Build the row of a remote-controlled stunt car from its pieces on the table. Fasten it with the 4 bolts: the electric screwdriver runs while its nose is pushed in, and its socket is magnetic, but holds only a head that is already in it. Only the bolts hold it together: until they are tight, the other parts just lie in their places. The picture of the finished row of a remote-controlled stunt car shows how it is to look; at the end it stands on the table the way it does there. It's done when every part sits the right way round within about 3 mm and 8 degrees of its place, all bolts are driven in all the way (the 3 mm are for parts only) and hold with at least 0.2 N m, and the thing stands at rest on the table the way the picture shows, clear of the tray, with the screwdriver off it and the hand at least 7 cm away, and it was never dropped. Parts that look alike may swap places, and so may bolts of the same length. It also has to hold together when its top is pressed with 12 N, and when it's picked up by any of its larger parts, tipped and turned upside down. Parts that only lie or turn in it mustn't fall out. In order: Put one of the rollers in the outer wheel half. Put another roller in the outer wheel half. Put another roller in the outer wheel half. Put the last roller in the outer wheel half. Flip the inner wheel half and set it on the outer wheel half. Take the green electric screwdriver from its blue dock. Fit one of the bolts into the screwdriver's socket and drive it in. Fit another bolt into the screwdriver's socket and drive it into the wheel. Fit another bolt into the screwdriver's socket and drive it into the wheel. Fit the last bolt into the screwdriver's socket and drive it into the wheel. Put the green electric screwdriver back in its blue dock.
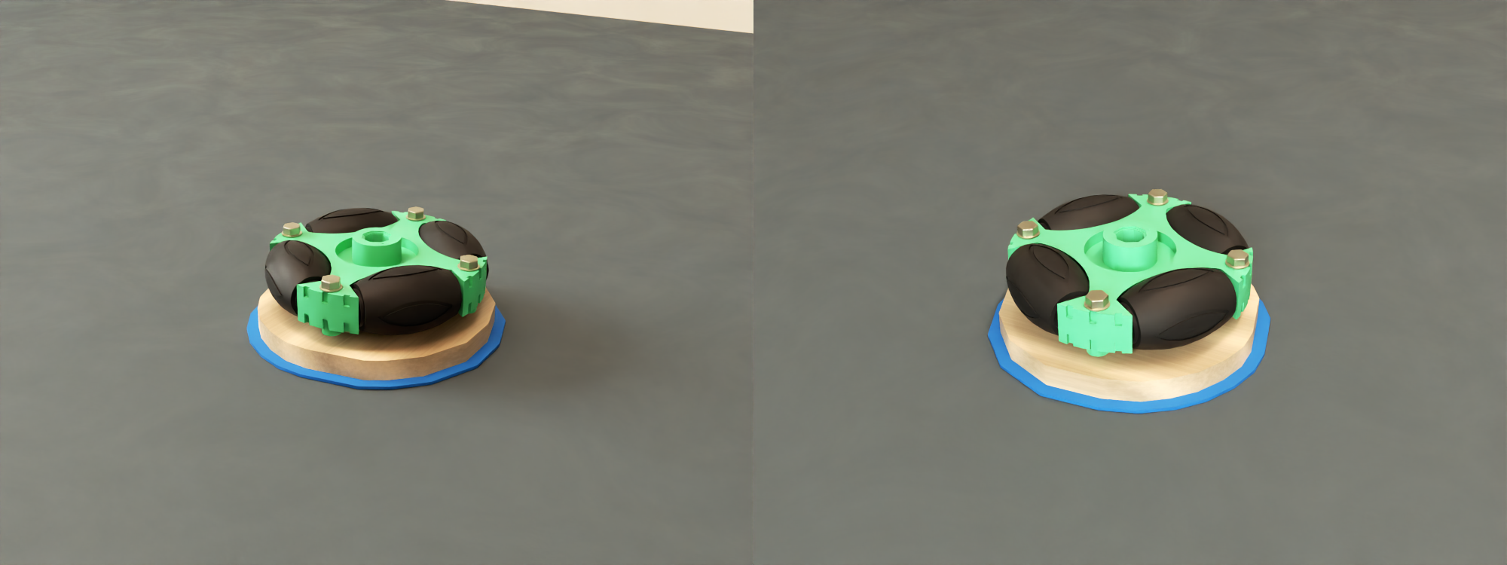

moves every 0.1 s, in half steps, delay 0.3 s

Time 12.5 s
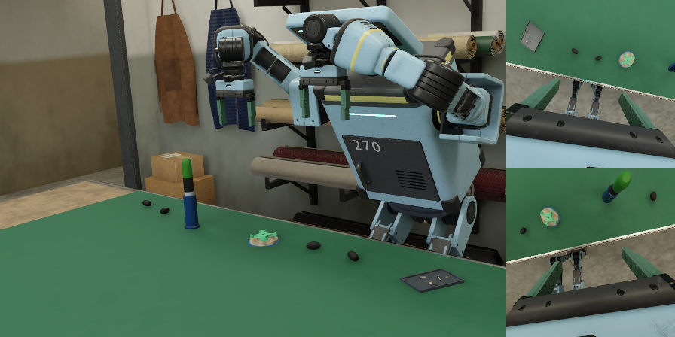C512 R482562702500600500427500568110e491504779 L540552631500600499427500568110e597532592

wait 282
B500499500
B500496500
B500489500
B500482500
B500476500
B500472500
B500469501
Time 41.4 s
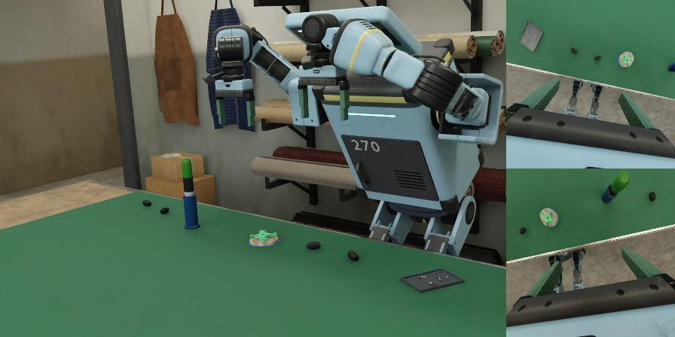C512 R481562703500600501427500568110e490504780 L539552632500600500427500568110e595532594

B500467501
B500466500
B500466500
B500468500
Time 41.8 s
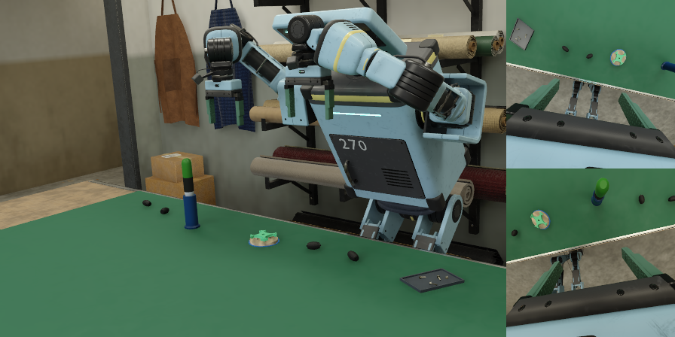C512 R472562712500600501427500568110e481504788 L530552640500600499427500568110e587532602

B500472501
B500477501
B500483500
B500490500
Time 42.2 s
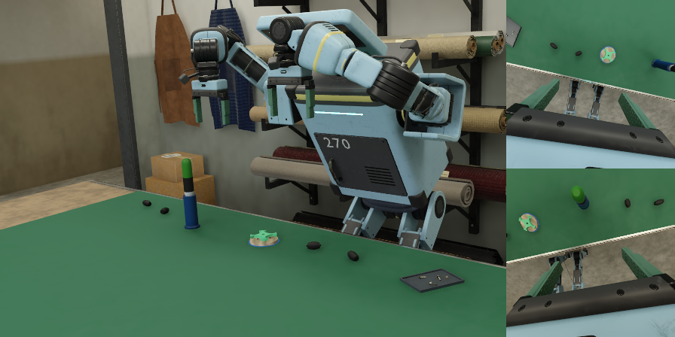C512 R461562722500600500427500568110e470504798 L520552650500600499427500568110e576532612

B500496500
hold
hold
hold
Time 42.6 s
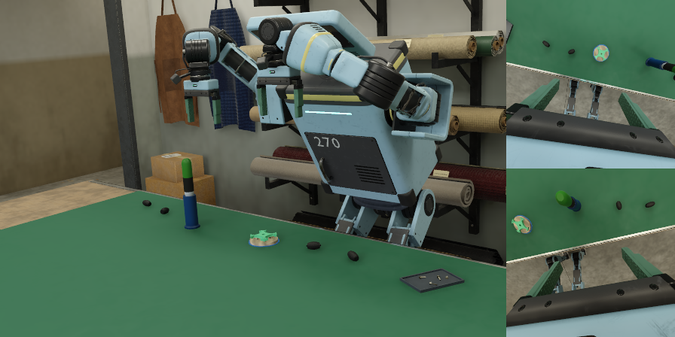C512 R455562727500600500427500568110e464504803 L514552656500600499427501568110e570532617

hold
hold
hold
hold
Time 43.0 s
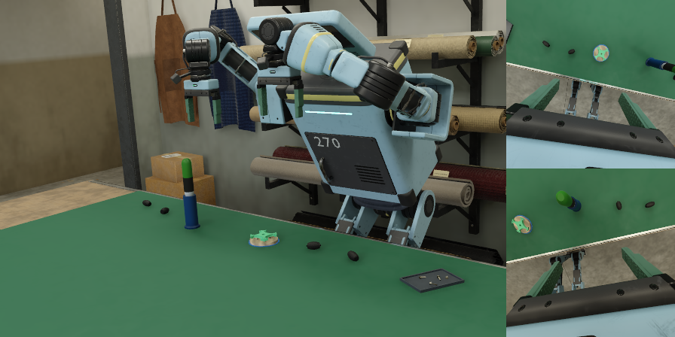C512 R456562727500600500427500568110e464504803 L514552655500600499427500568110e570532617

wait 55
R498500502
R493500503500504500500
R487498508498508502500
R480496511496512501500
R473496516496516501500e507506519
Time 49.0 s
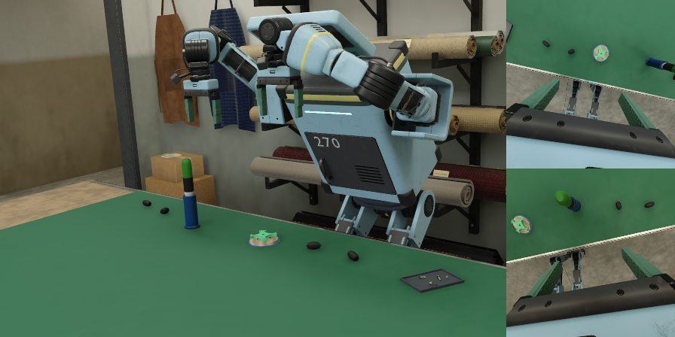C512 R455562727500600500427500568110e464504803 L514552655500600499427500568110e570532617

R467498519496520501500
R462498525495522503500e508510526
R457500530493524503500
R452500533491528503500e509518534
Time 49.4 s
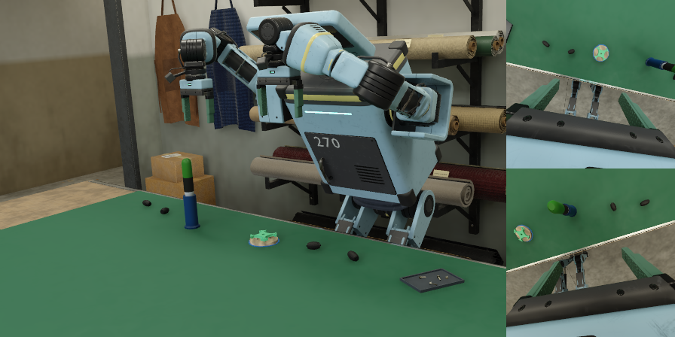C512 R451562730499600498435501576110e465506806 L514552656500600499427500568110e570532617

R450504539492532501500
R447506543492534501500e509522536
R446512547492534499500
R446516548492536499500
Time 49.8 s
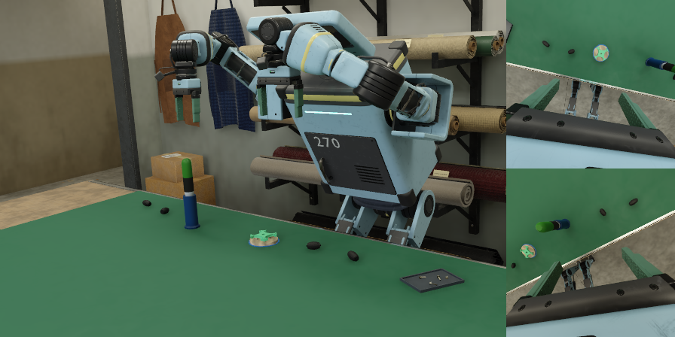C512 R441561737497600493451505587110e467509813 L514552656500600499427500568110e570532617

R448522551492536497500
R450528551492538497500
R450534551493538495500
R454540550495536495500e500544524
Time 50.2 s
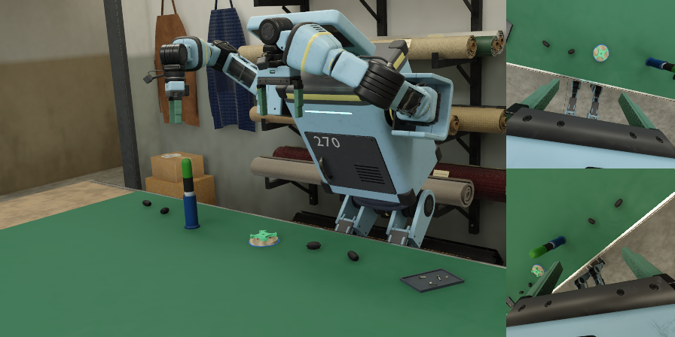C512 R430565747495599487476511596110e468516821 L514552656500600499427500568110e570532617

R457546546495536493500e497552522
R460554540495534491500e493554517
R462558535497532491500e492552513
R467560529497532491500e489550508
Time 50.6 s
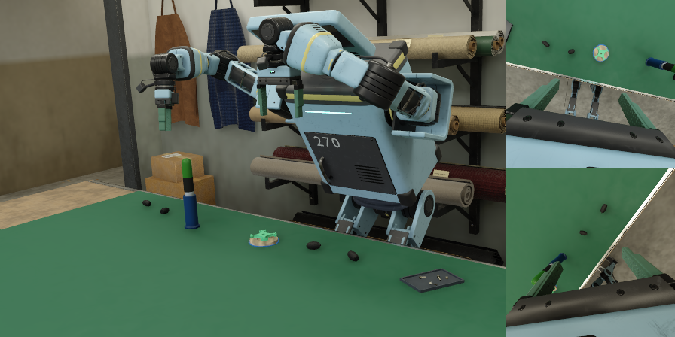C512 R420573758495598483504517598110e469525828 L514552655500600499427500568110e570532617

R472562524499530492500e487550506
R475564518501526492500e484548500
R476564511503524490500e483544493
R479562505503522492500e481542489
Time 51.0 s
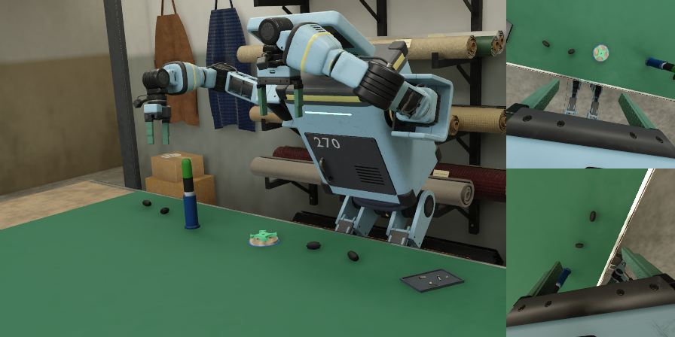C512 R412585766498598481529519594110e467537831 L514552656500600499427500568110e570532617

R482558501505520493500
R482554499505518495500e480532485
R482552497507516495500
R483544493509516497500
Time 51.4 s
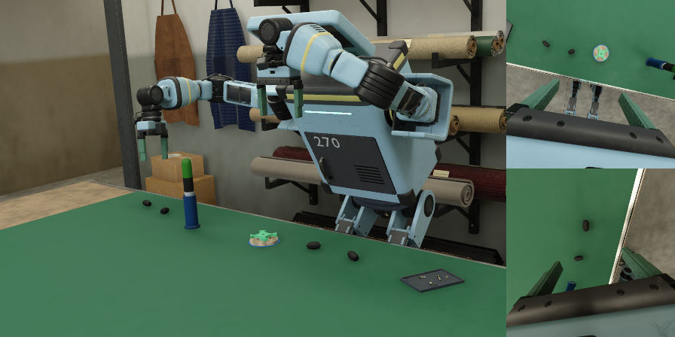C512 R407599768501598483546515587110e463547830 L514552655500600499427500568110e570532617

R487542494509514497500
R487536492508512499500
R487530494508510499500
R487526494508508501500
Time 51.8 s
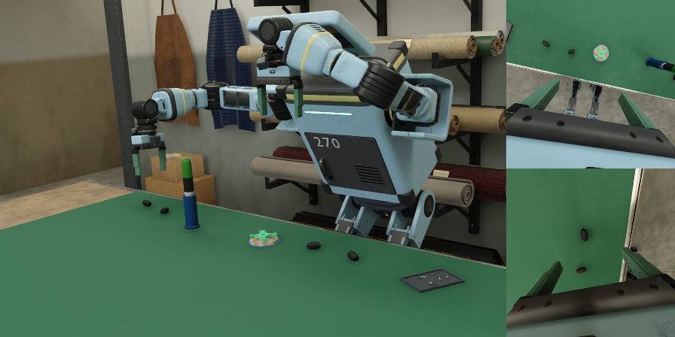C512 R403610767503599488557508582110e459553826 L514552655500600499427500568110e570532617

R487522494508508501500
R488516496508506501500
R490512497508506503500e490500486
R490510497506506503500
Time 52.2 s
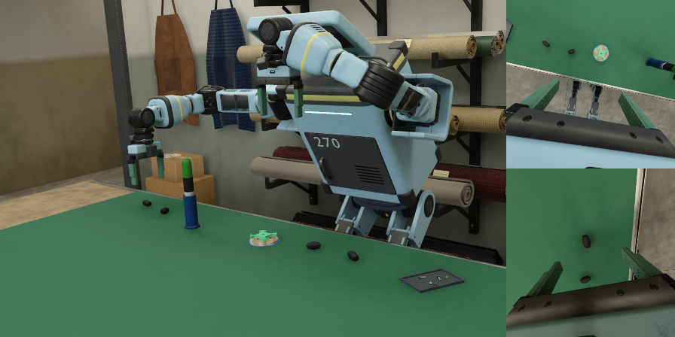C512 R400616765502600494563503577110e455556822 L514552656500600499427500568110e570532617

R492508497504504501500
R496508499504502501500
R496502499
hold
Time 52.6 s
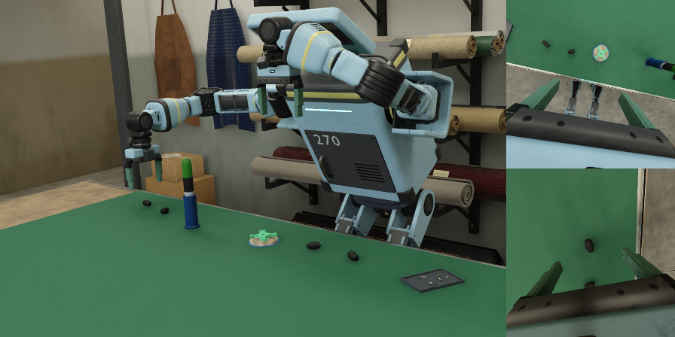C512 R398619765501600498567500575110e453557819 L514552656500600499427500568110e571531617

Re498492500
Le498506502
Re498496500
Le498504502
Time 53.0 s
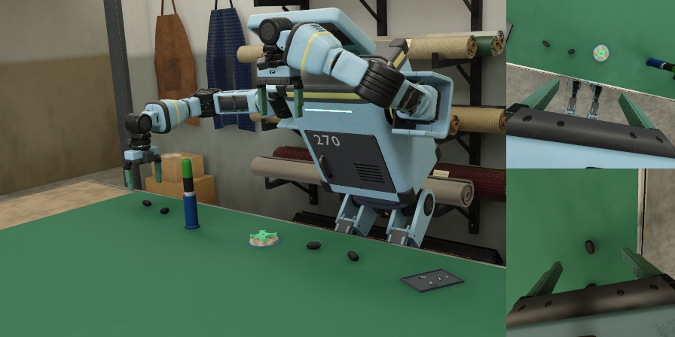C512 R398619765501600500567500574110e453558818 L514552656500600499427500568110e571531617

Re500492500
Le498508500
hold
hold
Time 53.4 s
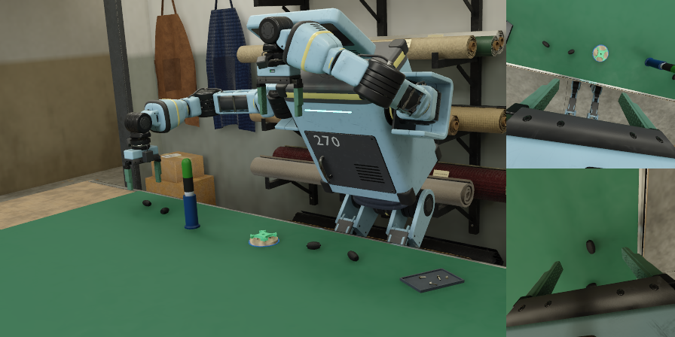C512 R398620765501600500567500574110e453558818 L514552655500600499427500568110e571531617

hold
hold
hold
hold
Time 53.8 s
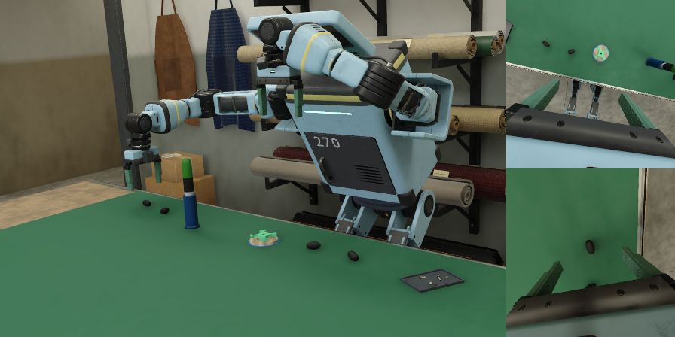C512 R398619765501600500567500574110e453559818 L514552656500600499427500568110e570532617

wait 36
R500502500500500500460 L502502498
R500508500500500500460 L505508495500496500500e511498494
R500518500500498500460 L510518487500492500460e524494487
R500530498500496500460 L517532478500486500460e541490482
R500540498500496500460 L525546469500478500460e558486476
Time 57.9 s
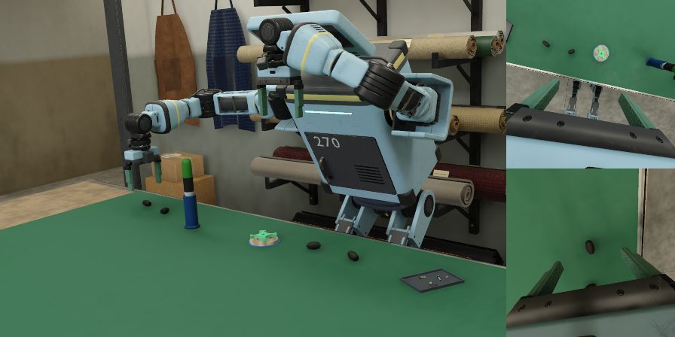C512 R398620765501600500567500574101e453559818 L514552655500600499427500568110e570532617

R500542498500496500471 L534556461500472500460e571482474
R500540498 L541564456500470500460e573496473
R502538498 L541572454502468500471
R502528498500498500500 L539574453502468500500
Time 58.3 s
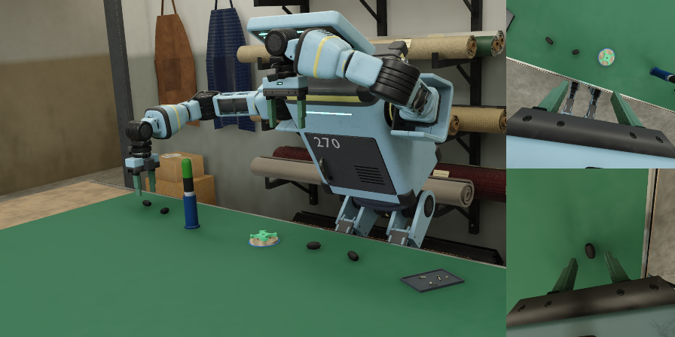C512 R398627764501600500565500576043e452560817 L518560650500600499418501558072e579530613

R500516500 L539572455500468500500
R500510500 L539572457500468500500e556532480
L539572457500468500500
R500500500500500500481 L539572453500468500500
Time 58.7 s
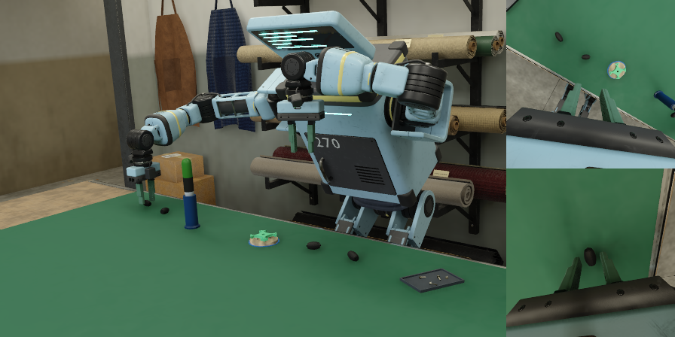C512 R398634764501600500564499577036e452562816 L527576640500600500407500537035e593534607

L540572451500468500500
L540568449500468500500
L540572449500468500500
L540574449498468500500
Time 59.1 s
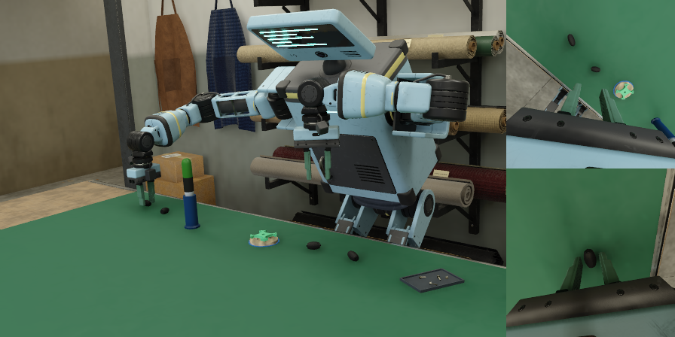C512 R398635764501600500564499577025e451561816 L536592630500600500401500513035e605542603

L539574453498470500500
L539570459500472500500e544524503
L533566467500474500500
L525556471500478500500
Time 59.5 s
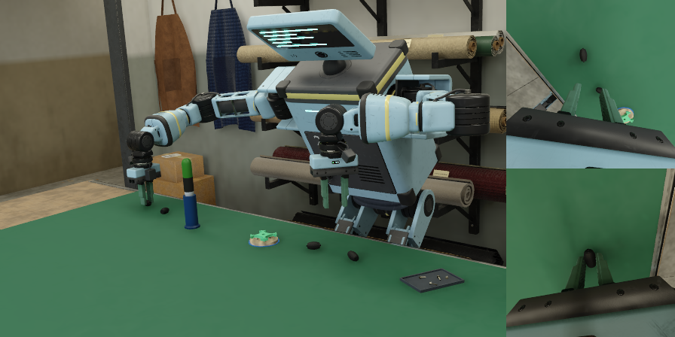C512 R398634764501600500564499577020e451561816 L544608619500600500401500489035e617550601

L517546480500486500500
L510538489500492500500
L505526495
L502514498
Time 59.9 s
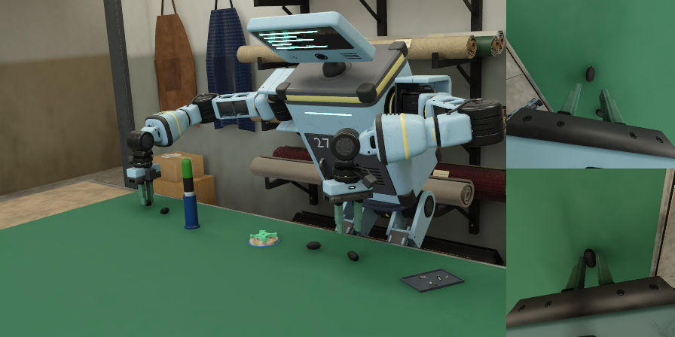C512 R398634764501600500564499577020e451562816 L550621612500600500404500471035e625556602

L500506500
hold
hold
hold
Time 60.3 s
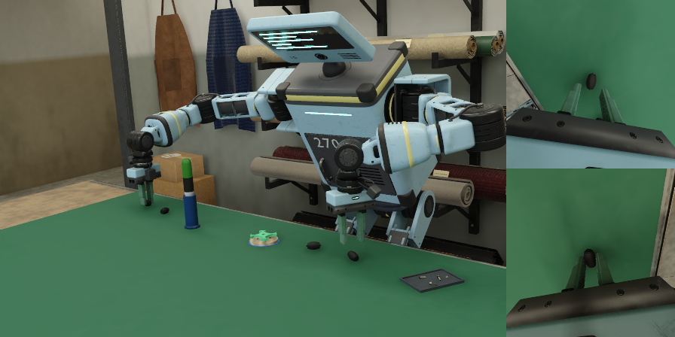C512 R398634764501600500564499577020e451562816 L551626611500600500405500469035e626558602

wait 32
R500494500
R500484500
R500472500
R505462497502498500500
R517460493504488501500
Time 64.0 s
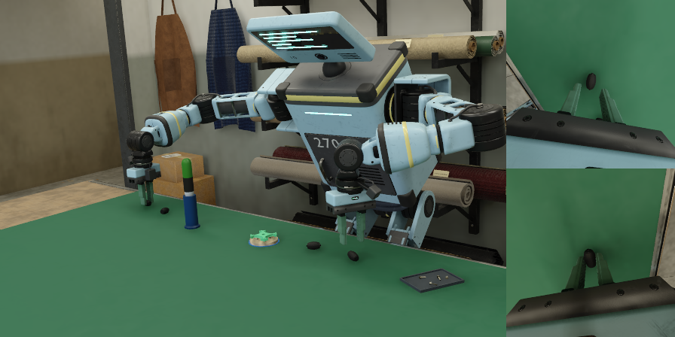C512 R398634764501600500564499577020e451562816 L551626612500600500405500469035e626558602

R532462487506478501500
R550474475508466501500
R564486465510456503500
R573494458512450504500
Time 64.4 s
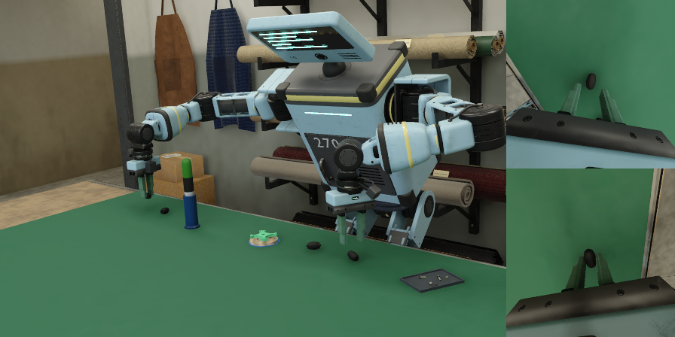C512 R400627763501600501561499579020e452561817 L551626612500600500405500469035e626558602

R577498457514448502500
R580500453514446502500
R578500453512444502500e485508476
R576498453512444502500
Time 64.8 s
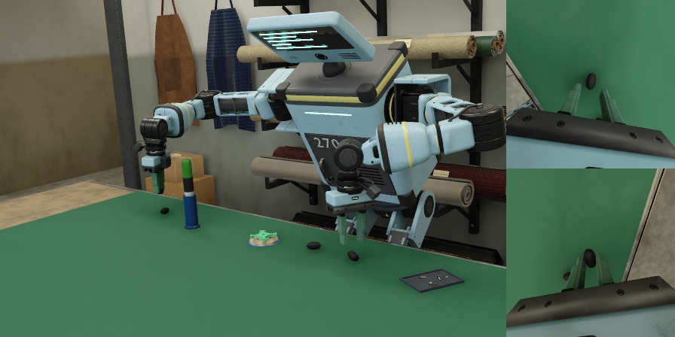C512 R412623756497600508534494594020e453560818 L551626612500600500405500469035e626558602

R574496451514446502500
R575496447514446502500
R573494444514446504500
R571496444514446504500
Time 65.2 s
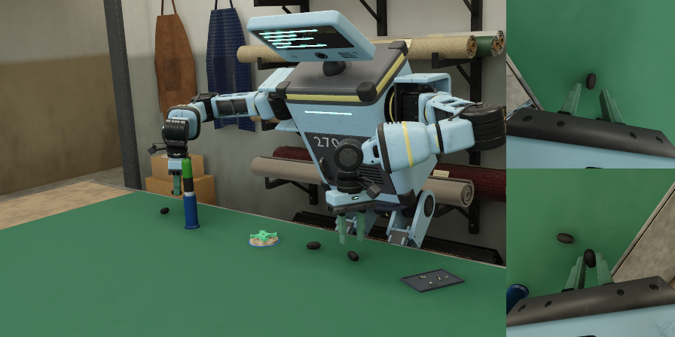C512 R429622746490598515493484599020e450562813 L551626611500600500405500469035e626558602

R569498442514446502500e476526417
R566500439514446502500
R564498435512444504500e479508400
R567500433512444502500e480486390
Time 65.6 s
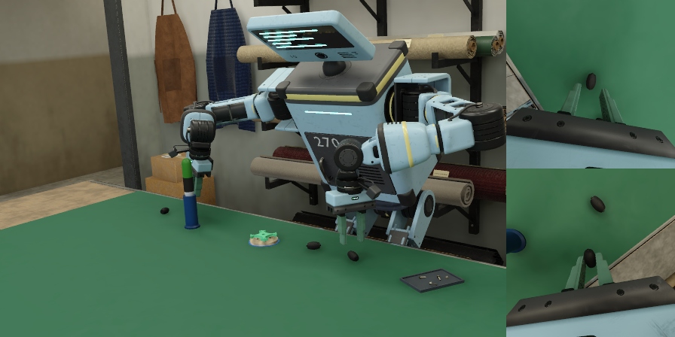C512 R445621734480596519455474585020e444569800 L551626612500600500405500469035e626558602

R567496431514446502500e487468383
R567498429514446502500e496458376 L500498498
R565500429512446504500e507448376
R561498428512444504500e517440377
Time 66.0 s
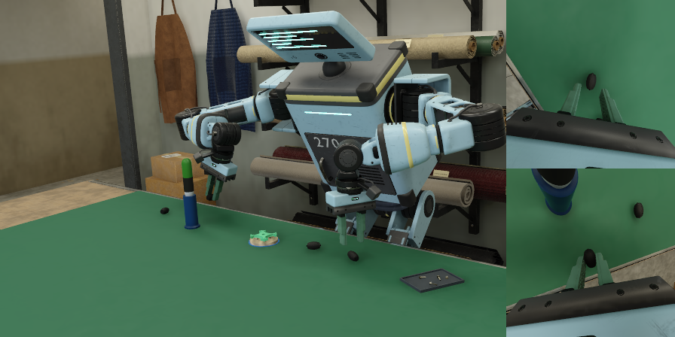C512 R459621720470594518425465557020e439570778 L551627612500600500405500469035e626558602

R556494425512444502500e528432383
R554496423514446502500 Le500500500
R554496421514446502500
R555500419512446502500
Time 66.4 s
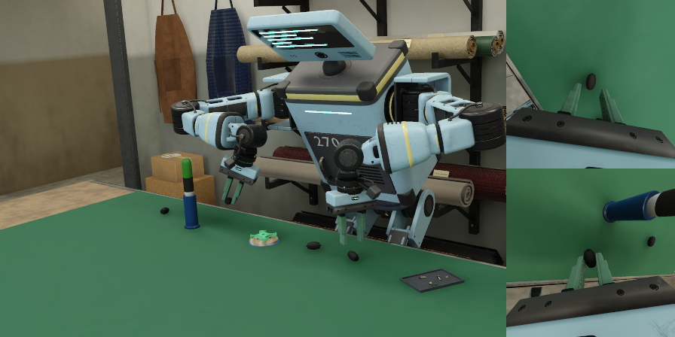C512 R473621704460591512411459518020e440559751 L551626611500600500405500469035e626558602

R553502419512446502500
R551498417512444504500
R549498416512444504500e550486435
R546502422510448503500
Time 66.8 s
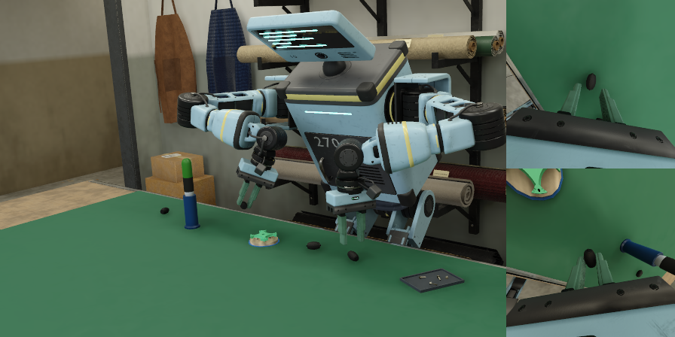C512 R484620687455589505412458477020e448553729 L551626611500600500405500469035e626558602

R543508432510454501500
R534516449508464501500
R522522463504476501500
R511526481502486500500
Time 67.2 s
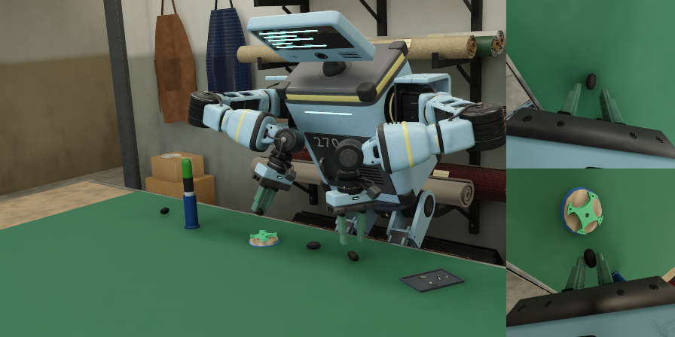C512 R495620669453588494431459440020e459551714 L551626611500600500405500469035e626558602

R503526494
R500520500
R500512500
R500506500
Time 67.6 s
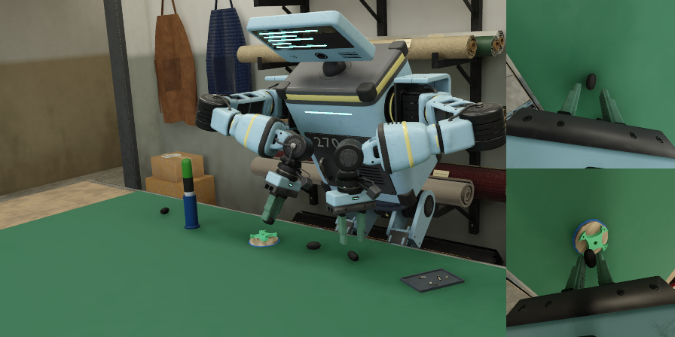C512 R500625660455588489444462426020e465554709 L551626611500600500405500469035e626558602

hold
hold
hold
hold
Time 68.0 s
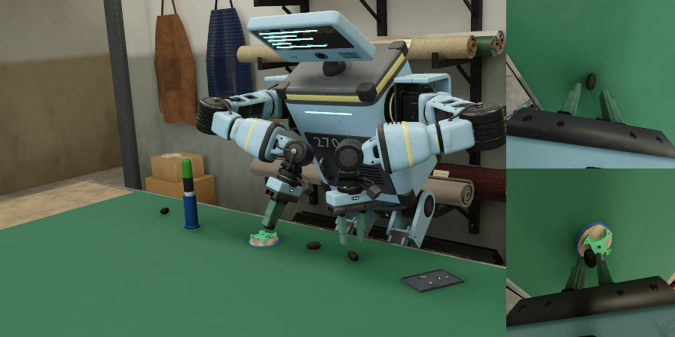C512 R500628660455588489445462426020e465556709 L551626611500600500405500469035e626558602

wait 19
R500502498
R501504494502498502500
R501508494
R503510496
R503512496495500495500
R503510496488500488500e481502517
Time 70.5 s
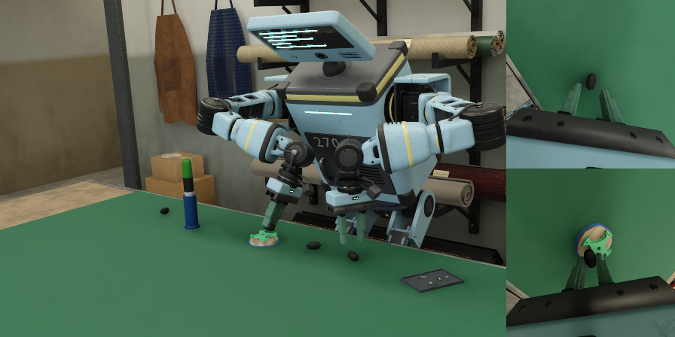C512 R500628659454588489446462425020e465556708 L551626611500600500405500469035e626558602

R502508498486500484500
R502506498488500484500
R502508498490500486500
R502508498490500488500
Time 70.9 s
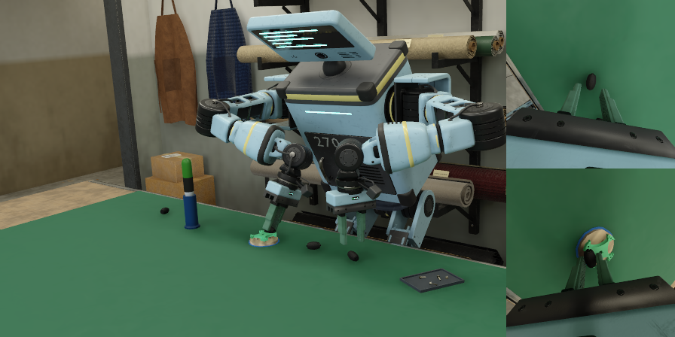C512 R500631659459590484444461427020e464557709 L551626611500600500405500469035e626558602

R502508500491500491500
R500508500493498493500
R500508500497498493500
hold
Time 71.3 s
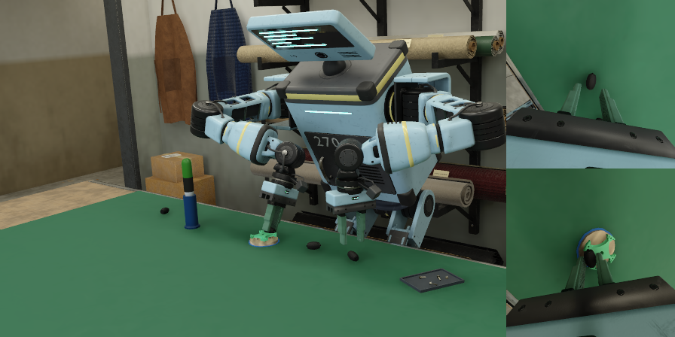C512 R500631659467591476440460431020e459559714 L551626612500600500405500469035e626558602

hold
R500504498500500500500
hold
hold
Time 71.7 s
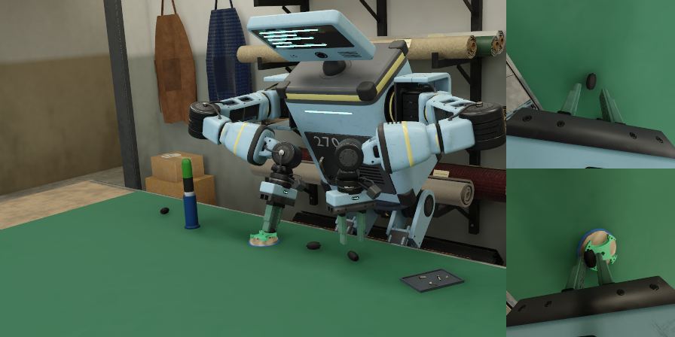C512 R500632659470592474439461431020e457560717 L551626611500600500405500469035e626558602

hold
hold
hold
hold
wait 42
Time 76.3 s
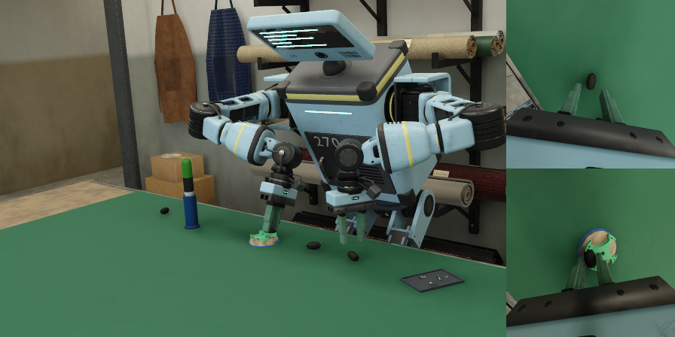C512 R500632659470592474439460431020e457560717 L551626611500600500405500469035e626558602

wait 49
R500504498500500500514
R500504498500500500507
R500502500
R502496502
R501490504
R503478507
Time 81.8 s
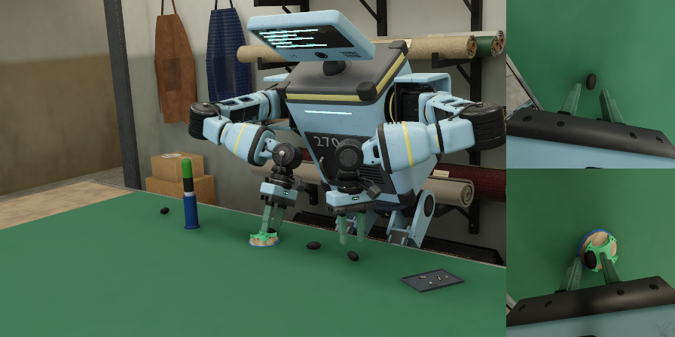C512 R501632659470592474439460431034e457560717 L551626611500600500405500469035e626558602

R506470511500502500509
R503466521500506498500
R495468534501510496500
R479476547501516494500e472482536
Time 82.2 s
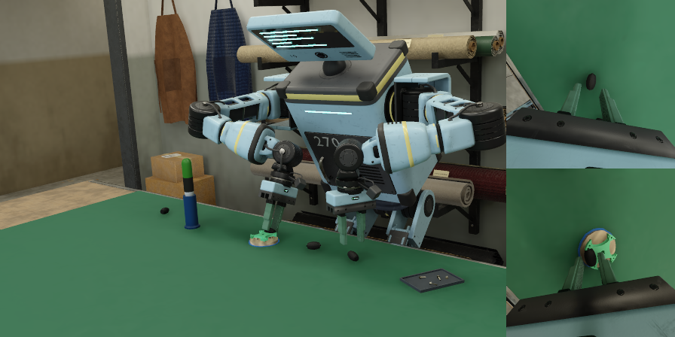C512 R501630660470592474439461431027e457559717 L551626611500600500405500469035e626558602

R465484559501522494500
R453492568501526492500
R448500573501528490500
R446500575501528490500
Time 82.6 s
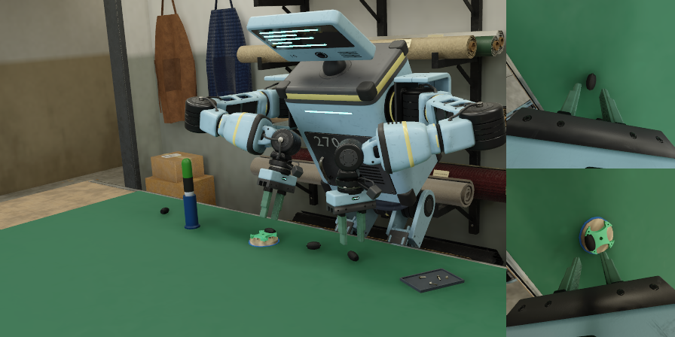C512 R500623667471593476433462436036e453555722 L551626611500600500405500469035e626558602

R444496575501528490500e460494591
R444494575501530490500
R442494574501530490500
R441496570501528492500
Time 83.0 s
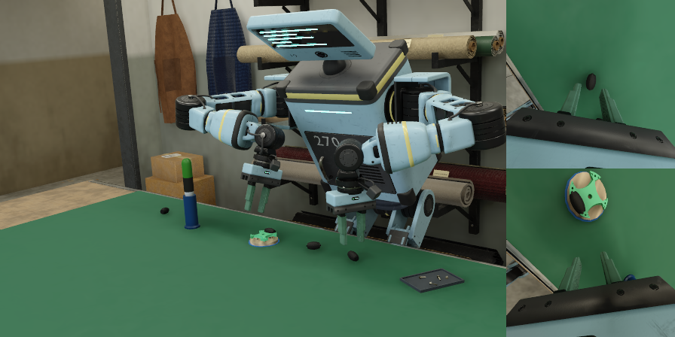C512 R489622682473595482419467451036e444555738 L551626611500600500405500469035e626557602

R441500566501528490500
R438500565501530490500e496496605
R436500563501530492500
R436500561501530490500
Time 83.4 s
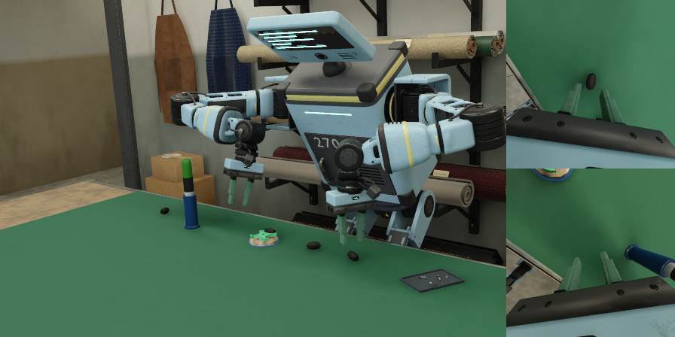C512 R477621699476596488408474470036e438555761 L551626611500600500405500469035e626558602

R434498559501528490500
R431498556501528490500
R427498554501530492500e523496578
R426496549501530492500
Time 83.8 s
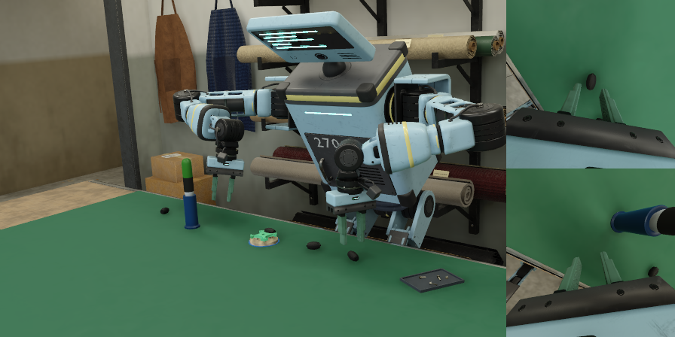C512 R463621713482598493402481492036e439555784 L551626611500600500405500469035e626558602

R422494545501528490500
R419498540501528490500
R416498536501526492500
R418500532501526492500
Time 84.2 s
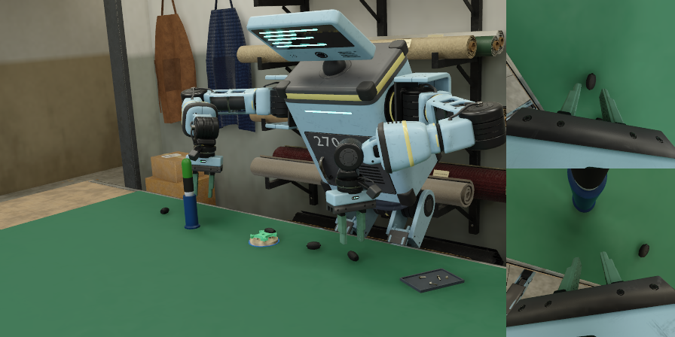C512 R448620725488599497402488513036e444555802 L551626611500600500405500469035e626557602

R423500529501526492500
R434506524501522494500
R445512518501518496500
R460516510501512496500
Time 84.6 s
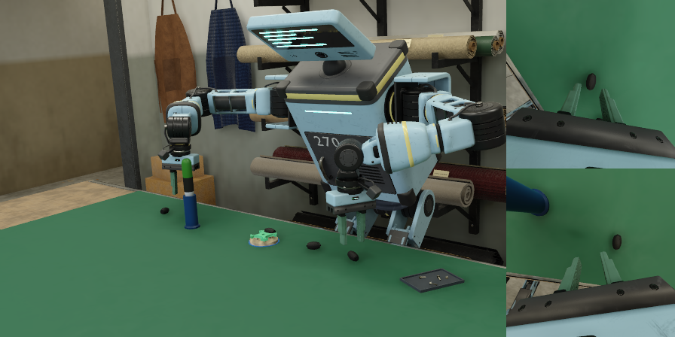C512 R430620733495600500406495533036e447556809 L551626611500600500405500469035e626558602

R475518504500508498500
R488518502
R496514501
R500508500
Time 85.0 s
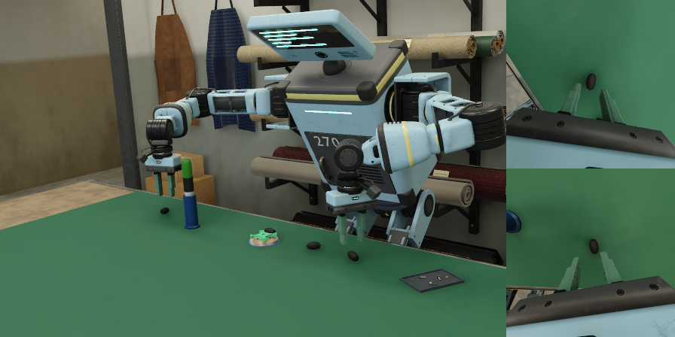C512 R418622737500600500411500546036e447556808 L551626611500600500405500469035e626558602

hold
hold
hold
hold
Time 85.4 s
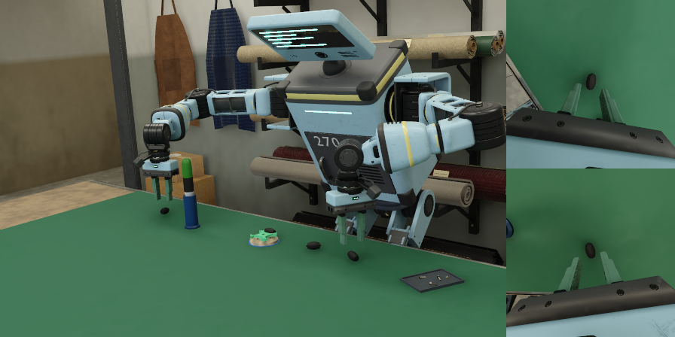C512 R416625738500600500412500547036e446557807 L551626611500600500405500469035e626558602

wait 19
R500506500
R500514498
R498522498
R498530500
R498532500e495500491
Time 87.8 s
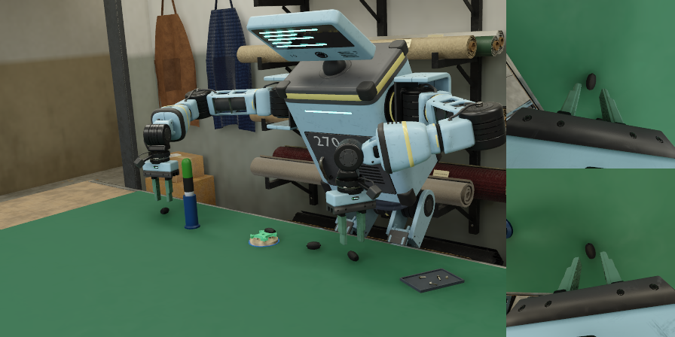C512 R416626737500600500412500547036e446557807 L551626611500600500405500469035e626558602

R500530500
R500520498
R502514500
hold
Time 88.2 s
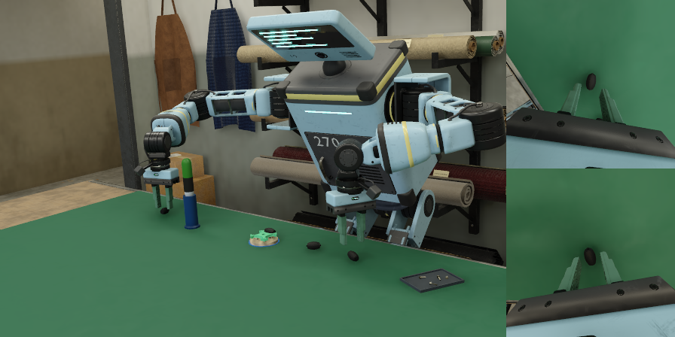C512 R416633737500600500412500547036e445558806 L551626611500600500405500469035e626558602

hold
R500500500500500500480
hold
hold
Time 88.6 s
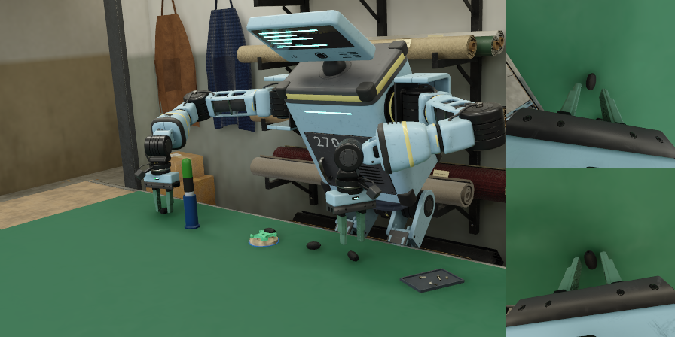C512 R416635737500600500412500547036e445558805 L551626611500600500405500469035e626558602

hold
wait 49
R500496500
R500490500
R500480500
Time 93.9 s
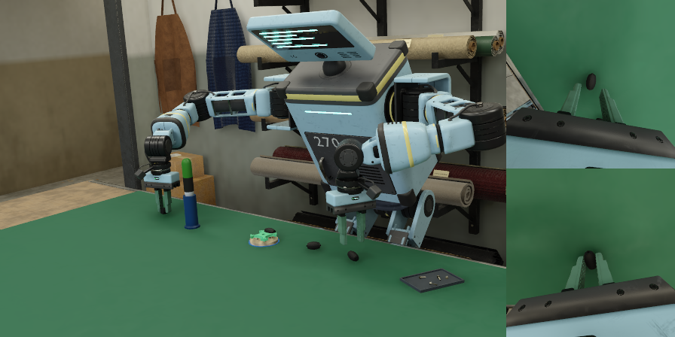C512 R416635737500600500412500547020e445558805 L551626611500600500405500469035e626558602

R502470498
R512462498502496498500
R527460498502494498500
R543468498503490496500
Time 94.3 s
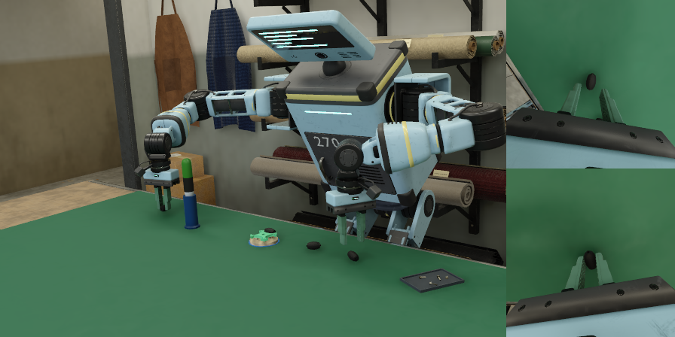C512 R416632737500600500412499547020e445558806 L551626611500600500405500469035e626558602

R563480497505486495500
R580488494507484495500
R588496491507482495500
R591500489507480493500
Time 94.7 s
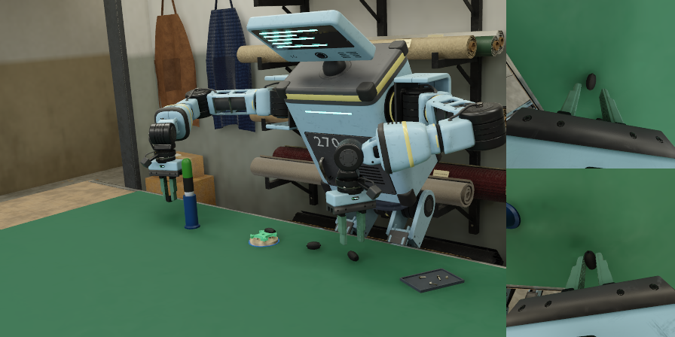C512 R423624737501600502409500542020e446556808 L551626611500600500405500469035e626558602

R589500485507478493500e489494476
R590498481507478493500
R590500477507478491500
R587500471507476491500
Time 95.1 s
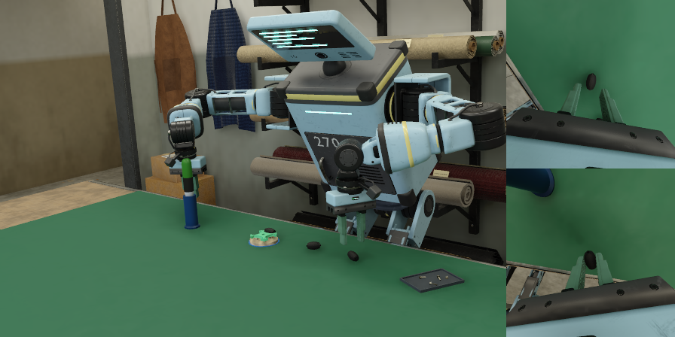C512 R442623734504600508404502528020e446557807 L551626611500600500405500469035e626558602

R581496460507476491500e475494423
R575496449507474491500
R570496440507472491500
R563496433507472491500
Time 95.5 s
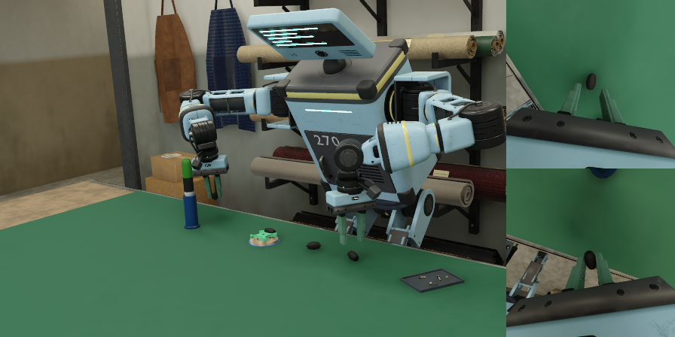C512 R462623728508599514401507511020e442556797 L551626611500600500405500469035e626557602

R557498428509474491500e498496380
R552496425507474491500
R544496422507474491500
R536498421507474493500
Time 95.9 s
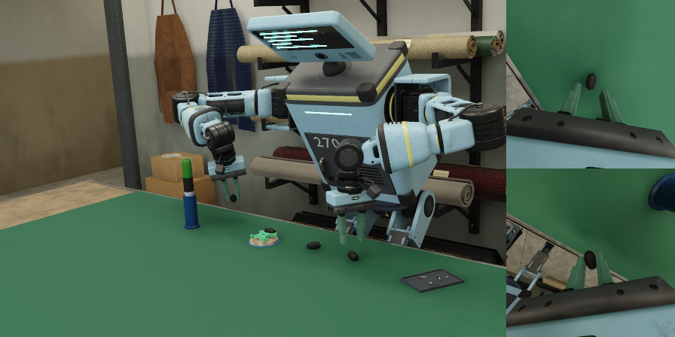C512 R476622714511597522401513491020e438556774 L551626611500600500405500469035e626558602

R530498420507476493500
R528498419507476493500e535502404
R523498414507476493500
R517498412505476493500
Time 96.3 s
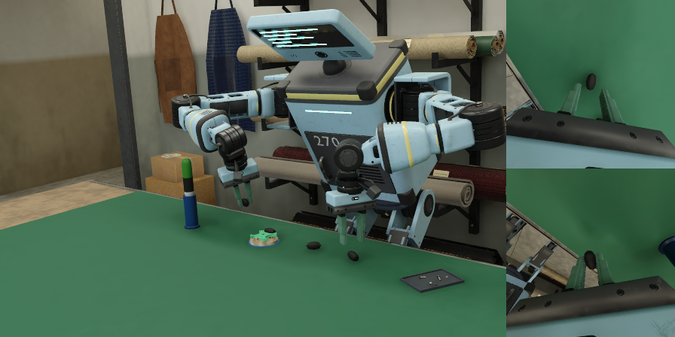C512 R485622697511595531406520473020e440556749 L551626611500600500405500469035e626557602

R513500411507476493500
R510498408507476495500
R510498408505476495500
R511500415505478495500
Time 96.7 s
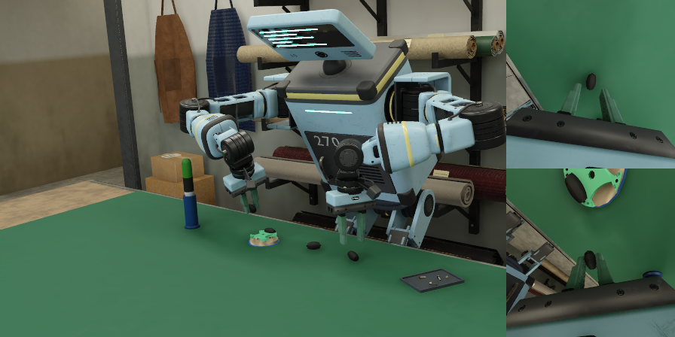C512 R489621678511592538413528458020e449557729 L551626611500600500405500469035e626557602

R508502422505480495500
R506508434505482497500
R502518450502486498500
R499524467500492498500
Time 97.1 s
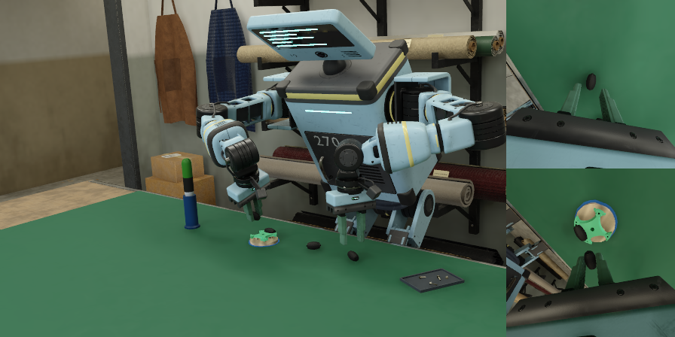C512 R491621659508589544423534446020e464560710 L551626611500600500405500469035e626557602

R498526486
R499524496
R498518500
R498510500
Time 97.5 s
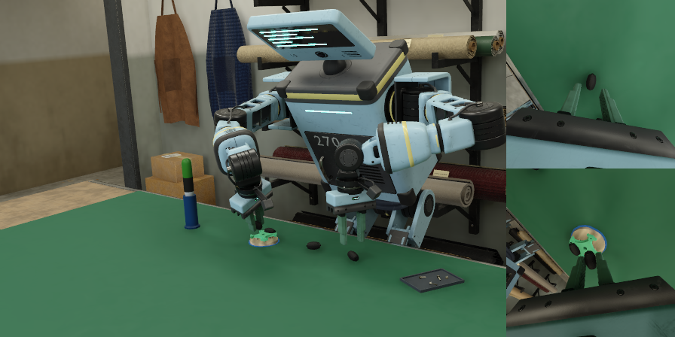C512 R492625649507588547429537440020e477563700 L551626611500600500405500469035e626557602

R500504500
R500502500
hold
hold
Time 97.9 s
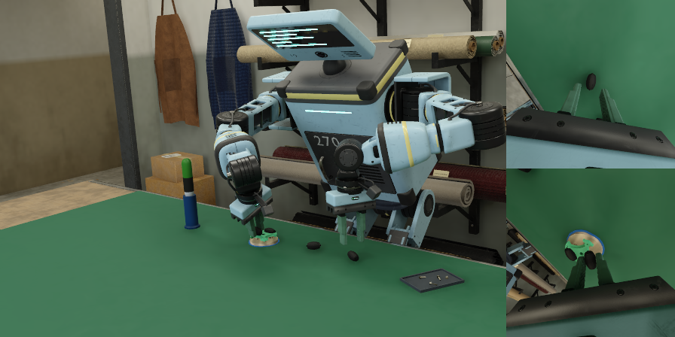C512 R492628649507588546429537440020e479566699 L551626611500600500405500469035e626557602

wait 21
R500502500
R500506500e502496498
R502510502
R502512500498498498500
R500512500493498491500
R500508498486500486500
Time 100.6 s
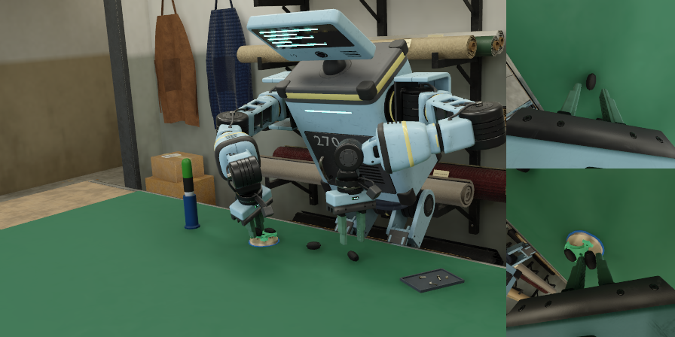C512 R492629649507588546429537440020e479565699 L551626611500600500405500469035e626557602

R502506498486502484500
R502506498488502486500
R502508500490500488500
R502508500491500491500
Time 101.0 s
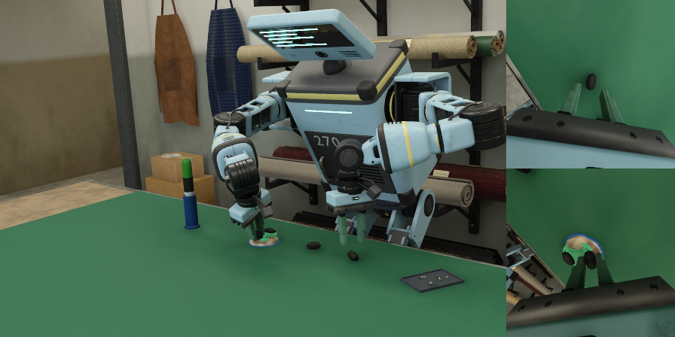C512 R492631649511590542432537437020e475566701 L551626611500600500405500469035e626557602

R500506500493500493500
R500504500495500493500
R500504500497500495500
hold
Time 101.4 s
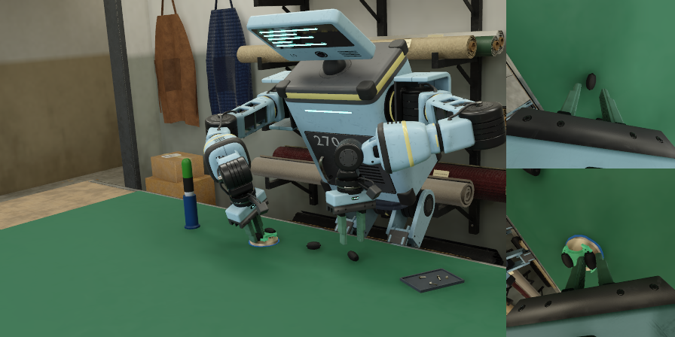C512 R492632649520592534435538435020e470568706 L551626611500600500405500469035e626557602

hold
hold
hold
hold
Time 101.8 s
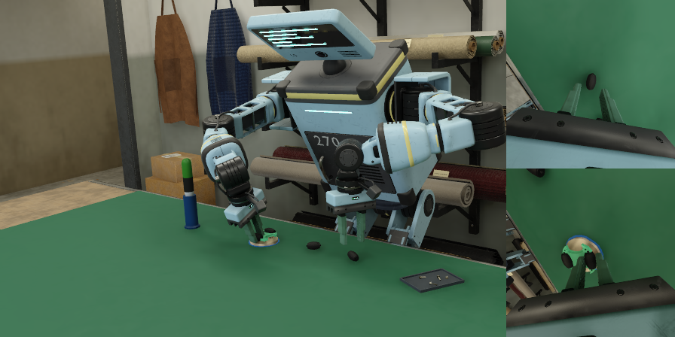C512 R492633649523592532436539433020e468568707 L551626611500600500405500469035e626557602

hold
hold
hold
hold
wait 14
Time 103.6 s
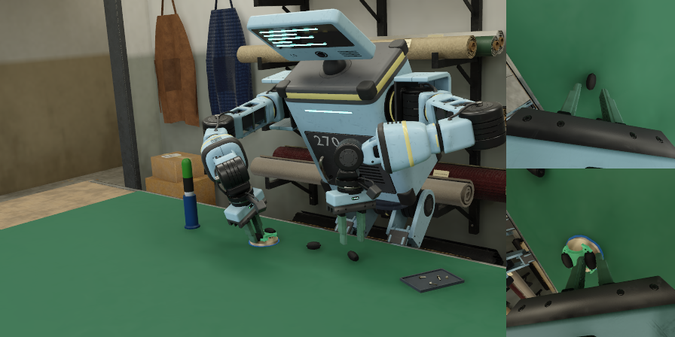C512 R492633649523592532436539433020e468569707 L551626611500600500405500469035e626557602

hold
hold
hold
hold
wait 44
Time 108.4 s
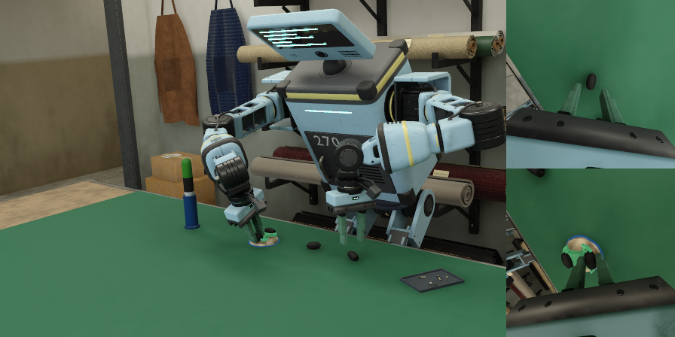C512 R492633649523592532436539433020e468569707 L551626611500600500405500469035e626557602

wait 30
R500504500500500502515
R500504500500500502507
hold
R498496500 L500504500
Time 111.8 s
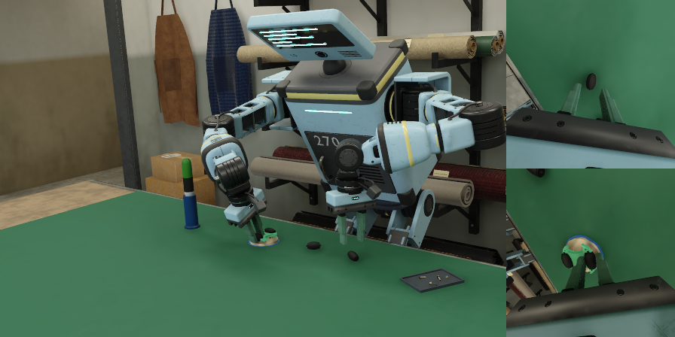C512 R492633649523592532436539433021e468569707 L551626611500600500405500469035e626557602

R496490497 L500512498500496500500
R493478495 L501522496500494500500
R491468493500502500500 L501528496500494500500
R488460496500510500500e487474504 L501530496500494500500
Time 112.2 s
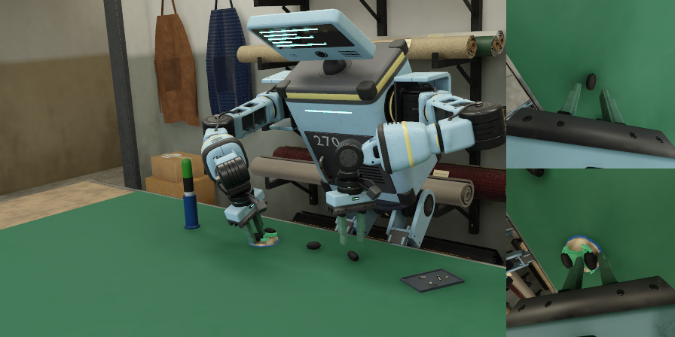C512 R492632649522592532436538433027e468569707 L551627611500600500405500469035e626558602

R485456504500522502500 L500528498
R483456516497534504500 L500522500
R482454526495544505500 L500512500
R479458535495552505500 L500506500
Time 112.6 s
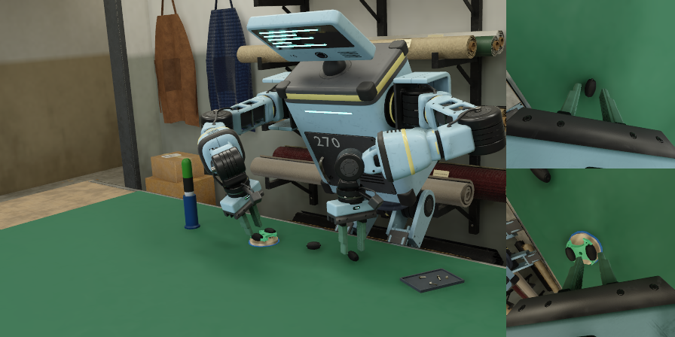C512 R490625648523592530432538437027e467565707 L551633611500600500407500465035e626560602

R478460539495558505500e441470572 L500502500500500500481
R478462541497560508500
R479460543499560508500
R477462543499560508500
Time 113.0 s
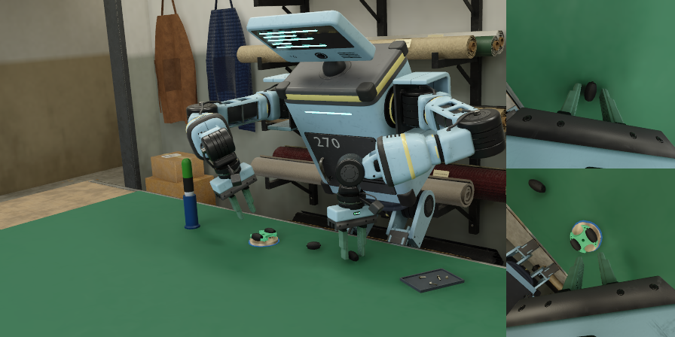C512 R486616654528594518413533463027e456560718 L551635610500600500406500465035e626562602

R473462542499560508500
R473462542501560508500e471466569
R475462545501560506500 Le500502500
R475462547503560507500
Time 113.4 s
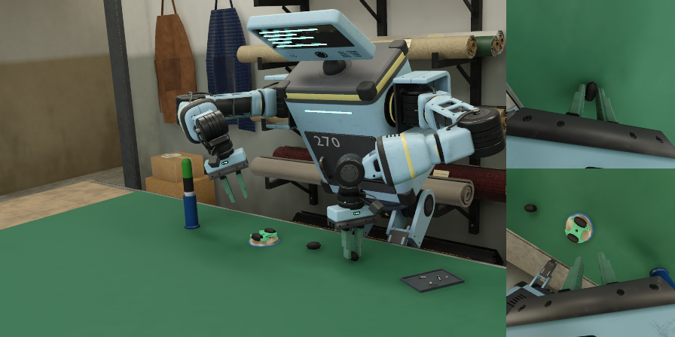C512 R481607664526596503404526505027e446553734 L551635610500600500406500465020e625561602

R471460544503558509500
R472470548505558507500
R472460548505560507500
R472460548507560507500
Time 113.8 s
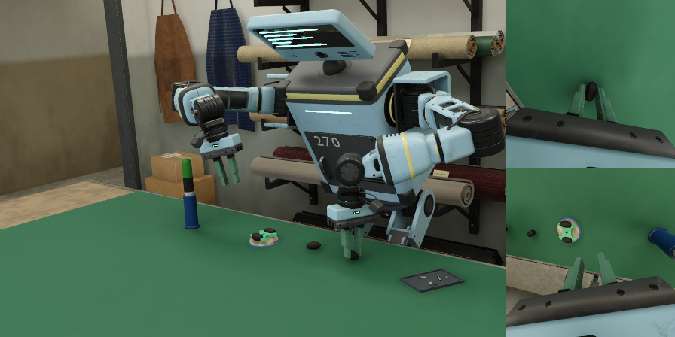C512 R475599674520598494414521547027e441544749 L551635610500600500407500465020e625561602

R474462549507560507500
R476464549507560505500
R477464547508560503500
R475462547508560503500
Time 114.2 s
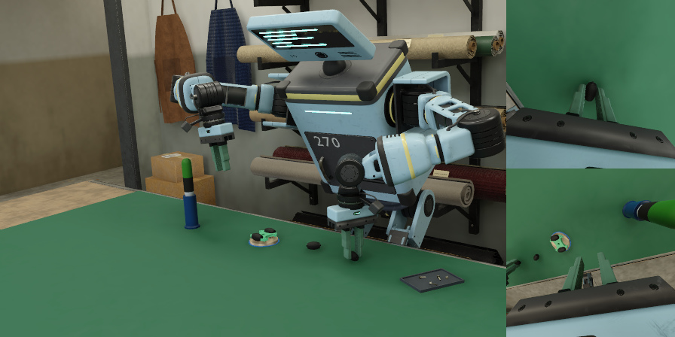C512 R470591685511599491443514581027e440540762 L551635610500600500406500465020e625562602

R472460548510560503500e506476539
R474460549510560501500
R477462547510558501500
R479466543508554501500
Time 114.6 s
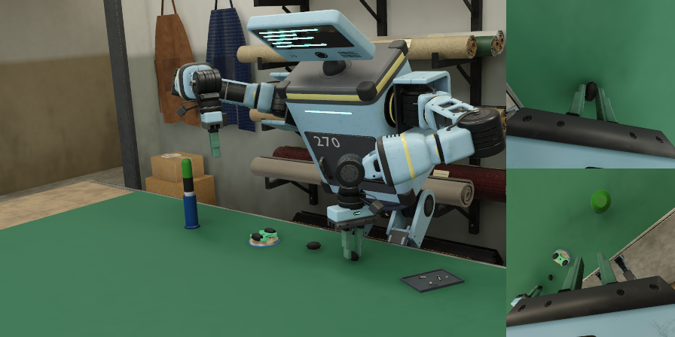C512 R465582696504600493484508598027e440536772 L551635610500600500407500465020e625562602

R482470538508546501500
R488478528506534499500
R491486517504522501500e506490513
R497494508502510500500
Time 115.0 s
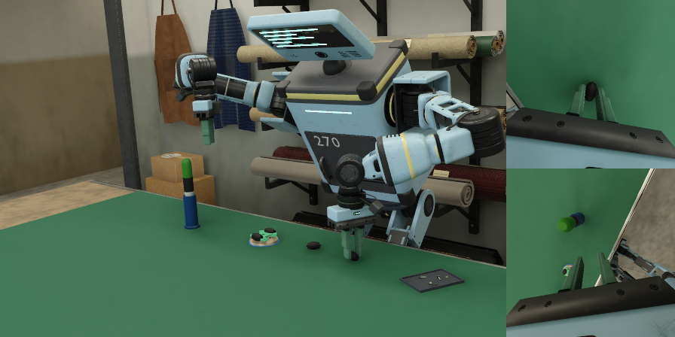C512 R460574705501600498526502597027e441532780 L551635610500600500407500465020e625562602

R500498502
R500498500500500500500
hold
R500500500
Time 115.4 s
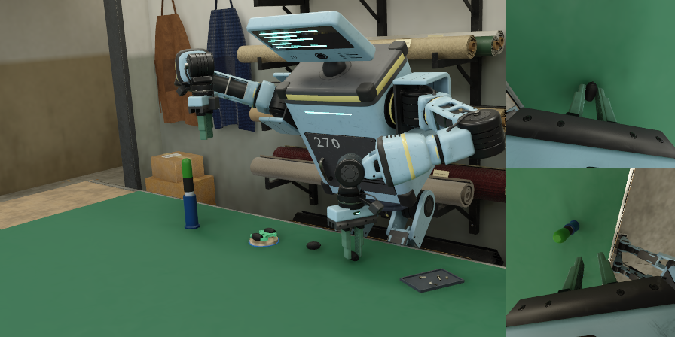C512 R459572709501600500539499592027e443531783 L551635611500600500407500465020e626562602

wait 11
L500496500
L500488502
L498476502
L495464503500502500500
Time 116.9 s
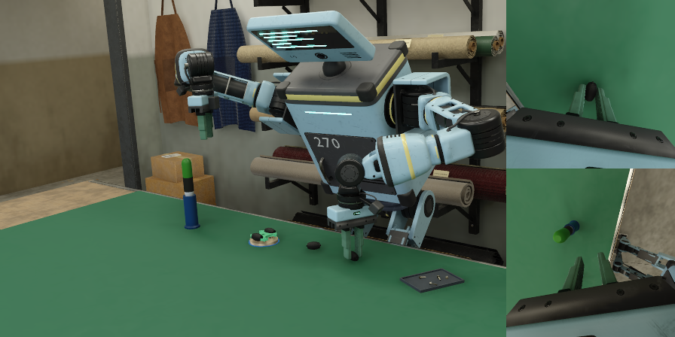C512 R459572709501600500539499592027e443530783 L551635610500600500407500465020e626562602

L484458510502508502500
L470460522505518507500
L452470535506528511500e470488496
L436482547508536513500
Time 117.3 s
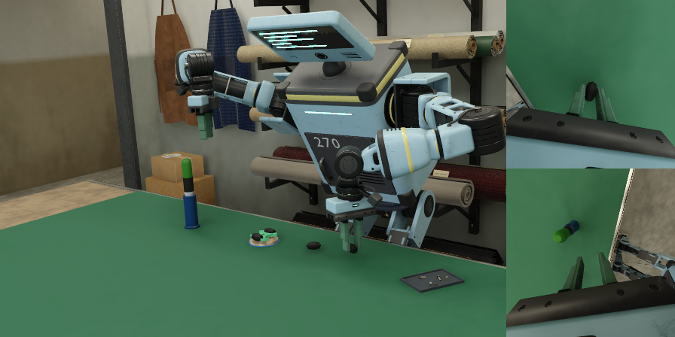C512 R459572709501600500539499592027e443530783 L551629611500600500406500466020e626560602

L427490556512544516500
L420494561511548518500
L420496563511548518500
L420494563511548518500e435510504
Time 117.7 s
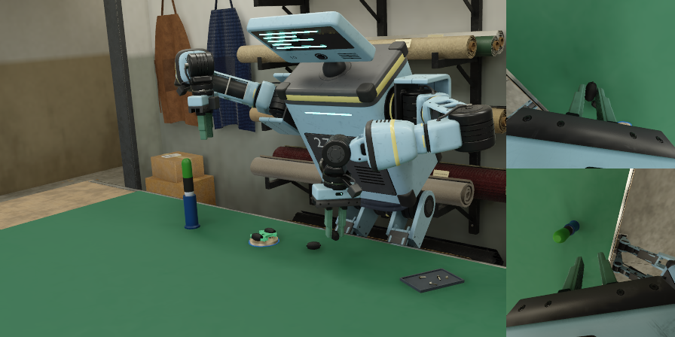C512 R459572709501600500539499592027e443531783 L539624620492599507401493488020e620558601

L420494563513548518500
L419494565513548518500
L426498564511546518500
L429498556509544518500
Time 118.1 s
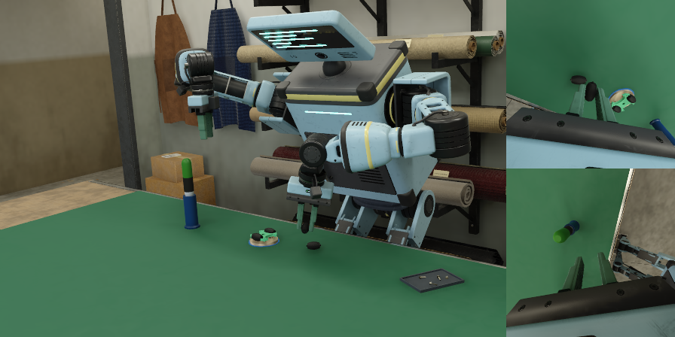C512 R459571709501600500539500592027e443530783 L522622633485597520405480523020e606561601

L442508546508536513500
L457518532507526509500
L475524518505514507500e474514510
L489526508501506504500
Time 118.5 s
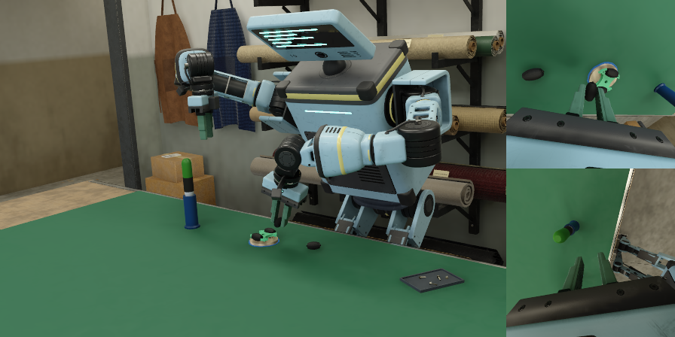C512 R459572709501600500539499592027e443530783 L506622646482592534421466551020e591566605

L498524502
L502518500
hold
L500502500
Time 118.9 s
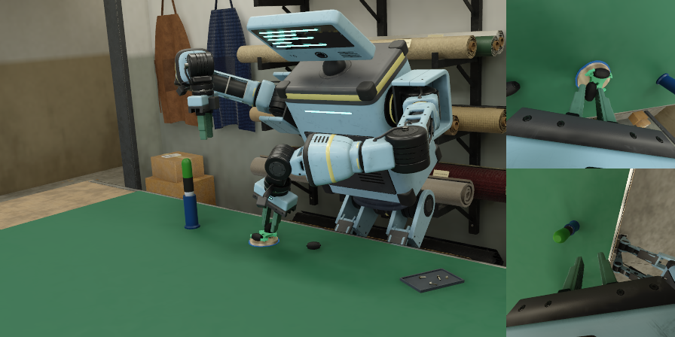C512 R459572709501600500539499592027e443530783 L502627650482591538428462558020e585569607

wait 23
L500502500
L500504500
L500508498
L500510498
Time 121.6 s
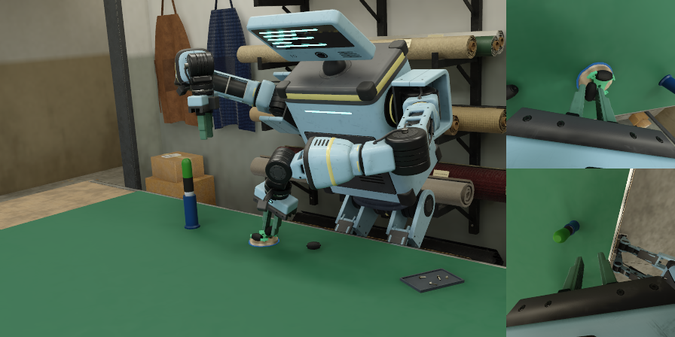C512 R459572709501600500539499592027e443530783 L502629650482591538428462558020e585571607

L500510500495500505500
L500508500486500512500
L500506498484500514500
L498506498486500510500
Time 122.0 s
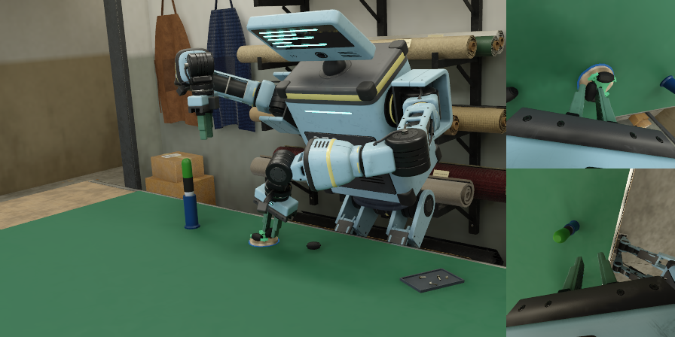C512 R459572709501600500539499592027e443530783 L502631650482591538428462558020e585571608

L498506500491500509500
L500506500491500509500
L500504500491500509500
L500502500493500507500
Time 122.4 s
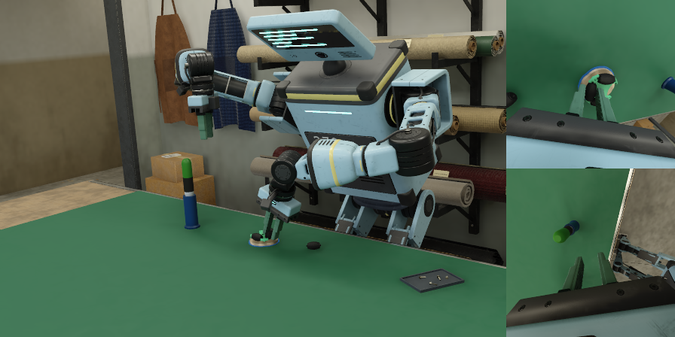C512 R459571709501600500539499592027e443530783 L502632649475592529431462561020e587571607

L500502500
hold
hold
hold
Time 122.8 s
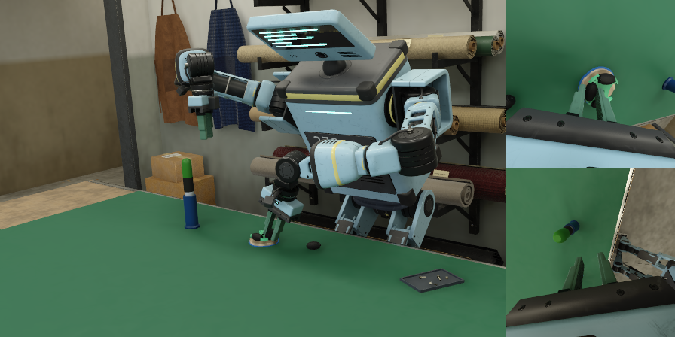C512 R459572709501600500539499592027e443530783 L502633650469592523433461564020e588571606

hold
hold
hold
hold
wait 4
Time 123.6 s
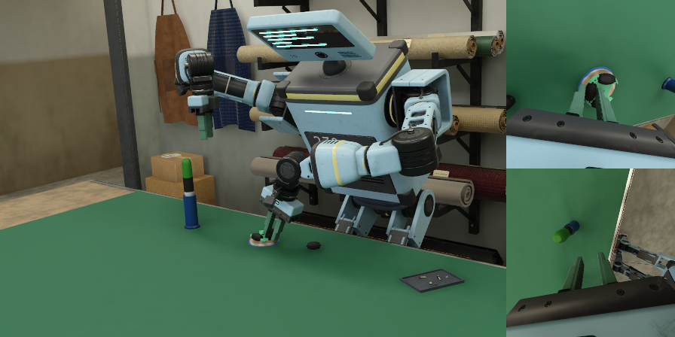C512 R459572709501600500539499592027e443530783 L502633650468592523434461564020e589571606

hold
hold
hold
hold
hold
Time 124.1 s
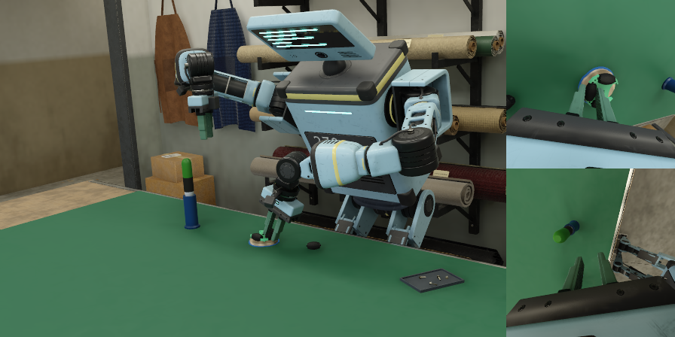C512 R459572709501600500539499592027e443530783 L502633650468592523434461564020e589571606

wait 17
L500500500498500500514
L500500500498500500507
hold
L500500500
L500498500
L502494498
L505486497
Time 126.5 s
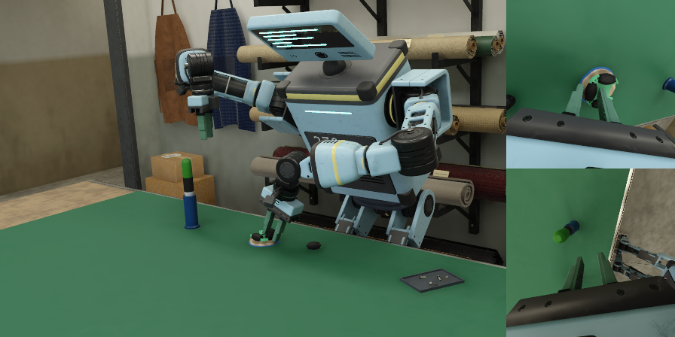C512 R459572709501600500539499592027e443530783 L502633650469592522433462564027e588571606

L509476493500502500500
L514470490500504500509
L520468487496510497500
L529468484493518495500
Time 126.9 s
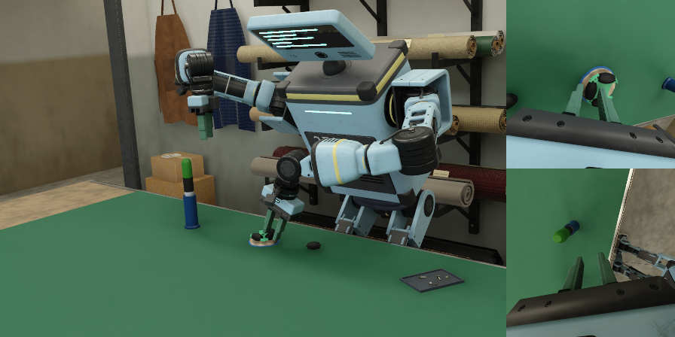C512 R459572709501600500539499592027e443530783 L502632649468592522434462564027e589570606

L535476481489530494500
L539486480485538492500
L541494480483544491500e507474495
L544496478481546489500
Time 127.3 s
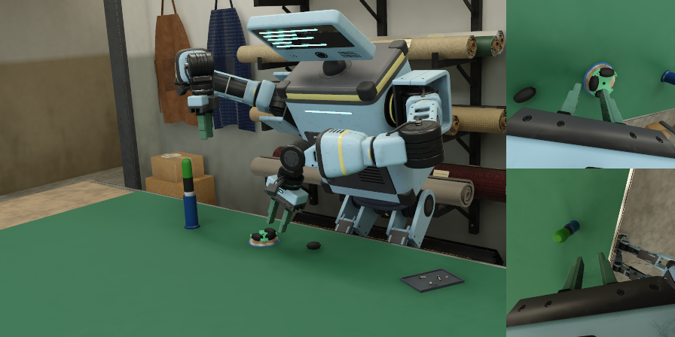C512 R459572709501600500539499592027e443530783 L507625646472593522438465570036e592566604

L544496476481548489500
L542494476481548489500
L542496476481546489500
L540498478481544489500
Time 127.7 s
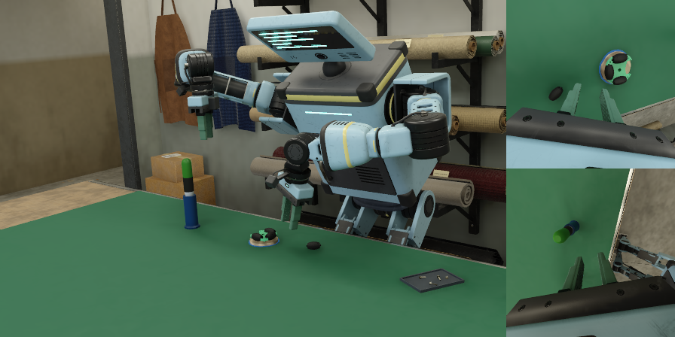C512 R459572709501600500539499592027e443531783 L516623641484597517462478590036e595561603

L534504479483540491500
L529512484487532494500
L520516489491520495500
L511516494494512497500
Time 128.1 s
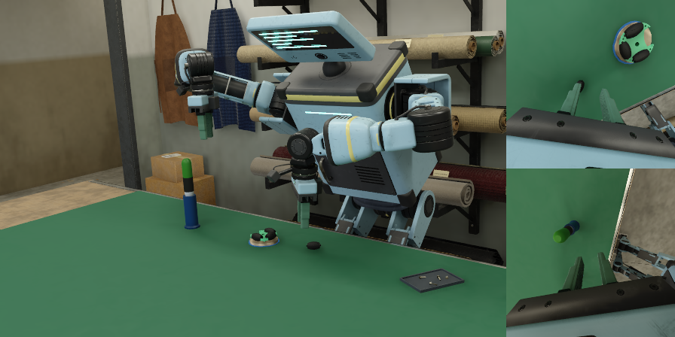C512 R459572709501600500539499592027e443531783 L525622636496600507495493600036e597557602

L505516497
L502512498
L500506498
L500502500
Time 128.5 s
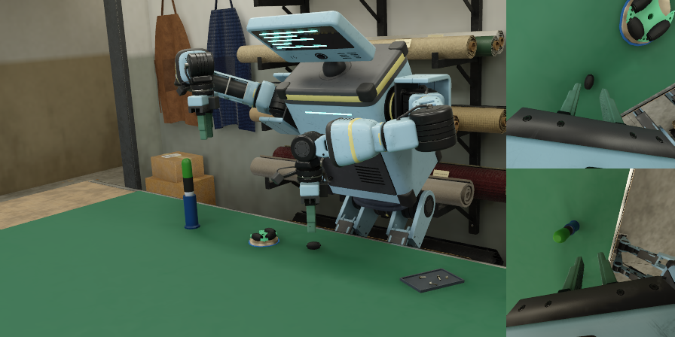C512 R459572709501600500539499592027e443531783 L529624633500600500512500599036e598557602

hold
hold
hold
hold
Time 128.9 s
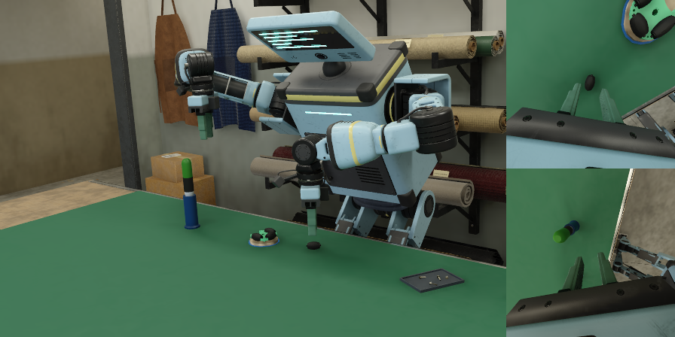C512 R459572709501600500539499592027e443531783 L529626633500600500513501599036e598558602

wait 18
L500502500
L500508498
L500518498e496502501
L500528498500502500500
L500532498
L500530498
L500524498
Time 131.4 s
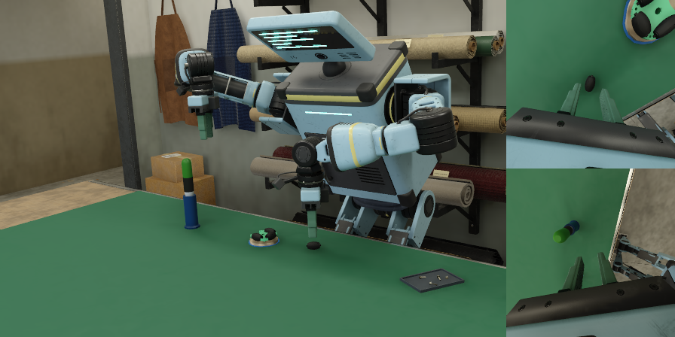C512 R459571709501600500539499592027e443530783 L529628633500600500513501599036e598559602

L500516498
L500508500
hold
hold
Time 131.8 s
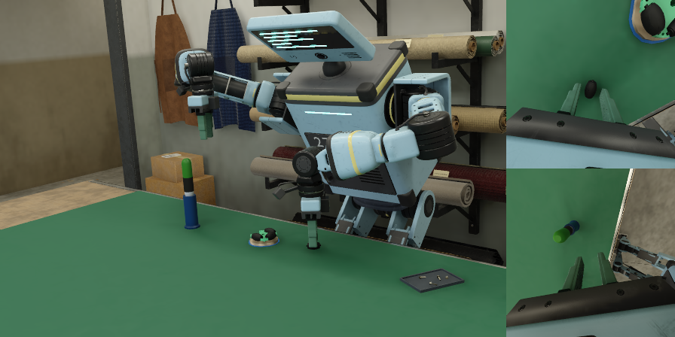C512 R459572709501600500539499592027e443530783 L529634632500600500513500599036e598562602

L500500500500500500481
hold
hold
hold
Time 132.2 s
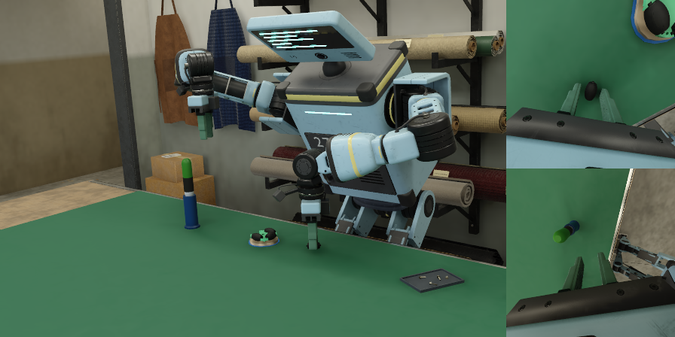C512 R459572709501600500539499592027e443530783 L529635632500600499513501599036e597562603

hold
L500500500500500500496
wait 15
L500494500
L500486500
L500474502
L497466504498498498500
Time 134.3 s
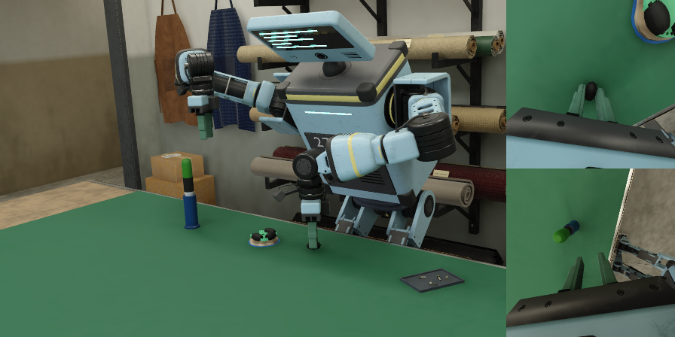C512 R459572709501600500539499592027e443530783 L529635632500600499513501599020e597562603

L487462508497492495500
L476462515495484493500
L462470523492474489500
L453478531490468484500
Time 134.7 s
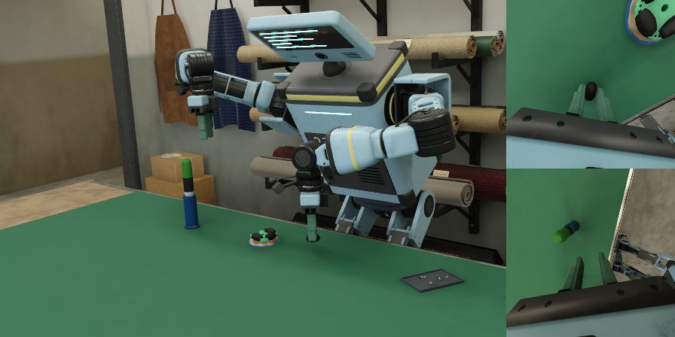C512 R459572709501600500539499592027e443530783 L529629633501600499512501599020e597560602

L444486538489462482500
L439492539487458482500e396488549
L437496541485458481500
L437496541484458483500
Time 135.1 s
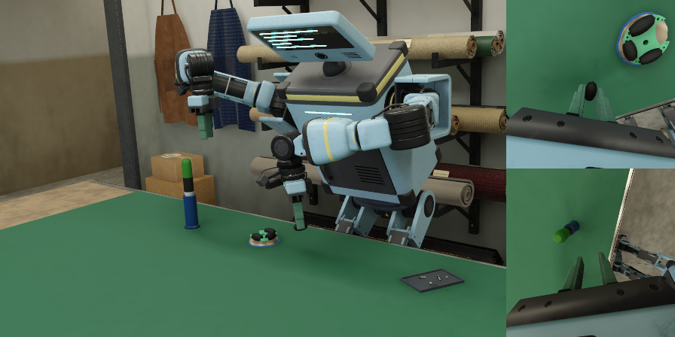C512 R459572709501600500539499592027e443530783 L520623639511599494492507599020e584556606

L437496543485458481500
L437494543485458481500
L443498542486460484500
L450506537488466486500
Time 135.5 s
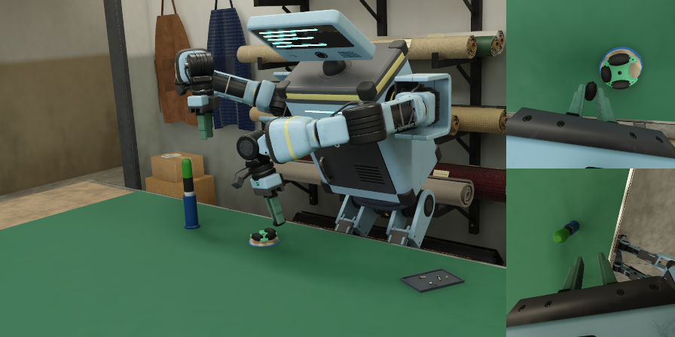C512 R459572709501600500539499592027e443530783 L507622648527596489463521590020e562555619

L462514527491474491500
L475522518495484495500
L487526508496492497500
L495526503
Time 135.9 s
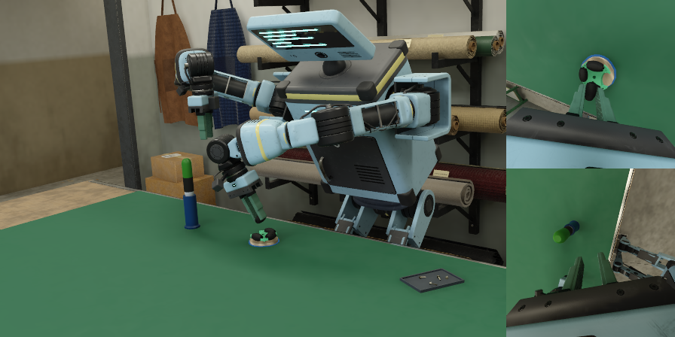C512 R459572709501600500539499592027e443530783 L495622657542590490443535574020e545558637

L500520502
L500514500
hold
L500500500500498500500
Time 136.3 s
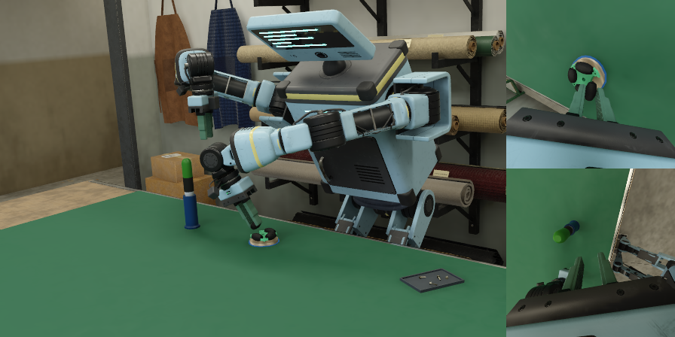C512 R459572709501600500539499592027e443530783 L493627659545589490440538570020e540562644

hold
hold
hold
hold
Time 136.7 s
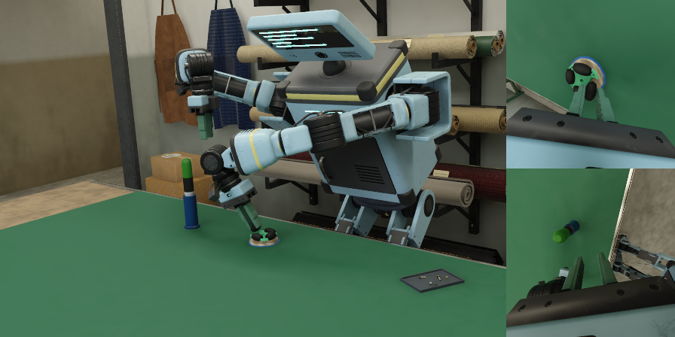C512 R459572709501600500539499592027e443530783 L493628659545589490439538569020e540563645

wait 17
L500502500
L500504498
L500506498
L498508498
L498510498498502502500
L498510498491502507500
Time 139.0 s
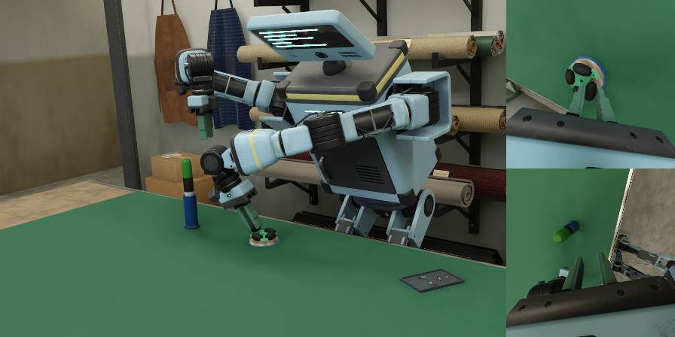C512 R459572709501600500539499592027e443530783 L493629659545589490439538570020e540563645

L498508498486500514500
L498506498486498514500
L500504498488500510500
L500506500491500509500
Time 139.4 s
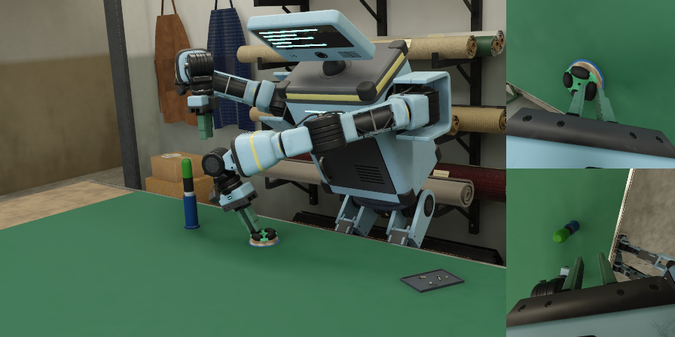C512 R459572709501600500539499592027e443530783 L492631658541590486438539568020e540564644

L500508500491500509500
L500506500493500507500
L500502500495500505500
L500502500497500504500
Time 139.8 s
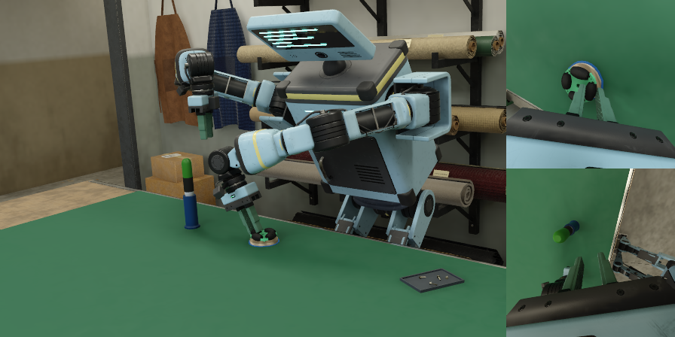C512 R459572709501600500539499592027e443530783 L492632658534592478435539565020e542562642

hold
hold
hold
hold
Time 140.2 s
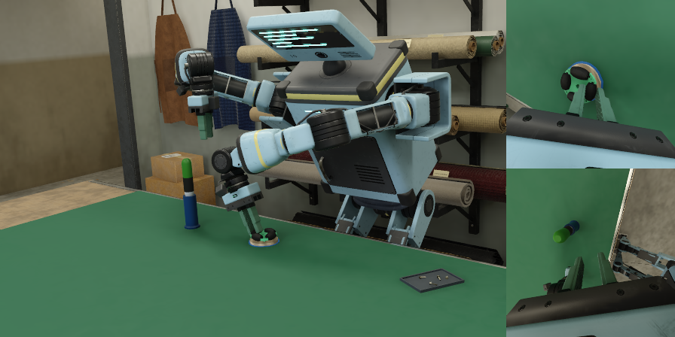C512 R459572709501600500539499592027e443530783 L493633658530592475433539563020e542561641

hold
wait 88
L500502502500500500515
L500502502500500500507
L500500500
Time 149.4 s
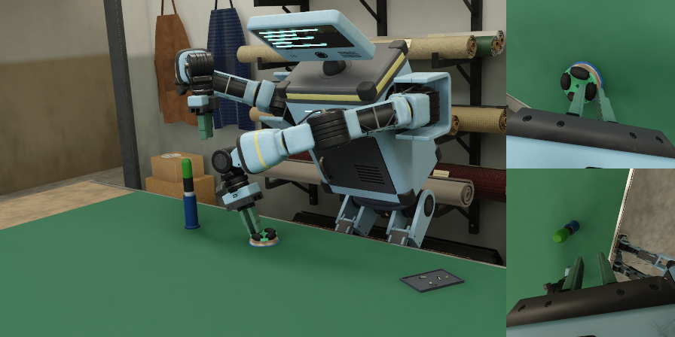C512 R459572709501600500539499592027e443530783 L493633658530592475433539563020e542561641

hold
L498496500
L496492501
L495482503
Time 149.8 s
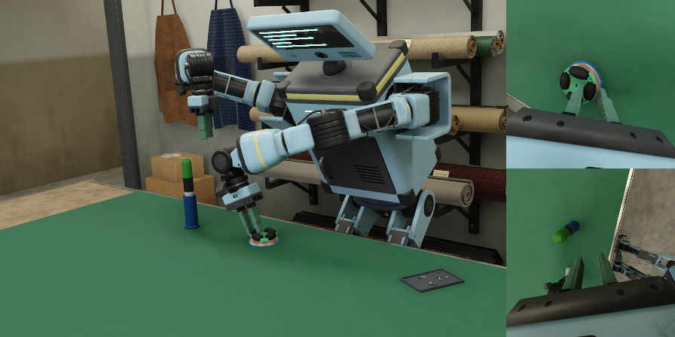C512 R459572709501600500539499592027e443530783 L493633659530592475433539563027e542561641

L493472507500498500500
L500466502498496500540
L513466492498490502540
L530472476499484504540
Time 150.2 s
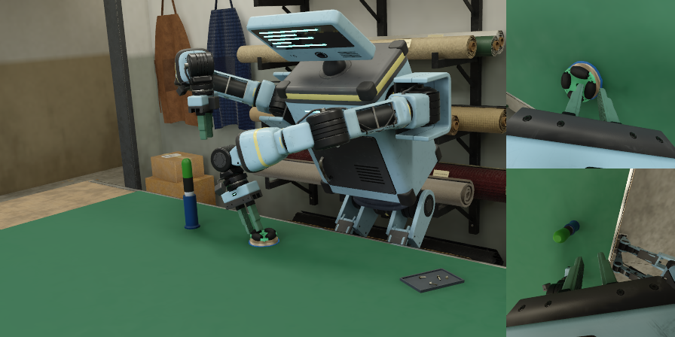C512 R459572709501600500539499592027e443530783 L492631659530592475433539563027e542560641

L548484461499478506540
L564492449497472506527e557480432
L573496442497470506500
L576498439499468506500
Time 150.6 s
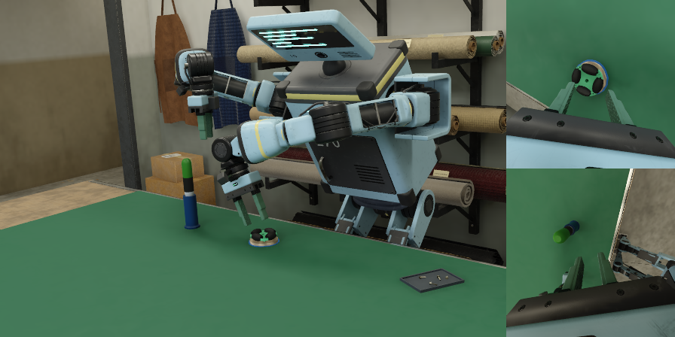C512 R459572709501600500539500592027e443530783 L494624657530592476428539558065e545556637

L576498439499468506500
L576496441497468506500
L578496441497468506500
L578498441497468506500
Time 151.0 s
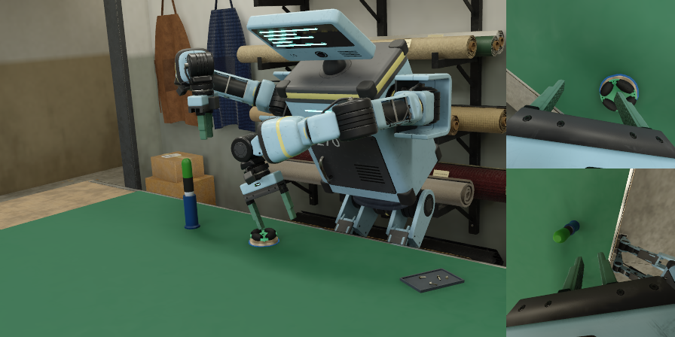C512 R459572709501600500539500592027e443530783 L509623645530593481416535540092e559552621

L576500439497468506500e591488459
L574500438497468506500
L575498443499468506500
L576498441497468506500
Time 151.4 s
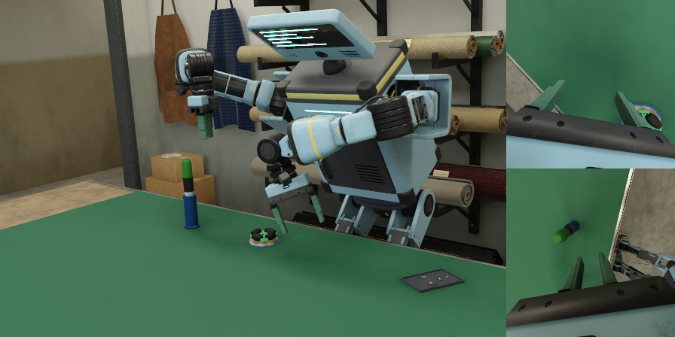C512 R459572709501600500539500592027e443530783 L526622632529595487407531518092e578551609

L576504439497468506500
L574502438497470506500e596498492
L576500439497470506500
L576500439497468508500
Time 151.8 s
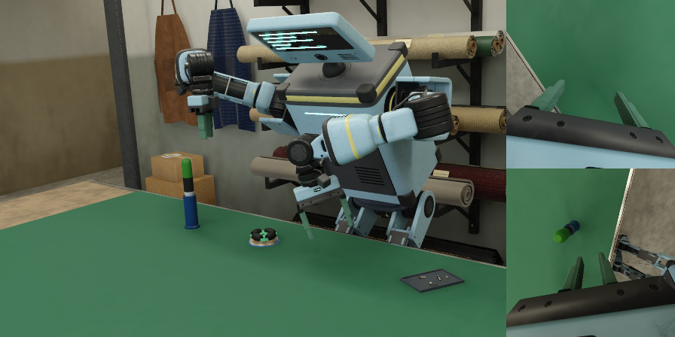C512 R459571709501600500539500592027e443531783 L542622619527596492404526494092e599550602

L576502441497468506500
L572496438497468508500
L572496436497468508500
L572496436497468506500
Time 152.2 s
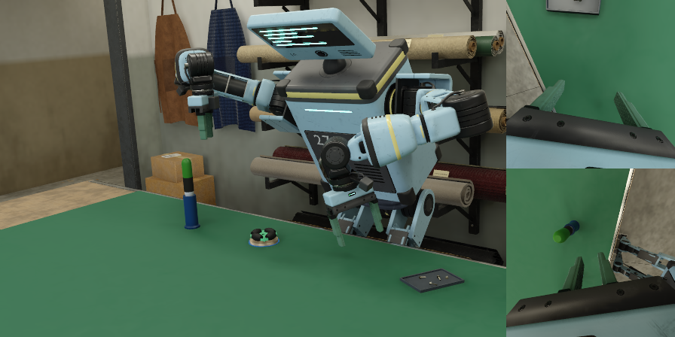C512 R459572709501600500539499592027e443530783 L559623605523597496407521471092e620550601

L572498436497470506500
L572498436497470506500
L572496438497468506500
L574496440497468508500
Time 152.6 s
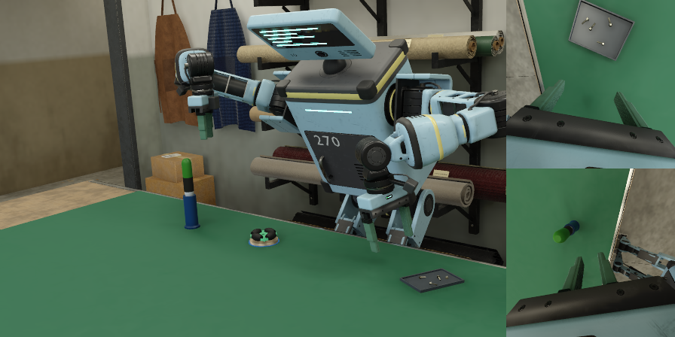C512 R459572709501600500539499592027e443530783 L574622592519598499415516449092e638552605

L576498441497468508500
L576500441497468506500
L574502438497470506500
L574502436497470506500
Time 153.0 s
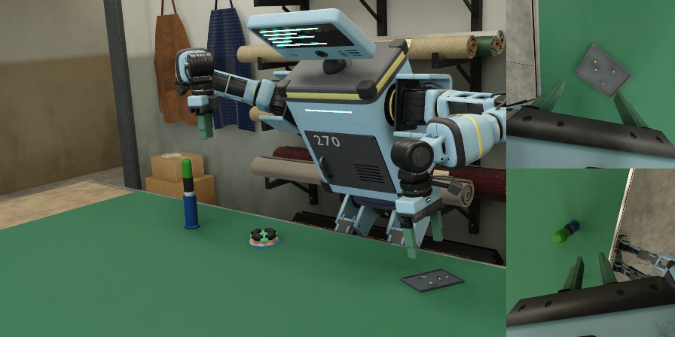C512 R459572709501600500539500592027e443530783 L590621578513599501429510430092e651554610

L576498437495468505500
L576496439495468507500
L576498439497468508500
L569504444497472506500
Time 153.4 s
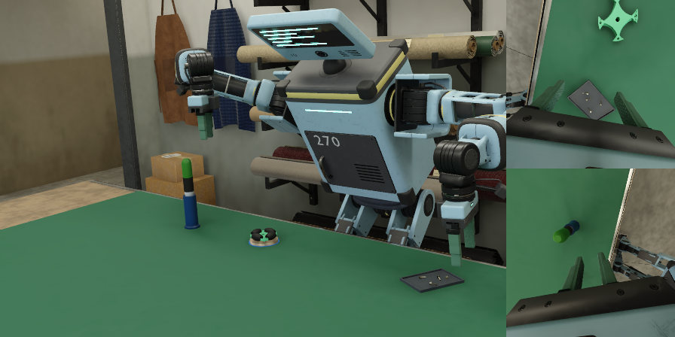C512 R459572709501600500539500592027e443530783 L606621564508600502447506415092e658555614

L558510452497476504500
L544514464497482504500
L526518476498488502500e493496495
L514520486
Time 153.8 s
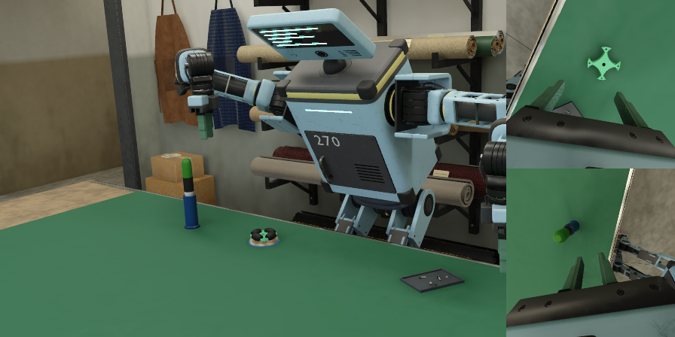C512 R459572709501600500539500592027e443530783 L622621551502600501468502405092e660556615

L505514493498498500500
L502510500
hold
hold
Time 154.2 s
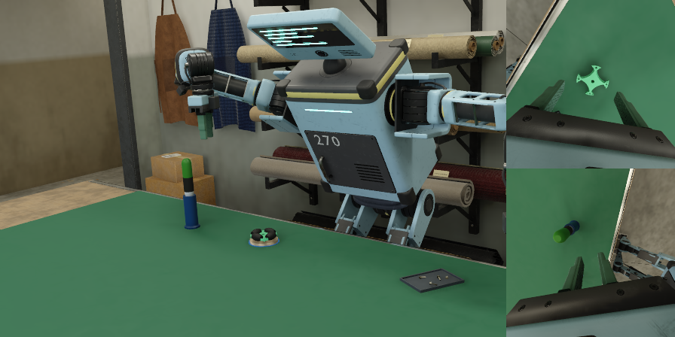C512 R459571709501600500539500592027e443529783 L628625545500600501478501403092e658555614

hold
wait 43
L500502500500500500492
L500504500
L500510498
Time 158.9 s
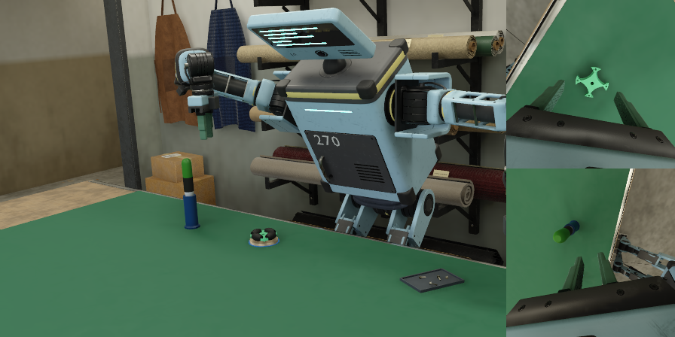C512 R459572709501600500539499592027e443529783 L629626545500600500478500402092e658556614

L498518498
L498526498500498500500
L499532496
L501534496
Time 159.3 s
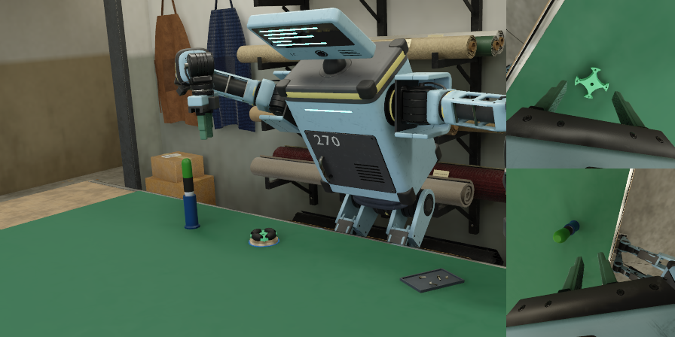C512 R459572709501600500539499592027e443529783 L629628545500600500478500402084e658556614

L500528498
L500520500
L500512500
L500508500
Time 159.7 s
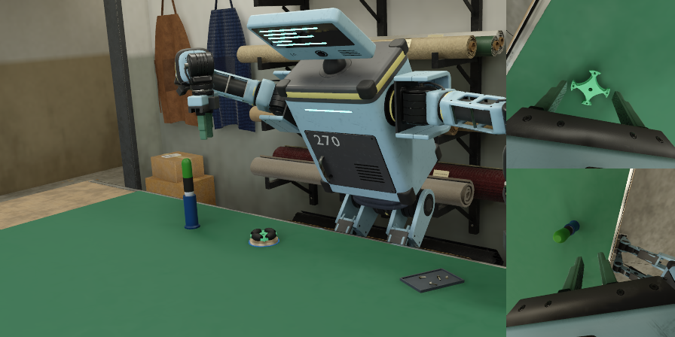C512 R459572709501600500539499592027e443529783 L628634544500600500479500402084e655558612

hold
hold
L500500500500500500460
L500500500500500500460
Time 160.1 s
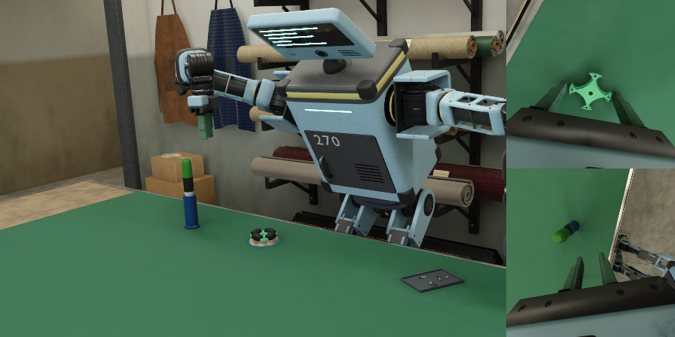C512 R459572709501600500539499592027e443529783 L628637544500600500479500402084e655558612

L500500500500500500460
L500500500500500500490
L500500500500500500490
L500500500500500500490
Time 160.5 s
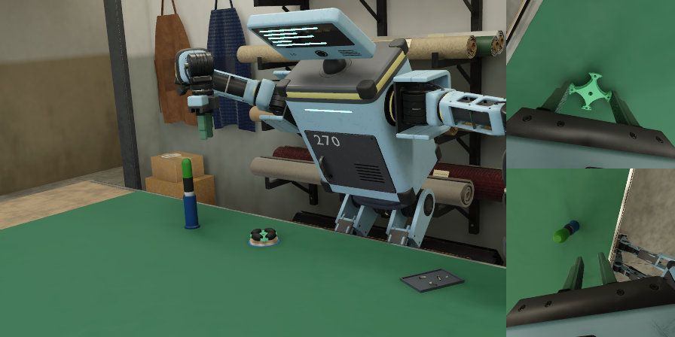C512 R459572709501600500539499592027e443529783 L628637544500600500479500402072e654559612

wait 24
R502502500 L500498500
R506504499499502496500 L500490500
R513508496494502489540 L500480500
R520512491490504484540 L500468502
R528516490487504478540 L493458507499502504500
R536520487482506473540 L481452517499506508500
R541522486480506471528 L469456532496512512500
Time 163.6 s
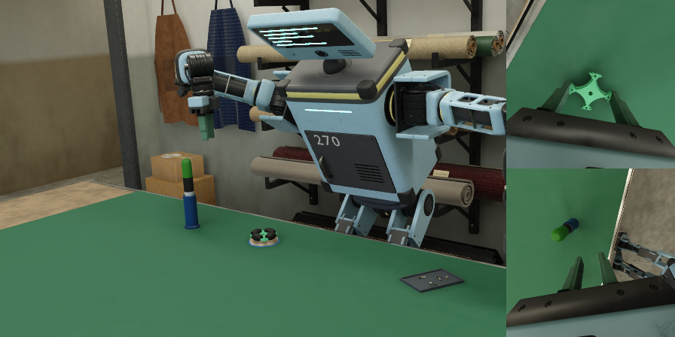C512 R460572708505600498540500592035e442530784 L628635544500600500479500402071e655558612

R541522486480506469500 L455466546493518519500
R543520486479506466500 L445476558492522525500
R543520486479508466500 L437480567492526529500
R541520486480508469500 L432482575491528531500
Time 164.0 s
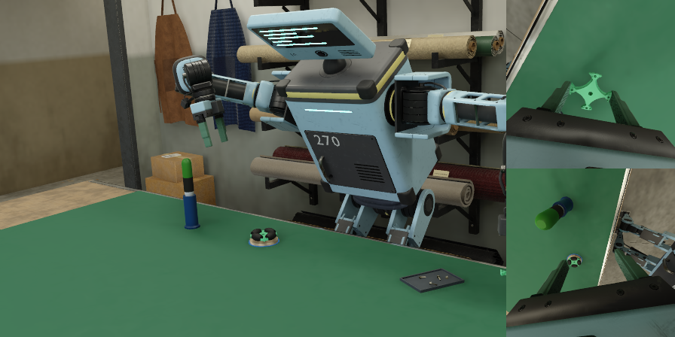C512 R467577706522596486544503590092e442536788 L625625548495600498474497403071e661556616

R539520486480506469500 L430484576493528531500
R539518486478506468500 L430486576491528531500
R539518486478506468500e506524527 L430488576491528531500e529510535
R538518488480506469500 L430486576491528531500
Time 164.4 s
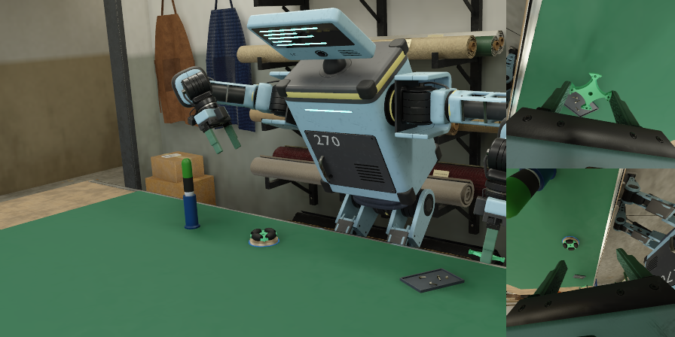C512 R476581702543585470550506587092e442543795 L612620562475597494459484410071e672556625

R536516487480506469500 L430486576491528531500
R536516487481506467500 L430484576491528531500
R534518487481508467500 L430484578491528531500e511508518
R537516485480508469500e503528509 L431482579491528531500
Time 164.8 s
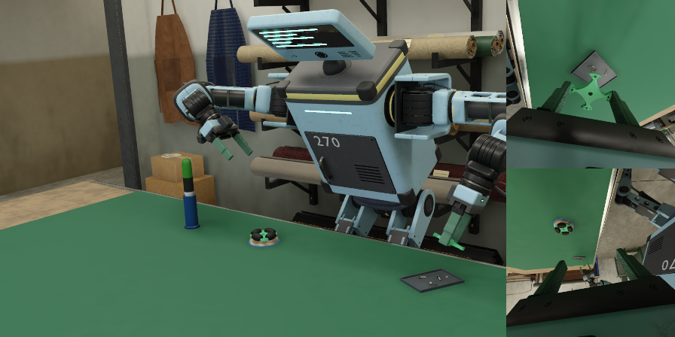C512 R485585699559567455555507583092e443549800 L597617579453588496446468422071e679557632

R536514487478506468500 L433480579491528531500e507508509
R534514487478506468500e502530500 L433478579491528533500
R534520489480506469500 L433482581491528531500e496510497
R532516489482506471500 L436480573490526529500
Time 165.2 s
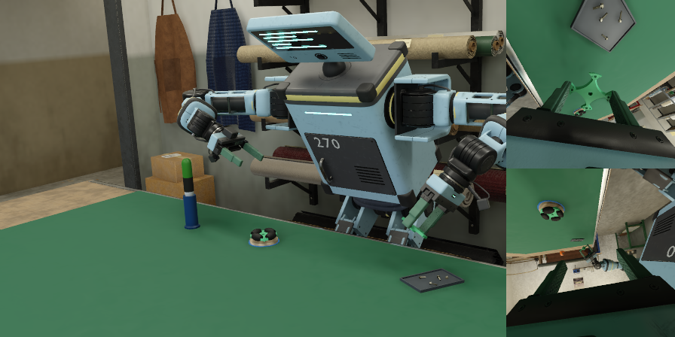C512 R492589696570544444561505579092e444556803 L582614596434575502441450437071e681558636

R528514490485504476500 L448488565492522525500
R524504489487504482500 L455484554495520521500
R524510489490504484500 L458488552495520519500
R527508484492504485500e518554491 L450484561492522523500
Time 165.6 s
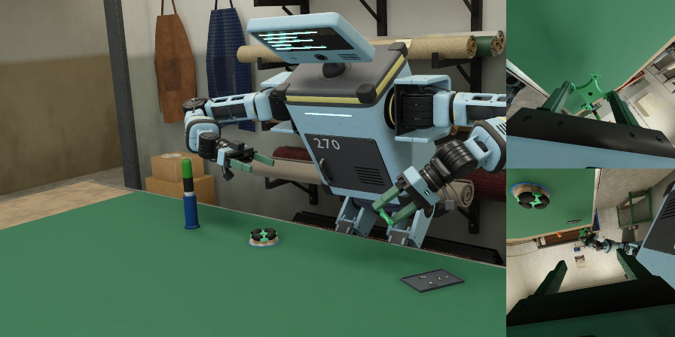C512 R500593694574518436565502576092e444566802 L568610613420559512443433453071e681560635

R530504478492502487500 L443482570492524529500
R530504476e510540477 L443482570490526529500
R526504478 L447486567490524525500
R519500485 L462486549493518519500
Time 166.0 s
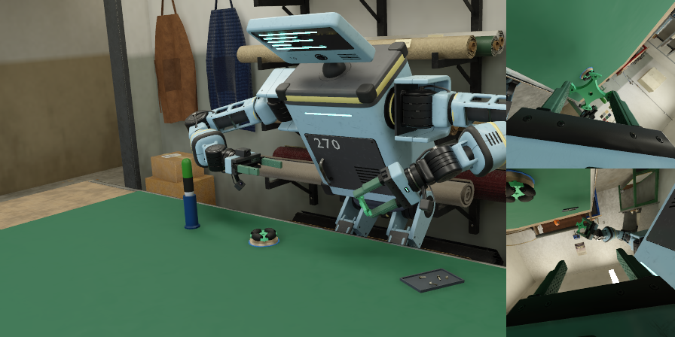C512 R505594691574503433567500574092e446578801 L558606626414545523449421465071e677559630

L479494531496510512500
R504500499 L487494518497506508500
Re504510501 L489494517499506506500e491512493
R502500498 L489496517499506506500
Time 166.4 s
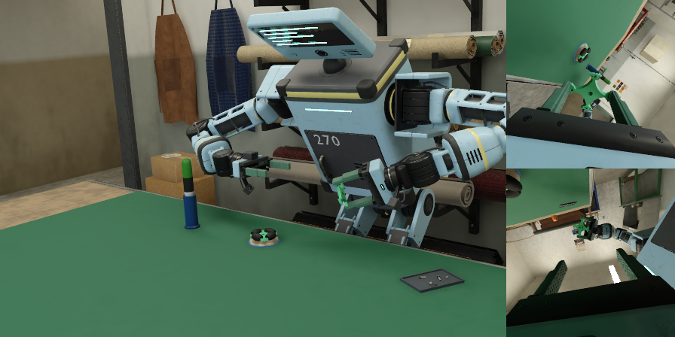C512 R510595686574500433567500574092e447584796 L547603640412531535460411478071e667558621

L490498515499504506500
R502498498 L488494514497504506500
R502500498 L490496515497506506500
L490496515499506506500
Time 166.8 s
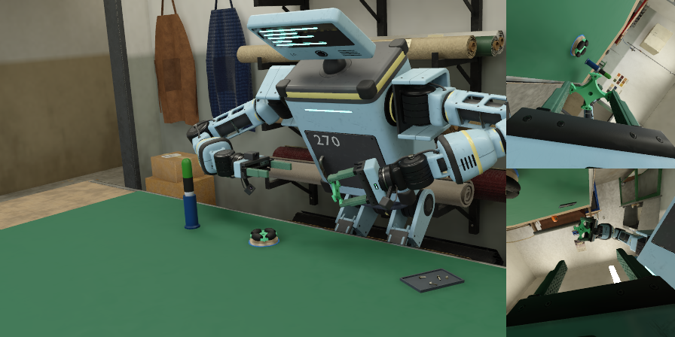C512 R511595686574500432568499574092e448586795 L545602644412527539463409481071e665560619

R500500498 L490496515499504506500
R502500498 L490496515499504506500
L479492529496510512500
L459488557493518521500
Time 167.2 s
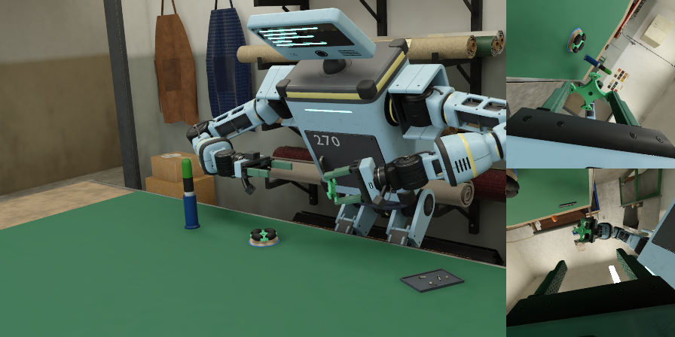C512 R511595685574500432568499574092e448586795 L543601647413524542466407483071e663563618

L444484575492526527500
L440480578490528529500
L442482576490526529500e419582490
R500500500 L447484571492522525500e421580500
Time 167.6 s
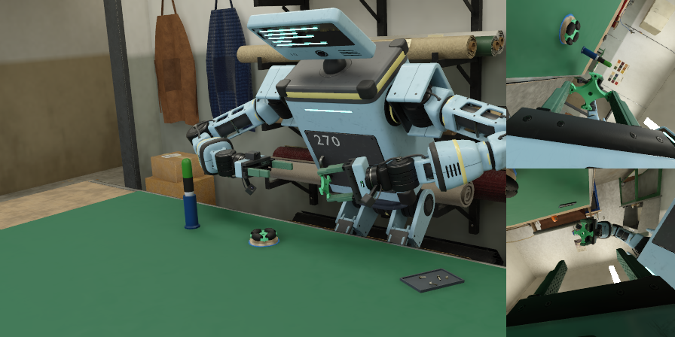C512 R512595685574500432568500574092e448586795 L537600654414517549474404489071e658572616

L455490560495518519500e431568504
L463494545496512514500e445550506
L475496531497506508500
L485500518e477518505
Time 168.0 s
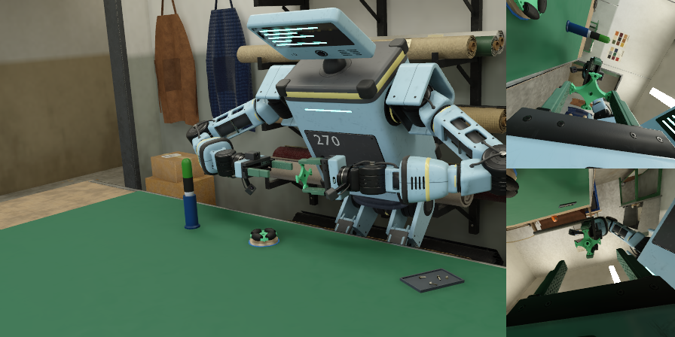C512 R512595685574500432568500574092e448586795 L525596671423504564494400499071e641589614

L493502509
L497500504
hold
L500500500
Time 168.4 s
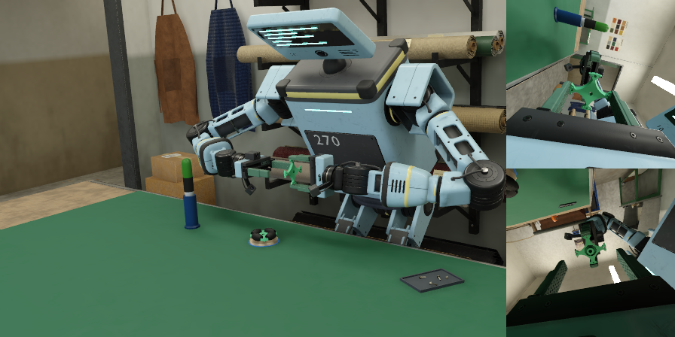C512 R512595685574500432568499574092e448586795 L519595678427500568500400501071e632597615

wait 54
R500500500500500500492
R503500496
R507500493
R514500488e506520487
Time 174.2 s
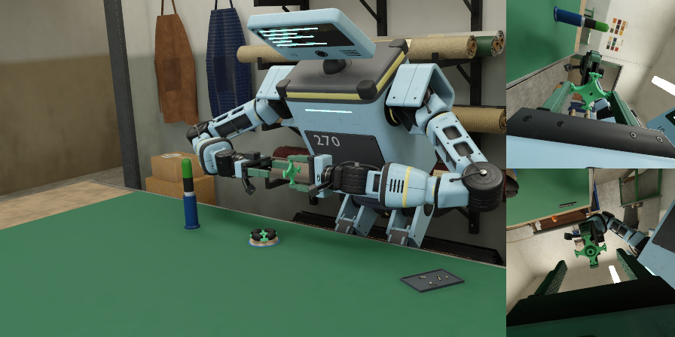C512 R512595685574500432568499574092e448586795 L519595679427500568500400501071e631598615

R521500483498500500500
R526500478e506526475
R526500478
R521498481e502518474
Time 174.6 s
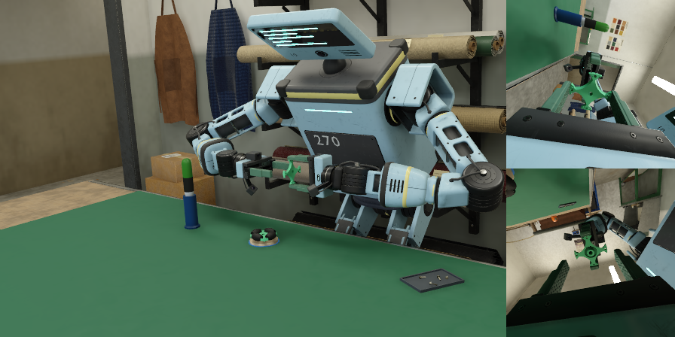C512 R513595684574500433567499574084e448588793 L519595678427500568500400501071e631598615

R516498486
R512498490
R507500493
hold
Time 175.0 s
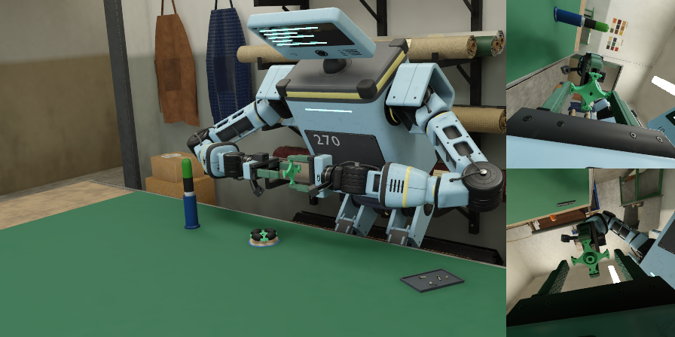C512 R518595679574499433567500574084e449593787 L519595678427500568500400501071e631598615

hold
R500500500500500500460
R500500500500500500460
R500500500500500500460
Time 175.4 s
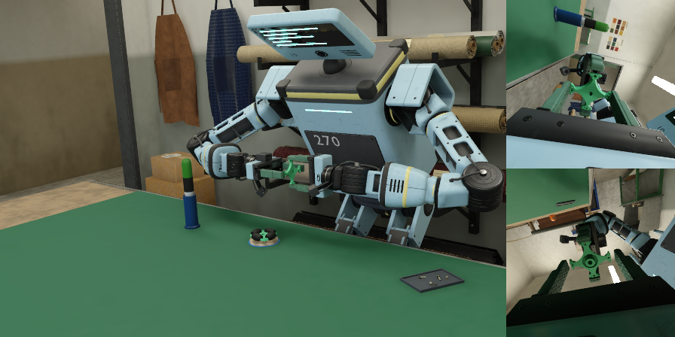C512 R520595677574499433567500574084e449594785 L519595679427500568500400501071e631598615

R500500500500500500490
R500500500500500500490
R500500500500500500490
hold
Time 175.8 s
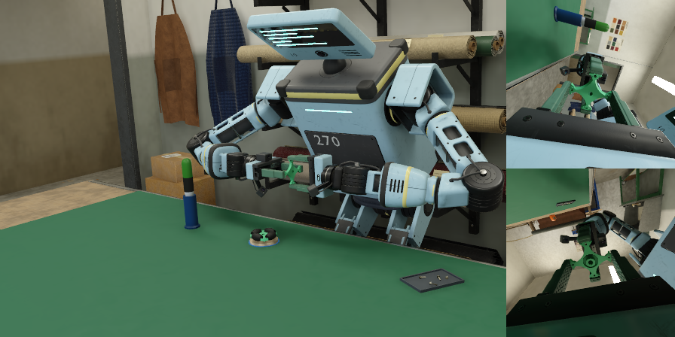C512 R520595677574499432568500574072e449594784 L519595679427500568500400501071e631598615

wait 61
L500500500500500500516
hold
hold
hold
L500500498
L507500493
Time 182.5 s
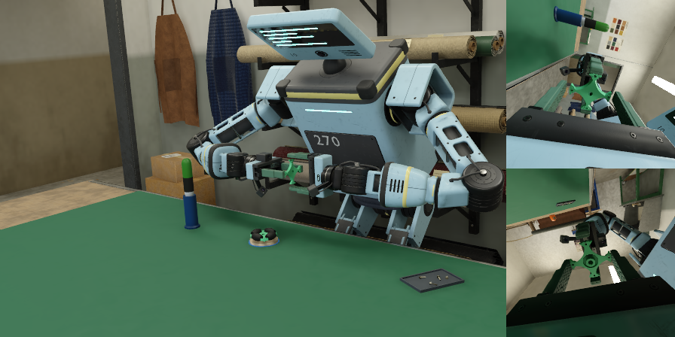C512 R520595677574499432568500574072e449594784 L519595679427500568500400501088e631598615

R500500502 L519502485e526508514
R497500504 L532502473500500498500e547510523
R495500503 L545502458499498496460e561506527
R491502505502500502500 L551504445499494492460e571492527
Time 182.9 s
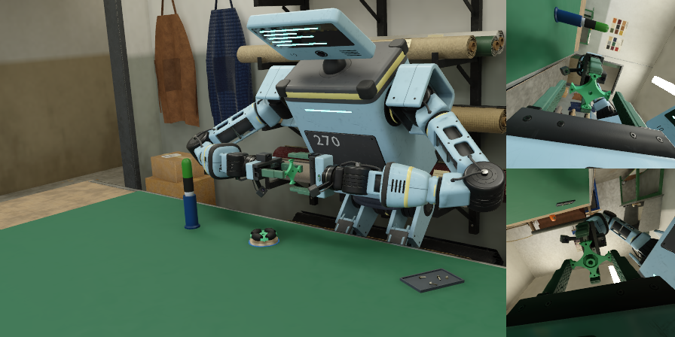C512 R520595677574499432568500574072e449594784 L520595677427500568500400501087e632598615

R489502504501498504500 L554508435498490484460e574476521
R490506500502496510500 L549512429498486475460
R493512493506494517500 L544516426496484471462
R498516484509490524500 L542516423497482467500
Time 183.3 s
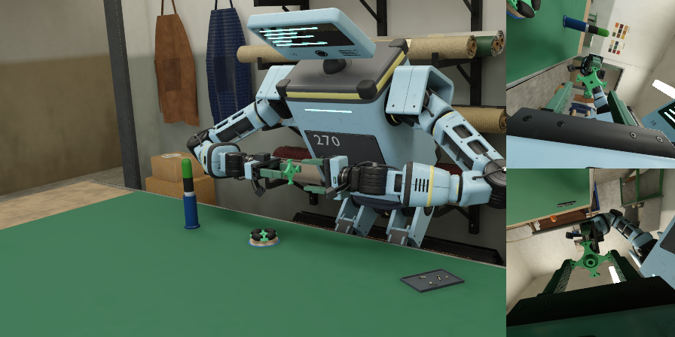C512 R519595678574500433567500574072e449593786 L529596667425505566495400502058e645598620

R501518478512488528500 L544516424495480465500
R500520474513486532500 L542516423495480465500
R498522473511486534500 L540518423495480465500
R494522473511488534500 L542520423495480465500
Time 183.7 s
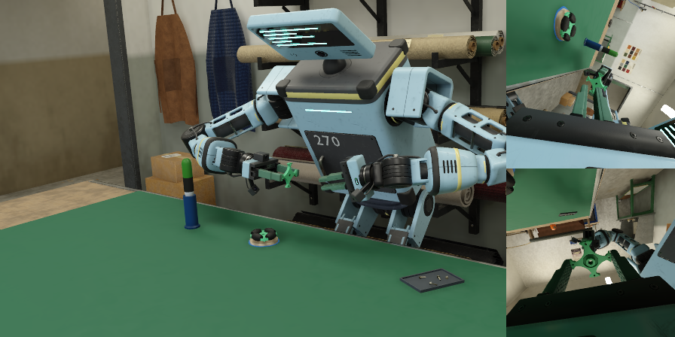C512 R518598676577514437562506578072e445586782 L539599651420525555472404502013e658583620

R494520475513488534500 L546518426495480467500
R493520477513486532500 L548518424495480467500
R491520478511486532500 L546518424495480465500
R489520478511488534500 L544518422495478465500
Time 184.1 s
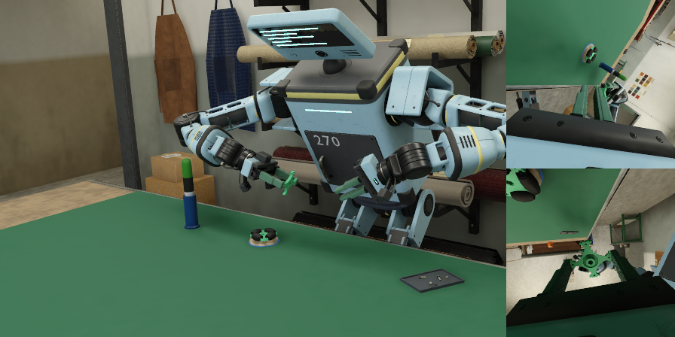C512 R517602670576538447552513584072e440573768 L548603634423548542448415500013e665567620

R485518480511488534500 L546518424495480465500
R485518481511486532500 L548518424495480465500
R482518483513486532500 L548516424495480465500
R480518483513488534500 L550514425495480465500
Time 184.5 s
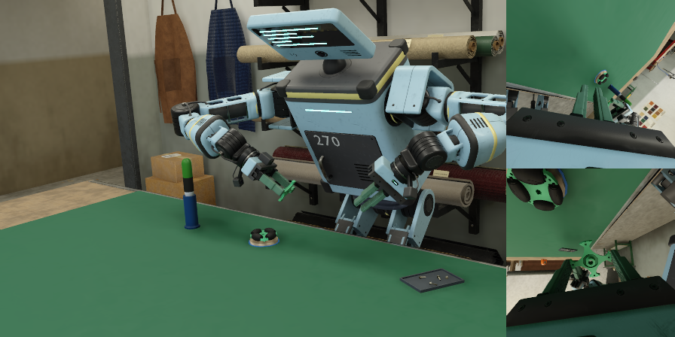C512 R515606666568560459540516590072e439563755 L558607617432568528428431493013e669558622

R480518485511488534500 L550514427495480465500
R478518485511486532500 L550516427495480465500
R476520486511486532500 L550518427495480465500
R476518484511488534500 L550516427495480463500e472526482
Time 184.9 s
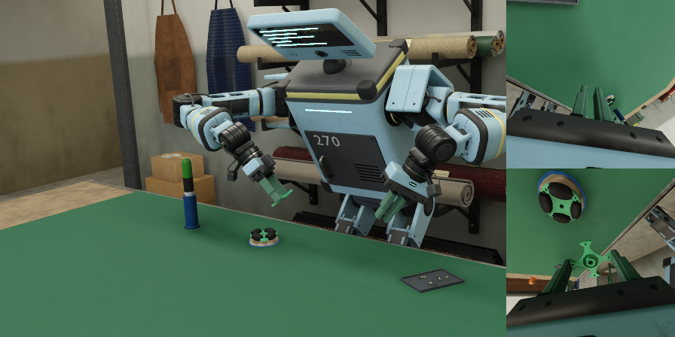C512 R511610662555579472526515595072e442555743 L569610601449584516414451483013e668559621

R476516486511488534500 L549514429495480463500
R476514486511486534500 L549512429495480465500
R474516486511486532500 L549516431495482467500
R472514486511488532500 L542518438495484469500
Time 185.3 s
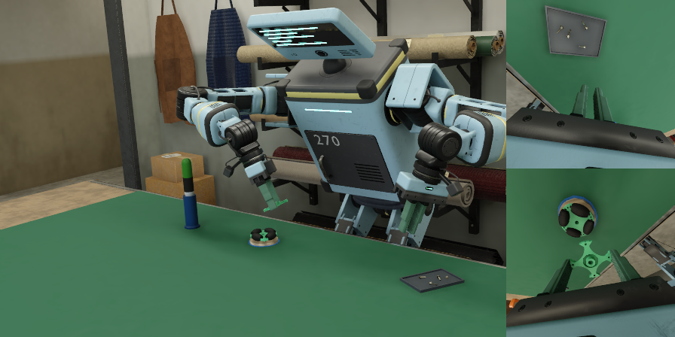C512 R506614659536592484513511598072e447548733 L580613584471595507408474470013e663564618

R474516486512488530500 L534524449496486473500
R479520489508490526500 L524528463496492483500
R483524493505492519500e525492471 L515528478498496490500
R488524496504496513500 L505522493e494502497
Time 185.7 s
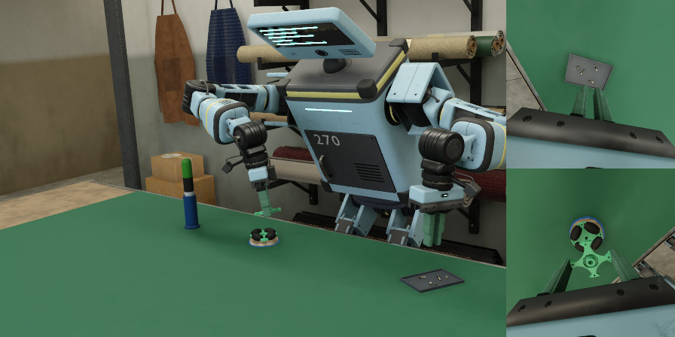C512 R500617656514599496502504600072e454543723 L589616570494600501409495458013e656570614

R494524499503498507500 L500514500
R498520500 L500506500500500500500
R500514500
hold
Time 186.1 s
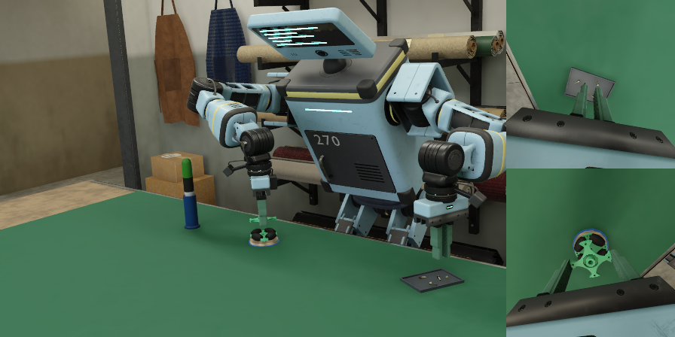C512 R497622654501600501497499600072e459541716 L592622566501600500411500455013e652572613

hold
hold
hold
hold
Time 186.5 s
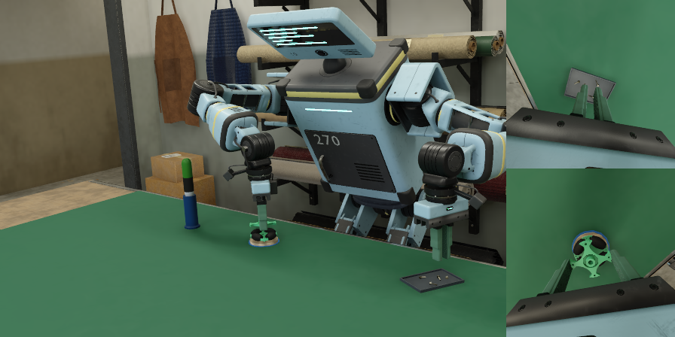C512 R497625654501600501496499600072e460543715 L592622566501600500411501455013e652572613

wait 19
R500502500
R500506500
R498512502
R498518502
R498522502
R500518500
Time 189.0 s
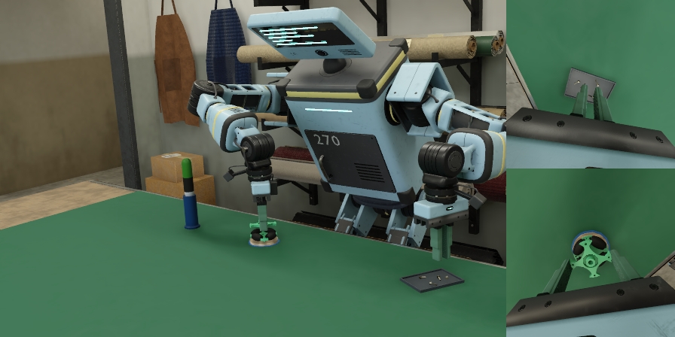C512 R497626654501600501496499600072e460543715 L592622566501600500411500455013e652572613

R500510500
R500508500
R500508500
R500508500
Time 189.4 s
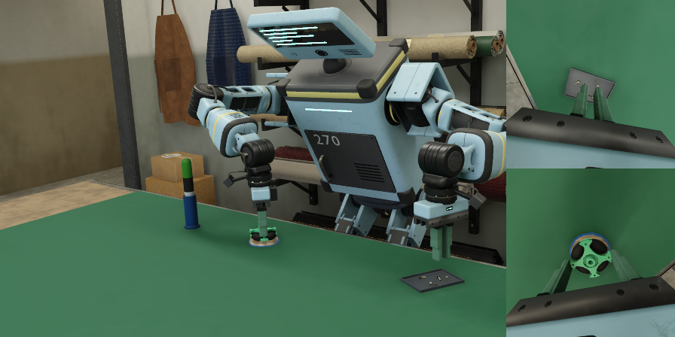C512 R497630654501600501496499600072e459546715 L592622566501600500411500455013e652572613

R500510500
R500514500
hold
R500514500
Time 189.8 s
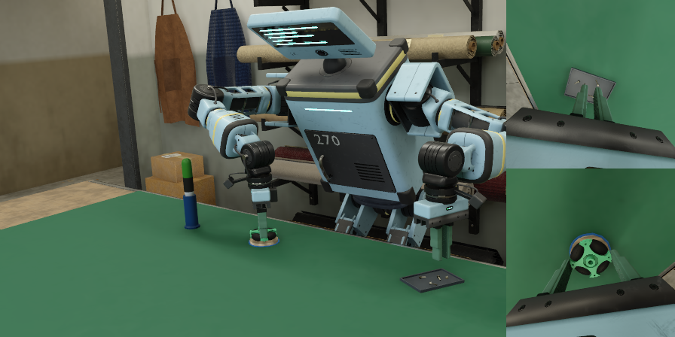C512 R497630655501600501496499600072e459547715 L592622566501600500411500455013e652572613

hold
hold
hold
hold
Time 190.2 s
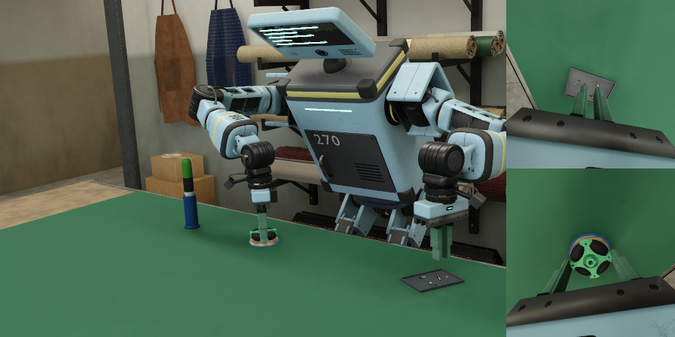C512 R497631655501600500496500600072e459547715 L592622566501600500411500455013e652572613

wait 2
R500510500
R498506498
R499502496
R501502496
R504502499
hold
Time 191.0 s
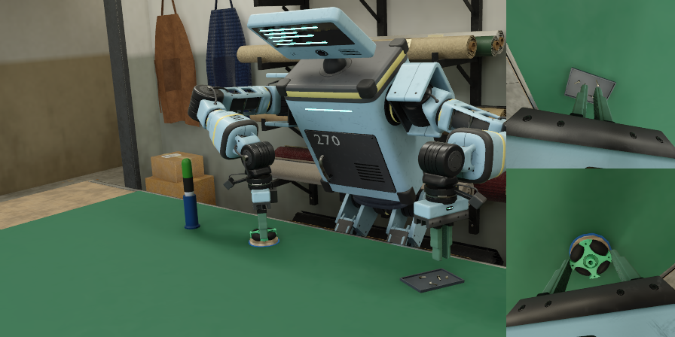C512 R497631654501600501496499600072e459547715 L592622566501600500411500455013e652572613

R504502503
R499502504
R497502504
R493502503
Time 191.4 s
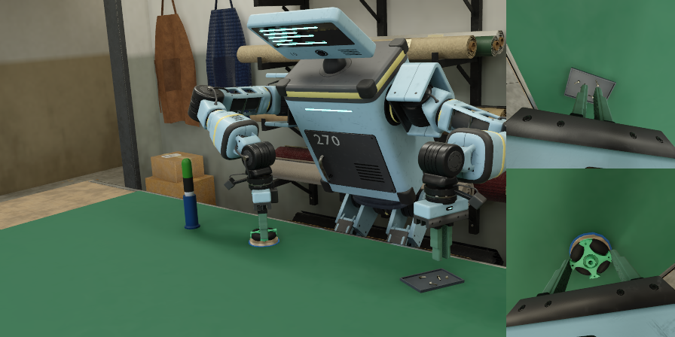C512 R497631654501600501496499600072e460547714 L592622566501600500411500455013e652572613

R494502499
R497500495
hold
R500502500
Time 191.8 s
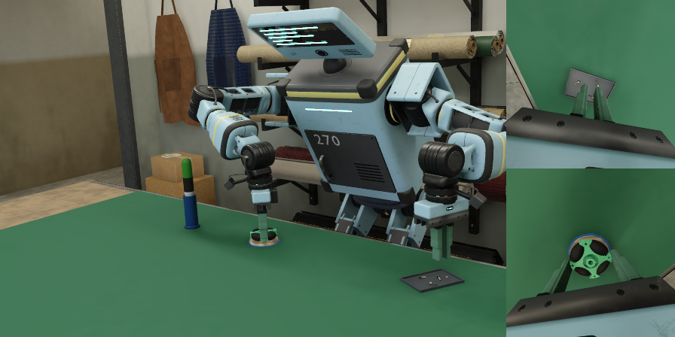C512 R497631655501600501496499600072e459547715 L592622566501600500411500455013e652572613

R500504500
R500506500
R500506502
hold
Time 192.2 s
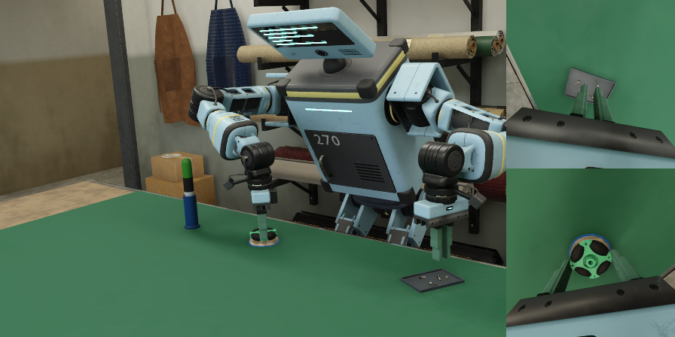C512 R497632654501600501496499600072e459548715 L592622566501600500411500455013e652572613

hold
hold
hold
hold
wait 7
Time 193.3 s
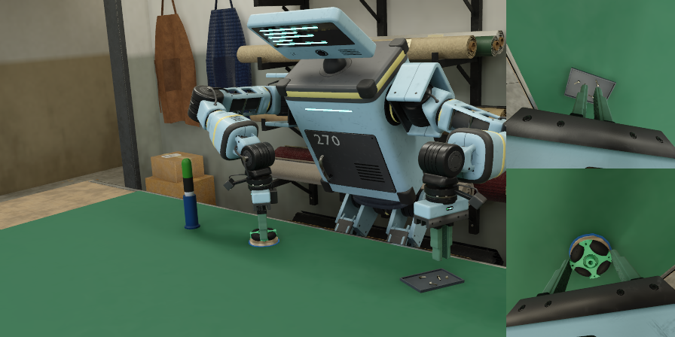C512 R497632654501600501496499600072e459548715 L592622566501600500411500455013e652572613

hold
hold
hold
hold
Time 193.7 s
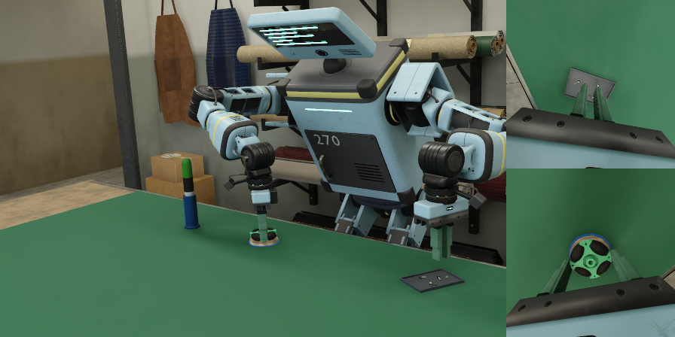C512 R497632654501600501496499600072e459548715 L592622566501600500411500455013e652572613

hold
hold
hold
hold
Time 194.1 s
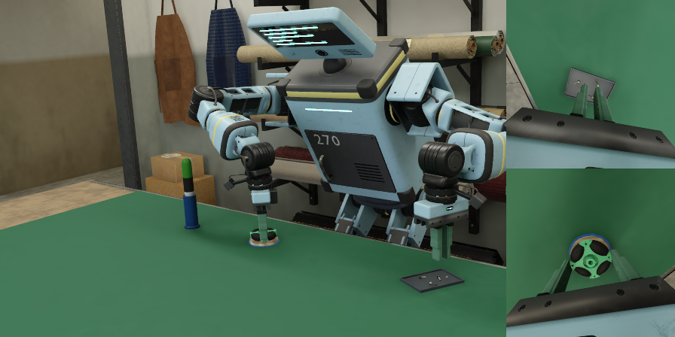C512 R497632654501600501496500600072e459548715 L592622566501600500411500455013e652572613

hold
hold
hold
hold
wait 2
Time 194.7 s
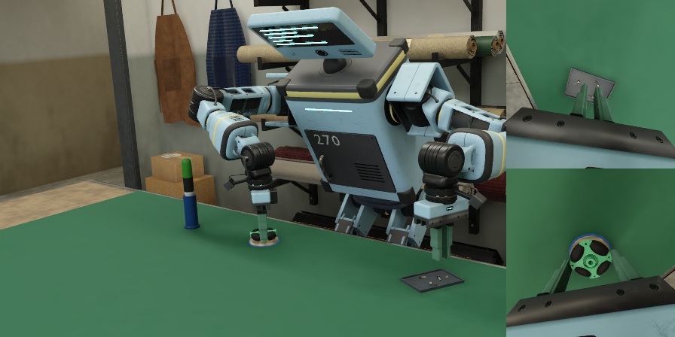C512 R497632654501600501496500600072e459548715 L592622566501600500411500455013e652572613

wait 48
R500506500
hold
hold
hold
hold
hold
hold
hold
hold
hold
hold
hold
hold
hold
hold
hold
hold
hold
hold
hold
hold
hold
hold
hold
hold
hold
hold
hold
hold
hold
hold
hold
hold
hold
hold
hold
hold
hold
hold
hold
hold
hold
R500506502503500505500
R500504502507500509500
hold
R500508502
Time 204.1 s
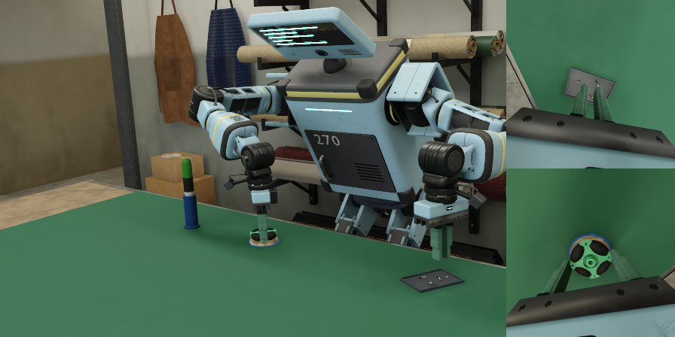C512 R497632654500600501496499600072e459548715 L592622566501600500411500455013e652572613

R500510502
hold
hold
R500510502
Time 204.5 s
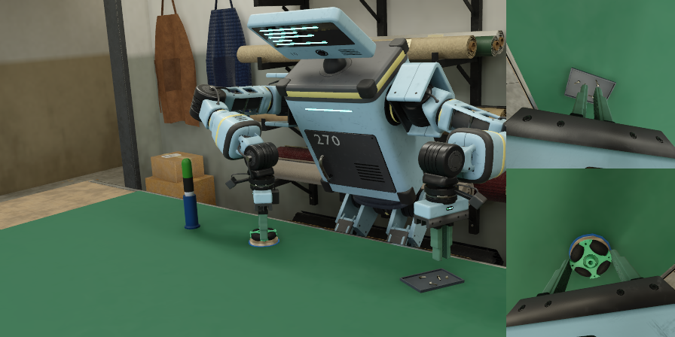C512 R497631654497600502496497600072e461547713 L592622566501600500411500455013e652572613

hold
hold
hold
hold
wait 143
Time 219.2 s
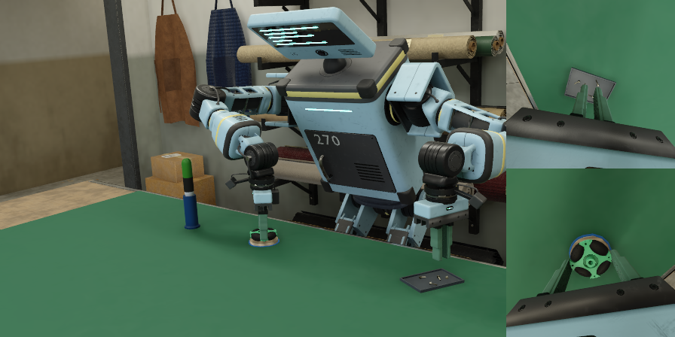C512 R497631654497600502496498600072e461547713 L592622566501600500411500455013e652572613

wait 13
R500508502
R500506502
R500502500504500501515
hold
hold
hold
hold
hold
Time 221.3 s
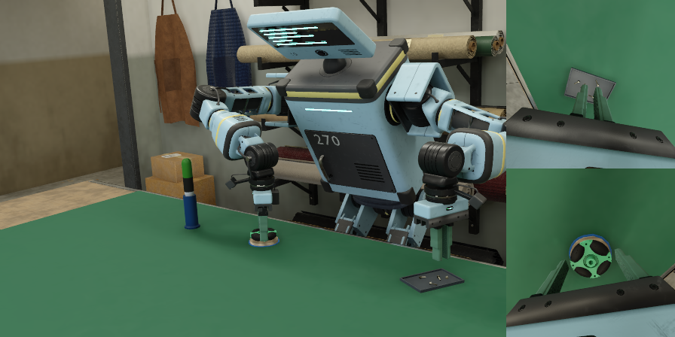C512 R497632654497600504496496600087e461547713 L592622566501600500411500455013e652572613

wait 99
R498494502
R498486502
R498472502e499476506
R497460504500498500464 Le502500500
R493450509500494500500e489466517
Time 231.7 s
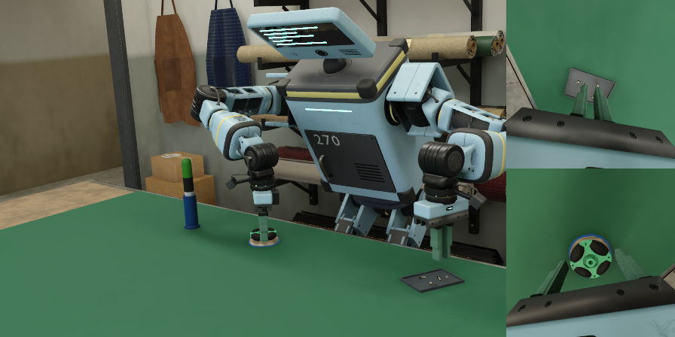C512 R496631655497600504496496600087e461547713 L592622566501600500411500455013e652572613

R489446523500488498500
R479432529498480498500
R471438542500474498500
R466436550500470498500
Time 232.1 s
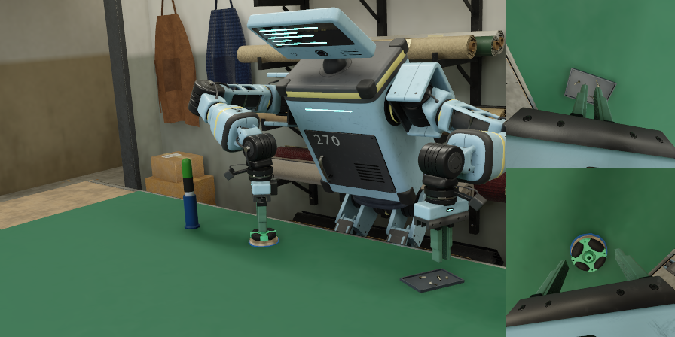C512 R496624656497600504494496600087e460542715 L592623566501600500411501455013e652572613

R465434555500468498500
R463434555500466498500e471464570
R464434553500466498500
R462436551502466498500
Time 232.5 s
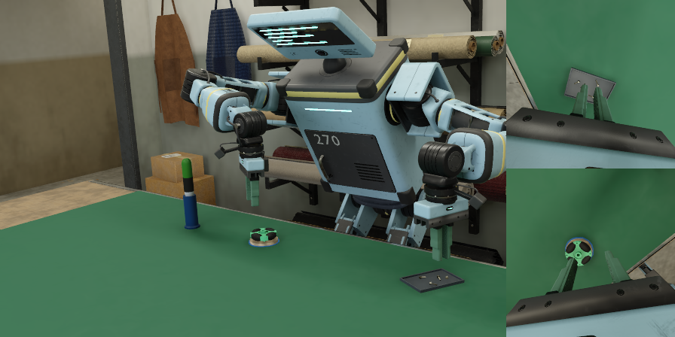C512 R490609664497600502476497597051e453534727 L592622566501600500411500455013e652571613

R460436551502466498500
R460436553500466498500
R462438553500468498500
R460446551500472498500e490490567
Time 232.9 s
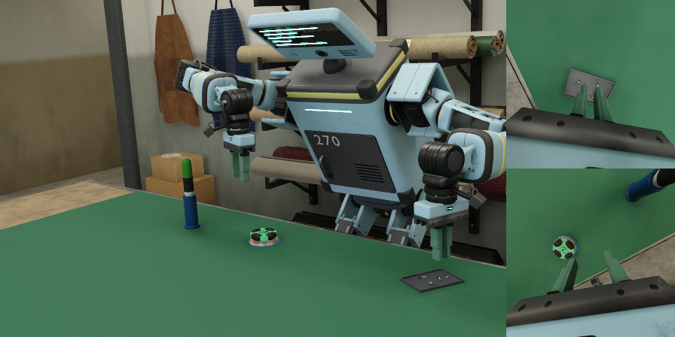C512 R482595676498600501452498588051e447528742 L592622566500600500411500455013e652572613

R456458548500478498500
R450476549502486498500
R446492547502492500500 L500500500
R442500538
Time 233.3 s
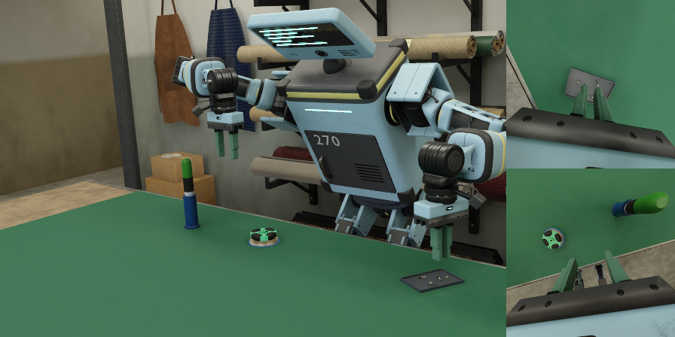C512 R473582687500600500432500574051e444525758 L592622566500600500411500455013e652572613

R439504529e496512542
R435504516
R434504506
R441506499
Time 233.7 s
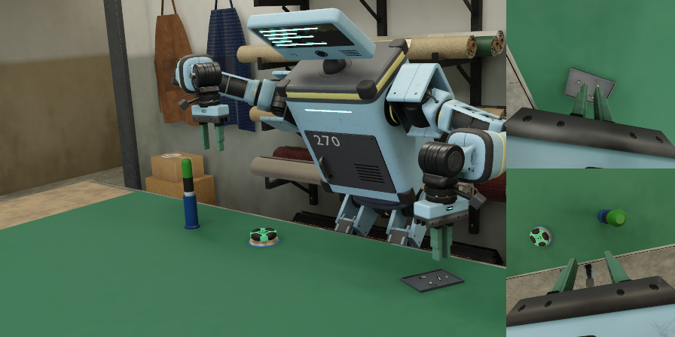C512 R462578697500600500427500568051e442528771 L592622566500600500411500455013e652572613

R452504495
R465502493
R479500495
R490500497
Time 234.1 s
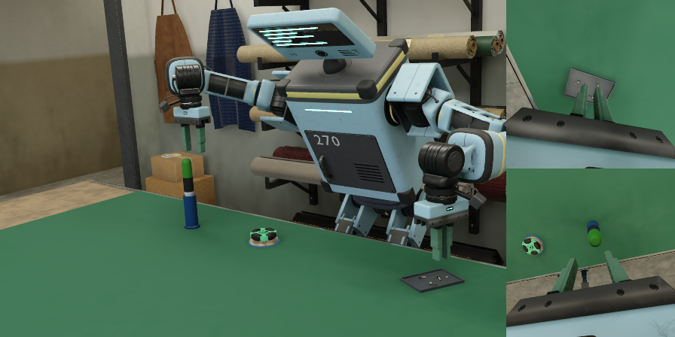C512 R448579700500600501427500568051e441531776 L592622566501600500411500455013e652572613

hold
R500500500
hold
hold
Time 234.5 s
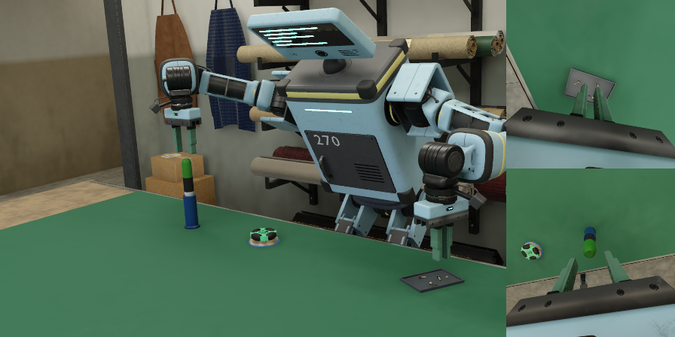C512 R443580699500600501427500568051e441532775 L592622566501600500411501455013e652572613

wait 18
R498504500
R498508498500500500495
R498518498
R498528498
R498542498e498510500
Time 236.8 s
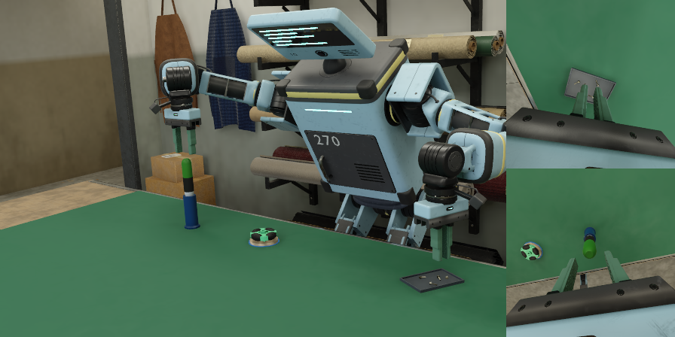C512 R443580699500600501427499568050e441532775 L592622566501600500411500455013e652572613

R500552498
R502556498
R500556500
R500552500
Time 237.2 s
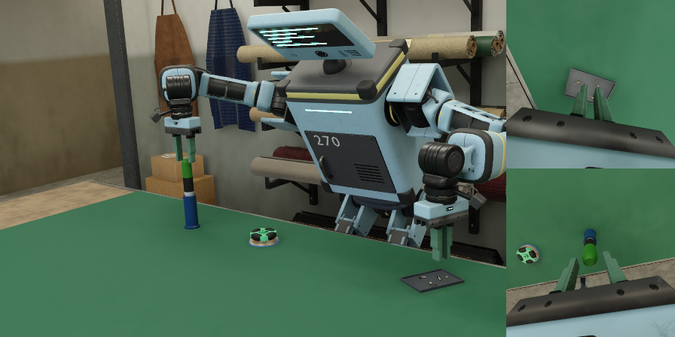C512 R442588698500600501427499569046e441534775 L592622566501600500411501455013e652572613

R500542500
R500528500
R500516500
hold
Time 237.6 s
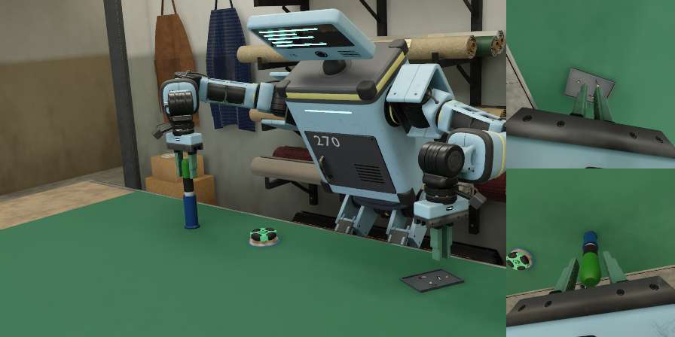C512 R443599698500600501427499569046e439538774 L592622566501600500411500455013e652572613

hold
R500500500500500500460
R500500500500500500460
R500500500500500500460
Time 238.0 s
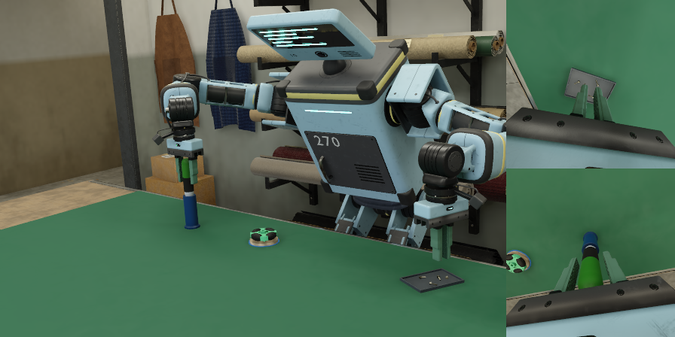C512 R443602698500600501427499569046e439540774 L592622566501600500411500455013e652572613

R500500500500500500470
hold
hold
hold
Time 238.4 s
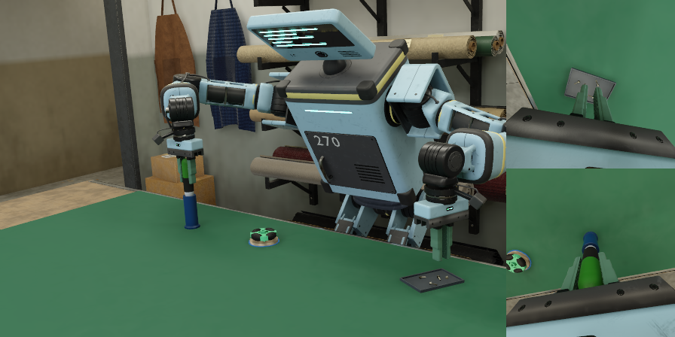C512 R443602698500600501427500569030e439540774 L592622566501600500411500455013e652572613

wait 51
R498494502 L500500502500496500500
R498486502 L498502502500490500503
R500472502e504482501 L497506506500478500503
R500456500 L495508509500466500496
R500438498 L495510509500456500500
R498426500 L492510511500446500500
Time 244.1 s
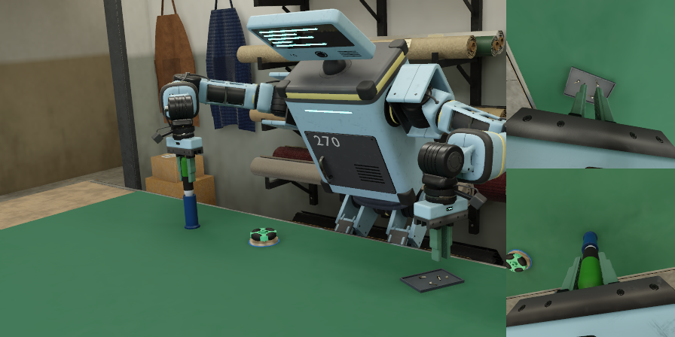C512 R442600698500600501427500569030e439540774 L592622566501600500413500450016e652572613

R498424502 L492512513500442500500
R500424500e508468499 L492512515500442500500
R504426499 L492512513500440500500
R509432497498500498500 L494514513500440500500
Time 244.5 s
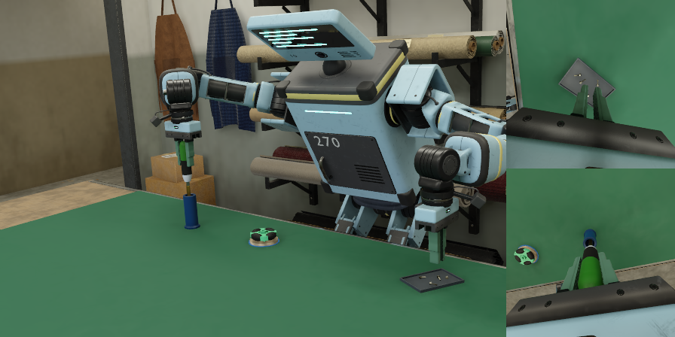C512 R442587698500600501427500568030e440535775 L590625569501600500436500423011e652573613

R523450495495500493500 L494514513500442500500
R539466494491500491500 L492510513500442500500
R562490493488500488500 L492510513500440500500
R578508492484500483500e499506518 L494512513500442500500
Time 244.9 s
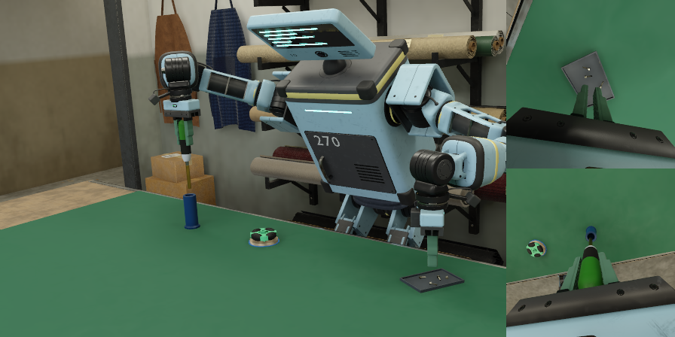C512 R444572698501600500427501568030e442529774 L588628572501600500476500403011e652575613

R589520489483500479500 L494514511500450500500
R593524486481500477500 L495514509500458500500
R585524487483500479500 L495510505500472500500
R573518489485500481500 L497506504500484500500
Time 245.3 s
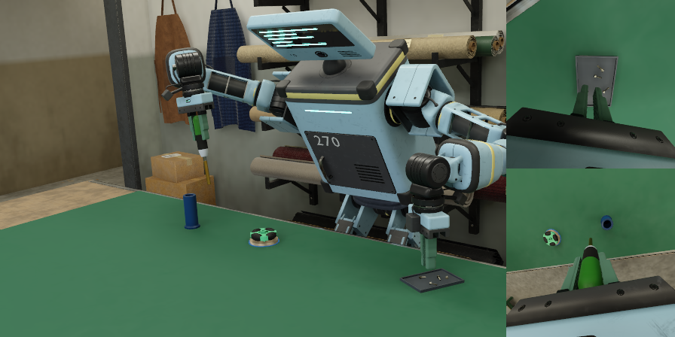C512 R458571696511599490428515568030e442529777 L587630574500600500519500402011e653576614

R556512492488500486500e499506508 L500504502500492500500
R537508495491500491500
R518502499
R506500499
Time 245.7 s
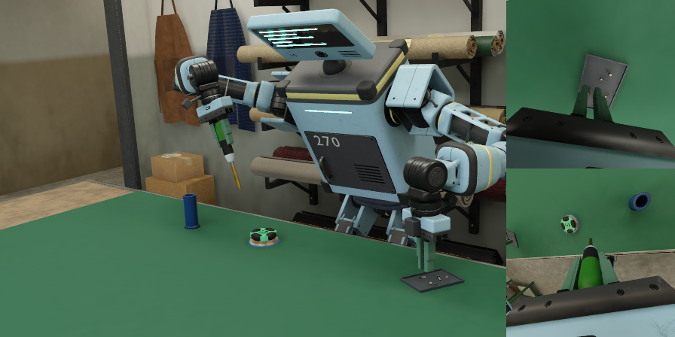C512 R475576693525594478431533565030e441533779 L586632575500600500537500407011e652577614

hold
hold
hold
hold
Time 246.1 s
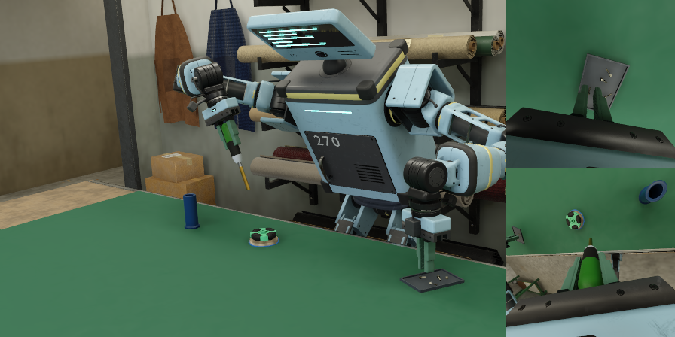C512 R479577693528593475432537564030e441533779 L586632575500600500538500407011e652577614

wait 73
L500502500
L498506500
L498514500
L500518500
L500516500
L500512500
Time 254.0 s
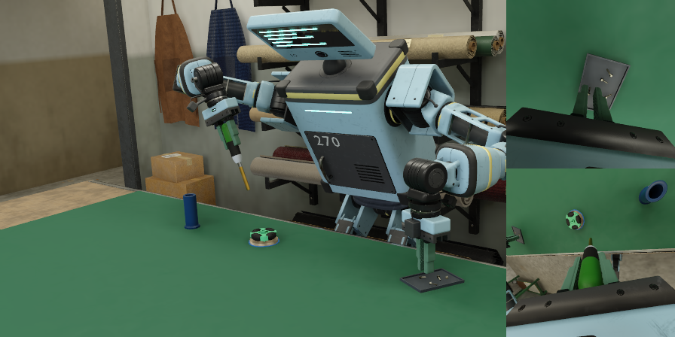C512 R478577693527593475432537564030e441533779 L585633575500600500538500407011e652578614

L500508500
L500506500
hold
hold
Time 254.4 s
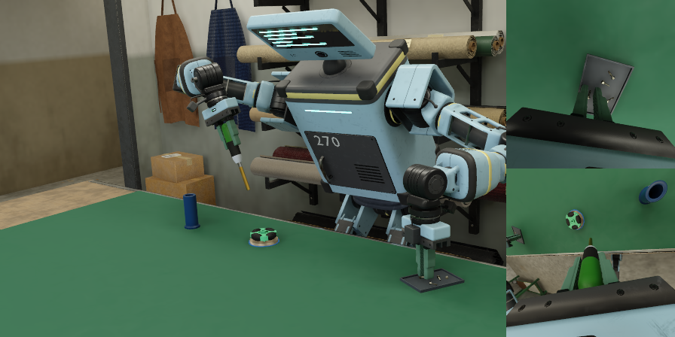C512 R478577693527593475432537564030e441533779 L585636575500600500538500407011e652579614

L500500500500500500496
hold
L500500500500500500497
hold
hold
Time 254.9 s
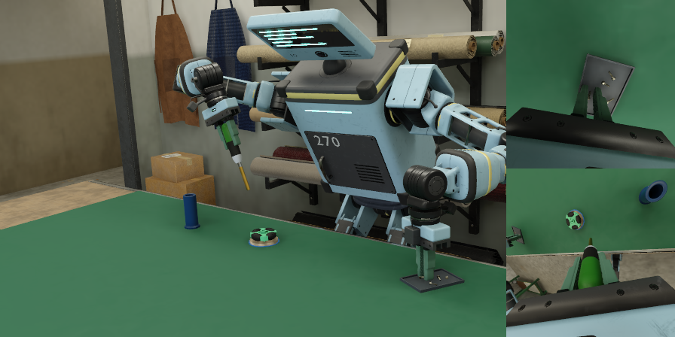C512 R478577693527593475432537564030e441533779 L585637575500600500538500407005e652579614

hold
hold
L500500500500500500504
hold
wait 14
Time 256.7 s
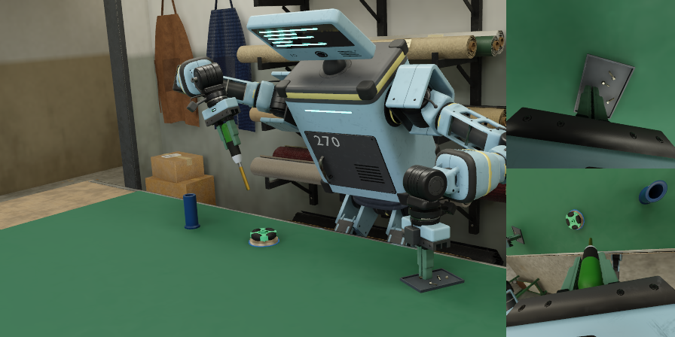C512 R478577693527593475432537564030e441533779 L585637575500600500538500407002e652579614

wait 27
R502498498
R507500493 L500494500
R514502486 L500486500
R524504473 L497478504500502502500
R536506461 L492472511497506506500
R548510451 L478470523497510510500
R555512444e509482425 L464474537498516516500
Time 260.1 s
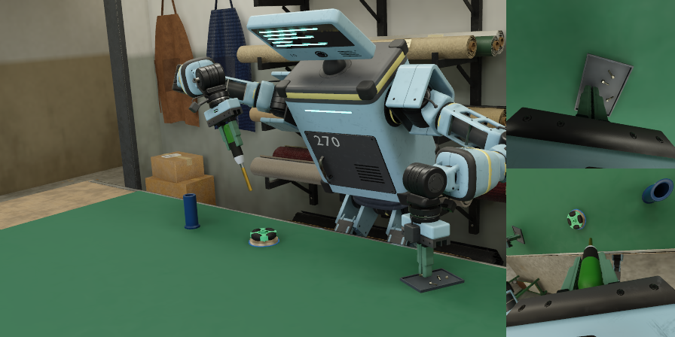C512 R481577690527593475432537564030e441533777 L585635575500600500537500407002e652579614

R558512440 L450482551495524521500
R557512442 L440488564494528527500
R552516447 L434494573496532530500
R543516454e519494440 L432492577497532530500
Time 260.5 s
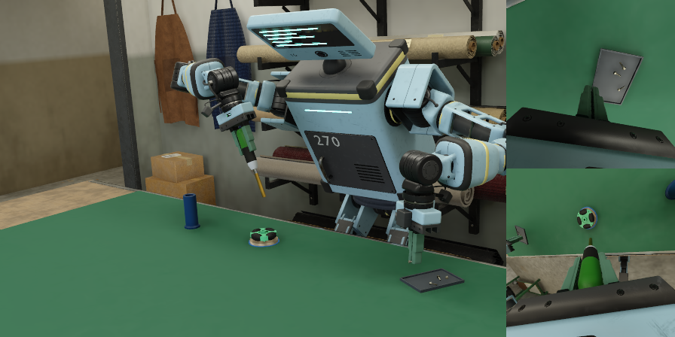C512 R491580679527593476432537564030e442530763 L579629582491600498528501404002e654576615

R531516468 L432492577499532532500e505500505
R521514479 L432490577499532532500
R512510490 L432490577501534533500
R504508499 L431492579503534531500
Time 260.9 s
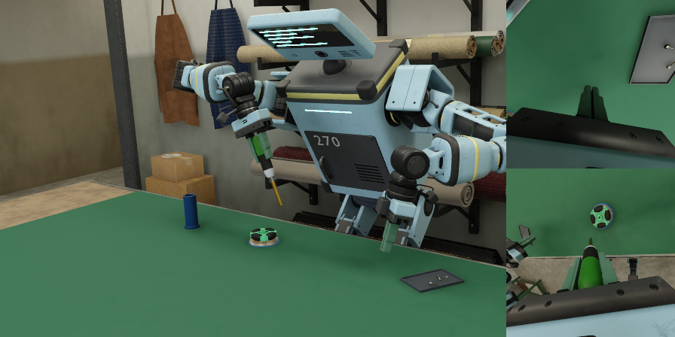C512 R502583668527593476432537564030e445528747 L565627598470595499505501400002e657576617

R500502500 L431492579505532531500
L431492581507532531500
L433492581510532530500
L435494581512532530500
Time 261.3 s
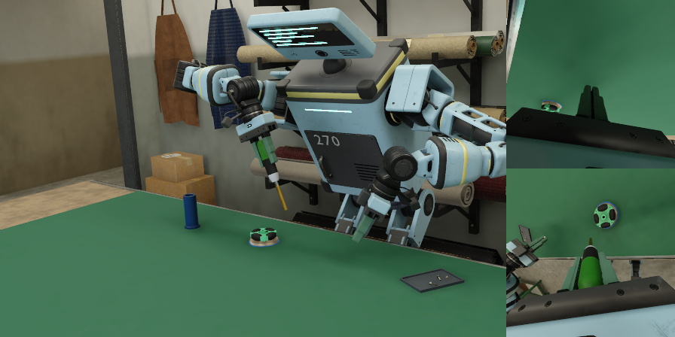C512 R504586666527593475432537564030e447528743 L551625615450586511479500402002e656579617

L435492581514532528500
L437490582514532526500
L439490580514532526500
L442490576515530524500e442550507
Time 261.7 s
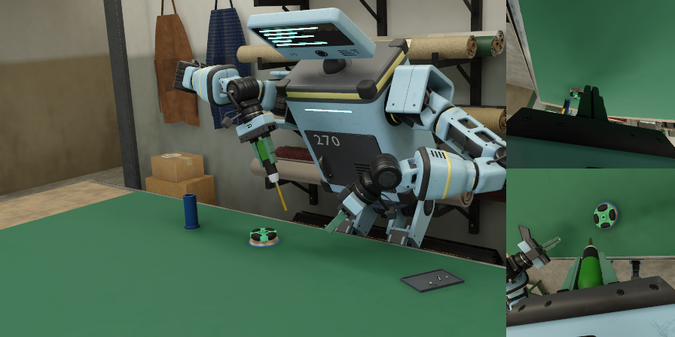C512 R504586666527593475432537564030e447529743 L537624633437571531456501410002e650589618

L448496565513524518500
L456502552510516514500
L466506537507510509500
L476508525
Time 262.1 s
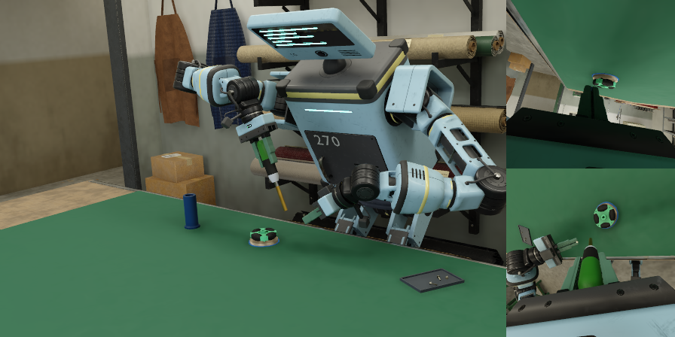C512 R504586666527593475432537564030e447529743 L524621650435555553437500423002e638601620

L484508514
L491506507500500500500
hold
hold
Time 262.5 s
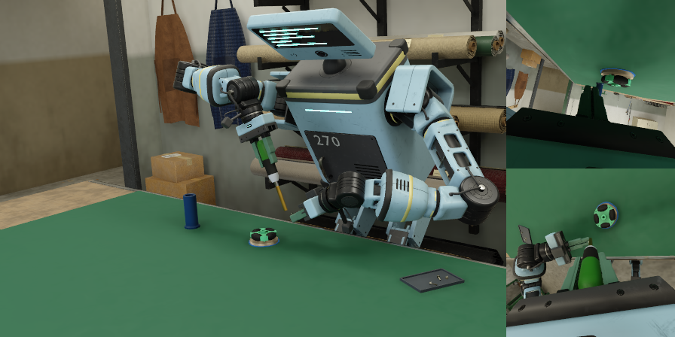C512 R504586666527593475432537564030e447529743 L518623657436549560432500427002e629608622

L500500500
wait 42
R504500503
R508504503
R512508504
R511510506
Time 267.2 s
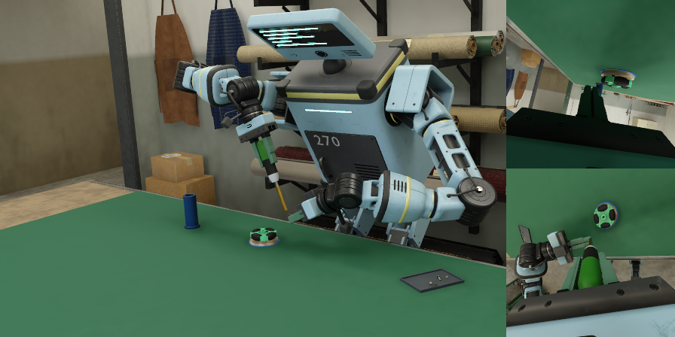C512 R504586666527593475432537564030e447529743 L517623658436549560432500427002e628609622

R510508503
R506508501
R504508499
R503510496
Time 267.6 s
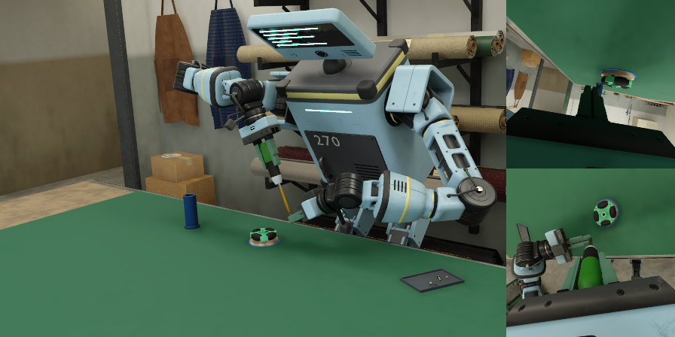C512 R506588667527593475432537564030e447529743 L517623658436549560432500427002e628609622

R505510497
R504512499
R504512499
R502512498
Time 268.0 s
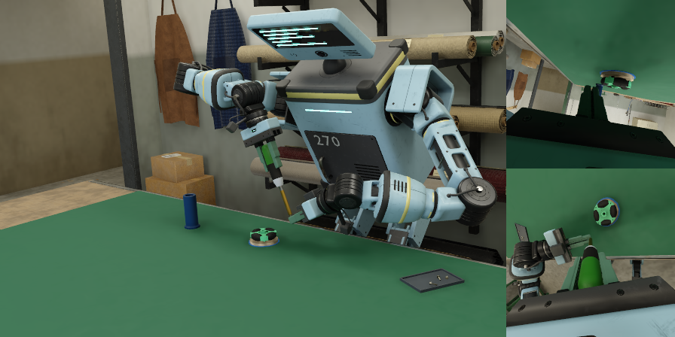C512 R507590666527593476432537564030e447530742 L517624658436549559432500427002e628609622

hold
hold
hold
hold
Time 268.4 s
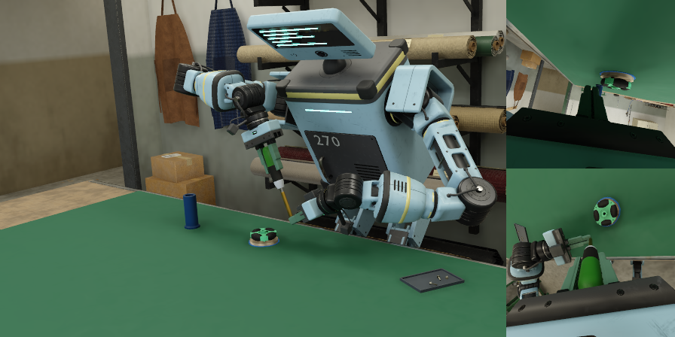C512 R507591666527593475432537564030e447530741 L517624658437550559432500427002e628609622

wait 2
R500500500
R498496502
R498494502
hold
R500498500
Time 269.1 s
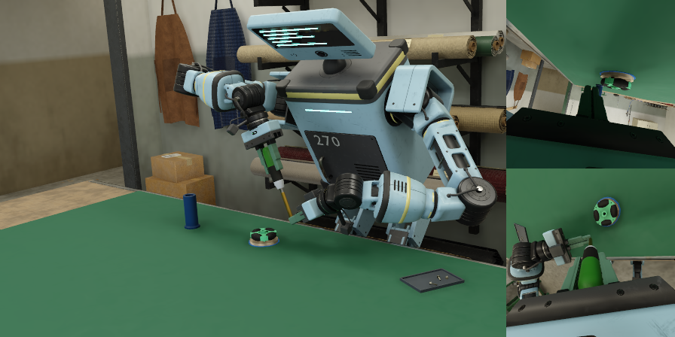C512 R507591666527593476432537564030e447530741 L517624658437550559432500427001e628609622

hold
hold
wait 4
L500500500500500500521
hold
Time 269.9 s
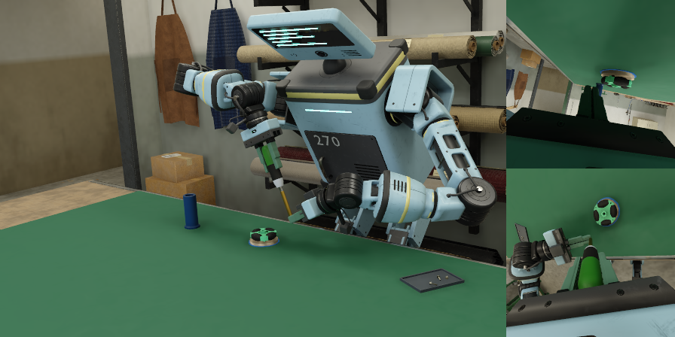C512 R507590666527593475432537564030e447530742 L517624658436549559432500427001e628609622

hold
hold
hold
R497494495502500502500 L502498498
R492490487503500505500 L505496497
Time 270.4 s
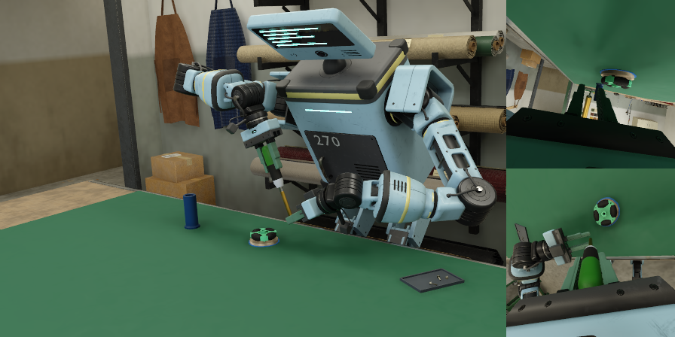C512 R507590666527593475432537564030e447530742 L517623658436549559432500427022e628609622

R486490474509500509500 L509492491
R483492463514500514500 L514488488
R477494452517500519500e542476440 L518484487
R474498447519500523500 L520482485
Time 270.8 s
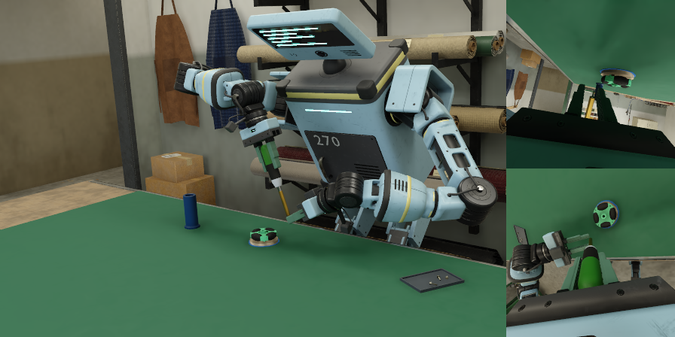C512 R505589664525594478432534565030e448530740 L517623657436549559432500427022e628608622

R474502445519500523500 L519484485
R478508448517500521500 L515488484
R482510461512500516500 L510490489
R486508474508500511500 L507492493
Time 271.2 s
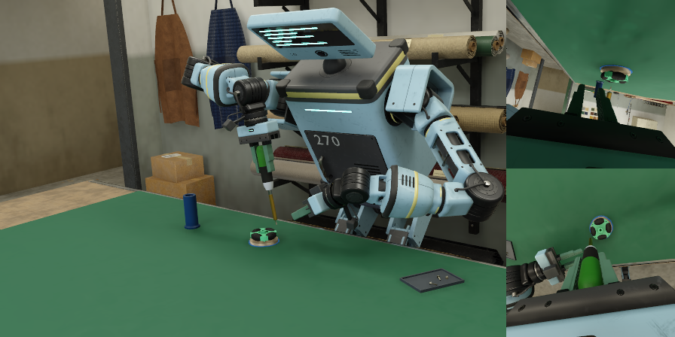C512 R500588654511599491428514568030e456526728 L521619654436549559432500427022e632606621

R492506487
R499506496502500502500
hold
hold
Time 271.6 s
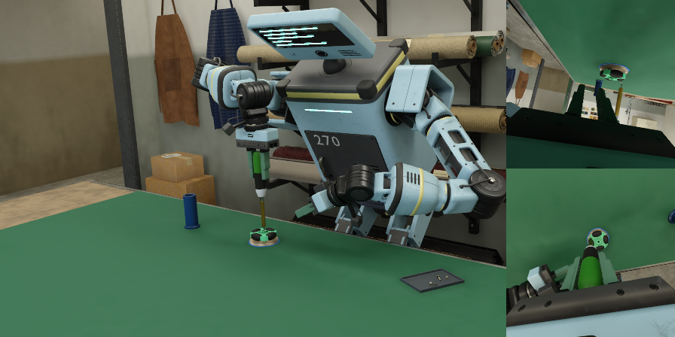C512 R497590646501600501427500568030e464526716 L523617652436549559432500427022e634604620

hold
hold
hold
hold
hold
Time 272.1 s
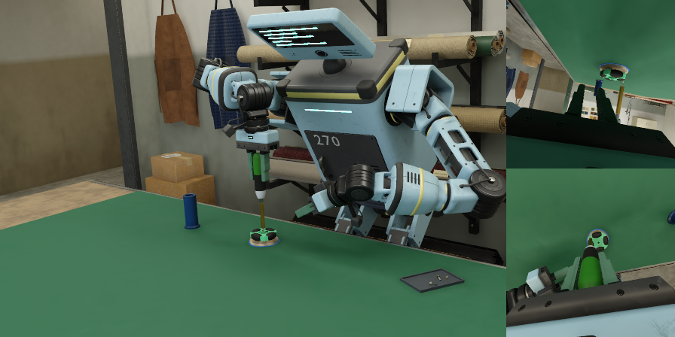C512 R497591646500600501427499568030e465527715 L523617652436549560432500427022e634604620

hold
hold
hold
hold
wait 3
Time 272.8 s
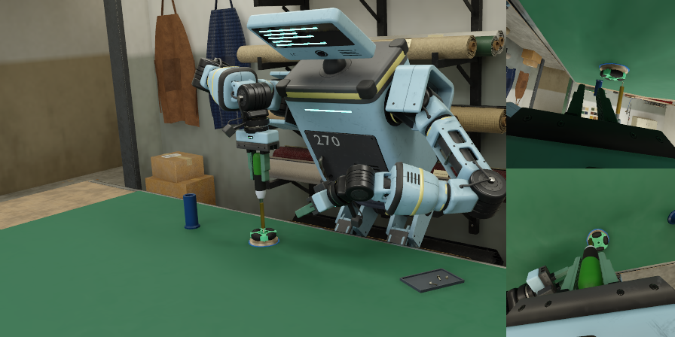C512 R497591646500600501427500568030e465527715 L523617652436549560432500427022e634604620

hold
hold
hold
hold
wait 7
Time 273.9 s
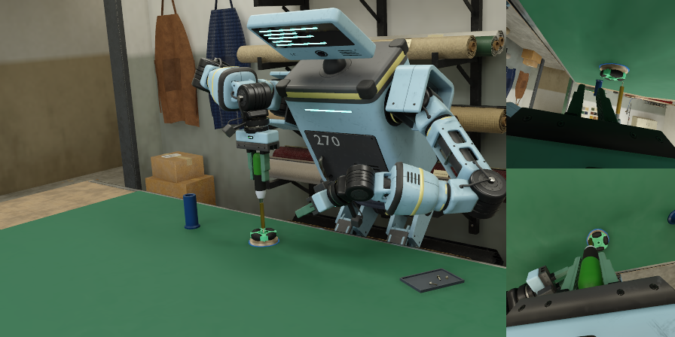C512 R497591646500600501427500568030e465527715 L523617652436549560432500427022e634604620

hold
hold
hold
hold
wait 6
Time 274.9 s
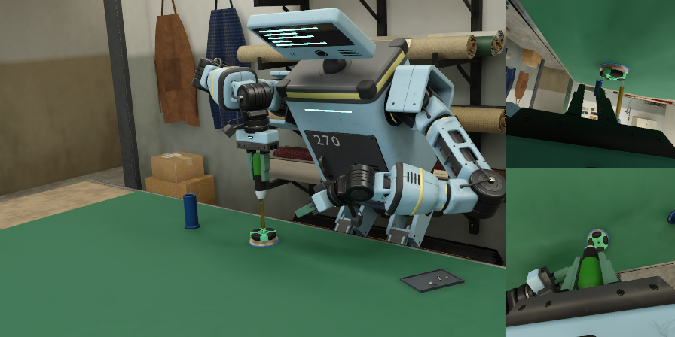C512 R497591646500600501427500568030e465527715 L523617652436549560432500427022e634604620

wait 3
R500500500
R500502500
R500504502
R502506502
R502506502
R502504500
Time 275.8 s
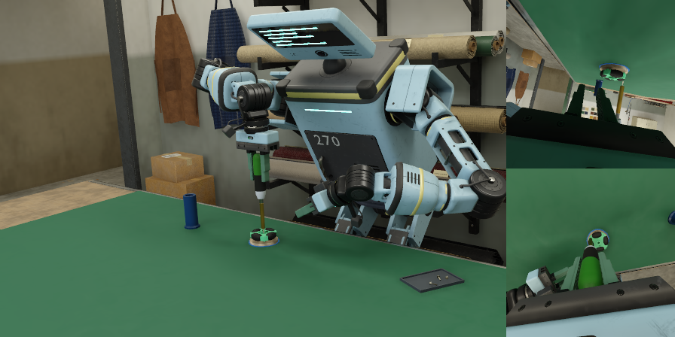C512 R497592646500600501427500568030e465527715 L523617652436549560432500427022e634604620

R500502500
R500502500
R500502500
R498502498
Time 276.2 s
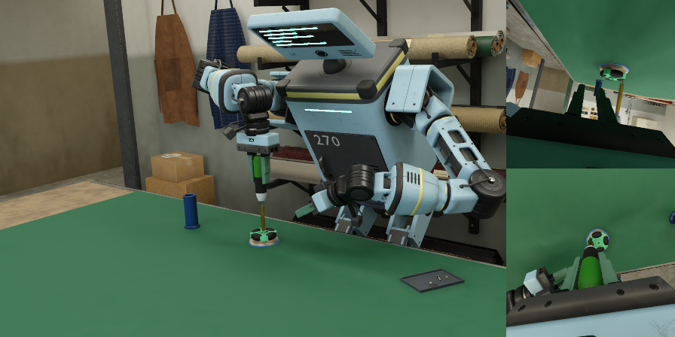C512 R497593646500600501427499568030e465528715 L523617652436549560432500427022e634604620

hold
R503500496
R504498499
R504498503e504492501
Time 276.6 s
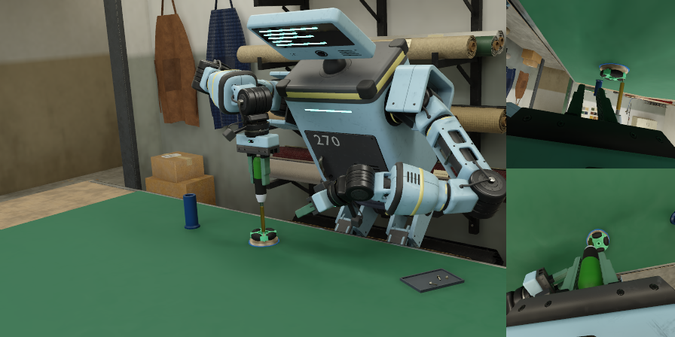C512 R497594646500600501427500568030e465528715 L523617652436549559432500427022e634604620

R503498505
R501498506
R495496503
R494498501
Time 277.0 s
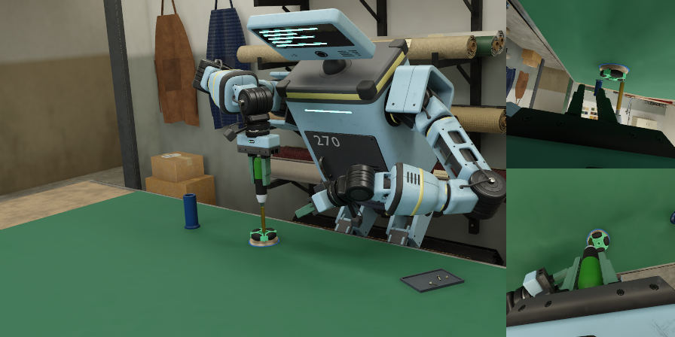C512 R497594646500600501427499568030e465528715 L523618652436549560432500427022e634604620

R496500499
R499500496
R501498494
R502498498
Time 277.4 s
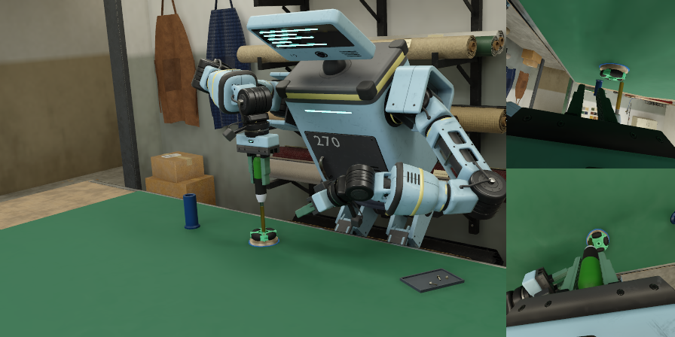C512 R497594647500600501427500568030e465527716 L523617652436549559432500427022e634604620

R504498503
R502500502
R502502500
R500502500
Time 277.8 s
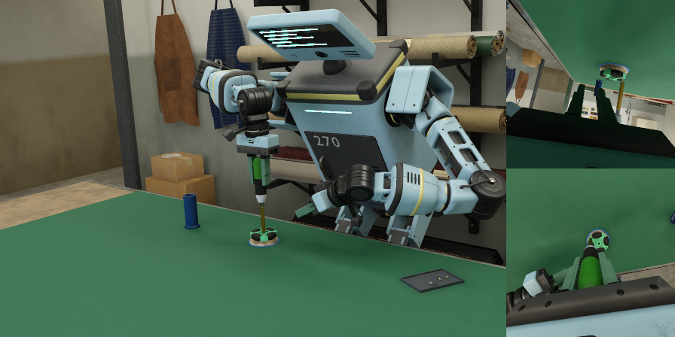C512 R497594646500600501427499568030e465528715 L523617652436549559432500427022e634604620

hold
hold
hold
hold
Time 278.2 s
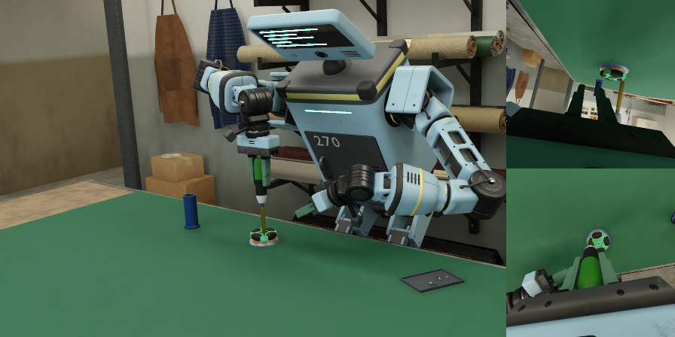C512 R497594646500600501427499568030e465528715 L523617652436549560432500427022e634604620

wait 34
L500500498
R500502500 L505500491498500498500
R500506500 L515502482497500495493
R500508500 L525504467491498493500
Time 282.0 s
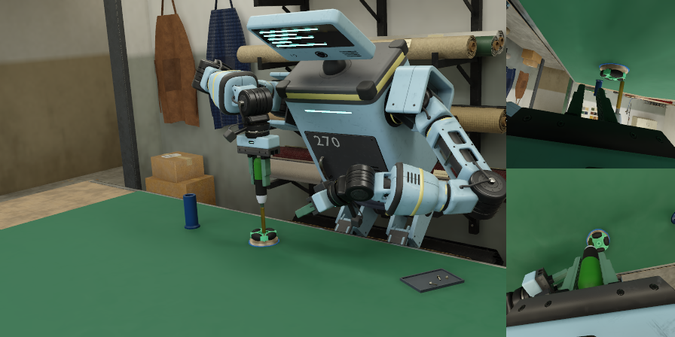C512 R497594646500600501427500568030e465528715 L523617652436549560432500427022e634604620

R500508500 L538508451488496488495
R502508500 L548510434485494481500
R502512500 L556512424483494479500
L561510420483494477500
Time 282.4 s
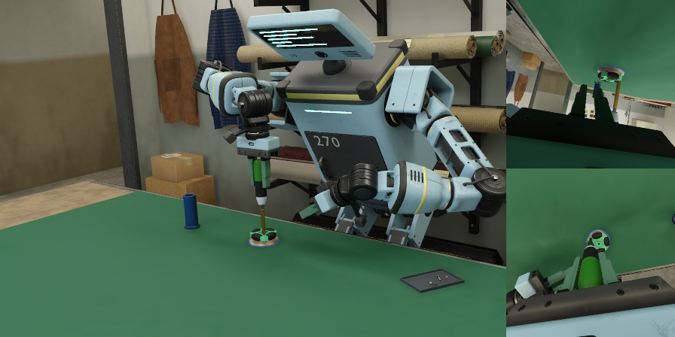C512 R497596646500600501427500568030e465529715 L526618648438553557432500427015e636601619

L561510418483494477500
R500508500 L561510418481494477500
L563510417481494477500
L563508415481494477500
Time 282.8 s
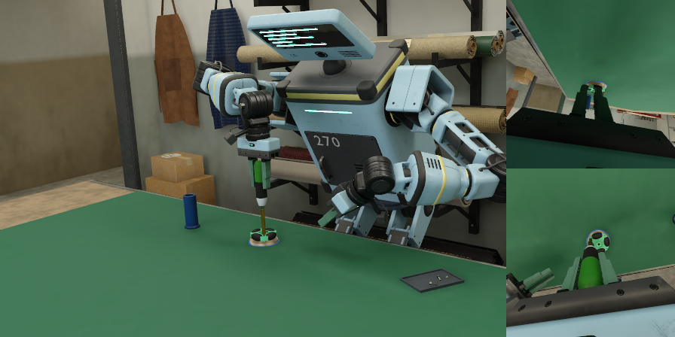C512 R497596646500600501427499569030e465529715 L538620632444568547436500424014e644592616

R500510500 L563508417484494475500e517460496
L563508418484492475500
R500508500 L563508420484492475500
L562510422484494475500
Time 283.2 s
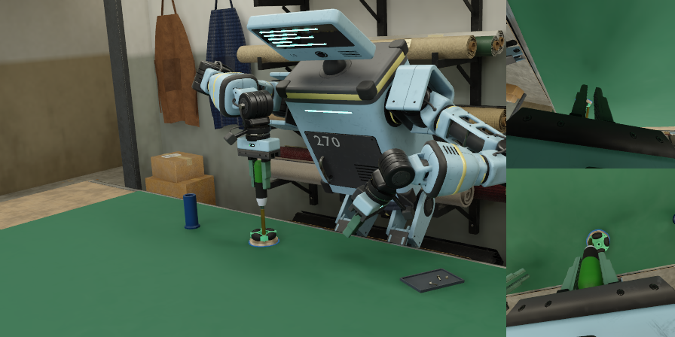C512 R497596646500600501427499569030e465529715 L551622614455582534439500421014e650583615

R500508500 L563508418484494475500
L565508419484494475500
R500510500 L567508419484494475500
L565506419485494476500
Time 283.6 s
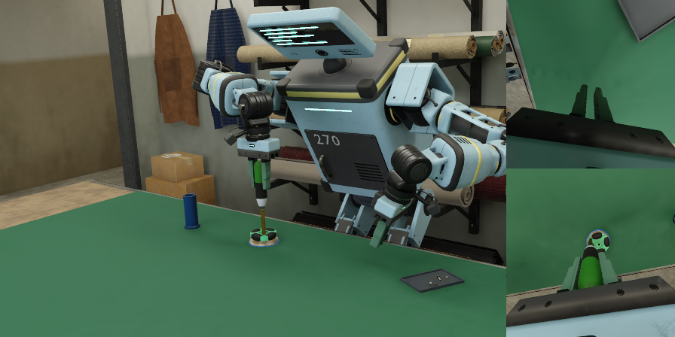C512 R497596646500600501427499568030e465528714 L565624596469593522444500417014e652577614

L563508420485494476500
L555512431487494478500
L545516442489496482500
L530520460492498487500
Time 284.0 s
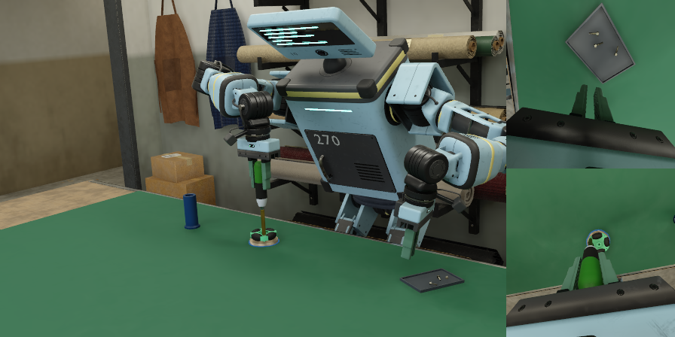C512 R497597646500600501427499568030e465529714 L579625578486599509448500415014e652575613

L520522477495498491500
L508518487
L501512496
L498506500
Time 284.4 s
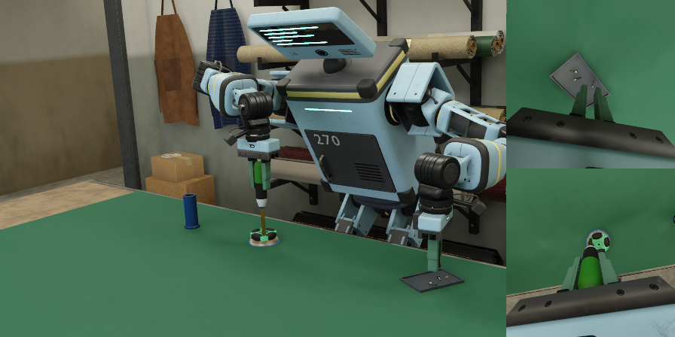C512 R497597646500600501427499568030e465529714 L589629566499600501450501413014e650575612

R500510502
hold
hold
R500508500
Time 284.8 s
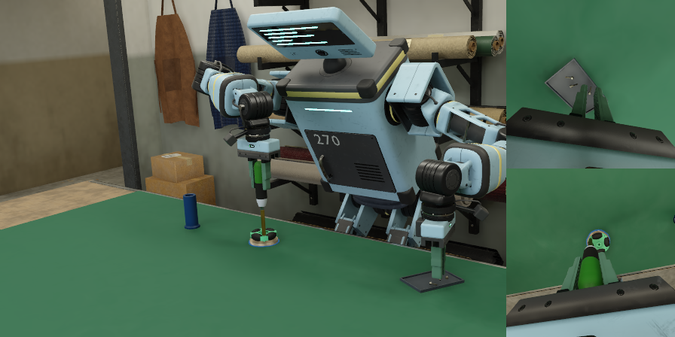C512 R497597646500600501427499568030e465529714 L590631564500600500451500413014e649576612

hold
hold
hold
R500510500
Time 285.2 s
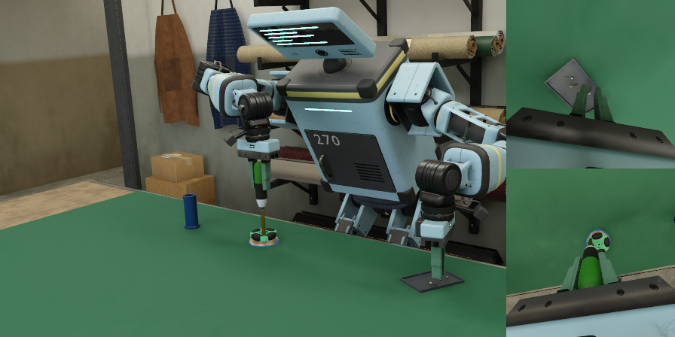C512 R497597646500600501427500569030e465529715 L590631564500600500451500413014e649576612

hold
hold
hold
hold
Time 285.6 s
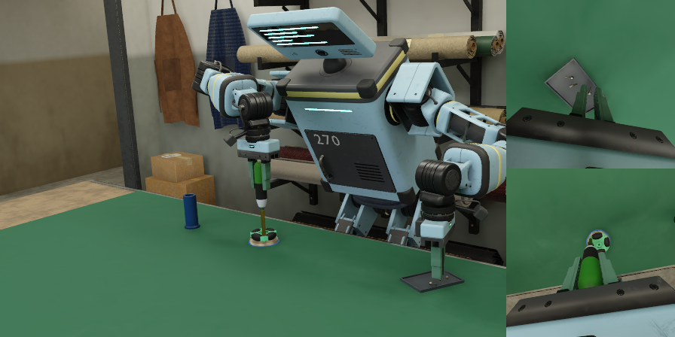C512 R497597646500600501427500569030e465529715 L590631564500600500451500413014e649576612

R500510500
hold
hold
hold
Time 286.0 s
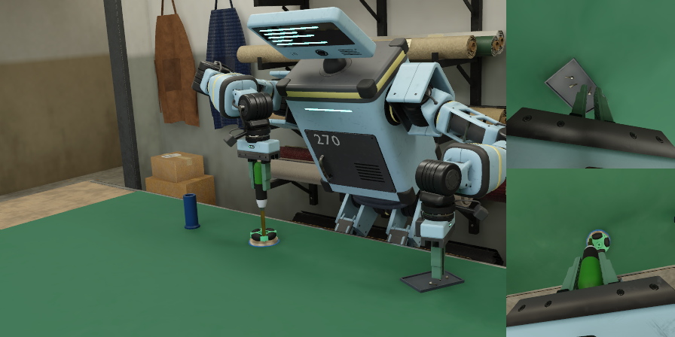C512 R497597646500600501427500568030e465529715 L590631564500600500451500413014e649576612

hold
hold
hold
hold
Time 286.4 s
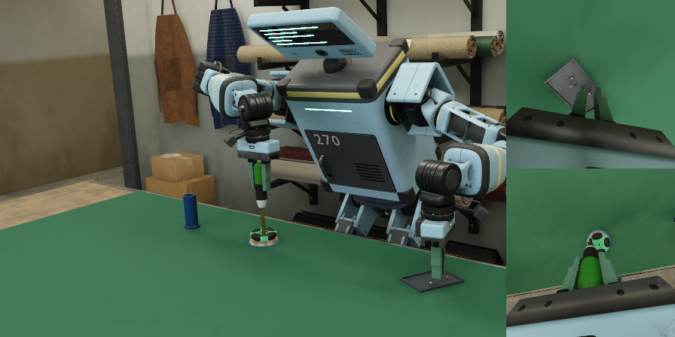C512 R497597646500600501427500568030e465529714 L590631564500600500451500413014e649576612

hold
R500506500
R500504500
R500500500
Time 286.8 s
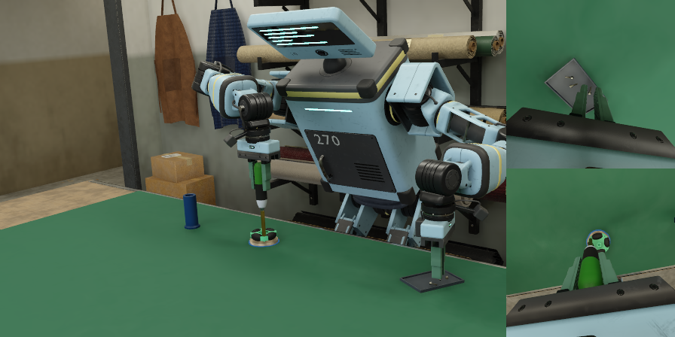C512 R497598646500600501427499568030e465529714 L590631564500600500451500413014e649576612

R500500500
R500500500
hold
hold
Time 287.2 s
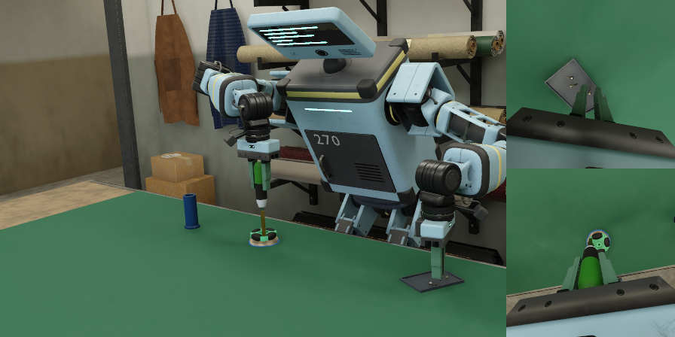C512 R497597646500600501427499568030e465529715 L590631564500600500451500413014e649576612

hold
hold
hold
hold
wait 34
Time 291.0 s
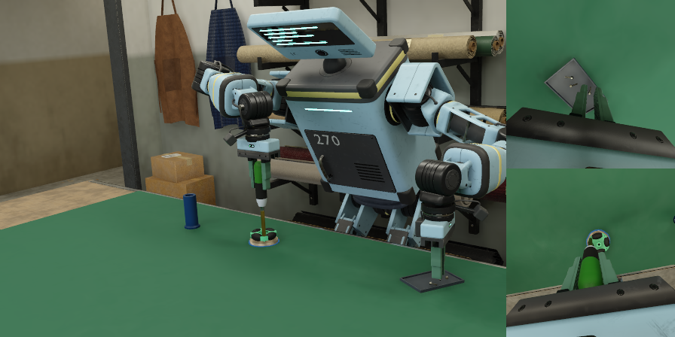C512 R497597646500600501427499568030e465529715 L590631564500600500451500413014e649576612

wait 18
L500502500
L496504501
L491506503
L485508506
L482510509
L480512509
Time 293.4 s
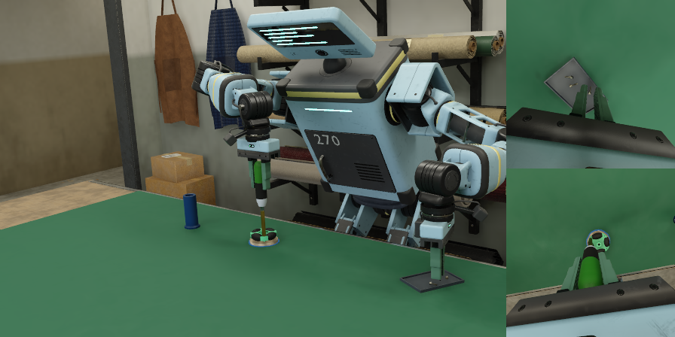C512 R497597646500600501427499568030e465529715 L589632565500600500451500413014e649576612

L483514507
L489512504
L496512501
L498508500
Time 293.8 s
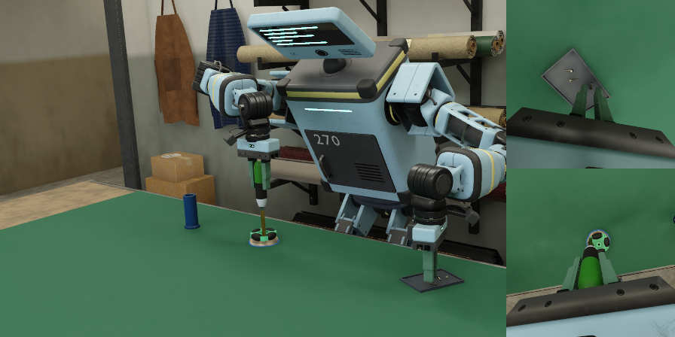C512 R497597646500600501427499568030e465529715 L585634566500600500451500413014e647578612

L500506500
hold
hold
L500498500500500500495
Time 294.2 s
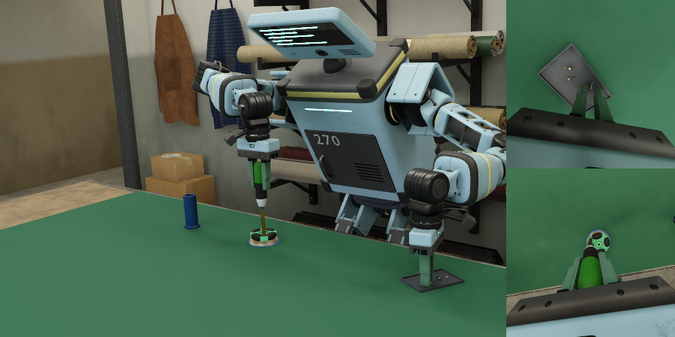C512 R497597646500600501427499568030e465529715 L584636567500600500451500413014e646579612

hold
L500500500500500500496
L500500500500500500497
hold
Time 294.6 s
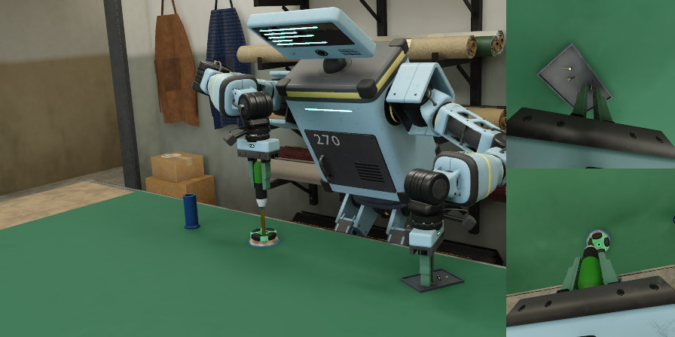C512 R497597646500600501427499568030e465529715 L584636567500600500451500413008e646579612

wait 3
L500498500
L495496503
L491496507
L486500510
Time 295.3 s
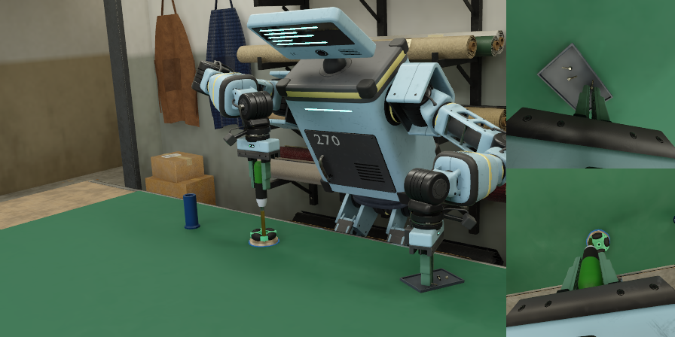C512 R497597646500600501427499568030e465529715 L584636567500600500451500413006e646579612

L486502512
L491504509
L495504505500500500511
hold
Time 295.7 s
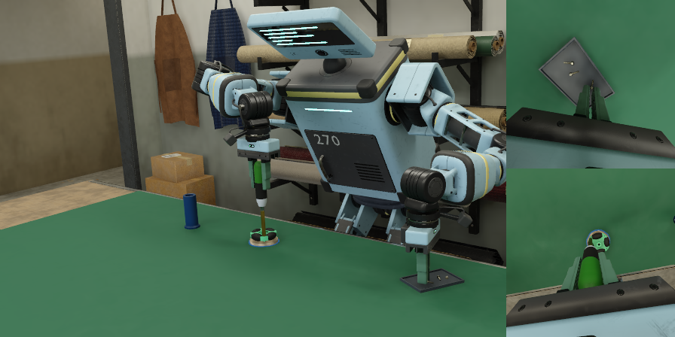C512 R497597646500600501427499568030e465529715 L582636569500600500451500413006e646579612

hold
hold
hold
L502500498
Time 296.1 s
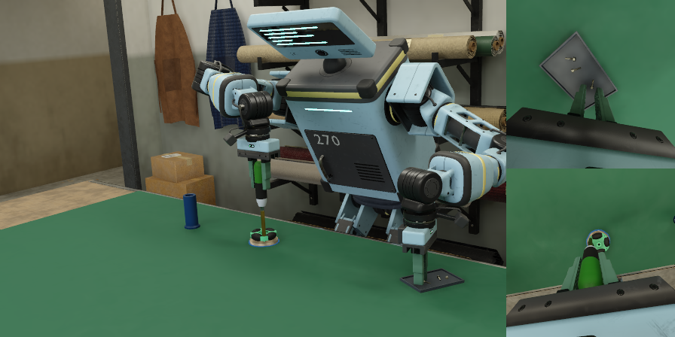C512 R497597646500600501427499568030e465529715 L581636570500600500451500413017e645580612

L505500497
L509500495500500500503
L511500494
L513500494500500500496
L515500492
L513502492
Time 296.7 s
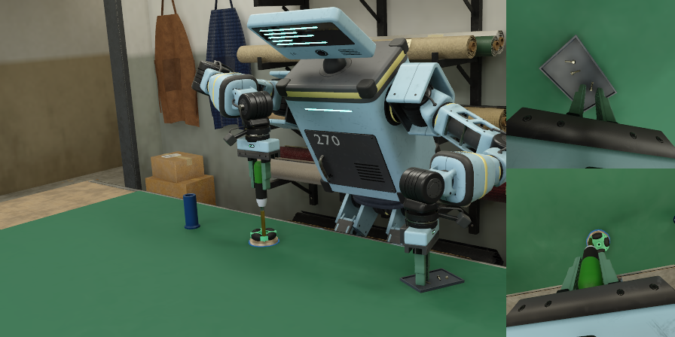C512 R497597646500600501427499568030e465529715 L583636569500600500451500413020e646580612

L509504493
L505504497
L502504500
hold
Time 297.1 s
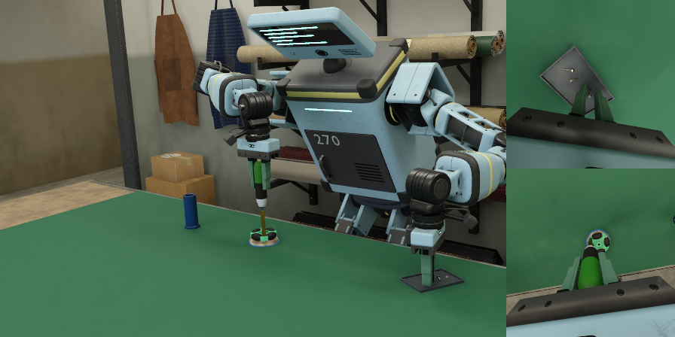C512 R497597646500600501427499568030e465529715 L585636567500600500451500413015e647579612

hold
L502504500500500500494
hold
L500504498500500500496
hold
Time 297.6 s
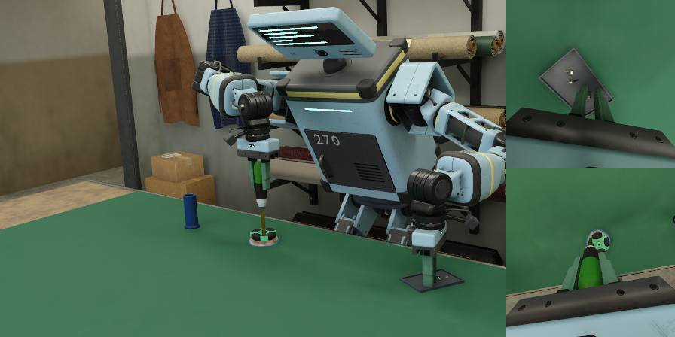C512 R497597646500600501427500568030e465529715 L586637567500600500451500413015e648579612

L498504500500500500497
hold
hold
hold
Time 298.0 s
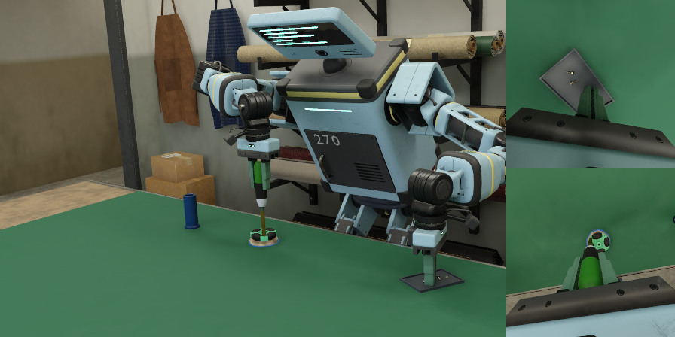C512 R497597646500600501427500568030e465529715 L586637567500600500451500413002e648579612

hold
L500504500500500500504
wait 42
R495504503497500495500 L498500500
R491504509491500491500 L498494500
R481504515486500484500 L496484501
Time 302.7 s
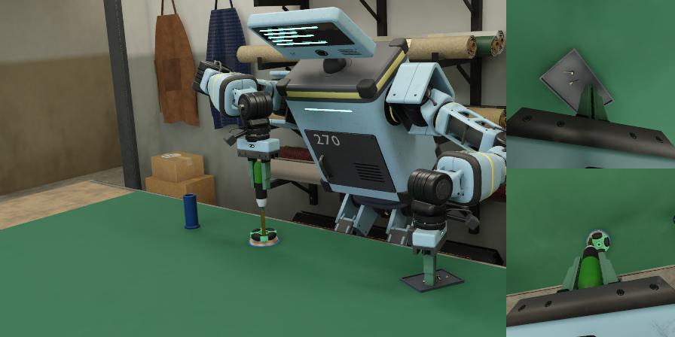C512 R497597646500600501427500568030e465529715 L586637567500600500451500413002e648579612

R477504521481500479500 L495472505
R474508524479500477500 L488468514503502505500
R474510524479500477500 L476470527507502509500
R476512523481500479500e456528566 L463478543510504516500
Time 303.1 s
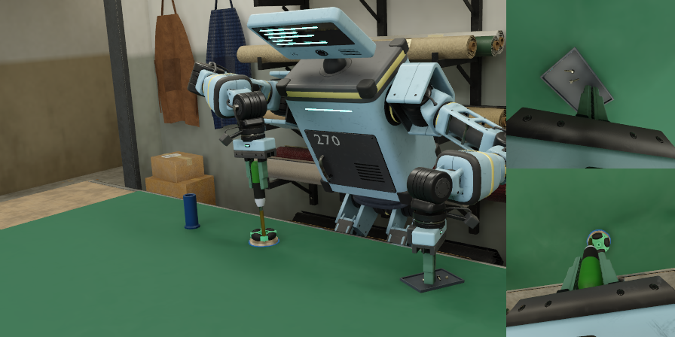C512 R495597648506600495427508568030e459530720 L586635567500600500451500413002e648578612

R481510517484500483500 L451488559511506520500
R488506510492500489500 L445494571513506522500
L440492576515506522500
R500500500 L437494580516506525500
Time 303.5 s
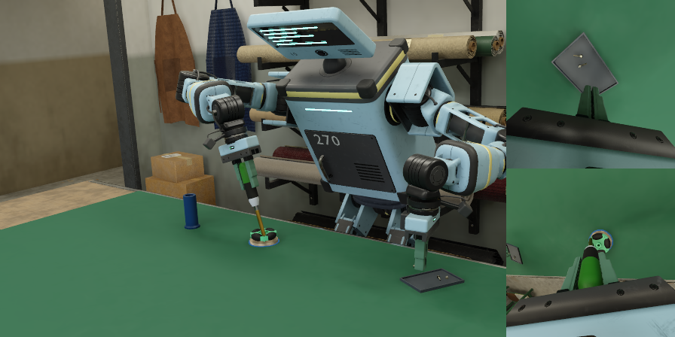C512 R489598654523595479430531565030e448536736 L581629573494600504449500414002e649577612

R500498498 L437494580516506525500e503506505
R500496500 L439492580516506525500
R500496500 L439492580515506524500
R500494500 L439492580517506523500
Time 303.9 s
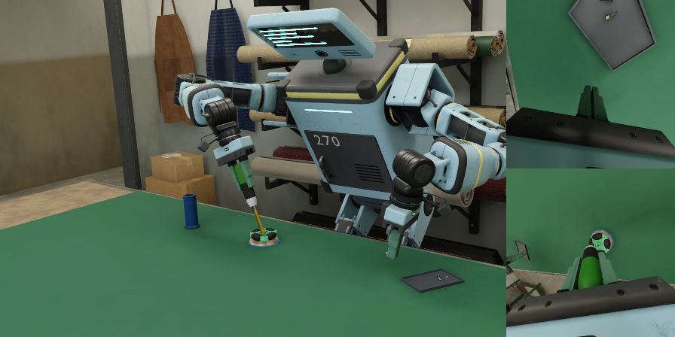C512 R488599655527593475432537564030e445538740 L568627590478596515445500416002e650579614

R500492500 L438490578517506523500
R500490502 L438490578517506523500
R500490502 L437492580517506523500
R500490502 L437492580517506523500
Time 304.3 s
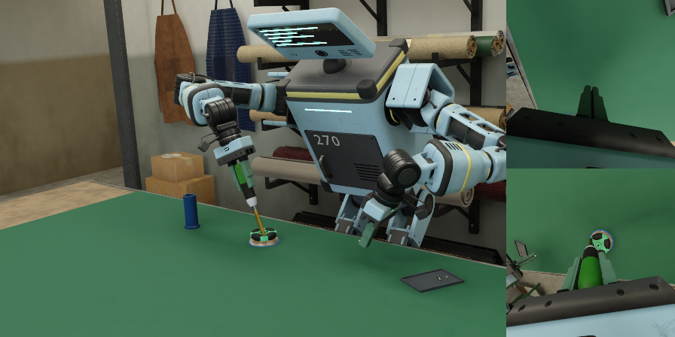C512 R488599655527593476432537564030e445538739 L555626607462589527442500419002e649582614

R500486500 L439490580517506523500
R504476503 L442490578517506523500
R511466510 L442492576519506523500
R523460520 L444494576519506523500
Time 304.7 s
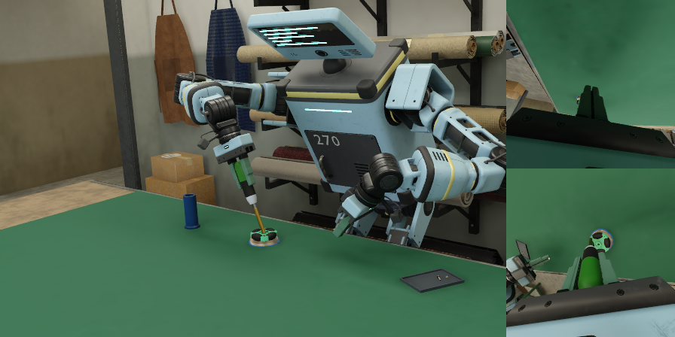C512 R488597655528593476432537564030e445538740 L542624624450577540438500422002e645590616

R538456532 L444494575517506521500
R547460537e504466517 L449498569514506516500
R553470540 L455500560510504514500
R548484533 L465506545509502509500
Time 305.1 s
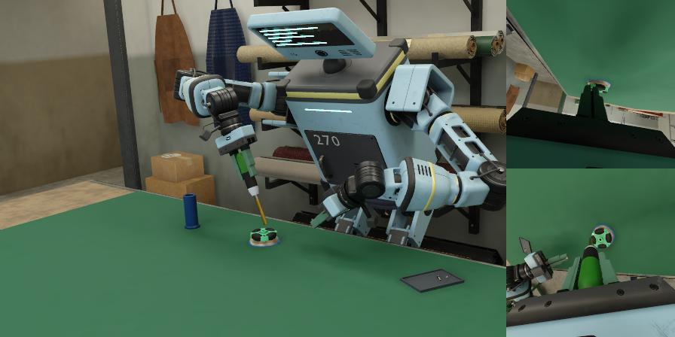C512 R490591657528593475432537564030e446534741 L529622641440561552434500425002e638599619

R535494523 L473508530505502505500
R523500511 L481510517502500502500
R510504501 L488508510
R504506499 L495506505
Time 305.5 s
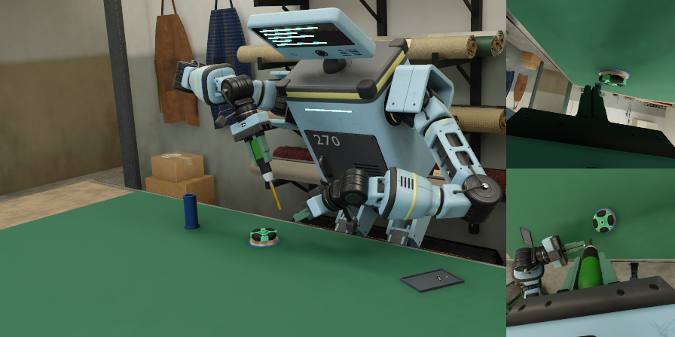C512 R501584665527593475432537564030e446529744 L519622655437550559432500427002e630608623

hold
hold
hold
hold
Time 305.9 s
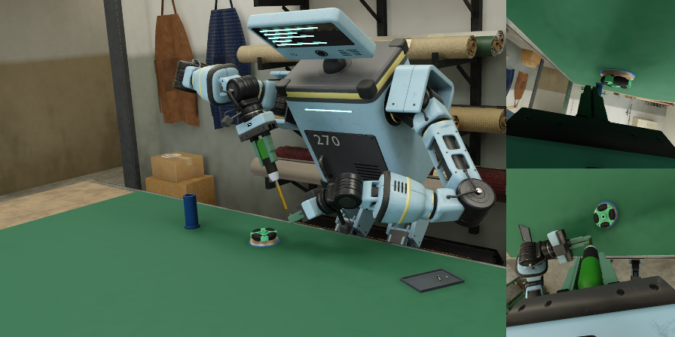C512 R504585666528593476432537564030e447529744 L517624657436549560432500427002e628610624

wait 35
R502500500
R504504501
R508510501
R512512502
R510512501
R506510499 L500498500
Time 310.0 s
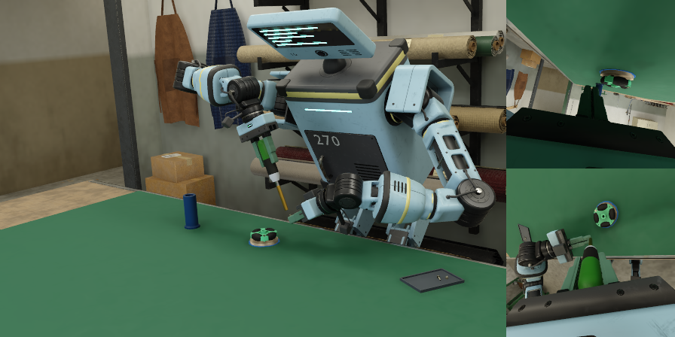C512 R504586666528593476432537564030e447529743 L517624657436549559432500427002e628610624

R502510498
R502508498e503498496
R502510498 Le501496494
R505512497
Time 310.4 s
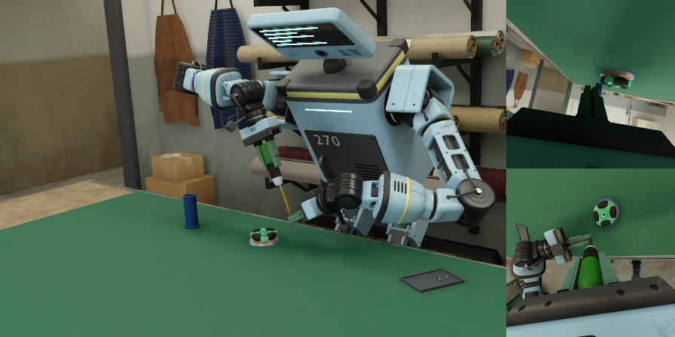C512 R506589666528593476432537564030e447530742 L517623657436549559432500427002e628610624

R505512497
R502510498
R502508498
hold
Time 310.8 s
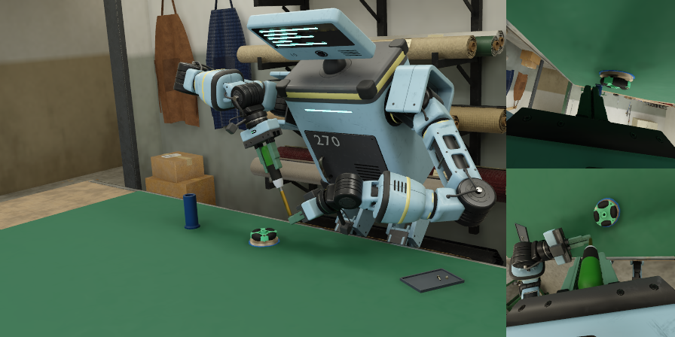C512 R507590666528593476432537563030e447530741 L517624657437550559432500427002e628609623

hold
hold
L498494502502500502504
hold
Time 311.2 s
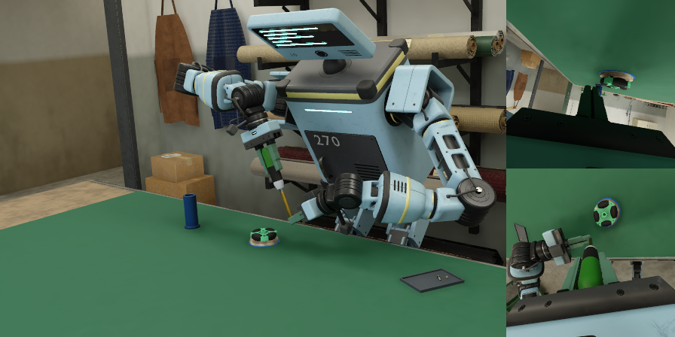C512 R507591666528593476432537563030e447530741 L517624657437550559432500427002e628609623

R502502500
R502496502
R500496502
R500498502
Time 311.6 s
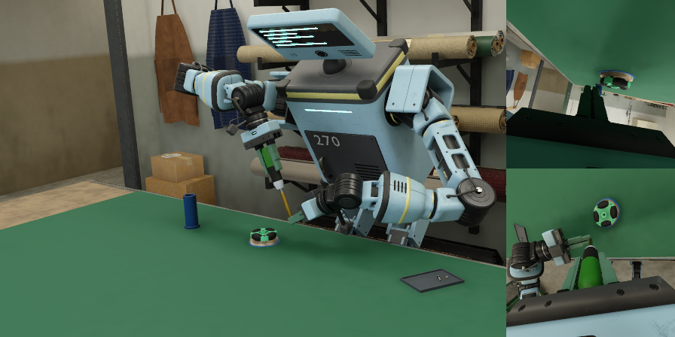C512 R507591666527593476432536564029e447530741 L517624657437550559432500427003e628609623

R502498500 L500498502500500502504
hold
hold
hold
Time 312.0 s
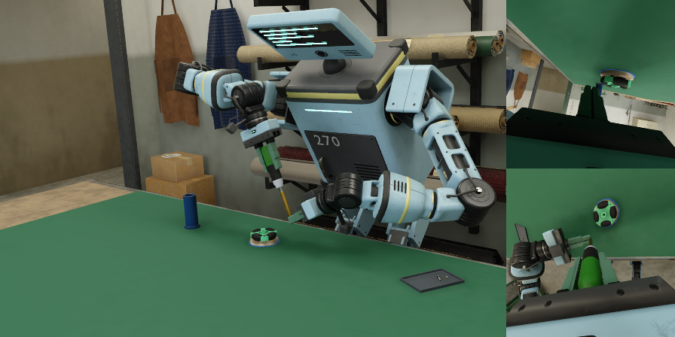C512 R506590666527593475432537564030e447530741 L517624657436549559432500427002e628609623

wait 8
L498500500500500500521
R500500500
L500500500
hold
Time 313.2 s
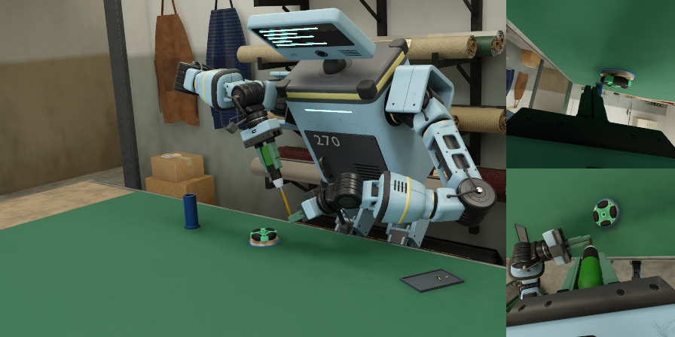C512 R507590666527593476432536564030e447529741 L517623657436549559432499427001e628609623

hold
hold
hold
hold
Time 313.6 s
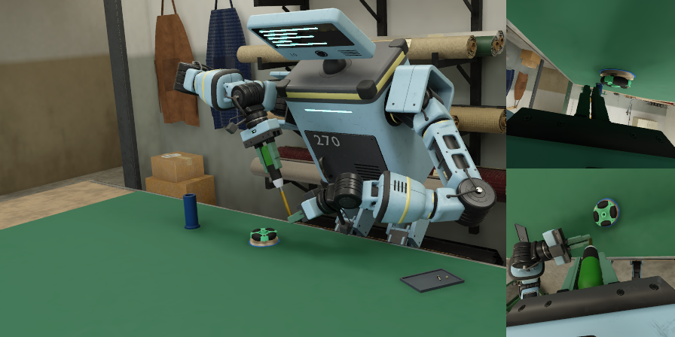C512 R507590666527593476432537564030e447530741 L517623657436549559432499427012e628609623

hold
R498496500502500502500 L502500498
R494494499503500505500 L505498497
R488492496507500509500 L509492493
R481490493512500514500 L512488488
R475494490517500519500 L517484484
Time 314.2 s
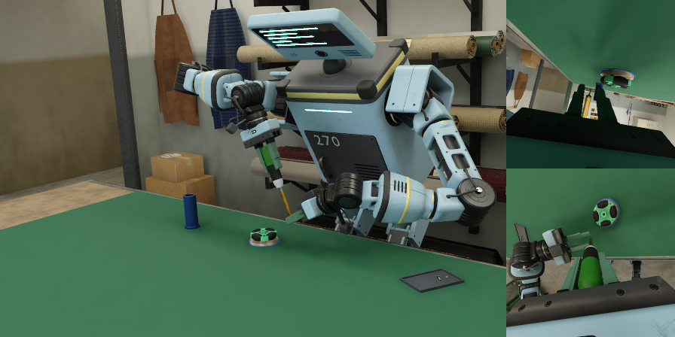C512 R506590666527593476432536564030e447529741 L517623657436549559432499427022e628609623

R471498490521500521500e530472462 L519482483
R471502490519500523500 L519482485
R473504492517500521500 L516486486
R479508495514500516500 L512490490
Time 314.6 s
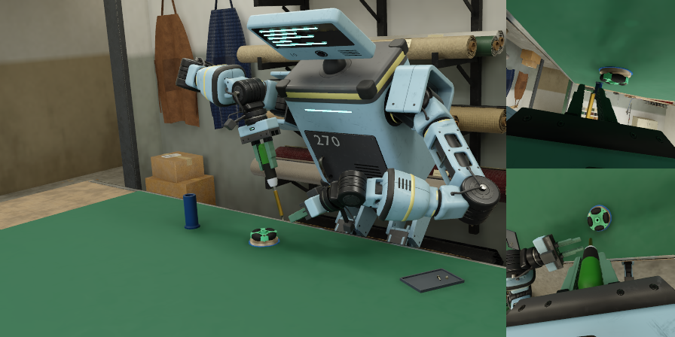C512 R502589665518597485429523566030e450526737 L519621655436549559432499427022e630607622

R484508496510500512500 L507492495
R492508497505500507500
R498506498
L500500500
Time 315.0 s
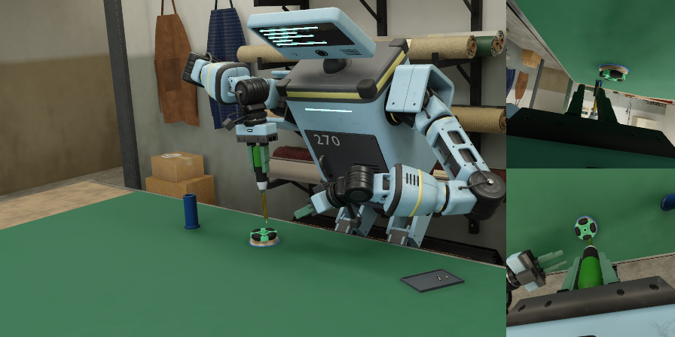C512 R497590663503600498427503568030e456522729 L523618652436549559432499427022e634605621

R500500500
hold
hold
hold
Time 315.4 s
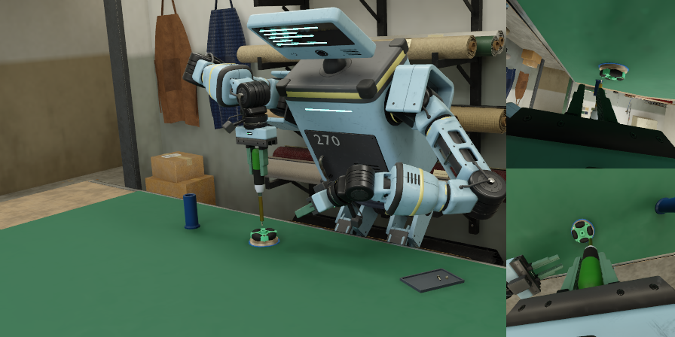C512 R496591662500600501427500568030e457523727 L523617652436549559432499427022e634604621

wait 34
R500500500
R502502500
R502506500
R502506500
R500506500
R500504500
R500502500
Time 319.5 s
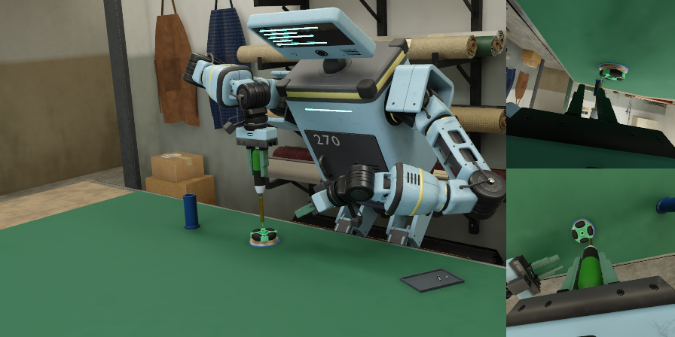C512 R496592662500600501427500568030e457523727 L523617652436549559432499427022e634604621

R500502500
hold
R498500498
R501498496
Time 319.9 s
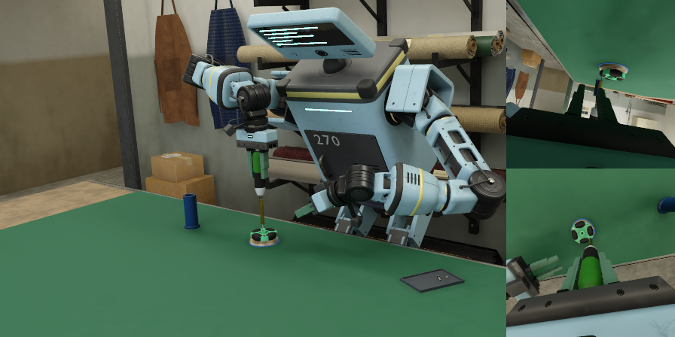C512 R496593662500600501427500568030e457524727 L523617652436549559432499427022e634604621

R503498496
R504498501
R503498505
R501500504
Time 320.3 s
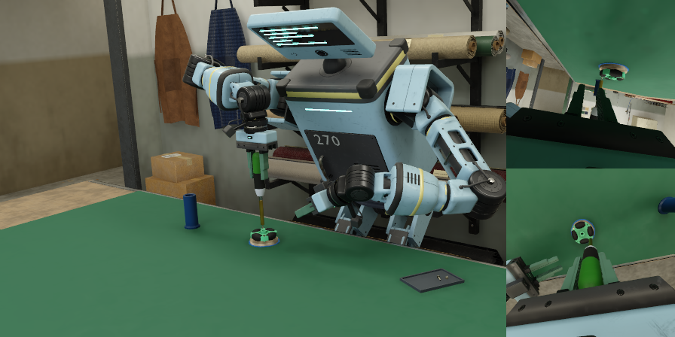C512 R496594662500600501427500568030e457524726 L523617652436549559432499427022e634604621

R499500504
R497498504
R496498499
R496498497
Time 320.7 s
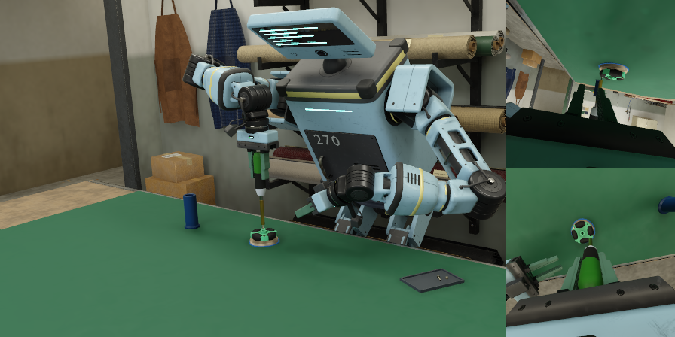C512 R497594662500600500427500568030e457524726 L523617652436549559432499427022e634604621

R499498494502500500500
R501498496
R502498500
R502500502
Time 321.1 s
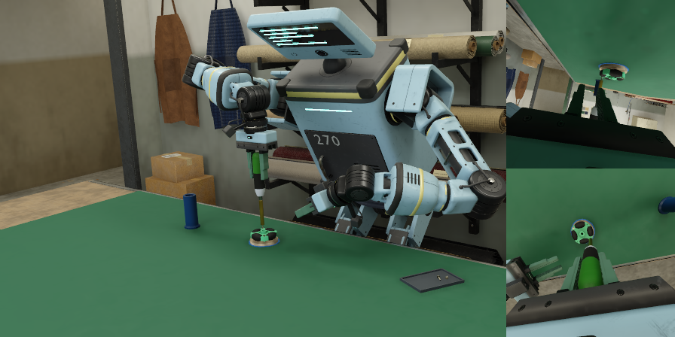C512 R496594662501600500427500568030e457524727 L523617652436549559432499427022e634604621

R500502502
R500502500
hold
R500500500
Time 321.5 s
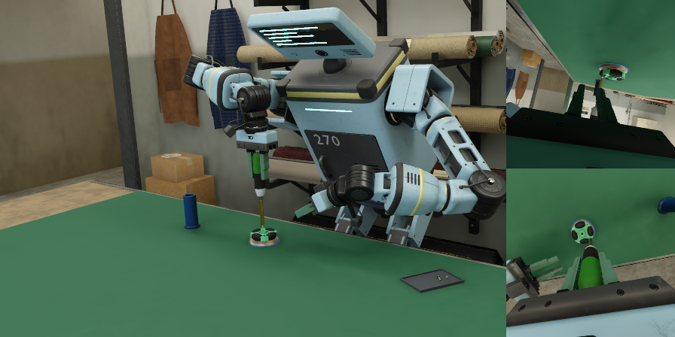C512 R496594662500600501427499568030e457524726 L523617652436549559432499427022e634604621

hold
hold
hold
hold
hold
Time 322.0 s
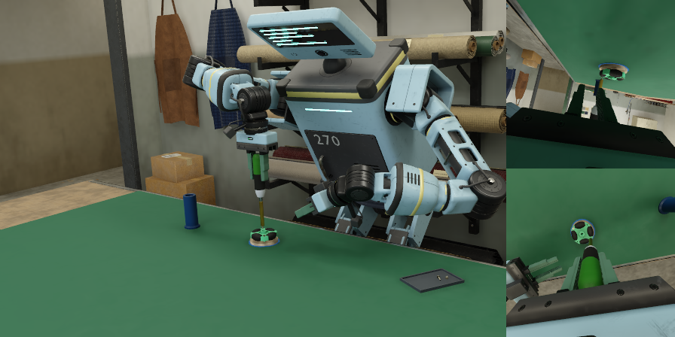C512 R496595662500600501427499568030e457525726 L523617652436549559432499427022e634604621

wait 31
L502500498
R500502500 L507500491498502498500
R500506500 L515502482495504495493
R500508500 L527504466489504492500
R500508502e502498500 L542508452486506488493
R500512502 L556510438480510485500
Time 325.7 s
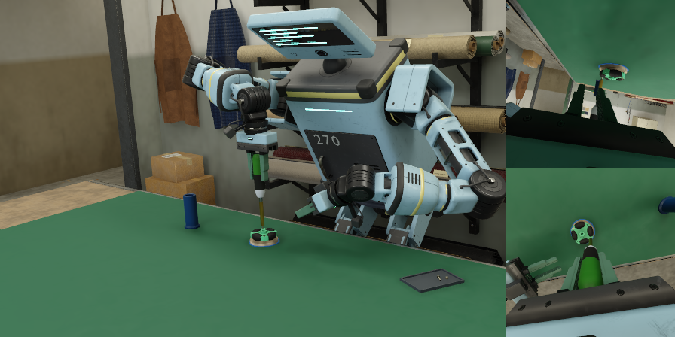C512 R496595662500600501427500568030e457525726 L524617651437550560431499427022e634604621

R500512500 L566512427476512482500
L569512421477512480500
L570512422477512480500
L570510424477512480503
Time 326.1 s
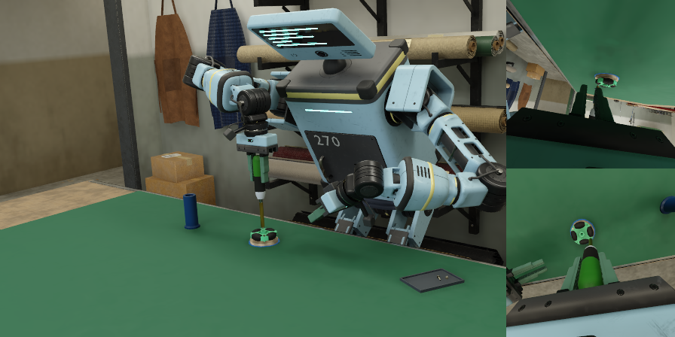C512 R496596662500600501427500568030e457525726 L532619641444561556428497431015e639598617

R500510500 L570508422477512480500
L569506419475512480495
R500510502 L567506421475512480500
L567508421477512480500
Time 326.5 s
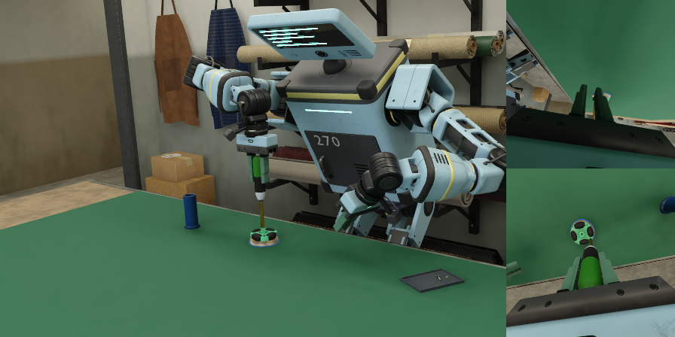C512 R496596662500600501427499568030e457525726 L547621624459577548421496438018e644588615

L569508417477512480500
L569510419477512480500
L569510419474512482500
R500510500 L567510421474512484500
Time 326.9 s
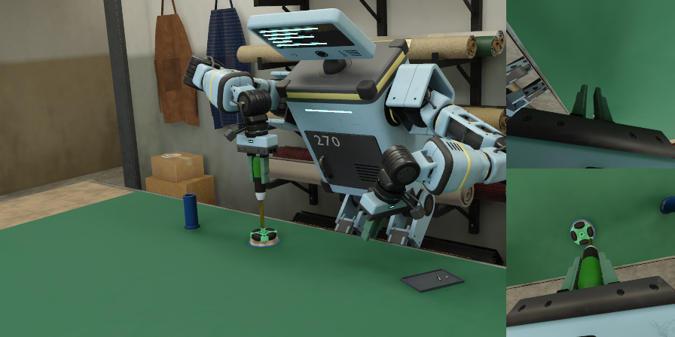C512 R496597662500600501427500568030e457525726 L562623606474590536416497446013e648581613

L565508421474512484500
L562508424474512486500
L557506432475514488500
L547504444481518491500
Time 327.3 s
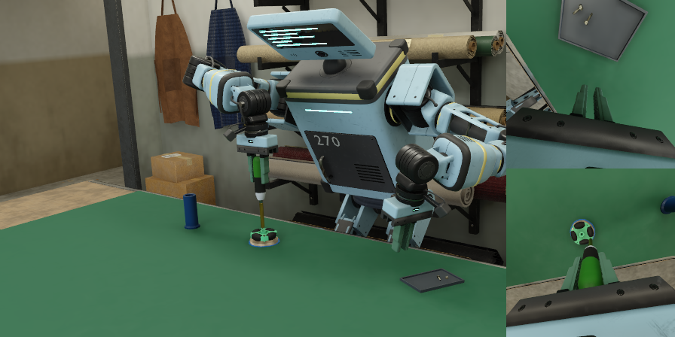C512 R496597662500600501427500568030e457525726 L577625589489597520411499454013e651577613

L533502458485524494500
L518504474490530497500
L508502489496534497500
L503500496498534500500
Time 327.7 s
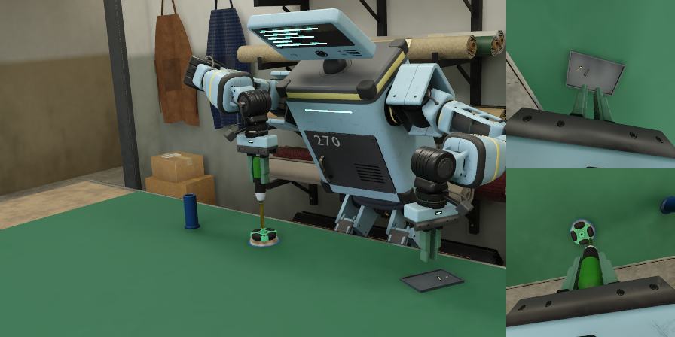C512 R496597662500600501427499568030e457525726 L589626574499600504406500465013e654574614

L498500498500536500500
L498500500500536500500
L500500500500536500500
R500510502 L500500498500536500500
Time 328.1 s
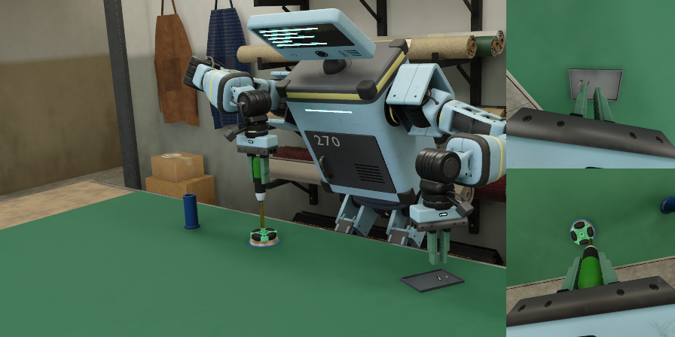C512 R496597662500600501427499568030e457525726 L592626570501600500401501489013e654573614

L500502498500536500500
L498502500500536500500
L500502500500534500500
L500506500500530500500
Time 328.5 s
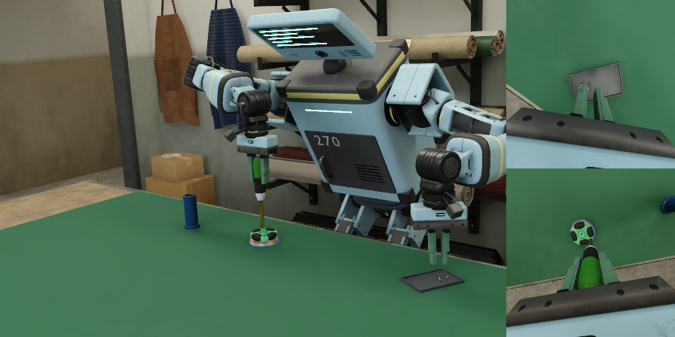C512 R496597662500600501427499568030e457525726 L592626570501600500401501516013e654573614

L500514498500524500500
R500510500 L500520498500516500500
L500522500500510500500
L500518500
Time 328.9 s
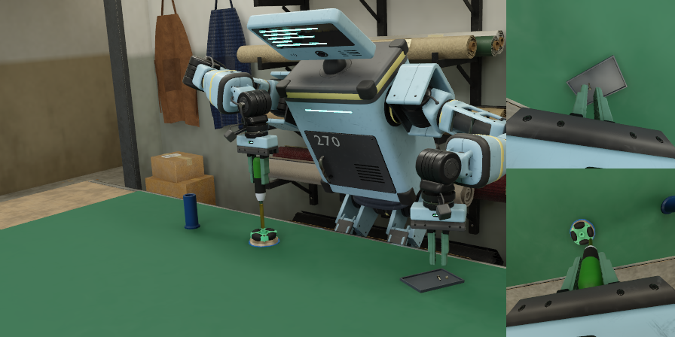C512 R496597662500600501427500568030e457525726 L592627570500600500409501541013e654573614

R498510500 L498514500
hold
hold
hold
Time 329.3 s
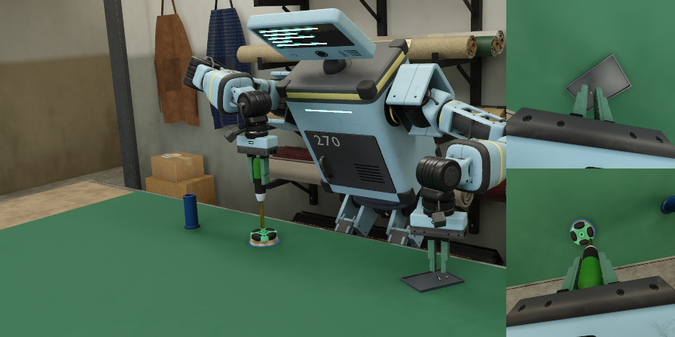C512 R496597662500600501427499568030e457526726 L592631569500600500413501549013e654574614

L500500500
hold
hold
hold
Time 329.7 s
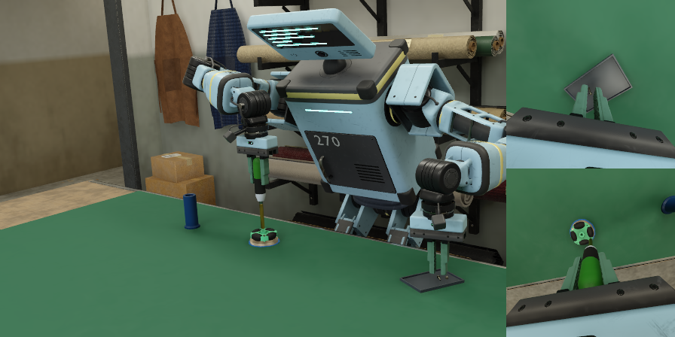C512 R496597662500600501427500568030e457526726 L592632570500600500412501548013e654574614

hold
hold
hold
R500506502
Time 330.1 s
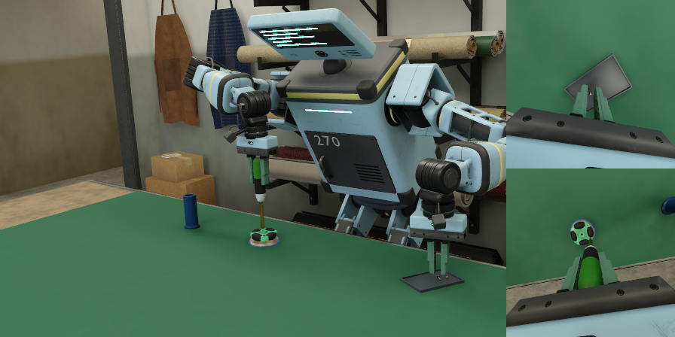C512 R496598662500600501426500568030e457526726 L592632570500600499412501548013e654574614

R500502502
R500502500
R500502500
R500502500
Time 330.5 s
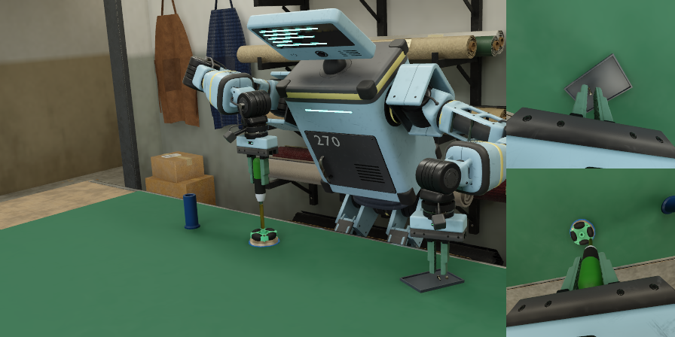C512 R496597662500600501427500568030e457526726 L592632570500600500412501548013e654574614

hold
hold
hold
hold
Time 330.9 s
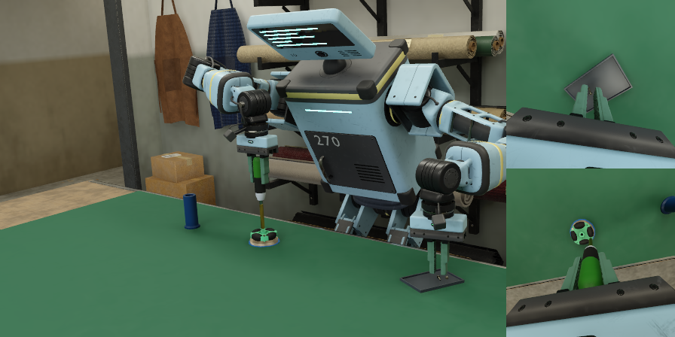C512 R496597662500600501427500568030e457525726 L592632570500600500412501548013e654574614

hold
hold
hold
hold
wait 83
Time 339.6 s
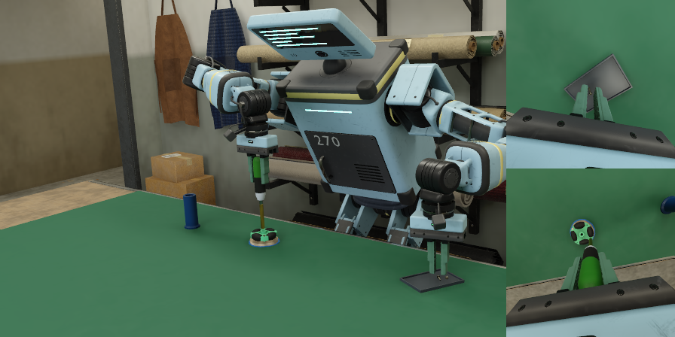C512 R496597662500600501427500568030e457525726 L592632570500600500412501548013e654574614

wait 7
L500502500
L500506500500496500500
L500510498500494500500
L500516498500490500500
L502518498500490500500
L502516500500494500500
L500512500
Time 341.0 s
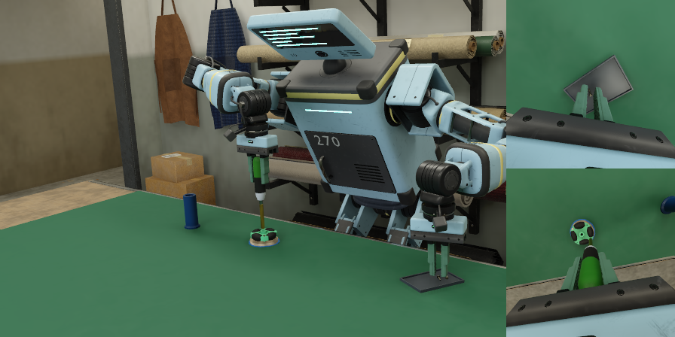C512 R496597662500600501427500568030e457525726 L592633569500600499411501545013e654574614

L500508500
L500506500
hold
L500502500500498500495
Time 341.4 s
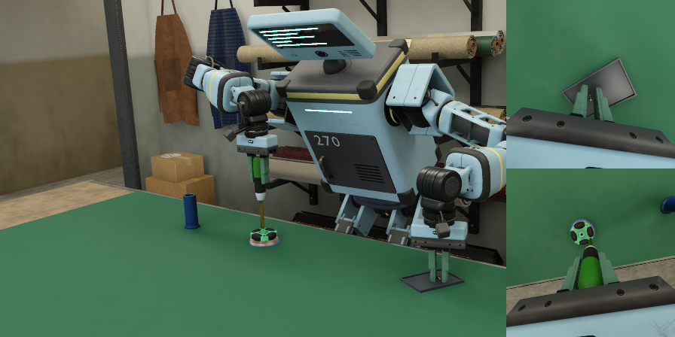C512 R496597662500600501427499568030e457525726 L593637569500600499409501542013e654576614

hold
L500502500500500498497
L500502500
L500502500500500500497
hold
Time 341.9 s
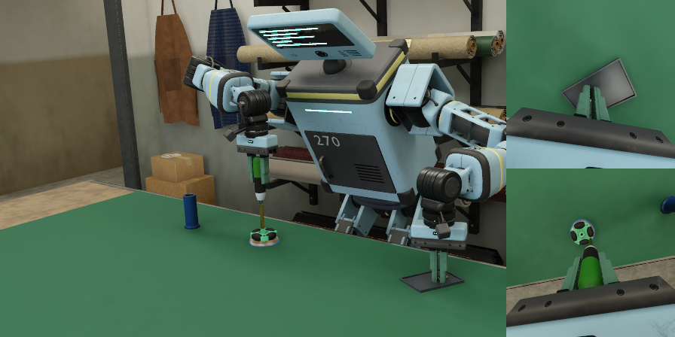C512 R496597662500600501427500568030e457525726 L593637569500600499409500541006e654576614

hold
L500502500500500500504
hold
hold
hold
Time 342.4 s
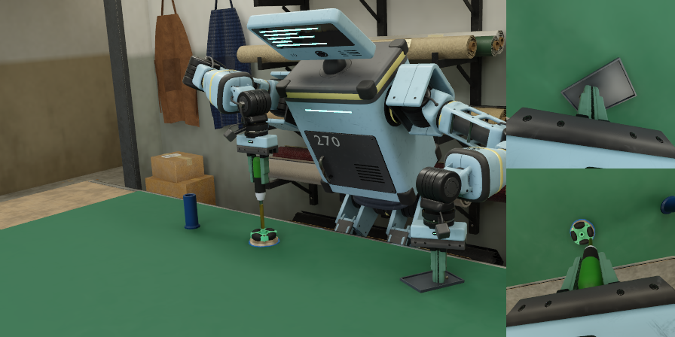C512 R496597662500600501427500568030e457525726 L592637569501600499409501541002e654576614

hold
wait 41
R493504505495500495500 L500498500
R486504510490500488500 L500490500
R479504517484500483500 L498480502502500500500
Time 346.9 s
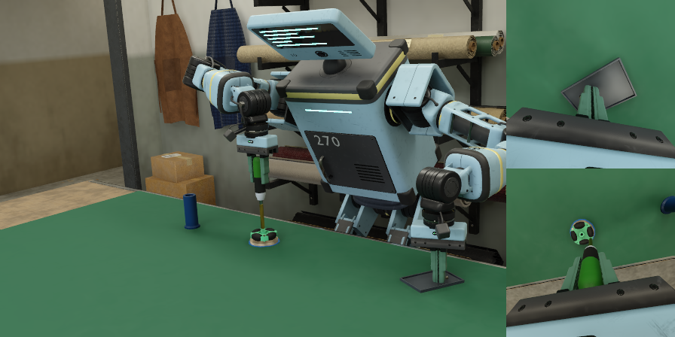C512 R496597662500600501427500568030e457525726 L592637569501600499409501541002e654576614

R474506522479500479500 L493472507502498498500
R472508524477500476500e451530582 L485470520507492497500e491492493
R472510522479502477500 L473472534512486498500
R479510519483502481500 L460482551519478497500
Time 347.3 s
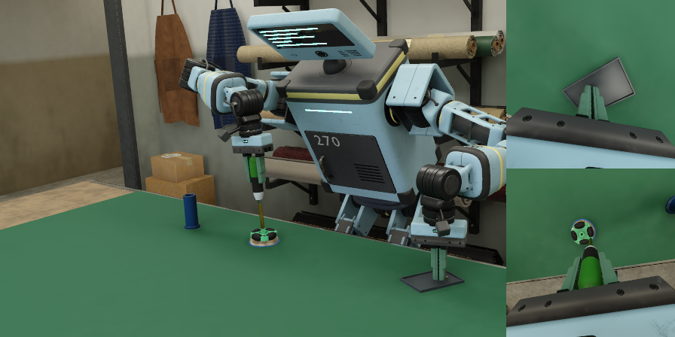C512 R494597664508600494427510568030e452528733 L592635570500600500409500541002e654575614

R483510516486500486500 L450490565523472493500
R491506509491500493500 L443492572525470494500
L438494576527468496500
R500500498 L436496577529468498500
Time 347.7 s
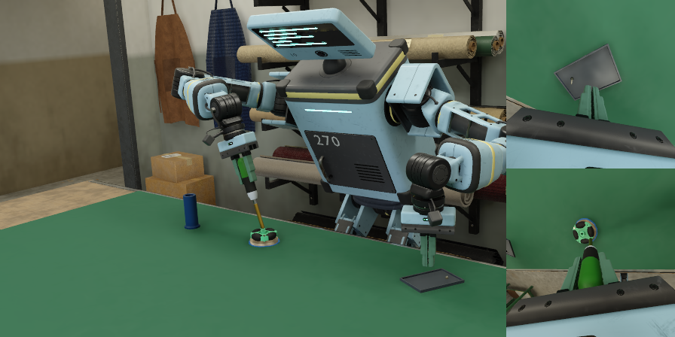C512 R488598670524595479431532565030e443535750 L587629577502600509405499531002e650575613

R500498498 L435496579531468499500
R500498498500500500500 L433496579530468501500
R500496500 L433496579528468502500
R500494500 L434494577528468504500
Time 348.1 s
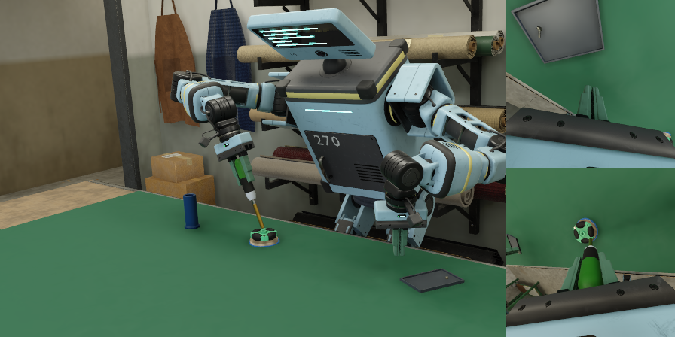C512 R487599671527593475432537564030e441537754 L574627594501596528400499508002e642581611

L434492577527468506500
R500492500 L434494577527468508500
R500492500 L434494577527468510500
R500488502 L434494575527468510500
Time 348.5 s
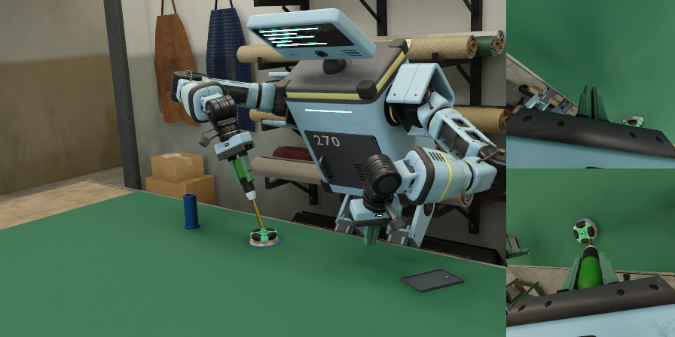C512 R487599671527593476432537564030e441537754 L559626611492588547401499484002e636587611

R500484502 L432492573526466512500
R506476499 L432492573524466516500
R515468496 L432490573524468518500
R529458494 L433490571522468517500e497534522
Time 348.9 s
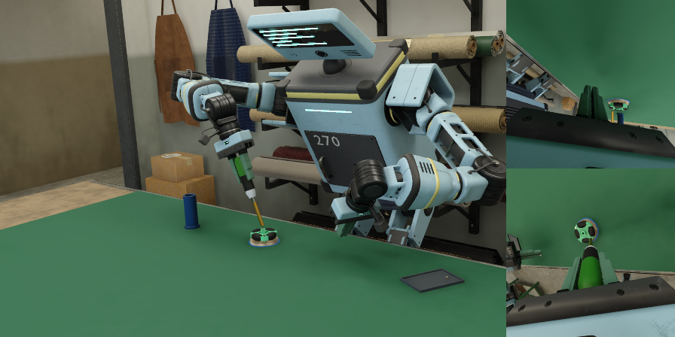C512 R487597671527593475432537564030e441536754 L545625628474576560408499460002e633594614

R542454492e515466480 L434492565520470515500
R550460487 L441498558516476515500
R555472486 L450504549512480512500
R546488487 L464508537509486507500
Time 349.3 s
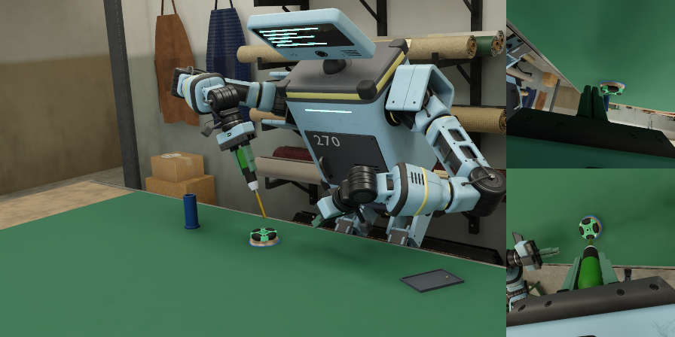C512 R490590670527593475432537564030e442533753 L530623644451561563421499439002e633602618

R534498489 L474510524
R519502495 L483508516500498502500
R509504497 L491506509
R502504498
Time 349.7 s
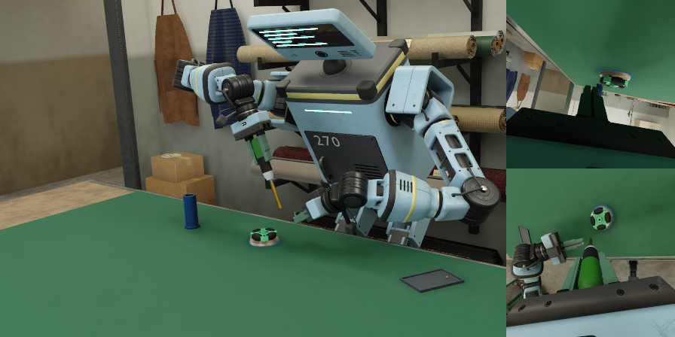C512 R501584667527593475432537564030e446528746 L519623655437550560431500428002e630609623

R500502500
L500500500
hold
hold
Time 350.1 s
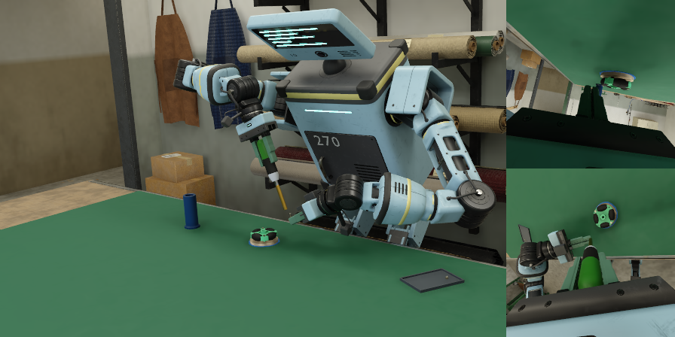C512 R504585666527593475432537564030e447528744 L517624657436549559432499427002e628611624

hold
R500498500
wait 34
R504502501
R508504503
R510508503
R510510503
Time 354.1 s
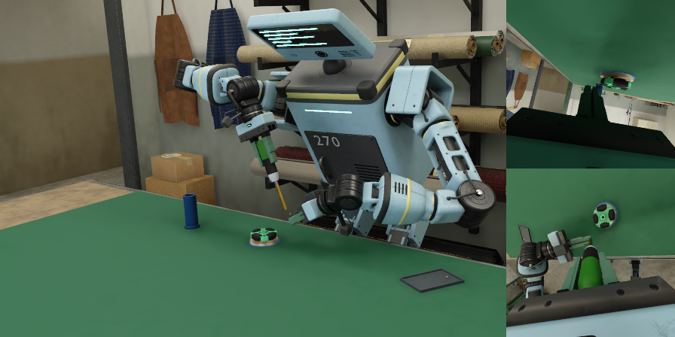C512 R504586666527593475432537564030e447528744 L517624657436549559432499427002e628611624

R508510499
R507508497
R505508497e503498494
R502510498
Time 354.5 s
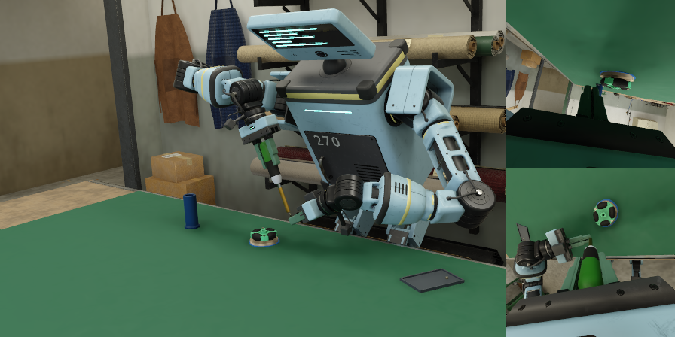C512 R506588667527593475432537564030e447528743 L517624657436549559432499427002e628611624

R504512499
R505514497
R505514495
R505514497
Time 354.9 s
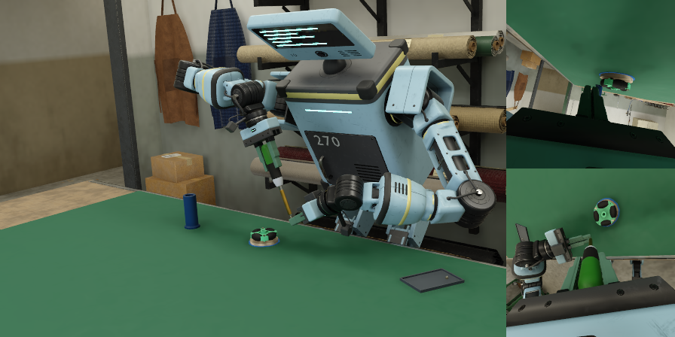C512 R506589666527593475432537564030e447528742 L517625657437550559432500427002e628611624

R505514497
R504512499
hold
hold
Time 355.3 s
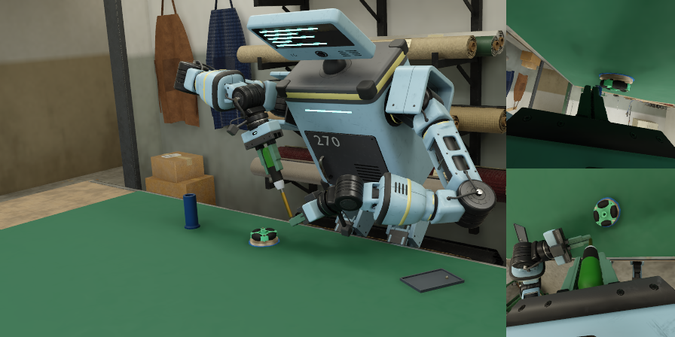C512 R507591666527593476432537564030e448529741 L517625657437550559432500427002e628611624

hold
hold
hold
L498492502502500502504
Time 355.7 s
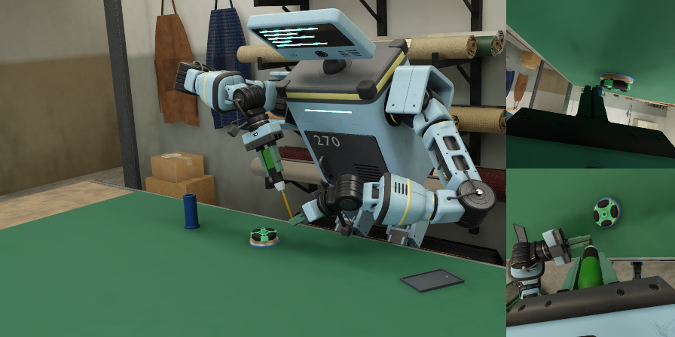C512 R507592666527593476432537564030e448529740 L517625657437550559431500427002e628611624

R500500500
R498494500
R500494500
R500494500
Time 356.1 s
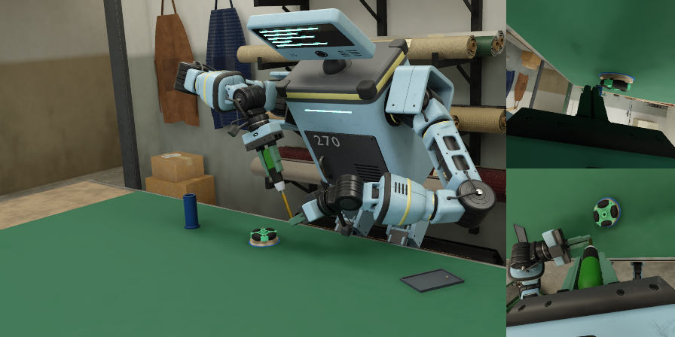C512 R507592666527593475432536564030e448529740 L517625657437550559431500427003e628611624

hold
L500500502
hold
hold
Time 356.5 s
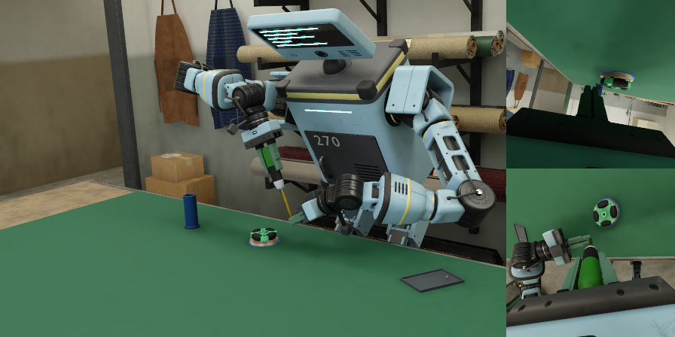C512 R507591666527593476432536564030e448529741 L517624657436549559432500427002e628611624

hold
hold
hold
L500500500500500500520
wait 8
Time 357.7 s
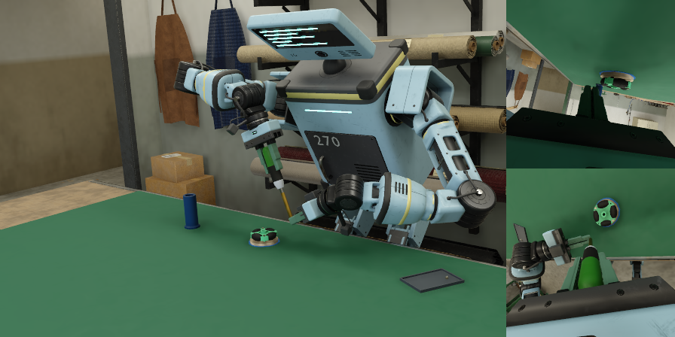C512 R507591666527593476432536564030e448529741 L517624657436549559432500427007e628611624

R498496498502500502500 L502500498
R497492493505500507500 L505496495
R496490485510500512500 L510490489
R495490477516500517500 L514486486
R496494471519500519500e545470442 L519484485
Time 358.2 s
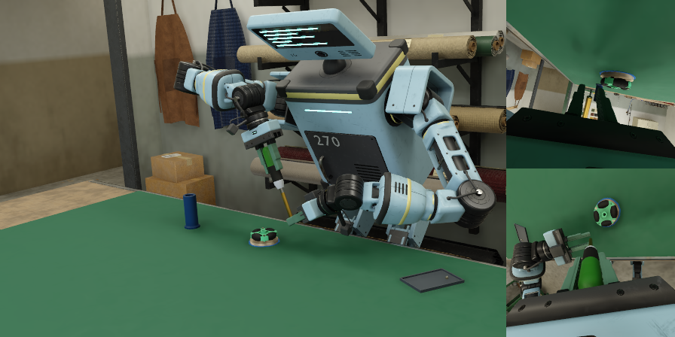C512 R507591666527593476432536564030e448529741 L517624657436549560432500427022e628611624

R495496467519500521500 L521482483
R495500469517500521500 L519484485
R496504473515500520500 L514486488
R495506481512500516500 L507490491
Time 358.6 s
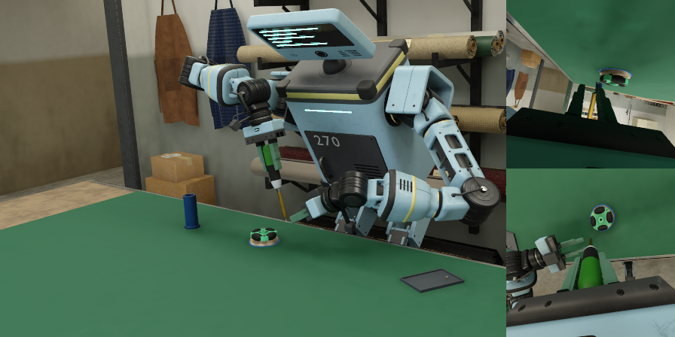C512 R506589661516598487429521567030e454524731 L520622655436549559432499427022e631609623

R496506487509500509500 L505496495
R499506494
R500506500
hold
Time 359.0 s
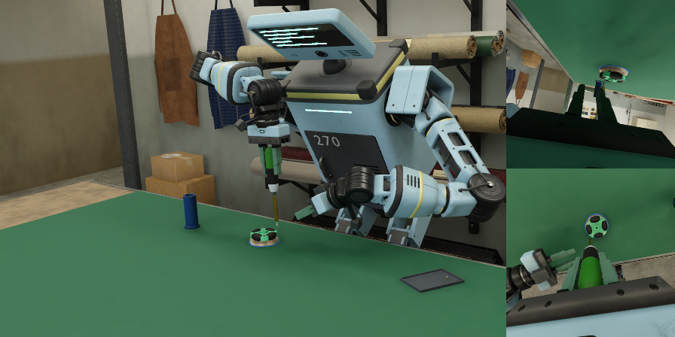C512 R505590655502600499427502568030e463522720 L523619652436549560432500427022e634606622

hold
R500498500 L500498500
hold
hold
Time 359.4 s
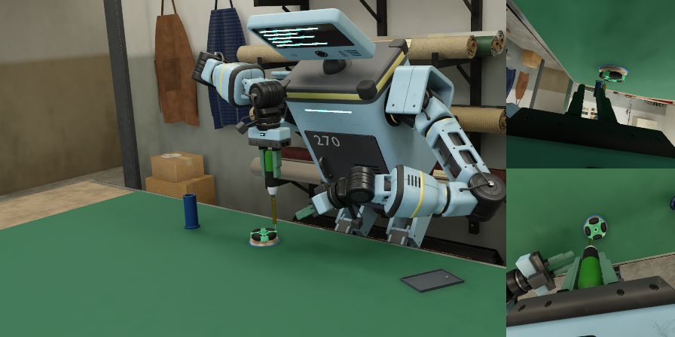C512 R505591654500600501427500568030e465522718 L523619651436549559432500427022e634606622

R500498500
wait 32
R500500500
R500504500
R500506500
R500508502
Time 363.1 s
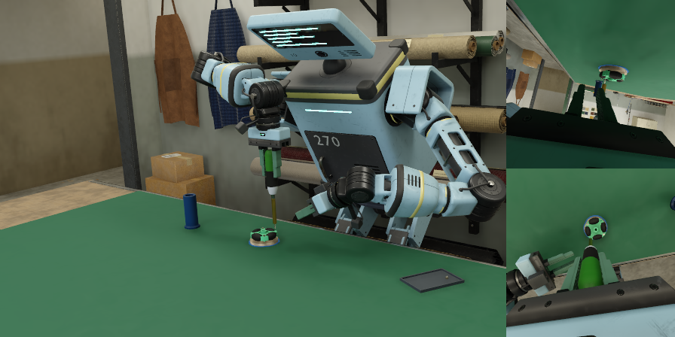C512 R505591654500600501427500568030e465522718 L523618651436549560432500427022e634606622

R500506502
R500504500
R500502500
R500504500
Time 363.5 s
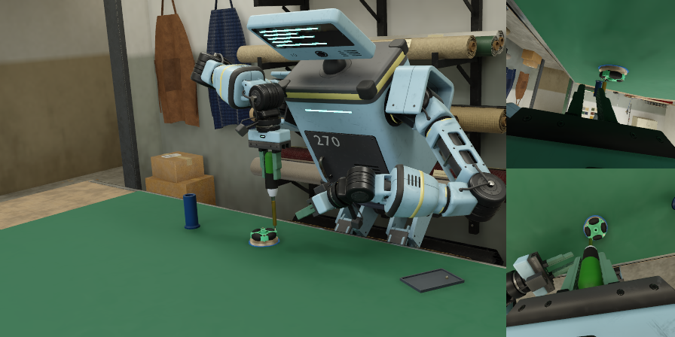C512 R504593655500600501427500568030e464523718 L523618651436549560432500427022e634606622

R498502498
hold
R500498498
R504498499
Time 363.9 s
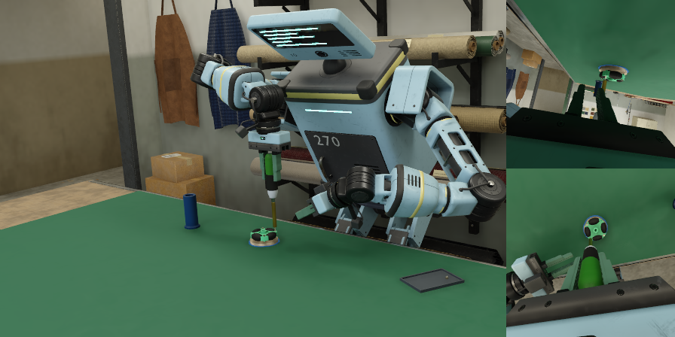C512 R504594655500600501427500568030e464524718 L523618651436549559432500427022e634606622

R504498501
R504498503
R501500504
R499500504
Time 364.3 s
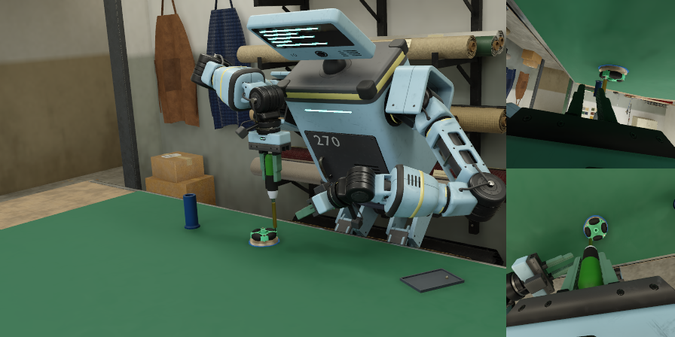C512 R505594654500600501427499568030e464524718 L523618651436549560432500427022e634606622

R496500501
R496498499
R496498497
R499496496
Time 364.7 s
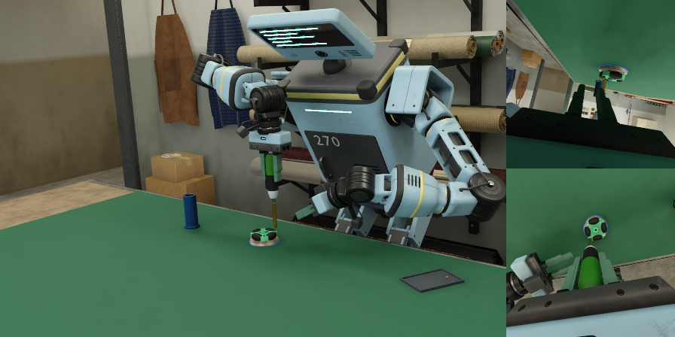C512 R505594655500600500427500568030e464524718 L523618651436549559432500427022e634606622

hold
R502498500500500502500
R502500502
R502502500
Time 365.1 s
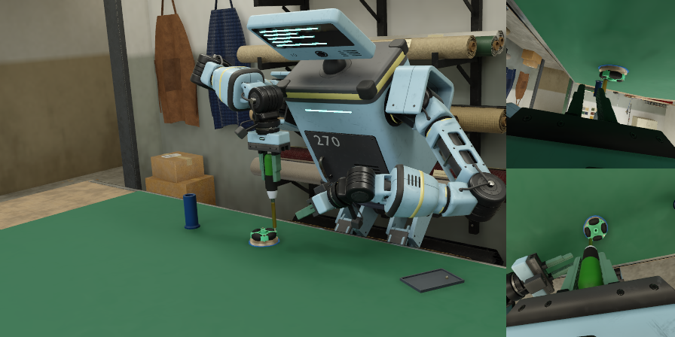C512 R504594654501600501427500568030e464524718 L523618651436549559432500427022e634606622

R500502500
hold
hold
hold
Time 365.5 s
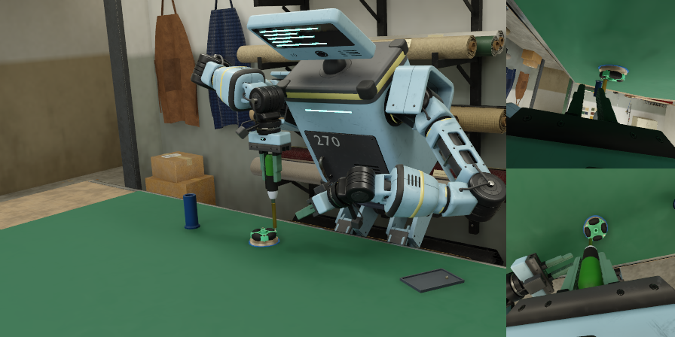C512 R505594654500600501427499568030e464524718 L523618651436549559432500427022e634606622

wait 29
R500500500 L505502497
R500504500 L512502490498498498500
R500508500 L522502477495496491493
R500508500e502498498 L536504465492494487500
R500508500 L548506451491492482500
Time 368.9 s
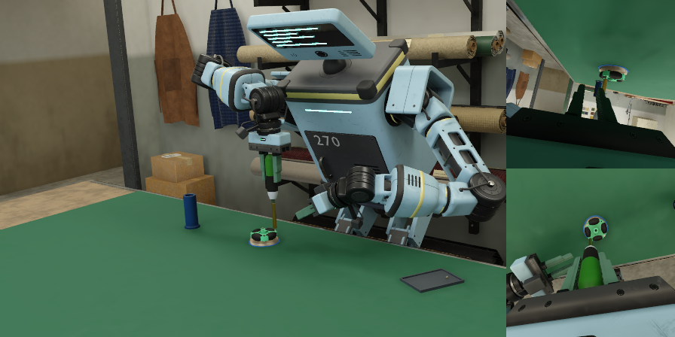C512 R504594654500600501427500568030e464524718 L524619651436549560432499427022e634606622

R500512500 L562508439487492476500
R500512500 L567508429486490474500
R500510500 L572508426486488474500
L574510424486490474503
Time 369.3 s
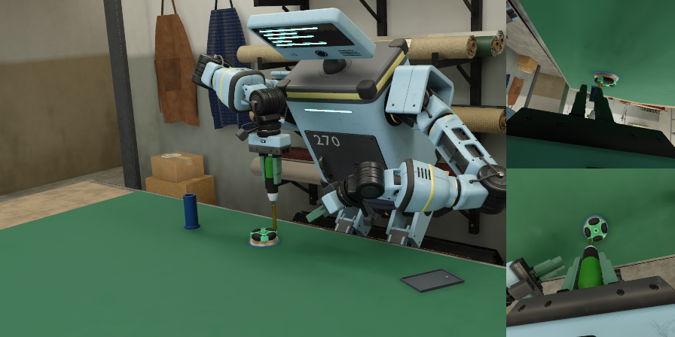C512 R505596654500600501427500569030e464524717 L531619644439558554435502424015e640600620

L572510422486490474500
L570510422484490473496
L570510426484490473500
L572510428486488474500
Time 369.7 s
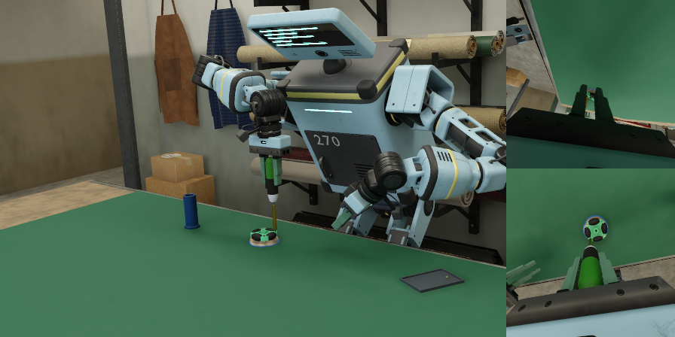C512 R505596654500600501427499568030e464524717 L546621628448574542442505419018e650588617

R500510500 L574508428486488474500
L574508428484490473500
L574508428484490473500
L574508426486488474500
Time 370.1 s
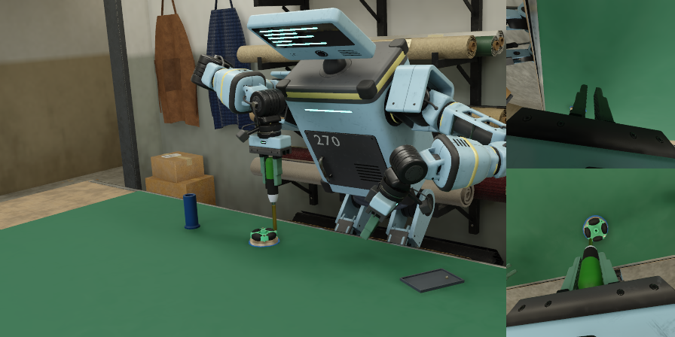C512 R505596654500600501427499568030e464524717 L561623611461587529450506414014e657578617

L574506428486488474500
L573504430486490474500
L571504432486490474500
R500510500 L564504439487486478500
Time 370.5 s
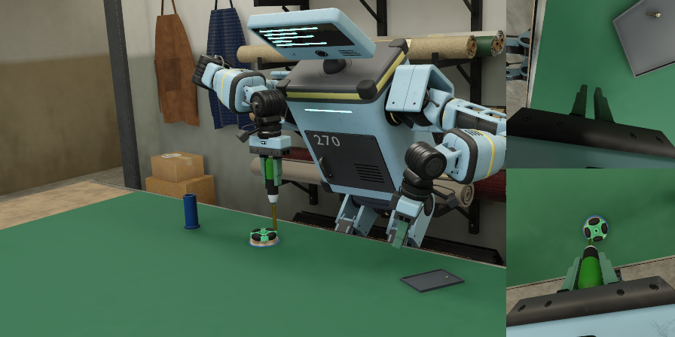C512 R505597654500600501427499568030e464525717 L577625595477596516459505409014e661571618

L550502451489480482500
L536500465492476487500
R498508500 L519500481497472491500
R498510500 L507502493499468496500
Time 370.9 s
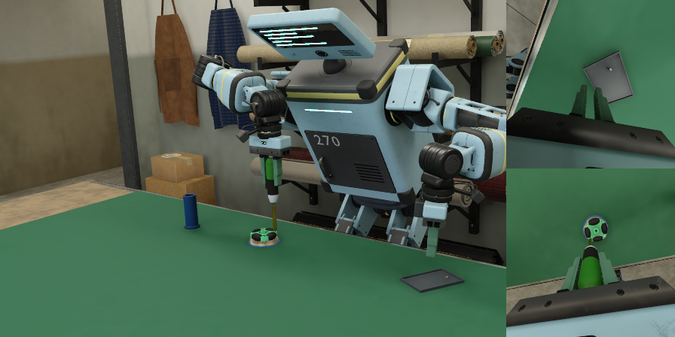C512 R505597654500600501427499568030e464525717 L592626581494600504468502405014e662569618

L501502496498466498500
L500500498500464500500
L500500498500464500500
L500502500500464500500
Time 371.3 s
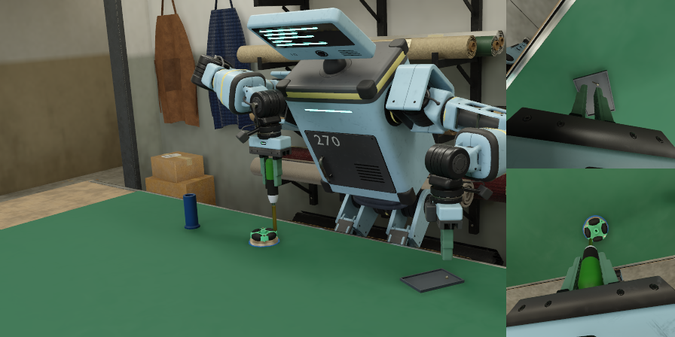C512 R505597654500600501427499568030e464525717 L597626576500600500488500401014e662569618

L498502500500464500500
R500510500 L498500500500464500500
L500500500500464500500
L500502500500464500500
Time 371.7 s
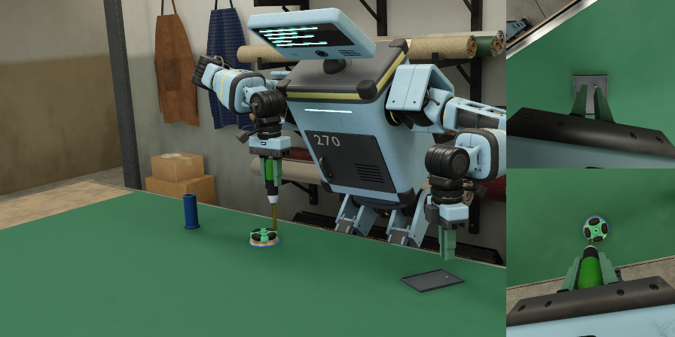C512 R505597654500600501427499568030e464525717 L597626575500600500515500401014e662569618

L500502500500462500500
L500500500500464500500
L500500498500464500500
R500510500 L500500498500464500500
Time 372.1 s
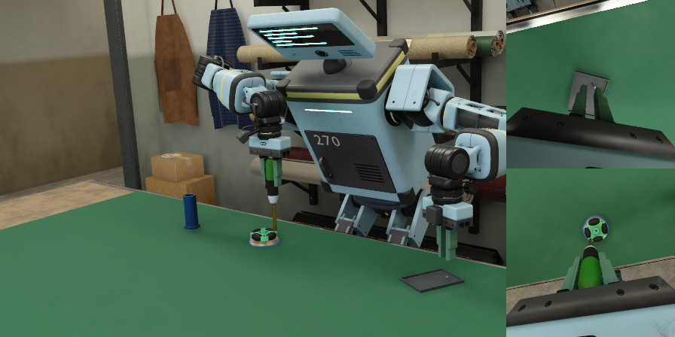C512 R505597654500600501427499568030e464525717 L597626575500600500542500409014e662569618

L500500498500464500500
L498500500500464500500
L498500500500464500500
L500500500500464500500e500494498
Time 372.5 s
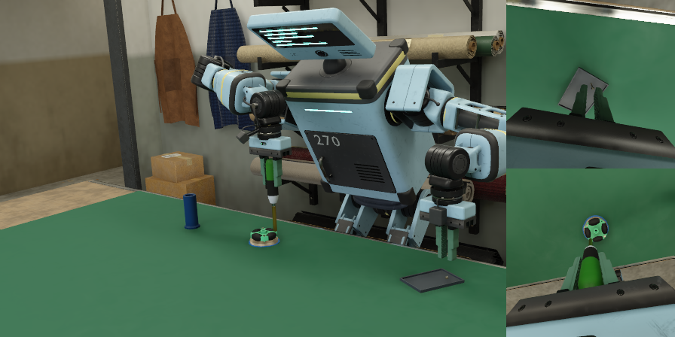C512 R505597654500600501427499568030e464525717 L597626575500600500565500424014e662569618

R498510500 L500500498500464500500
L500504498500468500500
L500510500500472500500
L500518500500478500500
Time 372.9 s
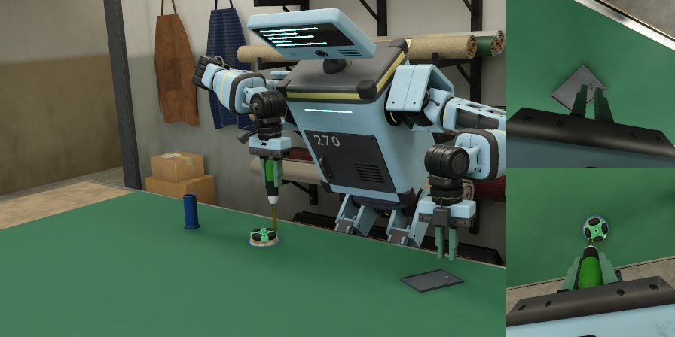C512 R505598654500600501427499568030e464525717 L597626575500600500584500445014e662569618

L500522500500486500500
L500520500
L500516500
R500506500 L500510500500500500500
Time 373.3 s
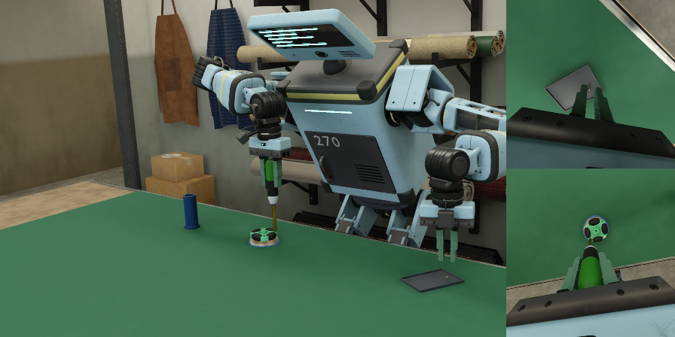C512 R505598654500600501426499568030e464526717 L597628574500600499593500464014e662569618

R500504500 L500506500
R500502500
R498500500
R498500500
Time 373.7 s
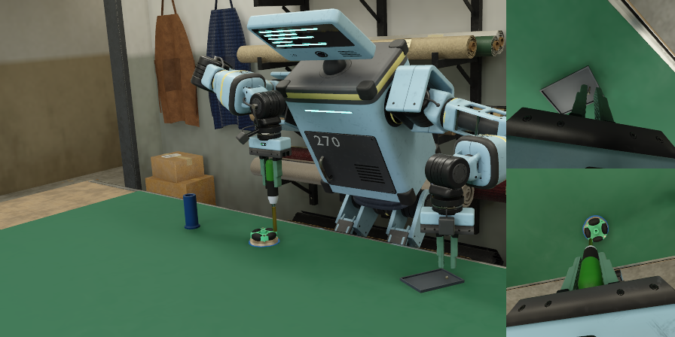C512 R505597654500600501427499568030e464525717 L597631575500600500594500467014e662570618

hold
hold
hold
hold
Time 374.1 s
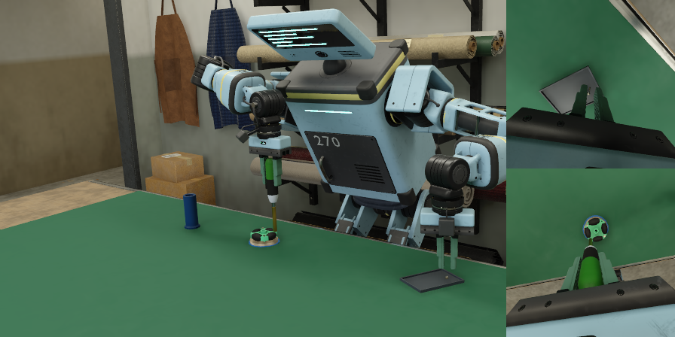C512 R505597654500600501427500568030e464525717 L597631575500600499594500467014e662570618

hold
hold
hold
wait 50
L498500498
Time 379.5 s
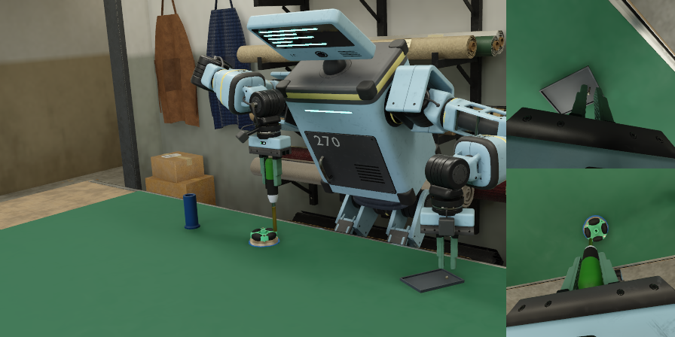C512 R504597654500600501427500568030e464525717 L597631575500600499594500467014e662570618

L499502496
L497504495
L495506491
L496510487
L496514485
L494516487
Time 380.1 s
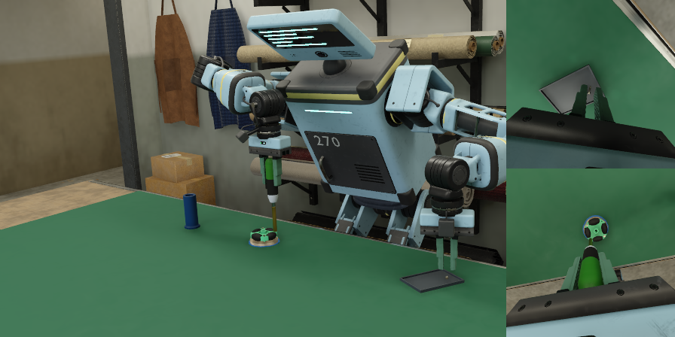C512 R504597654500600501427500568030e464525717 L597632574500600499594500467014e661571618

L495514491
L497510493
L501508496
L500506500
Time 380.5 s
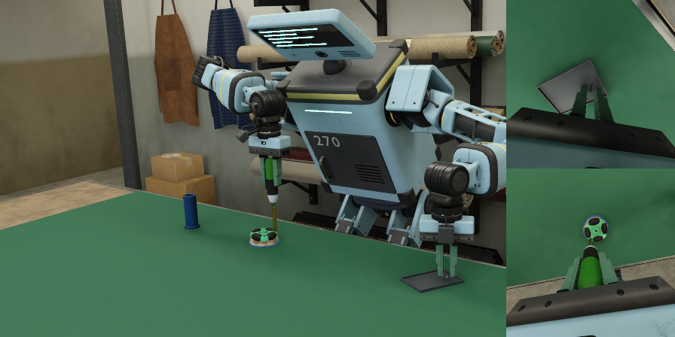C512 R504597654500600501427500568030e464525717 L596635571500600500594500467014e659574617

hold
hold
L500500500500500500495
hold
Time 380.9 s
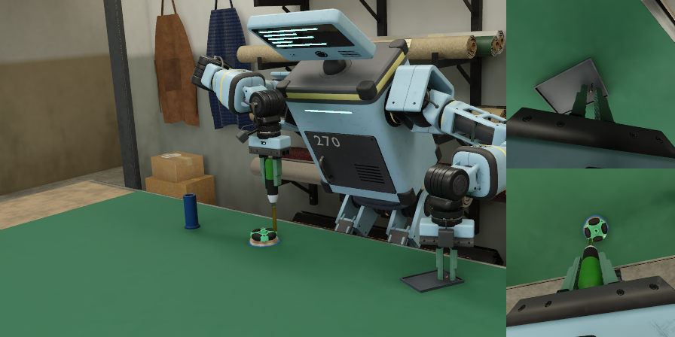C512 R504597654500600501427500568030e464525717 L596636570500600499594500467014e658575617

L500502500500500500496
hold
L500500500500500500497
hold
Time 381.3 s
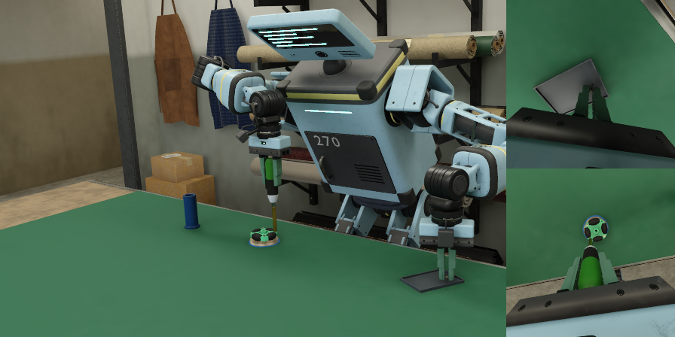C512 R504597654500600501427500568030e464525717 L596636571500600499594500467007e658575617

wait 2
L498500498
L494498497
L492498497
L490500497
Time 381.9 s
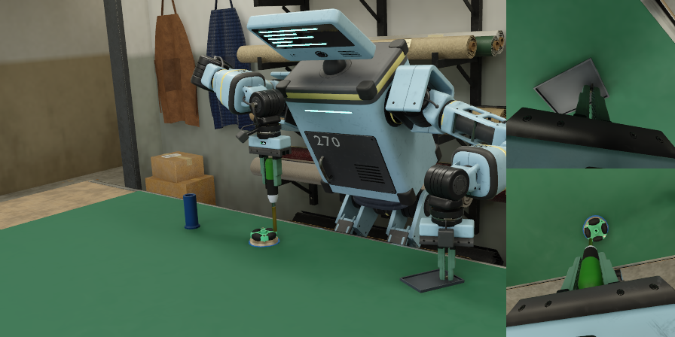C512 R504597654500600501427500568030e464525717 L596636571500600499594500467006e658575617

L491502495
L494502497
L498502500500500500511
hold
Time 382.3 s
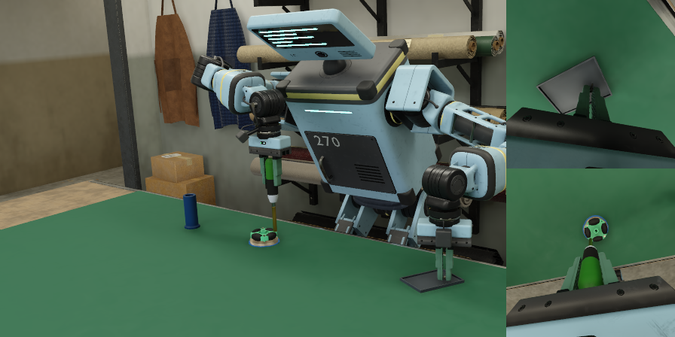C512 R504597654500600501427500568030e464525717 L594636570500600499594500467006e657576616

hold
hold
hold
L500500502
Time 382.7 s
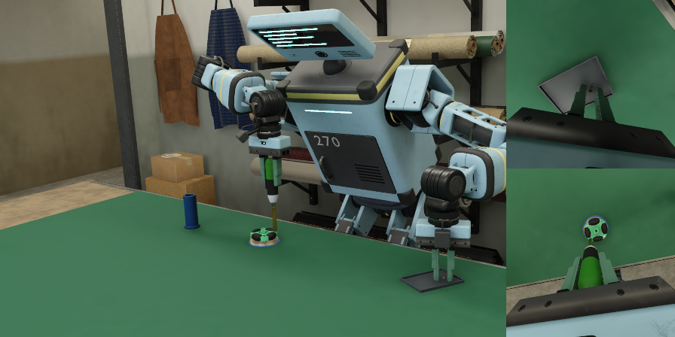C512 R504597654500600501427500568030e464525717 L594636570500600499594500467017e656577616

L501500506
L503500509500500500503
L504500511
L504502511
L504502511
L503502509502500500495
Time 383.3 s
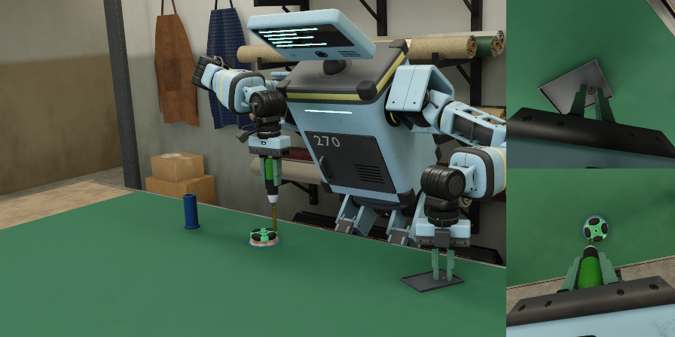C512 R504597654500600501427500568030e464525717 L594636571500600499594500467017e657576616

hold
hold
L500502500500500498494
hold
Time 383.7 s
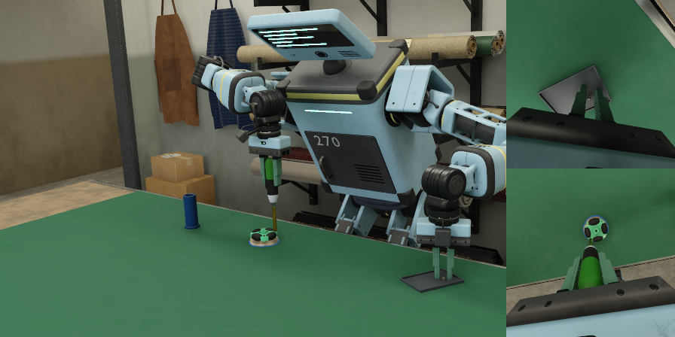C512 R504597654500600501427500568030e464525717 L595637573500600500594500467015e659575617

L500502500500500500497
hold
L500502500500500500497
hold
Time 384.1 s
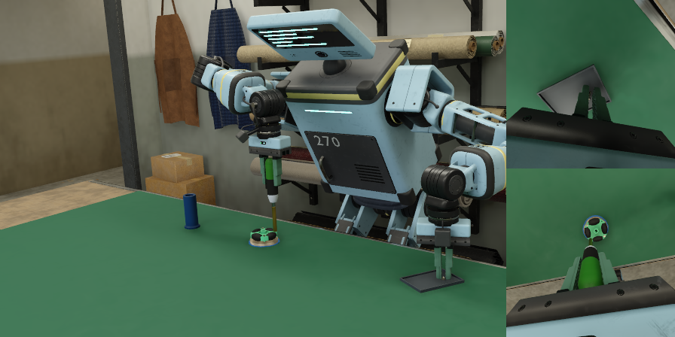C512 R504597654500600501427500568030e464525717 L595637573500600500594500467003e658575617

hold
L502502498500500500504
hold
hold
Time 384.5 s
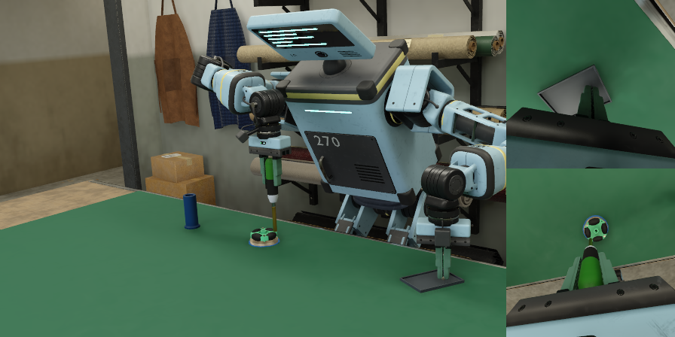C512 R504597654500600501427500568030e464525717 L595637573500600500594500467002e658575617

L500502500
hold
hold
hold
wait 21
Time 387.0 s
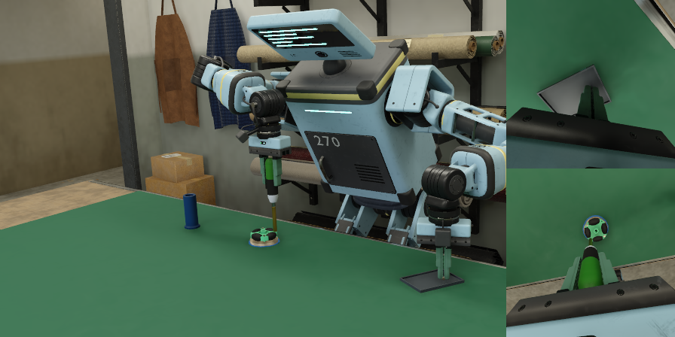C512 R504597654500600501427500568030e464525717 L595637573500600500594500467002e659575617

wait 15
R498504502498500500500 L500500500
R491504505495500495500 L500496500
R484504512490500488500e466504535 L500488500
R477506519483500481500 L498476498500502500500
R474508522479500479500 L500470498500508500500
R472510524477500476500 L500472500500520500500
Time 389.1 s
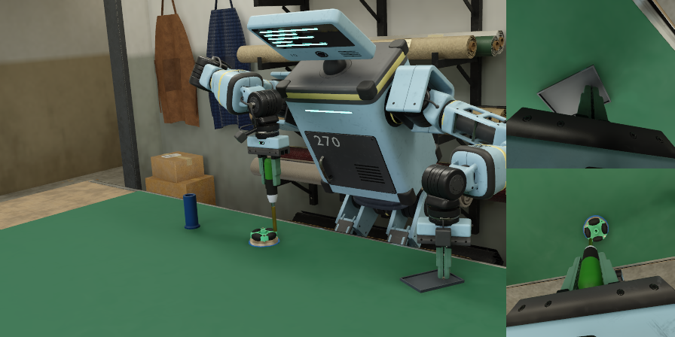C512 R503597655503600498427503568030e463526719 L595636573500600500594500467002e659575617

R472510522479500479500 L500476500500530500500
R477510517483500481500 L493486505498542500500
R484510512488502488500 L486494510495548503500
R491506507493502495500 L475498520493548507500
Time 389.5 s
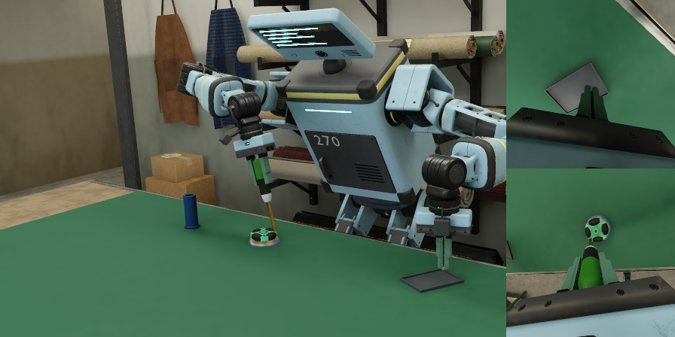C512 R498598661520596483429526566030e451530733 L595630573500600500590500457002e659573617

R498502502 L463498533492546511500
R500500500500500500500 L446498547489544517500
L437498557487540522500
R500498500 L432498563486540524500
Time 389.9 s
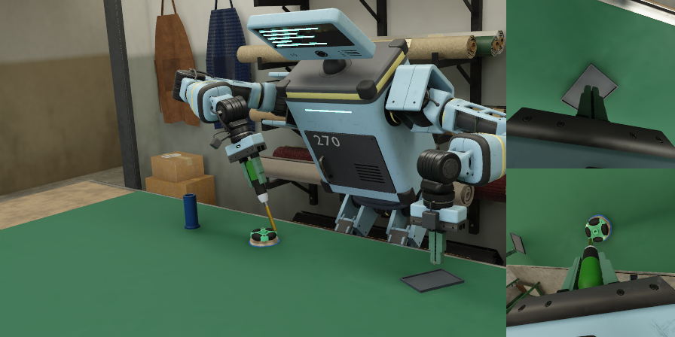C512 R495599663528593475432537564030e445535743 L591629577496600496570500429002e660571617

R500496498 L432496563488540525500
R500494498 L429494566490540525500
L427492568490538527500
R500490500 L429490570494538527500
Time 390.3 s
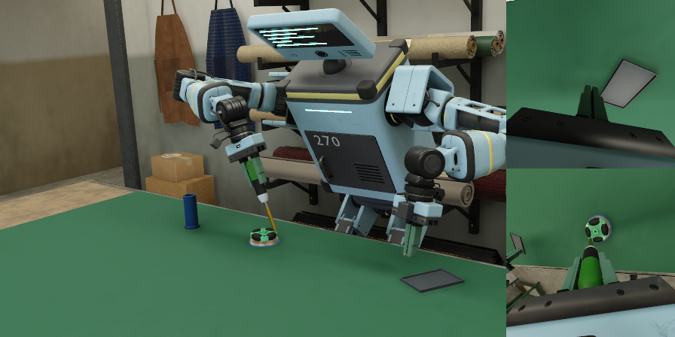C512 R495599663527593476432537564030e445535743 L578628590479597491544501410002e663569619

R500486500e501490506 L431490570496540528500
R498484500 L431490570498540528500e488522498
R500482502 L431492570500540528500
R505468505 L431490568500540528500
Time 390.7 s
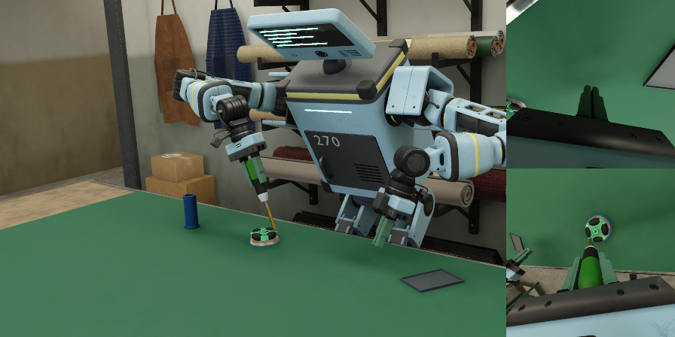C512 R495598663527593476432537564030e445535743 L562626605458591494516501401002e662572619

R515462510 L432496573502540527500
R526452512 L434492573506538527500
R534456513 L436492573508538528500
R531470511 L436490575510540526500
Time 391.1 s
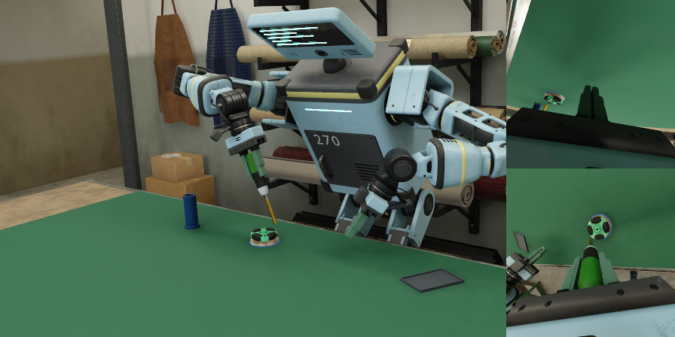C512 R496593663527593475432537564030e445532744 L548624621441580510485501401002e659579619

R523484508 L438488576511540524500
R514496504 L438490574513538524500
R506504499 L441494570513536524500
R502504498 L448498563509530520500
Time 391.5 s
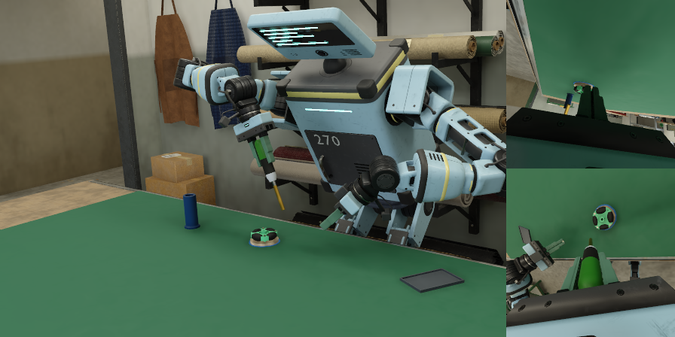C512 R503585666527593476432537564030e447527744 L534622637433566534456502410002e650591619

L455502554508522513500
L463506541505514509500
L473510528501508504500
L484508514
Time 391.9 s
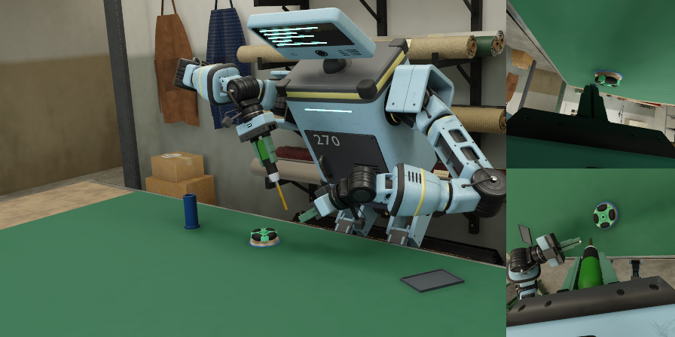C512 R504585666527593476432537564030e447527743 L522621652435552555435500424002e636603621

L493506507
L497504504
hold
hold
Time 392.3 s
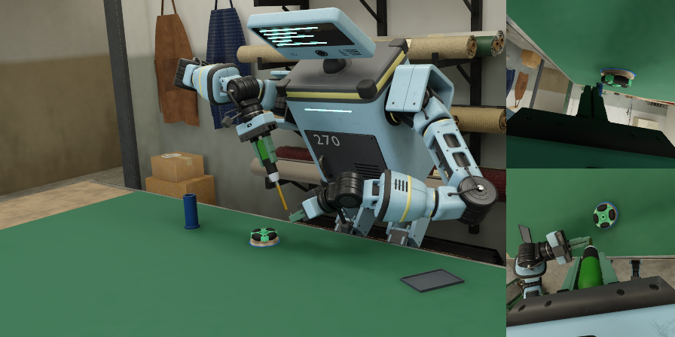C512 R504585666527593476432537564030e447527743 L517623657436549560431499427002e628608622

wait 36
R502500500
R504502503
R508504503
R510508503
R512510502
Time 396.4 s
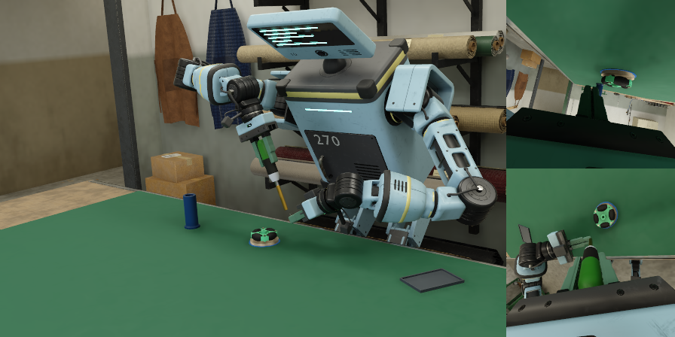C512 R504585666527593476432537564030e447527743 L517623658436549559432499427002e628608623

R508510501
R506508499 L500498500
R504508499
R502510498
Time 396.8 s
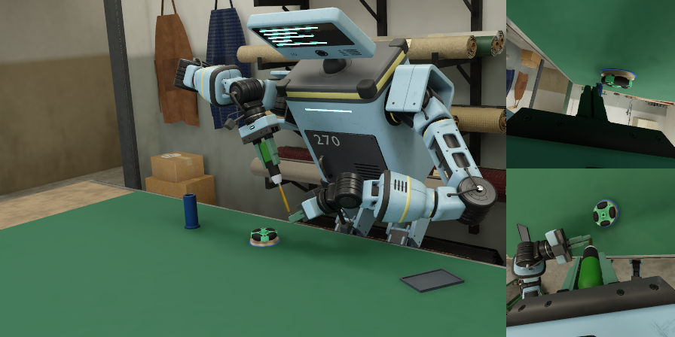C512 R506587666527593476432537564030e447527742 L517623658436549559432499427002e628608623

R503512496
R503514496
R503514496
R503512496
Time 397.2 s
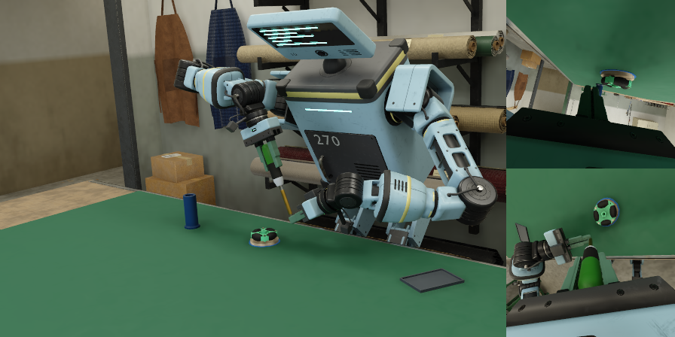C512 R507589666527593476432537564030e448528742 L517624657437550559432500427002e628608622

hold
hold
hold
hold
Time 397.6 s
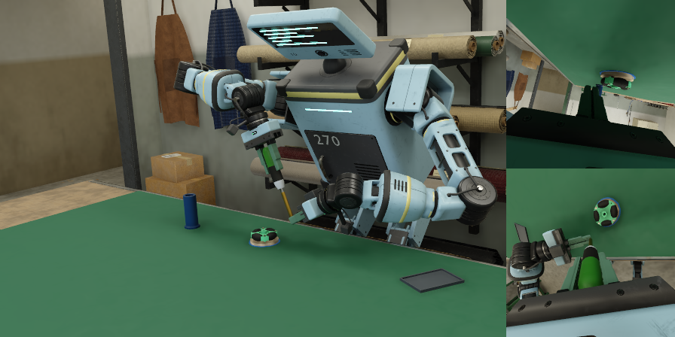C512 R507591666528593476432537564030e447529741 L517624657437550559432500427002e628608622

L498492502502500502504
R502504500
R500498500
R500496502 L497494504
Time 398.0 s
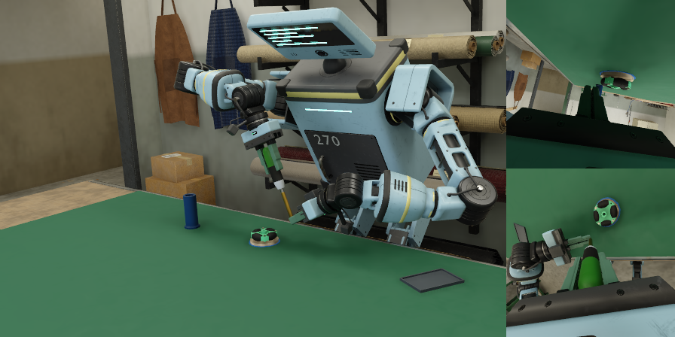C512 R507591666528593476432537564030e448529740 L517624657437550559432500427003e628608622

R500496500
R502496500
hold
hold
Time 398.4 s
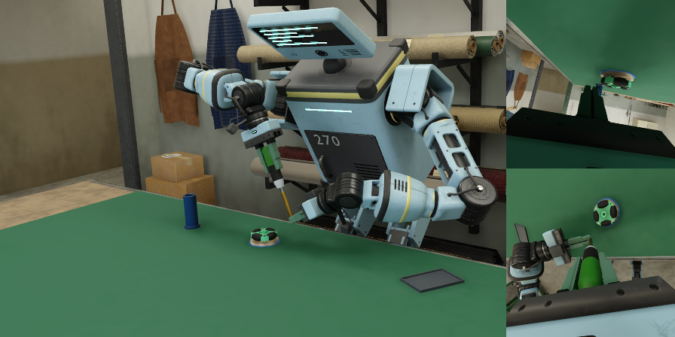C512 R507590666527593476432536564030e448528741 L517624657437550559432500427002e628608622

R500500500
hold
hold
hold
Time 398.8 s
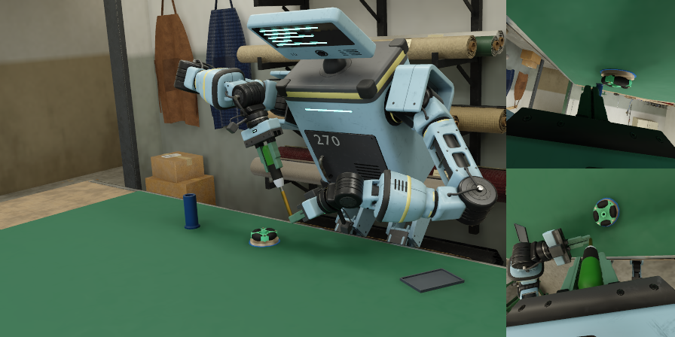C512 R507590666527593476432536564030e448528741 L517623657436549559432500427002e628608622

hold
L498500500500500502520
hold
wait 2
L502500500
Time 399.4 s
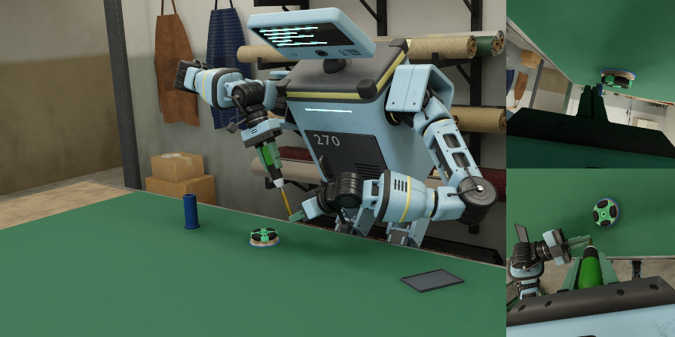C512 R507590666527593476432536564030e448528741 L517623657436549559432499427002e628608623

R494494497502500502500e507490497 L502498498
R487492492505500505500 L505494497e503492492
R476490484508500511500 L509490491
R465490479512500516500 L514488486
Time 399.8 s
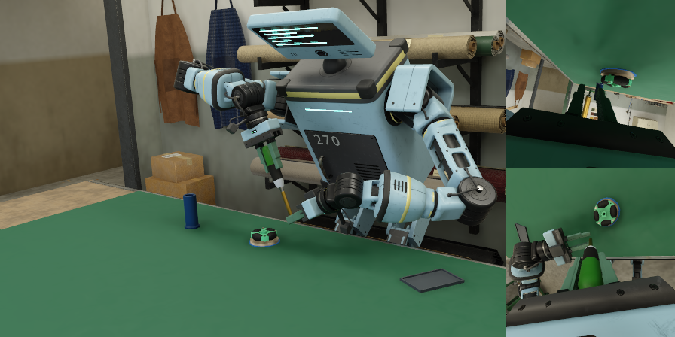C512 R507590666528593476432537564030e447528741 L517623658436549559432499427022e628608623

R456496471517500519500 L519488485
R450500466519500521500 L519484483
R451504464519500523500 L517484482
R454508469517500521500e533492454 L514486488
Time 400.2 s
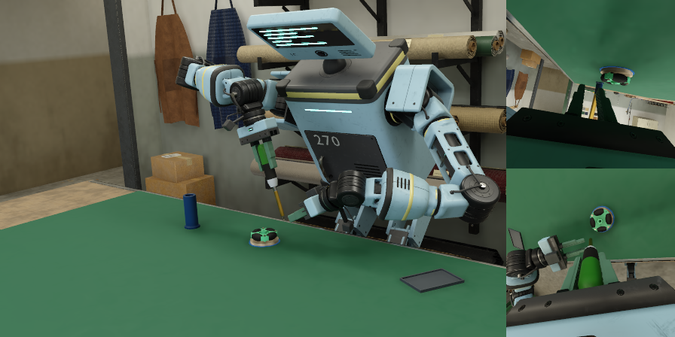C512 R502588663520596482430527566030e450525737 L519621656436549559432499427022e630606621

R465510479514500516500 L509490493
R478508487508500511500 L507494495
R491508493 L502496498
R496506497
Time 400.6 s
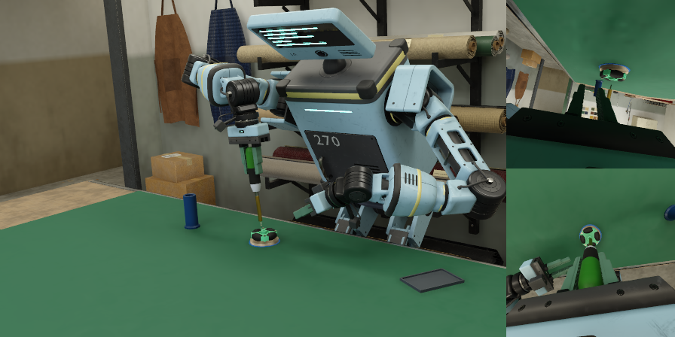C512 R491589656505600496427506568030e457524727 L522618652436549559432499427022e633604620

hold
L500500500
hold
hold
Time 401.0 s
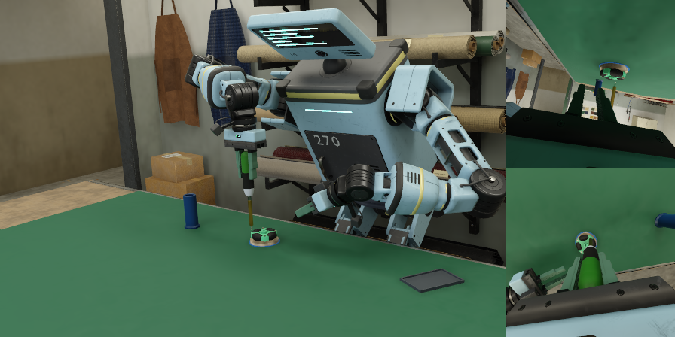C512 R488591654500600500427500568030e459524724 L523617652436549559432499427022e634603620

hold
R500498500502500500500
hold
hold
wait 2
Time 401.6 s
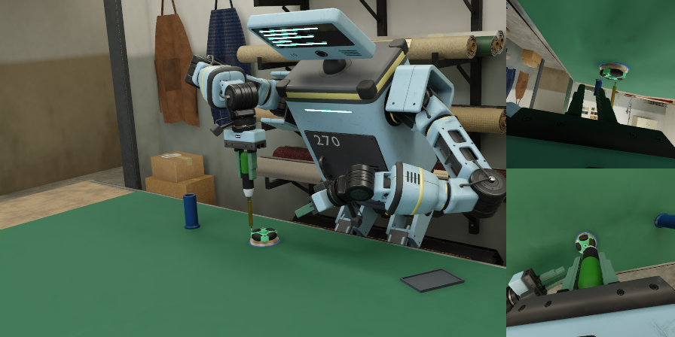C512 R488591654500600501427500568030e459524724 L523617652436549559432499427022e634603620

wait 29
R502500498
R502502498
R502504498
R502506498
R502506498
R500504498
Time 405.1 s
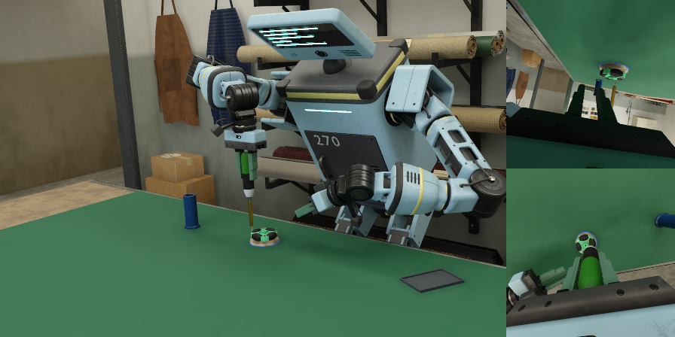C512 R489592654500600501427499568030e459525723 L523617652436549559432499427022e634603620

R500502500
R498502502
R498502500
R498500498
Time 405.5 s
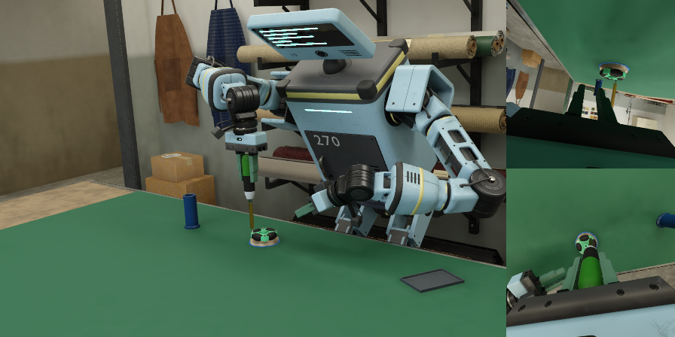C512 R489593653500600501427499568030e459525723 L523617652436549559432499427022e634603620

hold
R504498499
R506498501
R504498503498500500500
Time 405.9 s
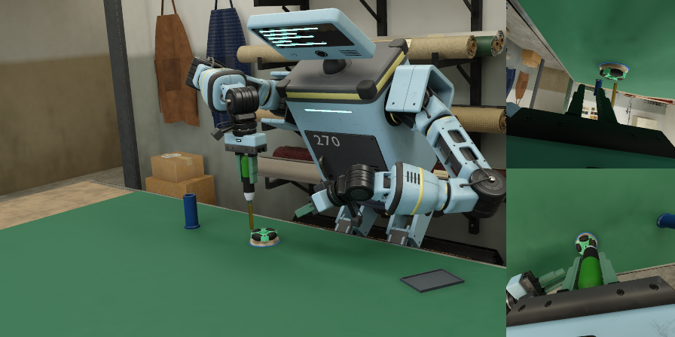C512 R489594653500600501427499568030e459526722 L523617652436549559432499427022e634603620

R499498506
R497498506
R496498501
R496500497
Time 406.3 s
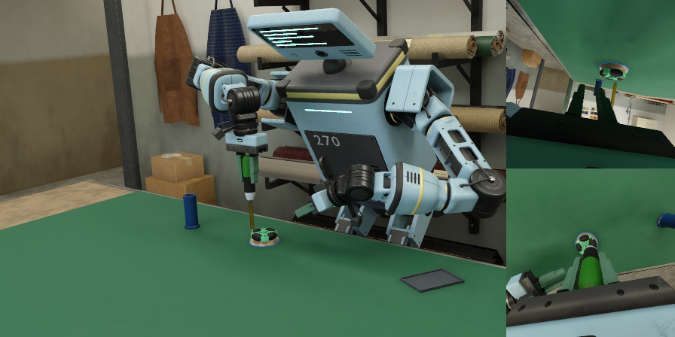C512 R489594653500600501427499568030e459526722 L523617652436549559432499427022e634603620

R499500496
R501500496
R502498498
R504498503
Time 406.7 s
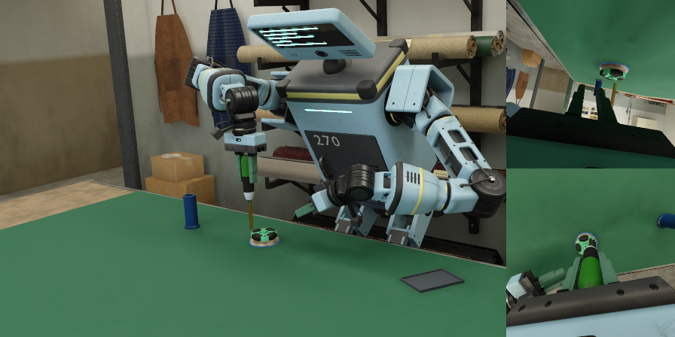C512 R488594654501600500427500568030e459526723 L523617652436549559432499427022e634603620

R502500502
R502504500
hold
hold
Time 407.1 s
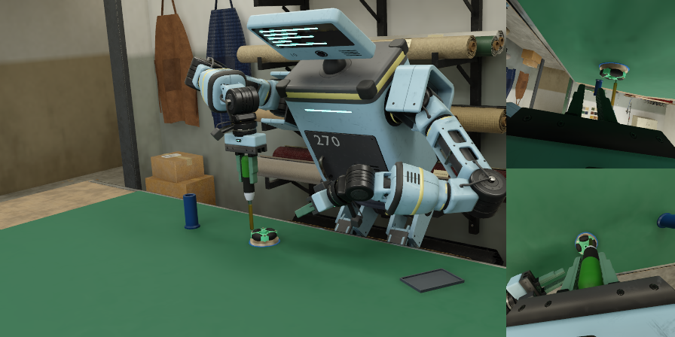C512 R489594653500600501427499568030e459526723 L523617652436549559432499427022e634603620

hold
hold
hold
hold
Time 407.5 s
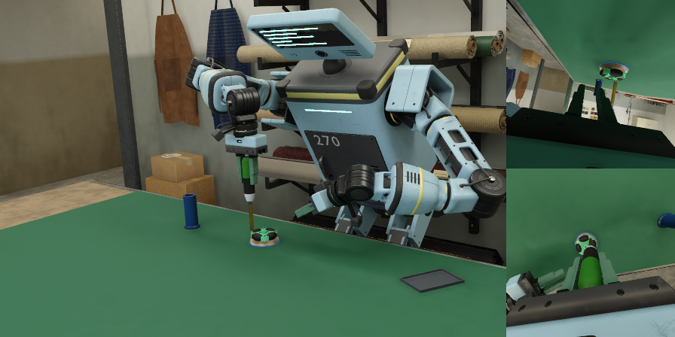C512 R489595654500600501427499568030e459526723 L523617652436549559432499427022e634603620

hold
R500498500
R500502500 L503498496
R500506500 L507492493500500500528
R500508500 L516486486
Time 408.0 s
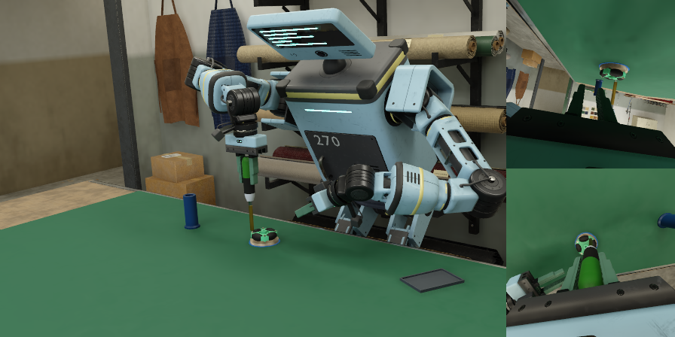C512 R489595653500600501427499568030e459526723 L523617652436549559432499427022e634603620

R500508500e502498498 L525478480
R500510498 L531472470
R502510498 L536464465
R502510500 L536464465
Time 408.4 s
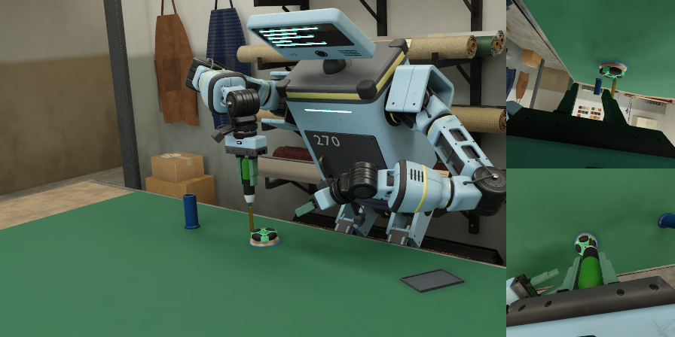C512 R489595654500600501427499568030e459527723 L525615650436549559432499427049e636602619

R500510500 L531470470
L524478477
L516484486
L507492493
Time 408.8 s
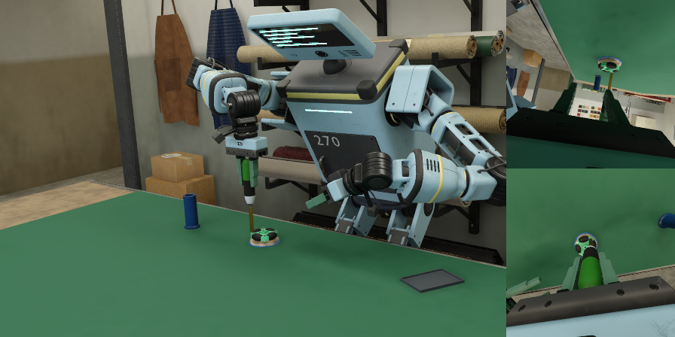C512 R489596653499600501427499568030e459526722 L533608642436549559432499427050e643595618

hold
R500510500
hold
hold
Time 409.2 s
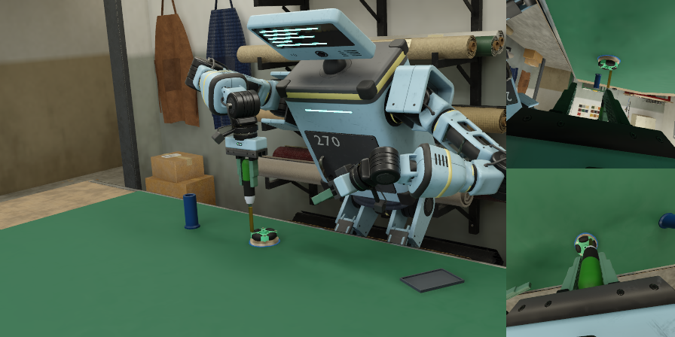C512 R489596653500600501427499568030e459526722 L536605640436549559432499427050e646592617

R502508500 L500500498
hold
R502510498
hold
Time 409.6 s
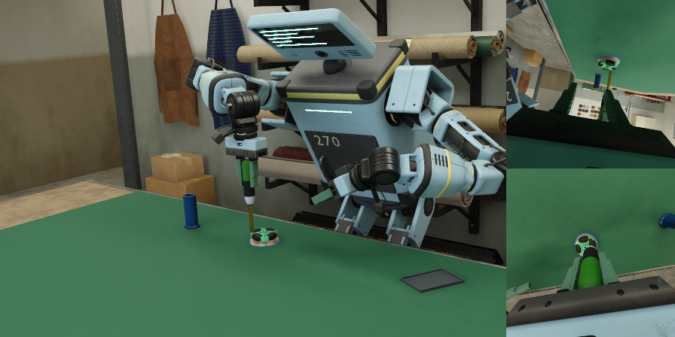C512 R489596653500600501427499568030e459526722 L536605640436549559432499427050e646592617

hold
hold
hold
hold
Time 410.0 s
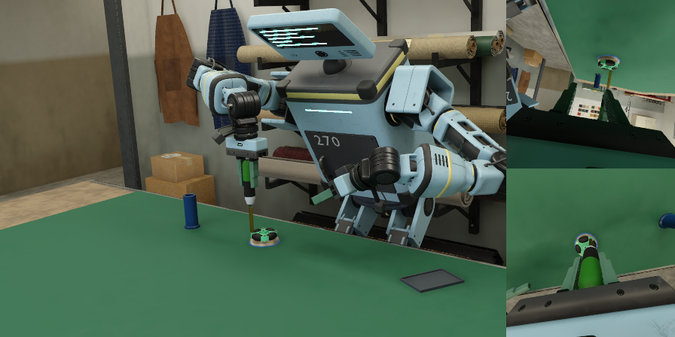C512 R489597653499600501427499568030e459526722 L536605640436549559432499427050e646592617

R500510500
hold
R500510500
hold
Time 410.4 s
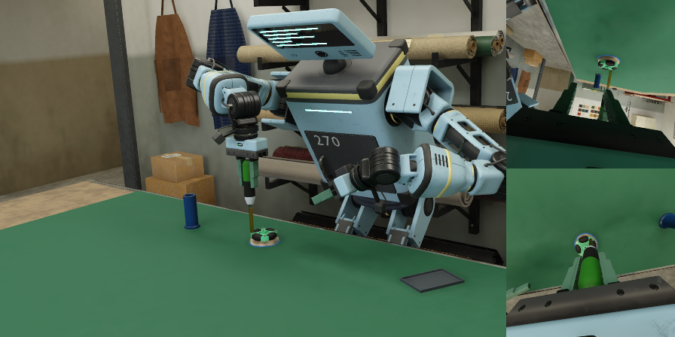C512 R489597653499600501427499568030e459526722 L536605640436549559432499427050e646592617

hold
hold
hold
hold
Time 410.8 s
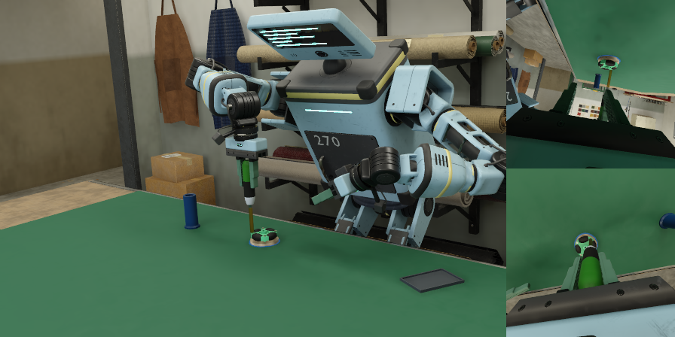C512 R489597653500600501427499568030e459527722 L536605640436549559432499427050e646592617

hold
hold
R500510500
hold
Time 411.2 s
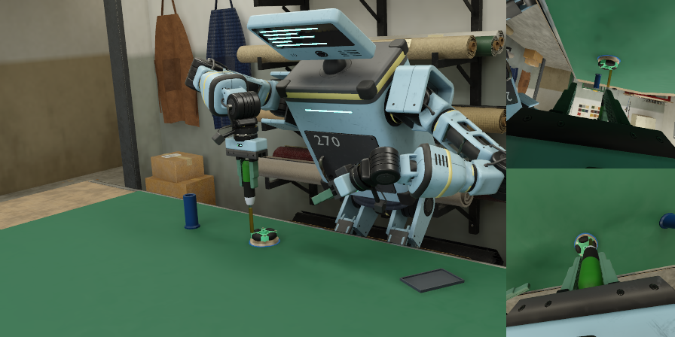C512 R489597653500600501427499568030e459527722 L536605640436549559432499427050e646592617

hold
hold
hold
hold
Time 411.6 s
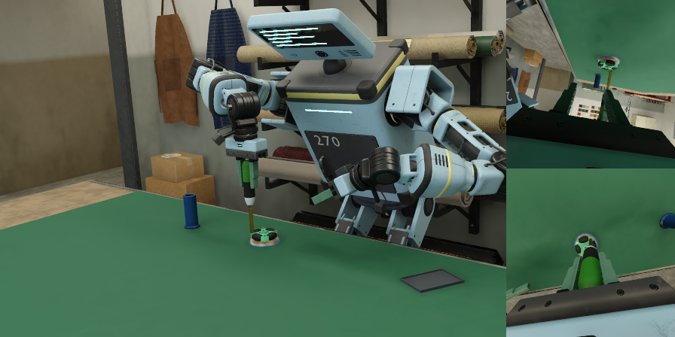C512 R489597653500600501427499568030e459527722 L536605640436549559432499427050e646592617

hold
hold
hold
hold
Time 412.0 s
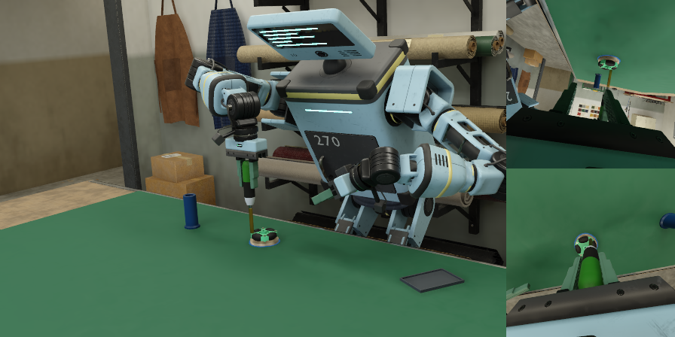C512 R489597653500600501427499568030e459527722 L536605640436549559432499427050e646592617

hold
hold
hold
hold
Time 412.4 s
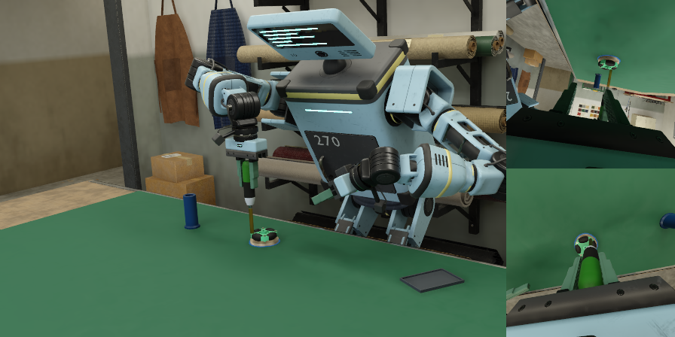C512 R489597653500600501427499568030e459527722 L536605640436549559432499427050e646592617

hold
hold
R502504498
R502502498
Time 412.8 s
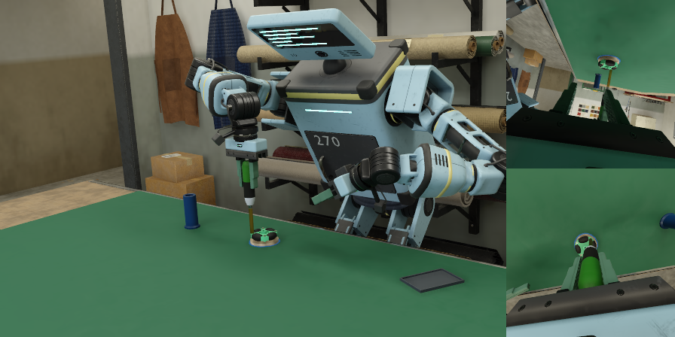C512 R489597654500600501427499568030e459527722 L536605640436549559432499427050e646592617

R502498498
hold
hold
hold
hold
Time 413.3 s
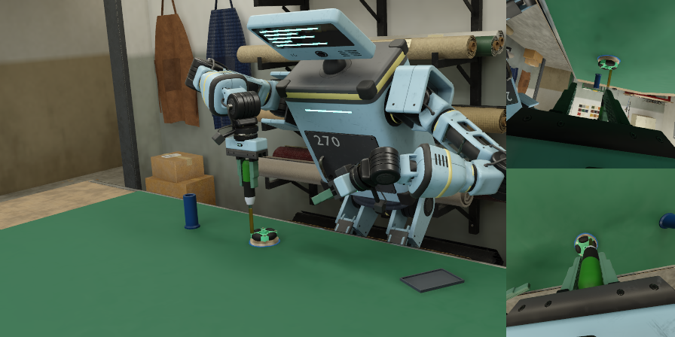C512 R489597653499600501427499568030e459527722 L536605640436549559432499427050e646592617

hold
hold
hold
hold
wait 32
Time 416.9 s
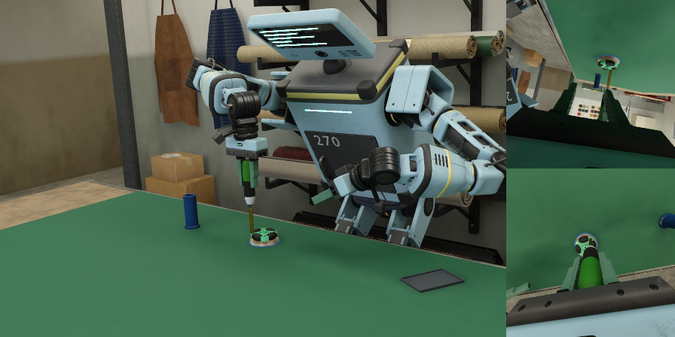C512 R489597653499600501427499568030e459527722 L536605640436549559432499427050e646592617

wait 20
R500502500
R495502503495500491500
R489502508488500486500
R483502518483500481500
R476502523479500477500
R474506524478500474500
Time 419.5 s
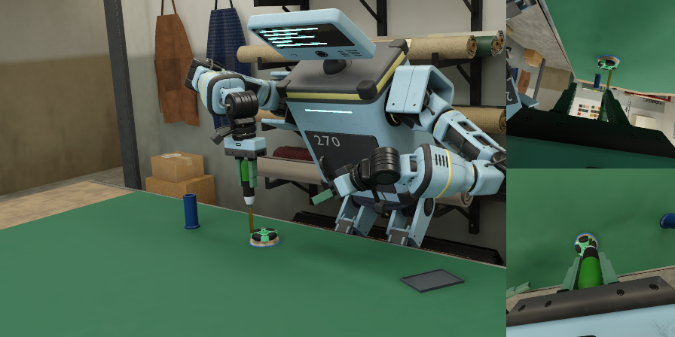C512 R488597654502600499427502568030e458527723 L536605640436549559432499427050e646592617

R472506522478502474500e454532576
R477506519481500479500
R484506514484500483500
R493502507491500491500 L500502500
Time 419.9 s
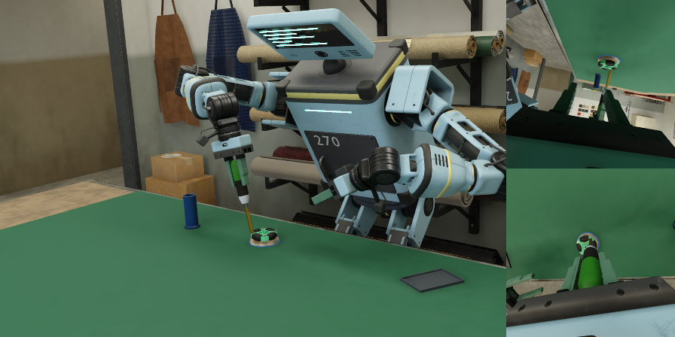C512 R483598659518597484429524566030e448532737 L536605640436549559432499427050e646592617

hold
R500496498
hold
R500494500
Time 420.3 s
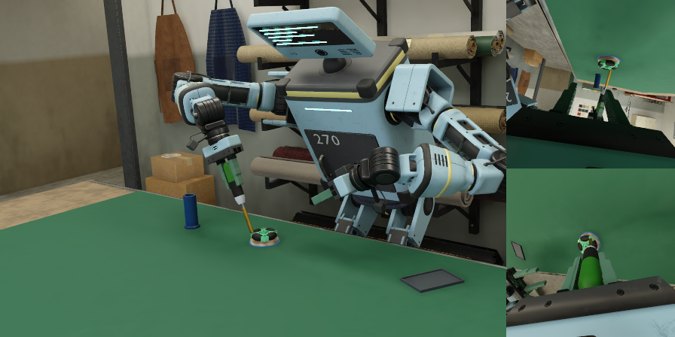C512 R479599662527593476432537564030e442537748 L536605640436549559432499427050e646592618

hold
R500492500
R500492500
R500492500
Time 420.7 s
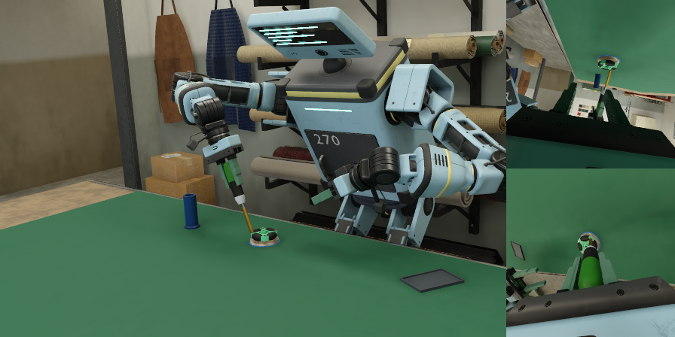C512 R480599662527593476432536564030e443537748 L536605640436549559432499427050e646592618

R500494502
R502490500
R502484500
R495474507502500502500
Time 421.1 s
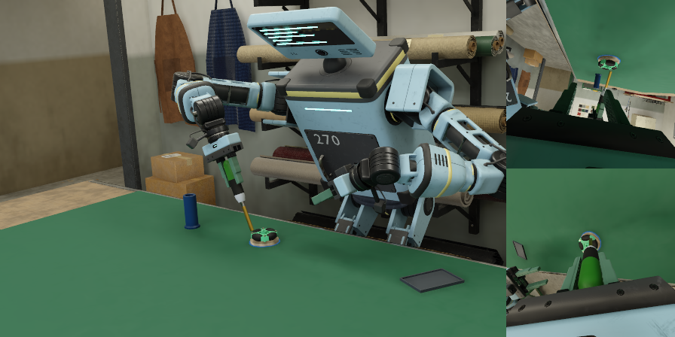C512 R480597662528593475432537563030e442537749 L536605640436549559432499427050e646592618

R484462514503500505500
R472450524509500509500
R460444536512500514500e507458521
R448440547516500517500
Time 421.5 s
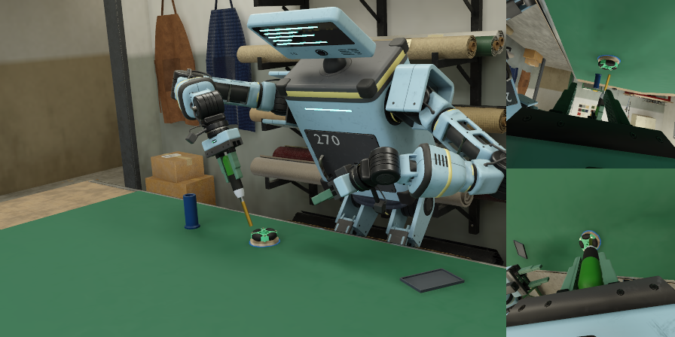C512 R479593663527593476432536564030e443536749 L536605640436549559432499427050e646592618

R441442556517500519500
R436444559519500521500
R434448559519500521500e510464530
R439456557516500517500
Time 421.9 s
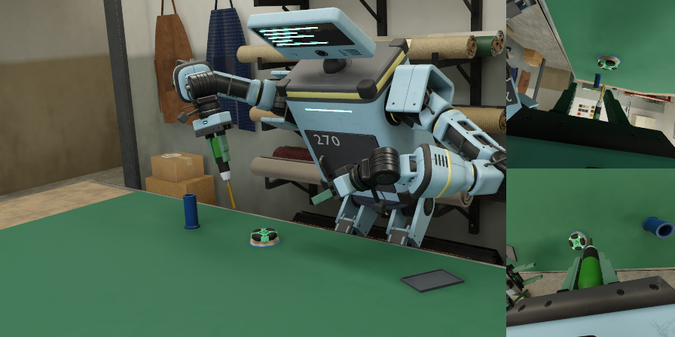C512 R470581671517598485429522567030e444528754 L536605640436549559432499427050e646592617

R443468556512500512500
R443484554509500509500
R448500553
R457508546e493510544
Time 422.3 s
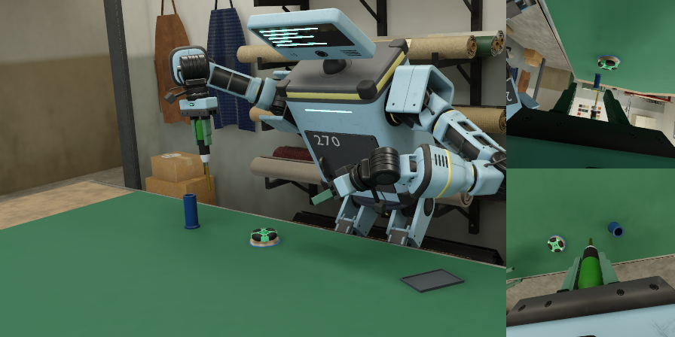C512 R456571684503600497427504568030e445522761 L536605640436549559432499427050e646592617

R464508537
R474504524
R483502516
R491500507
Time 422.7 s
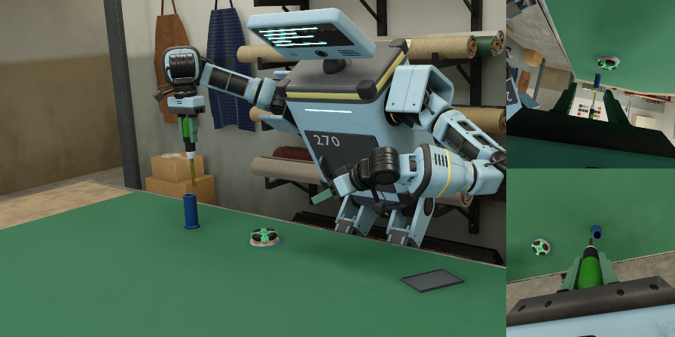C512 R446571695501600500427500568030e444523771 L536605640436549559432499427050e646592617

hold
hold
hold
hold
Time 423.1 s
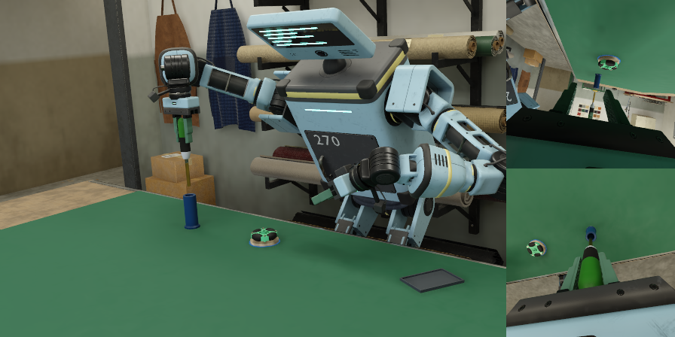C512 R443572698501600500427500568030e443525774 L536605640436549559432499427050e646592617

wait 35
R500502500
R500506500
R500514500
R500524500
R500534502
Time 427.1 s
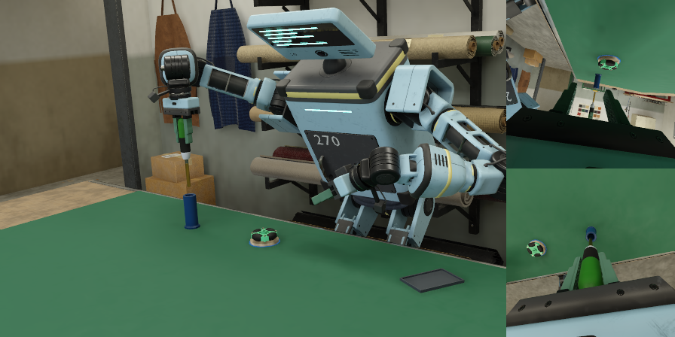C512 R443572698500600500427500568030e443525774 L536605640436549559432499427050e646592617

R500540502
R502548502e496512499
R502554500
R502560500
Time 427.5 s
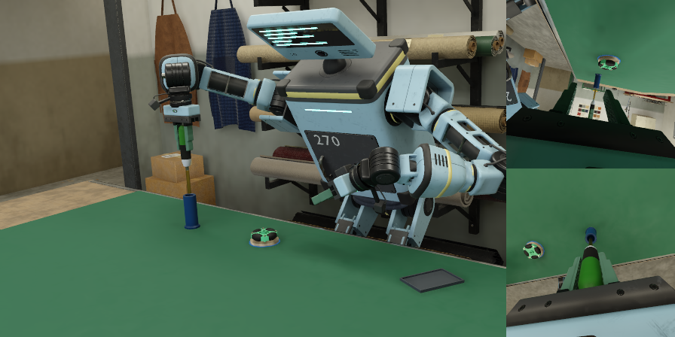C512 R443578698500600500427500568030e442527775 L536605640436549559432499427050e646592617

R502562500
R500556498
R500548498
R500534498
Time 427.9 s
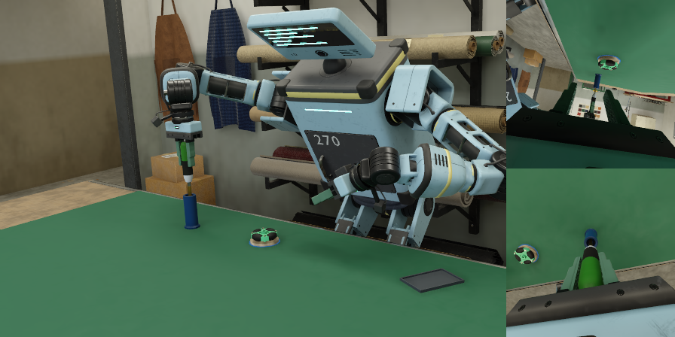C512 R443591698501600500427500568030e441531775 L536605640436549559432499427050e646592617

R502524500e499502496
R500512500
R502508500500500500500
hold
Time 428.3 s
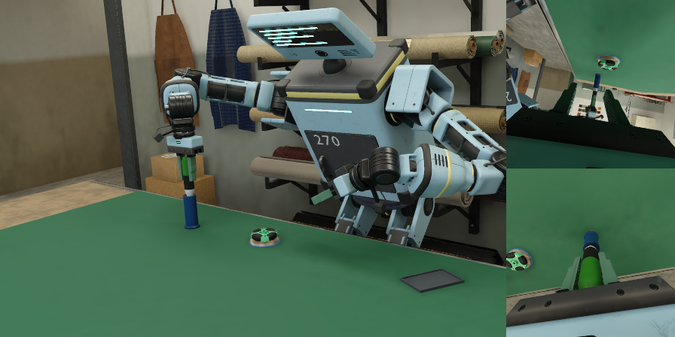C512 R443601698500600500427500568030e440536774 L536605640436549559432499427050e646592617

hold
hold
hold
hold
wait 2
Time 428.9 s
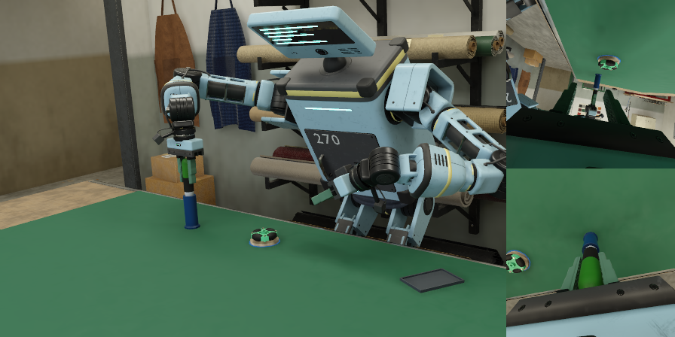C512 R443602698499600500427499568030e440536774 L536605640436549559432499427050e646591618

R502502500500500498520
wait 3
R500498500
R500490500
R500478500
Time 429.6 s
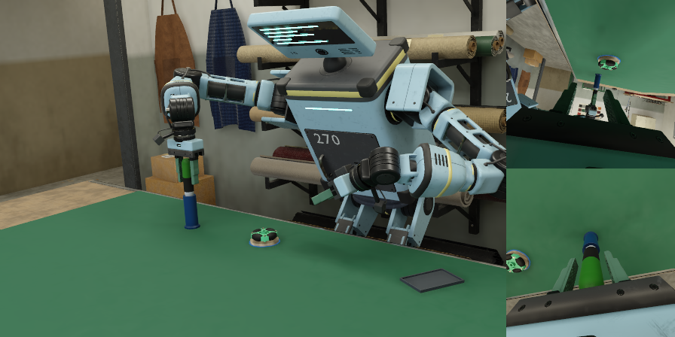C512 R443602698500600501427499568050e440536773 L536605640436549559432499427050e646591618

R500462500
R500446500
R500432500
R500426500e508468501
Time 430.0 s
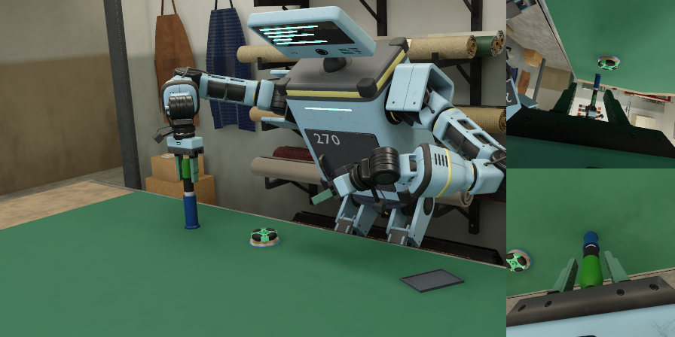C512 R443600698500600500427500568050e440535774 L536605640436549559432499427050e646591618

R500434502
R500448502
R500466500
R498478498
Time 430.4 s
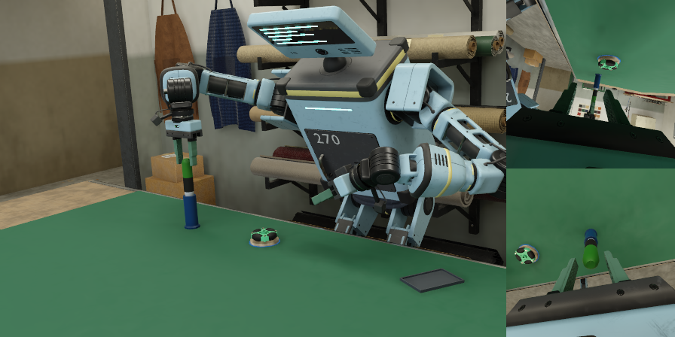C512 R443586698500600500427500568050e441530775 L536605640436549559432499427050e646591618

hold
R500498500
hold
hold
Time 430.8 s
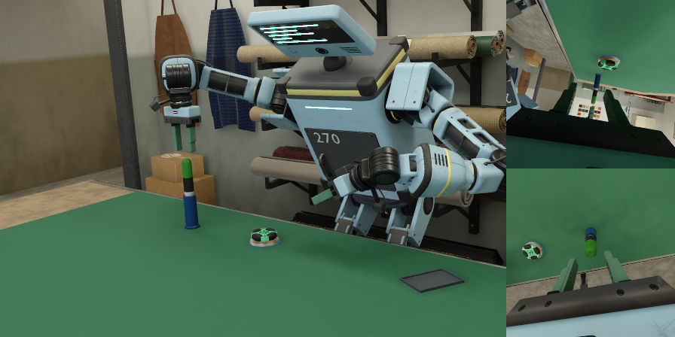C512 R443578698500600500427500568050e442527775 L536605640436549559432499427050e646591618

hold
hold
hold
hold
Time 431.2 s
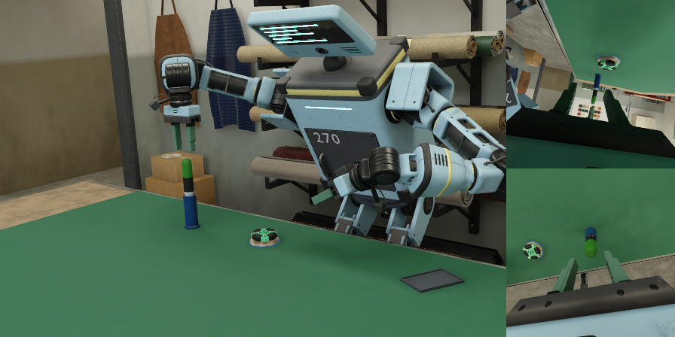C512 R443577698500600501427500568050e442527775 L536605640436549559432499427050e646591618

hold
hold
hold
hold
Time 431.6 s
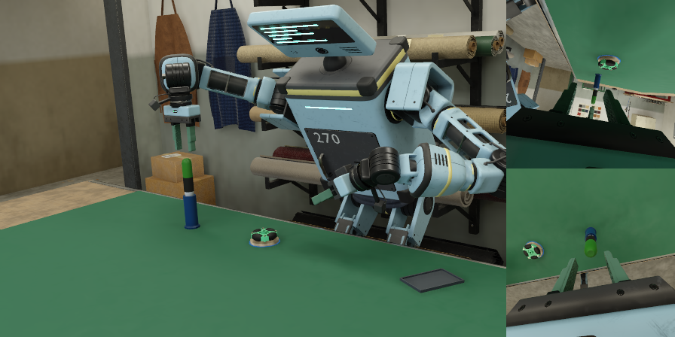C512 R443577698500600501427500568050e442527775 L536605640436549559432499427050e646591618

done
